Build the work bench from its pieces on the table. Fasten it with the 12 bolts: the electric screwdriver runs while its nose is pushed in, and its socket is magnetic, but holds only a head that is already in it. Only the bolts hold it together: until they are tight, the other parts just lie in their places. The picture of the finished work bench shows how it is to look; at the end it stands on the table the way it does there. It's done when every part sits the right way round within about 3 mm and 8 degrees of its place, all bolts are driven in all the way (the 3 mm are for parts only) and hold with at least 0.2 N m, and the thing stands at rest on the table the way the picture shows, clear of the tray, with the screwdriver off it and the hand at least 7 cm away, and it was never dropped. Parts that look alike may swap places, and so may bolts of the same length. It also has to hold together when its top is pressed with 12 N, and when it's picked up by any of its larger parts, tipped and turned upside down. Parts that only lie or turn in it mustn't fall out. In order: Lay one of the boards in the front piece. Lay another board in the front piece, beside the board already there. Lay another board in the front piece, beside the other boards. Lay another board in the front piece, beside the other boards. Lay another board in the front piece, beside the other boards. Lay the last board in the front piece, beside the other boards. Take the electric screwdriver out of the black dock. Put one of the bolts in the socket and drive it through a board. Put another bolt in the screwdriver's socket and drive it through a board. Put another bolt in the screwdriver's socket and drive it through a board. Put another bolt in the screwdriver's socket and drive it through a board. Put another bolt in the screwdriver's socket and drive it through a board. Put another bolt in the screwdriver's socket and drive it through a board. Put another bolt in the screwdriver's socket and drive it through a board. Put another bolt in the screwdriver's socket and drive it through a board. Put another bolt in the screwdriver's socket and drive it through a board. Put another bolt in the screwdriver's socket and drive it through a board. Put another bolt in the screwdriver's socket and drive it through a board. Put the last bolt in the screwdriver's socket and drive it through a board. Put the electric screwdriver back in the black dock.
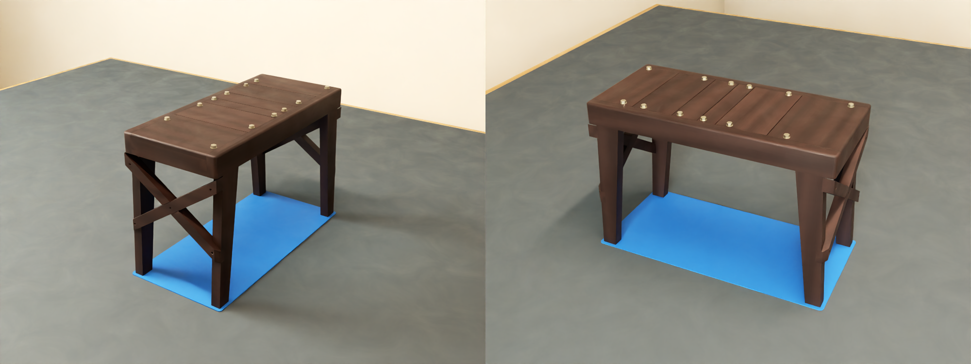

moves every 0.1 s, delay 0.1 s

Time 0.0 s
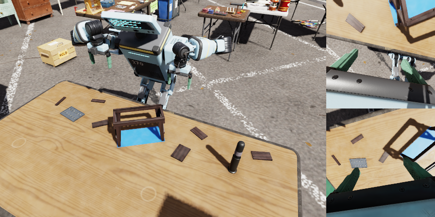C539 R412655531500600500590500457110e368635584 L525676510500600500409500543110e590632550

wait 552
R500501500 L500501500
Le501496500
hold
R500501500e497494502 Le501491500
L500502500e501489499
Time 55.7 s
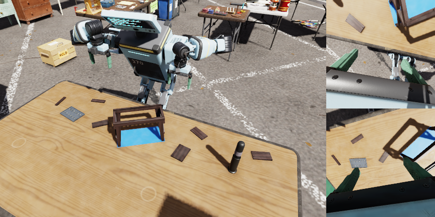C539 R412655531500600500590500457110e367634584 L525676510500600500409500543110e590631550

Le501486499
Re496492502 Le501486499
Re497491503 L500501500e501484500
R500501500e497489504 Le500481500
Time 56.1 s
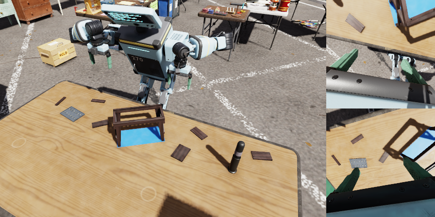C539 R412655531500600500590500457110e366630585 L525677510500600500409500542110e591625550

Re498488504 Le500479500
Re499487505 Le499477499
Re499487505 Le498477499
Re500487506 Le497476499
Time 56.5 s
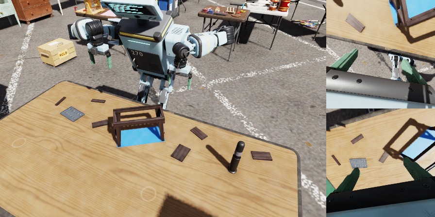C539 R412655531500600500590500457110e365625587 L525677510500600500409500543110e590616550

Re501487506 Le496476500
Re502487506 Le496477500
R500500500e503489506 Le496480499
Re504489506 L500498500e496482500
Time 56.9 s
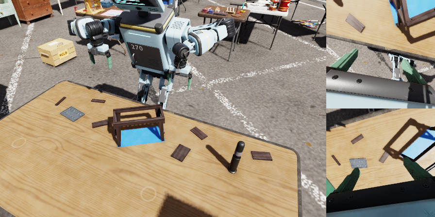C539 R412656531500600501590500457110e365619590 L525677510500600500409500542110e589606550

R500500500e503491505 Le496485500
R500500500 L500499500e497489500
R500498500
hold
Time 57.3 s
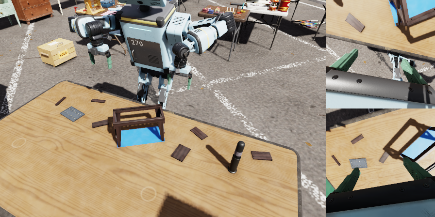C539 R412656531500600501590500457110e367615592 L525677510500600500409500542110e587599549

hold
hold
hold
hold
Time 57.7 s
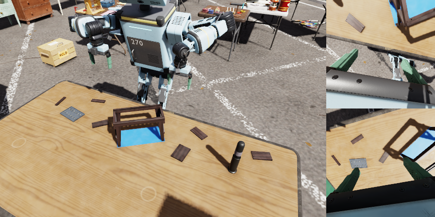C539 R412655531500600500590500457110e367615592 L525677510500600500409500542110e587599549

hold
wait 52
L501500500
L504500497499498500500
L510500491498494501500
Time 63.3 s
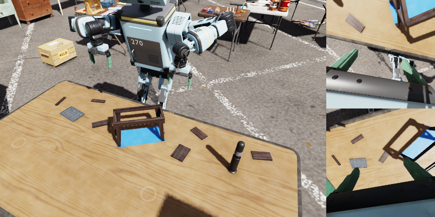C539 R412655531500600500590500457110e367615592 L525676510500600500409500542110e587599550

L519500484497490501500
L528501479496486501500e515511510
L535503475495483502500
L540506474495480503500
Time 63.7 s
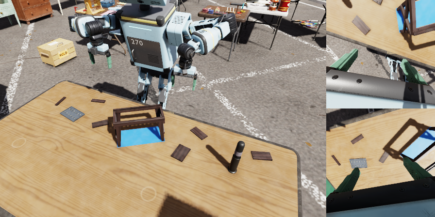C539 R412655531500600500590500457110e367614592 L532676504499600496404500529110e592603553

L545514476496478503500
L547518476497476503500
L546526480498475502500
L542534484499476502500
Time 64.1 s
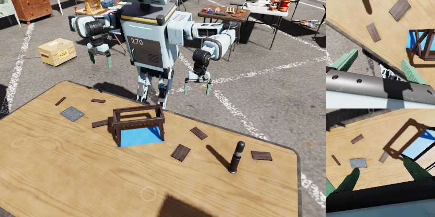C539 R412655531500600500590500457110e367614592 L551681493496599489400496497110e601616559

L534540487501477502500e505546505
L525545490503479502500e499546500
Re500501500 L514548491504481502500
L503546491503484501500e488545493
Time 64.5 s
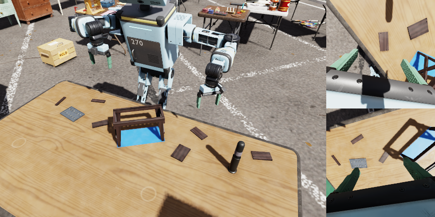C539 R412656531500600501590500457110e367615592 L566699487497599490407493464110e603636561

L494543494504487499500
L489545497505489499500e482533488
L484534494503492499500
L484527495503494498500
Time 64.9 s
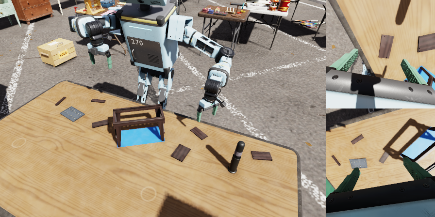C539 R412655531500600500590500457110e367615592 L565718484497600496417496445110e597654557

L485523498503496498500e485517490
L488514497
L492508498500499499500
L497503499500499500500
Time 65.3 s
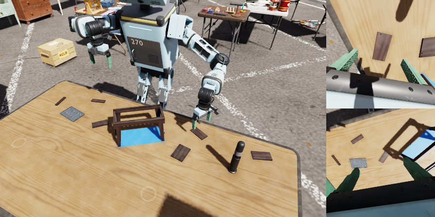C539 R412655531500600500590500457110e367615592 L559728483500600500420500440110e590662553

hold
hold
hold
hold
hold
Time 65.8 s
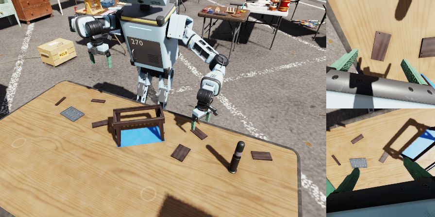C539 R412655531500600500590500457110e367615592 L558728482500600500421500439110e589663552

hold
R496502504 L500504500500500500476
R489505510500502500500 L500512500
R480508517500504500500 L500517500500500500465
R471511524500505500500 L500517500
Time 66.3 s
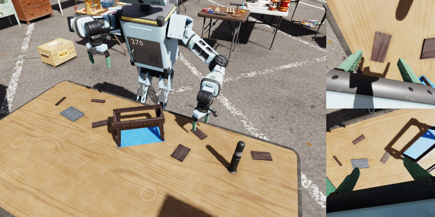C539 R409657534500600500590500456110e364616594 L558732482500600500421500439083e588664553

R466514530500507500500 L500512500
R465517533500509500500
R464517534500510500500
R464516533501510500500e473507540
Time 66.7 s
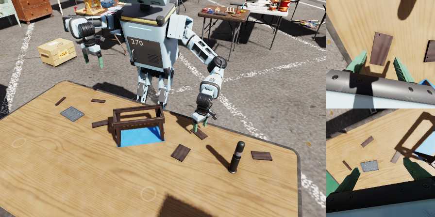C539 R394663547500600500584500446110e351620607 L558736482500600500421500439070e587666553

R464515533501510500500
R464515533500510500500
R464517534500510500500 L500501500
R464517535501509500500
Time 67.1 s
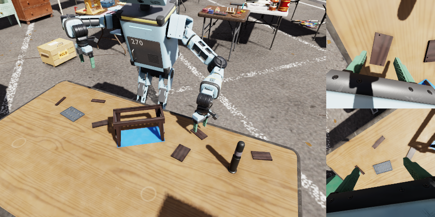C539 R379670562500600500575500434110e340624625 L558736482500600500421500439070e587666553

R465517534501509500500
R466515531500508500500
R472512526500506500500
R480509518
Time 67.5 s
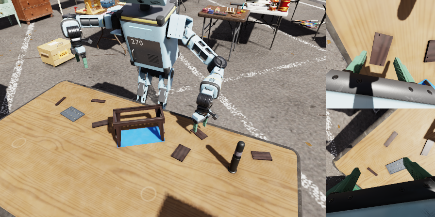C539 R364677576500600500566500425110e335628645 L558736482500600500421500439070e587666553

R488506510501502500500
hold
hold
R500500500
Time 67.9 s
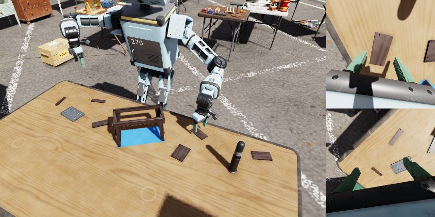C539 R360679580501600501564500423110e334629652 L558736482500600500421500439070e587666553

hold
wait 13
L500504500500500500503
L499510501
L499517501501500500497
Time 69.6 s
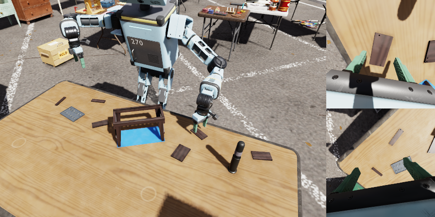C539 R360679580500600501564500423110e334629652 L558737482500600500421500439073e587666553

L500521501
L500519501500500500497
L501515501499500499497
L500509501
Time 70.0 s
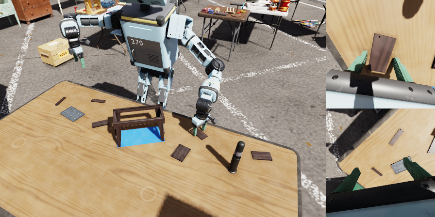C539 R360679580500600501564500423110e334629652 L558745483500600500421500439065e584670553

L500504500500500500500
hold
hold
L500500500500500500497
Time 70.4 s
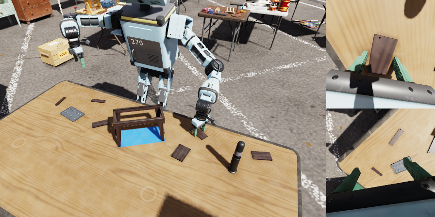C539 R360679580500600501564500423110e334629652 L558747483500600500421500439065e583671553

hold
L500500500500500500497
hold
L500500500500500500497
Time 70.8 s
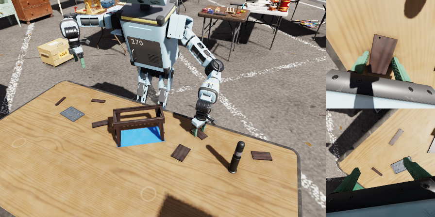C539 R360679580500600501564500423110e334629652 L558747483500600500421500439059e583671553

hold
L500500500500500500497
hold
L500500500500500500497
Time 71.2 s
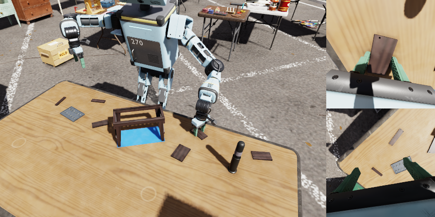C539 R360679580500600501564500423110e334629652 L558747483500600500421500439053e583671553

hold
L500500500500500500497
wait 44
L500498500
L500490500
L500480501500501500500
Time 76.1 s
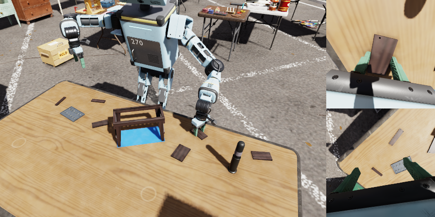C539 R360679580500600501564500423110e334629652 L558746483500600500421500439051e584671553

L497470501500505500500
L491463502500509500500
L482458502500516500500
L474456504501523500500
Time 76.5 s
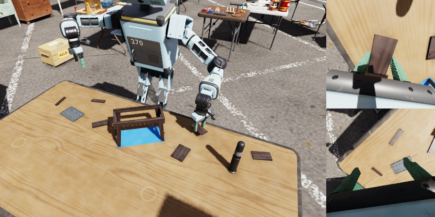C539 R360679580500600501564500423110e334629652 L556734483500600500417500445051e587666553

L471456505501528500500
L470456506500531500500e498486490
L470456506500533500500
L469456505501534500500
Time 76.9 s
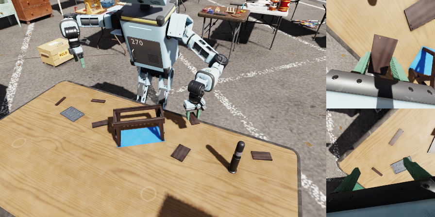C539 R360679580500600501564500423110e334629652 L544715485501600500402500482051e588660549

L465461506501536500500
L461464507500537500500
L457469508500538500500e480492480
L455473508501540500500e479484477
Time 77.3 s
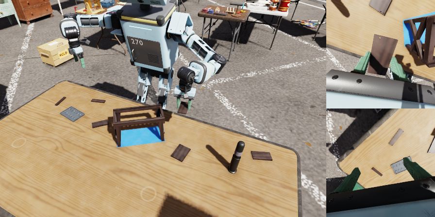C539 R360679580500600501564500423110e334629652 L529698488501600500406501535051e582658543

L452478508501541500500e477482477
L450484508500541501500e474484478
L448489508500541501500e470488479
Re500497501 L448494509500541500500e465490480
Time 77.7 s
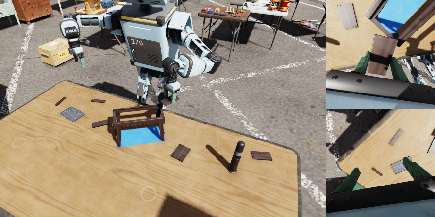C539 R360679580500600501564500423110e334629652 L509688492500600500443500582051e571651533

L447496508500541500500e462491482
L447495508500541500500
R500501500 L446498509500541500500
L446499510500540501500
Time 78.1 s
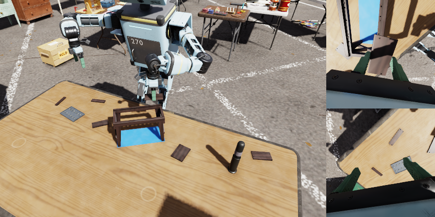C539 R360679580500600501564500423110e334628652 L486685496501600500502500600051e555647525

L446500510500539501500
L446501510500538500500
L445501510500536500500
L445501510500535500500e451492499
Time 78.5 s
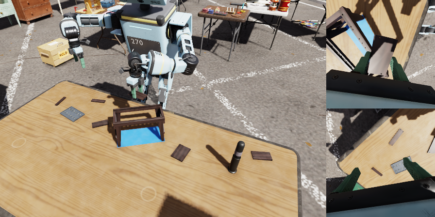C539 R360679580500600501564500423110e334628652 L462685500500600500558500582051e534647522

L446500510499533501500
L448500510499530501500
L450499509500527501500
L454500508500523500500
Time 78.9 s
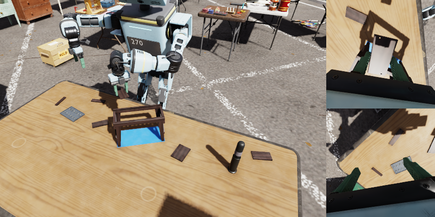C539 R360679580500600501564500423110e334629652 L439686505500600500590500544051e513644523

L465500506500517500500
L477500504499511501500
L489500502499505501500
hold
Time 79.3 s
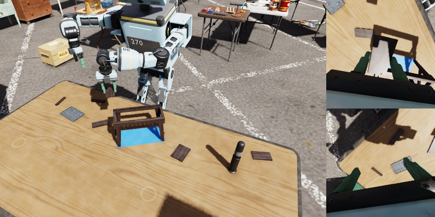C539 R360679580500600501564500423110e334629652 L423686508500600500598500518051e497641528

hold
hold
hold
B501501500
B504505500
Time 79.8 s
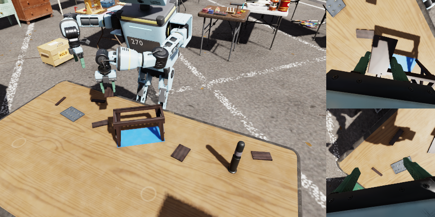C539 R360679580500600501564500423110e334629652 L422686508500600500599500517051e496641528

B510512500
B516519500
B521525500
B525530501
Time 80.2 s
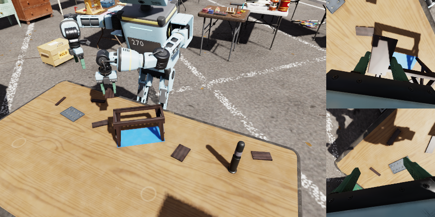C539 R362679575501600500564500423110e336629647 L425685503500600499598500517051e499641523

B528533501
B528533500
B526531500
B524528501
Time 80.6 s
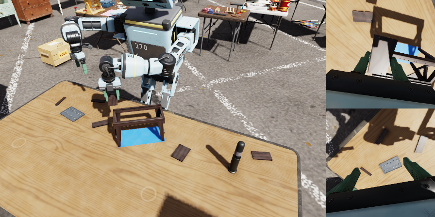C539 R370679558500600501564500423110e344629630 L433686486500600500598500517051e506641506

B520524501
B515518500
B509511500
hold
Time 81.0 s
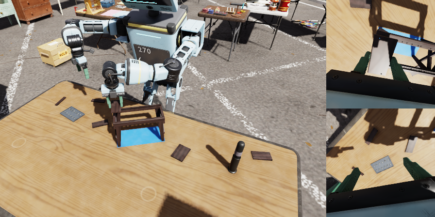C539 R376679545500600501564501423110e350629617 L439686473500600500598500518051e512641494

R499500502499500500500
R499500502
hold
hold
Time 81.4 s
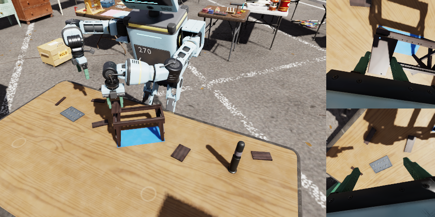C539 R376679544500600500564500423110e350629616 L439686473500600500598500518051e513641493

hold
hold
hold
hold
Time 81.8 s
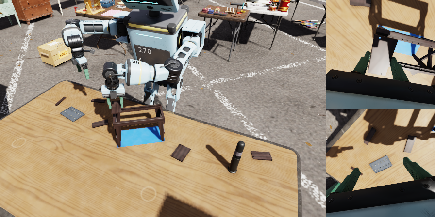C539 R376679544500600500564500423110e350629616 L439686472500600500598500518051e513641493

hold
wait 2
L499505500
L499513501
L499519501
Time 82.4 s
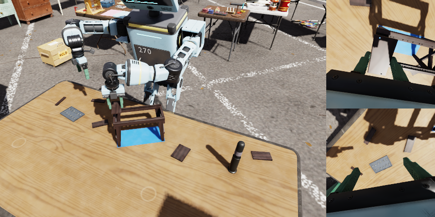C539 R376679544500600500564500423110e350629616 L439687472500600500598500518051e513641493

L499520500
L498515500
hold
hold
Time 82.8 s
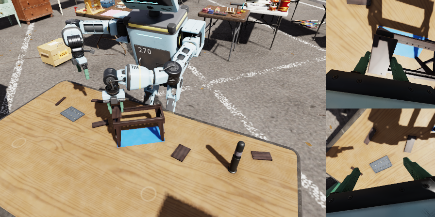C539 R376679544500600500564500423110e350629616 L438694472500600500598500518051e513645494

hold
L501500500
hold
hold
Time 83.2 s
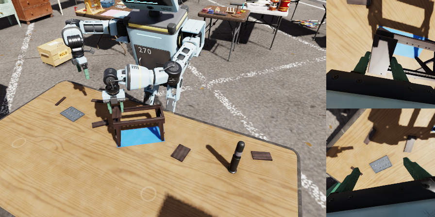C539 R376679544500600500564500423110e350629616 L439694472500600500598500518051e513645494

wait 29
L500504499498500500500
L500507497496500500500
L501509497496500499500
L502509497496500499500
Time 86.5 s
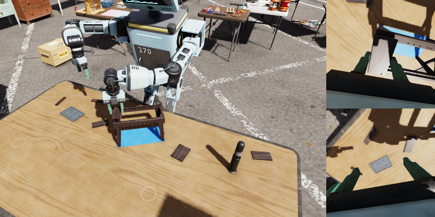C539 R376679544500600500564500423110e350629616 L439696472500600497598501518051e513646494

L501509499497500500500
L501507499
L500504501
L499501502
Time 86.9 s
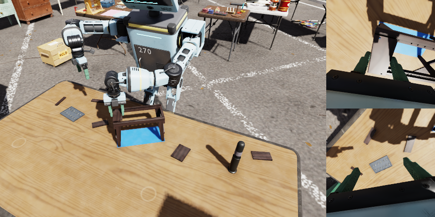C539 R376679544500600500564500423110e350629616 L439699471500600493598501518051e514648494

L499500502
hold
L500500501
hold
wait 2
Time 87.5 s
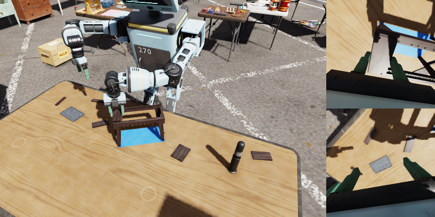C539 R376679544500600500564500423110e350629616 L439700472500600493598501518051e514648494

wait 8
L500501501502500500500
L500501501504500500500
L500502501504500501500
L499502501503500501500
L500502500
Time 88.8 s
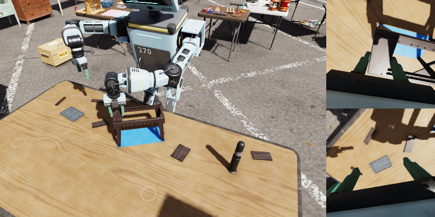C539 R376679544500600500564500423110e350629616 L439700472500600497598501518051e514648494

L500502500501500500500
hold
hold
hold
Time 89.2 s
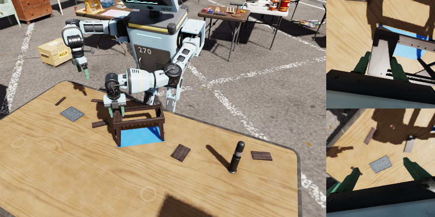C539 R376679544500600500564500423110e350629616 L439701472500600499598501518051e513649494

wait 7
L500500500500500500510
hold
hold
hold
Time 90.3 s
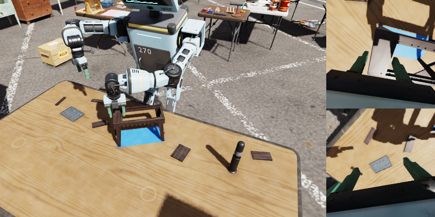C539 R376679544500600500564500423110e350629616 L439701472500600499598501518061e513649494

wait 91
R501502498 L500498500
R504509493500501500500 L501489500
R508517486500503500496 L506481500500497500500
R512526478500504500500 L520480500500487500500
R515532472500505500490 L534483500500477500500
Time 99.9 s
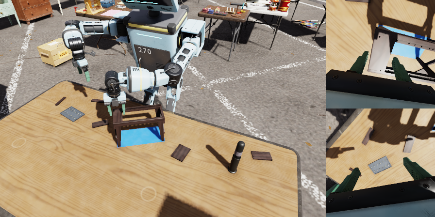C539 R378683541500600500562500422106e350630613 L440697472500600498598501519061e514647493

R517536470500507500500 L545488500501468501500e545503486
R517537469499508500490 L550490501501461501500
R517538470499509500500 L551492502501457500500
R517538471500509500489 L550493503501454500500e549497494
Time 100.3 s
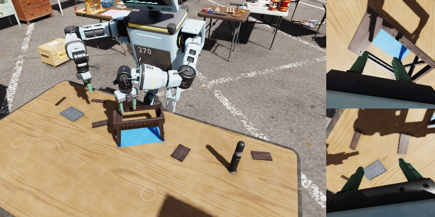C539 R385698528500600500555500416085e353636598 L458691472499600498580502560061e533648488

R518537470500509501500 L549493503501453500500
R519537469499508501491 L549492502501453500500e547493500
R520538470499508500500 L548492502502454500500e546489502
R518537473499507500500 L547491502502454500500
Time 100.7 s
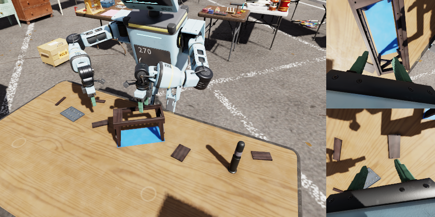C539 R393714515500600501543501410065e361645583 L479687473499600498523502597061e554647486

R514537478499506500500 L547492502501453500500
R509535484499505500500 L548493501501453499500
R505528491 L549492501501455500500e544493514
R502519496 L548492502501458500500
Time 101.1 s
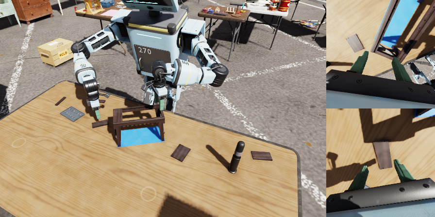C539 R399730505500600500534500406065e369654573 L499684473500600499455501589061e573645490

R500510498 L546492502501463500500
L540494502501470500500
R499500500 L530495501500479499500
L519496500500488499500
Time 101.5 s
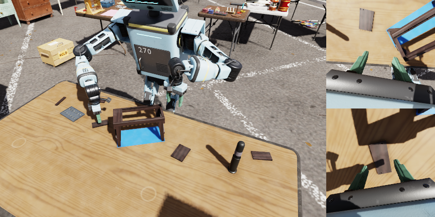C539 R399736504500600500534500406065e372656572 L519680474500600500415500552061e591642497

L509498500501495500500
hold
L500500500500500500500
hold
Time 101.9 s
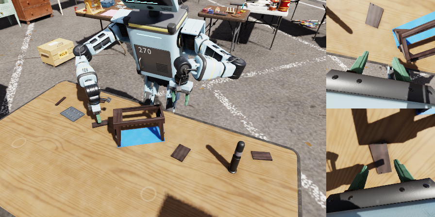C539 R399736504500600500534500406065e371656572 L524679474500600500409500542061e595641500

hold
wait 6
R501503500500500500503
R501510499
R501517498500500500497
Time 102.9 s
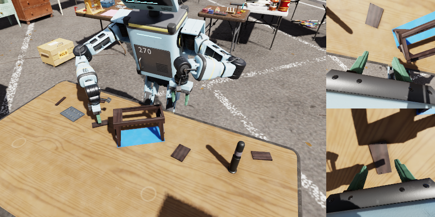C539 R399736504500600500534500406068e372656572 L524679474500600500409500542061e595641500

R500521498
R500519499500500500497
R501515500
R500509500
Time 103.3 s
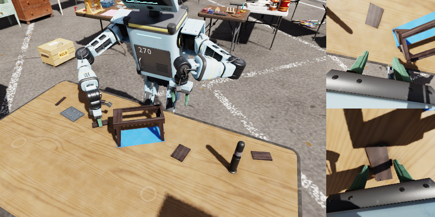C539 R400745504500600500534500406062e374660571 L524679474500600500409500542061e595641500

hold
hold
R501500500500499500497
hold
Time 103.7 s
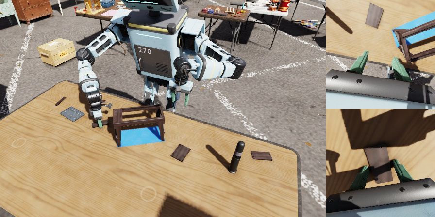C539 R399746504500600500534500406059e375662570 L524679474500600500409500542061e595641500

R500500500500500500497
hold
R500500500500500500497
hold
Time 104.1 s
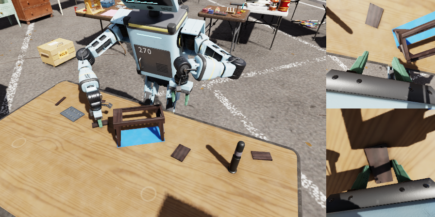C539 R400746504500600500534500406053e375662570 L524679474500600500409500542061e595641500

R500500500500500500497
hold
R500500500500500500497
hold
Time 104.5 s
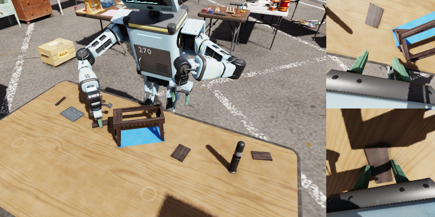C539 R400746504500600500534500406047e375662570 L524679474500600500409500542061e595641500

R500500500500500500497
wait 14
R500499500
R500492500
R500482499
R501473499500498500500e492483499
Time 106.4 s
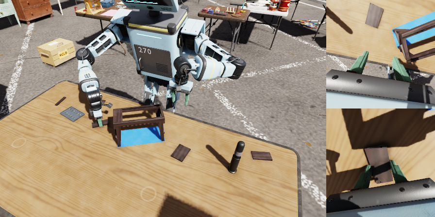C539 R400745504500600500534500406047e375661571 L524679474500600500409500542061e595641500

R503466499500495500500
R507460497500490500500
R510455495501485500500 L500500500
R512453494501481500500
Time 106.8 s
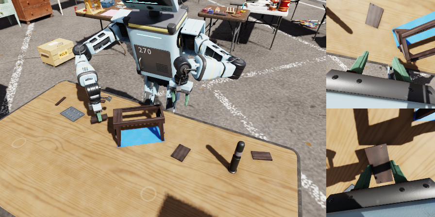C539 R401731503500600499542500409047e371653570 L524679474500600500409500542061e595641500

R514453493500479500500
R515454492500477500500
R517456491501475500500
R522457488501474500500
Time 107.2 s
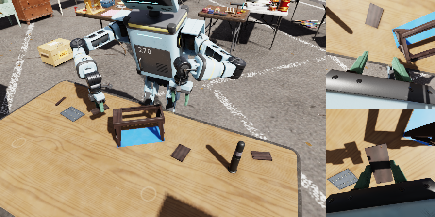C539 R407710500500600500568500426047e371643567 L524679474500600500409500542061e595641500

R527460485500474500500
R532467481500475500500
R536475478500475500500
R540484476500475500500
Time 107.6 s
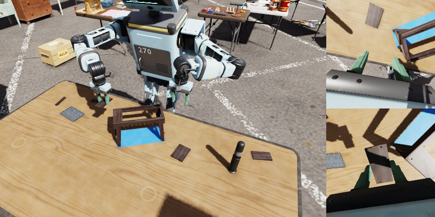C539 R418693493500600500591500458047e378635559 L524679474500600500409500542061e595641500

R542490475500476501500
R544495475500477500500
R544499476500478500500
R541503478500481500500
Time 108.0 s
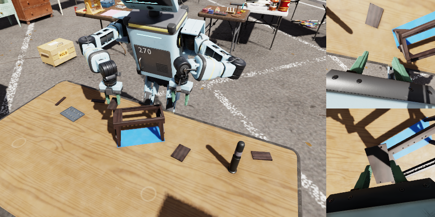C539 R436688482500600500600500493047e395632547 L524679474500600500409500542061e595641500

R535507480500485500500
R523512487499491500500
R511515494499495500500
R502511498
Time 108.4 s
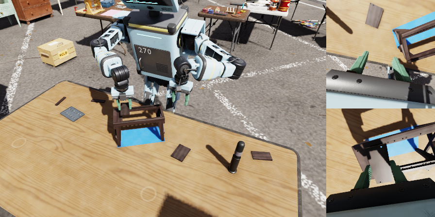C539 R451691474500600501599500516047e412634541 L524679474500600500409500542061e595641500

hold
R500500500
hold
hold
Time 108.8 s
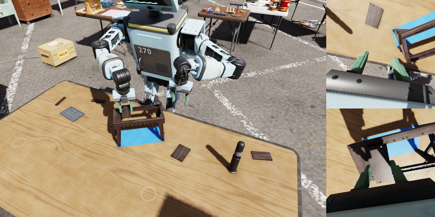C539 R452694474500600500598500518047e413635540 L524679474500600500409500542061e595641500

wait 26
R500501500
R501504500498500501500
R502507500496500501500
R502509500496500501500
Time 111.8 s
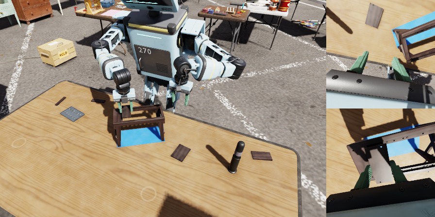C539 R452695474499600499598501518047e413636540 L524679474500600500409500542061e595641500

R501509500496500501500
R500508500
R500506500
R500504501
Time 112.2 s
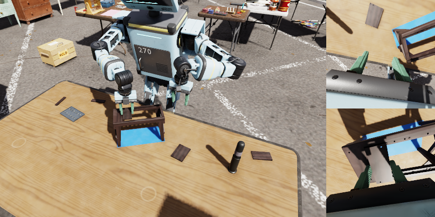C539 R452698474498600494598503518047e411637541 L524679474500600500409500542061e595641500

R500501502
R500500502
hold
R500500501
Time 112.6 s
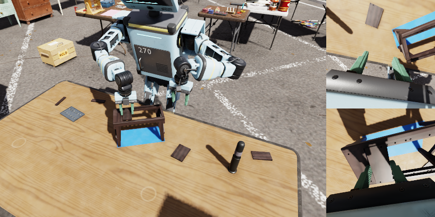C539 R452699474498600494598503518047e410638541 L524679474500600500409500542061e595641500

hold
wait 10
R500502501503500501500
R500503501504500501500
R500503501504500501500
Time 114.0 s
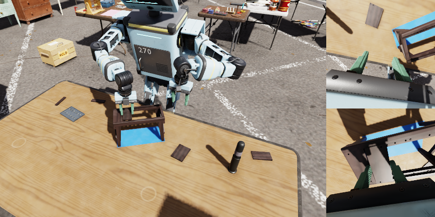C539 R452699474498600495598503518047e411638541 L524679474500600500409500542061e595641500

R499502501503500501500
R498502501
R498501500
R497501500
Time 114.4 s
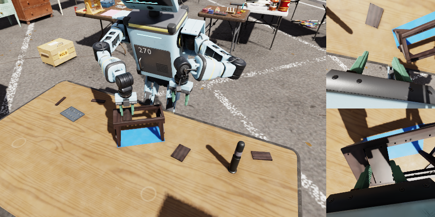C539 R452700474497600499598504518047e414638540 L524679474500600500409500542061e595641500

hold
hold
hold
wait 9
R500500500501500500510
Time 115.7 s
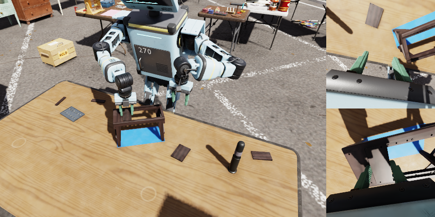C539 R452700474496600499598504518047e413638540 L524679474500600500409500542061e595641500

hold
hold
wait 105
L499500500
R499493500 L491499501502499502500
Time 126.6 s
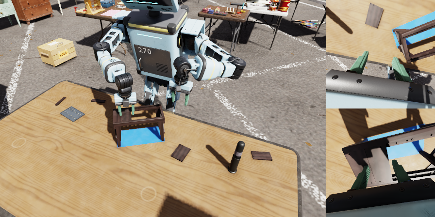C539 R452700474496600500598504518057e414638540 L524679474500600500409500542061e595641500

R499484501 L481497503505497506503
R491482512499504500500 L469494504509496511500
R482486526499510499503 L461493505512494515497
R474493536500515499500 L457492506514493517497e485506492
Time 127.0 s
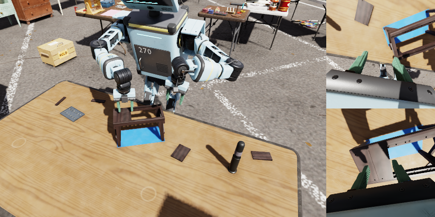C539 R449694478496600499599504513057e410635541 L514678475488599510408485537064e591642498

R471500540500519499497 L457491507516493518497
R471506541500521499500 L460491506517493518500
R471510540500523500500 L464491506517493518497
R471514539500525500500 L465491506518494517500
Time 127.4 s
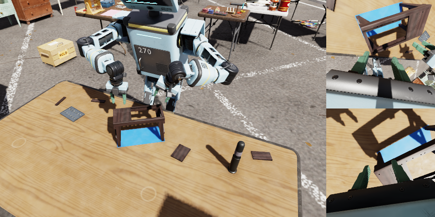C539 R437695495497600499599502485055e389635551 L496674478461587530413455520054e585646495

R471516540501526499497 L465490506518494517497
R471518540501527499507 L465490506519494516500
R471519539500527499500e469507535 L465490506519495516497
R472520539500528499500 L465491506519496516500
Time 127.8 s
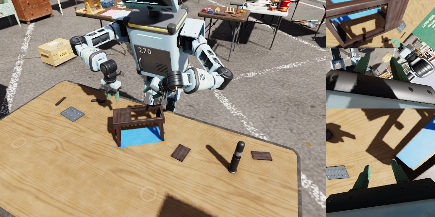C539 R425702512498600500585502448052e373639564 L481669481439564547426433497048e579653494

R472520539500528499500 L464490506519496516497
R472521540500528499500 L463490507520496516500
R472519539500528500497 L463489507520497516497e476523503
R473519538500527500500 L463488505520498515500
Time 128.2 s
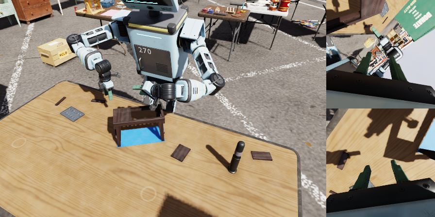C539 R413711529499600500556500417051e361643581 L465665484425532558445422471042e570663494

R473520537500526499500 L463488503518499513500
R471520538500525499500 L469490502514499510500
R470520539500525500500 L477492501510499507500
R472520539500523500500 L487496501505499504500
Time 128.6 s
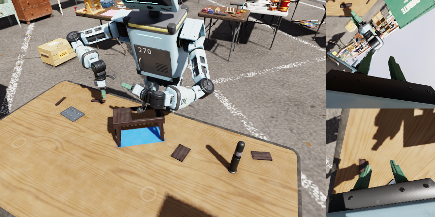C539 R400719546499600500520500402049e354646601 L451660485421504561459423451042e557671496

R475520538500521499503 L496499501502500502500
R478523534501518500500
R482527529501515500500
R488526518500509500497
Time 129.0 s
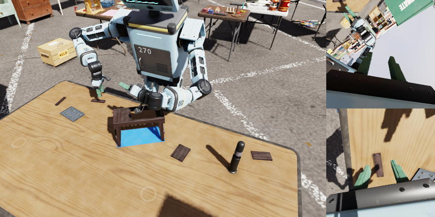C539 R390729561500600501490501400052e352646620 L449660485421500561461424449042e554673497

R494521507500504500500e500502503
R498512501 L500500499
L500500499
R500501500500500500500
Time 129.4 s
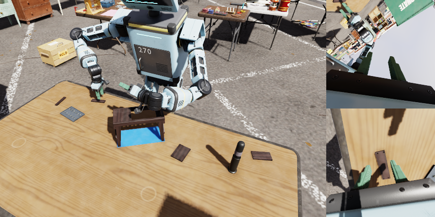C539 R388736565500600501484501401049e352647624 L449660485421500561461424449042e554673497

hold
hold
R500499500500500500503
hold
R500500500500500500497
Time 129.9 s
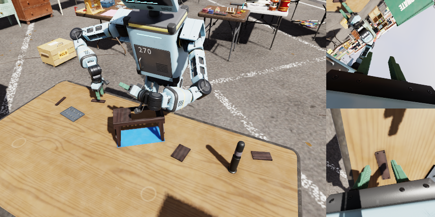C539 R388736565500600501484501401052e352647624 L449660485421500561461424449042e554673497

hold
hold
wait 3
R500500500500500500503
hold
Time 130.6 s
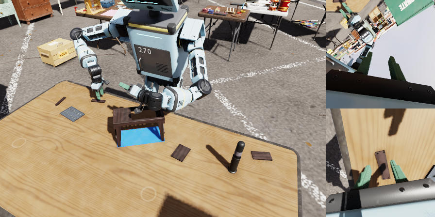C539 R388736565500600501484501401049e352647624 L449660485421500561461424449042e554673497

R500500500500500500497
R500501500
R500507499500500500497
R499514498
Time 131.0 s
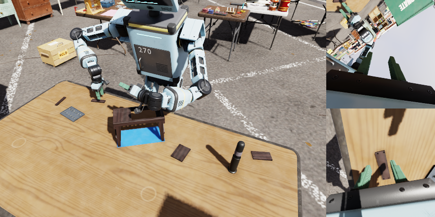C539 R388737565500600501484501401045e352647624 L449660485421500561461424449042e554673497

R499519498
R499520498500500500497
R500516499
R500510499
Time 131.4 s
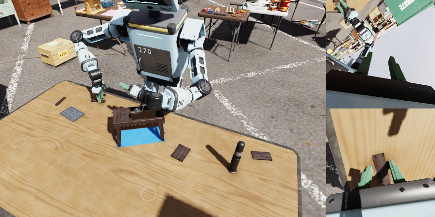C539 R387745564500600501484501401042e353651621 L449660485421500561461424449042e554673497

R500505500
hold
hold
R500499500500500500497
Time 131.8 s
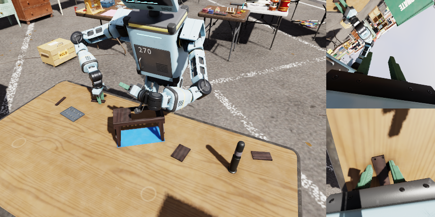C539 R388747564500600501484501401042e353652620 L449660485421500561461424449042e554673497

hold
R500500500500500500497
hold
R500500500500500500497
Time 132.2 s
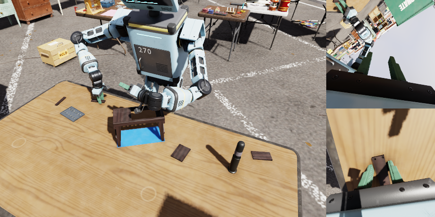C539 R388747564500600501484501401037e353652620 L449660485421500561461424449042e554673497

hold
R500500500500500500497
hold
R500500500500500500497
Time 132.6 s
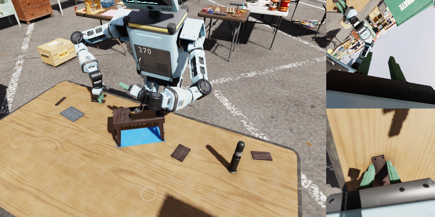C539 R388746564500600501484501401031e353652620 L449660485421500561461424449042e554673497

hold
R500500500500500500497
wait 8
R500498499
R500489499
R501478498499500499500
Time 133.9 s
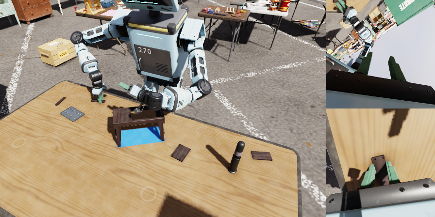C539 R388746564500600501484501401028e353652620 L449660485421500561461424449042e554673497

R504469495498499498500
R510464489496498495500
R518462479493497491500
R525463472491496488500
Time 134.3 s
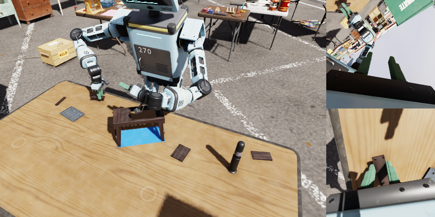C539 R390734561504600497485498401028e352647623 L449660485421500561461424449042e554673497

R529465468488496485500e498491496
R529465466486495484500
R529464466485495483500
R530462466484495482500
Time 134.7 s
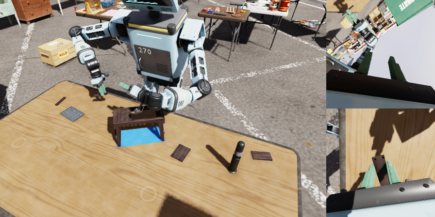C539 R401718548524595481489484402028e351644622 L449660485421500561461424449042e554673496

R529462466483495482500
R528462466482495482500
R528461466482495482500
R527460466482496482500
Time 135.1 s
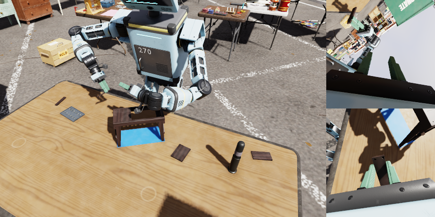C539 R414702533550578462490462408028e351644621 L449660485421500561461424449042e554673496

R527461467481496483500
R526462468480497483500e504512486
R526461468481497483500
R526461467482498484500
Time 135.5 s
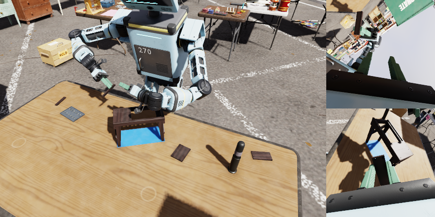C539 R425685518569550448482441421028e352648615 L449660485421500561461424449042e554673496

R527462467482498485500
R526462468483499486500
R525463470485500488500
R523466473488500490500
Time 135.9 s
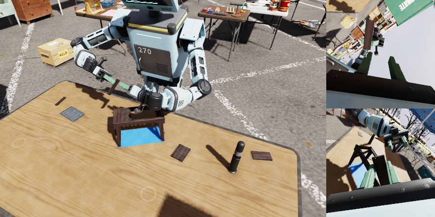C539 R437668504578518441470428438028e357659605 L449660485421500561461424449042e554673497

R517474479491500493500
R511484486495500495500
R505492494498500498500
hold
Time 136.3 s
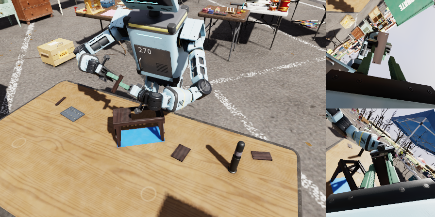C539 R444656494580501439461424448028e363666595 L449660485421500561461424449042e554673497

hold
hold
hold
hold
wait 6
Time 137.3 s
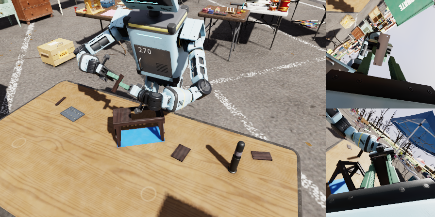C539 R445656494580501439461424448028e363666594 L449660485421500561461424449042e554673497

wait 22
L498500502
L493501505
L488501508
L485500510500500499500
L486500510
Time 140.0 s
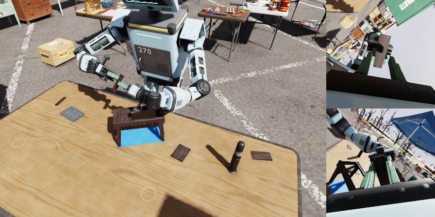C539 R445656494580501439461424448028e363666594 L446660487421500561461424449042e552674497

L490500508
L494500504
L497500501
hold
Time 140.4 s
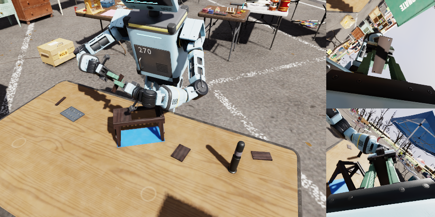C539 R445656494580501439461424448028e363666594 L441660490421501561460424449042e549674497

hold
L500500500500501500497
hold
L500500500500500500497
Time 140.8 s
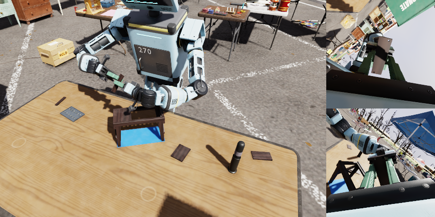C539 R445656494580501439461424448028e363666594 L441660490421501562460424449039e549674497

hold
L501500500500500500497
hold
L500500500500500500497
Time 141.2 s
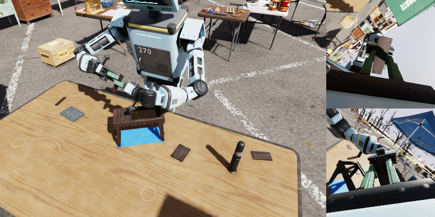C539 R445656494580501439461424448028e363666594 L441660490421501561460424449034e549674497

hold
L500500500500500500497
hold
L500500500500500500497
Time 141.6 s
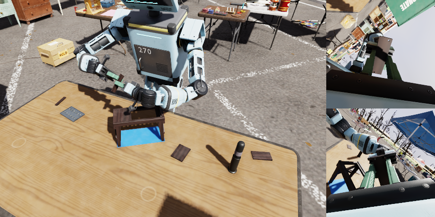C539 R445656494580501439461424448028e363666594 L441660490421501561460424449028e549674497

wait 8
R500500500499500500517
hold
hold
hold
R499500501 L501501499
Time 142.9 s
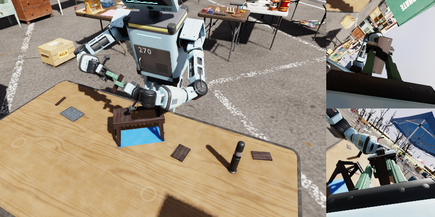C539 R445656494580500439461423449045e364667594 L441660490421501561460424449028e549674497

R493500506 L506502495499500499500
R484500512501500500500 L511505491497500496500
R473502519503500500500 L512510491493500490500e512483491
R465506523506500500500 L510517493490500484500
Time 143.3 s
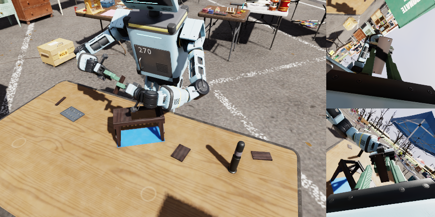C539 R440656498580501439461424448045e362667598 L444662488421506561456424452028e551673496

R460514523512501499500e486486536 L509518494488499481500
R458521522517501499503 L508519495487499480500
R457525520520501500500 L508517494487499480500
R457527518522502500497 L509517493487499479500
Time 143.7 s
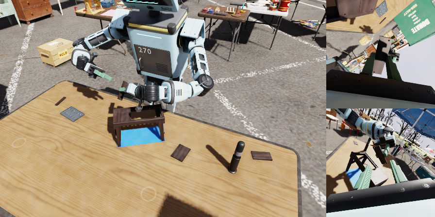C539 R422663508579512440460436435048e357661613 L448669485427539556436432464028e555663492

R457527517524504501500 L508517494487499480500
R457527517526506501500 L508516494487499480500
R456529518527507501500 L509516494487499480500
R455529519527509501497 L509514493486499480500
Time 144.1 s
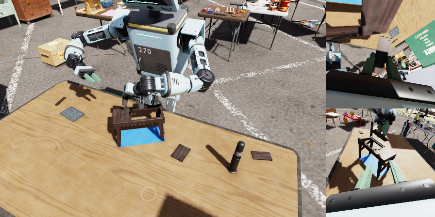C539 R404674516574535443455463419044e353652622 L452677482442568545418448475028e554653488

R455527520527511502507 L508514493486498480500
R456525521527512502500 L508513493487498481500e487478495
R456525521527513503500 L509513493487499481500
R455526520527515503500 L509512493487499482500
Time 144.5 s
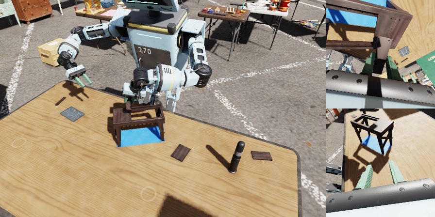C539 R384686525565558450441496419041e352646628 L456683479465589527407469481028e549644486

R456527519526517504500e498490501 L508513493488498483500
R458528519525518505503 L508514494488498484500
R458527519524519506500 L508515494488498484500
R456527519523520506497 L507514495490499486500
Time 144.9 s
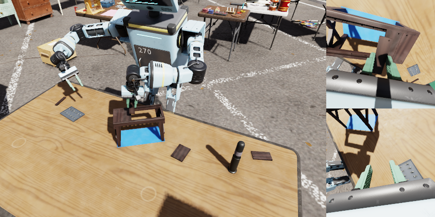C539 R365698533549578462422520440044e351642629 L459689476488599509402490483028e543639485

R455527519522520507500 L505514497493499491500
R455526519520521508497 L503513498496499495500
R455525519518521509500 L501508500
R454524520516521509500 L500503500
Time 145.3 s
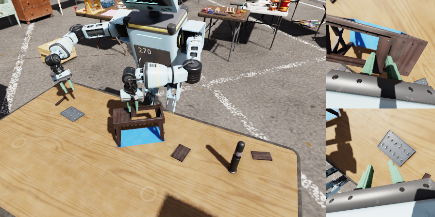C539 R346709542531592477407525475038e351642627 L461695475501600500402501482028e538638485

R454525521514520509500 L500500500
R453526521513519510500
R455527520512518510500
R458527518510517509500
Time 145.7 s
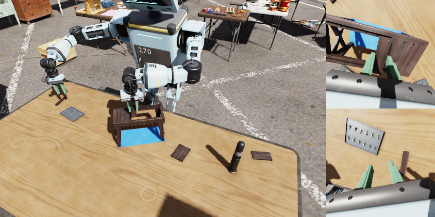C539 R325720551513599491401514508038e351644623 L461695475501600500402501482028e537638485

R463528516507514509500e502507484
R471529512506511507500
R483525506503507505500
R494522502
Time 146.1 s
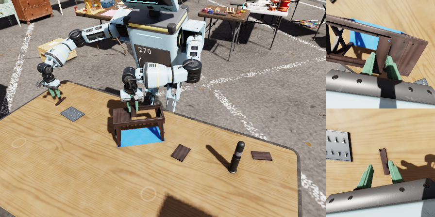C539 R311732558502600500404502529038e352648616 L461695475501600500402500482028e537638486

R499511500500500501500
hold
hold
hold
hold
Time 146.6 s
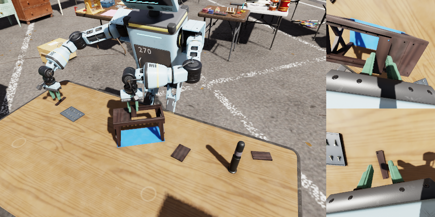C539 R310736558500600500405500530038e353650614 L461695475501600500402501482028e537638485

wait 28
L500501500499500500500
L501503499498501501500
L501506499497501502500
L501508499496500502500
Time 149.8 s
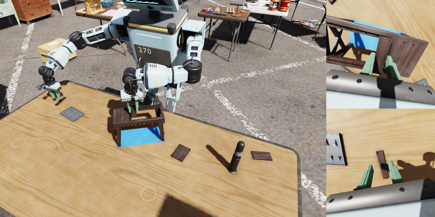C539 R310736558500600500405500530038e353650614 L461696475500600498402499482028e538638485

L501507499496500502500
L501506500
L500505500
L500503501
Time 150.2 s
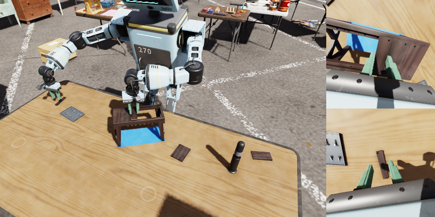C539 R310736558500600500405500530038e353650614 L462698475497600493402496482028e540640485

L499501502
L499500502
L499500502
hold
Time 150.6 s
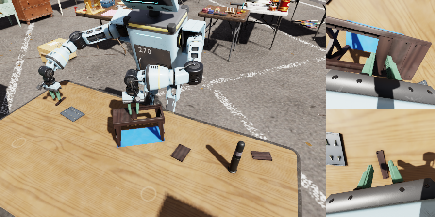C539 R310736558500600500405500530038e353650614 L461699475497600493402496482028e540640485

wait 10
L500500501502500501500
L500501501504500501500
L500502501505500501500
L499503501504500500500
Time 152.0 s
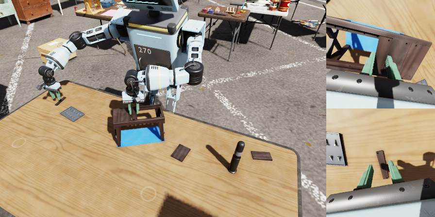C539 R310736558500600500405500530038e353650614 L461699475497600496402496482028e540641486

hold
L499502501
L498501500
hold
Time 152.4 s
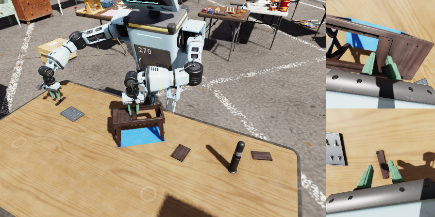C539 R310736558500600500405500530038e353650614 L461700475497600499402497482028e540642486

hold
hold
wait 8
L500500500500500500510
hold
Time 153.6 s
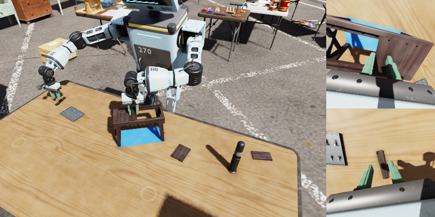C539 R310736558500600500405500530038e353650614 L461700475497600499402497482028e539642486

hold
hold
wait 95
L500497500e501495499
L500487500
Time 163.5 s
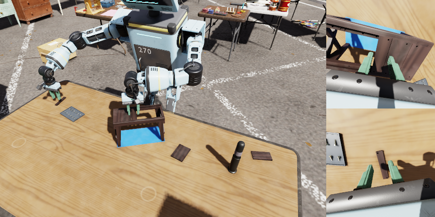C539 R310736558500600500405500530038e353650614 L461700475497600499402497482038e539642486

L500479501501500503503
L497477504503500511500
R500500500 L494479505504500518497
L493481507505501521500
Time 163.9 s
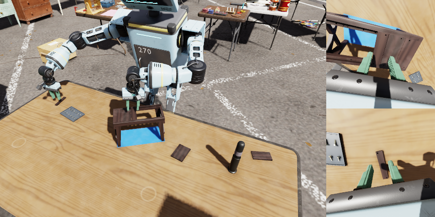C539 R310736558500600500405500530038e353650614 L460692476486599502403486482041e543639485

L492483508505501523500
L492483507505501525497
L492483507506501525500e533514506
L492484507506502525500
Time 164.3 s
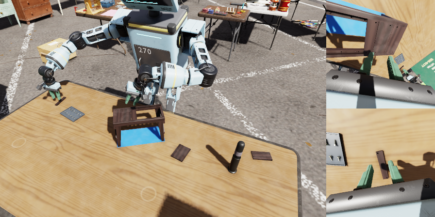C539 R310736558500600500405500530038e353651614 L456684479453588510413455481035e557644486

L493484508505501525500
L494483507505501525500
L494482507505501525500
L494482507505501525503
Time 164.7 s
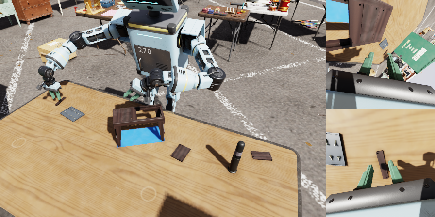C539 R310736558500600500405500530038e353651614 L453676483424563517434428478035e568651490

L495481507505501525497
L495480507506501525497
L496479508505501525500
L496479508505501524500
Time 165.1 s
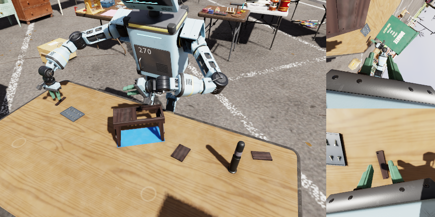C539 R310736558500600500405500530038e353651614 L451668486407530522465411472035e575662496

L497481507504500521497
L498485506503500516500
L499490504502500510500
L499495502
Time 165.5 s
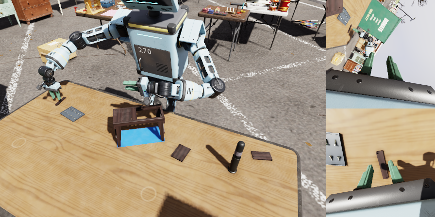C539 R310736558500600500405500530038e353651614 L451660488403503523490406467032e575675503

hold
hold
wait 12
R500500500500500500503
R500505500
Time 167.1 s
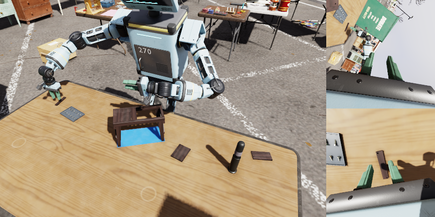C539 R310736558500600500405500530038e353651614 L450660489403501523491406467032e574677504

R500512500500500500497
R500518500
R499520500
R499518500
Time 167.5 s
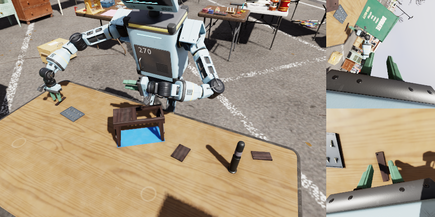C539 R310740558500600500405500530038e354653612 L450660489403501523491406467032e574677504

R500514499500500500497
R500508500
hold
hold
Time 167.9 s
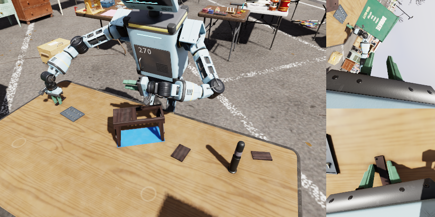C539 R310747558501600500404500530032e355657609 L450660489403501523491406467032e574677504

R500500500500500501497
hold
R500500500500500500497
hold
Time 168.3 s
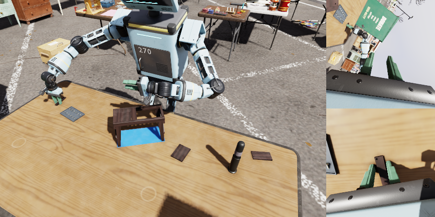C539 R310747558500600500404500530029e355657609 L450660489403501523491406467032e574677504

R500500500500500500497
hold
R500500500500500500497
hold
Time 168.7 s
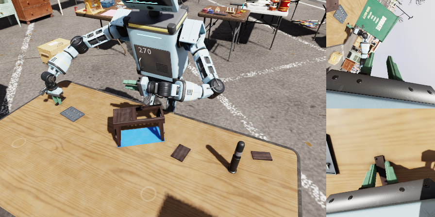C539 R310747558500600500405500530023e355657609 L450660489403501523491406467032e574677504

R500500500500500500497
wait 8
R500496500
R500487500
R502477498500500499500
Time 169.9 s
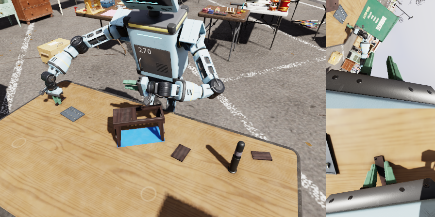C539 R310746558500600501405500530019e355656609 L450660489403501523491406467032e574677504

R508470495499501497500
R519468490499501495500
R532471484499501492500
R541475479498502489500
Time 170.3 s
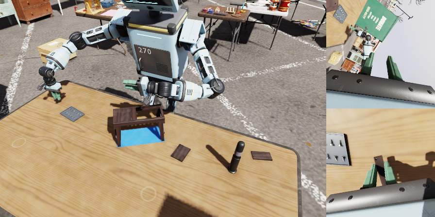C539 R314734556504600499405504531019e353650614 L450660489403501523492406467032e574677504

R544478476497502487500
R544478476497502486500
R545477475498503485500
R546476475498503485500
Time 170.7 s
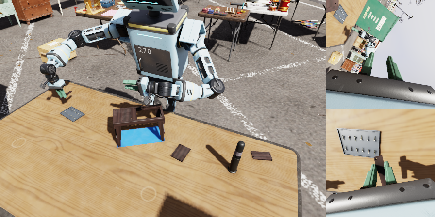C539 R332724546521598495408521533019e352648615 L450660489403501523491406467032e574677504

R547475474497502484500e500497491
R546475474497502483500
R546475474497503482500
R547475475498503482500
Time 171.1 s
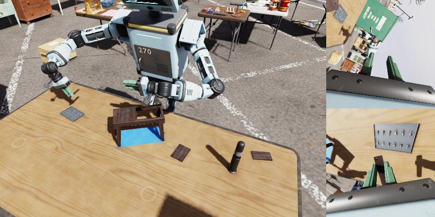C539 R352713535543590490417543535019e352647611 L450660489403501523491406467032e574677504

R546475475498503482500
R545475475498503482500
R545475476498502482500
R545475476498502481500
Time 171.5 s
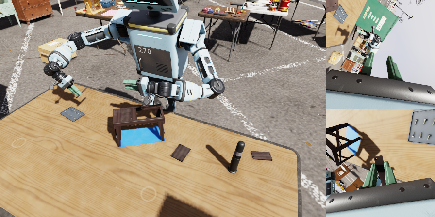C539 R372702523564575485433564537019e354649606 L450660489403501523491406467032e574677504

R545474477498502481500
R544473477498502482500e506506485
R544474477498502482500
R543475476499502482500
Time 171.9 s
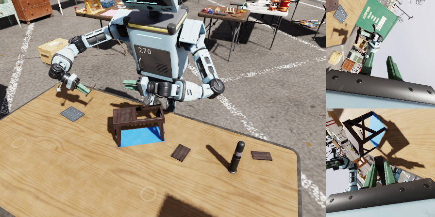C539 R392691513582555481454581536019e356652599 L450660489403501523491406467032e574677504

R544476477499501483500
R544474476498501484500
R543474477499501484500 L500500500500500501500
R542473478499501484500 L500500500
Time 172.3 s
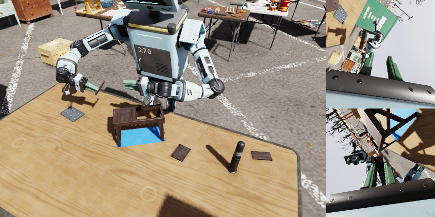C539 R411680503592532479477591535019e360657591 L450660489403501523491406467032e574677504

R542473477499501486500
R541473477499501487500
R539476478499500488500
R534480481500500490500
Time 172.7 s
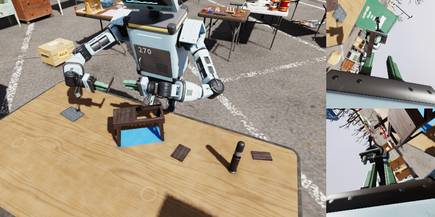C539 R429668493597511478497594534019e367662582 L450660489403500523492406467032e574677504

R525486485500501493500
R515491491
R507496496500500499500
hold
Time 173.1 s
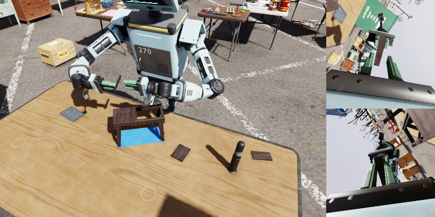C539 R440662486597501477507594534019e373664574 L450660489403500523492406467032e574677504

hold
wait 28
L499500501
L493500503500502499500e495495495
L488499505
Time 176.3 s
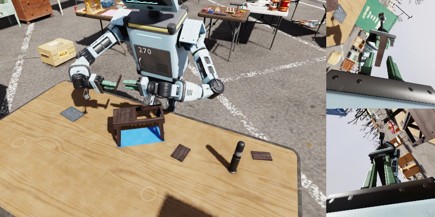C539 R441661486597501477507594534019e374664574 L450660489403500523492406467032e574677504

L484498504500502499500
L484500504500502498500
L488499503500501499500
L493499502
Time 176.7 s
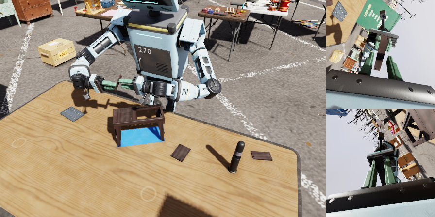C539 R441661486597500477507594534019e374664574 L444659491403502526489406467032e568675501

L497500501
L499500500
L500500500500500500497
hold
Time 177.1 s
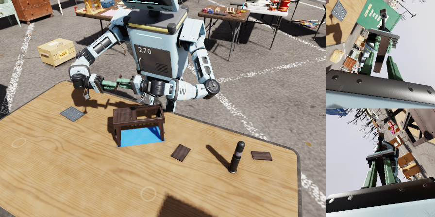C539 R441661486597501477507594534019e374664574 L442659491403502526489406467032e567675500

L500500500500500500497
hold
L500500500500500500497
hold
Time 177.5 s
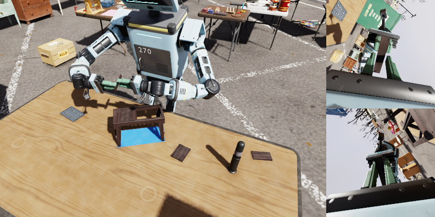C539 R441661486597501477507594534019e374664574 L442659491403502526489406467027e567675500

L500500500500500500497
hold
L500500500500500500497
hold
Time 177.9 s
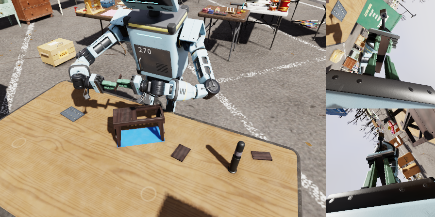C539 R441661486597501477507594534019e374664574 L442659491403502526489406467021e567675500

L500500500500500500497
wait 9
R500500500500500500516
hold
hold
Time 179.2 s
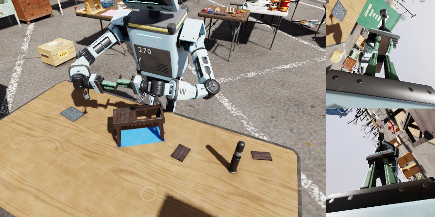C539 R441661486597500477507594534027e374664574 L442659491403502526489406467019e567675500

hold
R495500501 L503501499500500499500
R485501503 L510502497500500498500
R475501507497500502500 L513507495498500493500
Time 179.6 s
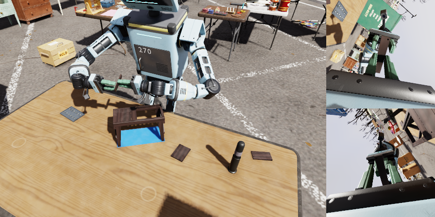C539 R439661486597500477507594534035e373664574 L443659491403503526488406467019e567675500

R467502512493500505500 L512514494497500486500
R465504516487499511500 L510517493496500481500
R469507520480497518500e481486519 L510519492496500478500
R474508522475495523500 L511518492495500477500
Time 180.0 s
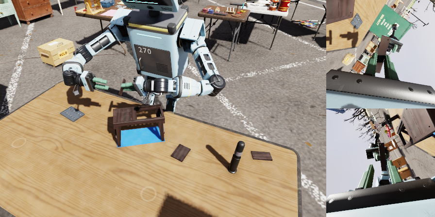C539 R426663492597509477495598520035e368662580 L448665488407525525468410471019e572667497

R478510522473494524500 L511517492495500476500
R480509522473491524500 L511516493495499476500
R481509522475489524500 L510517493495499477500
R481508521475487524500 L511516493495499477500e487475490
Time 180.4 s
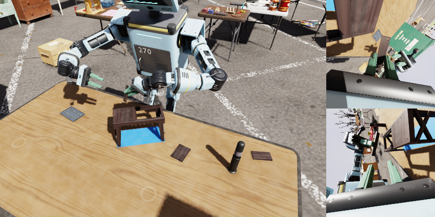C539 R416667501591535479461590479035e361656589 L453673485421558521439424477019e571654491

R481507520476485524500 L511515493495499477500
R481507520477484524500 L511514493494499477500
R482508520478482523500 L512515493494499477500
R482506519480479523500 L512514493495499477500
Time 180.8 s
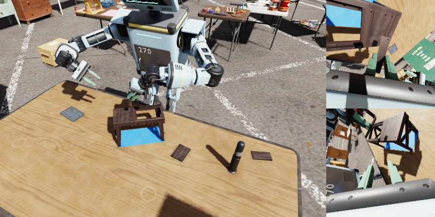C539 R408670510579559481443557440035e357651595 L458680482445582514417448481019e565644487

R482505519481478523500 L512514493495499478500
R482506519483477522500 L512514493495499479500
R481506519484475522500 L512513493495499479500
R480507519486473522500 L510514494495499480500
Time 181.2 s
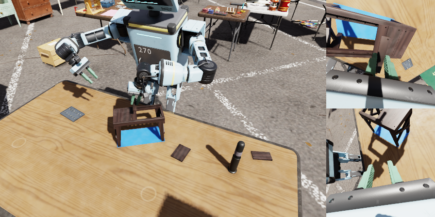C539 R400673519561578486456518412035e355647600 L463686479474596507405476483019e555639485

R480507519488472521500e496489509 L509515495495499482500e476490498
R480507520489471520500 L508515496496499486500
R480505521491471520500 L505514497497500491500
R479505522493470520500 L502511499
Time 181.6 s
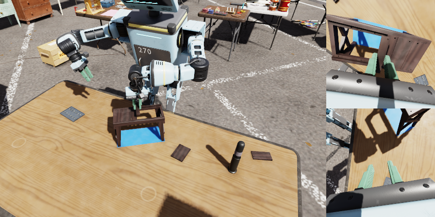C539 R391676528538592492496492400035e353643605 L467692476498600500402498482019e546635485

R478505522495469520500 L501505500500500499500
R477506523498469519500
R476506524500470517500
R478505522501475514500
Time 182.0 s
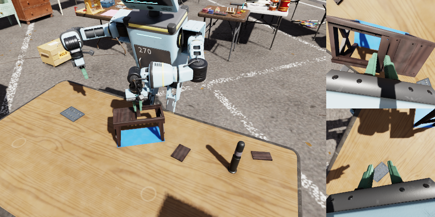C539 R382678537513599497543492410035e351641610 L467694476500600500402500482019e544636485

R483503518501482510500
R490502511501489506500
R496501505
hold
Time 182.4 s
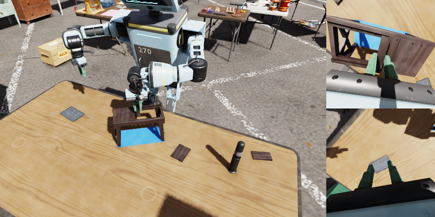C539 R376679544500600500564500423035e351639616 L467694476500600500402500482019e544636485

hold
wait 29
L500501500499500500500
L501504500498500501500
L501507500497500502500
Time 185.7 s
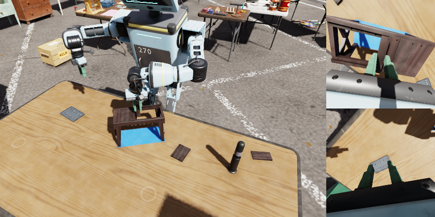C539 R376679544500600500564500423035e351639616 L467694476500600500402500482019e544636485

L502508500496500502500
L502507500496501502500
L501506500
L499505500
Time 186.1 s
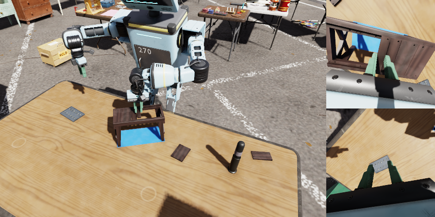C539 R376679544500600500564500423035e351639616 L468697476497600494402496483019e547637485

L499503501
L499501502
L499500502
L499500502
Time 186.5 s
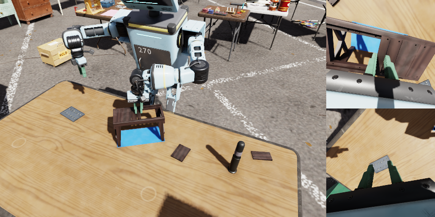C539 R376679544500600500564500423035e351639616 L468699476497600494401496483019e547638485

L500500501
hold
hold
hold
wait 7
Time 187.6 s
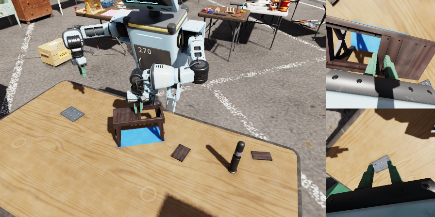C539 R376679544500600500564500423035e351639616 L468699477497600494401496483019e546638485

hold
L500501501
L500501501501500500500
L500502501503500501500
L499502500504500501500
L500502500504500501500
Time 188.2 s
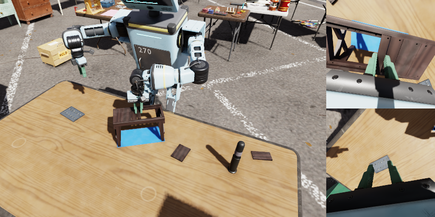C539 R376679544500600500564500423035e351639616 L468699477496600496402495483019e547639485

L500502499503500500500
L500502499
L499502499
hold
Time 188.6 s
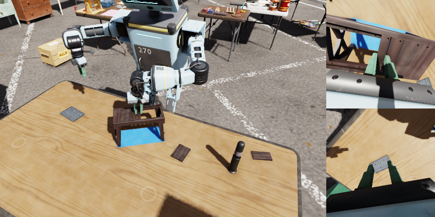C539 R376679544500600500564500423035e351639616 L467700477496600500402496483019e546640485

L499501499
hold
hold
hold
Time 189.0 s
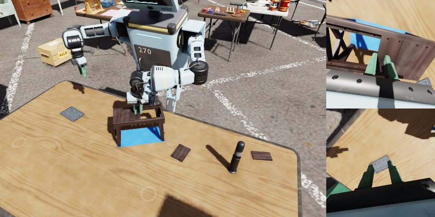C539 R376679544500600500564500423035e351639616 L467700477496600500402496483019e546640485

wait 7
L500501500500500500510
hold
hold
hold
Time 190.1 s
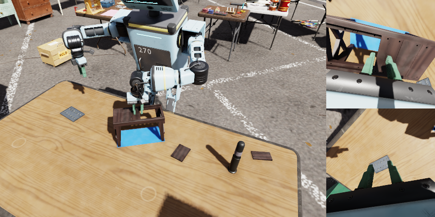C539 R376679544500600500564500423035e351639616 L467700477495600500402495483029e546640485

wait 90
R502500499500501499500 L500498500
R510498495498504496500 L500489500
R519496489497507492505 L505481498500499500500
R527494484495511486500 L520481494500496500500
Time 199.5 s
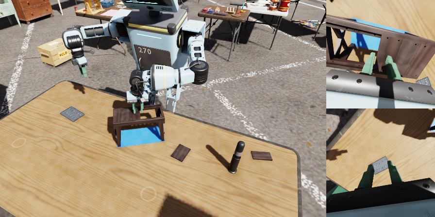C539 R378679543504600498560496420035e351639615 L467697477496600500402496483029e546639485

R532494481494515482506 L536487490500493500504e534490501
R533493481495517480500 L546493488501491500500
R532492482496517478505e500503500 L550496487501490500500
R531492483497517477500 L551498487501488499500
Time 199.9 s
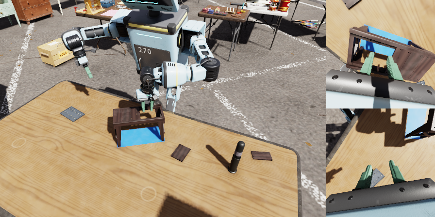C539 R392676535529595487538476410047e351642613 L483692472495600500404496472033e559635485

R529492484498517477504 L550497488501487499507
R528491484499516476500 L549497488501487499500
R528491484500514475505 L550498488501486499506e539495516
R527491484501513475500 L550499488500486499500
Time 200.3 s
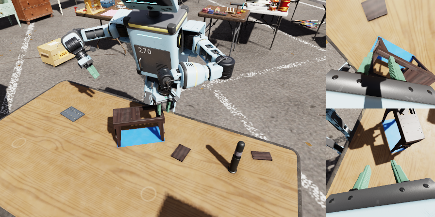C539 R404672527555579475504467406056e352644613 L505691467496600500411497454046e578635490

R526491484502513475504 L551498488500485499505
R526491485503512474500 L552498489501485499500
R526490485504510474505 L552496488501485499505
R526490485505509474500 L551497488500484499500
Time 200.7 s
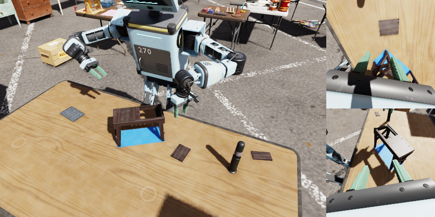C539 R416668520576555465475475406065e353650613 L527690462497600500424498435056e594634499

R526490484505508473503 L550497487500484499505
R527489483506507473500 L549497487501484499500
R528489483506505474500 L549497487501485499505e519494518
R528488483506504475500 L550499487500485499500
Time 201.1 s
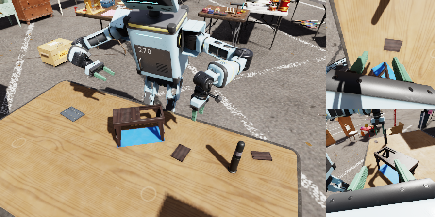C539 R428663513588526459459497409068e356659609 L549689456498600501441499419066e605633507

R526490484506502477500 L550499487500485499505
R521492486504501483500 L551498487500485499500
R515495490502501489500 L551498487500485499500
L550499487500486499500
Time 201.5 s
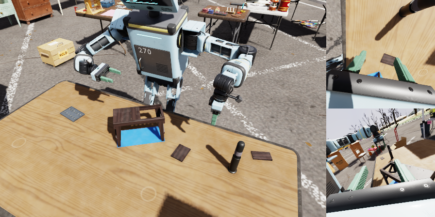C539 R438660507591502458458516411068e362670603 L571688450499600500461500408071e612631515

R502500499 L550499488500487499500
R500500500500500500500 L550498488500488500500
L549498488500489500506
L546498489500490499500
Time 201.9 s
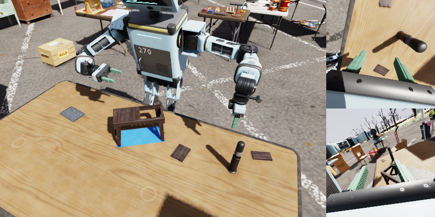C539 R439659506590500457458518411068e364671601 L593687445499600501479500402072e615631518

L540498490499492499497
L530498492499494499500
L520499495
L509500498500499499500
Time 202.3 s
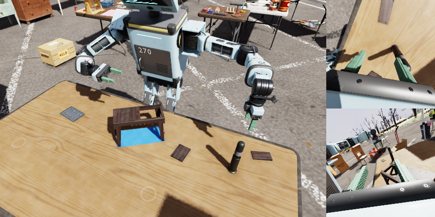C539 R439659506590500457458518411068e364671601 L609686441499600500491500400074e615631518

hold
hold
hold
hold
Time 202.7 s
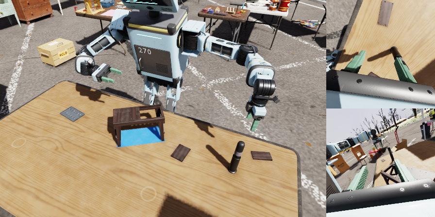C539 R439659506590500457458518411068e364671601 L610687441500600500491500400074e614631518

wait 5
B499501500
B497506500
B494514500
B490522500
B488528500
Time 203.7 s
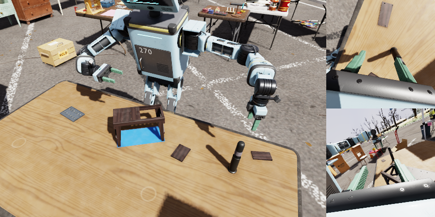C539 R441659506590500457458518411068e366671601 L612686441501600500491500400074e617631518

B486531500
B486531500
B488528500
B490523500
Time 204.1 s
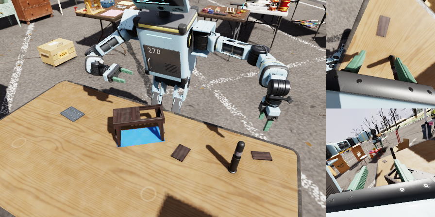C539 R456659506590500457458518411068e380671601 L627687440500600500491500400074e631631517

B493516500
B496507500
hold
hold
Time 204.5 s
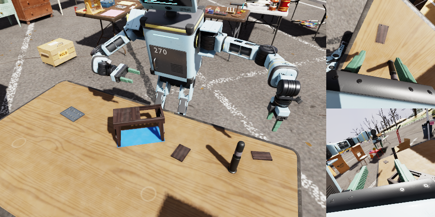C539 R465659506590500457458518411068e389671601 L636687440500600500491500400074e640631517

hold
L501501499
hold
hold
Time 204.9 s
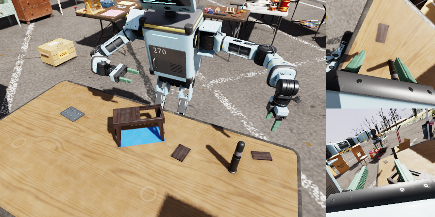C539 R463659506590500457458518411068e388671601 L634687440500600500491500400074e639631517

hold
hold
hold
hold
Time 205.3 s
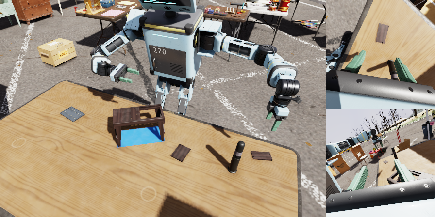C539 R463659506590500457458518411068e388671601 L635687440500600500491500400074e639631517

hold
L500501500
L500509500
L500519500
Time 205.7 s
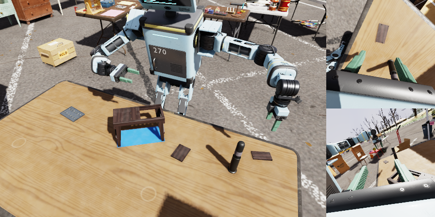C539 R464659506590500457458518411068e388671601 L635687440500600500491500400074e639631517

L500531500
L500540500
L500547501
L501550501
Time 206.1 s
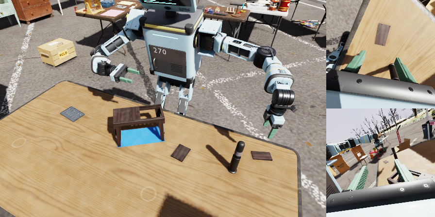C539 R464659506590500457458518411068e388671601 L635702440500600500491500400074e638634516

L500551501
L500549500
L500546499
L500542499
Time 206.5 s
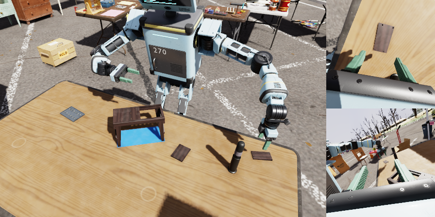C539 R464659506590500457458518411068e388671601 L635724440500600501491501400074e635640513

L500533500
L501522500e492507493
L500510500
hold
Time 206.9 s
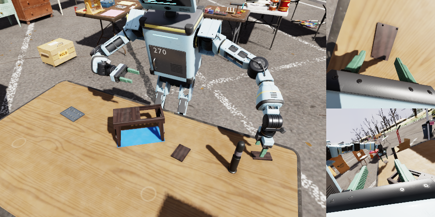C539 R464659506590500457458518411068e388671601 L635736440500600500491500400074e630646509

hold
hold
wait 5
L500501500500500500503
L500505499
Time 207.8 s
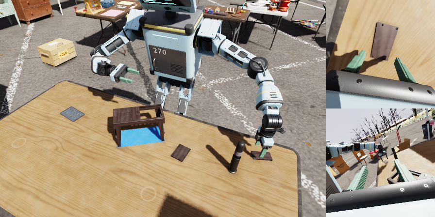C539 R464659506590500457458518411068e388672601 L635736440500600500491500400074e630646509

L500511499500500500497
L500517499500500500497
L500520498500500500497
L499518499500500500497
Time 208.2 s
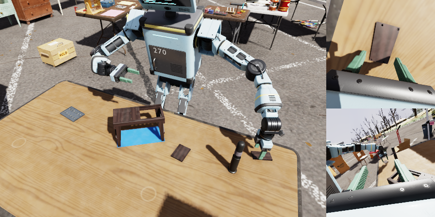C539 R464659506590500457458518411068e388672601 L635742440500600500491500400074e628649507

L499512499
L501506500
L500503500
hold
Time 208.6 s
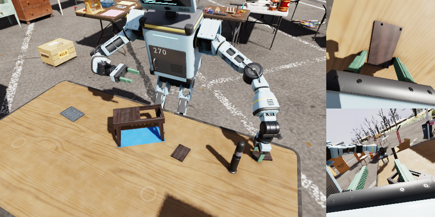C539 R464659506590500457458518411068e388672601 L635746440500600500491500400069e624653506

L500500500500500500497
hold
L500500500500500500497
L500500500
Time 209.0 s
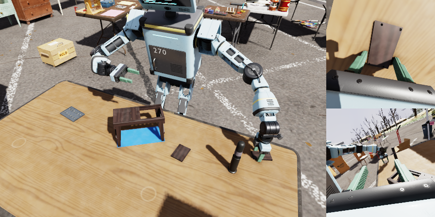C539 R464659506590500457458518411068e388672601 L635747440500600500491500400063e624653506

L500500500500500500497
hold
L500500500500500500497
hold
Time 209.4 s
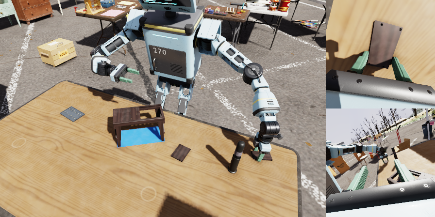C539 R464659506590500457458518411068e388672601 L635747440500600500491500400057e624653506

L500500500500500500497
hold
L500500500500500500497
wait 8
L500499500
L500491500
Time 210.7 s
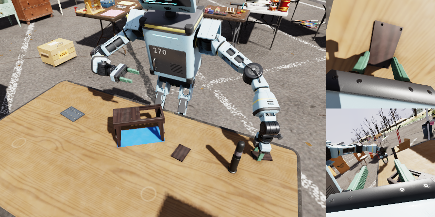C539 R464659506590500457458518411068e388672601 L635747440500600500491500400055e624653506

L499481501
L493472503501500501500
L484468505501501503500
L470470510502501506500
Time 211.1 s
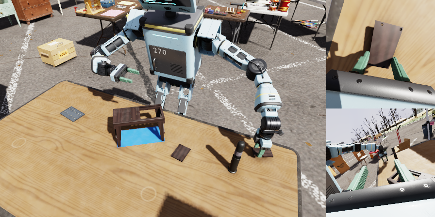C539 R464659506590500457458518411068e388672601 L632737440499600501491501400055e628648508

L458474515504501508500
L453477518505501509500
L452479519505501510500
L451479519505501512500
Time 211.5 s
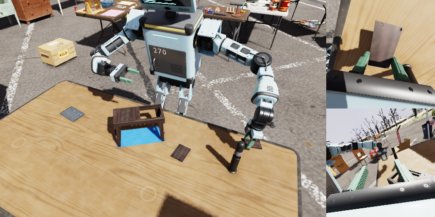C539 R464659506590500457458518411068e388672601 L615726447488599506489505401055e635642513

L450478519506501513500
L450477519506502513500
L450478518506502513500e500494500
L450478517506501514500
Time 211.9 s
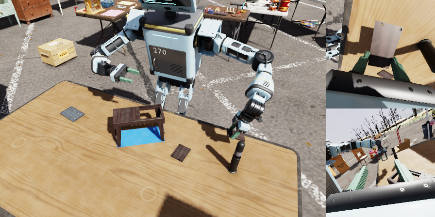C539 R464659506590500457458518411068e388672601 L594717455471595514485510402055e637639515

L448477516506501514500
L449478519506502514500
L450477520506502515500
L451475519506501515500
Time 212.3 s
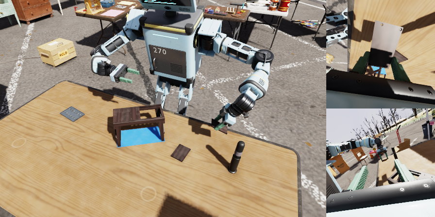C539 R464659506590500457458518411068e388671601 L572707463453585523480515403055e636638514

L451473517506501515500
L451473517506501515500
L450475518506501516500e493501492
L451476519505501516500
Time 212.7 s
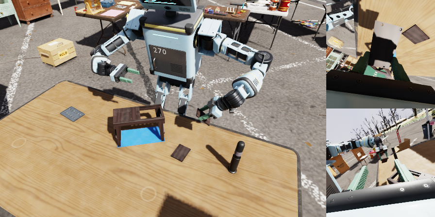C539 R464659506590500457458518411068e388671601 L550696471436570531475519405055e634639512

L451474519505501515500
L450475519505501515500
L450476519505501515500
L451476518505501515500
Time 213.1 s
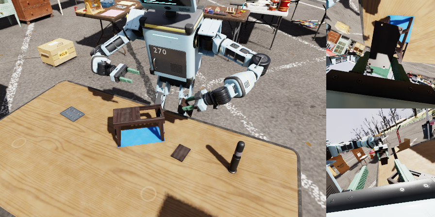C539 R464659506590500457458518411068e388671601 L528685480422552536469520407055e630641508

L453475516505501514500
L453475516505501514500
L452475517505500514500
L452475517504500513500e475520488
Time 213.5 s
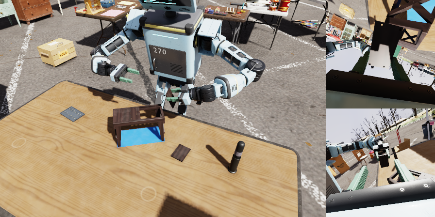C539 R464659506590500457458518411068e388671601 L508674487414531541464520409055e623646503

L453474516504500512500e472528490
L455475516504500511500e470530492
L456477517504500511500
L456476516503500510500e465523493
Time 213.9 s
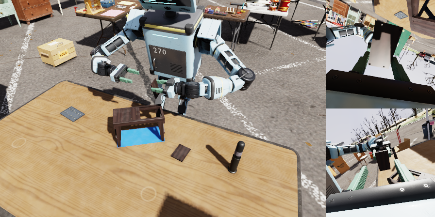C539 R464659506590500457458518411068e388672601 L487663495411514543460519410055e611657498

L459478514503500509500
L468482510502499507500
L478488507501499504500
L489495504501500502500
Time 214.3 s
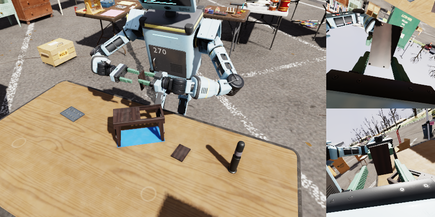C539 R463659506590500457458518411068e388671601 L471655500410502543458517411055e596664495

L497499502
L500500500
hold
hold
hold
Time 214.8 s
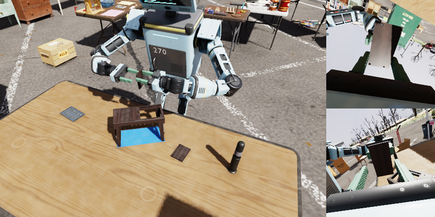C539 R464659506590500457458518411068e388671601 L470654501410500543458517411055e594665495

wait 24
R503501498
R507501495
R511502493499501499500
R513503492
R512503493
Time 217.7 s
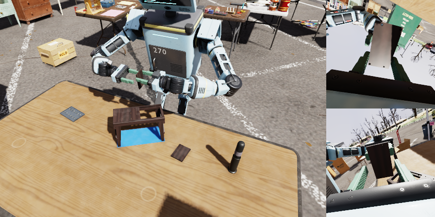C539 R466660504590499457458517411068e390672599 L470654501410500543458517411055e594665495

R509500495
R505500498
R502500499
hold
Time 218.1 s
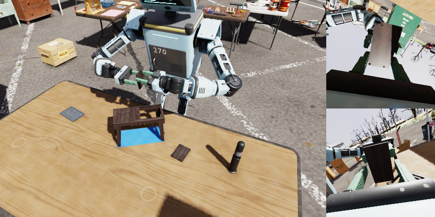C539 R470660502590499457457517411068e391673596 L470654501410500543458517411055e594665495

R500500500500500500497
hold
R500500500500500500497
hold
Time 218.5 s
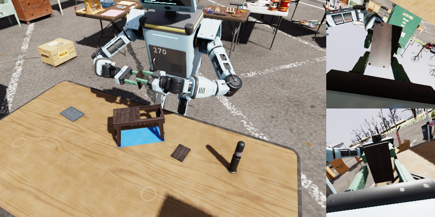C539 R471660502590499457457517411065e391673596 L470654501410500543458517411055e594665495

R500500500500500500497
hold
R500500500500500500497
hold
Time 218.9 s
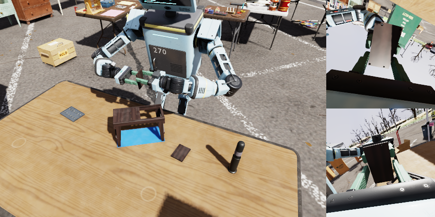C539 R471660502590499457457517411059e391674596 L470654501410500543458517411055e594665495

R500500500500500500497
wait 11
L500500500500500500517
hold
hold
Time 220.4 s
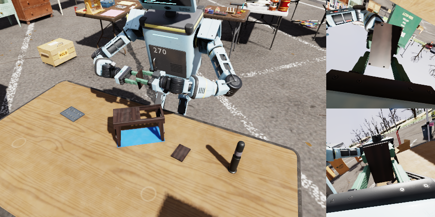C539 R471660502590499457457517411055e391674596 L470654501410500543458517411057e594665495

hold
R498501500501500500500 L503500499
R493503500502500502500 L512500495
R493507498505500505500 L523501490499500500500
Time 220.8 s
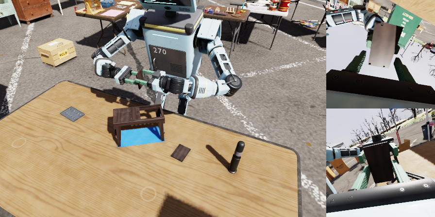C539 R470661502590499457457518411055e391673596 L470654501410500543458517411072e594665495

R501512491512500509500 L533501482495500499500
R508516486517501513500 L538501475489500497505
R509517484519502516500 L539502470481501495500
R507518485520504517500 L538506467475503493500e520474499
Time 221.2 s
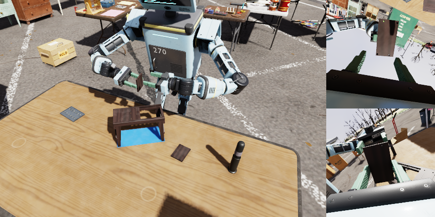C539 R470665498589517458454526415055e388664591 L483654493410506542458511410073e604662497

R505516487520505517500 L536513466471505492500
R504515488519505517500 L533520466470507491500
R504514488519506517500 L528528469470509490500
R504514489519507517500 L524534474470511490505
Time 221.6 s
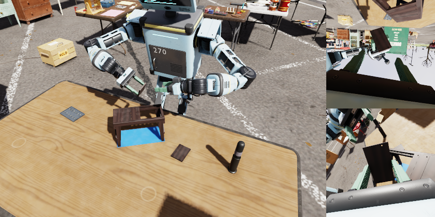C539 R473673492578550463442537427055e388647578 L499659479415533541452479415077e610653497

R504514489518508518500 L521538478471512490500
R503513489517508518500 L520540481472514490508
R503512490516509519500e528468469 L519541483473516489500
R503513490515510519500 L518541484474517488500
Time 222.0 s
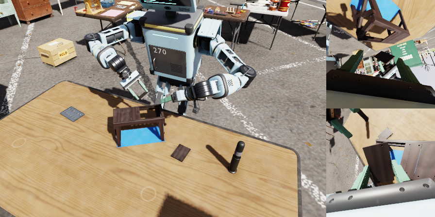C539 R474679488558577473425537445055e397634565 L508675469428561535433455441085e609652496

R504512490514510519500 L517541485475518488500e494497496
R503513490514510519500 L517542486477519487505
R503513489513511519500 L516542487478521486500
R503514490511510518500 L515543486480522486500
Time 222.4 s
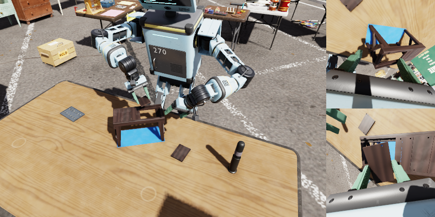C539 R475684483530594485409523464055e412623552 L516694462449583524414453480090e606651494

R503515491510509517500 L516544484482523485500
R502516492508508515500 L518545483483523484500
R501515495504505510500 L518546483485523484500e484505496
R500512498502503505500 L517547486488522485505
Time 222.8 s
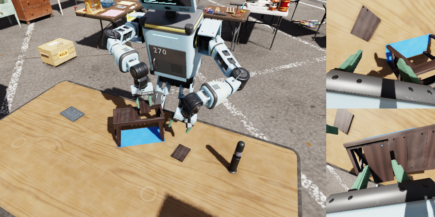C539 R476691479504600498402504480055e431622542 L523713455476596512406474523090e600654492

R499506500 L514544488490519486500
L511539492493515489497
R500500500 L506529496496509494500
L503519499498503497500
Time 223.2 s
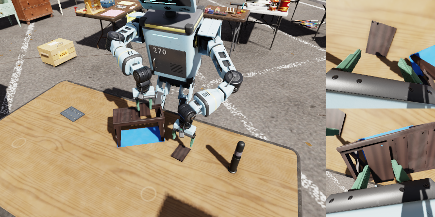C539 R476694479500600500401500483055e434624541 L529732450498600501414497552092e593658491

L501509500
L499502500500500500500
hold
hold
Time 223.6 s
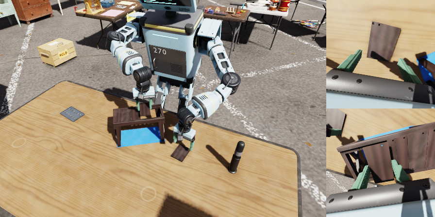C539 R476694478500600500402500483055e434624541 L530737449500600500416500554092e591660492

hold
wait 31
R500501500499500500500
R501505500497500501500
R502508499496500501500
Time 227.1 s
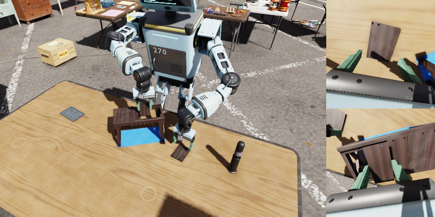C539 R476694478499600499402499483055e434624541 L530737450500600500416500554092e591660492

R502509499495499501500
R502508500496499501500
R501507500497500501500
R500505500
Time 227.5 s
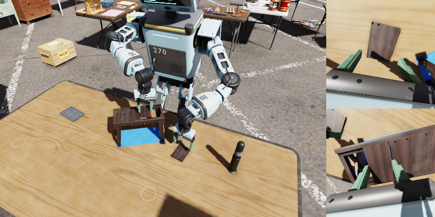C539 R477698478498600493402496482055e433624542 L530737450500600500416500554092e591660492

R500503501
R500501502
R500500503
R499499502
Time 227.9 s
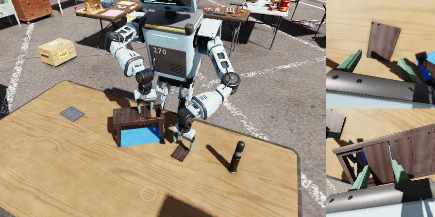C539 R477699479498600492402496482055e432625542 L530737449500600500416500554092e591660492

R499500502
hold
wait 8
R499500502502500501500
R499501502503500501500
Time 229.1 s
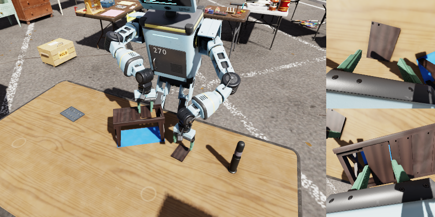C539 R477699479498600491402496482055e432624542 L530737449500600500416500554092e591660492

R500502502504500501500
R500502501505500501500
R500502501504500501500
R499502501
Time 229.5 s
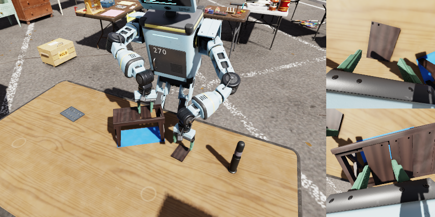C539 R477700479496600497402496482055e434626541 L530737449500600500416500554092e591660492

R499502500501500500500
R498502500
R499500499
hold
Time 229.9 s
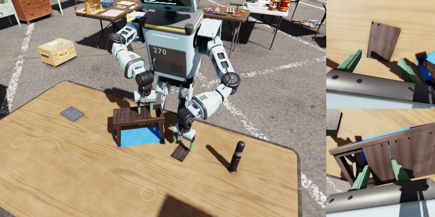C539 R477700479496600498402496482055e435626541 L530737450500600500416500554092e591660492

R500500500
hold
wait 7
R500500500500500500509
hold
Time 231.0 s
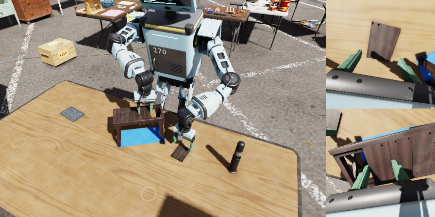C539 R476700479496600498402496482055e435626541 L530737450500600500416500554092e591660492

hold
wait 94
R500497500
R499489499
R498481500500500498503
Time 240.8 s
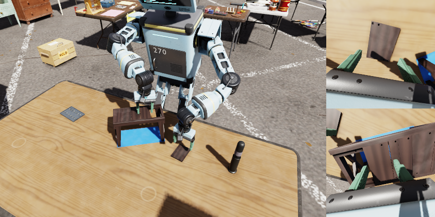C539 R476700479496600498402496482064e435626541 L530737450500600500416500554092e591660492

R497477503498500491500
R494477506496500485506
R491480507496501480500
R491484507496501477503e455505522
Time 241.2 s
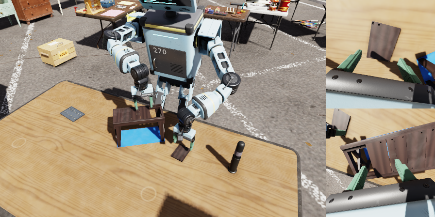C539 R475691480508600495402507482070e426622544 L530737449500600500416500554092e591660492

R491486506495500477500
R492485506495500477503
R493485506496501476500
R493486506496501476503
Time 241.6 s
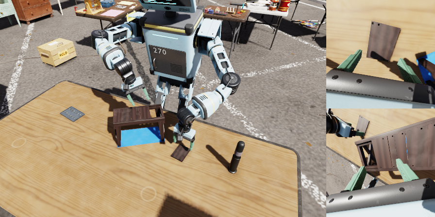C539 R471684483541591488409538481076e408627554 L530737450500600500416500554092e591660492

R493486506496500477500
R492485506496500477503
R492484506495500476500
R491484506495500476503
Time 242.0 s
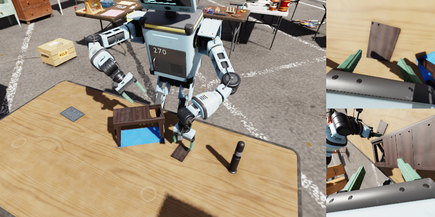C539 R468677485569570482428566479082e397638565 L530737450500600500416500554092e591660492

R491483506496500476500
R491483506496500477500
R490482507496500477500
R489481507497500477500
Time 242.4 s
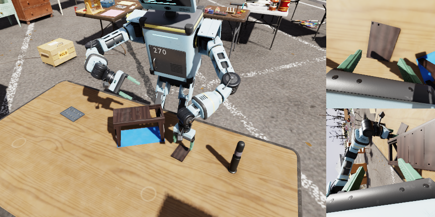C539 R464670488589541478454585473085e392650574 L530737450500600500416500554092e591660492

R487481507497499478500
R487483507497499480505
R489486506497500485500
R492490505498500490497
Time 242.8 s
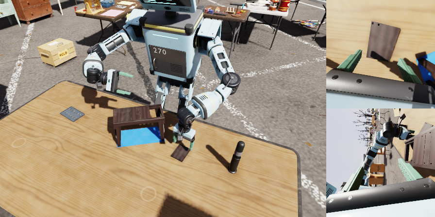C539 R459662491597509477484594469091e392660580 L530737450500600500416500554092e591660492

hold
R500499500
hold
R500500500
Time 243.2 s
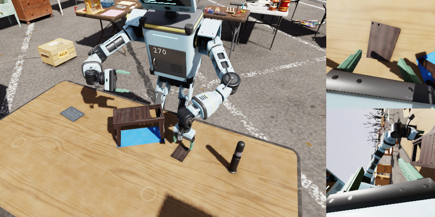C539 R457659492597500477492594467088e392663581 L530737450500600500416500554092e591660492

hold
hold
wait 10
L501503500500500500503
L501510500
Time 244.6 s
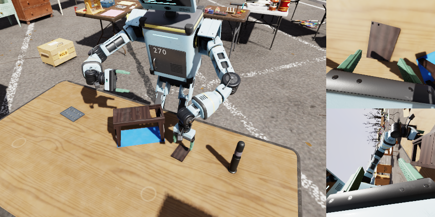C539 R457659492597500477492594467088e392663581 L530737450500600500416500554092e591660492

L501516500500500500497
L502519499
L501517499
L500513500e496502500
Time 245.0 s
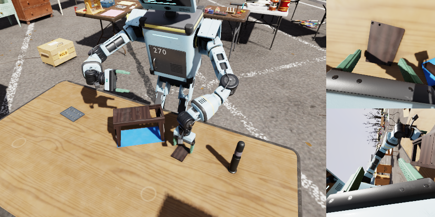C539 R457659492597500477492594467088e392663581 L531744449500600500416500554095e590663492

L500508501500500500507
hold
L500501500500500500497
hold
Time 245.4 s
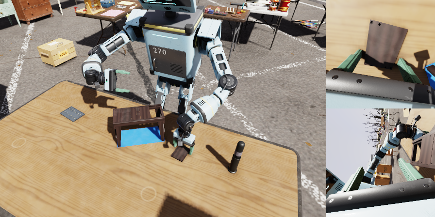C539 R457659492597500477492594467088e392663581 L531747449500600500416500554092e588664492

L500500500500500500497
hold
L500500500500500500497
hold
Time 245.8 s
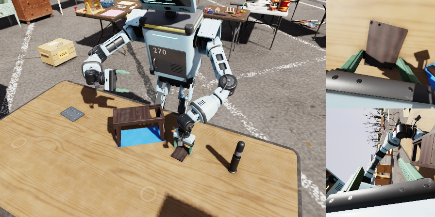C539 R457659492597500477492594467088e392663581 L531747449500600500416500554083e588664492

L500500500500500500497
hold
L500500500500500500497
hold
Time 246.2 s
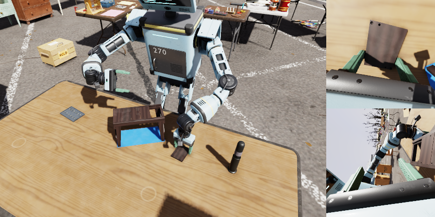C539 R457659492597500477492594467088e392663581 L531747449500600500416500554077e588664492

L500500500500500500497
hold
L500500500500500500497
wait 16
L500498500
L500490500
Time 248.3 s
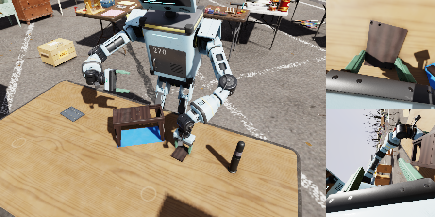C539 R457659492597500477492594467088e392663581 L531747449500600500416500554074e588664492

L500480500500500501500
L498471500500500502500
L494464502501500505500
L491457505503500509500
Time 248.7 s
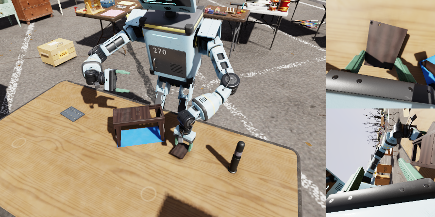C539 R457659492597500477492594467088e392663581 L530739449499600500416499554074e591661492

L487453507504500513500
L485451508504500516500e521484502
L485450509504500518500
L485448509505500520500
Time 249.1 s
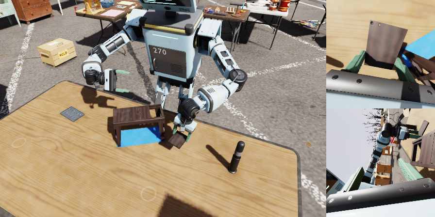C539 R457659492597500477492594467088e392663581 L525719452481598504418481554074e600654492

L484449510505500521500
L482450512505500521500
L481451514505501522500
L478453515505501523500e512497506
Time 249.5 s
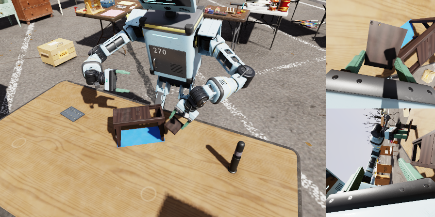C539 R457659492597500477492594467088e392663581 L518697457452587511428454551074e608651495

L475455516506500523500
L471459519506500523500
L468464522505500523500
L464468525505500523500
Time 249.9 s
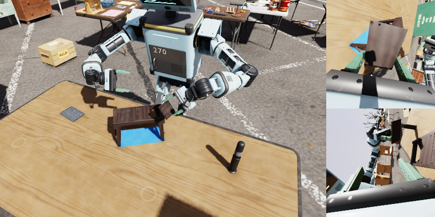C539 R457659492597500477492594467088e392663581 L508677464426565517448429547074e612651497

L462473528505500522500
L459480531505500521500e490519502
L458485532505500521500
L460490533504500520500
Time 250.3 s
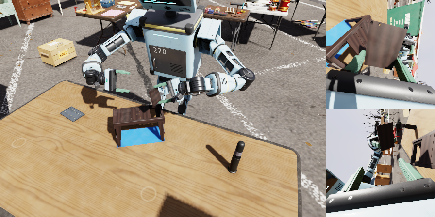C539 R457659492597500477492594467088e392663581 L491665476409537521474413541074e609658498

L462494533504500518500
L464495530504500516500
L467497527503500513500e476525504
L474498520502500509500
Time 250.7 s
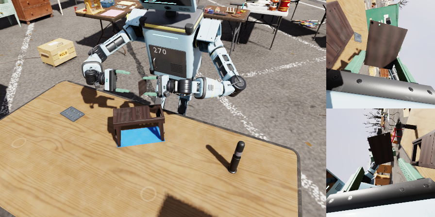C539 R457659492597500477492594467088e392663581 L474662490403510523499406535074e600671500

L483499513501500505500
L492499506500500503500
hold
hold
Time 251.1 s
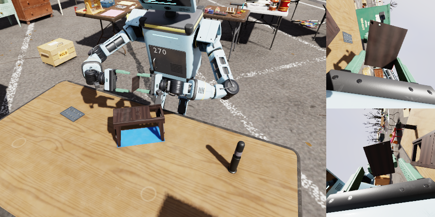C539 R457659492597500477492594467088e392663581 L466661496403500523508406533074e594676501

hold
hold
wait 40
R503500500
R508500499
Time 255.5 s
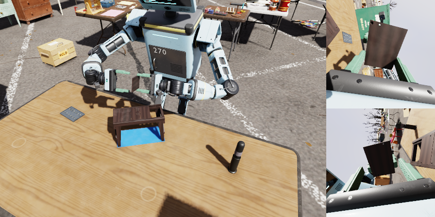C539 R457659492597500477492594467088e392663581 L466661496403500523508406534074e594677501

R514501498
R517501497
R516500496500500501500
R512499497
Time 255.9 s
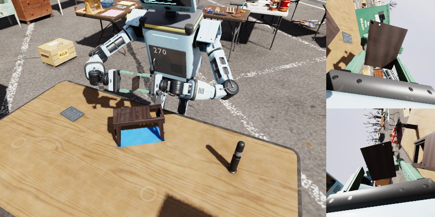C539 R463659491597501477492594467088e394664580 L466661496403500523508406534074e594677501

R508499498
hold
hold
R500500500500500500497
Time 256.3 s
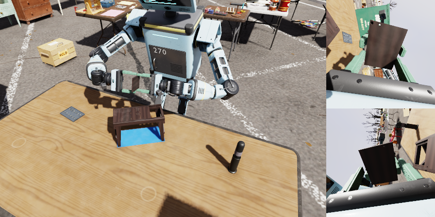C539 R466659490597501477491594467088e395664578 L466661496403500523508406534074e594677501

hold
R500500500500500500497
hold
R500500500500500500497
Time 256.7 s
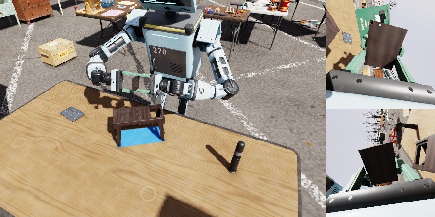C539 R466659490597501477491594467081e395663578 L466661496403500523508406534074e594677501

hold
R500500500500500500497
hold
R500500500500500500497
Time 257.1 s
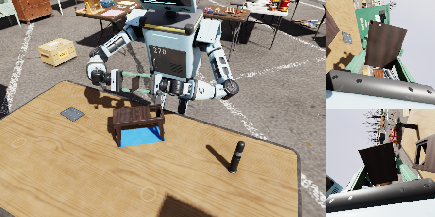C539 R466659490597501477491594467075e395663578 L466661496403500523508406534074e594677501

hold
R500500500500500500497
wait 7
L500500500500500500517
hold
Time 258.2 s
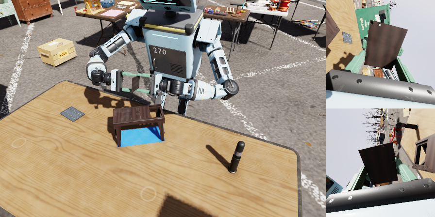C539 R466659490597501477491594467074e395663578 L466661496403500523508406534075e594677501

hold
hold
R498502500498500501500 L505500499
R494504500496499503500 L514501497
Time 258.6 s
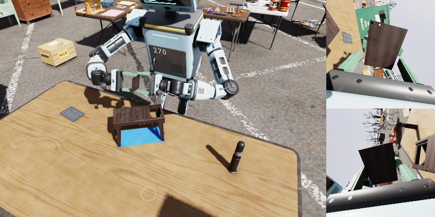C539 R466659490597502477491594467074e395663578 L467661496403500523508406534091e594677501

R498508500489499508500 L526502494500500498500
R509511497480498516500 L536504491500500495500
R516513495474496521500e502489490 L541505489498500490500
R517513495471494524500 L542509488497500483500
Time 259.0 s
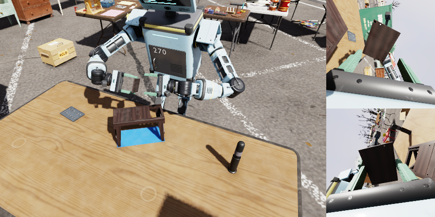C539 R467663490597513478477581447074e395663577 L479663493403505523503406534091e603675504

R514514496470492524500 L540511489497500477500e533454494
R512513496471490524500 L537512490497500475500
R512512496472488524500 L535512489497500476500
R512512497473485524500 L534512490497499476500
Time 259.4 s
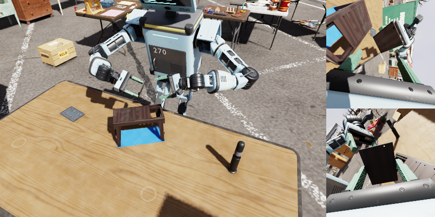C539 R473669488590538479464539415074e396658572 L496667488410538521472412538091e617658502

R511512497474483524500 L534511491496499475500
R511510497475482523500 L533509492496499475500
R510510497476480523500 L533509491496499476500
R510510497478478523500 L533510491496498476500
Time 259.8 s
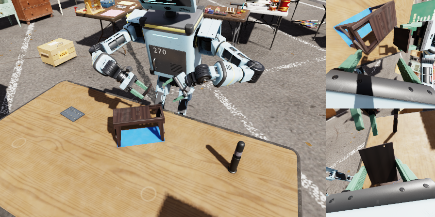C539 R478674486577561482483492402074e400652565 L511672484429568517442430542091e621648502

R510510497480476522500 L534510491496498475500
R509510497481474522500e516482482 L534508491496499475500e496486495
R508511497482473522500 L535508490496499476500
R509510497484472521500 L537507489495498476500
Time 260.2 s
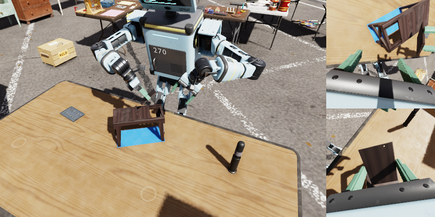C539 R482678485560579486528464411074e406645557 L526676480458590510421458544091e620642500

R509511497486471521500 L539507489495498476500
R510508497487469520500 L540506489495498478500
R510509497490468520500 L537506490496499481500
R510511497492468519500 L529505492498499486500
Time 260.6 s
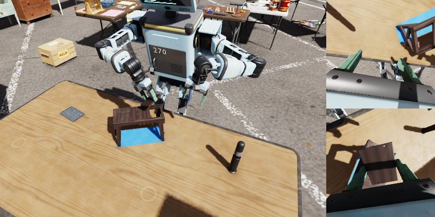C539 R486683484538592491573464442074e415639550 L543678475490599502410490543091e620638499

R510511497494468518500 L518503495499500492500
R510511497496468518500 L507501498499500497500
R510512497498469516500 L501500500
R509514498500471515500
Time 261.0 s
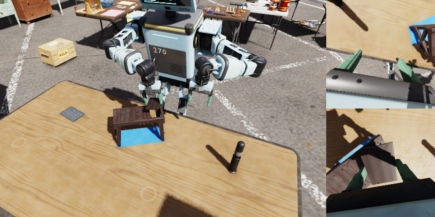C539 R490688482515599497598485487074e429634543 L549679473500600500410500543091e621638500

R507515498500477512500
R505514499500485507500
R501511500500493503500
R500506500
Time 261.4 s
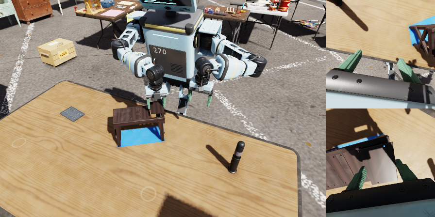C539 R493694482501600500599499517074e441634539 L549680473500600500410500543091e621638500

R500501499500500501500
hold
R500499500500500500500
hold
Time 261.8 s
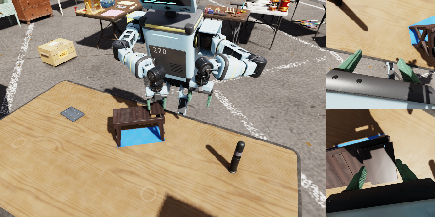C539 R493695481499600500598501518074e442635539 L549680473500600500410500543091e621638500

hold
R500500500
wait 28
R501502500499500500500
R501504500498500501500
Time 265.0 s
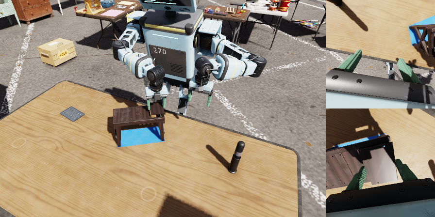C539 R493695481500600499598500518074e441635539 L549680473500600500410500543091e621638500

R501506499497500501500
R502507498496500501500
R501507498496500501500
R500506499
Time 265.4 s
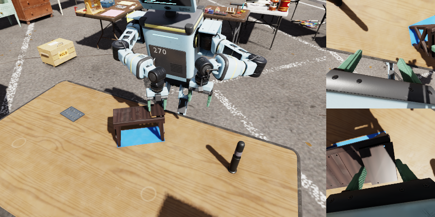C539 R494698481498600495598503518074e441635539 L549680473500600500410500543091e621638500

R499504500
R499502502
hold
R500500502
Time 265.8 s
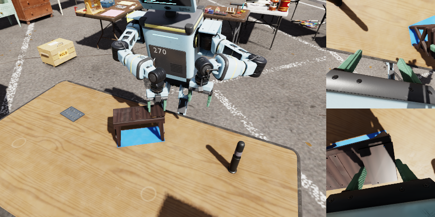C539 R493699481498600493598503518074e440636539 L549680473500600500410500543091e621638500

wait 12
R500500501
hold
R500500502501500500500
R500501502503500500500
R500501502504500501500
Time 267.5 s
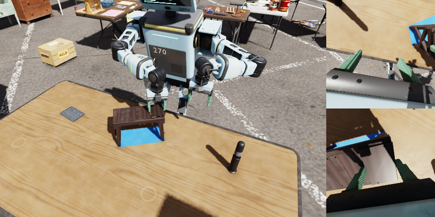C539 R493699482498600494598503517074e440636540 L549680473500600500410500543091e621638500

R500502502505500501500
R500502501
R499502501
hold
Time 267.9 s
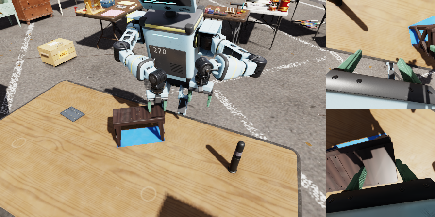C539 R493700482497600499598503518074e443637539 L549680473500600500410500543091e621638500

R498501500
hold
hold
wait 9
R500500500501500500510
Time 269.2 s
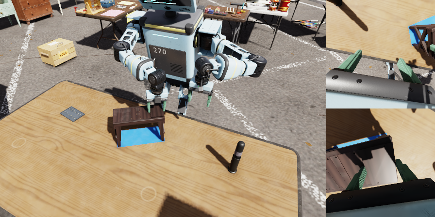C539 R493700482497600499598503518074e443637539 L549680473500600500410500543091e621638500

hold
hold
R500500500
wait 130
R500499500 L501500499
R500491500 L507501493
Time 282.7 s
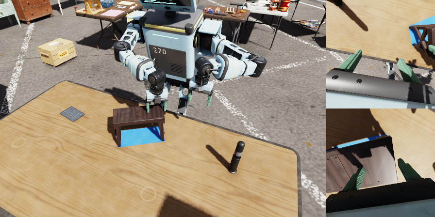C539 R493700482497600500598503518084e443637539 L549680473500600500410500543091e621638500

R498482502 L513502485500500500497
R486481509500503500500 L520503476500500500507
R472484518500507500500 L526503468500500500493
R462489524500510500500 L530504464e507496505
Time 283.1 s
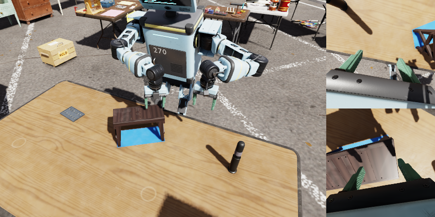C539 R489693484497600500599503515084e439634540 L556680465500600500410500543088e623637501

R458492528500511500500 L533504462500500499493
R457494529500513499500 L534504461
R456494529500514499500 L533505461499500500492
R456494529501515499500 L533506461
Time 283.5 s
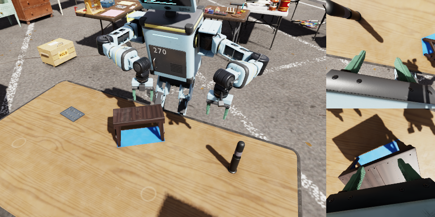C539 R471690496498600499600502497084e418631548 L570682449500600501410500543068e624637502

R456494528501516500500e459493530 L534506461499500500494
R457493528500516500500 L533505460
R458493528500516500500 L533503460e483497488
R458493528501516499500 L530504462
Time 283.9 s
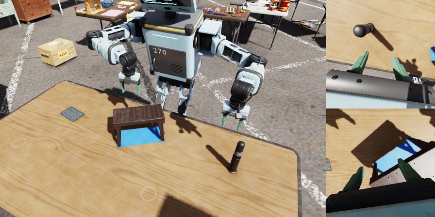C539 R453687509498600499596501474084e400629561 L584685431499600501410499543060e621638500

R458494527501517499500 L527507467
R457496528501517499500 L518513478500500499500
R456493528500516500500 L509510488
R456493529500515500500 L503506496
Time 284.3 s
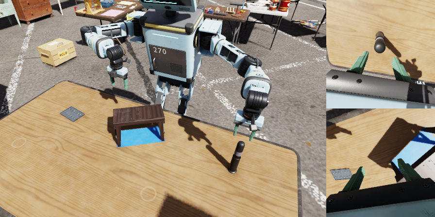C539 R434684521500600500587500450084e387627578 L594688420499600501410499543060e612637495

R457494529500515500500
R457495528501514500500
R458495527501513500500
R461495525500511500500
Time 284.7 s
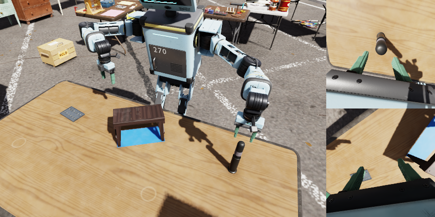C539 R415682533500600500574500433084e378627598 L595689419500600500410500543060e612637494

R464495523500510500500
R472496519501507500500
R481497514501504500500
R490498507500502500500 L500501499
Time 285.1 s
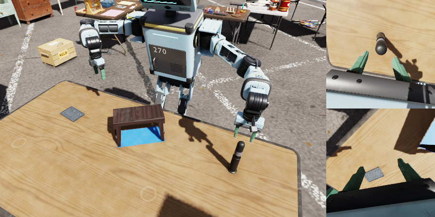C539 R402680543500600500565500424084e375628614 L595689419500600500410500543060e612638494

hold
hold
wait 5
L500501500
L498507497
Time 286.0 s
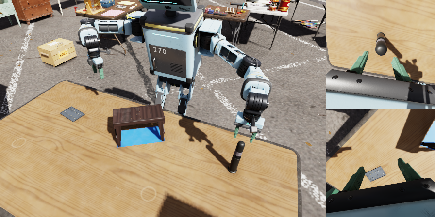C539 R400679544500600500564500423084e375628617 L595689419500600500410500543060e611638494

L497515495
L497521494
L498524495
L499524497
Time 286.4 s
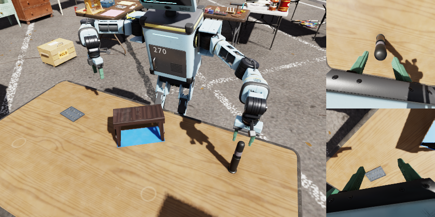C539 R400679544500600500564500423084e375628617 L594695417500600500410500543060e608640493

L500523499
L500524500
L500524500
L500522500
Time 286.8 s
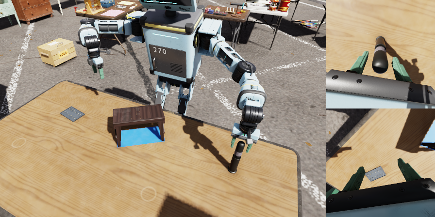C539 R400679544500600500564500423084e375628617 L594706417500600500410500543060e605644492

L501518500
L500510500
L500504500
hold
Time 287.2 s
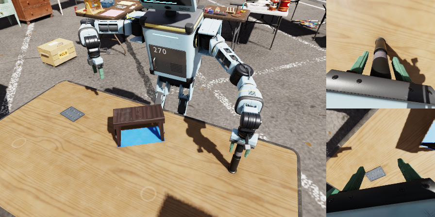C539 R400679544500600500564500423084e375628617 L594713417500600500410500543060e604647492

L500500500500500500460
L500499500500500500460
L500499500500500500460
L500499500500500500461
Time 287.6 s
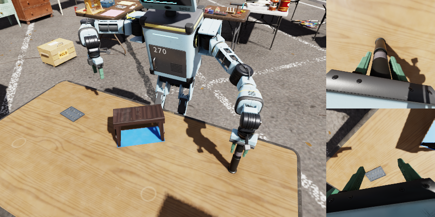C539 R400679544500600500564500423084e375628617 L594713417500600500410500543039e603647492

hold
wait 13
R500501498 L499498500
R501502492500498500500e500496491 L499492501
R503503483500496500474 L499486501e509491501
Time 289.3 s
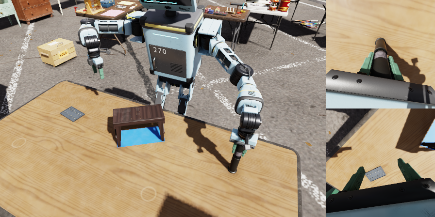C539 R400679543500600500564500423084e375628616 L594713417500600500410500543035e604647492

R506505473500492500500 L501482501
R508505464500489500460 L501477499
R509509460500486500461 L501475501
R509509458500485500460 L500467501
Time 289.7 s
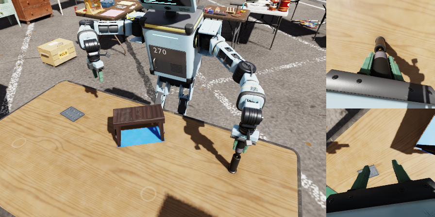C539 R402681532500600500572500431049e376627605 L594706417500600500410500543035e607644492

R510508461500487500500 L500460501
R509507466500489500500 L501457501
R507506474499492500500 L501456501
R504504483499496500500 L499456501
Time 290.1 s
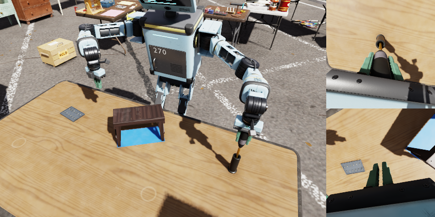C539 R406685515501600501584500446009e381628588 L594690417500600500410500543035e609638493

R501502492 L493457504500501500500
L485460508
L471472514500503500500e503490502
R500500501 L459484520500505500500
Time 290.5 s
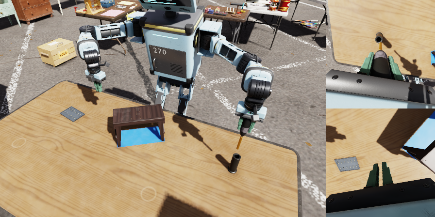C539 R407686511501600501586500450009e383629584 L591672419500600500410500543035e609631492

L453490523500505500500
R500501500500499500500 L452492524501505500500
L452493525501506500500
L451494526501507500500e492499496
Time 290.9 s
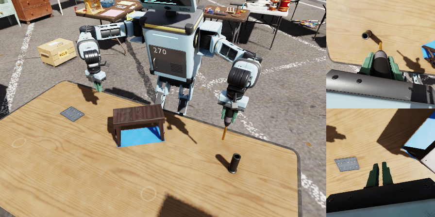C539 R407686511501600500587500450009e383629584 L572666428500600500413501550035e610631493

L452493525500507501500
L452491524500507501500
L452490524500508501500e481493493
L452492525501508500500e479489493
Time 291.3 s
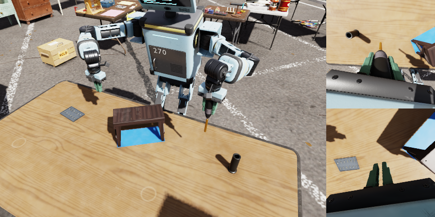C539 R407686511501600500587500450009e383629584 L552663439500600500419500559035e605631490

L452492524500508500500e477485493
R500502501 L452494524500508500500e475487492
L453491524500508501500
L454492526501508500500e471492493
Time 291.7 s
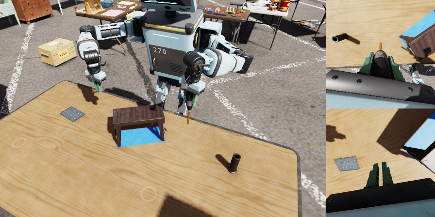C539 R407686511501600500587500450009e383629584 L531660449500600500427501568035e595625487

L455491525500508500500e470484496
L455491524500508500500
L454490524500507501500
L453493524500507500500e462493498
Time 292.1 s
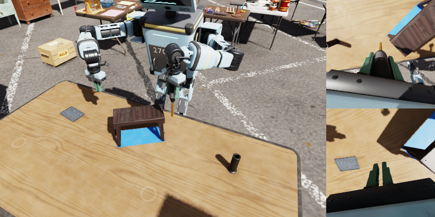C539 R407685511500600500587500450009e383628584 L511657460500600500436500576035e582620485

L453491524500507500500
L453490524500507500500
L453490525500506501500
L453491525500506501500e457490509
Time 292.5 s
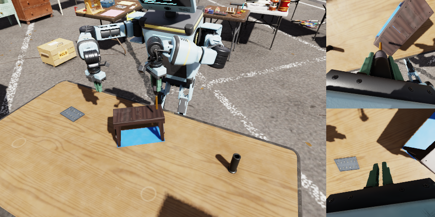C539 R407686511501600500587500450009e383629584 L490653471501600500444500583035e564617485

L455491523500505500500
L460490521500504500500
L470494516500503500500
L480496510
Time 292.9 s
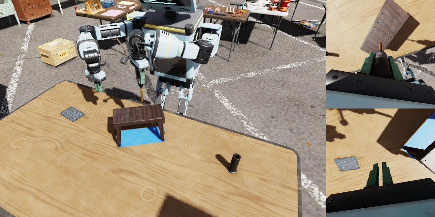C539 R407686511501600500587500450009e383629584 L471650481501600501450500587035e545614490

L491497505500501501500
hold
hold
hold
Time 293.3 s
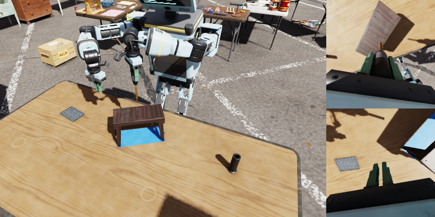C539 R407686511501600500587500450009e383629584 L466649484500600500452500588035e540613492

hold
B500499500
B501496500
B502491500
B503486500
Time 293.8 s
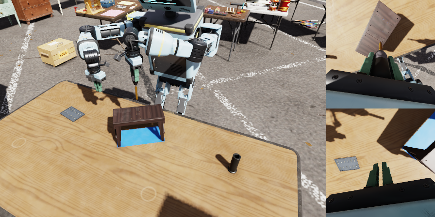C539 R407686511500600500587500450009e383629584 L466649484500600500452499588035e540613492

B503480500
B504476500
B505472500
B506469500
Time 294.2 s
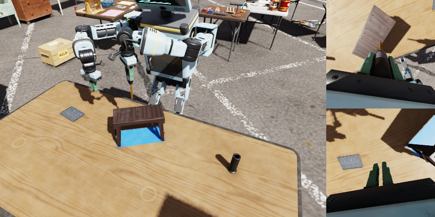C539 R399686513500600500587500450009e375629586 L458649486500600501452499588035e532613494

B507466500
B507465499
B507464499
B507464500
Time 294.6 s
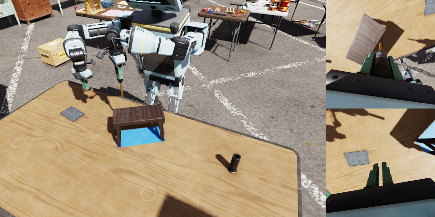C539 R385686516501600500587500450009e361629590 L443649490500600500452499588035e518613498

B507464500
B506465500
B506468500
B505471500
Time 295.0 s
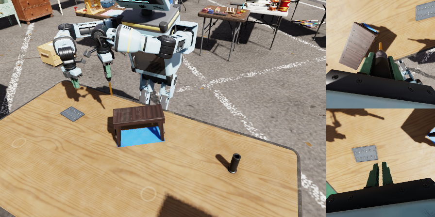C539 R369686521501600500587500450009e345629594 L428649494500600500452500588035e502613502

B505475500
B504479500
B503483500
B502488500
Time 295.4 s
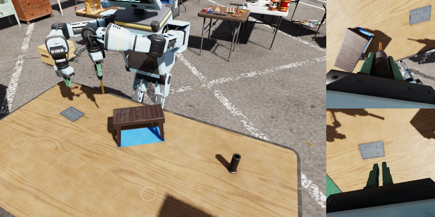C539 R358686524501600500587500450009e334629597 L416649497500600500452500588035e491613505

B501493500
hold
hold
hold
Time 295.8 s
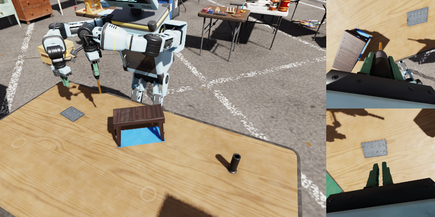C539 R354686525501600500587500450009e331629598 L413649498500600500452500588035e488613506

hold
hold
hold
hold
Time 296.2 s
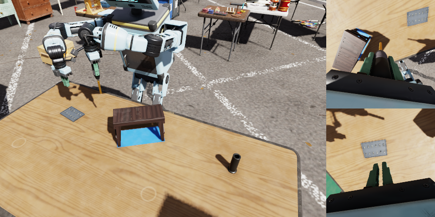C539 R355686524501600500587500450009e331629598 L413649498500600500452500588035e488613506

hold
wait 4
R500505500
R500513500
R501524500
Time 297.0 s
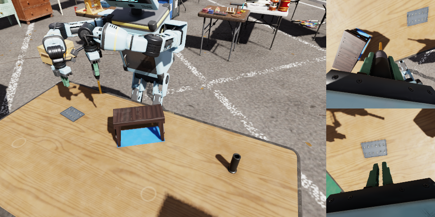C539 R355687524501600500587500450009e331629598 L413649498500600500452500588035e488613506

R502533500
R502540500
R500544500
R500546500
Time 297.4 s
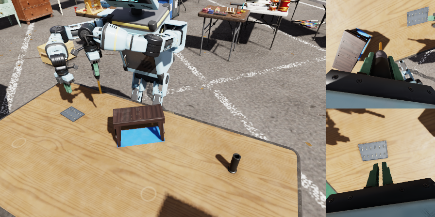C539 R355700524501600501587500450009e331635597 L413649498500600500452500588035e488613506

R500546499
R501545499
R501545499
R501544499
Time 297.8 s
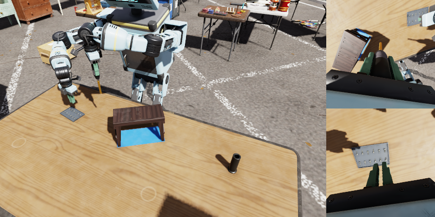C539 R355720524501600501587500450009e333645595 L413649498500600500452500588035e488613506

R500540499e508516493
R500532499
R500522499
R500513500
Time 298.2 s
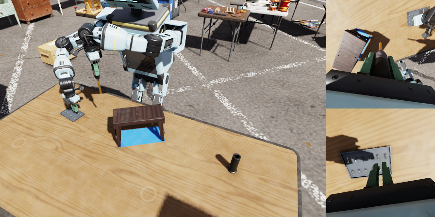C539 R355737524501600501587500450009e337652592 L413649498500600500452500588035e488613506

hold
hold
hold
hold
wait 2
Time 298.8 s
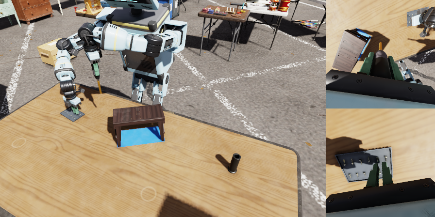C539 R355741524500600500587500450009e338654592 L413649498500600500452500588035e488613506

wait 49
R499503501500503500500
R497508503500509500500
R497512503500511500500
R499513502500507500500
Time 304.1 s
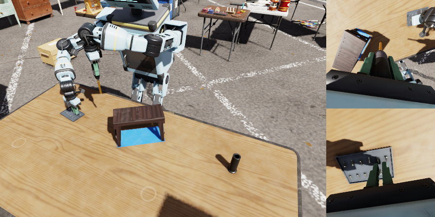C539 R355742524500600500583500445009e338655592 L413649498500600500452500588035e488613506

R501510501
hold
hold
hold
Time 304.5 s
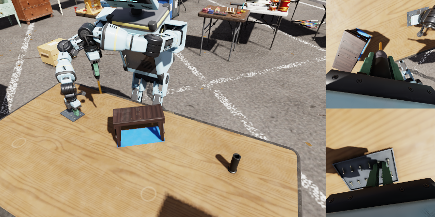C539 R355746525500600500580500440009e339657592 L413649498500600500452500588035e488613506

R500501500500500500491
hold
hold
hold
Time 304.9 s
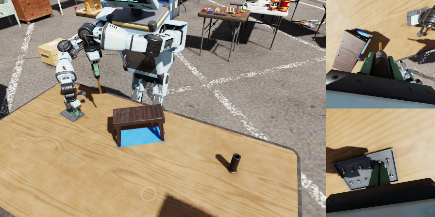C539 R354746525500600500580500440001e339657592 L413649498500600500452500588035e488613506

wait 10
R500494500
R501485499
R508478495497507496500
R518475491492515490500
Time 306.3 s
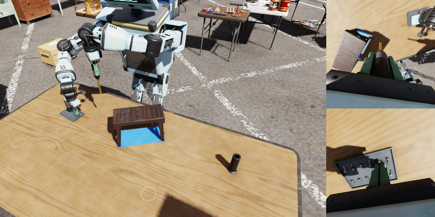C539 R355743525500600500580500440001e338656592 L413649498500600500452500588035e488613506

R524476488490521485500
R527478487490523483500
R527480487491523481500
R525481487491523479500
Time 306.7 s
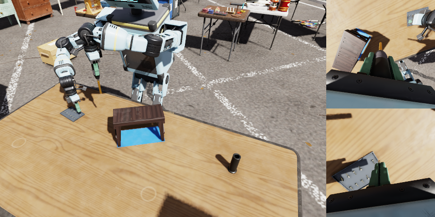C539 R364733520517597485558477422001e334654598 L413649498500600500452500588035e488613506

R523482488493523478500
R522482489494522477500
R521482489495520476500
R522482490496519475500
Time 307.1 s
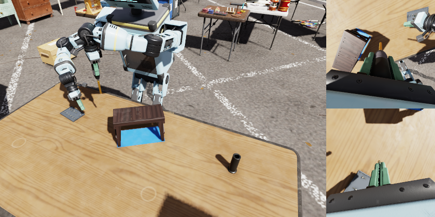C539 R374725514538586465517456412001e332657605 L413649498500600500452499588035e488613506

R521482490498518474500
R521481490499517474500
R521480490499516473500e503512508
R522480491500514472500
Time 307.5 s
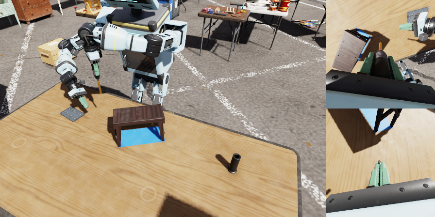C539 R384717510555566449475455414001e333663610 L413649498500600500452499588035e488613506

R523479491501513471500
R523478490502511470500
R523477489502509471500
R523477490502507472500
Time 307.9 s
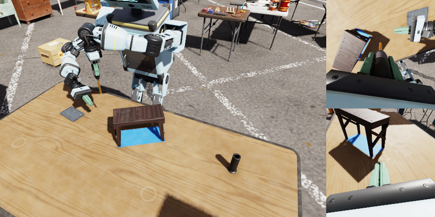C539 R393708505567540437443474422001e336670612 L413649498500600500452499588035e488613506

R521480492502505478500
R516485494501503484500
R510490496500501491500
hold
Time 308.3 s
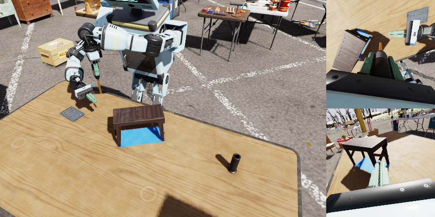C539 R402699501572519433432498427001e341679612 L413649498500600500452500588035e488613506

hold
R500501500500500500500
hold
hold
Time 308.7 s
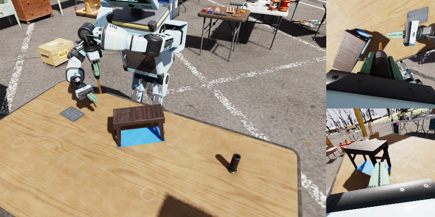C539 R403698501572516432432500427001e342680612 L413649498500600500452500588035e488613506

hold
L499500500
L493506502
L486512503
R500500501 L478517504
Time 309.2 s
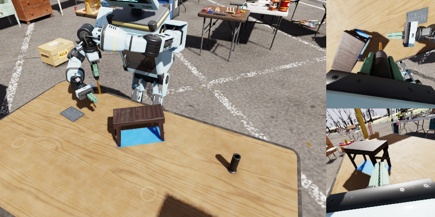C539 R403698501572516432432500427001e342680612 L411651498500600501452499588035e487614506

L474518505
L477514506
L483508505
L491503502
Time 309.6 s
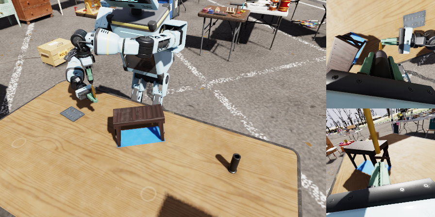C539 R403698501572516432431500427001e342680612 L401658500500600501452500588035e477617510

hold
hold
hold
hold
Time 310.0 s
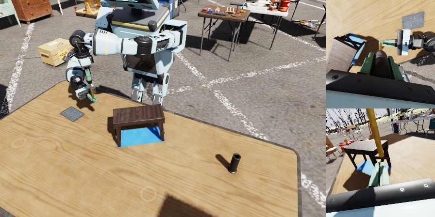C539 R403698501572516432432500427001e342680612 L400658500500600500452500588035e475618511

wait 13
L502500501
L505502502
L506505502
L505506501
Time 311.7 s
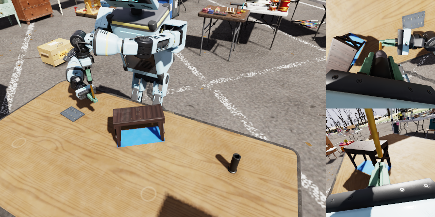C539 R403698501572516432432500427001e342680612 L401659501500600500452500588035e476618511

R500499500 L503504500
hold
L500500501
hold
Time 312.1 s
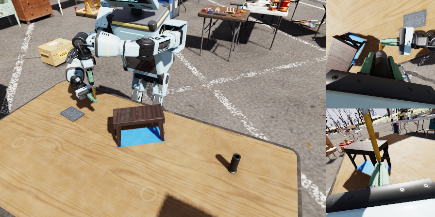C539 R403698501572516432432500427001e342680612 L402661501500600500452500588035e478620509

hold
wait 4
L500500500
L500501500
L500502500
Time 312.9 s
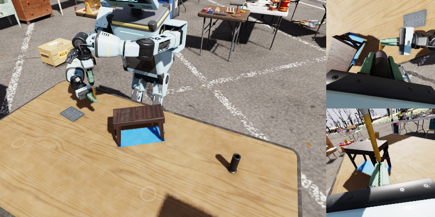C539 R403698501572516432432500427001e342680612 L402661501500600500452500588035e478620509

L500501500500493500500
L500500500500481500500
L501500500500474500500e501497500
L501500501500473500500
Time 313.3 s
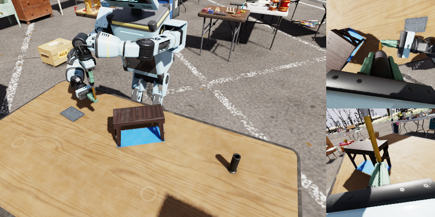C539 R403698501572517432432500427001e342680612 L402662501500600500437500577035e478620509

L500500500500473500500
L500501500500472500500
L499500500500472500500
L499500500500472500500
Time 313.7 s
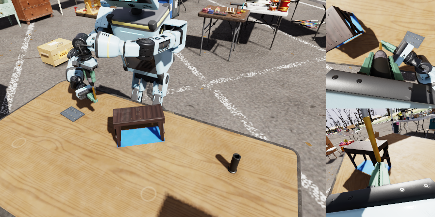C539 R403698501572517432432500427001e342679612 L403662501500600500411500545035e478620509

L500500501500472500500e501497500
L500499500500473500500
L500498500500473500500
L500499500500472501500
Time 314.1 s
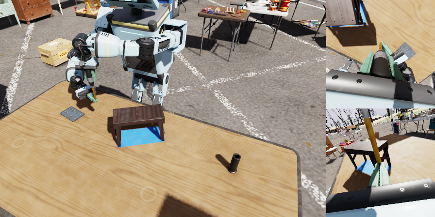C539 R403698501572516432432500427001e342680612 L402662501501600501400500505035e478619510

L501499501500479501500
hold
hold
hold
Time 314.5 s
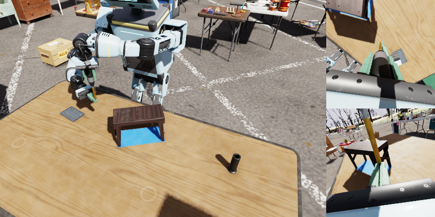C539 R403698501572516432432500427001e342679612 L403662501500600500402500482035e479619509

hold
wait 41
R500501500500500500514
R500501500500500500509
hold
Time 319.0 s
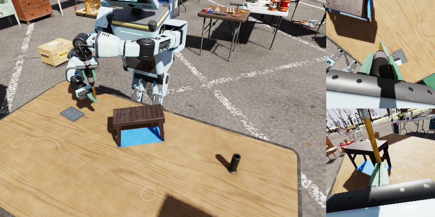C539 R403698501572516432432500427006e342680612 L403662501500600500402500482035e479619509

hold
L500498499
R494499506501500500500 L502491498
R487500511503501500500 L506483495
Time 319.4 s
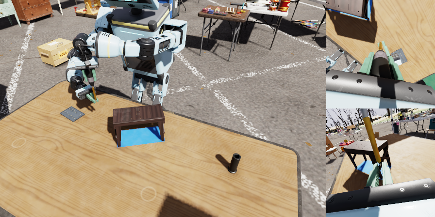C539 R403698501572516432432500427009e342680612 L403662501500600501402500482035e479619509

R479508513511502500500 L517485484e514490494
R473518511521504500500 L529493471
R472521508527506501500 L536499463
R474522506530508501500 L539502462
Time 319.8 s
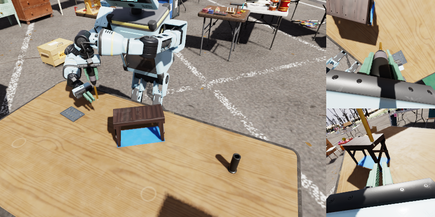C539 R394702506570527434429512430009e336672615 L409657494499600500402500482035e485617507

R475521506530510501500 L538501464
R476520508529511502500 L538499464e529499491
R477519509528512503500 L537498464
R476518508528514504500e495466482 L537499463
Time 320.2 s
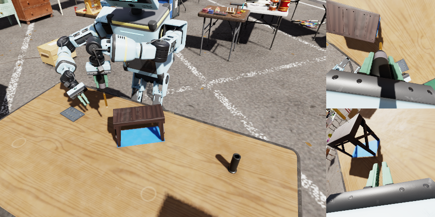C539 R384711509560556443420537452009e330656611 L426658478500600501402500482035e498618501

R477518507527516505500 L534502465
R477518507526517505500 L532504468
R478516508524518506500 L524505477e513500499
R478517509523519507500 L516509486
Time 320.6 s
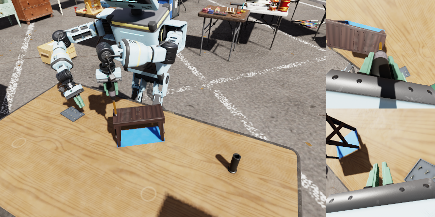C539 R373719512545579458411544488009e329644603 L441659463499600501402500482035e507619499

R477517508522520509500 L507506493
R475520509522521510500 L502504498500499499500
R474518508520522510500
R474518509518521511500
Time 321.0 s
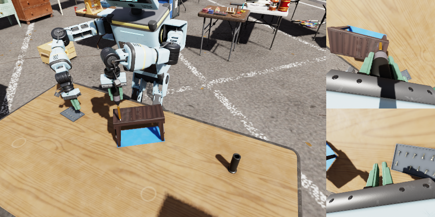C539 R363727516524594477409530529009e333638594 L445662458500600501402500481035e510620499

R476520508516520512500
R479522507513518512500
R486522506509513508500
R493518503505507504500
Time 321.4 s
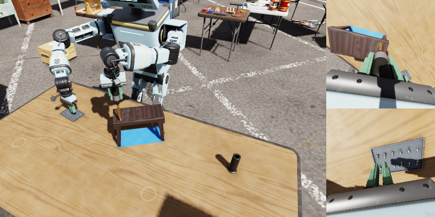C539 R353735520504600496420505559009e339638585 L445662459500600500402500481035e510620499

R498511501
R500504501500500501500
hold
hold
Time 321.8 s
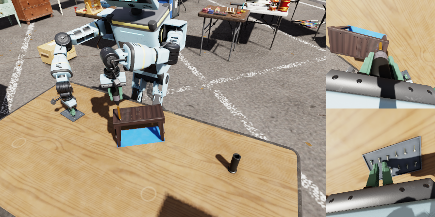C539 R351741521500600501423500564009e341641582 L445662459500600500402500481035e510620499

hold
hold
hold
hold
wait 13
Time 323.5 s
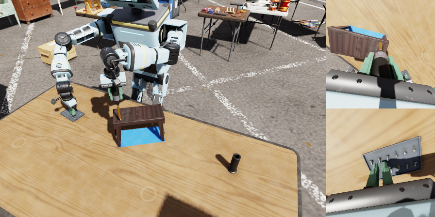C539 R351741521500600501423500564009e341641583 L445662459500600500402500481035e510620499

hold
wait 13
L500500501
L498503503
L497505504
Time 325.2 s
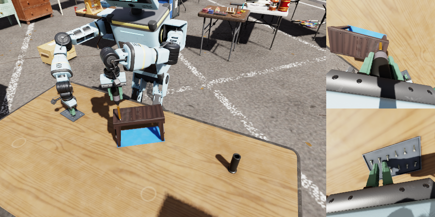C539 R351741521500600501423500564009e341641583 L445662459500600500402500481035e510620499

L498503503
hold
hold
hold
hold
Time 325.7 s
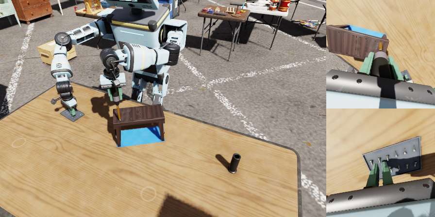C539 R351740521500600501423500564009e341641583 L444663460500600500402500481035e510621499

hold
L499499501
hold
L499500501
L500501500
L500501500
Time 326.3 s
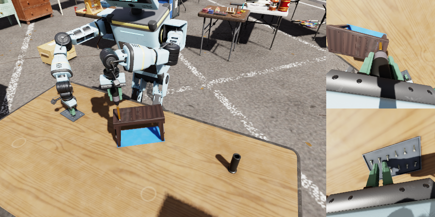C539 R351741521500600501423500564009e341641583 L444664460500600500402500481035e510621499

L500501500
L500501500
L500501500
L500501501
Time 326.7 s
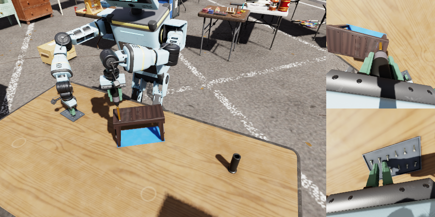C539 R351741521500600501423500564009e341641583 L444665460500600500402500481035e510622499

hold
L500501500
hold
hold
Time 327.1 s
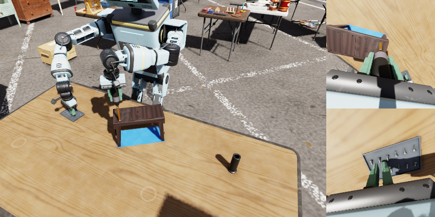C539 R351741521500600501423500564009e341641583 L444665460500600500402500481035e510622499

hold
hold
Le497523498
R500500500e500498498
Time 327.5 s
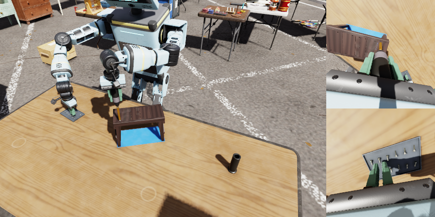C539 R351740521500600501423500564009e341641583 L444665460500600500402500481035e510622499

L501502500
L501498500
L501505501
L500506500
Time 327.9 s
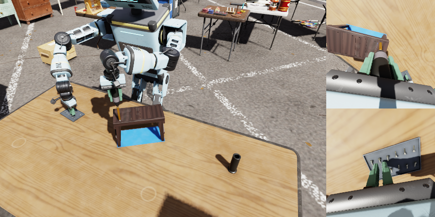C539 R351740521500600500423500564009e341640582 L444665460500600500402500481035e509628498

L500505500
L500506500
L500506500
hold
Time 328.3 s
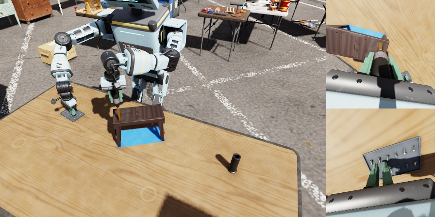C539 R351740521500600501423500564009e341640582 L444667460500600500402500481035e509629498

hold
hold
hold
L500505500e498516501
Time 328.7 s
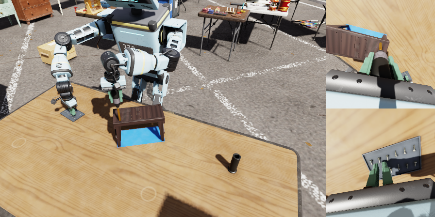C539 R351741521500600501423500564009e341640582 L444667460500600500402500481035e509629498

hold
hold
hold
L500505500
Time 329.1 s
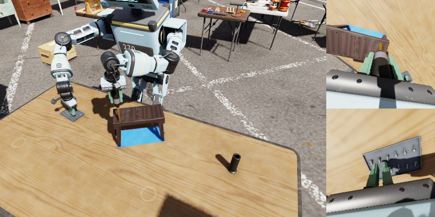C539 R351741521500600501423500564009e341640582 L444667460500600500402500481035e508632498

hold
L500505500
hold
L500506500
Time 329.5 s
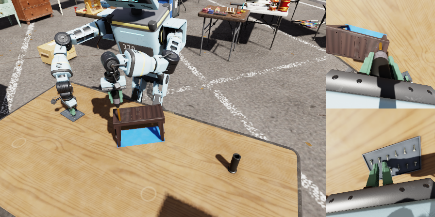C539 R351741521500600501423500564009e341640582 L444667460500600500402500481035e508632498

hold
hold
hold
hold
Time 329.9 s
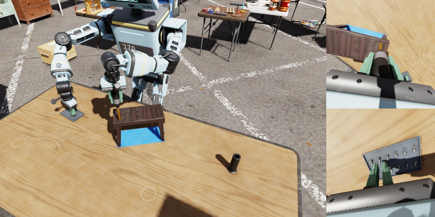C539 R351740521500600501423500564009e341640582 L444668460500600500402500481035e508633498

hold
L500506500
hold
hold
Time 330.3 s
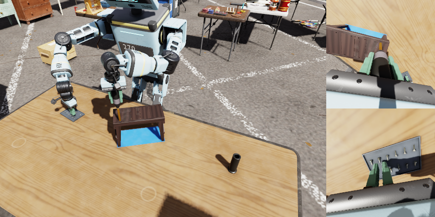C539 R351740521500600501423500564009e341640582 L444668460500600500402500481035e508633498

hold
hold
L500506500
hold
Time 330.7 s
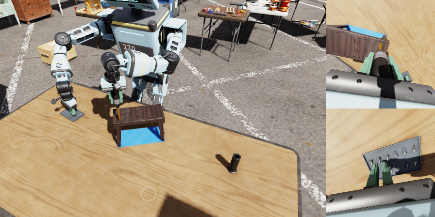C539 R351740521500600501423500564009e341640582 L444668460500600500402500481035e508633498

hold
hold
hold
L500506500
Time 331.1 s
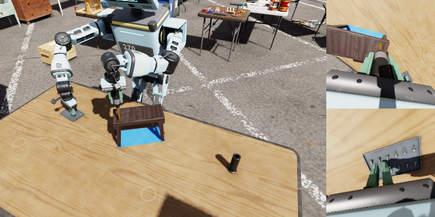C539 R351740521500600501423500564009e341640582 L444668460500600500402500481035e508633498

hold
hold
hold
hold
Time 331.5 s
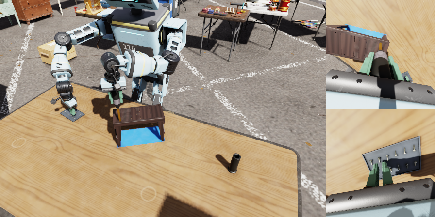C539 R351740521500600501423500564009e341640582 L444668460500600500402500481035e509633498

L500506500
hold
hold
hold
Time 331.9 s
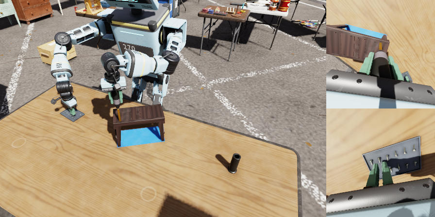C539 R351740521500600501423500564009e341640582 L444668460500600500402500481035e509633498

hold
L500506500
hold
hold
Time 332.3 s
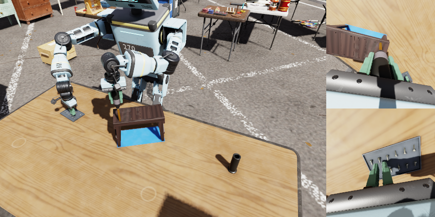C539 R351740521500600501423500564009e341640582 L444669460500600500402500481035e509633498

hold
L500506500
hold
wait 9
R500502499
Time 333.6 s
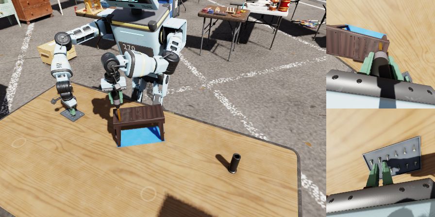C539 R351740521500600501423500564009e341640582 L444669460500600500402500481035e509633498

R500508499500499500500
R500513499500498500500
R500514499
R501511499500499500500
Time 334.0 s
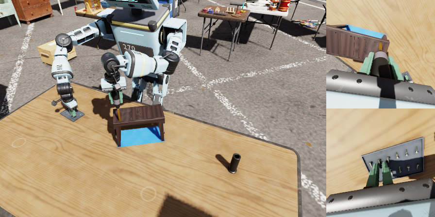C539 R351744521500600501422500563009e342643582 L444669460500600500402500481035e509633498

R501506500
hold
R500501500
R500501500500500500490
hold
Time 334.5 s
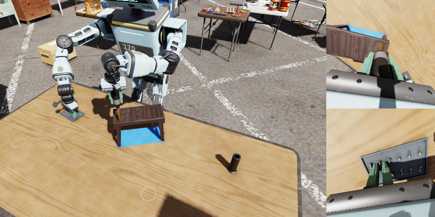C539 R351746521500600500422500562009e343645581 L444669460500600500402500481035e509633498

hold
hold
hold
hold
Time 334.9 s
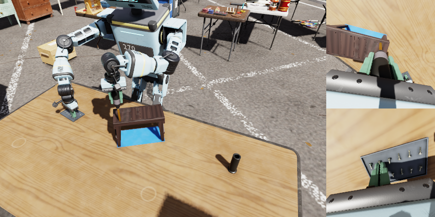C539 R351746521500600500422500562001e343644581 L444669460500600500402500481035e509633498

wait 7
R500500499
R500492500
R503482499499499499500
R513475494493494496500
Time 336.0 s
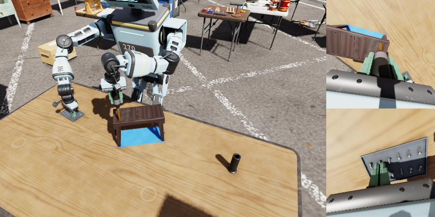C539 R351745521500600501422500562001e343644581 L444669460500600500402500481035e509633498

R525474490486487493500
R530475488481483492500
R530477487479482493500
R529479488477482494500
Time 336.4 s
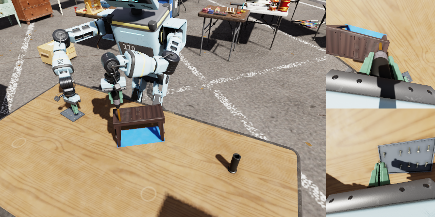C539 R360734517509598483413516547001e337637588 L444669460500600500402500481035e509633498

R528480489476482494500e488498519
R527480489476483496500
R526480488475484497500
R526479488474484498500
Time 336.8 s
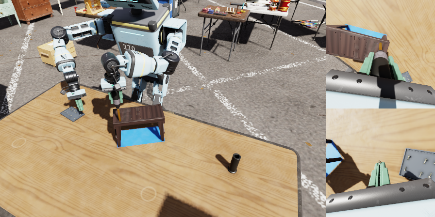C539 R372725512524586455407533514001e332636596 L444669460500600500402500481035e509633498

R525479489474485500500
R526480490474487501500
R526480490473489501500
R526478490472490502500
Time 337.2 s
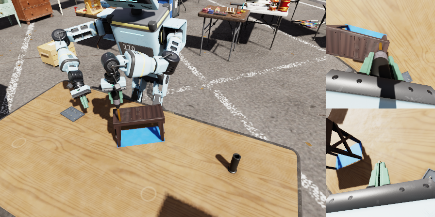C539 R384716507537564433408532480001e329645604 L444669460500600500402500481035e509633498

R526476489471491503500
R527475489472493504500
R526476491474495504500
R522480493479497503500
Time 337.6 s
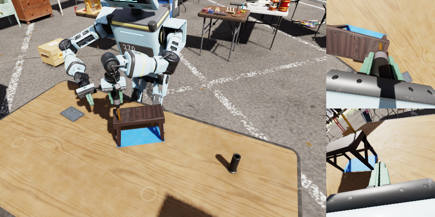C539 R396705503546534418411514456001e333666612 L444669460500600500402500481035e509633498

R518486494486499502500
R510492496493500501500
hold
hold
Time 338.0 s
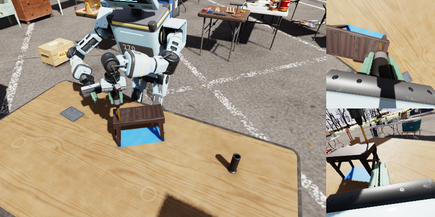C539 R403698501547517414412500452001e340679615 L444669460500600500402500481035e509633498

R500501499500500500500
hold
hold
R500501500
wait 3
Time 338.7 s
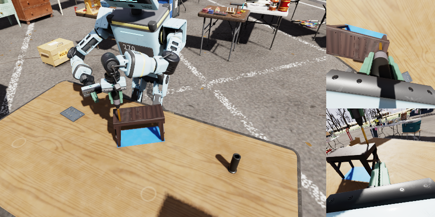C539 R404698501547517413412500452001e341680616 L444669460500600500402500481035e509633498

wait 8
L500504500
L500502500
L500499500
L500497500
L500495500
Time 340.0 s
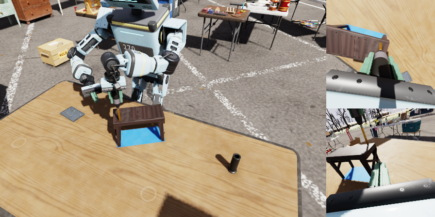C539 R404699501547517413412500452001e341680616 L444668460500600500402500481035e508633498

L500491500e500490501
L499483501
L497478504e498482501
L486484514e494481502
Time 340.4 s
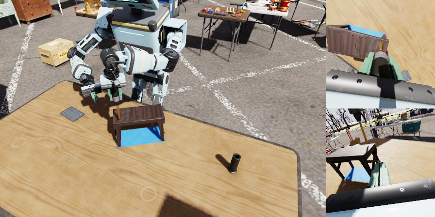C539 R404698501547517413412500452001e341679616 L444663460500600500402500481035e508629498

L474489524
L465494531
L463500534e477498505
L463501535
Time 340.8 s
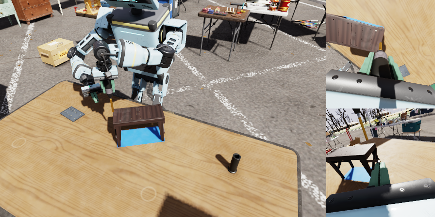C539 R404699501547517413412500452001e341679616 L432659471500600500402500481035e502624499

L464500536
L464500537
L464501536
L467502532500501501500
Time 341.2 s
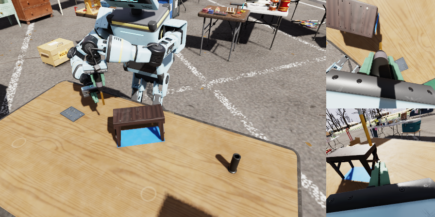C539 R404698501547517413412500452001e341680616 L417659487500600500402500481035e491624503

L471503527
L478503520500500500500e482497510
L485503514
L492501507
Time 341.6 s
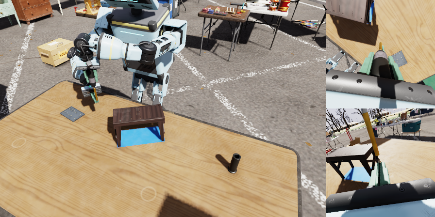C539 R403698501547517413412500452001e341680616 L405661497500600500402500482035e480624508

hold
hold
hold
hold
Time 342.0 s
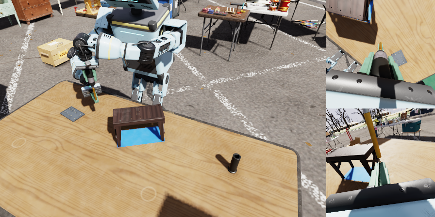C539 R404699501547517413412500452001e341680616 L404661498500600500402500482035e479624509

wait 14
L499500503
L498500506
L498501506
L499501505
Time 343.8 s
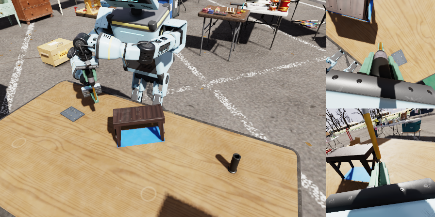C539 R404699501547517414412500452001e341680616 L404661500500600500402500482035e478624509

R500499500
hold
hold
hold
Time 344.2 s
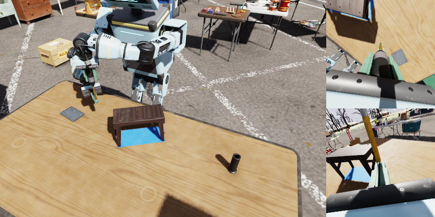C539 R404698501547517413412500452001e341679616 L403662501500600500402500482035e478624509

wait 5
L499499500
L499500500
L500501501500501500500
L500501501500509500500
L500500500500520500500
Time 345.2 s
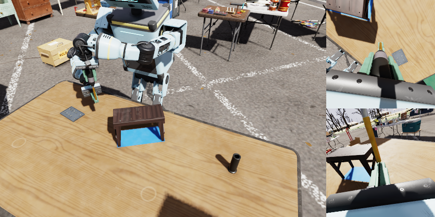C539 R403698501547517414412500452001e341679616 L403662501500600500401500484035e478625509

L500500500500527500500
L500500500500528501500
L500500500500528500500
L500500500500527500500
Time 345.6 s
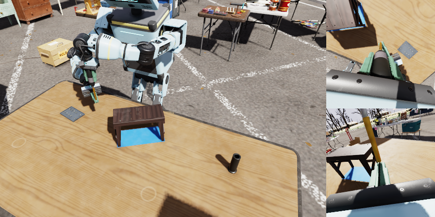C539 R403699501547517413412500452001e341679616 L403662501500600500403500523035e478625509

L500500501500527500500
L500499500500528500500e502497499
L500499500500528500500
L500500500500527500500
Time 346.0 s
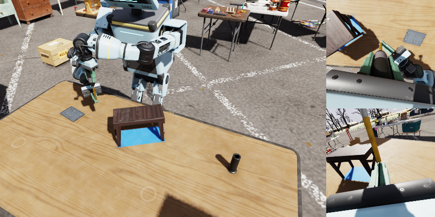C539 R404699501547517414412500452001e341680616 L403662501500600500420500560035e478625509

L500499500500528500500
L500500500500527500500
L500500500500518500500
L500499500500507500500
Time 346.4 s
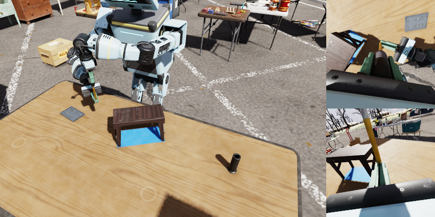C539 R404698501547517413412500452001e341680616 L403663501500600500450500586035e478625509

hold
hold
hold
hold
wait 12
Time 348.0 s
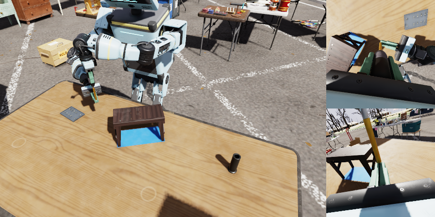C539 R404698501547517413412500452001e341680616 L403663501500600500452500588035e478625509

hold
hold
hold
hold
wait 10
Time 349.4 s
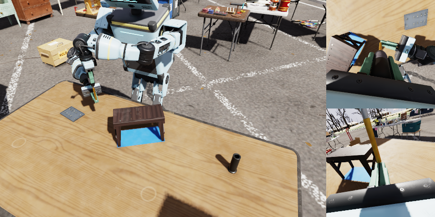C539 R404698501547517413412500452001e341680616 L403663501500600500452500588035e478625509

hold
hold
hold
hold
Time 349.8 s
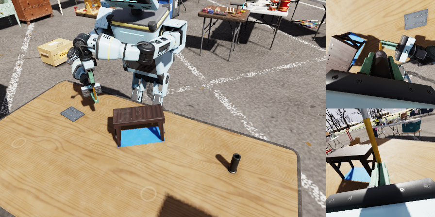C539 R404698501547517413412500452001e341680616 L403663501500600500452500588035e478625509

hold
hold
hold
hold
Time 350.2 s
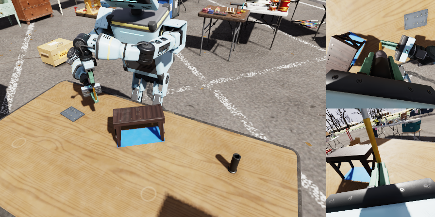C539 R404698501547517413412500452001e341680616 L403663501500600500452500588035e478625509

hold
hold
hold
hold
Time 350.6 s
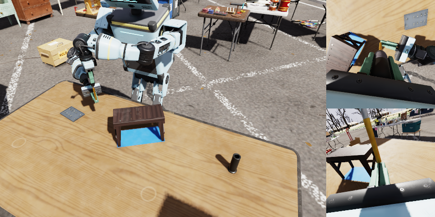C539 R404698501547517413412500452001e341680616 L403663501500600500452500588035e478625509

R500501500500500500514
R500501500500500500509
hold
hold
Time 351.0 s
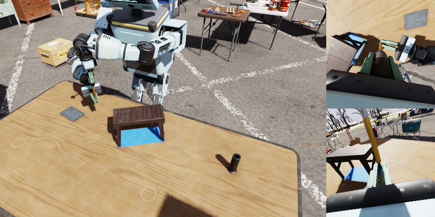C539 R403699501547517413412500452010e341680616 L403663501500600500452500588035e478625509

R499499502 L501498500
R495499509501500500500 L503491499
R488501516503500500500e493493517 L507484496
R479511518512502498500 L520486488e520486492
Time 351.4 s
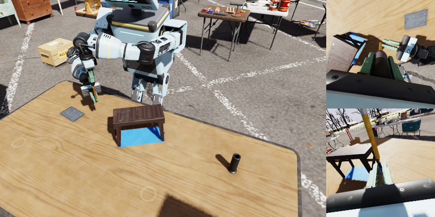C539 R402699503547518414412501452009e340679617 L404660500500600500452500588035e479624508

R472521518522504496500e479469508 L533494479e535488485
R470527516527506496500 L542502473
R471524513528507497500e484467497 L543502472
R473523513529508497500 L541505474
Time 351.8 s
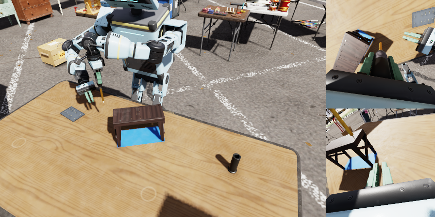C539 R390707511543542420410520462009e332669622 L418658491500600500452500588035e491621503

R475520514529510498500 L536508477
R476520514528511499500 L526511484
R476520513527512499500 L516509490
R475520513526514501500 L507505495
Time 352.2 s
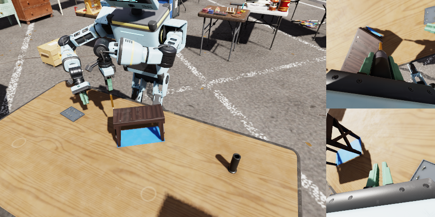C539 R379716517534571438407534488009e329660619 L432662482500600500452500588035e505624499

R475519514526515502500
R474518515525516503500
R474519516524516504500e503494483
R473520516524517506500
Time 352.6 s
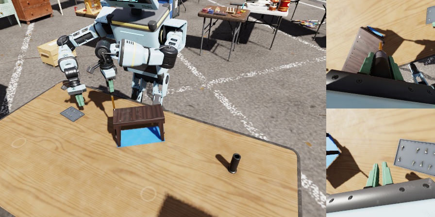C539 R368725523520591464407529522009e330658614 L433663482500600500452500588035e507625499

R471520515523518507500
R472523515521517508500
R476525515518515508500
R485524510512510506500
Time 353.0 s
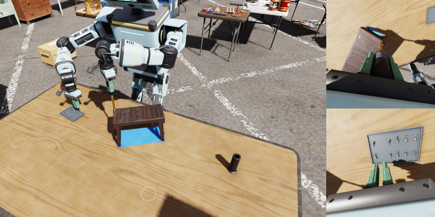C539 R356734530505600492415508551009e332657606 L433664482500600500452500588035e507625499

R493521505506505503500
R497512502
R499503501500500501500
hold
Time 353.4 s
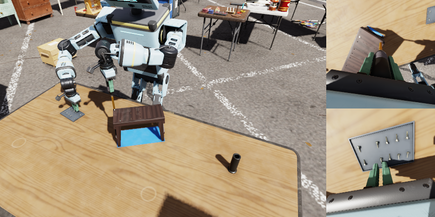C539 R353741532501600500418500558009e335660602 L433663482500600500452500588035e507625499

R500500500
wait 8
L501499501
L502500503
L502500503
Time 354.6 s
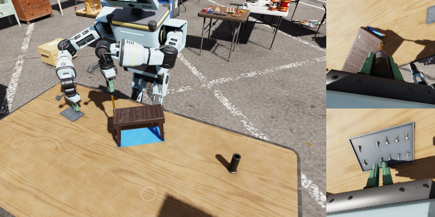C539 R353741532500600500418500558009e335660602 L433664482500600500452500588035e507625499

hold
hold
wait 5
L500500500
L500501500
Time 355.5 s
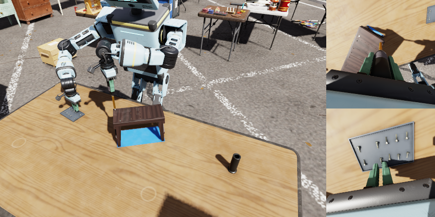C539 R353741532500600500418500558009e335660602 L434664482500600500452500588035e507625499

L500501500
L500501500
hold
L500501501
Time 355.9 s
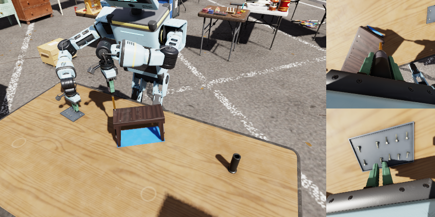C539 R353741532500600500418500558009e335660602 L434665482500600500452500588035e507626499

L500501500
hold
hold
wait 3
Le497516500
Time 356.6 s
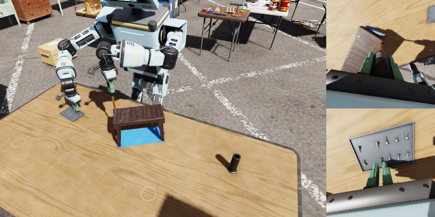C539 R353741532500600500418500558009e335660602 L434665482500600500452500588035e508626499

hold
L500503500
L500502500
L500504501
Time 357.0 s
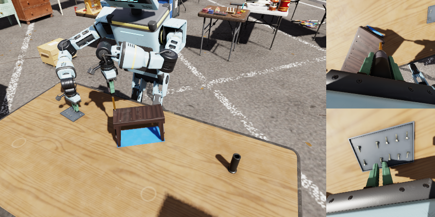C539 R353741532500600500418500558009e335660602 L434666482500600500452500588035e507630498

L500504500
L500506500
hold
hold
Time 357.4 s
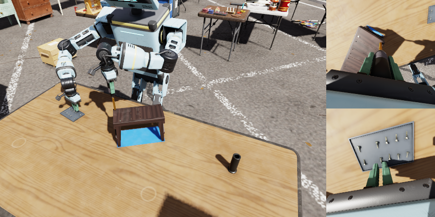C539 R353741532500600500418500558009e335660602 L434667483500600500452500588035e507631499

L500504500
hold
hold
Le498514501
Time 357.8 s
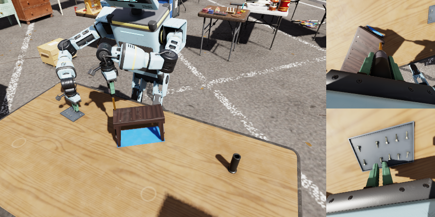C539 R353741532500600500418500558009e335660602 L434667483500600500452500588035e507631498

L500505500
hold
hold
hold
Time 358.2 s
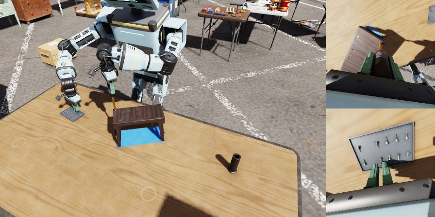C539 R353741532500600500418500558009e335660602 L434667483500600500452500588035e506634499

L500505500
hold
hold
hold
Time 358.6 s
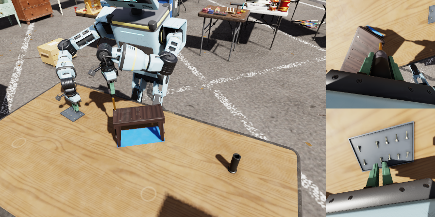C539 R353741532500600500418500558009e335660602 L434668483500600500452500588035e506634499

hold
L500505500
hold
hold
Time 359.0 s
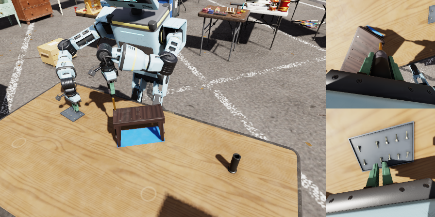C539 R353741532500600500418500558009e335660602 L434668483500600500452500588035e506635499

hold
L500505500
hold
hold
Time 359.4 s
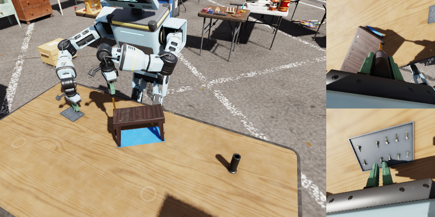C539 R353741532500600500418500558009e335660602 L434668483500600500452500588035e506635499

hold
L500505500
hold
hold
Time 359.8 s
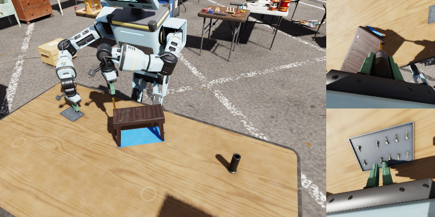C539 R353741532500600500418500558009e335660602 L434668483500600500452500588035e506635499

L500505500
hold
hold
L500505500
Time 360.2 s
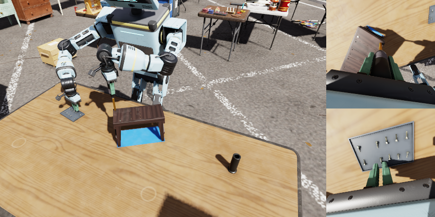C539 R353741532500600500418500558009e335660602 L434668483500600500452500588035e506635499

hold
hold
L500505500
hold
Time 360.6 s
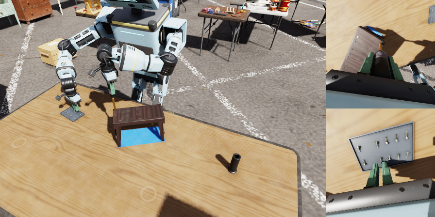C539 R353741532500600500418500558009e335660602 L434668483500600500452500588035e506635499

L500506500
hold
hold
hold
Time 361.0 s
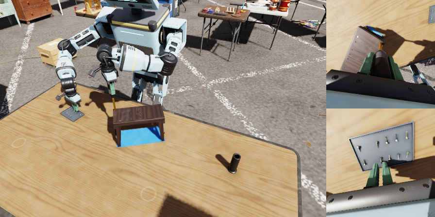C539 R353741532500600500418500558009e335660602 L434669483500600500452500588035e506635499

hold
hold
hold
hold
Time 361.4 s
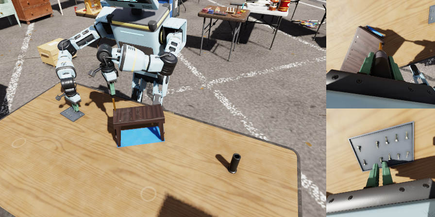C539 R353741532500600500418500558009e335660602 L434669483500600500451500587035e506635499

L500506500
hold
hold
hold
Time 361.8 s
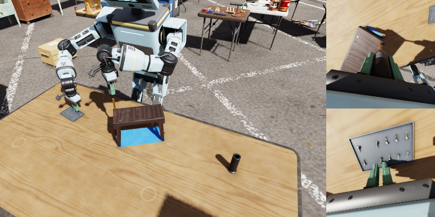C539 R353741532500600500418500558009e335660602 L434669483500600500452500588035e506635499

hold
hold
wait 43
R500503500500501500500
R499509500500503500500
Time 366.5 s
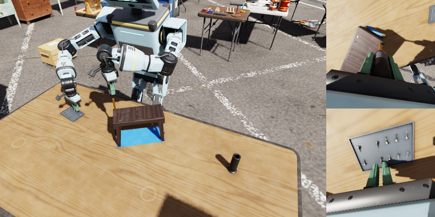C539 R353741532500600500418500558009e335660602 L434669483500600500452500588035e506635499

R498513500500504500500
R498513500
R500509499
R500504499
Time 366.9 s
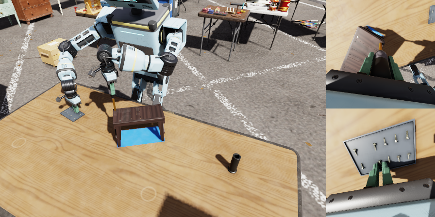C539 R352745532500600500421500561009e336662602 L434669483500600500452500588035e506635499

hold
hold
R500502500501500500491
hold
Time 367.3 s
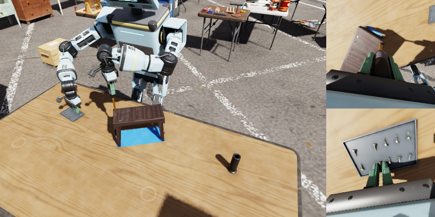C539 R352746532500600500421500561009e336663602 L434669483500600500452500588035e506635499

R499502500500500500500
hold
hold
hold
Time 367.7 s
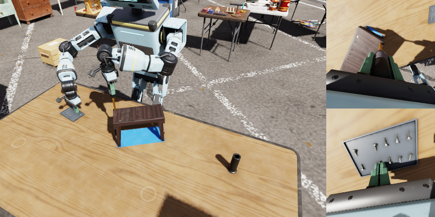C539 R352746532500600500421500561001e336663602 L434669483500600500452500588035e506635499

hold
hold
hold
hold
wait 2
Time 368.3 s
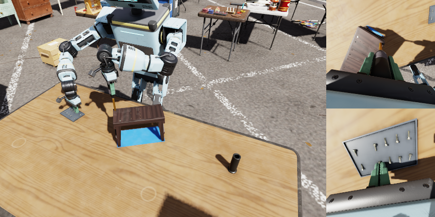C539 R352746532500600500421500561001e336663602 L434669483500600500452500588035e506635499

R500500500
R500492500
R503482498499499499500
R514474491492493496500
R525472485485486493500
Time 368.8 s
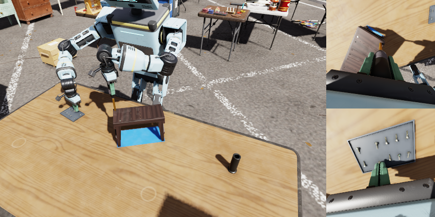C539 R354741531501600498420502559001e335661602 L434669483500600500452500588035e506635499

R530475481481483492500
R530479480479482493500e493496513
R529480481478482494500
R527479482477483494500
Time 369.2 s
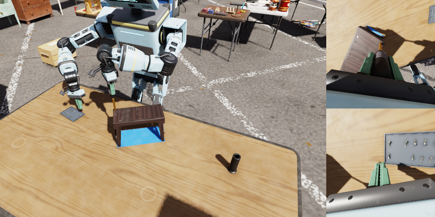C539 R366730523515595472409524533001e332659608 L434669483500600500452500588035e506635499

R526480483475484496500
R525480483474484497500
R525480484474485499500
R525480483474486500500
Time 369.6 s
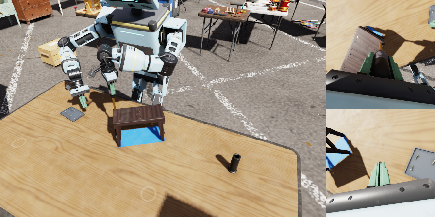C539 R378721516530578445406535499001e330660614 L434669483500600500452500588035e506635499

R525479484474487501500
R524478485473488501500
R525477485472490502500
R527476485472492503500
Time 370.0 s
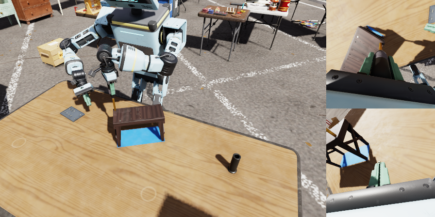C539 R388712509541552425409526468001e331664617 L434669483500600500452500588035e506635499

R528475484473493503500
R526476485475494504500
R521480487481497503500
R515486491487499502500e518525501
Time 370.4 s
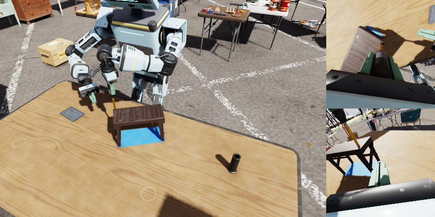C539 R400701503547524415412505453001e338676617 L434669483500600500452500588035e506635499

R508493495493500501500
hold
hold
hold
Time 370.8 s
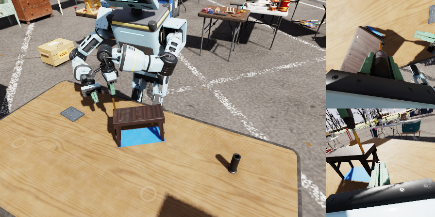C539 R403698501547517413412500452001e343683617 L434669483500600500452500588035e506635499

hold
hold
hold
hold
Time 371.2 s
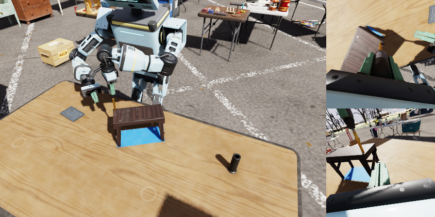C539 R403698501547517413412500452001e343683617 L434669483500600500452500588035e506635499

hold
hold
hold
hold
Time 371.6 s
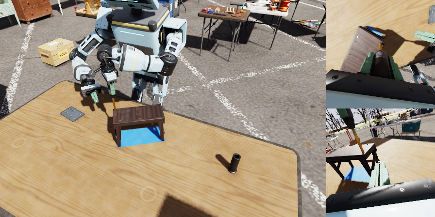C539 R403698501547517413412500452001e343683617 L434669483500600500452500588035e506635499

hold
hold
hold
hold
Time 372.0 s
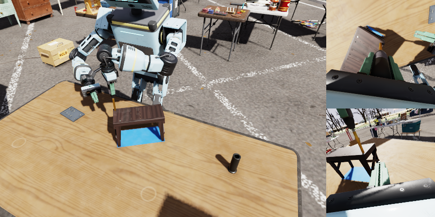C539 R403698501547517413412500452001e343683617 L434669483500600500452500588035e506635499

L500504500
L500502500e502497500
L500500500
R500500500 L500498500e503491499
L500496500
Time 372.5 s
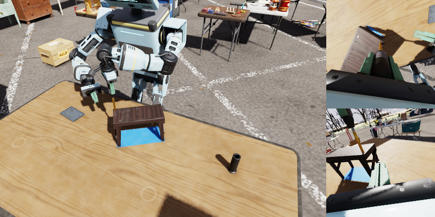C539 R403698501547517413412500452001e343683617 L434668483500600500452500588035e506634499

L501493500e502489500
L500486500e501484501
L499479501e499478501
L490480506e492476503
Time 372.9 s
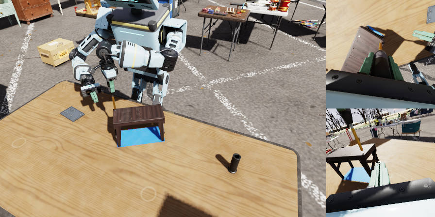C539 R403698501547517413412500452001e343682617 L434664483500600500452500588035e507629498

L474485515
L460492522e465488509
L454499525
L454500524
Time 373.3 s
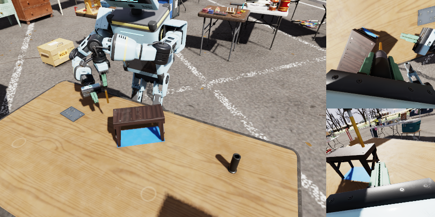C539 R403699501547517413412500452001e343683617 L421659489500600500452500588035e498621501

L457500523
L464504520
L473505514e475498514
L483504508
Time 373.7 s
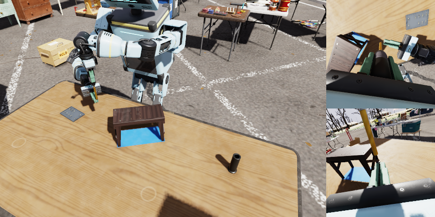C539 R403698501547517413412500452001e343683617 L404660499500600500452500588035e480620508

L492501503
hold
hold
hold
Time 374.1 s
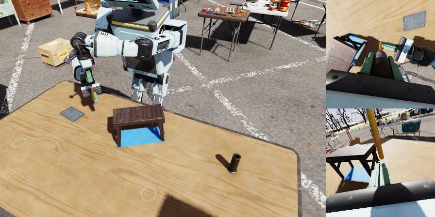C539 R403698501547517413412500452001e343683617 L401661500500600500452500588035e476620510

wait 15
L501499501
L504501503
L505502503
L504503502
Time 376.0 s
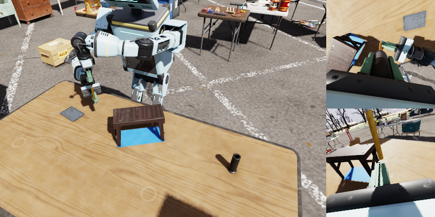C539 R403698501547517413412500452001e343683617 L402661501500600500452500588035e477620510

R500499500 L503502501
hold
hold
hold
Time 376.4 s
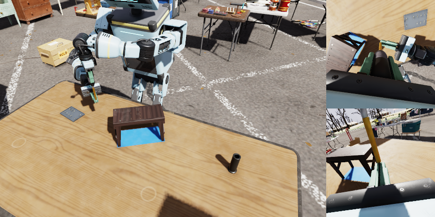C539 R403698501547517413412500452001e343683617 L403662501500600500452500588035e479621509

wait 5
L499499499
hold
L500501500
L500502500500495500500
L500501499500484500500
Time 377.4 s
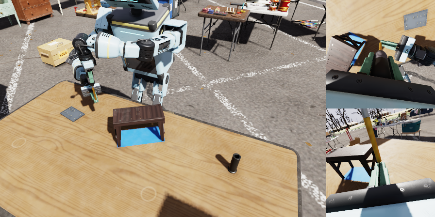C539 R403698501547517413412500452001e343683617 L403662501500600500452500588035e478621509

L500500499500476500500
L500500500499473500500
L500499500499472500500
L500499500499472500500e501497500
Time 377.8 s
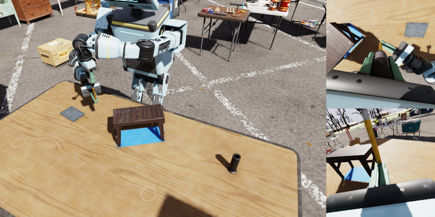C539 R403698501547517413412500452001e343683617 L403663501500600501427500569035e478622509

L500499500500472500500
L500499500500473500500
L500499500499473500500
L500499500499472500500
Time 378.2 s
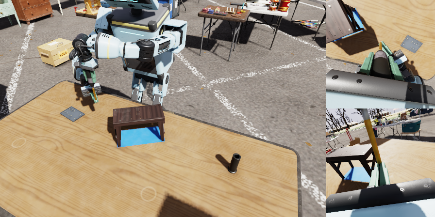C539 R403698501547517413412500452001e343683617 L403663501500600501406500533035e478622509

L500499500500472501500e502498500
L500499500500473501500
L500499500499478500500
L500500500500488500500
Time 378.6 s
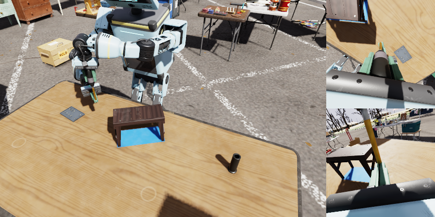C539 R403698501547517413412500452001e343682617 L403662501500600500400500492035e478621509

hold
hold
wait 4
L500499500
hold
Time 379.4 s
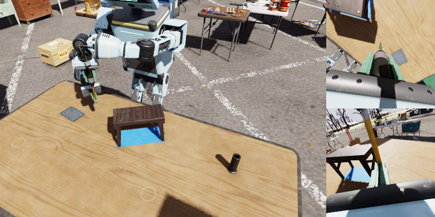C539 R403698501547517413412500452001e343682617 L403663501500600500402500482035e478621509

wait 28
R500501500500500500515
R500501500500500500508
hold
hold
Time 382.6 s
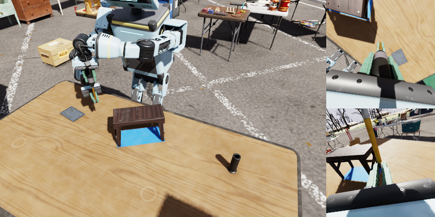C539 R403698501547517413412500452009e343682617 L403663501500600500402500482035e478621509

hold
R496499505 L501493499
R491499512e492496513 L503486497
R482505516507501498500e486487514 L512485489
R474515515517502496500 L524491480
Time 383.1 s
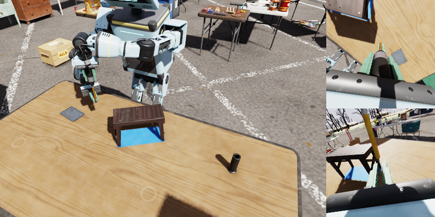C539 R401698503547517413412500452009e341681620 L403660500500600500402500482035e479620509

R470519511524504496500 L534496472
R470523509526506496500 L538501469e534500485
R471523509527507496500 L538501469
R472521509527508496500 L537500470
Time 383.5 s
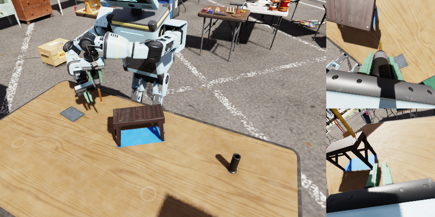C539 R389706509544540419410519461009e333669622 L416658489500600500402500482035e491620503

R474518508526510497500 L537499469
R476519508525511498500 L538500468
R477517507525512499500 L537500468e527499495
R476518508525513500500 L536500469
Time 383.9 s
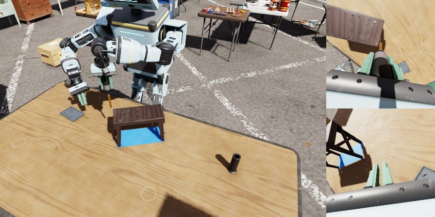C539 R378715512536567435408535485009e330664619 L432659475500600500402500482035e504621499

R475518509524514501500 L533501471
R474518509523515502500 L531505474
R474518508523516503500 L523508481
R473518509522516504500 L515509488
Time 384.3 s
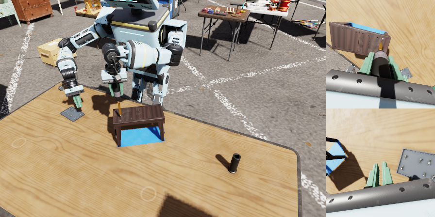C539 R367722516524587457408534518009e331662613 L447660463500600500402500482035e514622498

R471518510521517505500 L507507494
R469518511521517506500
R471520510519516507500 L500499500
R474524509517515508500
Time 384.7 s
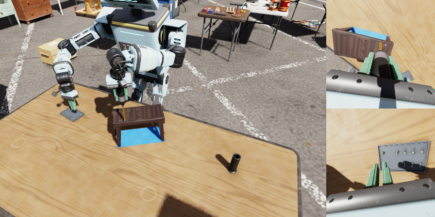C539 R354730520510598483415518549009e334661604 L451663459500600500402500482035e516624498

R482523506512511506500
R492519503506506503500
R497512501502502502500
R499504500
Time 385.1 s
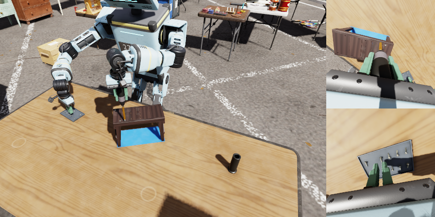C539 R346740523501600500424501564009e339663597 L451663459500600500402500482035e516624498

R500500500
hold
hold
hold
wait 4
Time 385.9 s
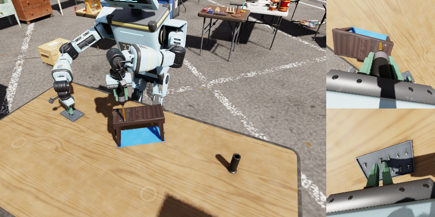C539 R346741523500600500424500565009e339664597 L451663459500600500402500482035e516624498

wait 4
L500500502
L499501505
L498501506
hold
hold
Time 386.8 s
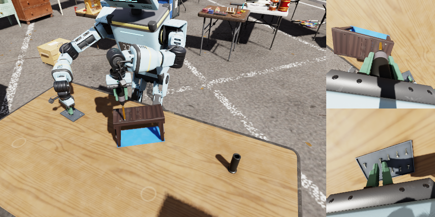C539 R346741523500600500424500565009e339664597 L451664461500600500402500482035e517624498

hold
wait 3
L500500501
hold
L500501500
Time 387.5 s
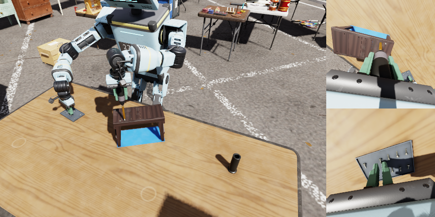C539 R346741523500600500424500565009e339664597 L451664461500600500402500482035e517624498

L500501500
L500501500
L500500500
L500501500
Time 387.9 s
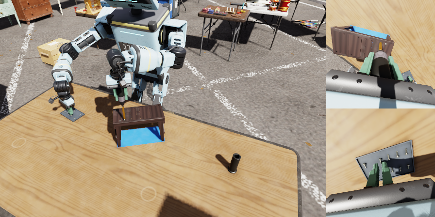C539 R346741523500600500424500565009e339664597 L451665461500600500402500482035e517625498

hold
hold
hold
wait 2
Le496516500
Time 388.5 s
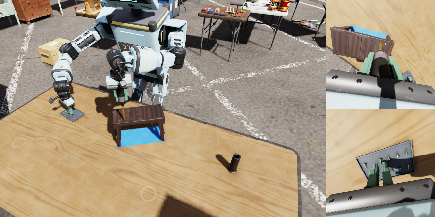C539 R346741523500600500424500565009e339664597 L451665461500600500402500482035e517625498

hold
L500501500
L500501500
L500503501
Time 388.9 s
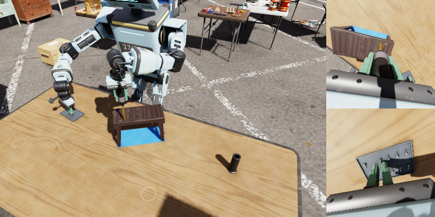C539 R346741523500600500424500565009e339664596 L451665461500600500402500482035e516629498

L500504501
L500505500
L500506500
hold
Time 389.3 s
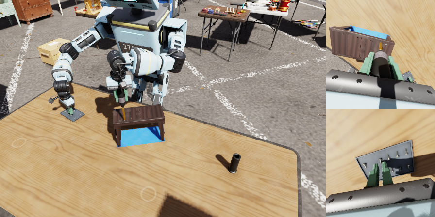C539 R346741523500600500424500565009e339663596 L451667461500600500402500482035e516630498

hold
L500504500
hold
hold
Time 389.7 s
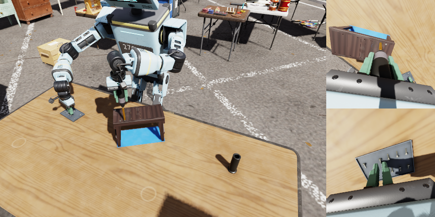C539 R346741523500600500424500565009e339664596 L451667461500600500402500482035e516630497

Le497515500
L500504500
L500506500
hold
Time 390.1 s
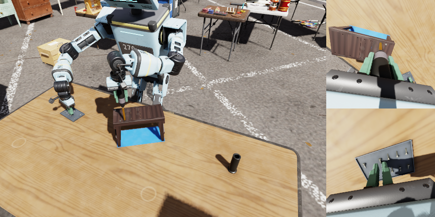C539 R346741523500600500424500565009e339664597 L451667461500600500402500482035e515634497

hold
hold
hold
L500505500
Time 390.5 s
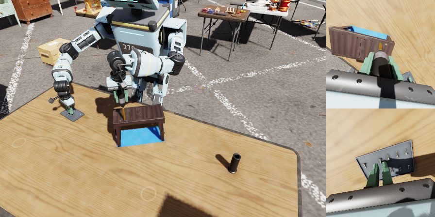C539 R346741523500600500424500565009e339664597 L451667461500600500402500482035e516634497

hold
hold
L500505500
hold
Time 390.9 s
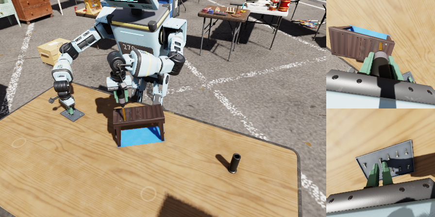C539 R346741523500600500424500565009e339664597 L451668461500600500402500482035e516634497

hold
L500505500
hold
R500503500 L500505500
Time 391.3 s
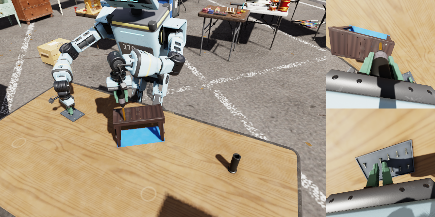C539 R346741523500600500424500565009e339664597 L451668461500600500402500482035e516634497

R500509500 L500506500
R501513501
R500513500
R500510500
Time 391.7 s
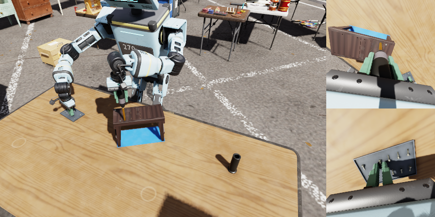C539 R346745524500600500424500565009e340665596 L451668461500600500402500482035e516634497

hold
hold
R500502500500500500491 L500506500
hold
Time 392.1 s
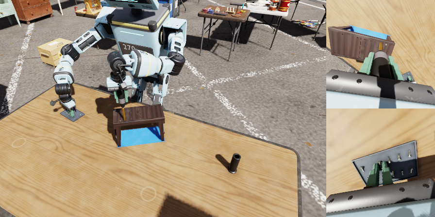C539 R346746524500600500424500565009e341666596 L451668461500600500402500482035e516634498

hold
hold
hold
hold
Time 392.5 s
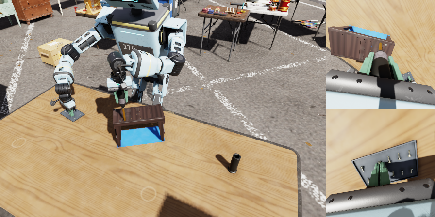C539 R346746524500600500424500565001e340666596 L451668461499600500402499482035e516634497

hold
L500506500
hold
hold
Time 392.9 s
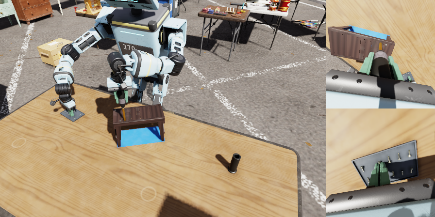C539 R346746524500600500424500565001e340666596 L451668461499600500402499482035e516634497

hold
hold
hold
R500498500
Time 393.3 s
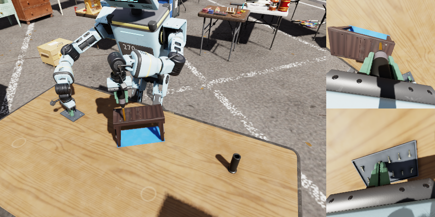C539 R346746524500600500424500565001e340666596 L451669461499600500402499482035e516634497

R501490500 L500506500
R506480497498497498500
R516475493493490493500 L500505500
R526475489489483489500
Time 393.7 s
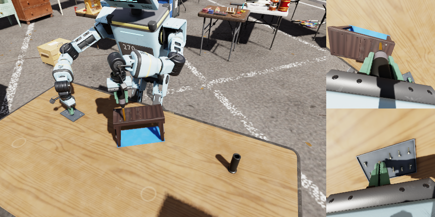C539 R348740523502600498421503562001e339664597 L451669461499600500402499481035e516634497

R530477487486480488500 L500506500
R531480487483479488500
R529481488481479489500
R528481488480479490500
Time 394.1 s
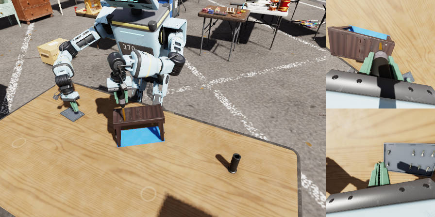C539 R361731518523595479410529532001e336663603 L451669461499600500402499482035e516634498

R527481488479480491500e496502513
R527482488478481492500
R525482489477482494500
R525483489476483494500
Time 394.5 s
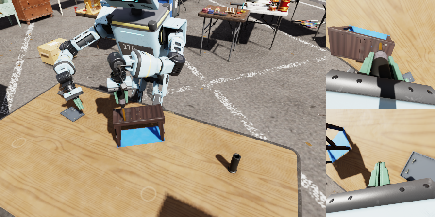C539 R373722513543581460410544493001e334665608 L451669461499600500402499482035e516634498

R525482489475484495500
R525482490473485496500
R526481490473486497500
R526480489472488497500
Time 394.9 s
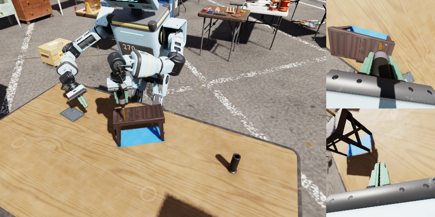C539 R384714508559559445419539456001e336670613 L451669461500600500402500482035e516634498

R526478489472489498500
R526478490472491499500
R527478490473493499500
R525480491476495499500
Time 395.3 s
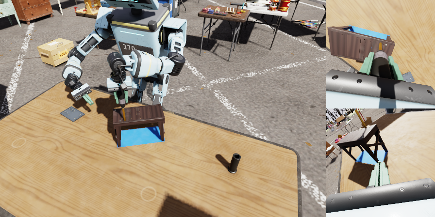C539 R395705504569533435428517432001e342680615 L451669461500600500402500482035e516634498

R521484492482497500500
R514489494489498500500
R506495497495499500500
hold
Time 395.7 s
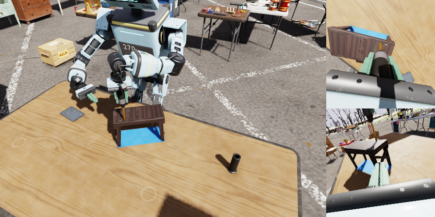C539 R403698501572517433432501427001e349688614 L451669461499600500402499482035e516634498

R500501500
hold
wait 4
L500504500
L499501499e500496500
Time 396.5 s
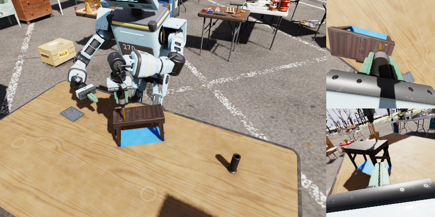C539 R403698501572517433432500427001e349689614 L451669461499600500402499482035e516634498

L499499499
L499498500e501492500
L500496500
L500492500
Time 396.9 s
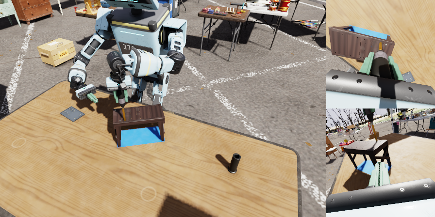C539 R403698501572517433432500427001e349689614 L450668461500600500402500482035e516632497

L499484501e499488500
L497477503e498480501
L486479511
L471487522e482483503
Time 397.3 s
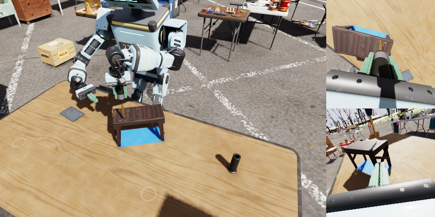C539 R403698501572517433432500427001e349689614 L450660462500600500402500481035e516627498

L461496530
L459498533e473492504
L459502534
L459501533
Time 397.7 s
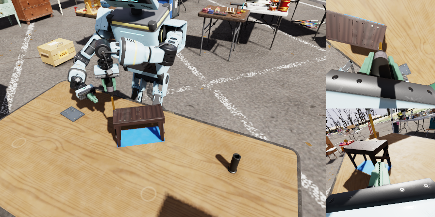C539 R403699501572517433432501427001e349689614 L433659475500600500402500482035e506622499

L458500533
L457499533
L460500531e465496514
L465501529
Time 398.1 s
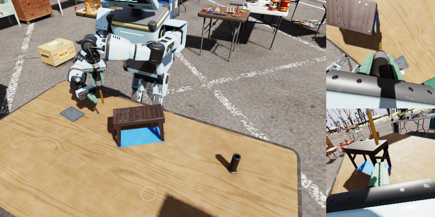C539 R403698501572517433432500427001e349689614 L415659489500600500402500482035e491622503

L472503523
L480505516
L489503509
hold
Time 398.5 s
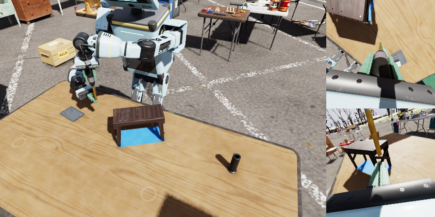C539 R403698501572517433432500427001e350689614 L404660498500600500402500482035e479621508

hold
hold
hold
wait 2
L500499500
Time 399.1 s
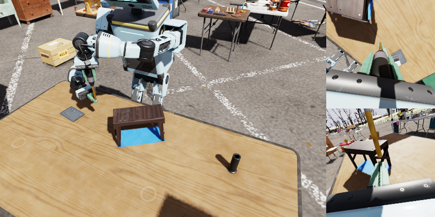C539 R403698501572517433432500427001e350688614 L404661499500600500402500482035e479621509

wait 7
L500500501
L499501503
L498502505
L498503505
L499502503
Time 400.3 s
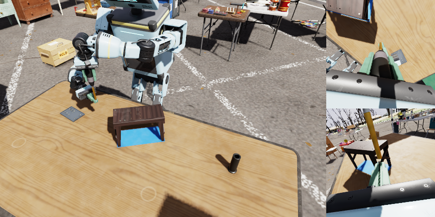C539 R403698501572517433432500427001e350688614 L403661500500600500402500482035e478622509

hold
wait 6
L500500501
hold
L500500501
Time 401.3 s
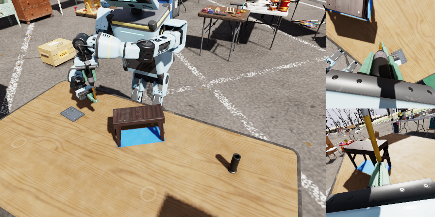C539 R403698501572517433432500427001e350688614 L403662501500600500402500482035e478622509

L500501501
L500502501500503500500
L500502500500514500500
L500501500500524500500
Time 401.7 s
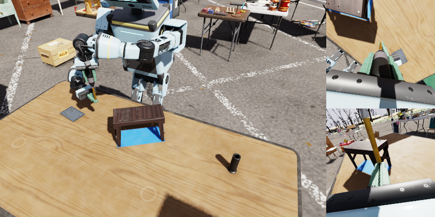C539 R403699501572517433432500427001e350689614 L403663501500600500401500483035e478623509

L500501500500527500500e501498500
L500501500499528500500
L500500500499528500500
R501498500 L500501500500527500500
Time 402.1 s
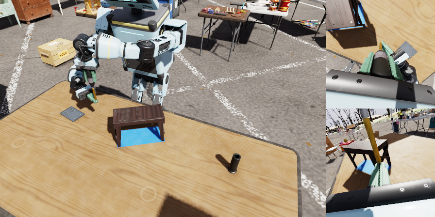C539 R403699501572517433432500427001e350688614 L403663501500600500402500522035e478622509

L500500501500527500500
L499500501500528500500
L499500500500528500500
L500500500500528500500e501498499
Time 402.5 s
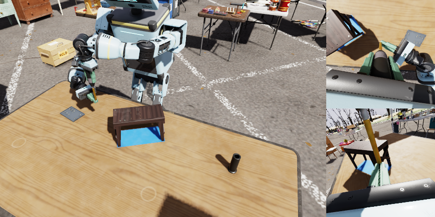C539 R403698501572517433432500427001e349688614 L403663501500600500420500559035e478623509

L500500500500528501500
L500500500500524501500
L500499500500513500500
L500500500500504500500
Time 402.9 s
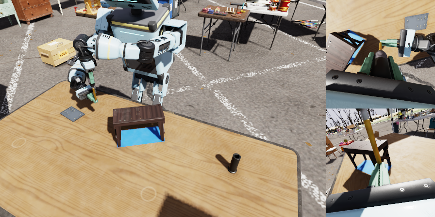C539 R403699501572517433431500427001e349689614 L403663501500600500449500586035e478623509

L500500500
hold
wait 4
L500498500
L500495500
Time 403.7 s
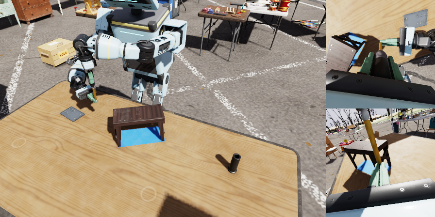C539 R403698501572517433432500427001e349689614 L403663501500600500452500588035e478623509

L498492499
L494490497
R500502501500500500500 L493491497
R500501500
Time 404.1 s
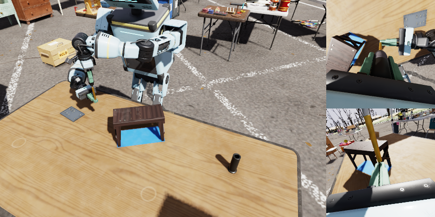C539 R403698501572517433432500427001e349689614 L402661500500600501452499588035e477621510

R500501500
hold
L500499500
hold
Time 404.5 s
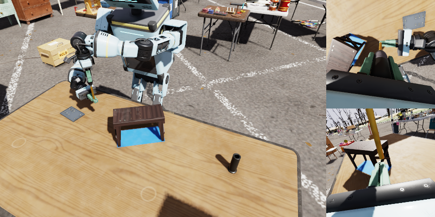C539 R403698501572516432431500427001e350689614 L401660500500600500452500588035e476621510

hold
hold
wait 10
L501500501
L504501502
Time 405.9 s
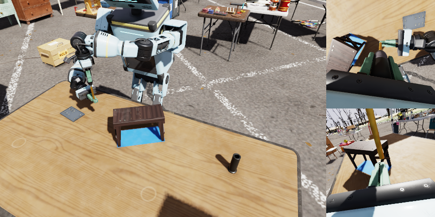C539 R403699501572516432431500427001e349689614 L401660500500600500452500588035e476621510

L506503502
L505503502
R500499500 L503503501
hold
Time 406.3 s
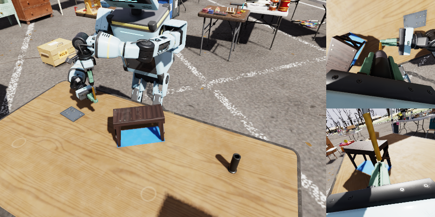C539 R403699501572516432431500427001e349689614 L403661501500600500452500588035e478622509

hold
hold
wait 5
L500500501
hold
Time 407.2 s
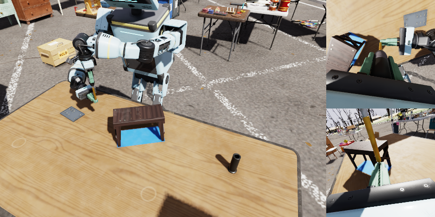C539 R403698501572516432431500427001e349689614 L403662501500600500452500588035e478622509

L500501500
L500502500500497500500
L500501500500486500500
L500500500500476500500e501497500
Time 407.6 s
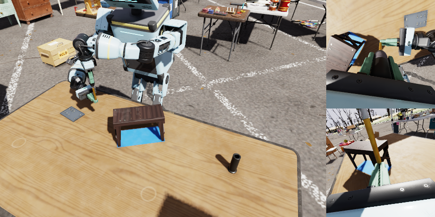C539 R403699501572517432431500427001e349689614 L403663501500600500448500586035e478623509

L500499500500473500500
L500499500500473500500
L500499500500472500500
L500499500500472500500
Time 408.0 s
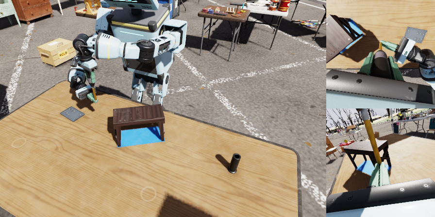C539 R403698501572516432431500427001e349689614 L403663501500600500419500558035e478622509

L500499500500473500500
L500499500500473500500
L501499500500472500500e501497500
L501498500500472500500
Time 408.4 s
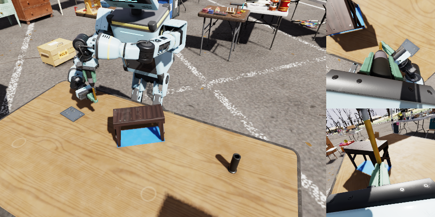C539 R403698501572516432432500427001e349689614 L403663501500600500402500520035e478623509

L500498500500472500500
L500500500500476500500
L500499500500487500500
L500498500500496500500
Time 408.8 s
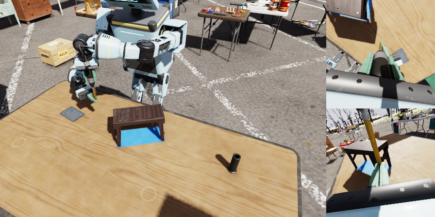C539 R403698501572516432431500427001e350689614 L403663501500600500401500483035e478623509

hold
hold
hold
hold
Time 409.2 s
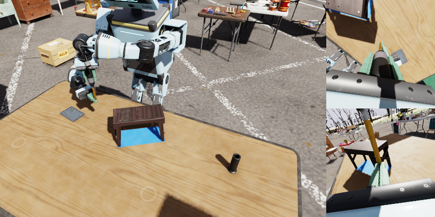C539 R403698501572516432431500427001e350689614 L403663501500600500402500482035e478623509

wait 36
R500500500500500500514
R500501500500500500508
hold
hold
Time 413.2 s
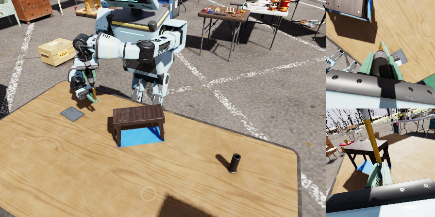C539 R403698501572516432431500427009e350689614 L403663501500600500402500482035e478623509

hold
R496499504500500501500 L501495500
R489499510 L504487500
R480504515499498508500 L514485497
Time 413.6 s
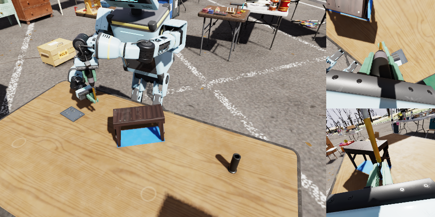C539 R403698501572517432431500427009e349689615 L403662501500600500402500482035e478622509

R472513517498496520500 L528491492
R470519516498494527500 L539496487e538499483
R471522514498492530500 L545498484e545493484
R472522513498490530500 L546499483e547492486
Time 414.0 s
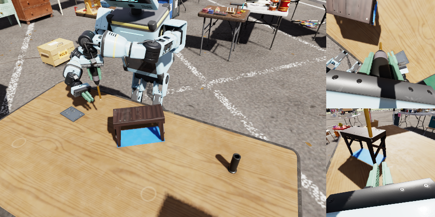C539 R392703508569533435437482424009e342682620 L413658498500600500402500482035e489621504

R473521513499488530500 L547501485
R474521513500487529500 L547501486
R474517512500485528500 L547498485e545501495
R475519513502484527500 L544501485
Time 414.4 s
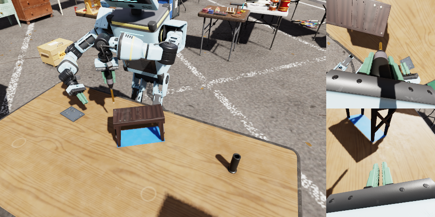C539 R380712514558560446465458416009e336674620 L434659491500600500402500482035e509620499

R475518512503483527500 L539505486
R475518512503481526500 L529509489
R474516512504480524500 L519509493
R474516513506479523500 L509507497
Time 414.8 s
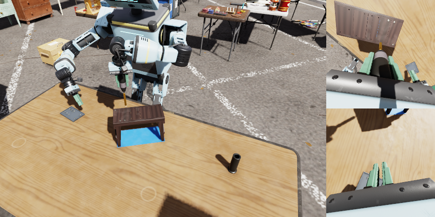C539 R369720519542582461507455411009e334669617 L450661485500600500402500482035e525623498

R474517513507478522500 L503503499
R472518513508478521500
R470518514509478520500
R472519514510478518500 L500498500
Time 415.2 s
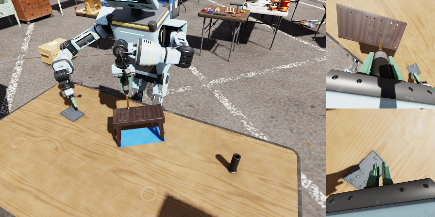C539 R357728525522596480548472417009e333665611 L453663484500600500402500482035e527624498

R474523514511479516500
R481524511509484511500
R490521506505491506500
R496514503502497503500
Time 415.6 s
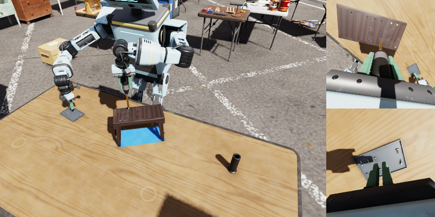C539 R346737531503600498574497433009e335664606 L453663484500600500402500482035e527624498

hold
hold
hold
hold
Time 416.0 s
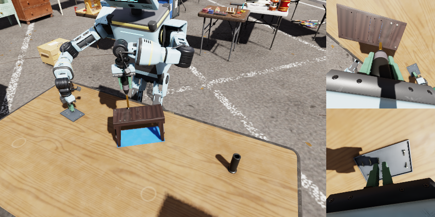C539 R345741531500600500576500435009e336666605 L453663484500600500402500482035e527624498

hold
hold
hold
hold
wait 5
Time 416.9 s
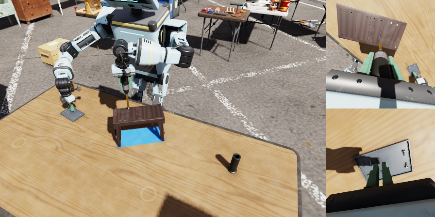C539 R345741531500600500576500435009e336666605 L453663484500600500402500482035e527624498

hold
L499501503
L497502506
L497501505
hold
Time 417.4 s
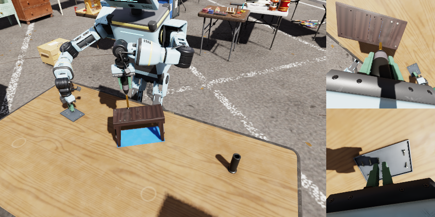C539 R345741531500600500576500435009e336666605 L452664485500600500402500482035e527624498

hold
hold
hold
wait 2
L501500501
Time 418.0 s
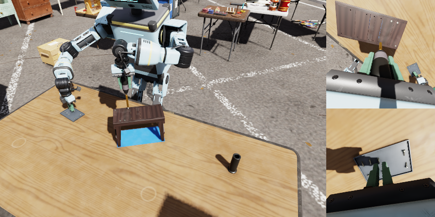C539 R345741531500600500576500435009e336666605 L452664485500600500402500482035e527624498

L501501501
hold
L500501500
L500501500
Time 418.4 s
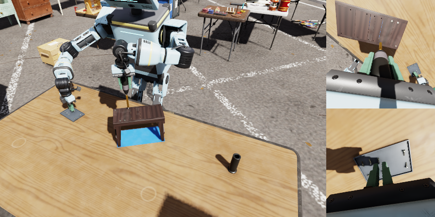C539 R345741531500600500576500435009e336666605 L452664486500600500402500482035e527624498

L500501500
hold
L500500500
hold
hold
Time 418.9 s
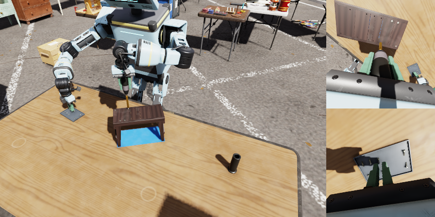C539 R345741531500600500576500435009e336666605 L452665485500600500402500482035e527625498

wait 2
Le497516499
hold
L500501500
L500501500
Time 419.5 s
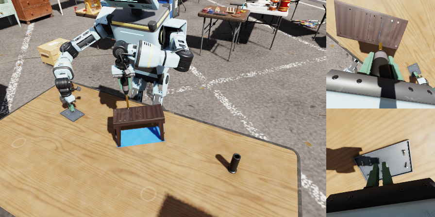C539 R345741531500600500576500435009e336666605 L452665485500600500402500482035e526629498

L501504501
L501505500
L500505500
L500506500
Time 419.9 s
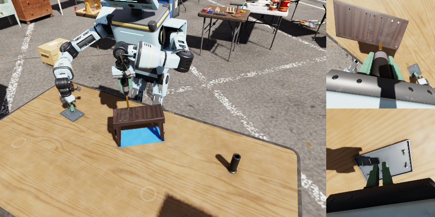C539 R345741531500600500576500435009e336666605 L452666486500600500402500482035e527630498

hold
hold
hold
hold
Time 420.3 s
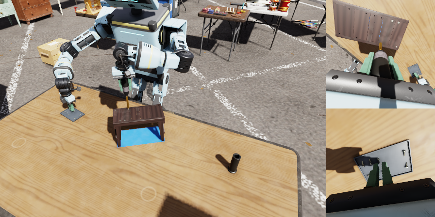C539 R345741532500600500576500435009e336666605 L452667486500600500402500482035e526630498

hold
L500504500e498515500
L500505500
hold
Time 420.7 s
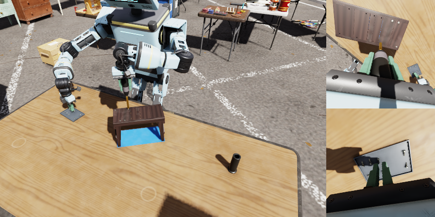C539 R345741532500600500576500435009e336666605 L452667486500600500402500482035e526632498

hold
hold
hold
L500505500
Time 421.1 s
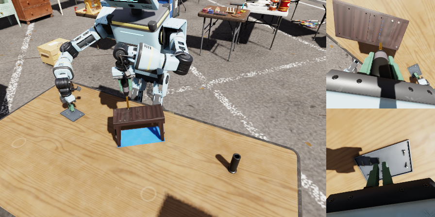C539 R345741531500600500576500435009e336666605 L452667486500600500402500482035e526634498

hold
hold
hold
hold
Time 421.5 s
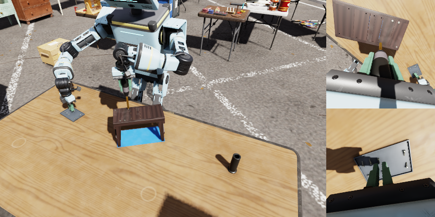C539 R345741531500600500576500435009e336666605 L452668486500600500402500482035e526634498

L501505500
hold
hold
hold
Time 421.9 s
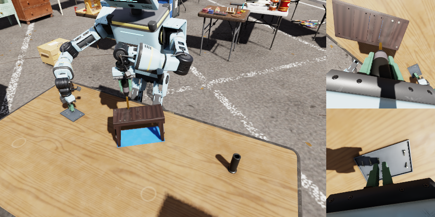C539 R345741532500600500576500435009e336666605 L452668486500600500402500482035e526634498

L500505499
hold
hold
hold
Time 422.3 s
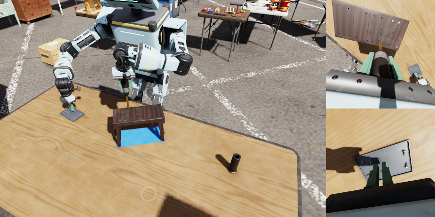C539 R345741532500600500576500435009e336666605 L452668486500600500402500482035e526634498

L500505500
R499503500
R499509501
R499514501
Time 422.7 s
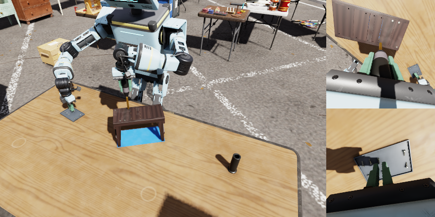C539 R345741532500600500576500435009e336666605 L452668486500600500402500482035e526634498

R499513500
R499509499 L500505500
R500505499
hold
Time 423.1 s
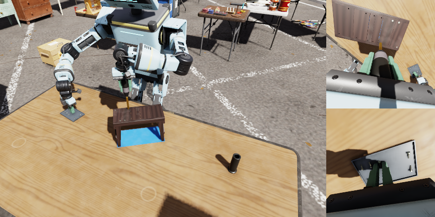C539 R345746532500600500576500435009e337668605 L452668486500600500402500482035e526634498

hold
R501502500500499500491 L500505499
hold
hold
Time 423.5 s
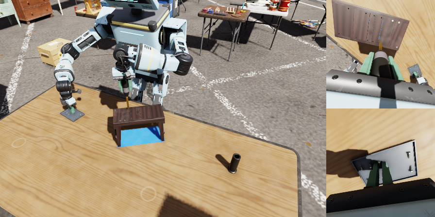C539 R345746532500600500576500435009e337668605 L452668486500600500402500482035e526634498

L500505500
hold
hold
hold
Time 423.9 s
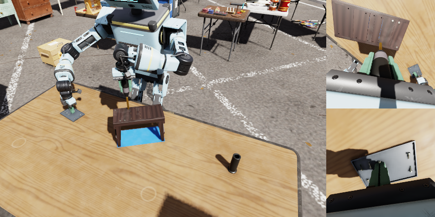C539 R345746532500600500577500436001e337668605 L452669486500600500402500482035e526634498

hold
hold
L500505500
hold
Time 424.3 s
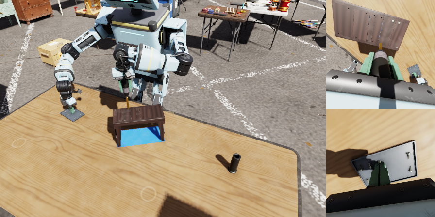C539 R345746532500600500577500436001e337668605 L452669486500600500402500482035e526634498

hold
hold
R500498500
R501489499
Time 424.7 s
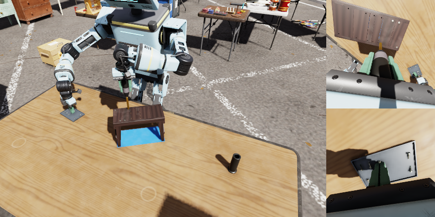C539 R345746532500600500577500436001e337668605 L452669486500600500402500482035e526634498

R507479495499504497500
R520474489496511489500
R531474484494517483500
R535476482494520479500
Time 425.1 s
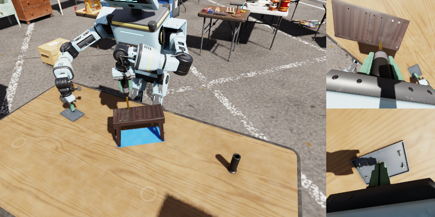C539 R349739530507600497571493430001e336666606 L452669486500600500402500482035e526634498

R535477482495520477500
R533479483497520476500
R532479483498519475500
R531480484500518474500
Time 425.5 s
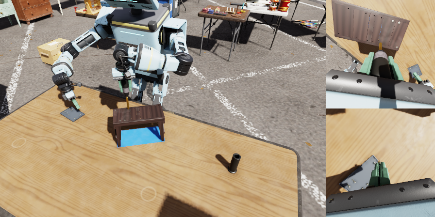C539 R364728522535592484541469414001e336668607 L452669486500600500402500482035e526634498

R529480484501518474500
R529480484502517474500
R529480485503515473500
R529479485505514472500
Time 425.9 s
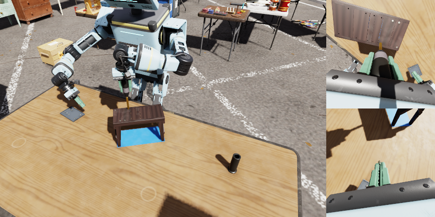C539 R377719515562573471503461408001e339673608 L452669486500600500402500482035e526634498

R529478485506512472500
R530477485507511472500
R531477485507509472500
R532477484507507473500
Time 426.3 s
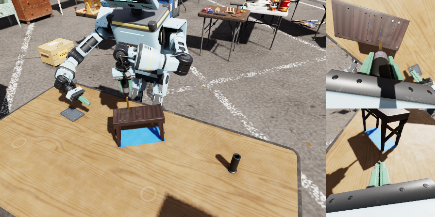C539 R390709509581546463471476407001e344679606 L452669486500600500402500482035e526634498

R529478485507506476500
R523482488505504482500
R515488492503502489500
R507494496 L500506500
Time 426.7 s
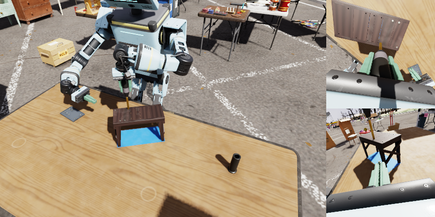C539 R402700502589520458458497409001e351685602 L452669486500600500402500482035e526634498

hold
R500501499500500500500 L500505500
hold
hold
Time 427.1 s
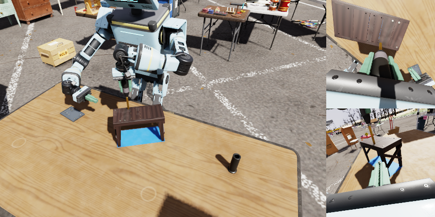C539 R404699501589517458457500410001e352686602 L452669486500600500402500482035e526634498

hold
R499500500
hold
hold
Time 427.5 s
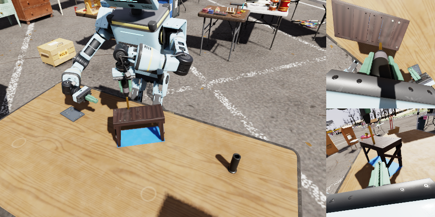C539 R404699501589516458457500410001e352686601 L452669486500600500402500482035e526634498

hold
hold
hold
hold
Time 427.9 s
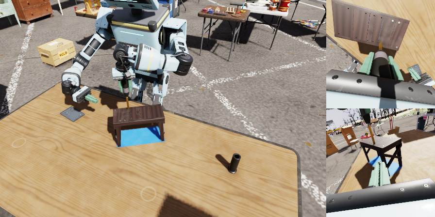C539 R404699501589516458457500410001e352686602 L452669486500600500402500482035e526634498

hold
hold
hold
hold
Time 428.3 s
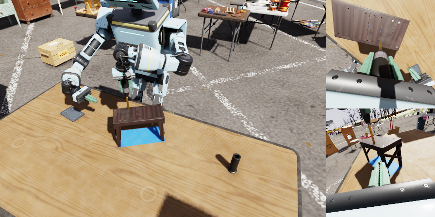C539 R404699501589517458457500410001e352686602 L452669486500600500402500482035e526634498

L500504500
L500502500e502496500
L501500500
L501498500e503492501
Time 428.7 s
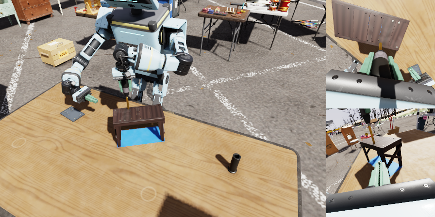C539 R404699501589517458457500410001e352686602 L452668486500600500402500482035e526633498

L501496500
L501494499e501488500
L500488500e500484500
L499481500e499481501
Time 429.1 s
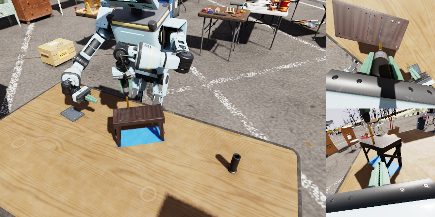C539 R404699501589517458457500410001e352686602 L452667485500600501402500482035e527630498

L492480503e493480501
L479485506e481479501
L465490509
L457494511
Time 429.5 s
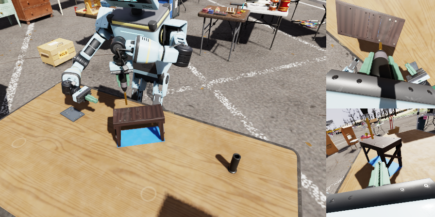C539 R404699501589517458457500410001e352685602 L449660487500600500402500482035e523622498

L455499512e458495503
L455500512
L455500513
L455500512
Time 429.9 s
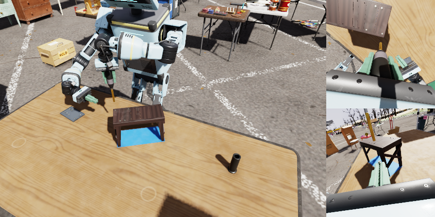C539 R404699501589517458457500410001e352686602 L429659492501600501402501482035e505619500

L457502511
L462504511
L469504509e470497514
L477503506
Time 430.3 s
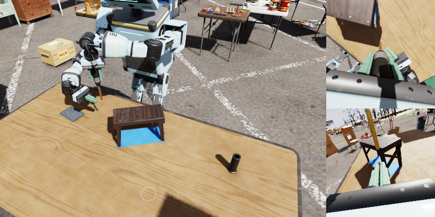C539 R403699501589516458457500410001e352686602 L411660497500600500402500482035e486619505

L486502503
L494502502
hold
hold
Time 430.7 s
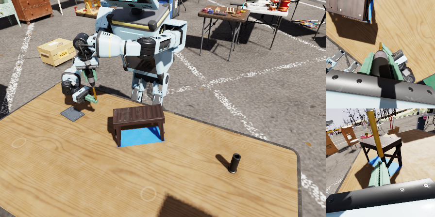C539 R404699501589516458457500410001e353685602 L404661499500600500402500482035e480618509

hold
hold
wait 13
L499500502
L498501505
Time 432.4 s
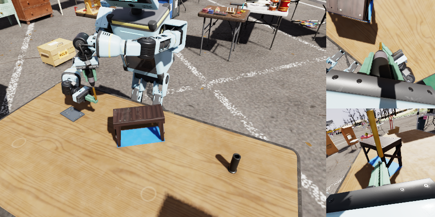C539 R404699501589517458457500410001e352685602 L404661499500600500402500482035e480618509

L498502507
L498502505
R500499500 L499501502
L500500501500499500500
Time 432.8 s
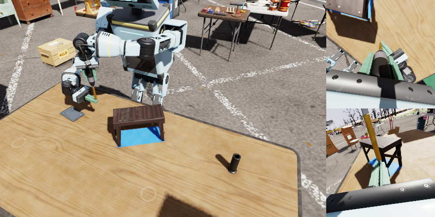C539 R404699501589517458457500410001e352685602 L403662501500600500402500482035e479619509

hold
L500499500
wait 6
L500500501
L500501501
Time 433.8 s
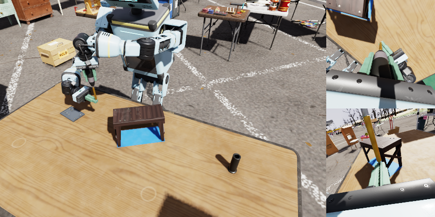C539 R403699501589517458457500410001e352685601 L403662501500600500402500481035e479619509

L500501500500506500500
L500501500500517500500
L500500500500524500500
L500500500500527500500
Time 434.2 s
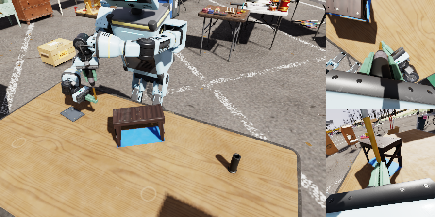C539 R403699501589517458457500410001e352685602 L403663501500600500400500493035e479620509

L500500500500528500500
L500500500499528500500
L500500500499528500500e501498499
L500499500500527500500
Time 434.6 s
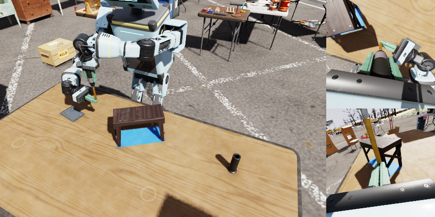C539 R403699501589517458457500410001e352685601 L403663501500600500406500534035e479620509

L500499500500527500500
R500499500 L500498500499528500500
L500499500499528500500
L500499499500527500500
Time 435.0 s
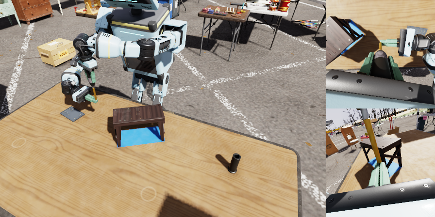C539 R403698501589517458457500410001e352686602 L403663501500600500428500569035e479620509

L500499499500522500500e500497501
L500499499499512500500
hold
hold
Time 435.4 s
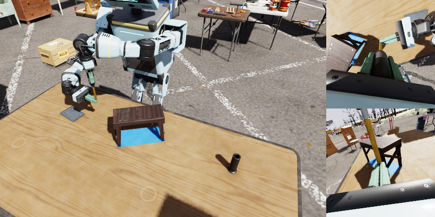C539 R403698501589516458457500410001e352685601 L403663501500600500452500588035e479620509

hold
hold
hold
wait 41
R500501501500500500515
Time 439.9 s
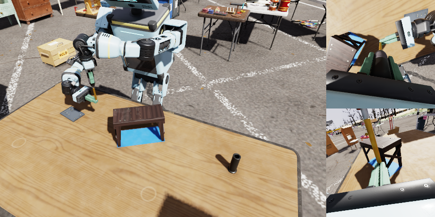C539 R404699501589516458457500410001e352685601 L403663501500600500452500588035e479620509

R500501501500500500508
hold
hold
R499499500 L500498501
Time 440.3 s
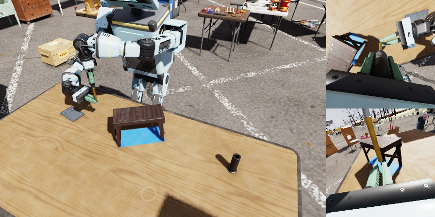C539 R404699501589516458457500410009e352686602 L403663501500600499452501588035e479620509

R493499503 L501492499
R484499507500499502500 L505485497
R474506510497498510500 L517486489
R467516511493496519500 L531492481
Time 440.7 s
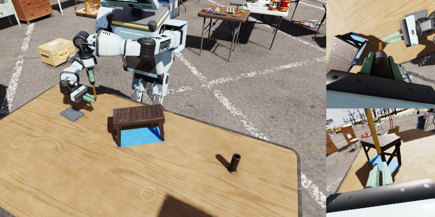C539 R399699503589519459458498409009e351685603 L405659500500600499452501588035e480619509

R467522511492494525500 L540497474
R468522511491493527500 L543499471e540501485
R469520510492491527500 L543499470
R470520510493490527500 L543500472
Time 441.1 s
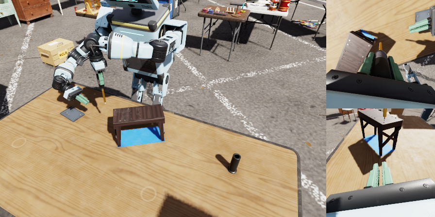C539 R384708508581545462472473408009e344679606 L422658488500600499452500588035e494619502

R471519509493488526500 L542500472
R472519509494487526500 L543500471e535501495
R472518509496486525500 L543499471
R472517510497484525500 L542499472
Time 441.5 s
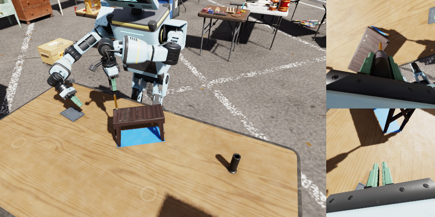C539 R372716512564571470502459409009e340672606 L440658476500600499452500588035e511620499

R472519511498483525500 L540504474
R471517510498483524500 L536505476e526502500
R470517510500482523500 L526508482
R469517511502481523500 L516510488
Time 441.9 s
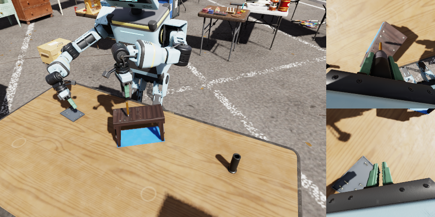C539 R359724517541589481540464416009e337667604 L457660464500600500452500588035e524622498

R469518511503480522500 L507507494
R468519511504480521500 L502502498
R469520510505482519500
R472523509506483517500
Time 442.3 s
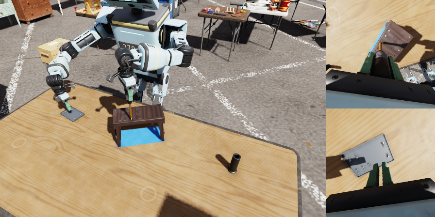C539 R346732522514599494571486431009e337664601 L460663462500600499452500588035e527623498

R481522506504488511500
R491519503502494506500
R498512501
hold
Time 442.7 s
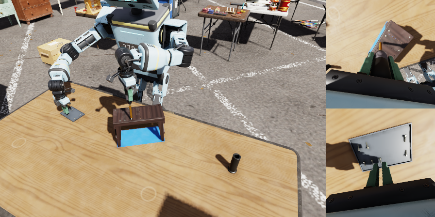C539 R339741524500600500582500443009e339665598 L460663462500600499452500588035e527623498

R500500500
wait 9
L501499501
L503500503
L505501505
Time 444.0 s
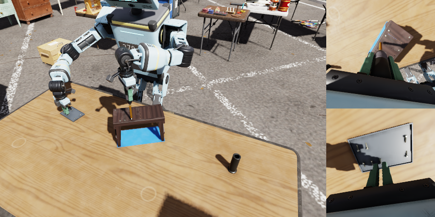C539 R339741524500600500582500442009e340666598 L460663462500600499452500588035e527623498

hold
hold
hold
hold
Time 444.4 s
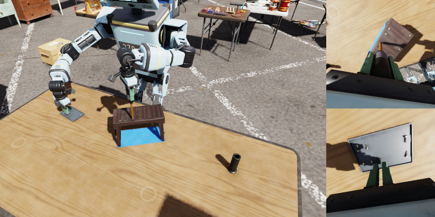C539 R339741524500600500582500442009e340666598 L461664464500600499452500588035e529624498

hold
hold
L500500500
hold
L501501501
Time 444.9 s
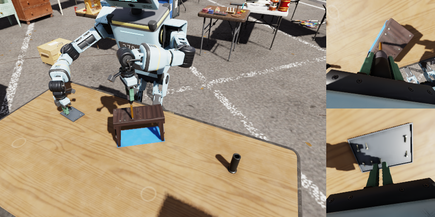C539 R339741524500600500582500442009e340666598 L461664464500600499452500588035e529624498

L501501501
L500501500
hold
L500501500
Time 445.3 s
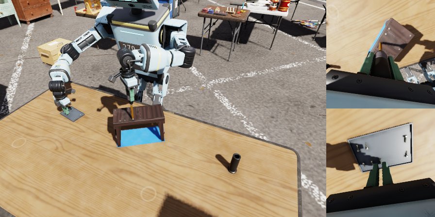C539 R339741524500600500582500442009e340666598 L461665464500600499452500588035e529624498

hold
hold
hold
L500500500
hold
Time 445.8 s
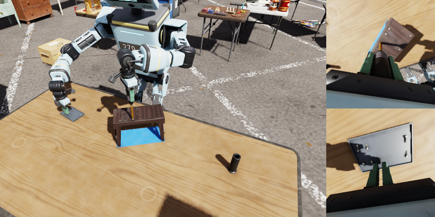C539 R339741524500600500582500442009e340666598 L461665464500600499452500588035e529624498

hold
Le496518498
hold
hold
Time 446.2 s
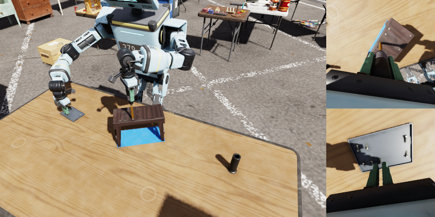C539 R339741524500600500582500442009e339666598 L461665464500600500452500588035e528627498

L500499500
L500504501
L500506501
L500505500
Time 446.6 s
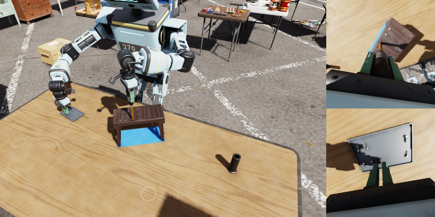C539 R339741524500600500582500442009e339666598 L461666464500600499452501588035e528630498

L500507500
hold
L500504500501500500500
hold
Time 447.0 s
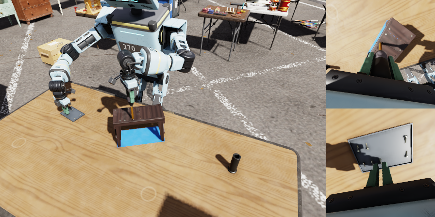C539 R339741524500600500582500442009e339666598 L461667464500600499452501588035e528630498

hold
hold
L500504500e497515500
hold
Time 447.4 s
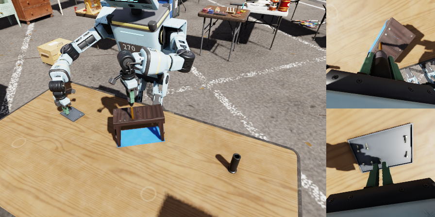C539 R339741524500600500582500442009e339666598 L461667464500600499452501588035e528630498

L500506500
hold
hold
hold
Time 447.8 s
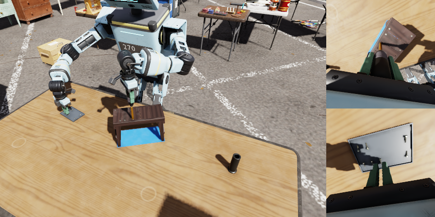C539 R339741524500600500582500442009e339666598 L461667464500600499452501588035e527634498

L500505500
hold
L500505500
hold
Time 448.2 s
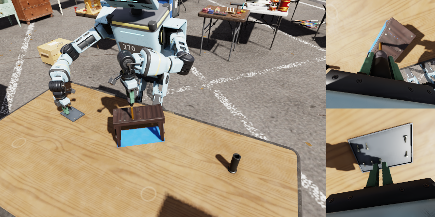C539 R339741524500600500582500442009e339666598 L461668464500600499452501588035e527634498

L500505500
L500506500
hold
hold
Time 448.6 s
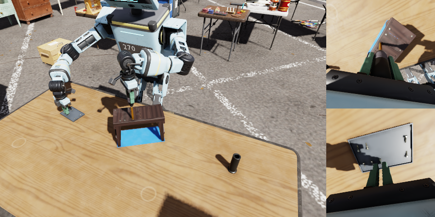C539 R339741524500600500582500442009e339666598 L461668464500600499452501588035e527634498

hold
hold
hold
L500506500
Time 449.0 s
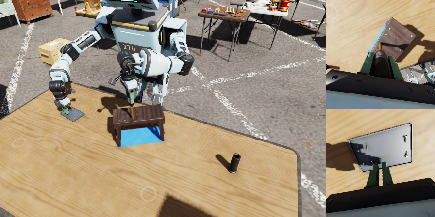C539 R339741524500600500582500442009e339666598 L461668464500600499452501588035e527634498

hold
hold
hold
hold
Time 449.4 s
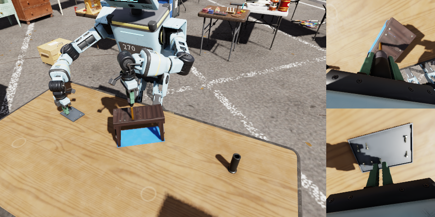C539 R339741524500600500582500442009e339666598 L461668464500600499452501588035e527634498

hold
hold
hold
hold
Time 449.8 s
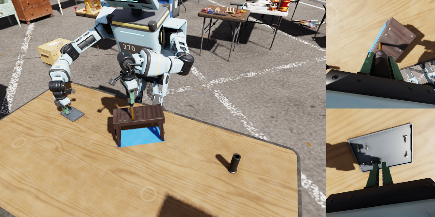C539 R339741524500600500582500442009e339666598 L461668464500600499452501588035e527634498

hold
L500506500
hold
hold
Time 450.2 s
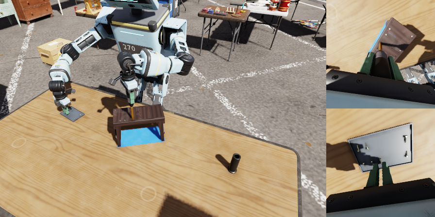C539 R339741524500600500582500442009e339666598 L461668464500600499452501588035e527634498

hold
hold
hold
L500506500
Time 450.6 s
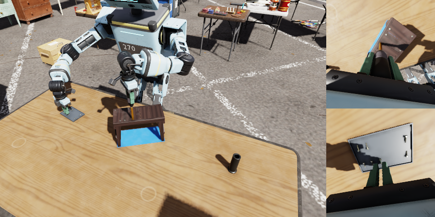C539 R339741524500600500582500442009e339666598 L461669464500600499452501588035e527634498

hold
hold
hold
hold
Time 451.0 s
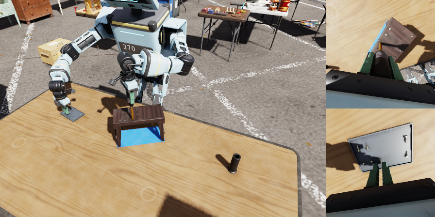C539 R339741524500600500582500442009e339666598 L461669464500600499452501588035e527634498

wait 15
R500501499
R500507498500503500500
R500512498500506500500
R499513499500505500500
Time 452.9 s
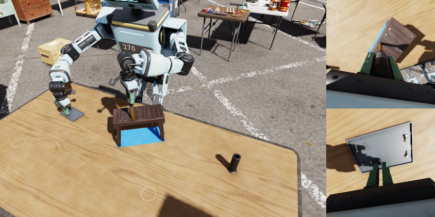C539 R339743524500600500580500440009e340666598 L461669464500600499452501588035e527634498

R499510499
R500506499
hold
hold
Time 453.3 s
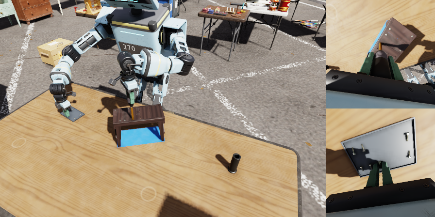C539 R339746523500600500578500437009e341668597 L461669464500600499452501588035e527634498

R500502500500500500491
hold
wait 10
R500498500
R500490500
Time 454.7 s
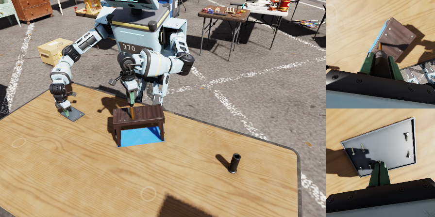C539 R339746523500600500578500437001e341668597 L461669464500600499452501588035e527634498

R506480497498503498500
R520475492494511492500
R530475488491518487500
R534477487490522484500
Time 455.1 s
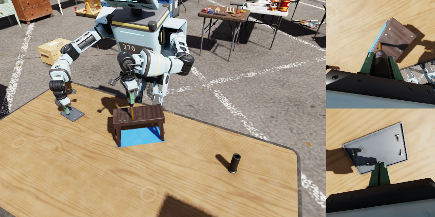C539 R343739522505600496573494432001e339666599 L461669464500600499452501588035e527634498

R535479487491523481500
R533481487491523479500 L500506500
R530482488492523479500
R530483490494522478500
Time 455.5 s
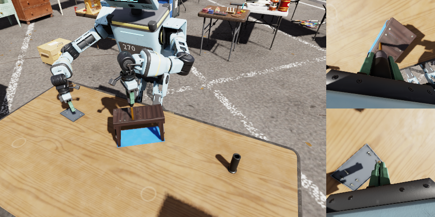C539 R357729516526594476541467415001e337668605 L461669464500600499452501588035e527634498

R529484490495520476500
R528483490496519475500
R527482490497519475500
R528481490498518474500
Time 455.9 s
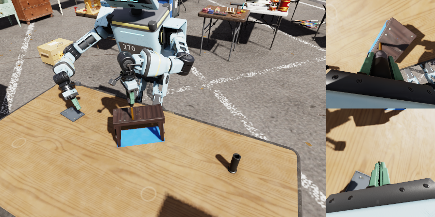C539 R370722512546579458499454411001e338673611 L461669464500600499452501588035e527634498

R528481491499516473500
R529480491499514472500e508513508
R530480490500513471500
R530480489501512471500
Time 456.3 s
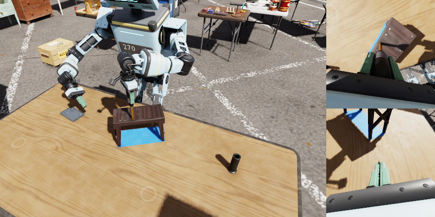C539 R382713508561556444460461417001e340679615 L461669464500600499452501588035e527634498

R531480488502510471500
R531477489502508472500
R529478491502505475500
R524483493502503482500
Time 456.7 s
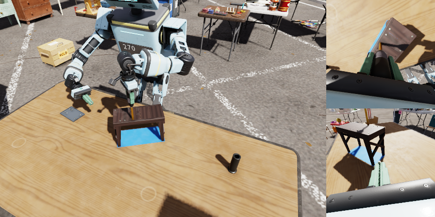C539 R396704503570529435435486425001e347686615 L461669464500600499452501588035e527634498

R516489495501502489500
R507495497500501495500
R501499499
hold
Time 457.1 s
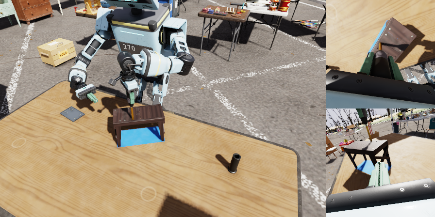C539 R403698501572517432432500427001e351690614 L461669464500600499452501588035e527634498

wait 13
L500505500
L500503500
L500500500e502495500
L499499500
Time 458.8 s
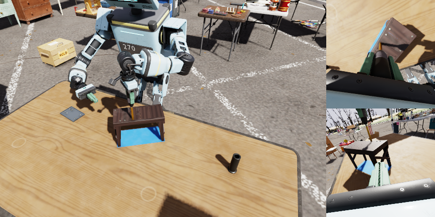C539 R403698501572517433432500427001e351690614 L461668464500600499452501588035e527634498

L499497501e502492500
L500494501
L500487501
L499478501e498483501
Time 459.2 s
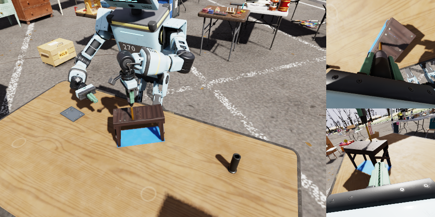C539 R403698501572517433432500427001e351690614 L461667464500600500452501588035e528631498

L492478505
L476484515e484482500
L463493523e476483500
L457496526
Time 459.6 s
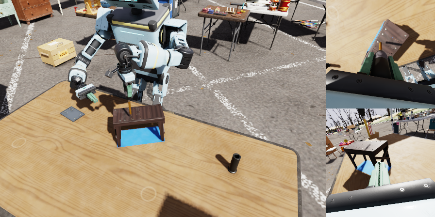C539 R403698501572517433432500427001e351690614 L456659467500600500452500588035e524624498

L455498527
L455501527e464497503
L455501527
L455500527
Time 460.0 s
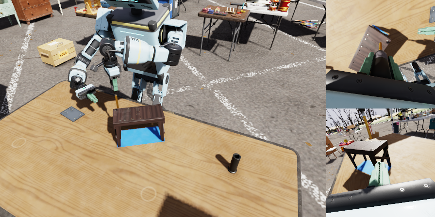C539 R403698501572517433432500427001e351690614 L437658478500600500452500588035e510621499

L454500527
L454500527e459496513
L456500526
L460501523
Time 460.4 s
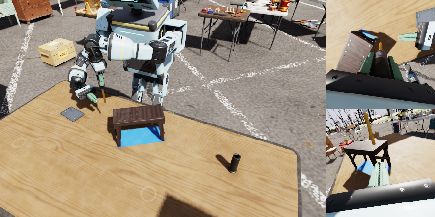C539 R403698501572517432432500427001e351690614 L417659490500600500452500588035e492620503

L466504520
L475504515
L483503510
R501500500
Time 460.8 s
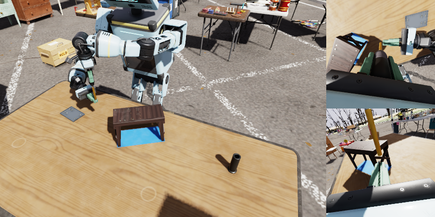C539 R403698501572517433432500427001e351690614 L403660499500600500452500588035e478620510

L498500501
hold
hold
hold
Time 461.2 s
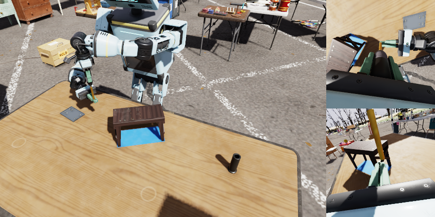C539 R403698501572517433432500427001e351690614 L400660500500600500452500588035e476620511

hold
L501499500
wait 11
L502500501
L505502503
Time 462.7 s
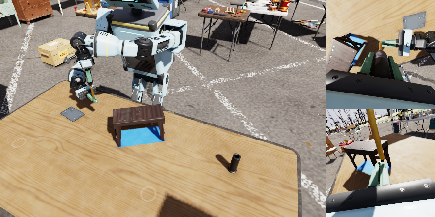C539 R403698501572517433432500427001e351690614 L401660500500600500452500588035e476620511

L505502503
L504502502
L502501501
hold
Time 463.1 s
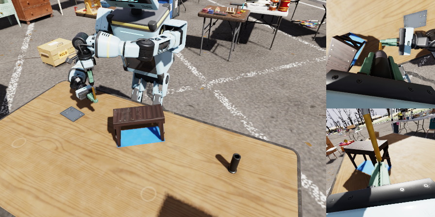C539 R403698501572517433432500427001e351690614 L402662501500600500452500588035e478621509

hold
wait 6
L500500500
L500501500
L500502500
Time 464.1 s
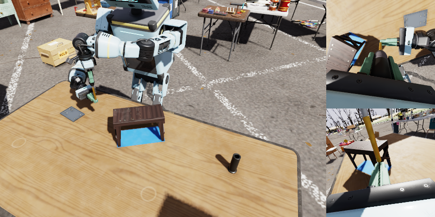C539 R403698501572517433432500427001e351690614 L403662501500600500452500588035e478621509

L500501500500493500500e501497500
L501501500500481500500
L501500500500474500500
L500500500500472500500
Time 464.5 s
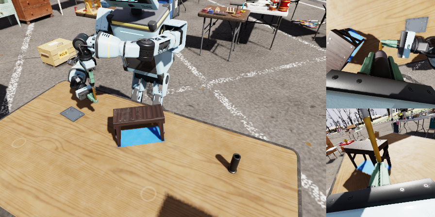C539 R403699501572517433432500427001e351690614 L403663501500600500437500578035e478621509

L500500500500472500500
L500501501500473500500
L500501501500473501500e501498499
L500500501500472500500
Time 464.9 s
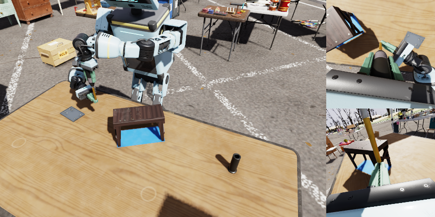C539 R403699501572517433432500427001e351690614 L403663501500600500411500545035e478621509

R500498500 L500500501500472500500
L500501501500472500500
L500501500501472501500
L500500500501473500500
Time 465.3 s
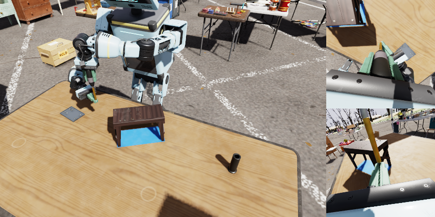C539 R403699501572517433432500427001e351690614 L403663501500600499400500505035e478621509

L500500500500480500500
L500500501500491500500
Le502497500
hold
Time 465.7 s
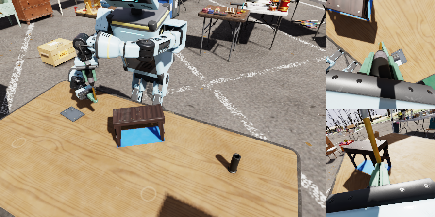C539 R403699501572517433432500427001e351690614 L403663501500600500402500481035e478621509

hold
R500500500500500499500
hold
R500499500
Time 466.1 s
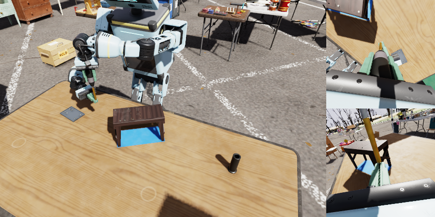C539 R403699501572517433432500427001e351690614 L403663501500600500402500481035e479620509

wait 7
L500501500500506500500
L500501500500517500500
L500500500500525500500
L500500500500528500500
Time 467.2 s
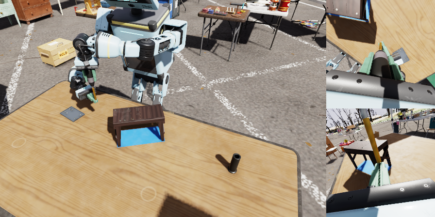C539 R403699501572517433432501427001e351690614 L403663501500600500400500493035e479620509

L501500500500528500500
L501500500500528500500
L501500500500528500500
L500500500500527499500e499497501
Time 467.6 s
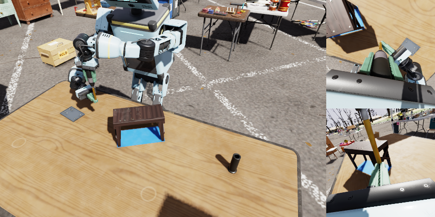C539 R403698501572516433432501427001e351690614 L403663501499600500406499534035e479621509

L500499500500527499500
L500499500500528499500
L501499500500528500500
L501499500500527500500
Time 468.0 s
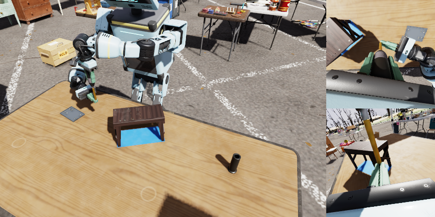C539 R403698501572516433432501427001e351690614 L403663501500600500428500570035e479621509

L500499500500521499500
L500499500500511499500
hold
hold
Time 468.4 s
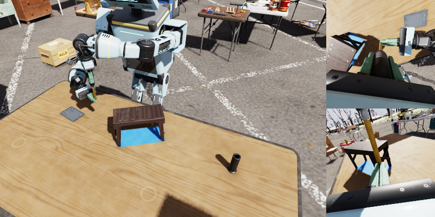C539 R403698501572516433432501427001e351690614 L403663501500600500452500588035e479621509

hold
hold
hold
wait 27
R500500500500500500514
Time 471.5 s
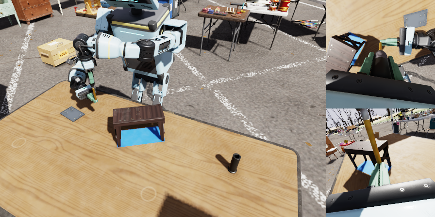C539 R403698501572516433432501427001e351690614 L403663501500600500452500588035e479621509

R500500500500500500508
hold
hold
R499500502 L501497500
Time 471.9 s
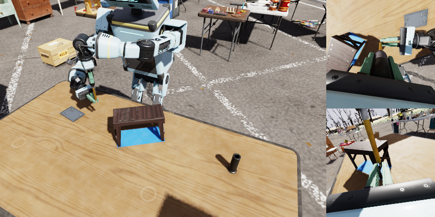C539 R403698501572516433432501427009e351690614 L403663501500600500452500588035e478621509

R493499508 L503490499
R485501513503501500500 L510484498
R476509517513502501500 L526487495e526492488
R470518519522504501500 L541494491
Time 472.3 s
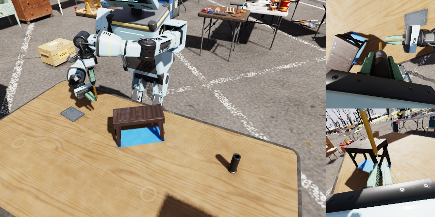C539 R398699505571519433431504428009e349689617 L406659500500600500452500588035e480620508

R469522519527506501500 L547498487
R470523519529507502500 L548501487
R471520518528509503500 L549501488
R473519518528511503500 L550501488e549503491
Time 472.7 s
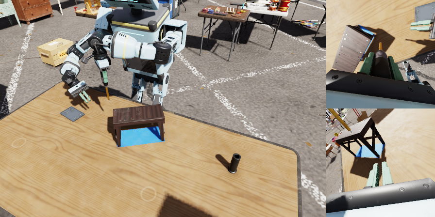C539 R385708513564547440424529442009e338678622 L426658495500600500452500588035e499620501

R474519516527513503500 L550501488
R473518515527514504500 L549502488
R474518515526515505500 L546504489
R474517515525516506500 L541506490
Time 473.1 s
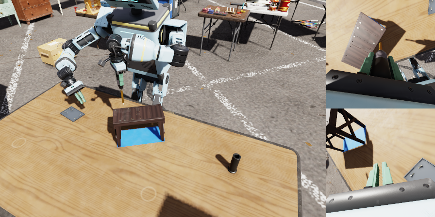C539 R373716520551572452414542473009e332668622 L447659490500600500452500588035e520622498

R475518516524517507500 L530508493e529504503
R474517517523518508500 L518509495
R473517517521519509500 L508505498
R472518518520520509500
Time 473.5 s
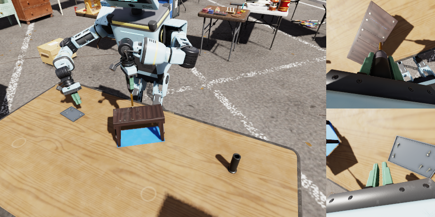C539 R362724528532590470407536511009e331664619 L459663487500600500452500588035e533625499

R470518518519520511500 L500499500
R469519518518520512500
R471522518516519512500
R475524516513517511500
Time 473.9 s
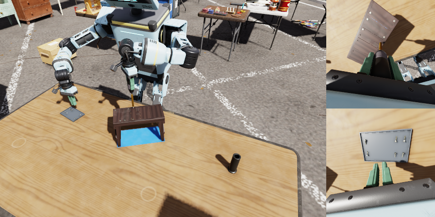C539 R349732535510599491412513545009e331663616 L459663487500600500452500588035e533625499

R484522510508511507500
R493518504504505504500
R499510501
hold
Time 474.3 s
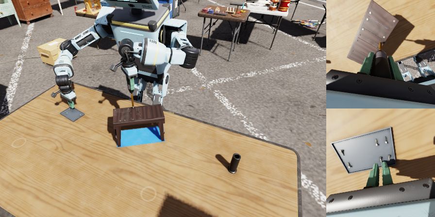C539 R343741539500600501419500558009e333665613 L459663487500600500452500588035e533625499

R500500500
hold
hold
hold
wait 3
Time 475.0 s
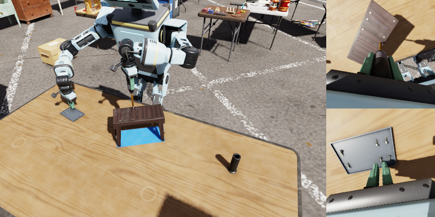C539 R343741539500600501418500558009e333666612 L459663487500600500452500588035e533625499

hold
hold
L503499501
L505500502
L504500502
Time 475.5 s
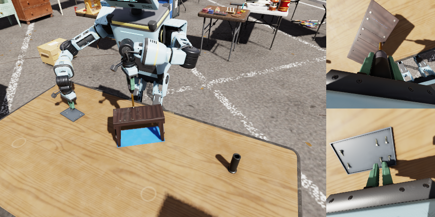C539 R343741539500600501418500558009e333666612 L460664487500600500452500588035e534625499

hold
hold
L500499500
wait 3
L500500500
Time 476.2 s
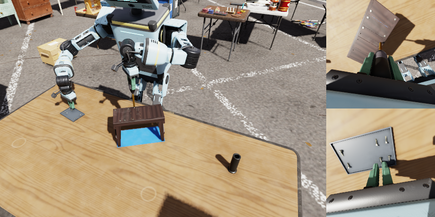C539 R344741539500600501418500558009e333666612 L460664487500600500452500588035e535626499

hold
L500501500
hold
L501501501
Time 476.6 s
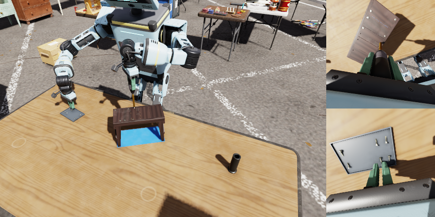C539 R343741539500600501418500558009e333666612 L460664487500600500452500588035e535626499

L500501501
L500501500
hold
L500500500
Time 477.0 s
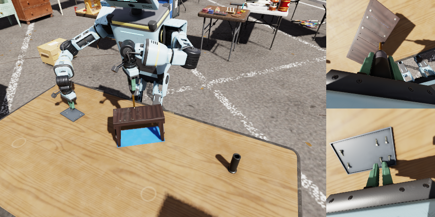C539 R344741539500600501418500558009e333666612 L460665487500600500452500588035e535626499

hold
hold
hold
Le496517499
hold
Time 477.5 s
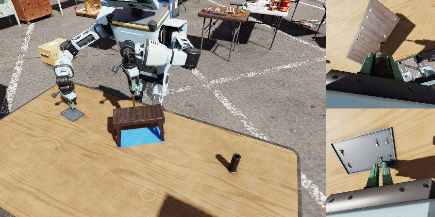C539 R343741539500600501418500558009e333666612 L461665487500600500452500588035e535626499

hold
L500501500
L500504500
L500505500
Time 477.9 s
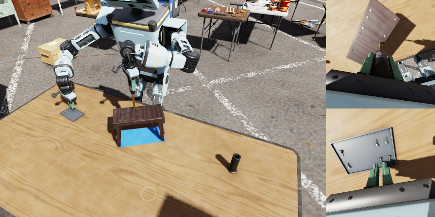C539 R343741539500600501418500558009e333665612 L461666487500600500452500588035e534631499

L500505500
L500506500
hold
hold
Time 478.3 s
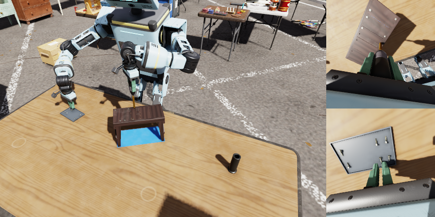C539 R344741539500600501418500558009e333665612 L460667487500600500452500588035e534632499

hold
hold
hold
Le498513500
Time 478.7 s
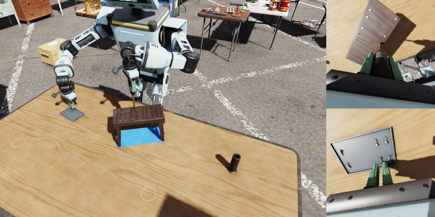C539 R344741539500600501418500558009e333666612 L460667487500600500452500588035e534632499

L500504500
hold
hold
L500504500
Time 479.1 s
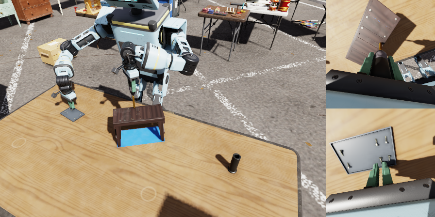C539 R344741539500600501418500558009e333666612 L460667487500600500452500588035e533635499

L500505500
hold
hold
hold
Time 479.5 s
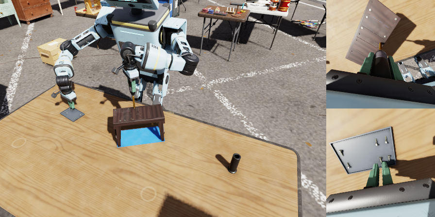C539 R344741539500600501418500558009e333666612 L460668487500600500452500588035e533635499

L500505500
hold
hold
hold
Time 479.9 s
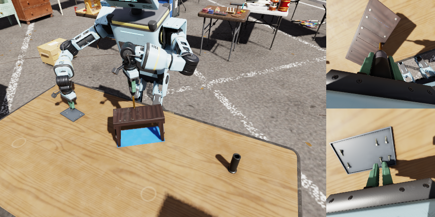C539 R344741539500600501418500558009e333666612 L460668487500600500452500588035e533635499

L500505500
R499505500
R498512500
R498514500
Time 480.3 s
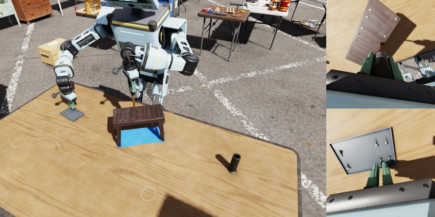C539 R343743539500600501418500558009e334666612 L460668487500600500452500588035e534635499

R499511499
R500507499 L500505500
R500503500
R500502500 L500505499500500500500
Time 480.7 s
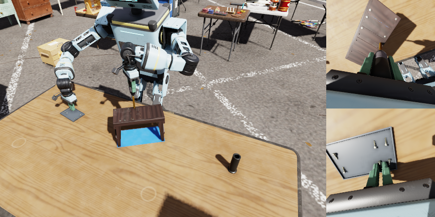C539 R343746539500600501418500558009e335668612 L460668487500600500452500588035e534635499

R500502500500500500491
hold
L500505500
hold
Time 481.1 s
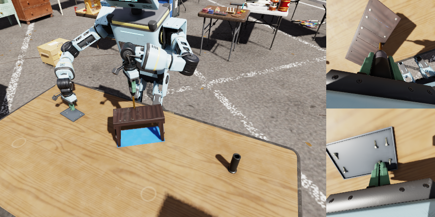C539 R343746539500600500418500558001e335668612 L460668487500600500452500588035e534635499

hold
hold
hold
hold
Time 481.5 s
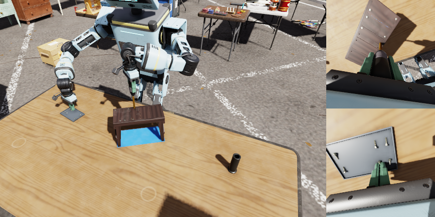C539 R343746539500600500418500558001e335668612 L460668487500600500452500588035e534635499

hold
L500505499
R500501500
R500493500
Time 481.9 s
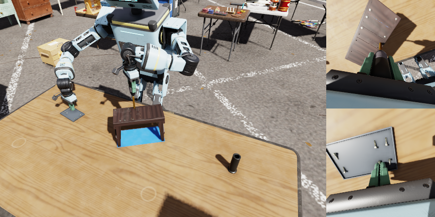C539 R343746539500600500418500558001e335668612 L460669487500600500452500588035e534635499

R502483498499498499500
R512475490495493495500
R525474483491486491500
R532476479486482488500
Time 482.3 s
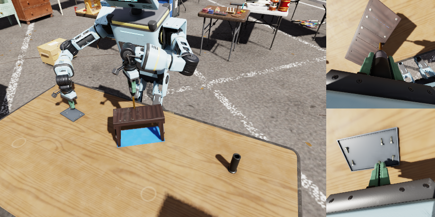C539 R347739537505600495415507551001e333666613 L460668487500600500452500587035e534635499

R533478478484480487500
R532480479482480488500 L500505500
R531481481480480489500
R529482483479481490500
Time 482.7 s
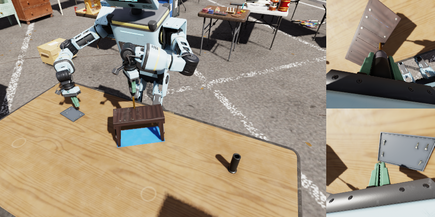C539 R361729527526593476407531520001e332665615 L460669487500600500452500588035e534635499

R528482482479482492500
R528483482478483493500e501505505
R528482482476483493500
R527481483475484494500
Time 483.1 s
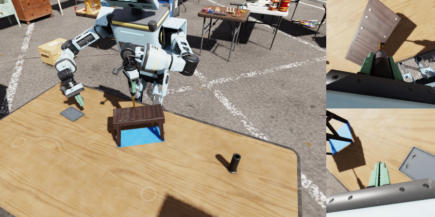C539 R373721520546578457411542482001e333667618 L460669487500600500452500588035e534635499

R527479483474486495500 L500505500
R527479483474487496500
R528479483473488497500
R528479482472489497500
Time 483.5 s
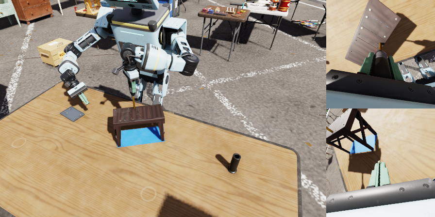C539 R385712512561555443421534449001e336673619 L460669487500600500452500588035e534635499

R528478482472491497500
R528478482473493498500
R527479483475495499500
R523483486482497500500
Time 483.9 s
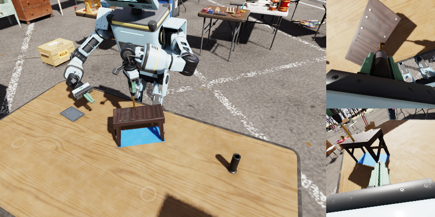C539 R397702505570527434430511430001e344684617 L460669487500600500452500588035e534635499

R517489490488498500500
R509495494
R503499498
hold
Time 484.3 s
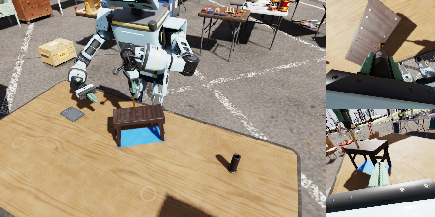C539 R403698501572517433432500427001e351690614 L460669487500600500452500588035e534636499

R499500500500500500500
hold
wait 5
L500502499e502497500
L500500500
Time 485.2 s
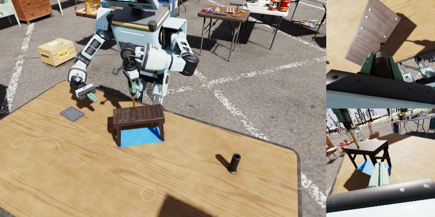C539 R403698501572517433432500427001e351690614 L460669487500600500452500588035e534635499

L500498500e502492500
L500496500e502489500
L500494500
L499488500e501486500
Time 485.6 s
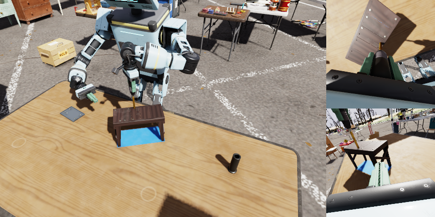C539 R403698501572517433432500427001e350690614 L460668487500600500452500588035e534632499

L499482501e500479501
L494480502e496476501
L481482504e483478499
L467489506
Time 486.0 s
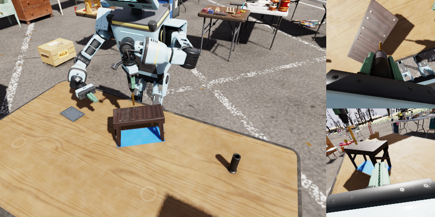C539 R403697501572517433432500427001e351689614 L459661488500600500452500588035e534624499

L458495507
L454498508
L453500509e456495502
L453500510
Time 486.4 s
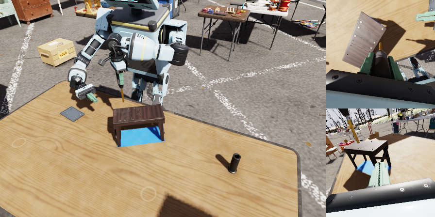C539 R403698501572517433432500427001e350690614 L443658491500600500452500588035e517621498

L454499510
L454501509
L454501509
L455501509e457496516
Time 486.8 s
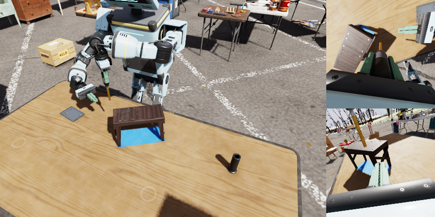C539 R403698501572517433432500427001e350690614 L422658495500600500452500588035e498619501

L460502509
L466503508
L475503505
L484503503
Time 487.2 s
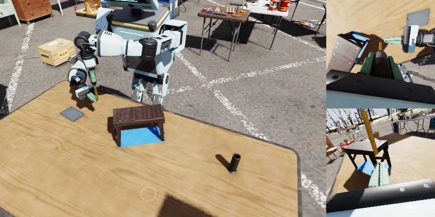C539 R403698501572517433432500427001e350690614 L405659499500600500452500588035e480618508

L493501501
hold
hold
hold
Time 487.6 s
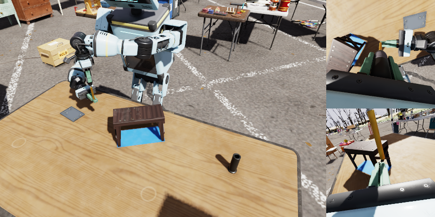C539 R403698501572517433432500427001e350690614 L401660500500600500452500588035e476619511

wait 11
L501500501
L503500503
L504501504
L504501504
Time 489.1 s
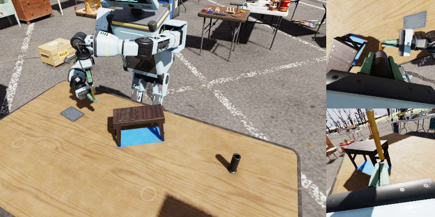C539 R403698501572517433432500427001e350690614 L401661500500600500452500588035e477619510

L503501503
hold
hold
hold
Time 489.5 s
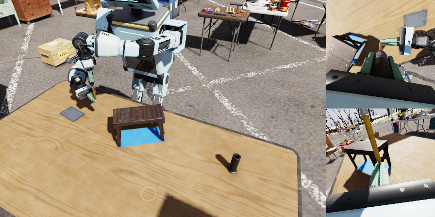C539 R403698501572517433432500427001e350690614 L402661501500600500452500588035e478620509

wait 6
L500500500
L500502500
L500503500500495500500
L500501500500485500500
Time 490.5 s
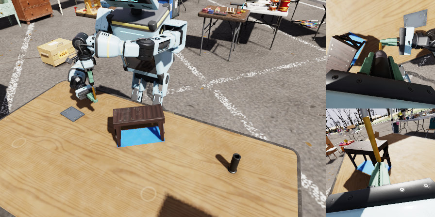C539 R403698501572517433432500427001e350690614 L402662501500600500451500587035e478620509

L500499500500476500500e501497500
L500499501500473500500
L500499501500472500500
L500499500500472501500
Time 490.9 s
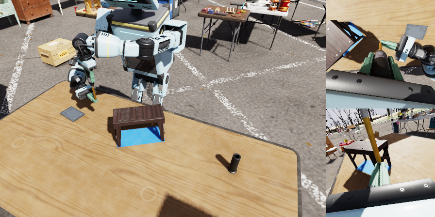C539 R403698501572517433432501427001e350690614 L402662501500600500424500565035e478620509

L500500500500473501500
L500500500500473500500e500497501
L500499501500472500500
L500499501500472501500
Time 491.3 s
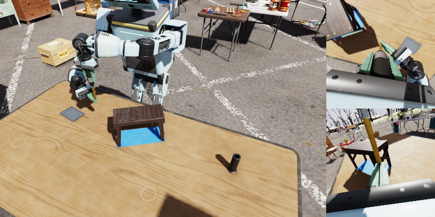C539 R403698501572517433432500427001e350690614 L402662501500600499404501529035e478619509

L500499501501473501500
L500498500501472500500
L499498501500476500500
L499499501500488500500
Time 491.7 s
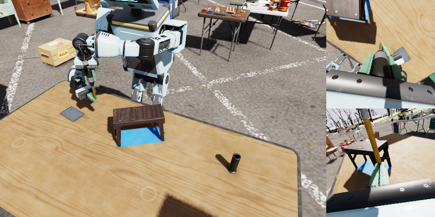C539 R403698501572517433432500427001e350690614 L402662501500600500401500488035e478619509

hold
L500499500501500501500
hold
hold
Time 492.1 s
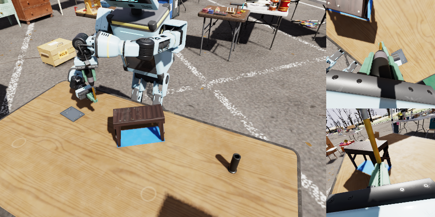C539 R403698501572517433432500427001e351690614 L402662501500600500402500482035e478619509

hold
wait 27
R501500500500500500514
R501500500500500500508
R500500500 L500498500
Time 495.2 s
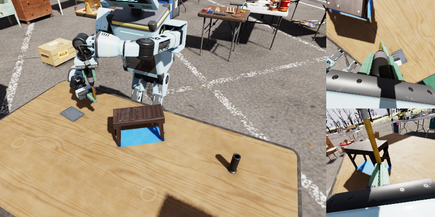C539 R403698501572517433432500427008e351690614 L402662501500600500402500482035e478620509

R495500504 L502493499
R487499510500500502500 L505485497e503489500
R477505514499498510500 L516485491
R469514514497496521500 L530491484
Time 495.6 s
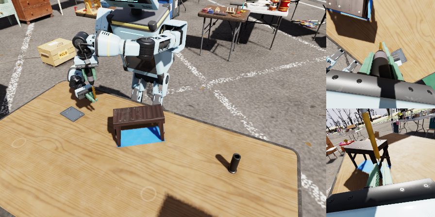C539 R400698503572517433432500427009e349689616 L403659501500600500402500482035e479618509

R465521512497493528500 L540497478
R464522510497491530500 L542498475
R465522510497489531500 L542500475e539500487
R467521510498488531500 L541502476
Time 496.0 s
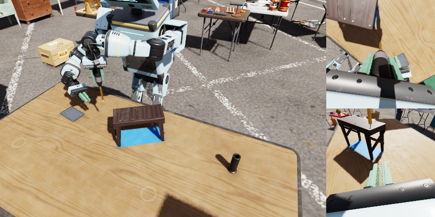C539 R386705508567541438444473422009e341681619 L418657492499600500402499482035e493618503

R468519510499486530500 L542500476
R469519510500484529500 L544500475
R470519510501483527500 L544500475
R470518511502482527500 L543500476e536500498
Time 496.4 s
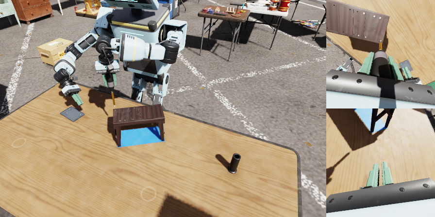C539 R372714513554567450479453414009e336674618 L437658481499600500402499482035e510619499

R469517511503480526500 L543500476
R468517511504479525500 L544499476
R468517511505478524500 L541503476
R467517512507478523500 L537506478
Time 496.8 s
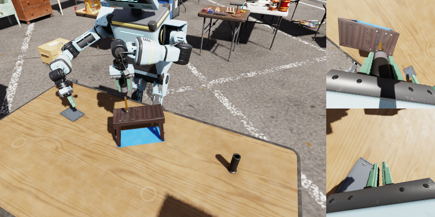C539 R358722518537587466523456413009e334668613 L455658471499600500402499482035e526620498

R466519512508477521500 L527509483
R466520513509476520500 L517510490
R466522512510476518500 L508507495
R466524511511478515500
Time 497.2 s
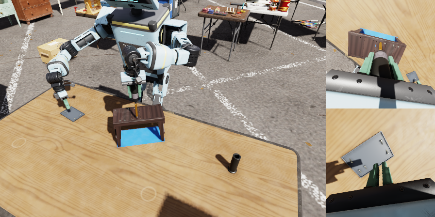C539 R344730523515598486563479425009e335665607 L468662463500600500402500482035e534623499

R475524507508484511500
R487521504504492506500 L500499500
R496513502502497503500 Le501496501
R499505501
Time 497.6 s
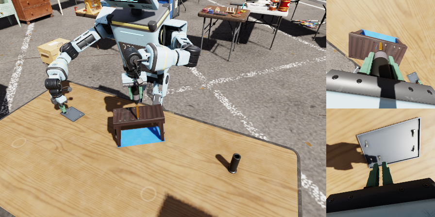C539 R333740526501600500581499441009e338665601 L468663462500600500402500482035e535623499

hold
hold
hold
hold
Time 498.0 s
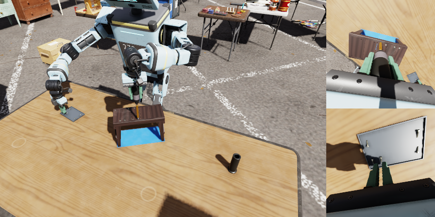C539 R333741527500600501582501442009e338666600 L469663462500600500402500482035e535623499

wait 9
L499500503
L498500506
L498500506
hold
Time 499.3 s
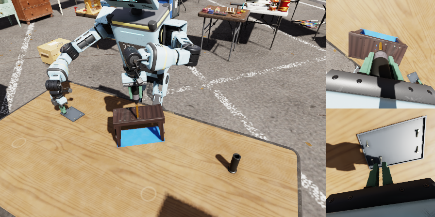C539 R333741527500600500581500442009e338666600 L468663464500600500402500482035e535623499

hold
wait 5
L501500500
L501501500
L500501500
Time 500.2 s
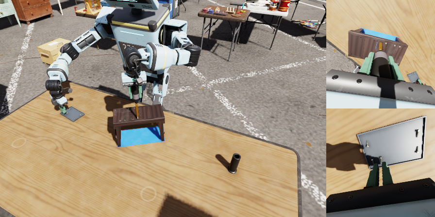C539 R333741527500600500581500442009e338666600 L468664464500600500402500482035e536623499

L500501500
hold
L500500500
L500500500
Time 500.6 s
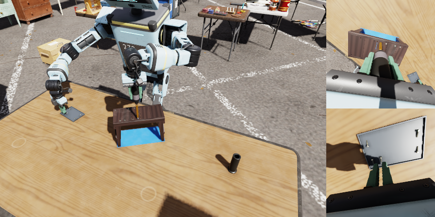C539 R333741527500600500581500442009e338666600 L468664464500600500402500482035e536623499

L500501500
L500501500
hold
hold
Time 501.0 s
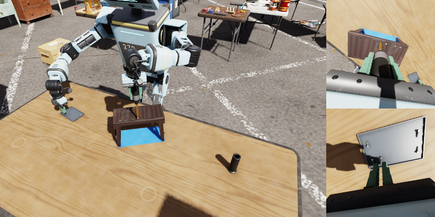C539 R333741527500600500581500442009e338666600 L468665464500600500402500482035e536624499

hold
hold
Le495524498
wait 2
L500500500
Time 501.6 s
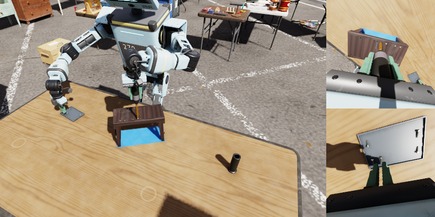C539 R333742527500600501581500442009e338666600 L468666464500600500402500482035e534630499

L500503501
L500505501
L500505500
L500506500
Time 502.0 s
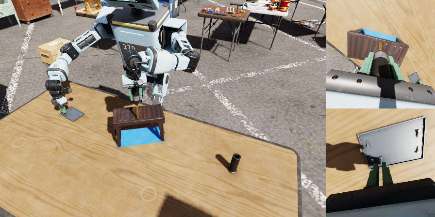C539 R333741527500600500581500442009e338666600 L468666464500600500402500482035e535630499

hold
L500505500
hold
hold
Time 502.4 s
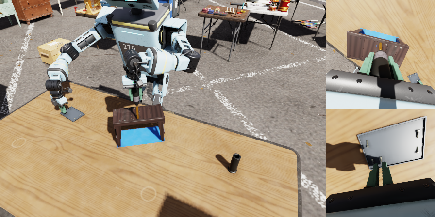C539 R333741527500600500581500442009e338666600 L468667464500600500402500482035e535631499

hold
Le498515500
L500505500
hold
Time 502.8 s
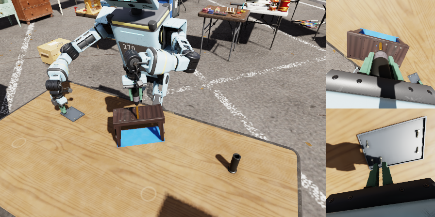C539 R333741527500600500581500442009e338666600 L468667464500600500402500482035e534633499

hold
hold
L500505500
hold
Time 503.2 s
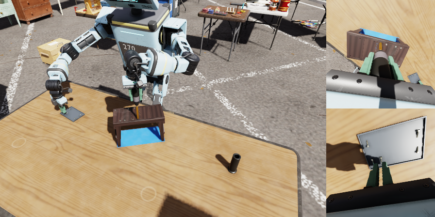C539 R333741527500600500581500442009e338666600 L468667464500600500402500482035e534634499

hold
L500505500
hold
hold
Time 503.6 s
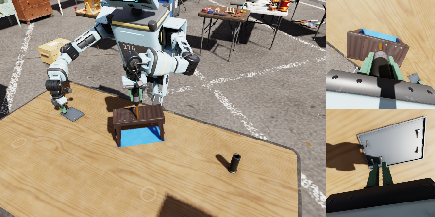C539 R333741527500600500581500442009e338666600 L468668464500600500402500482035e534634499

L500505500
hold
hold
L500505500
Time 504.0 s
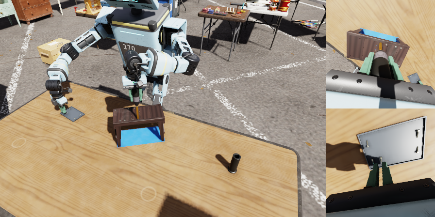C539 R333741527500600500581500442009e338666600 L468668464500600500402500482035e534634499

L500506500
hold
L500505500
hold
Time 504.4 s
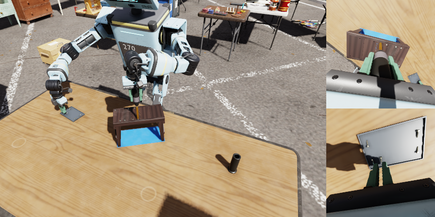C539 R333741527500600500581500442009e338666600 L468668464500600500402500482035e534635499

R501504500500504500500 L500505500
R503509500500510500500
R503512500500510500500 L500506500
R502512500500506500500
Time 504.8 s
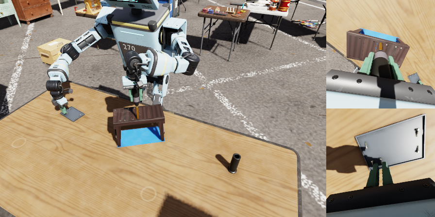C539 R333743527500600500577500436009e339667600 L468668464500600500402500482035e534635499

R501508500
hold
R500502500500499500491
hold
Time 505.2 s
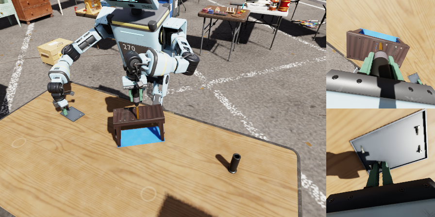C539 R334746527500600500574500432009e340668600 L468668464500600500402499482035e534635499

hold
L500506500
hold
hold
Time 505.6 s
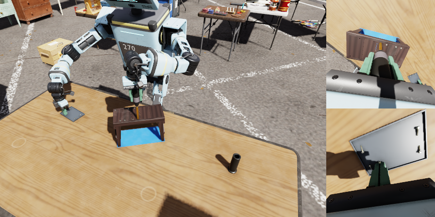C539 R334746527500600500574500433001e340668600 L468668464499600500402499482035e534635499

hold
hold
hold
hold
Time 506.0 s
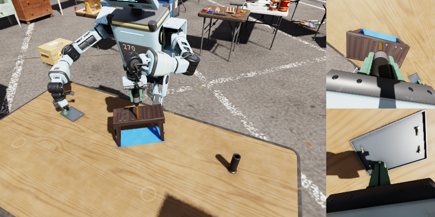C539 R334746527500600500574500433001e340668600 L468669464499600500402499482035e534635499

hold
hold
R500497500 L500506500
R501489500 L500506500500500499500
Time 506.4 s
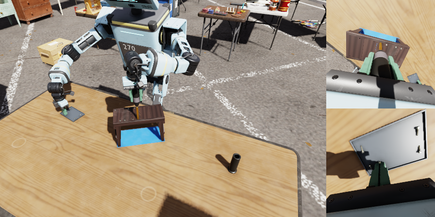C539 R334746527500600500574500433001e340668600 L468669464499600500402499481035e534635499

R508479496498504497500
R521475491494512492500
R532476487491518487500
R538479486489521484500
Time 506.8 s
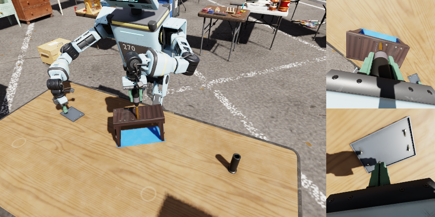C539 R338739525505600496568494427001e337666602 L468669464500600500402500481035e534635499

R538480486490522481500
R537482486491522479500 L500506500
R534482486492522479500
R532481487493521478500
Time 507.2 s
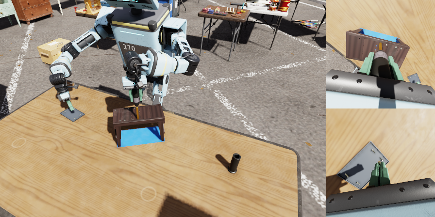C539 R355730519526594476536468413001e336668608 L468669465500600500402500481035e534635499

R531480487494520477500
R530481488496519475500
R530482488497517474500
R531482489497516474500
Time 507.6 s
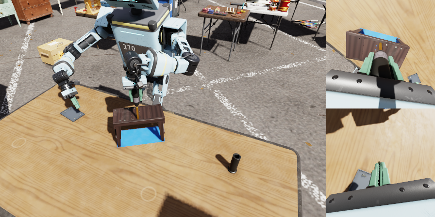C539 R368721514546578458495455411001e337673614 L468669465500600500402500481035e534635499

R532481489498515473500
R531481489499514472500
R531480488500513472500
R532479488501511471500
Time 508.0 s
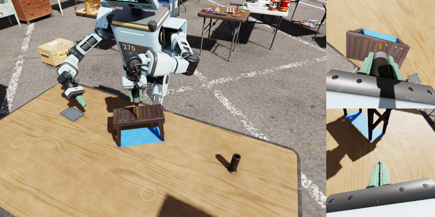C539 R382713509561555443457463418001e341680617 L468669465500600500402500481035e534635499

R533478487502509471500
R534477487502507472500
R531478489501505477500
R524485492501503484500
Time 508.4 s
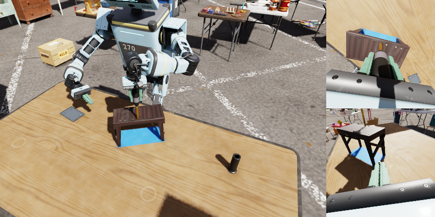C539 R396703504570528435435488425001e348688616 L468669465500600500402500481035e534635499

R515491495501502490500
R507497498
R502499499
hold
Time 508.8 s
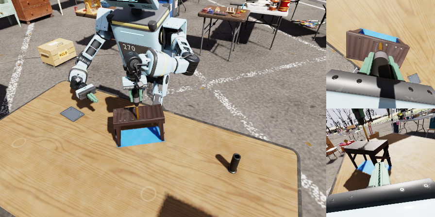C539 R403698501572517432431501427001e352691615 L468669465500600500402500481035e534635499

hold
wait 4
L500505500
L500503500e502497500
L501500500
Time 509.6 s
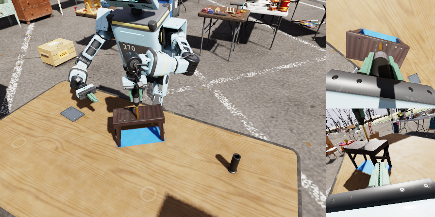C539 R403698501572517433432500427001e352691615 L468669465500600500402500481035e534635499

L501498500e502493500
L501496500
L500493500e501490501
L500487500e500485501
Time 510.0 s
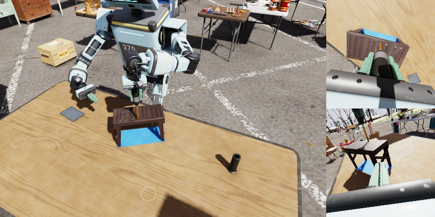C539 R403698501572517433432500427001e352691614 L468668464500600500402500481035e535632499

L500480500
L492482504e494484499
L478485511e486481499
L466490518
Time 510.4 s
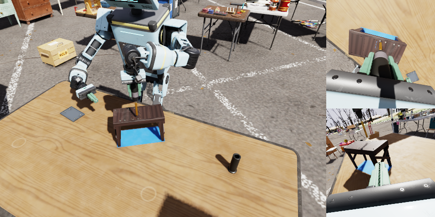C539 R403699501572517433432500427001e352691615 L466660465500600500402500481035e534626499

L459494522e471492498
L458502524
L457501523
L457499522
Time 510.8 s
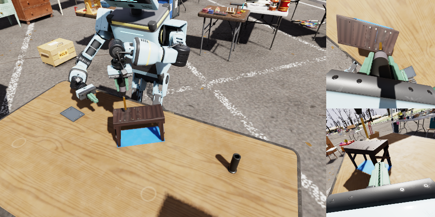C539 R403699501572517433432500427001e352691615 L448659475501600500402500481035e522622498

L457499522e463496503
L456499522
L456500522
L456501523
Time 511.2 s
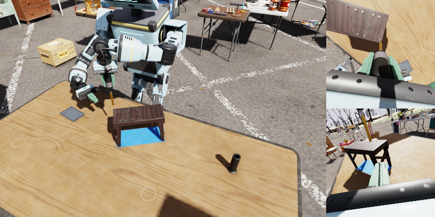C539 R403698501572517433432500427001e352691614 L429659485501600500402501481035e505621499

L457500523e461496512
L460500522
L465502520
L471504516
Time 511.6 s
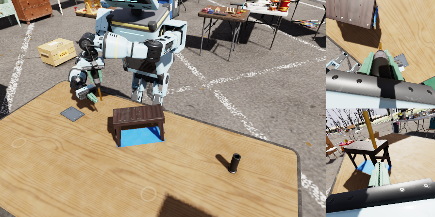C539 R403698501572517433432500427001e352691614 L411659494500600500402500481035e488620504

L479503510
L487502506
hold
L499500500
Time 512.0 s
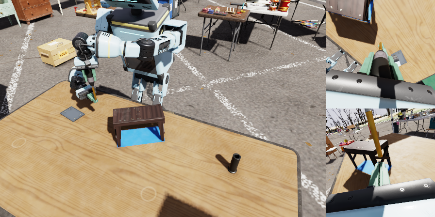C539 R403698501572517433432500427001e352691614 L403661499500600500402500481035e479620509

hold
hold
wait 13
L500499501
L499500504
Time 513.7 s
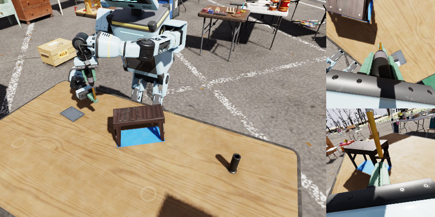C539 R403698501572517433432500427001e352691614 L403661498500600500402500481035e478620509

L499502507
L499503507
L499502504
hold
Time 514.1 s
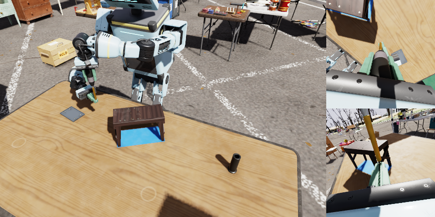C539 R403698501572517433432500427001e352691614 L403662501500600500402500481035e478621509

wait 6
L500499501
hold
L501500501
L501501501
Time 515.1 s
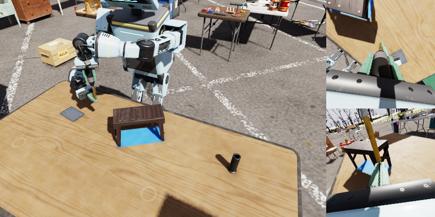C539 R403698501572517433432500427001e352691614 L403662501500600500402500481035e478621509

L500502500500503500500
L500501500500513500500e500498501
L500500500500523500500
L500500501500527500500
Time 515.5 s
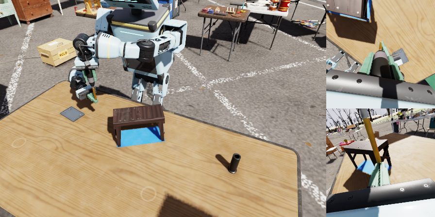C539 R403699501572517433432501427001e352691615 L403663501500600500401500489035e479621509

L500502501500527500500
L500500500500528500500
L500499500500528500500
L500500500500528500500e500498500
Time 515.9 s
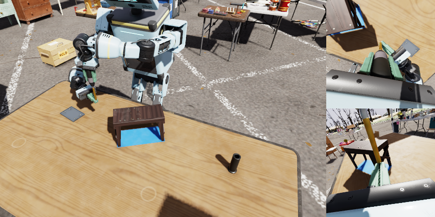C539 R403699501572517433432500427001e352691615 L403663501500600499405500530035e479622509

L500500500500528499500
L500499500500527499500
L500499500500527500500
L501499500500528500500
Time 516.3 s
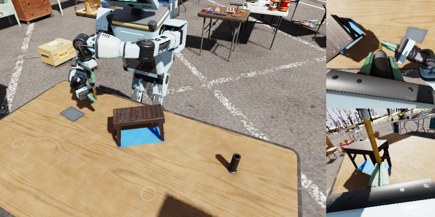C539 R403698501572517433432500427001e352691615 L403663501500600500425501566035e478622509

L501499500500525500500
L501499500500515499500
hold
hold
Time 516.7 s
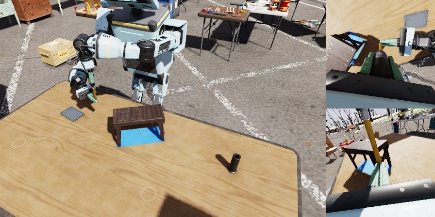C539 R403698501572517433432500427001e352691614 L403663501500600500451500587035e479622509

hold
hold
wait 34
R499500500500500500514
R499500500500500500508
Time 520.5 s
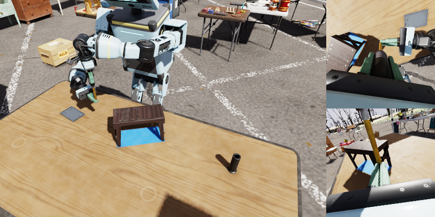C539 R403698501572517433432500427001e352691614 L403663501500600500452500588035e479622509

hold
hold
hold
hold
R497499504 L501495500
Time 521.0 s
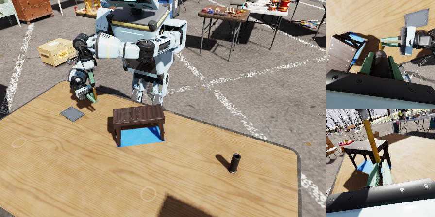C539 R403698501572517433432500427009e352691615 L403663501501600500452501588035e478622509

R490498510501500500500 L503487500
R480503516507502499500 L513484497e513490494
R472513519518504499500 L528490494
R468521520527506499500 L540496490
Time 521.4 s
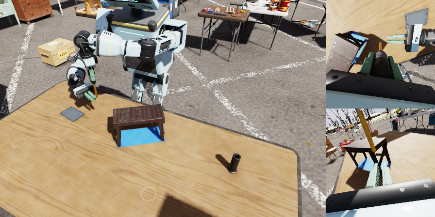C539 R397700506571522433430507429009e349689618 L407659500501600499452501588035e480620508

R467521518530508499500 L545497489
R469523518531509499500 L547499489e547500486
R471522518531511500500 L547501490e549492489
R472520518530514501500 L547501490
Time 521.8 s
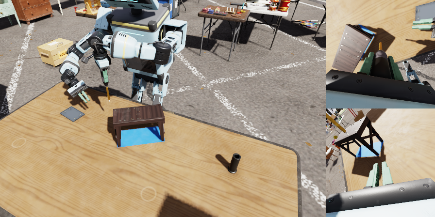C539 R383709514563549440423536448009e338678623 L426658496500600499452501588035e499621501

R473519517529515502500 L548501490e548500495
R473517516528517503500 L548499489
R472517517528519503500 L548500489
R472519518527520504500 L545504491
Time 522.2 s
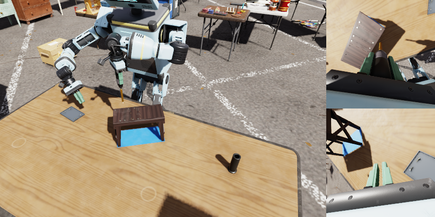C539 R371717522549574454414548487009e332668623 L447659491500600499452501588035e520619498

R472516518525520506500 L540504492
R471516518523521507500 L532507493e532503505
R470516519522523508500 L522509496500500500500
R469517520521524509500 L512507498
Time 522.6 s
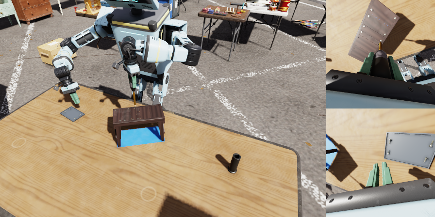C539 R359725530530591472413538531009e331664621 L463662488500600500452501588035e536622499

R467518520520524510500
R466521519518524511500 L501499500
R468523519515522512500
R476523515511517510500 L500499500
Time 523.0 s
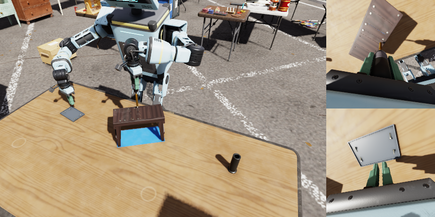C539 R344733538509599492427511568009e331663618 L465663488500600500452501588035e540623500

R487521509506510506500
R496515503503504502500
R500507501501501501500
hold
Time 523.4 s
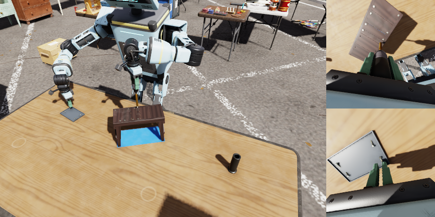C539 R339741542501600501436500577009e332666616 L465663488500600500452501588035e540623500

R500500500
hold
hold
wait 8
L502500502
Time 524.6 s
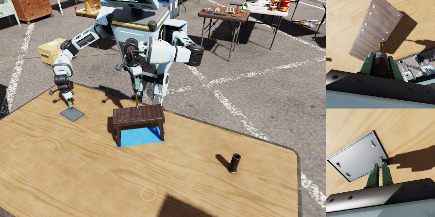C539 R339741542500600500436500577009e333666616 L465663488500600500452501588035e540623500

L504500503
L503500502
hold
hold
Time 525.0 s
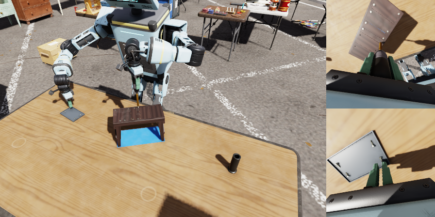C539 R339741542500600500436500577009e333666616 L466664488500600500452500588035e541623500

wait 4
L500500501
hold
L500501501
hold
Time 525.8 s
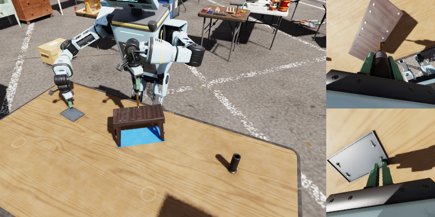C539 R339741542500600501436500577009e333666616 L466664489500600500452501588035e541623500

L500501500
hold
L501501500
L500501500
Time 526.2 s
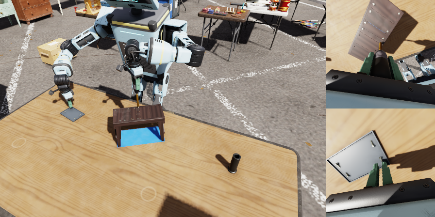C539 R339741542500600501436500577009e333666616 L466665489500600500452501588035e541624500

hold
hold
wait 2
Le497519498
hold
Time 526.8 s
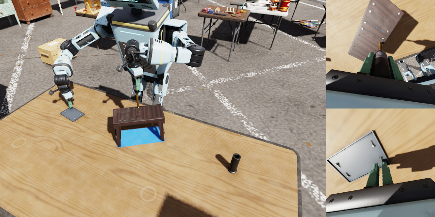C539 R339741542500600501436500577009e333666616 L466665488500600500452501588035e541624500

L501501500
L500501500
L500504500
L500505500
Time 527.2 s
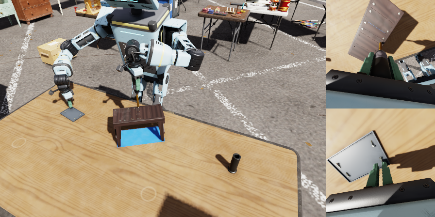C539 R339741542500600500436500577009e333666616 L466666488500600500452500588035e540629500

L501505500
L501506500
L500505500
R500500500 L500504500
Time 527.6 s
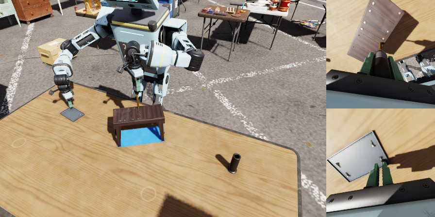C539 R339741542500600500436500577009e333666616 L466667489500600499452500588035e540630500

hold
hold
hold
Le498514500
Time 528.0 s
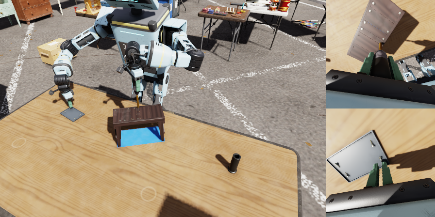C539 R339741542500600501436500577009e333666616 L466667489500600499452501588035e540630500

L500504500
L500505500
hold
L500504500
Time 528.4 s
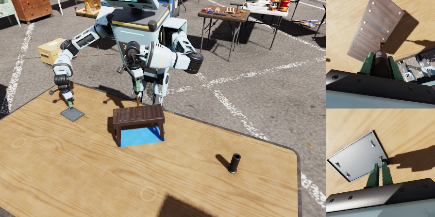C539 R339741542500600500436500577009e333666616 L466667489500600499452501588035e539633500

hold
L500505500
hold
hold
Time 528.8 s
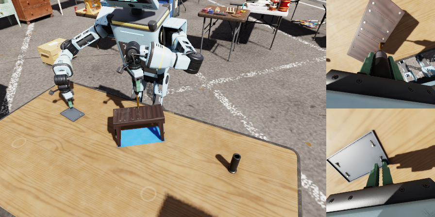C539 R339741542500600500436500577009e333666616 L466668489500600499452501588035e539633500

hold
hold
hold
hold
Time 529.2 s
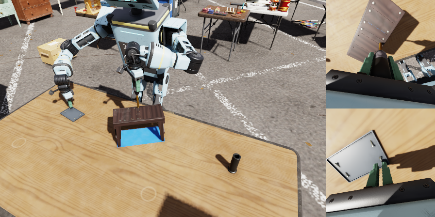C539 R339741542500600500436500577009e333666616 L466668489500600499452501588035e539633500

L500505500
hold
hold
hold
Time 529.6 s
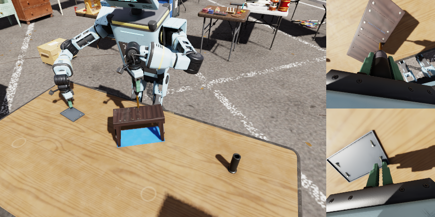C539 R339741542500600500436500577009e333666616 L466668489500600499452501588035e539633500

hold
hold
L500505500
hold
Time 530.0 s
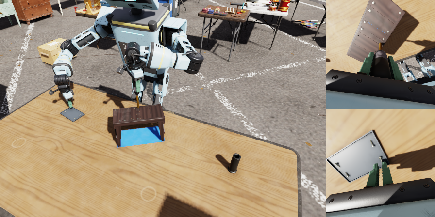C539 R339741542500600500436500577009e333666616 L466668489500600499452501588035e539633500

hold
hold
hold
hold
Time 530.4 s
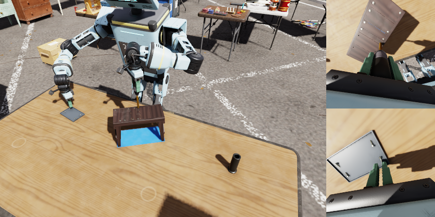C539 R339741542500600500436500577009e333666616 L466668489500600499452501588035e539634500

L500505500
hold
hold
hold
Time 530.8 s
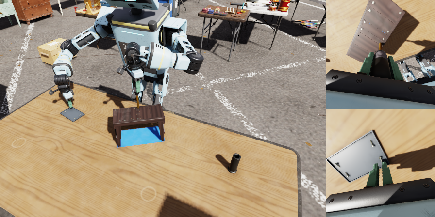C539 R339741542500600500436500577009e333666616 L466668489500600499452501588035e539634500

L500505500
hold
hold
hold
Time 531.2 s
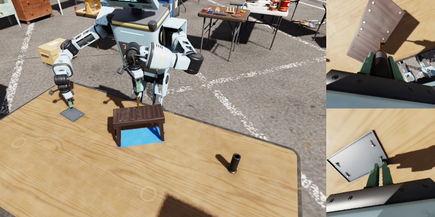C539 R339741542500600500436500577009e333666616 L466669489500600499452501588035e540634500

hold
hold
hold
L500505500
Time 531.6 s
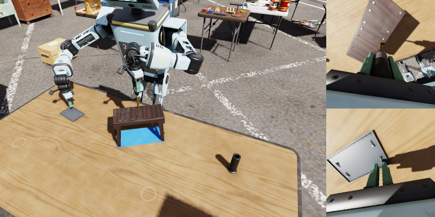C539 R339741542500600500436500577009e333666616 L466669489500600500451500587035e540634500

hold
hold
hold
hold
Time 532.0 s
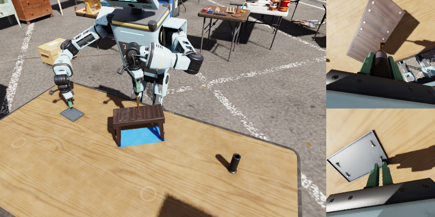C539 R339741542500600500436500577009e333666616 L466669489500600499452501588035e540634500

hold
hold
hold
hold
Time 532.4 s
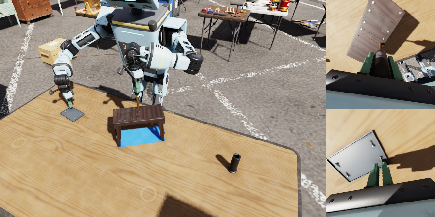C539 R339741542500600500436500577009e333666616 L466669489500600499452501588035e540634500

hold
hold
hold
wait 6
R499503499502497502500
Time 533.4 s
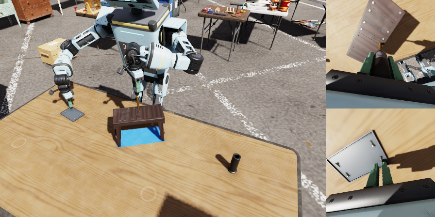C539 R339741542500600500436500577009e333666616 L466669489500600499452501588035e540634500

R498505499505494504500
R499506499506492506500
R499507500506492506500
R499508501505494504500
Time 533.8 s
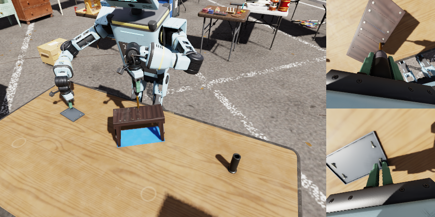C539 R339742542494600506431492572009e334667612 L466669489500600499452501588035e540634500

R499509501503496503500
R499507501
hold
R499501500500500500503
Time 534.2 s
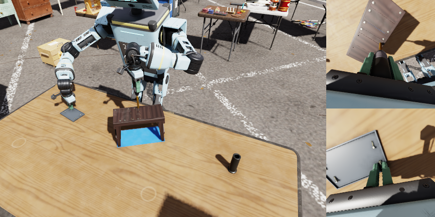C539 R339746542489599510427485566009e335668609 L466669489500600500452501588035e540634500

R500501500500500500503
R500501499500500500496
hold
hold
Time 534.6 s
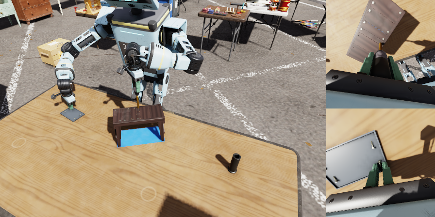C539 R338746542489599510427485566004e335668609 L466669489500600499452501588035e540634500

R500500500
hold
R501501499499500498500
R502501498497500497500
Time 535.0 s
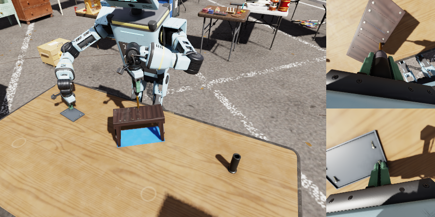C539 R338746542489599510427485566003e335668610 L466669489500600499452501588035e540634500

R502501497495500495500
R502501497495500494505
R501501499496500495500
R500501500496500496500
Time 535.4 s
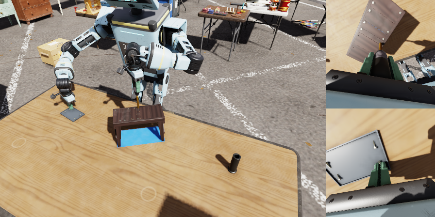C539 R339746542496600504426494567006e335668612 L466669489500600499452501588035e540634500

R500501500497500497500
R500502499
hold
hold
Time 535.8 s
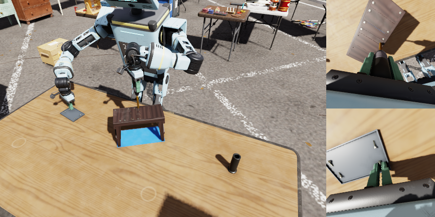C539 R339746542500600500426500567007e334668615 L466669489500600499452501588035e540634500

R500502500500500500493
hold
L500505500
hold
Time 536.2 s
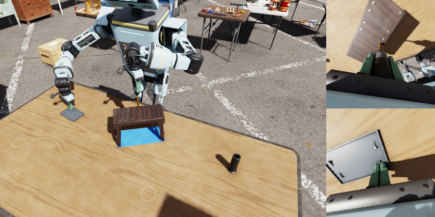C539 R339746542500600500426500567002e334668615 L466669489500600499452501588035e540634500

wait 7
R500501500
R501495500
R502487499
R511479492497495497500
R523475484492487492500
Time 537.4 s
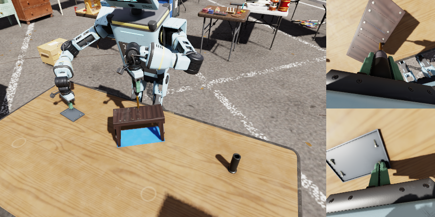C539 R340744541500600500426500567001e333667615 L466669489500600499452501588035e540634500

R532475478487481489500
R535478477484479488500
R534481478482478488500
R532482479481478489500
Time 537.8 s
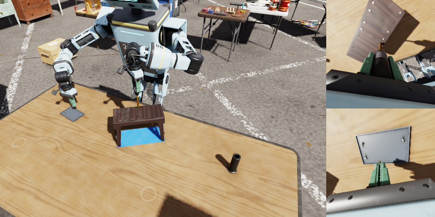C539 R352733533516597485413521545001e332665617 L466669489500600499452501588035e540634500

R531482480479479490500
R530482482478480492500
R529482483477481493500e501504506
R528482482476481494500
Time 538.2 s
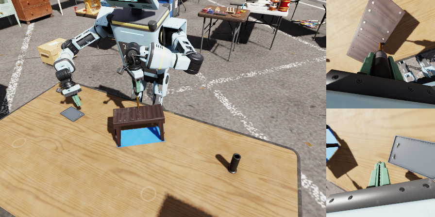C539 R366725525537586465409542506001e332667619 L466669489500600499452501588035e540634500

R528481482475483495500
R530481483474484495500
R530480483473485496500
R529480482472487498500
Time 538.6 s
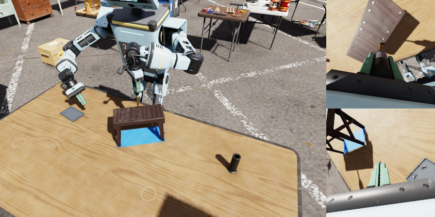C539 R378717517555566449417544466001e334671621 L466669489500600499452501588035e540634500

R530479481471488499500
R531479480471489499500
R532478480472492499500
R532478480473494499500
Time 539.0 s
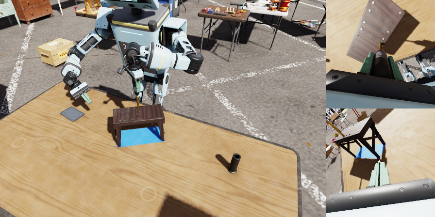C539 R391707509567540437427524437001e341681619 L466669489500600499452501588035e540634500

R527481483478496500500
R519487488485497500500
R511492494492499500500
hold
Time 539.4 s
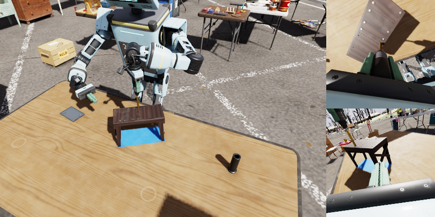C539 R403699502572518433431502427001e351690615 L466669489500600499452501588035e540634500

hold
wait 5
R500500499
hold
hold
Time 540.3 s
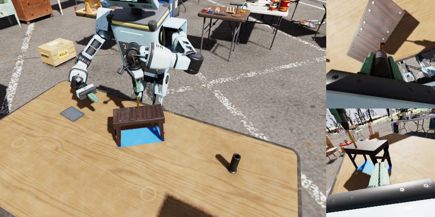C539 R404698501572516432431500427001e352691615 L466669489500600499452501588035e540634500

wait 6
L500503500
L500501500e502495500
L500499500
L500497500e502491500
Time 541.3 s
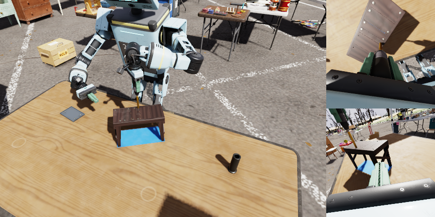C539 R404699501572516432431501427001e352691615 L466668489500600499452501588035e540633500

L500495501
L500491501
L499483501e499487500
L497479501e498480500
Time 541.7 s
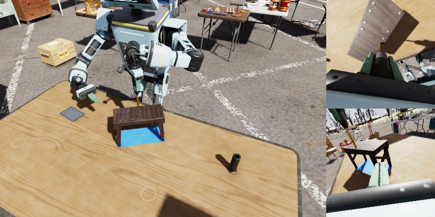C539 R404698501572516432431500427001e351691615 L466666489500600499452501588035e540630500

L484482503
L466488506e469484495
L454494508e459481496
L450498509
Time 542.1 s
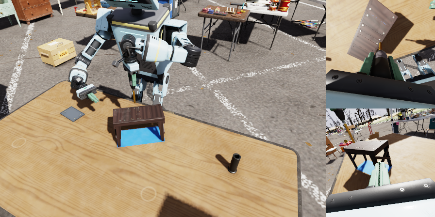C539 R404698501572517432431500427001e351691615 L459659490500600500452500588035e533623499

L451500509e455493499
L453501509
L452499508500500501500
L451500508
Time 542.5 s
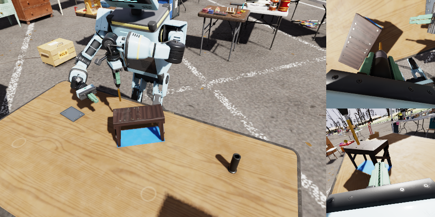C539 R404699501572517432431501427001e351691615 L438659494501600500452501588035e513618498

L451501508e453496511
L451500507
L455500507
L461504508
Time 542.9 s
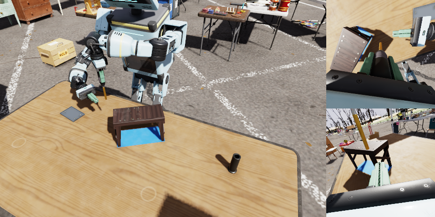C539 R404698501572516432431500427001e351691615 L416659497500600500452500588035e492617503

L470505506
L478504504
L488503502
hold
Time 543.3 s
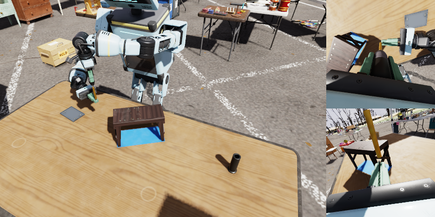C539 R404699501572516432431501427001e351691615 L402661500500600500452500588035e478618510

hold
hold
hold
L500499500
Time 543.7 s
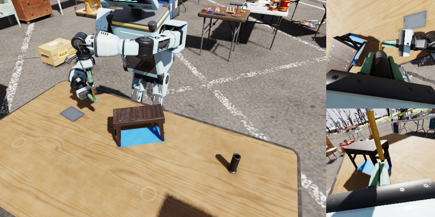C539 R404699501572516432431501427001e351691615 L401661500500600500452500588035e477618510

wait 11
L501500501
L504501502
L505501503
L504501503
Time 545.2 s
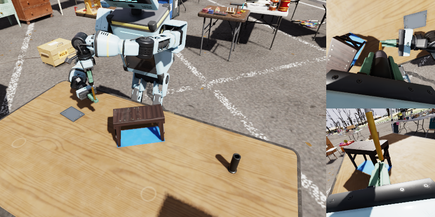C539 R404699501572516432431501427001e351691615 L402661501500600500452500588035e478618509

hold
hold
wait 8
L501500500
L501502501
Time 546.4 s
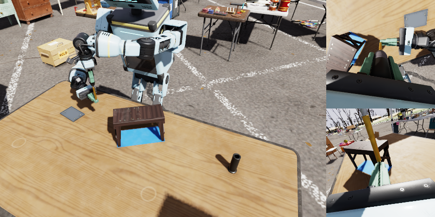C539 R404699501572517432431501427001e351691615 L403662501500600500452500588035e479619509

L500502500500494500500
L500501500500483500500e500497501
L500500500500475500500
L500499500500473500500
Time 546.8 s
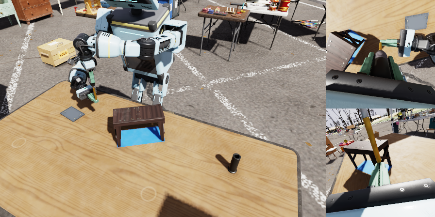C539 R404699501572517432431501427001e351691615 L403663501500600500442500581035e479619509

L500500499500472500500
L500499500500472500500
L500499500500472500500e501497500
L500499500500473500500
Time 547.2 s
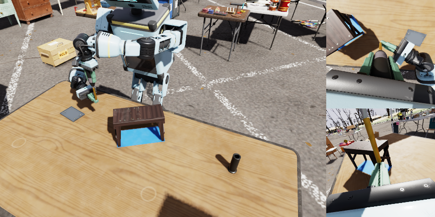C539 R404699501572517432431501427001e352691615 L403663501500600500414500551035e479619509

L500499500500473501500
L500499500500472501500
L500499500500472500500
L500499500500472500500e501496501
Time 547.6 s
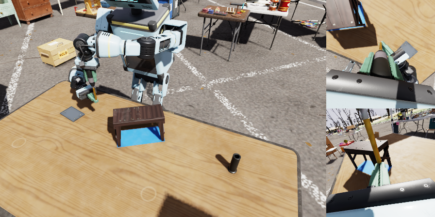C539 R404698501572516432431500427001e351691615 L403663501500600500401500512035e480618509

L500499501499479500500
L500498500499490501500
hold
hold
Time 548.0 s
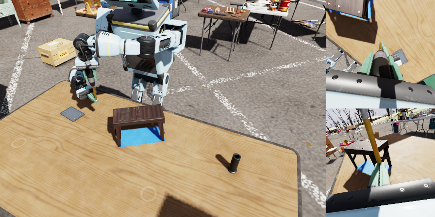C539 R404698501572516432431501427001e352691615 L403663501500600499402500482035e480617509

L500498500500500500500
hold
hold
hold
hold
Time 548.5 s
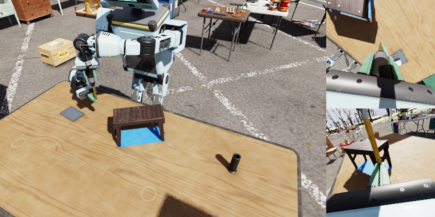C539 R404698501572516432431501427001e352691615 L403663501500600500402500481035e480617509

hold
hold
hold
hold
hold
hold
hold
hold
R500500500
hold
hold
hold
L500499500
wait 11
R500500500500500500515
R500500500500500500508
hold
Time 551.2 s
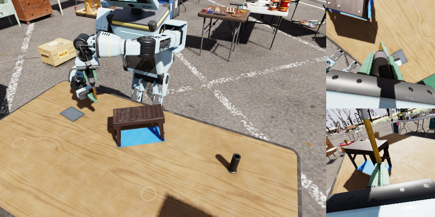C539 R404699501572516432431501427010e352691615 L403663501500600500402500481035e480617509

hold
R498500503 L501496500
R491499508500499502500 L503487498
R483502512499498507500 L511483494
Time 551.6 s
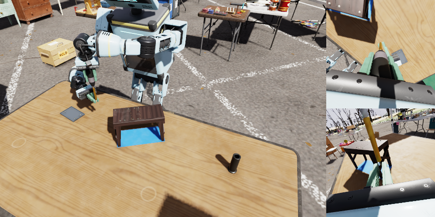C539 R403699502572517433431500427009e351691615 L404662501500600500402500481035e480617509

R478512512497497518500 L526488487
R476521511496494527500 L539496481
R477522509496491531500 L546500477e544501483
R478521508496489531500 L547501476
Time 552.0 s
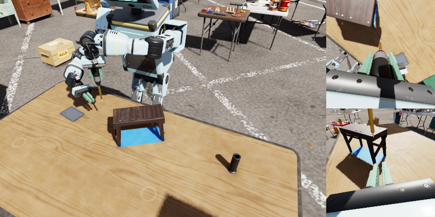C539 R393704507569535436440478423009e345685619 L416658495499600500402499481035e490616505

R479520508497488531500 L547500477
R479520508498486531500 L546499478
R480519508499484530500 L546500476e542501495
R481518508500483529500 L547501476
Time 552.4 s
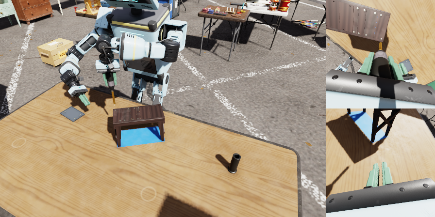C539 R384713511557562447473453416009e339678616 L436658484499600500402499482035e509617499

R482517508501481528500 L547499477
R482518509502480527500 L546498477
R481518509503478525500 L545499476e535501503
R480518509505477524500 L544502476
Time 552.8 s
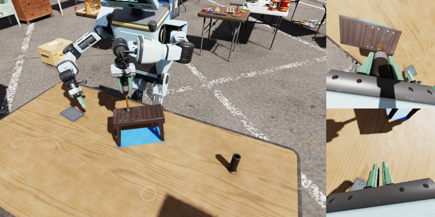C539 R376721515540583462519452414009e337672611 L457659474499600500402499482035e527619499

R479518508506476523500 L540504478
R479518509507476522500 L534507482
R479518509508476520500 L524509488
R479518509509476518500 L515508494
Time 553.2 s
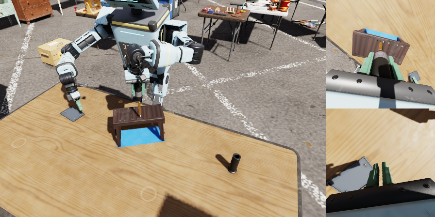C539 R367729518520596482561473426009e338668604 L473661465499600500402499481035e539621500

R480520508510477516500 L506504498
R483522507509481513500
R490521505506488508500
R496516503503494504500
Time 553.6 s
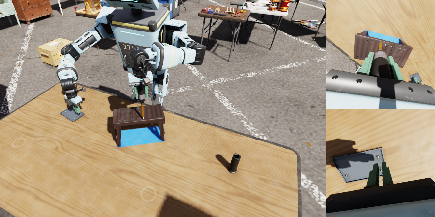C539 R359738521502600499585498447009e341666596 L475663464500600500402500481035e542622501

R499508501
hold
hold
hold
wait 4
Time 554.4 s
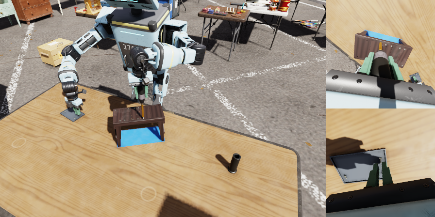C539 R359741522500600500586500449009e342667595 L475663464500600500402500481035e542622501

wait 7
L501499502
L501500505
L501500505
hold
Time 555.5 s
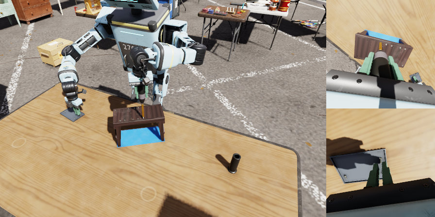C539 R359741522500600500586500449009e342667595 L475663465500600500402500482035e543622501

L500499501
hold
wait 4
L500500500
hold
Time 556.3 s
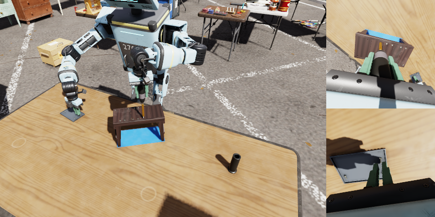C539 R359741522500600500586500449009e342667595 L476664466500600500402500481035e543622501

L500501500
L499501500
L500501500
L500501501
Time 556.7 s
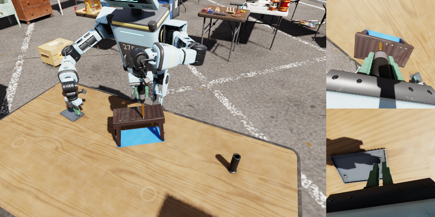C539 R359741522500600500586500449009e342667595 L475664466500600500402500481035e543623501

hold
L500500500
hold
hold
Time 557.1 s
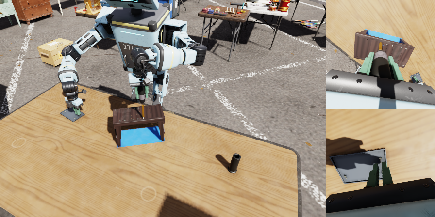C539 R359741522500600500586500449009e342667595 L475665466500600500402500481035e543623501

hold
Le497517498
hold
hold
hold
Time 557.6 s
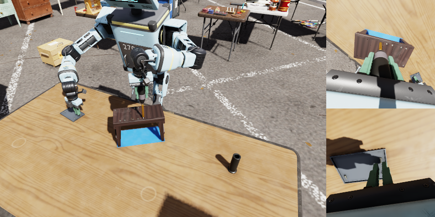C539 R359741522500600500586500449009e342667595 L475665466500600500402500481035e542627501

L500500500
L500501500
L500501500
L500501500
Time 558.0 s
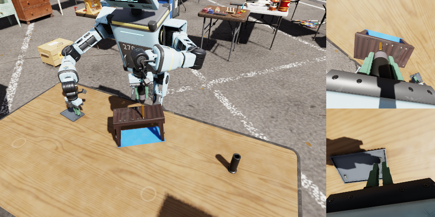C539 R359741522500600500586500449009e342667595 L475665466500600500402500481035e542627501

hold
L500500500
hold
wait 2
Le497513499
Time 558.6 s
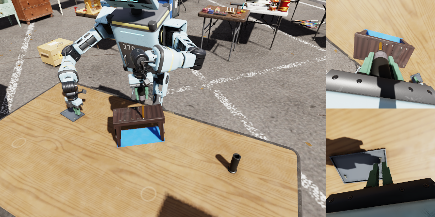C539 R359741522500600500586500449009e342667595 L475666466500600500402500481035e542628501

hold
hold
L500500501
L500503501
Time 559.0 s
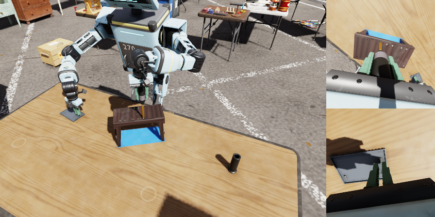C539 R359741522500600500586500449009e342667595 L475666466500600500402500481035e542631500

L500505500
L500506500
hold
R500500500
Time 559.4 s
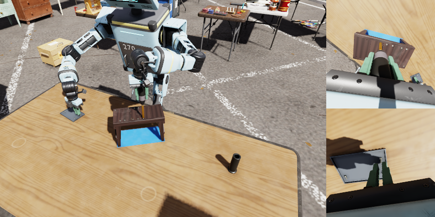C539 R359741522500600500586500449009e342667595 L475667466499600500402499481035e542632500

L500504499
hold
L500504500
hold
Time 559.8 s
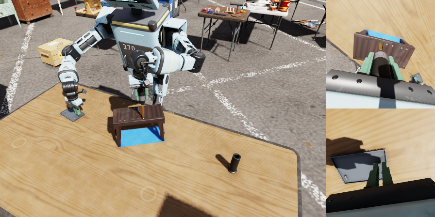C539 R359741522500600500586500449009e342667595 L475667466500600500402500481035e542632500

Le497514500
L500504500
L500506499
hold
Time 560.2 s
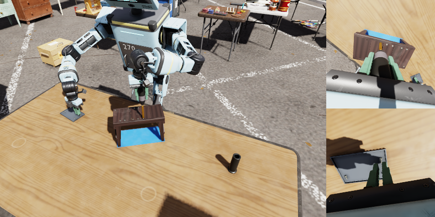C539 R358741522500600500586500449009e342667595 L475667466500600499402500482035e541635500

L500504500
L500504500
hold
L501505500
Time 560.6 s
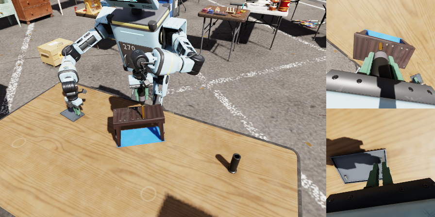C539 R359741522500600500586500449009e342667595 L475667466500600500402500481035e541635500

hold
hold
hold
L500505499
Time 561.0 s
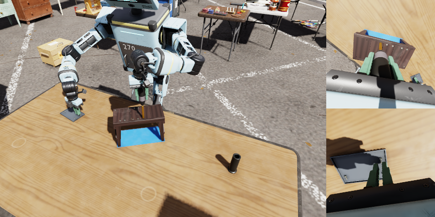C539 R359741522500600500586500449009e342667595 L475668466499600499402499481035e541635500

hold
hold
L500505500
hold
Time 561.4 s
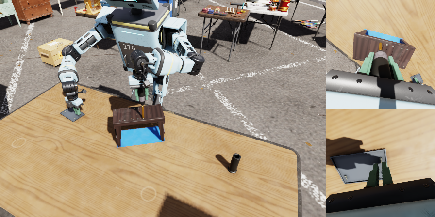C539 R359741522500600500586500449009e342667595 L475668466500600500402500481035e541635500

R500501499499502499500
R499503499498506497500
R499505500496509495500
R499505501496510495500 L500505500
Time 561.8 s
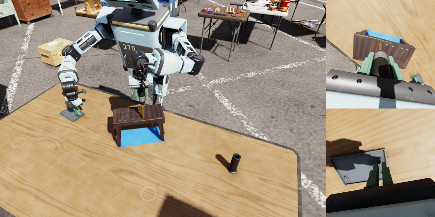C539 R358742522502600499584498446009e342668596 L475668466500600500402500481035e541635500

R500504501496510495500
R501504499496509495500
R501506499498507496500
R500508499499504497500 L500505499
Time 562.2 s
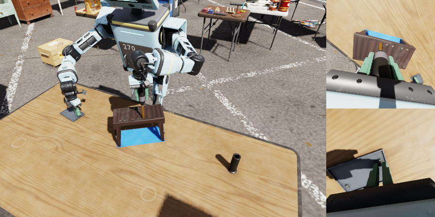C539 R359744522509599492575488435009e341670600 L475668466500600499402500481035e541635500

R500506499
L500505500
R500501500500500500503
R500501500500500500503
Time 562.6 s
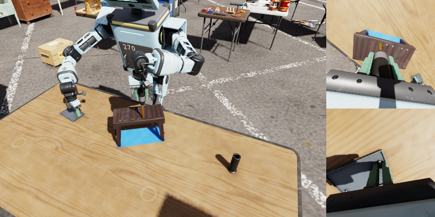C539 R358746522511599490572485432009e341671601 L475668466500600500402500481035e541635500

R500501500500500500495 L501505499
hold
L500505500
R500501500501500502500 L500505500
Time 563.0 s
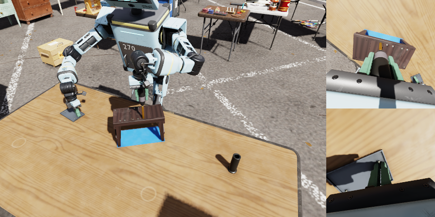C539 R358746522511599490572485432004e341671601 L475668466500600500402500481035e541636500

R500501500503500503500
R499501501505500504500
R498501501505500505505 L500506499
R498501501505500506500
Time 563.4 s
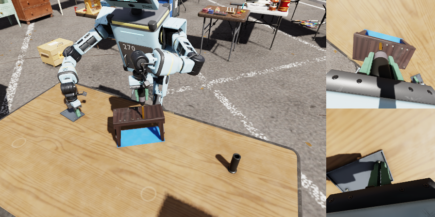C539 R358746522507600494573491432004e342670599 L475668466500600500402500481035e541636500

R498501500504500505500 L500505500
R500502499503500503500
hold
R500502499
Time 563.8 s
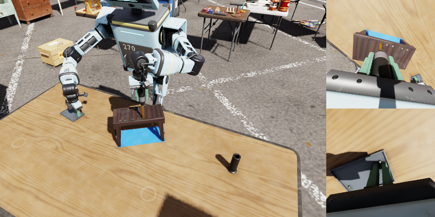C539 R358746523500600500573500432009e344670595 L475669466500600499402500481035e541636500

R500502499500500500491 L500506500
hold
hold
hold
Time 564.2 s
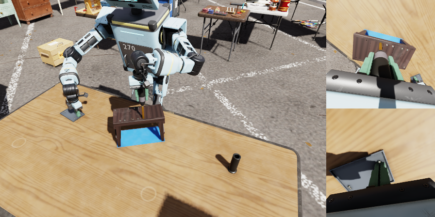C539 R358746522500600500573500432001e344670595 L475669466500600499402499481035e541636500

hold
hold
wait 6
R500499500
R500490500
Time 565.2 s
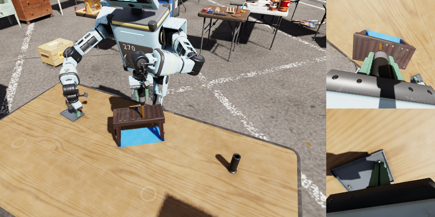C539 R358746522500600500573500432001e344670595 L475669466500600499402499481035e541636500

R504480498498503498500
R513475493494511492500
R521476490491517487500
R524478488490521484500
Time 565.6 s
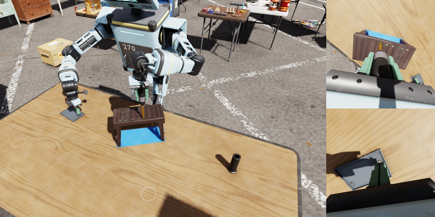C539 R361739521505600496568494427001e341668597 L475669466500600499402500481035e541636500

R525479487489522482500
R524481487490522480500
R522482488492521479500
R521482489494520478500
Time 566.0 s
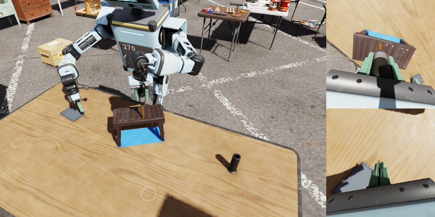C539 R371730516525594476536468412001e339670604 L475669466500600499402500481035e541636500

R522482489494520477500
R521483490495519476500
R520482490496518475500
R519481490497516474500
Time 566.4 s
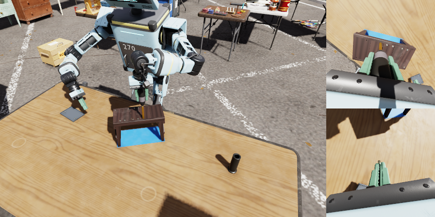C539 R380722512545579458495455411001e339675610 L475669466500600499402500481035e541636500

R520481490498515473500
R520481490499514473500
R520481491500512472500
R521479491501511471500
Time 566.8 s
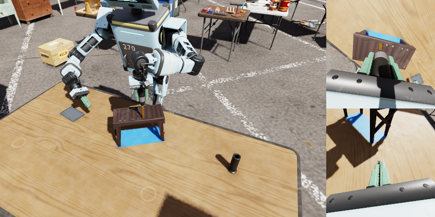C539 R389713507561556443458462418001e342681614 L475669466500600499402500481035e541636500

R522478490501509472500
R523478490501507473500
R521480492502506476500
R516484494501504482500
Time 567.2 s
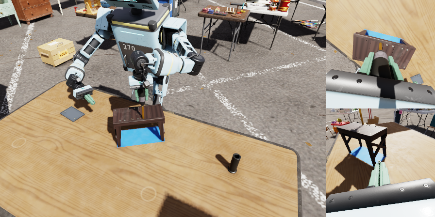C539 R398704503570529435436487425001e349688615 L475669466500600499402500481035e541636500

R510488496500502489500
R505495497500500495500
hold
hold
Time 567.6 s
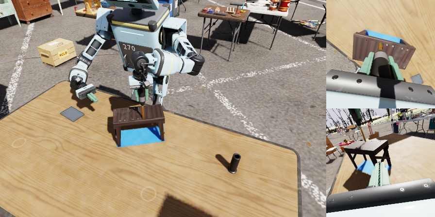C539 R403698501572516433432500427001e353692615 L475669466500600499402500481035e541636500

hold
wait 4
R500500500 L500504499
L500502500e502496500
L500500500
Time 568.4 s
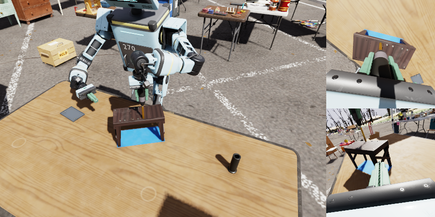C539 R403698501572516433432500427001e353692615 L475668466500600500402500481035e541636500

L500498500e502493500
L500496500
L500493500e501489501
L500484501e500483500
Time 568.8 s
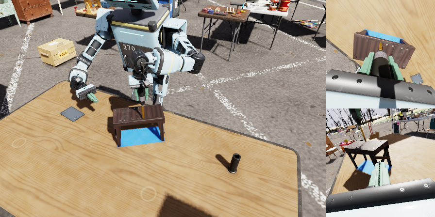C539 R403698501572516433432500427001e353692615 L475668466500600500402500481035e542633500

L497477502e498478500
L483483508e488481498
L467486514
L457494519
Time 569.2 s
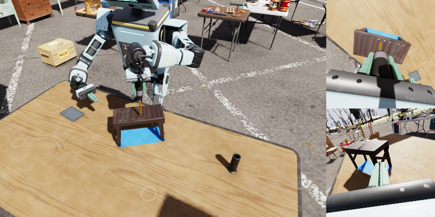C539 R403698501572516433432500427001e353692615 L471659468499600500402499481035e540625500

L453499521e465496494
L453499521
L455498522
L454498522
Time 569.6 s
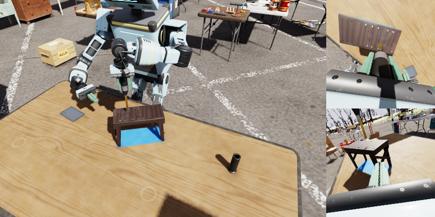C539 R403698501572516433432500427001e353692615 L451659477500600500402500481035e525623498

L453502521
L452502521e458496505
L453500521
L454498521
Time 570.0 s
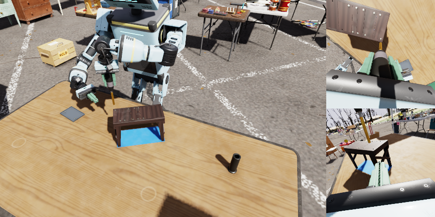C539 R403698501572516433432500427001e353692615 L430659486500600500402500481035e507622499

L455500522
L458501520
L462502517500500500500
L471503513e472497514
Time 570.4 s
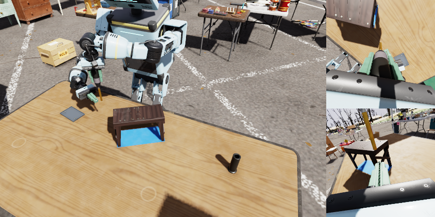C539 R403698501572516433432500427001e353692615 L411660495500600500402500481035e488621504

L480503509
L489502505
hold
hold
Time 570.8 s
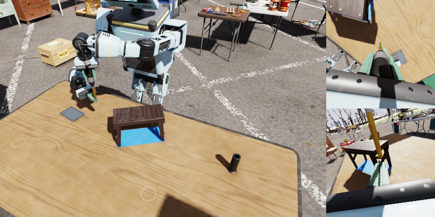C539 R403698501572516433432500427001e353692615 L403661499500600500402500481035e479620509

hold
hold
hold
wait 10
L500499502
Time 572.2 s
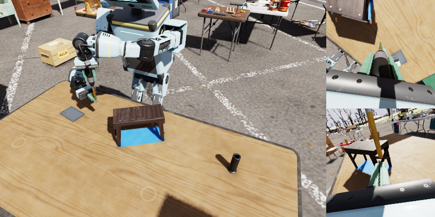C539 R403698501572516433432500427001e353692615 L404661499500600500402500481035e479620509

L499499505
L498500506
L499500506
L500500504
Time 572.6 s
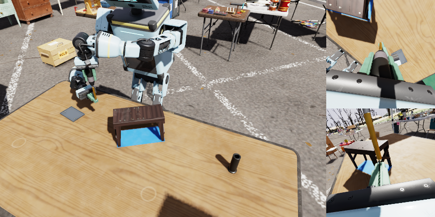C539 R403698501572516433432500427001e353692615 L403661501500600500402500481035e479621509

hold
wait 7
L499500500
hold
L500502500
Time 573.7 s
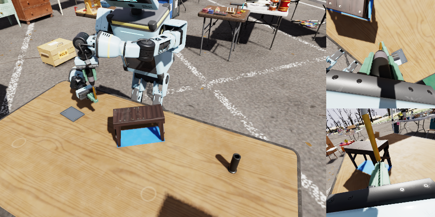C539 R403698501572516433432500427001e353692615 L403661501500600500402500481035e479621509

L500502500500503500500
L500501500500513500500
L500500500500523500500
L500500500500527500500
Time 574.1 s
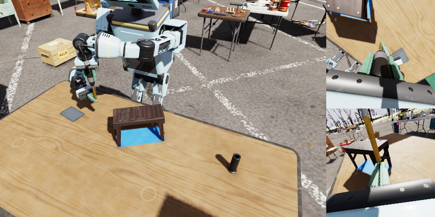C539 R403699501572517433432500427001e353692615 L403662501500600500401500490035e478621509

R500499500 L500500500500527500500e501498500
L500500500499527500500
L500499500500528500500
L500499500500528500500
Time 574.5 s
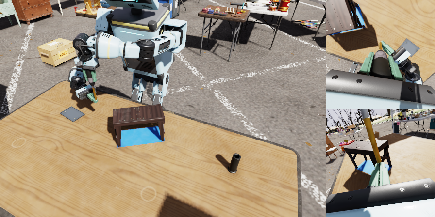C539 R403698501572516433432500427001e353692615 L403663501500600500405500530035e479621509

L500499500500528500500
L500499501500528500500
L500499501500527500500
L500499501500527500500e501497500
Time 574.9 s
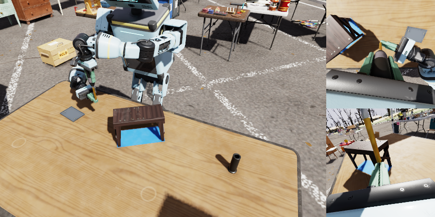C539 R403698501572516433432500427001e353692615 L403663501500600500425500567035e478622509

L500499500500525500500
L500499500500515500500
hold
hold
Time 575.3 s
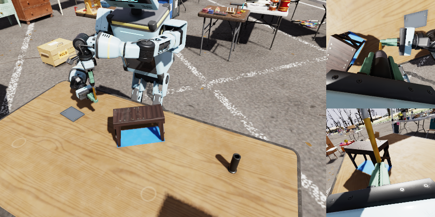C539 R403698501572516433432500427001e353692615 L403663501500600500451500587035e478622509

L500499500500500500500
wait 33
R500500500500500500514
R500500500500500500509
hold
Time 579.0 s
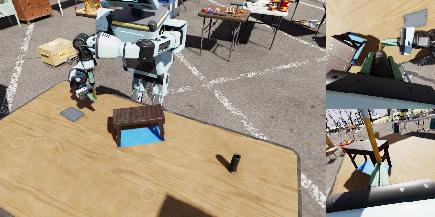C539 R403698501572516433432500427006e353692615 L403663501500600500452500588035e478622509

hold
hold
R495500505 L502493501
R488499510501500500500 L505485500
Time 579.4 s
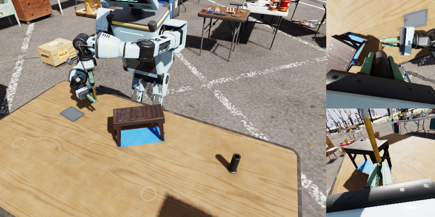C539 R403698501572516433432500427009e353692615 L403663501500600500452500588035e478622509

R481505512509502501500 L517484498
R477515510519503501500 L533490496
R475521507525505502500 L544497494e543501481
R476523506527507503500 L548500493e548494484
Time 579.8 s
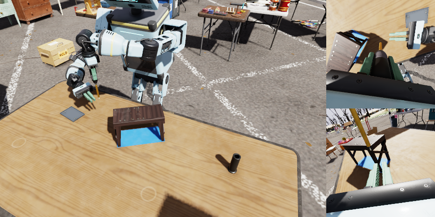C539 R396701506570526434430510429009e347687618 L410657501500600500452500588035e486620505

R476523506528508503500 L548500493e550492487
R477521506528510503500 L548500493
R478522506527511504500 L548502492
R479517505526512505500 L549499492
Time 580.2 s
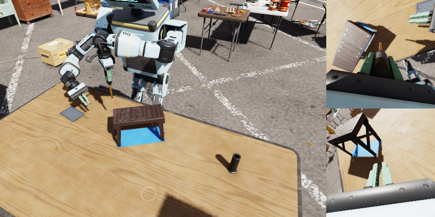C539 R385711508561555443422533447009e339677616 L431658497500600500452500588035e507619499

R480518506525514506500 L549500492e548501499
R480518506525515507500 L549501492
R479517506524516507500 L548500491
R479516506522517508500 L547500491
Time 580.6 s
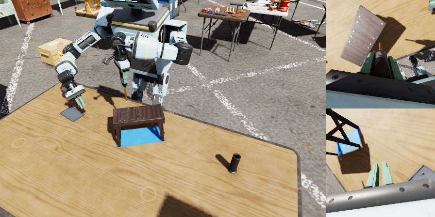C539 R376719511545578458411540479009e337671610 L452658494500600500452500588035e527620498

R478517507521518509500 L544503492
R477517508521519510500 L540506493
R478518508520519511500 L530508495
R478518508518518511500 L519509497e518502507
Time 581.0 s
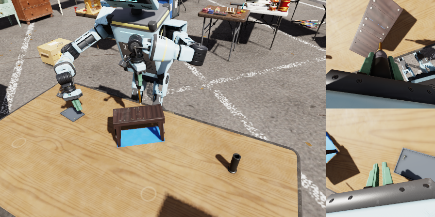C539 R367727514525594476406529515009e338667602 L471660490500600500452500588035e545623502

R479521508515518512500 L509506499
R481523506513517512500
R487523505510512509500 L500500501
R493517502505506505500 L500499500
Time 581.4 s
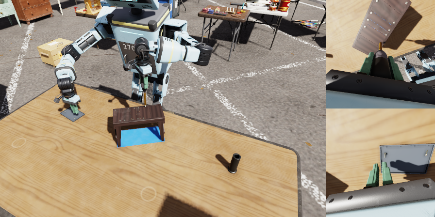C539 R358736517505600496411506545009e342667595 L476663489500600500452500588035e551624504

R498511501502502502500
R500505500
hold
R500500500
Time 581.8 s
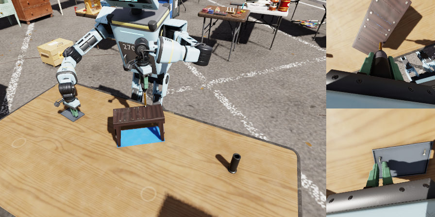C539 R356741518500600501413500550009e345668592 L476663489500600500452500588035e551624504

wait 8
L501500501
L503501503
L504501504
hold
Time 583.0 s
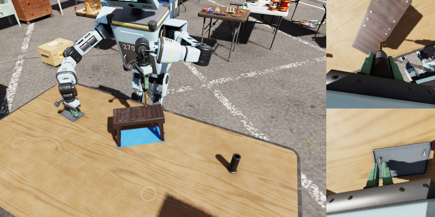C539 R356741518500600501413500550009e345668592 L477664490500600500452500588035e551625504

hold
hold
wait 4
L500500500
L500501500
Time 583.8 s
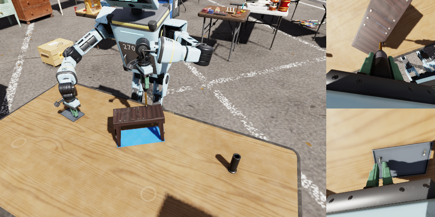C539 R356741518500600501413500550009e345668592 L478664490500600500452500588035e552625504

L501501500
L501501500
hold
L500500500
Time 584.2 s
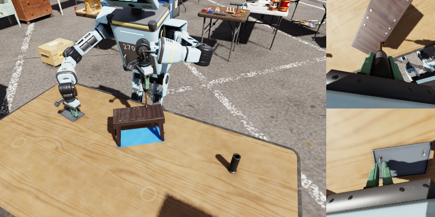C539 R356741518500600501413500550009e345668592 L478664490500600500452500588035e552625504

L499501500
hold
hold
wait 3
Le497518498
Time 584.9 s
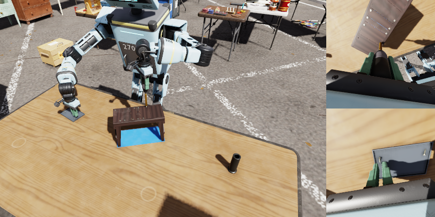C539 R356741518500600501413500550009e345668592 L478665490500600500452500588035e552625504

hold
hold
L500499500
L500501500
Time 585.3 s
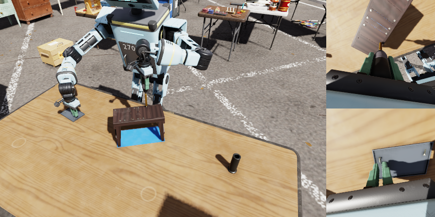C539 R356741518500600501413500550009e345668592 L478665490500600501452499588035e551630504

hold
L500501500
L500501500
hold
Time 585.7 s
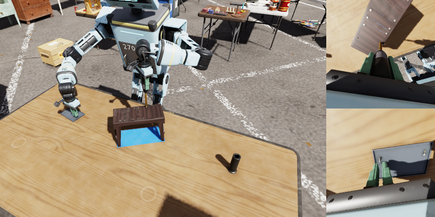C539 R356741518500600501413500550009e345668592 L478666490500600501452499588035e551630504

hold
hold
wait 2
Le497511499
hold
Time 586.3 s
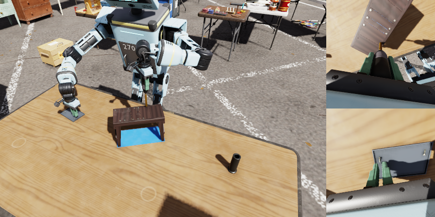C539 R356741518500600501413500550009e345668592 L478666490500600500452500588035e551630504

L500502500
L500503500
L500505500
L500506500
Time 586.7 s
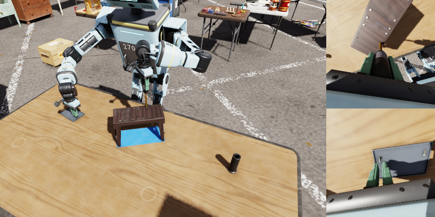C539 R356741518500600500413500550009e345668592 L478667490500600500452500588035e550633503

hold
hold
hold
hold
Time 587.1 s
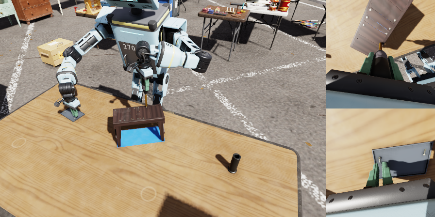C539 R356741518500600501413500550009e345668592 L478667490500600500452500588035e551634503

hold
hold
Le498512500
L500504500
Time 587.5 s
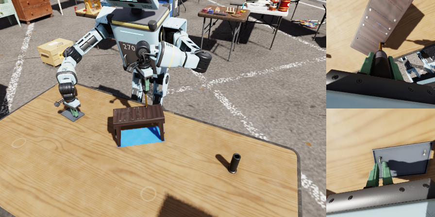C539 R356741518500600501413500550009e345668592 L478667490500600500452500588035e551634503

hold
hold
hold
L500504500
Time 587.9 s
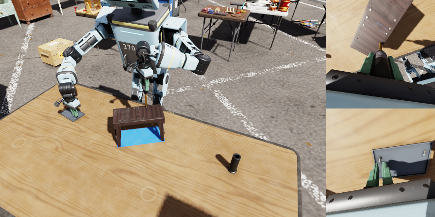C539 R356741518500600500413500550009e345668592 L478667490500600500452500588035e550637503

L500505500
hold
hold
hold
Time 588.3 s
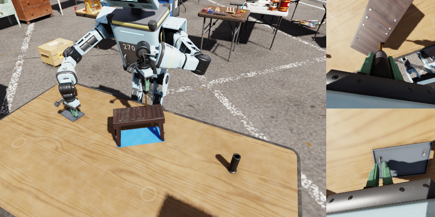C539 R356741518500600500413500550009e345668592 L478668490500600500452500588035e550637503

hold
L500505500
hold
hold
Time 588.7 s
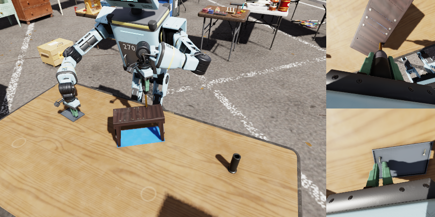C539 R356741518500600500413500550009e345668592 L478668490500600500452500588035e550637503

hold
hold
L500505500
R500500499500501500500
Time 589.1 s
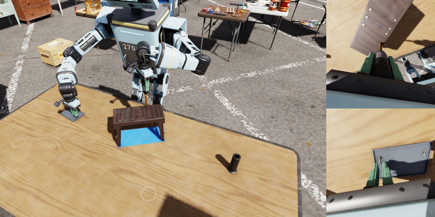C539 R356741518500600500413500550009e345668592 L478668490500600500452500588035e550637503

R499502499498503498500
R499505499497506496500
R499506499496508495500
R500505498496509495500 L500505500
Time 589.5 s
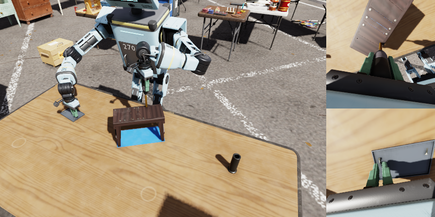C539 R356742518504600497417505555009e345669593 L478668490500600500452500588035e550637503

R500504498496508495500
R501505499497507495500
R501507499498505497500
R501508499499503498500
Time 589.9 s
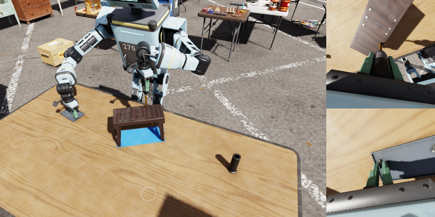C539 R356744517511599491424514564009e344671596 L478668490500600500452500588035e550637504

R501506499
R500502500500500500500
hold
R500502500500500500503
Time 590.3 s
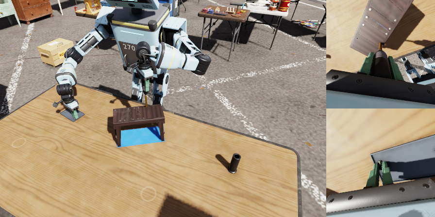C539 R356746517512599490426515565009e345672597 L478668490500600500452500588035e550637504

R500502500500500500503 L500505499
R500502500500500500496
R500502500
L500504500
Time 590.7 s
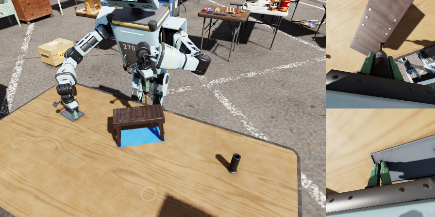C539 R356746517512599490426515565003e344672597 L478669490500600500452500588035e550637504

hold
R500502500501499501500
R499502501502500502500
R498502502503500504500 L500505499
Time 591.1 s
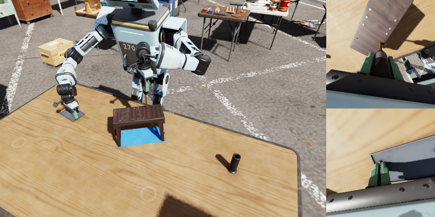C539 R356746517511599491425514565004e345672597 L478669490500600500452500588035e550637504

R497502502505500505500
R496503503506500506505
R497503502505500506500
R498503501504500505500
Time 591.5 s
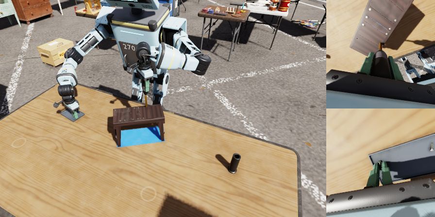C539 R355746518504600497425505566008e346671594 L478669490500600501452499588035e550637504

R498503500503500503500
hold
hold
R499503500500500501492
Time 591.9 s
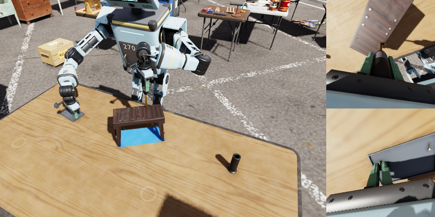C539 R355746518501600500425500566008e347671592 L478669490500600500452500588035e550637504

hold
hold
R500503500
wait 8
R500500500
R501492500
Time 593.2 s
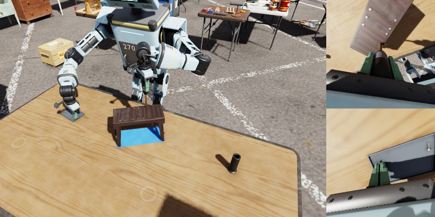C539 R355746518500600500425500566001e347671592 L478669490500600500452500588035e550637504

R505482498498497498500
R513475493493489493500
R521475490489483489500
R526477490486480488500 L500505500
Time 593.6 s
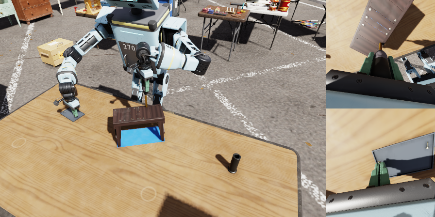C539 R358740517504600495420506560001e344669594 L478669490500600501452499588035e550637504

R527479491483478488500
R527480491481478489500
R525481491480479490500
R523482491479480491500
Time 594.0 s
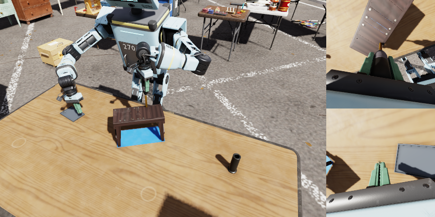C539 R369730513525594476409531528001e340669601 L478669490500600500452500588035e550637504

R521483492478481492500
R520482493477482493500
R521482493476483494500
R521482492475484496500
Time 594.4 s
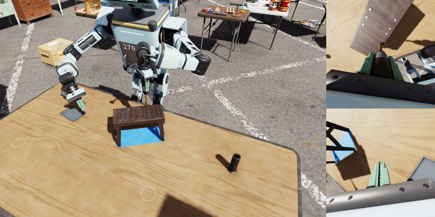C539 R378722509545579458411545488001e339672608 L478669490500600500452500588035e550637504

R522481492474485496500
R523480492473486497500
R523480493472488498500
R523479492471489498500
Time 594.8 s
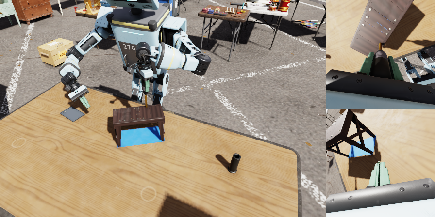C539 R388713506560556444420537453001e341678613 L478669490500600500452500588035e550637504

R522478492472491498500
R522478492473493499500
R521479493476495500500
R518483495482496500500
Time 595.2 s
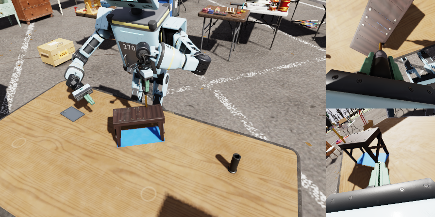C539 R398703503570529434429514431001e348687615 L478669490500600500452500588035e550637504

R512488496488498500500
R506495498
hold
hold
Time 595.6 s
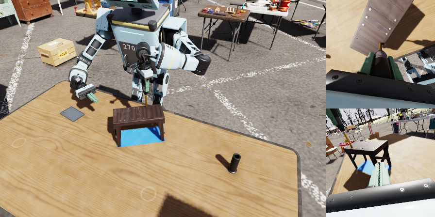C539 R403698501572516432431500427001e353692615 L478669490500600500452500588035e550637504

hold
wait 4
L500504500
L500501500e502496500
L501499499
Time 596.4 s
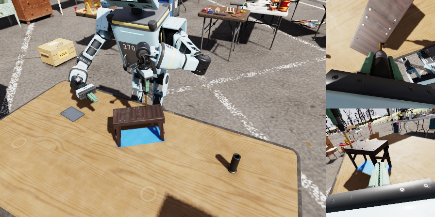C539 R403698501572516432431500427001e353692615 L478669490500600500452500588035e550637504

L501497499e502492500
L500495500
L500492500e501489500
L500485500e500483500
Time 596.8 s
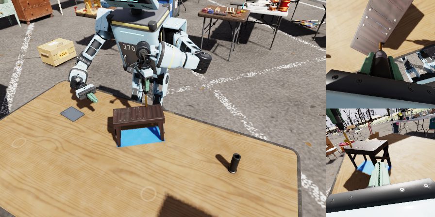C539 R403698501572517432431500427001e353692615 L478667490500600501452499588035e551634503

L499480501e500480500
L489480502e491478497
L472484502e476476493
L458490503e464479490
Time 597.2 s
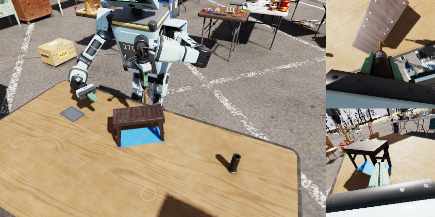C539 R403698501572517432431500427001e353692615 L475659491500600500452500588035e549626503

L452496505
L451500507
L450500507e453494494
L449501507
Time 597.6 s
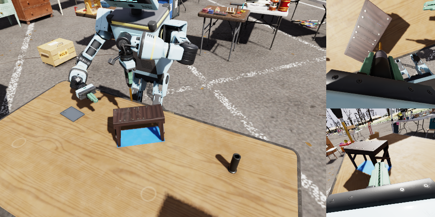C539 R403698501572516432431500427001e353692615 L454658493500600500452500588035e531621499

L449500507
L449499507
L450500508
L450500507
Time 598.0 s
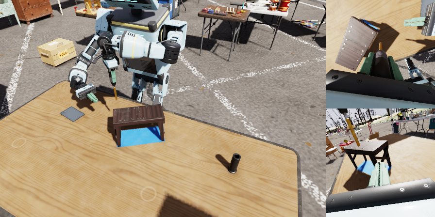C539 R403698501572517432431500427001e352692615 L432658496500600500452500588035e510619499

L450499505e451494514
L452500505
L457502506
L465505505
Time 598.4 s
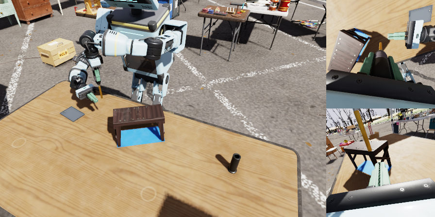C539 R403698501572516432431500427001e352692615 L410658499500600501452500588035e488617505

L475505503
L485503501
hold
hold
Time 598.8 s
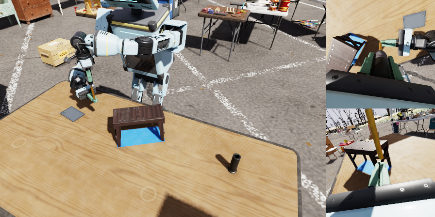C539 R403698501572517432431500427001e352692615 L401660500500600500452500588035e477618510

hold
L500500500
hold
hold
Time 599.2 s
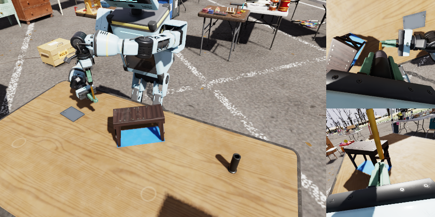C539 R403698501572517432431500427001e352692615 L401660500500600500452500588035e476618511

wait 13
L501499501
L504501502
L505502503
L504503502
L502502502
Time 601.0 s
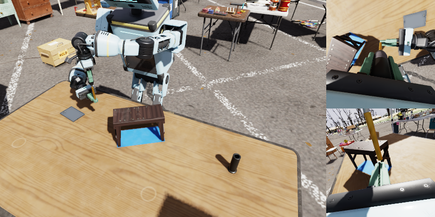C539 R403698501572517432431500427001e352692615 L402661501500600500452500588035e478619510

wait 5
L500499500
hold
hold
L500500500
L500501500
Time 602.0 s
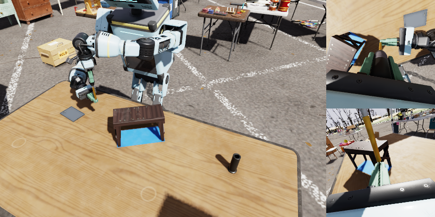C539 R403698501572517432431500427001e352692615 L403662501500600500452500588035e479619509

L500502500
L501502500500495500500
L501501500499484500500e501498500
R500498500 L500500500500476500500
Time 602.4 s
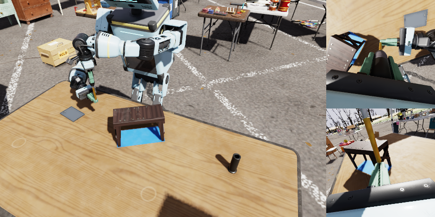C539 R403698501572517432431501427001e352692615 L403663501500600500449500586035e479620509

L500500500500473500500
L500501500500472500500
L500501500500472500500e500497500
L500500500500472500500
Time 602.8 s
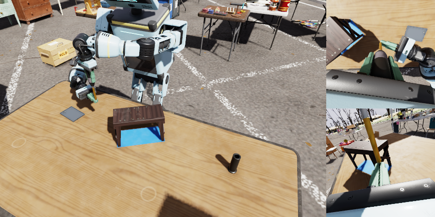C539 R403698501572517433431501427001e353692615 L403663501500600500420500561035e479619509

L500500500500472500500
L500501500500472500500
L500501500500473500500
L500501500500473500500
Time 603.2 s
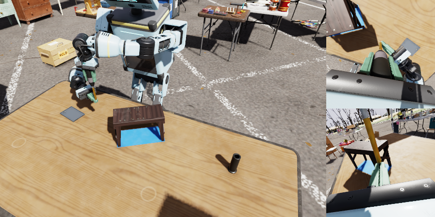C539 R403698501572517433431500427001e353692615 L403663501500600500403500522035e479619509

L500500500500472500500e501497500
L500501500500477500500
L500500500500489500500
hold
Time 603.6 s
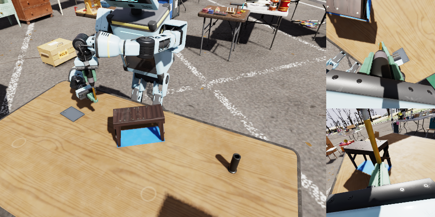C539 R403698501572517433431500427001e352692615 L403663501500600500401500484035e479618509

hold
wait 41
R500500500500500500515
R500500500500500500508
L500499500
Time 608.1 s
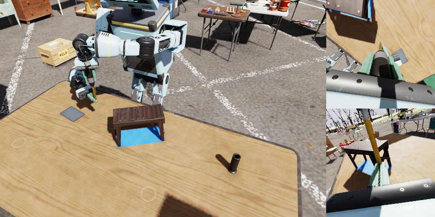C539 R403698501572517432431500427007e352692615 L403663501500600500402500482035e479618509

R495500505 L502492499
R488500511500500501500 L506483498
R476506515499498509500 L518483493
R465516517498496520500 L534490486
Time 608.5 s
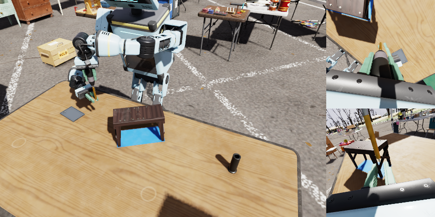C539 R401698503572517432431500427016e351691617 L404660500500600500402500482035e480617509

R461521515497494527500 L546496481
R463523513498492530500 L550500480e549500483
R465521511499490530500 L550501482
R465520511499488530500 L549501483
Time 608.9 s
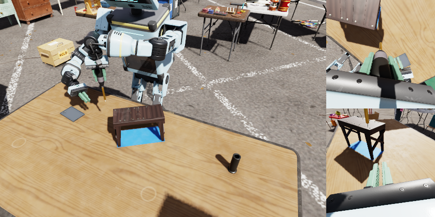C539 R385706510567540437443474422009e342683621 L421658493500600500402500482035e497616502

R465519511499486529500 L549501482
R466519512501485529500 L550501480
R467519512502484528500 L550500481e546501499
R468518512502482527500 L550499482
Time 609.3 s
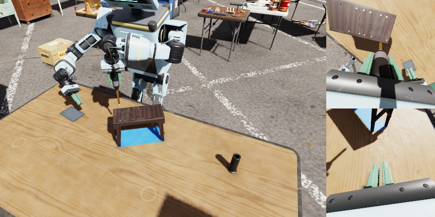C539 R370715515555567449475455414009e337675620 L443659485500600500402500482035e517619498

R468518512504481525500 L549498482
R467517512505480524500 L550498481
R467517512506479523500 L550500481
R466516512507478523500 L550500482e538502511
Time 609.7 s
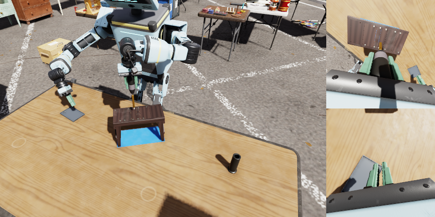C539 R356722520537587466518458411009e334670616 L464659477500600500402500482035e536620500

R465516512508478521500 L547502484
R463517512509477520500 L542504485
R463523514511478518500 L532509488
R463524512510479515500 L520509491
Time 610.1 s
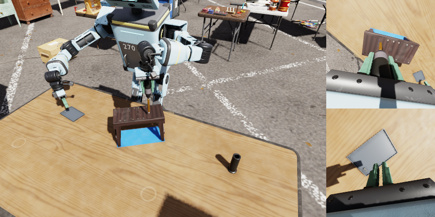C539 R341730526515598486558480421009e335666610 L485660470500600501402500482035e552622504

R473524509508485511500 L510507495
R488521504504492506500 L503503498
R497513501502497502500
R500506501
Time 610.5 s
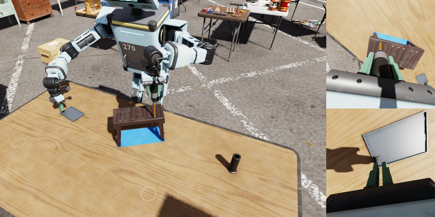C539 R329740529501600500576499435009e337666604 L491663467500600501402500482035e555624506

R500501500
hold
hold
hold
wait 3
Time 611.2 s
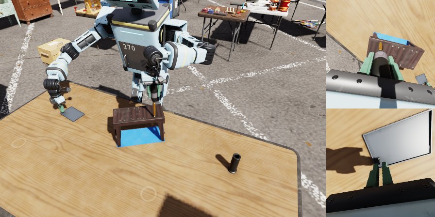C539 R329741529500600501576500435009e338667603 L491663467500600500402500482035e555624506

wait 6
L500499501
L499500503
L498501505
hold
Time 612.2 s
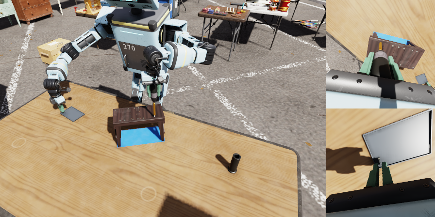C539 R329741529500600501576500435009e338667603 L490664468500600500402500482035e555624506

hold
hold
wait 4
L500500500
hold
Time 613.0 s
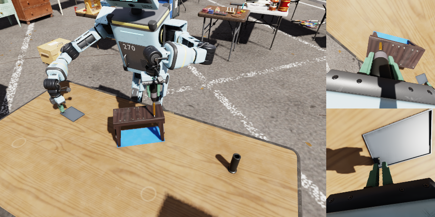C539 R329741530500600501576500435009e338667603 L490664468500600500402500482035e555624506

L500501500
hold
L500501500
hold
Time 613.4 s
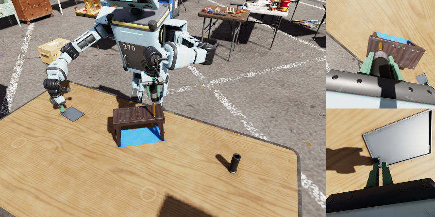C539 R329741529500600501576500435009e338667603 L490664468500600500402500482035e556624506

L500501501
hold
hold
hold
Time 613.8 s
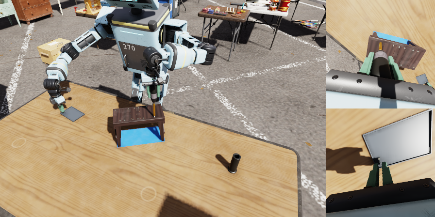C539 R329741529500600501576500435009e338667603 L490665468500600500402500482035e556625506

hold
hold
Le497516497
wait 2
L500497500
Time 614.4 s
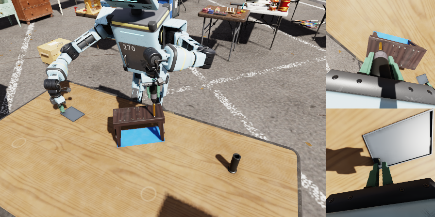C539 R329742530501600501576500435009e337667603 L490665468500600501402500482035e555629505

L500501500
hold
L500501500
L500501500
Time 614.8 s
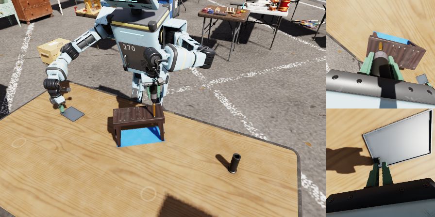C539 R329741530500600501576500435009e337667603 L490666468500600501402500482035e555629505

hold
hold
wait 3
Le497513499
hold
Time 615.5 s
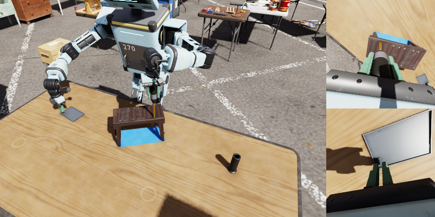C539 R329741529500600501576500435009e337667603 L490666468500600501402500482035e555629505

L500501500
L499502500
L499504501
L500505501
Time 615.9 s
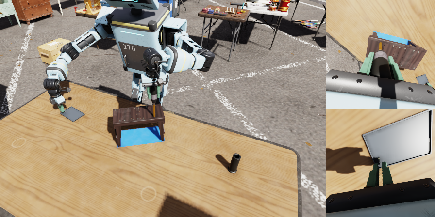C539 R329741529500600501576500435009e337667603 L490666468500600501402500482035e554633505

L500505500
L500505500
hold
hold
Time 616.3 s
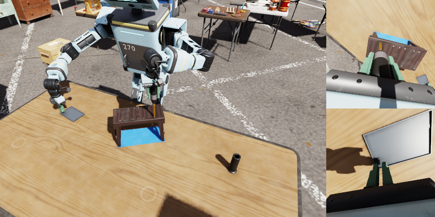C539 R329741530501600501576500435009e337667603 L490667468500600500402500482035e554633505

hold
hold
hold
Le498513500
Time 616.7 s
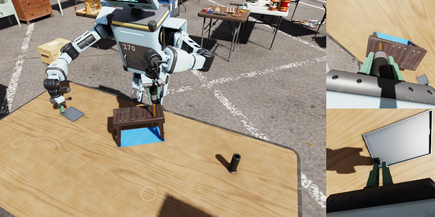C539 R329741530501600501576500435009e337667603 L490667468500600500402500482035e554633505

L500504500
L500505500
hold
L500505500
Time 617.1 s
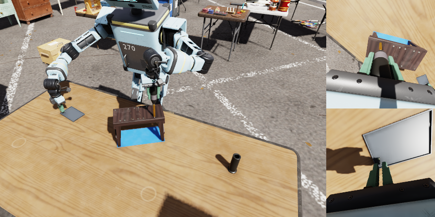C539 R329741530500600500576500435009e337667603 L490667468500600500402500482035e554636505

hold
hold
hold
L500505500
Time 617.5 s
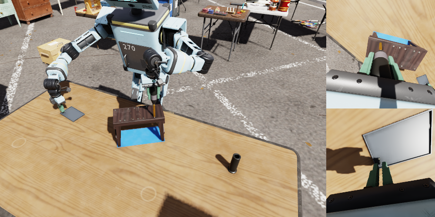C539 R329741530500600501576500435009e337667603 L490668468500600500402500482035e554636505

hold
hold
L500505500
hold
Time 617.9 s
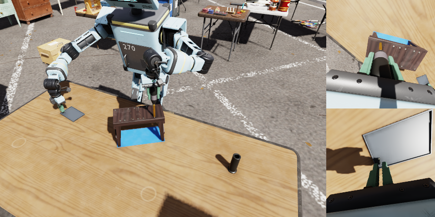C539 R329741530501600500576500435009e337667603 L490668468500600500402500482035e554636505

hold
L500505500
hold
hold
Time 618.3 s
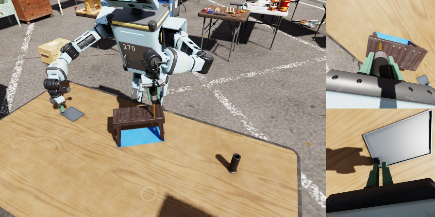C539 R329741530500600500576500435009e337667603 L490668468500600500402500482035e554636505

L500506500
hold
hold
R500500500500500501500
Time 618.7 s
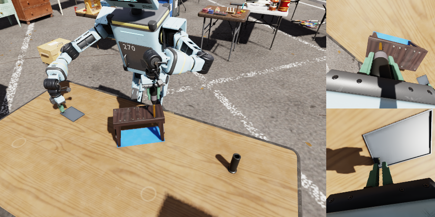C539 R329741530500600500576500435009e337667603 L490668468500600500402500482035e554636505

R500503500502500503500
R500506500504501505500
R501506499505501506500
R500505500506501507500 L500506500
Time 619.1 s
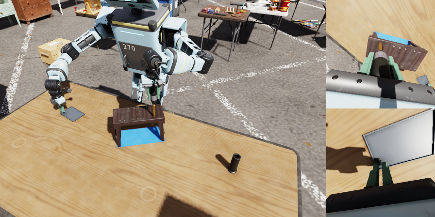C539 R329742530496600503576505435009e338667602 L490668468500600500402500482035e554636505

R499506500504501505500
R499508500502500503500
R499506501
hold
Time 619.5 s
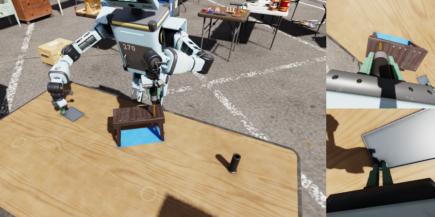C539 R329745530489599509574514435009e341668598 L490668468500600500402500482035e554636505

hold
R500501499500500500503
R500501499500500500503
R500501500500500500495
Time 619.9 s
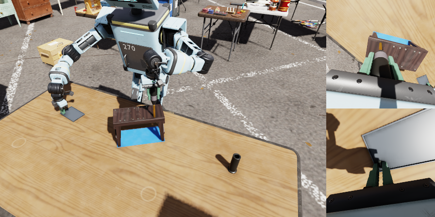C539 R329746530489599510575515435012e341668598 L490669468500600500402500482035e554636505

hold
L500505500
hold
R500501499500500499500
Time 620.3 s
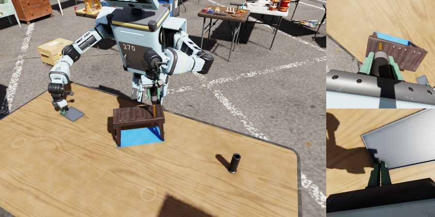C539 R329746530489599509575515435004e341668598 L490669468500600500402500481035e554636505

R501501498498500497500
R502501497496500495500
R503502497495500494500
R503502497495500494504 L499506499
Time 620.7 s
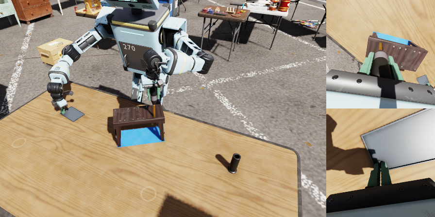C539 R329746530492599507575510435005e340668599 L490669468500600500402500482035e554636505

R503503497495500495500
R502504498497500496500
L500505500
R502505498499500499491
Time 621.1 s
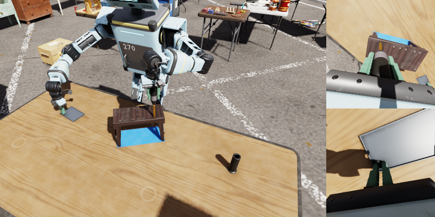C539 R330745529499600501575502434009e339668602 L490669468500600500402501482035e554636505

R500502499 L500506500
R499502500500500500500
hold
hold
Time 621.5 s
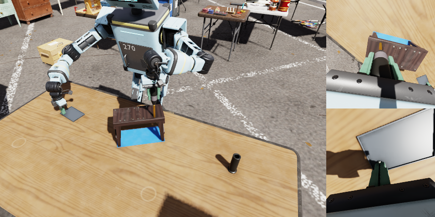C539 R330746529500600500575500434001e339669602 L490669468500600500402500482035e554636505

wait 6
R499499500
R499491500
R504482498499502498500
R517476493497507492500 L500505500
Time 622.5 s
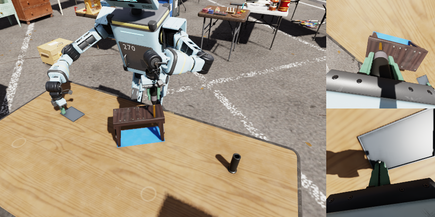C539 R330745529500600500575500434001e339668602 L490669468500600500402500482035e554637505

R530476488496512487500
R538478486495516483500
R541480485495518480500 L500506500
R540481485496519478500
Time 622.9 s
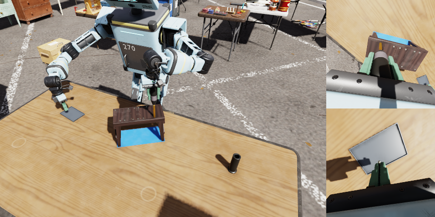C539 R341735525516598493562484423001e337667604 L490669468500600500402500482035e554636505

R538482486497518477500
R536482486498517477500
R535482486500517477500
R534481486501516476500
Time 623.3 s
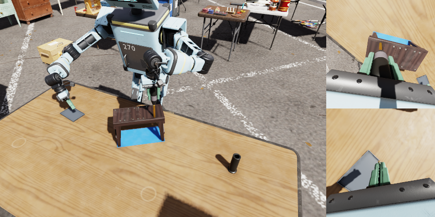C539 R358726519543588480530465411001e338670606 L490669468500600500402500482035e554636505

R534481486502515476500
R533481487503514475500
R533481487504513475500
R533481487505512474500
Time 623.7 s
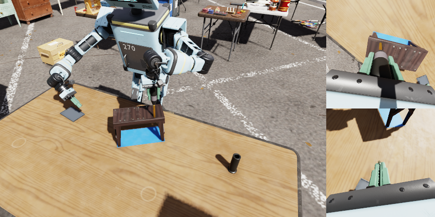C539 R373718513566569469495463407001e341675606 L490669468500600500402500482035e554636505

R534479486505511474500
R535479487506509474500
R536478487507508474500
R536477486507506476500
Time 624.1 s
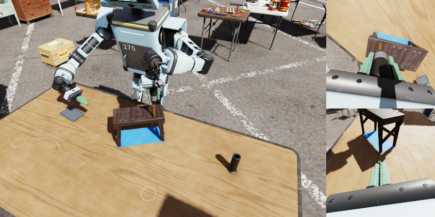C539 R388708507582542462468478408001e347682605 L490669468500600500402500482035e554636505

R534478487506504479500
R526483490504503485500
R516490495503502491500
R507496498501501496500
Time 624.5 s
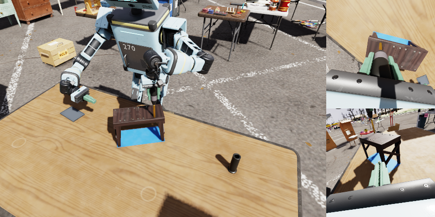C539 R401699502589519458458498409001e354687602 L490669468500600500402500482035e554636505

hold
hold
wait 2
R500500499
hold
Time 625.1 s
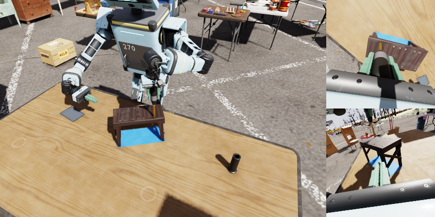C539 R403698501589517458457500410001e355688602 L490669468500600500402500482035e554636505

hold
hold
L500503500
L500501500e502495500
L500499500
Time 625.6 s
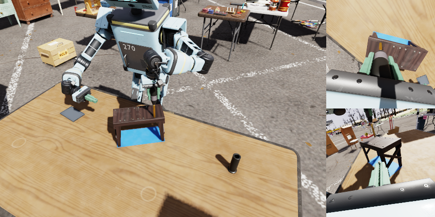C539 R403698501589517458457500410001e355688602 L490668468500600500402500482035e554636505

L500497501e502492501
L500495501
L500490501e501489500
L498481501e498483499
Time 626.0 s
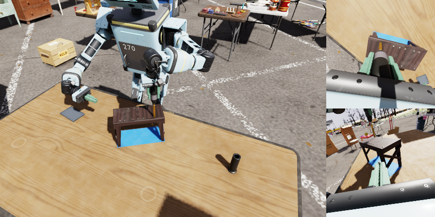C539 R403698501589517458457500410001e355687601 L490667468500600500402500482035e555633505

L493477502e495480498
L477481508e485482494
L462492514
L453495516e468488490
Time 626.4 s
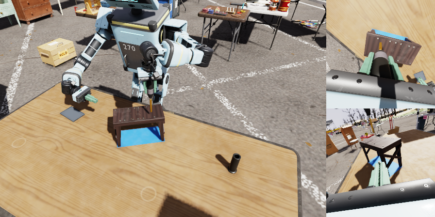C539 R404698501589517458457500410001e355688601 L484659471500600500402500482035e552626504

L450497516e466485491
L450499516
L450502517
L450499517
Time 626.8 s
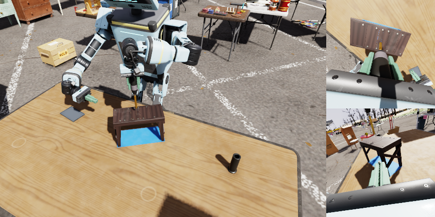C539 R403699501589517458457500410001e355688602 L462659478501600501402501482035e536622499

L451501518e459496498
L452502518
L452501517
L452502517
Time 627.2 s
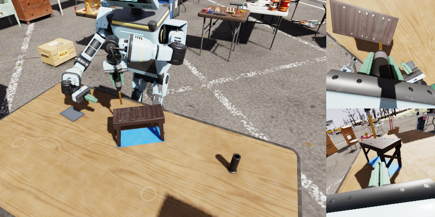C539 R403698501589517458457500410001e355687601 L441659486501600500402501482035e517620498

L452499517
L453498516e456493510
L454499516
L457501515
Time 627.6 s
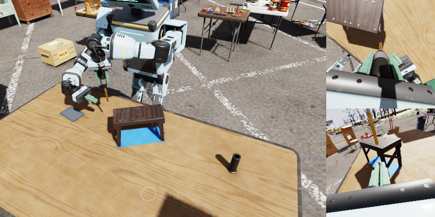C539 R403698501589517458457500410001e355688601 L420659493501600501402501482035e497619501

L461501514499500501500
L471503510
L481503507
L491502503
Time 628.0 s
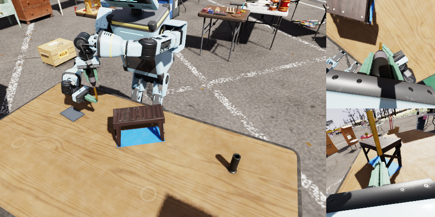C539 R403698501589517458457500410001e355688601 L405660498500600500402500482035e481619508

hold
hold
hold
hold
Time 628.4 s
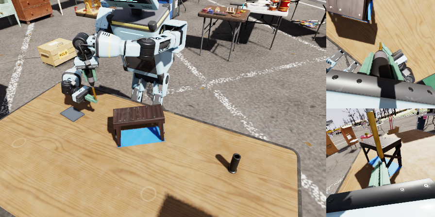C539 R403698501589517458457500410001e355688602 L404661499500600500402500482035e479619509

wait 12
L499499502
L499500505
L498500507
L498501505
L499501503
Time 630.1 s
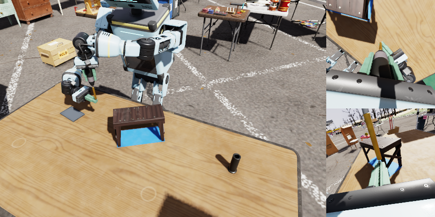C539 R403698501589517458457500410001e355688602 L403661501500600500402500482035e479619509

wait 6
L500499501
hold
L500500500
L500501499
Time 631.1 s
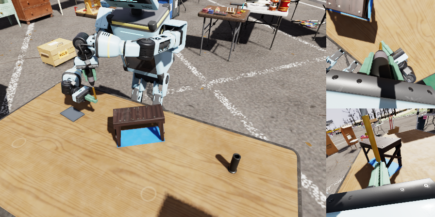C539 R403698501589517458457500410001e355688602 L403662501500600500402500482035e479620509

L500502500
L499502500500504500500
L499501500500515500500
L500500500500524500500e500498501
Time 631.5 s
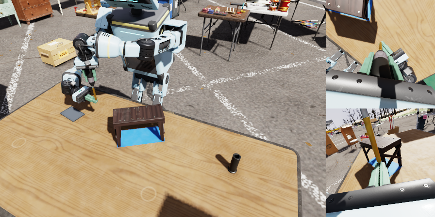C539 R403699501589517458457500410001e355688602 L403662501500600500401500484035e479620509

L500500500500527500500
L500499500500528500500
L500501501500528500500
L500500501500527500500
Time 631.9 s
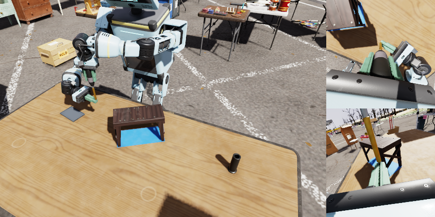C539 R403699501589517458457500410001e355687602 L403663501500600500403500523035e478620509

L500500500500527500500
L500500500500528500500e501498499
R500499500500500499500 L500500500500528500500
L500500500500528500500
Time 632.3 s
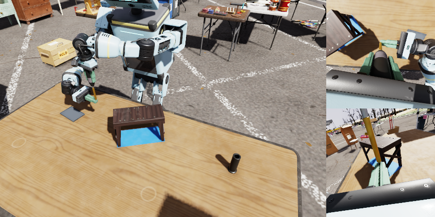C539 R403699501589517458457500410001e355688602 L403663501500600500420500560035e478620509

L500498500500527500500
L500500500500523500500
L500500500500513500500
hold
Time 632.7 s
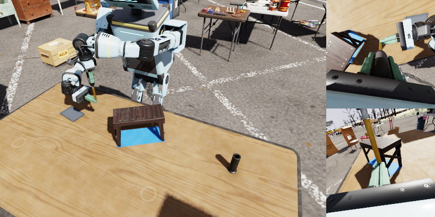C539 R403698501589516458457500410001e355688602 L403663501500600500449500586035e478621509

hold
hold
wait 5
R500500500500500500514
R500500500500500500508
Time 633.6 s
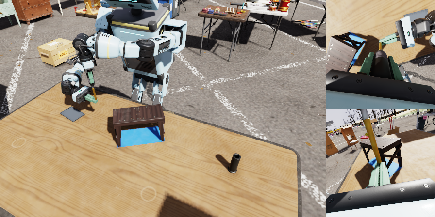C539 R403698501589516458457500410001e355688601 L403663501500600500452500588035e478621509

hold
hold
R497500502 L501496500
R490498507500500501500 L504489500
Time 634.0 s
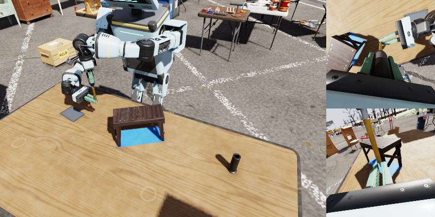C539 R403698501589516458457500410009e355688601 L403663501500600500452500588035e478621509

R481496513499499504500 L511484500
R475493522497497513500 L527487499e527493488
R471491529495496522500 L542494497
R471490531494494526500 L551498496
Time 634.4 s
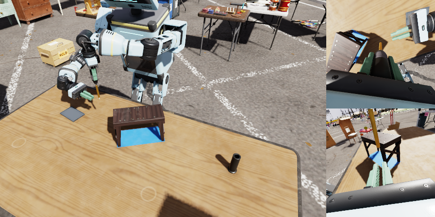C539 R394696508587527459460492409009e349685606 L411658501500600499452500588035e484619506

R473492529494492527500 L553501496
R474493526495491528500 L552501495e551503488
R475493525496490528500 L552500494
R477492526497488527500 L552500496
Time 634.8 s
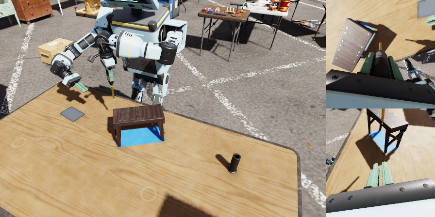C539 R382693521574558465479471407009e336673615 L433658498500600500452500588035e506620499

R477492527498487526500 L552501497
R476493527499486525500 L551501496
R475492526500485525500 L550500495e549502505
R474491526501484525500 L551500495
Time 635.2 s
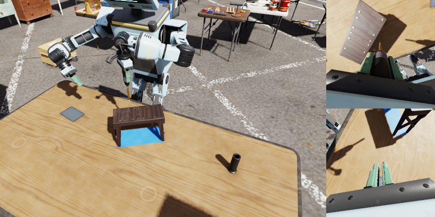C539 R372690532552582476510466406009e330662620 L455659497500600500452500588035e528623498

R472489527502483524500 L552500495
R471488529504483523500 L552499496
R470487530505483523500 L551500497
R470486531506483521500 L547503497
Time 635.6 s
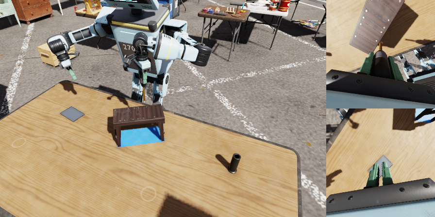C539 R360685545524596489543479412009e326653622 L478659494500600500452500588035e549624503

R472487529507485518500 L539507497
R478490523506489513500e496484508 L527509497e525502515
R485493515504493508500 L516509498
R493496507502496504500e498491504 L507505499
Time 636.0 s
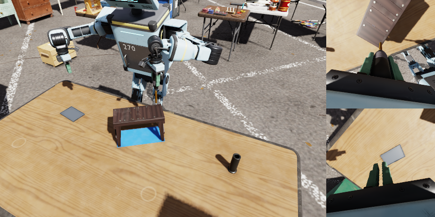C539 R349679556502600499562498422009e324646626 L493662493500600500452500588035e565627510

R498500502
hold
hold
hold
hold
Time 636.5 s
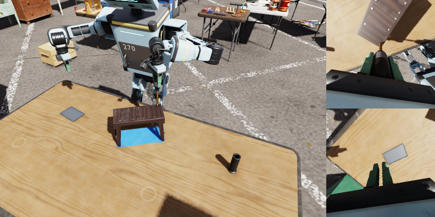C539 R348679557500600501564501423009e324644627 L494664493500600500452500588035e566627512

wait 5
L501499501
L504499501
L504499501
hold
hold
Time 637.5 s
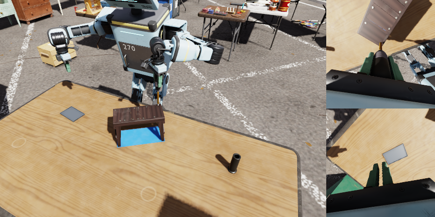C539 R348679557500600501564501423009e324644627 L495663493500600500452500588035e567627512

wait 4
L500500500
L501501500
hold
L500500500
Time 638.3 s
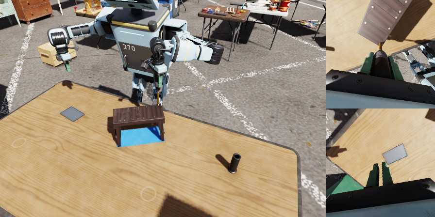C539 R348679557500600501564501423009e324644627 L495664493500600500452500588035e567627512

L500501500
hold
L500501501
hold
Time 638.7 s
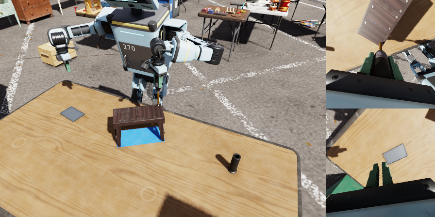C539 R348679557500600501564501423009e324644627 L495665493500600500452500588035e568627513

L500501500
L500501500
hold
hold
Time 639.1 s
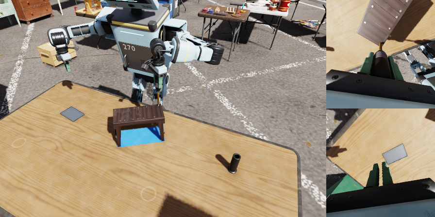C539 R348679557500600501564501423009e324644627 L495665493500600500452500588035e568628513

L500499500
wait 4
L500501500
L500503500
L500505500
L500505500
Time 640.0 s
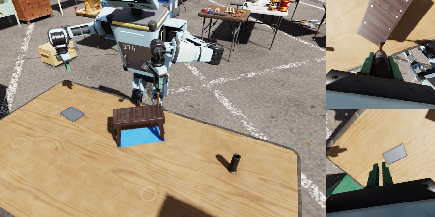C539 R348679557500600501564501423009e324644627 L495666493500600500452500588035e568628513

L500505500
hold
hold
hold
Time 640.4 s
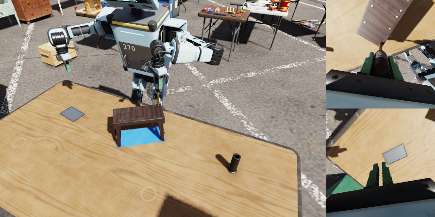C539 R348679557500600500564501423009e324644627 L495667494500600500452500588035e568628513

hold
L500503500
Le499513499
L500504500
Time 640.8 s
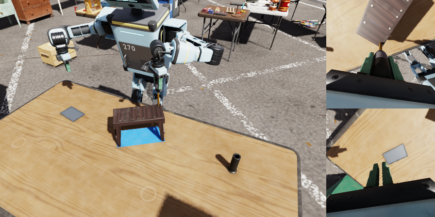C539 R348679557500600501564501423009e324644627 L495667493500600500452500588035e568628513

hold
hold
hold
L500504499
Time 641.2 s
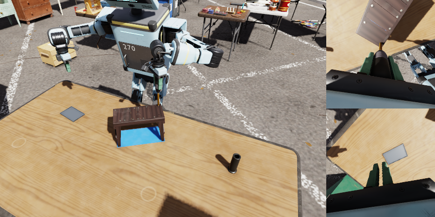C539 R348679557500600500564501423009e324644627 L495667494500600500452500588035e567631512

hold
hold
L500504500
hold
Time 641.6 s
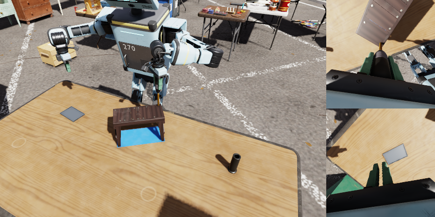C539 R348679557500600500564501423009e324644627 L495668493500600500452500588035e567632512

hold
hold
L500504500
hold
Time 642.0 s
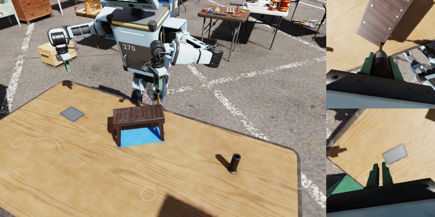C539 R348679557500600500564501423009e324644627 L495668493500600500452500588035e567632512

hold
L500504499
hold
L500504500
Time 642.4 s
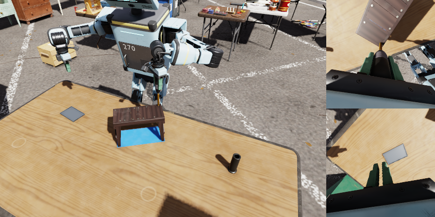C539 R348679557500600500564501423009e324644627 L495668493500600500452500588035e567632512

L500504500
hold
hold
L500505500
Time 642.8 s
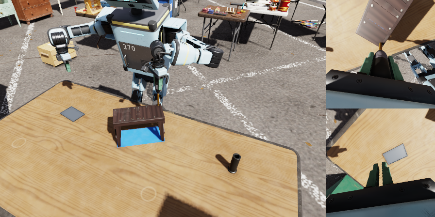C539 R348679557500600500564501423009e324644627 L495668493500600500452500588035e567632512

hold
hold
hold
hold
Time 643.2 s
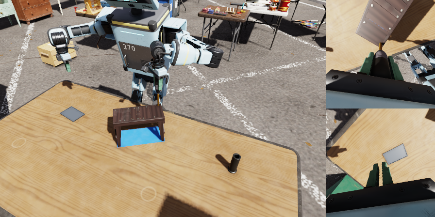C539 R348679557500600500564501423009e324644627 L495668494500600500452500588035e567632512

hold
hold
hold
L500504499
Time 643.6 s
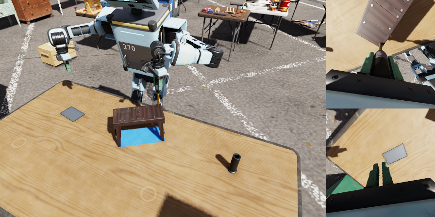C539 R348679557500600500564501423009e324644627 L495668494500600500452500588035e567632512

hold
hold
L500504500
L500505500
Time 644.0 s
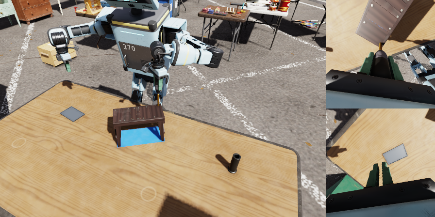C539 R348679557500600500564501423009e324644627 L495668493500600500452500588035e567632512

hold
hold
hold
hold
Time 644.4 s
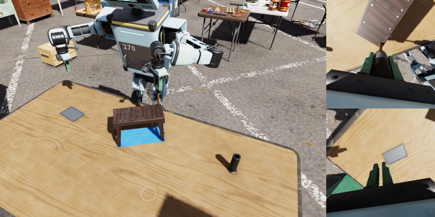C539 R348679557500600500564501423009e324644627 L495669493500600500451500587035e567632512

hold
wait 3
L500505500
hold
hold
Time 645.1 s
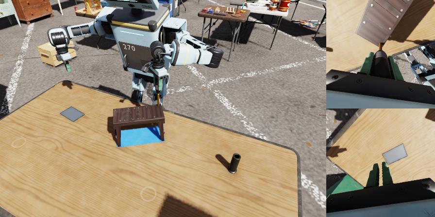C539 R348679557500600500564501423009e324644627 L495669494500600500452500588035e567632512

hold
hold
hold
hold
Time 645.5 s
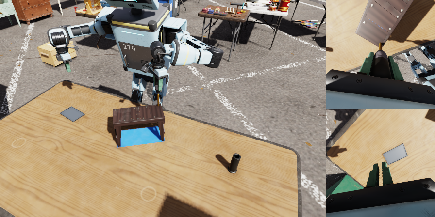C539 R348679557500600500564501423009e324644627 L495669494500600500452500588035e567632512

hold
hold
hold
hold
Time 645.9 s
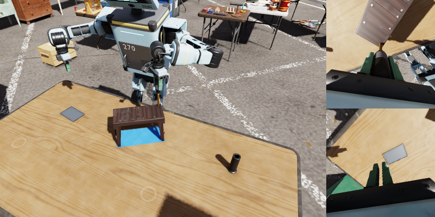C539 R348679557500600500564501423009e324644627 L495669494500600500452500588035e567632512

hold
hold
hold
hold
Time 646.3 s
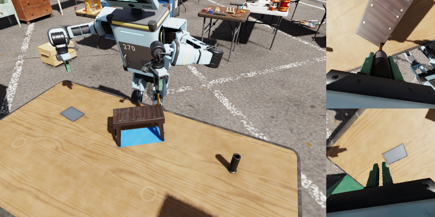C539 R348679557500600500564501423009e324644627 L495669494500600500452500588035e567632512

hold
hold
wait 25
L500504499
L500501499
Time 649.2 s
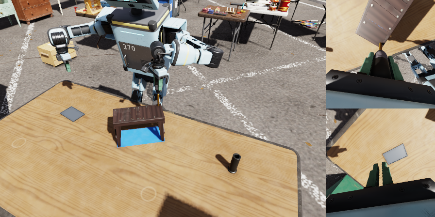C539 R348679557500600500564501423009e324644627 L495669494500600500452500588035e567632512

L500499499
L500497499
L500495499
L500492500
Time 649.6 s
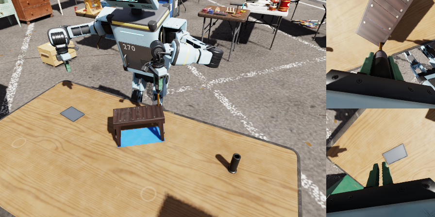C539 R348679557500600500564501423009e324644627 L495668493500600501452500588035e567632512

L501485500
L503480499
L511480493
L525485482500499500500
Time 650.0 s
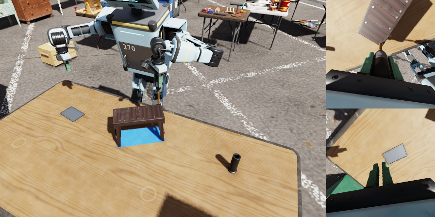C539 R348679557500600500564501423009e324644627 L496662493500600500452500588035e567630512

L536491472
L539496468500498500500
L539498468
L539499469500498499500
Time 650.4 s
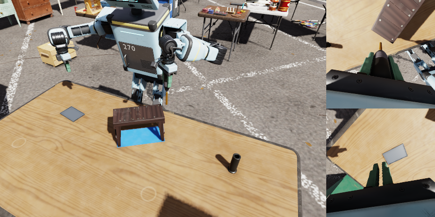C539 R348679557500600500564501423009e324644627 L509658482500600500450500587035e573629517

L540498469e510497510
L541496469499498500500
L541495469499498500500
L542498470500498499500
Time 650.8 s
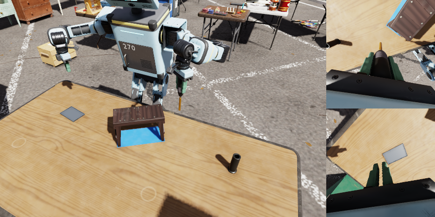C539 R348679557500600500564500423009e324643627 L526656469499600500448500586035e577628521

L542496470500498499500
L541496469499498500500
L541497468499498500500
L541497469
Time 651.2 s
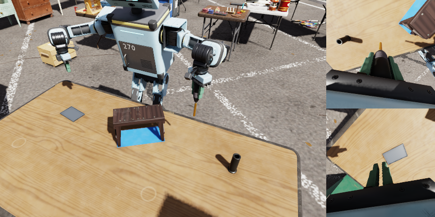C539 R348679557500600500564501423009e324643627 L544656456499600501446499584035e577628520

L539497470499498499500
L537497472
L532497476
L523498483
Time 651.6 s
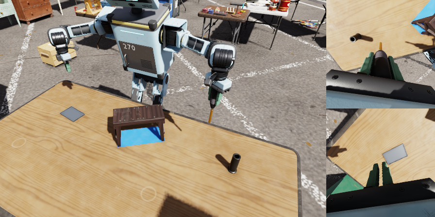C539 R348679557500600500564501423009e324643627 L562655443499600500443499582035e570626515

L513498489500499499500
L505498495
hold
hold
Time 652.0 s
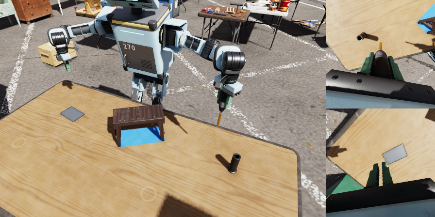C539 R348679557500600501564501423009e324643627 L569654438500600500443499582035e564623511

L500499500
hold
B501502500
B502507500
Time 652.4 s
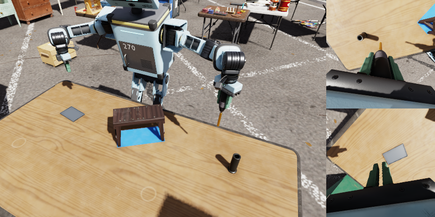C539 R348679557500600500564501423009e324643627 L569654438500600500443500582035e564623511

B504515500
B506522500
B508527500
B509530500
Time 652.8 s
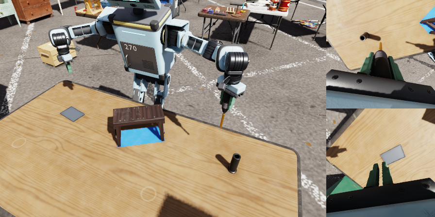C539 R352679553500600500564500423009e328643624 L573654434500600500443500582035e569623507

B509532500
B509533500
B509532500
B508529500
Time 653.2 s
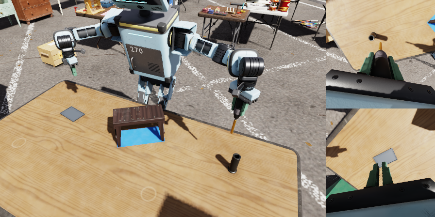C539 R363679544500600501564501423009e339643614 L584654424500600500443500582035e580623498

B507524500
B505518500
B503511500
hold
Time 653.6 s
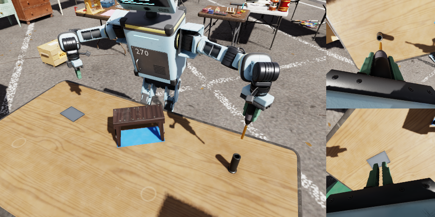C539 R372679536500600501564501423009e348643607 L593655417500600500443500582035e588623490

hold
hold
hold
hold
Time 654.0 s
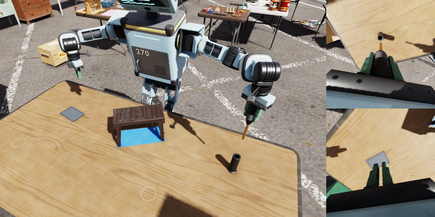C539 R373679536500600500564501423009e348643606 L593654417500600500443500582035e589623490

hold
hold
hold
hold
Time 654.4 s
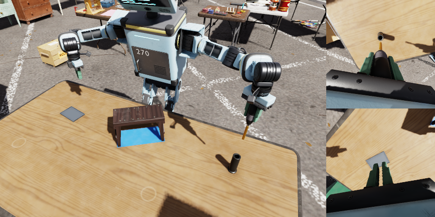C539 R373679535500600501564501423009e348643606 L593654416500600500443500582035e589623490

hold
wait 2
L500502500
L499510500
L499522500
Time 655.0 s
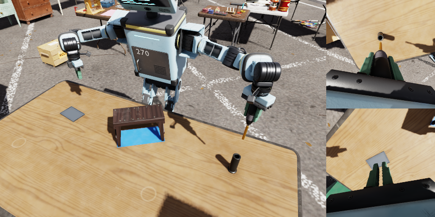C539 R373679535500600500564501423009e348643606 L593655416500600500443500582035e589623490

L500534500
L500540500
L499541500
L499536500
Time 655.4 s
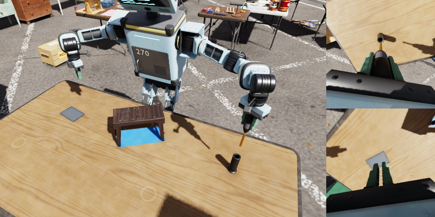C539 R373679535500600501564501423009e348643606 L593668416500600500443500582035e592630491

L499527500
L500516501
L500507501
hold
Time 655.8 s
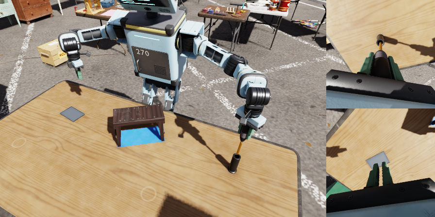C539 R373679535500600501564501423009e348643606 L593681416500600500443500582035e594635493

hold
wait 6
L500502500
L501509501
L502517502
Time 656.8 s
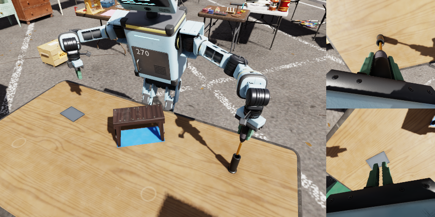C539 R373679535500600501564501423009e348643606 L593682416500600500443500582035e594635493

L502522502
L501525501
L500527501
L500526501
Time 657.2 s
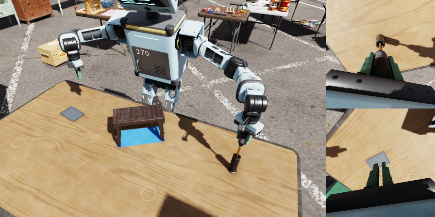C539 R373679535500600501564501423009e348643606 L594692417500600500443500582035e595639494

L500523500
L500519500e498504499
L500516500
L499512499
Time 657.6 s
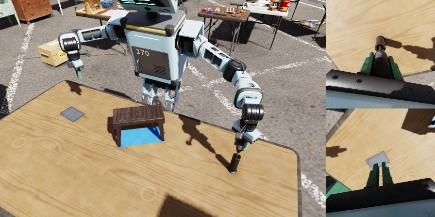C539 R373679535500600501564501423009e348643606 L593702417500600500443500582035e594642494

L498512499
L499512500
L500512501
L501510500
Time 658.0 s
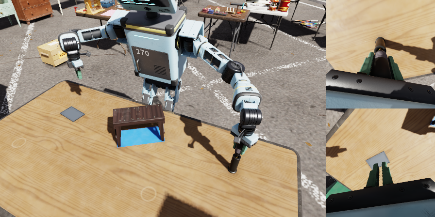C539 R373679535500600501564501423009e348643606 L593708417500600500443500582035e592644493

hold
L500500500
hold
hold
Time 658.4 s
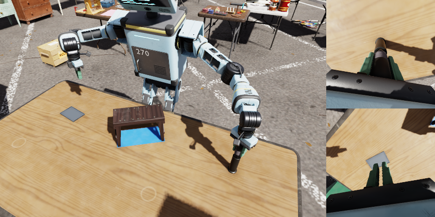C539 R373679535500600501564501423009e348643606 L593711417500600500443500582035e592645493

hold
L500500500
L500502500
L499504500
L499504500
L500504500
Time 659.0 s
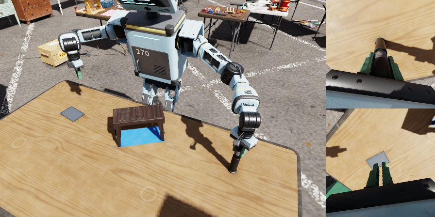C539 R373679535500600501564501423009e348643606 L593712417500600500443500582035e591646493

L500499500
hold
L499498500
hold
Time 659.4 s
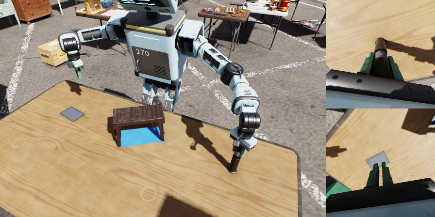C539 R373679535500600501564501423009e348643606 L594713417500600500443500582035e591646493

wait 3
L499499500500500500523
hold
hold
L500494500
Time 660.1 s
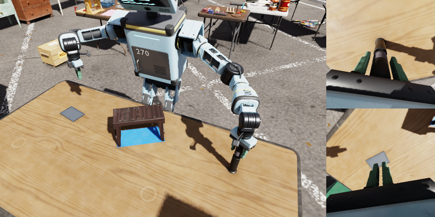C539 R373679536500600500564501423009e348643606 L593713417500600500443500582057e591646493

L500485500
L501473500
L501465500
L502460499
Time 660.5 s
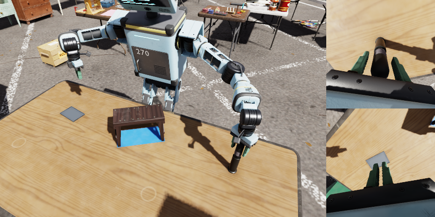C539 R373679535500600501564501423009e348643606 L593706417500600500443500582058e593644493

L503460500
L510463503
L519468507
L520477508
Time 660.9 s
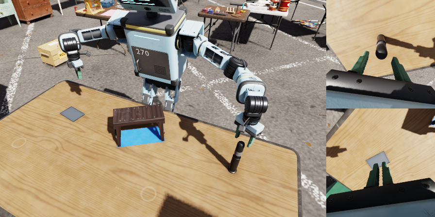C539 R373679535500600501564501423009e348643606 L595689417500600500443500582058e595638494

L515485506
L508492503
hold
L500499500
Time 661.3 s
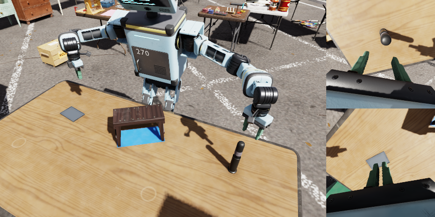C539 R373679536500600500564501423009e348643606 L602682419500600500443500582058e598635496

hold
hold
hold
hold
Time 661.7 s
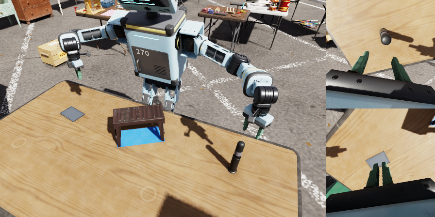C539 R373679536500600501564501423009e348643606 L602682420500600500443500582058e598635496

hold
hold
hold
hold
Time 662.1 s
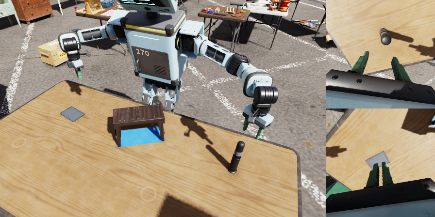C539 R373679535500600500564501423009e348643606 L602682419500600500443500582058e598635496

hold
hold
hold
hold
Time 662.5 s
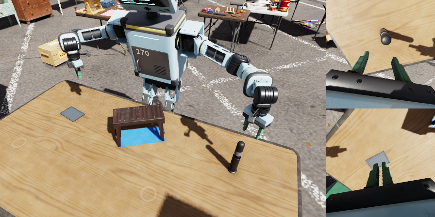C539 R373679535500600500564501423009e348643606 L602682419500600500443500582058e598635496

done
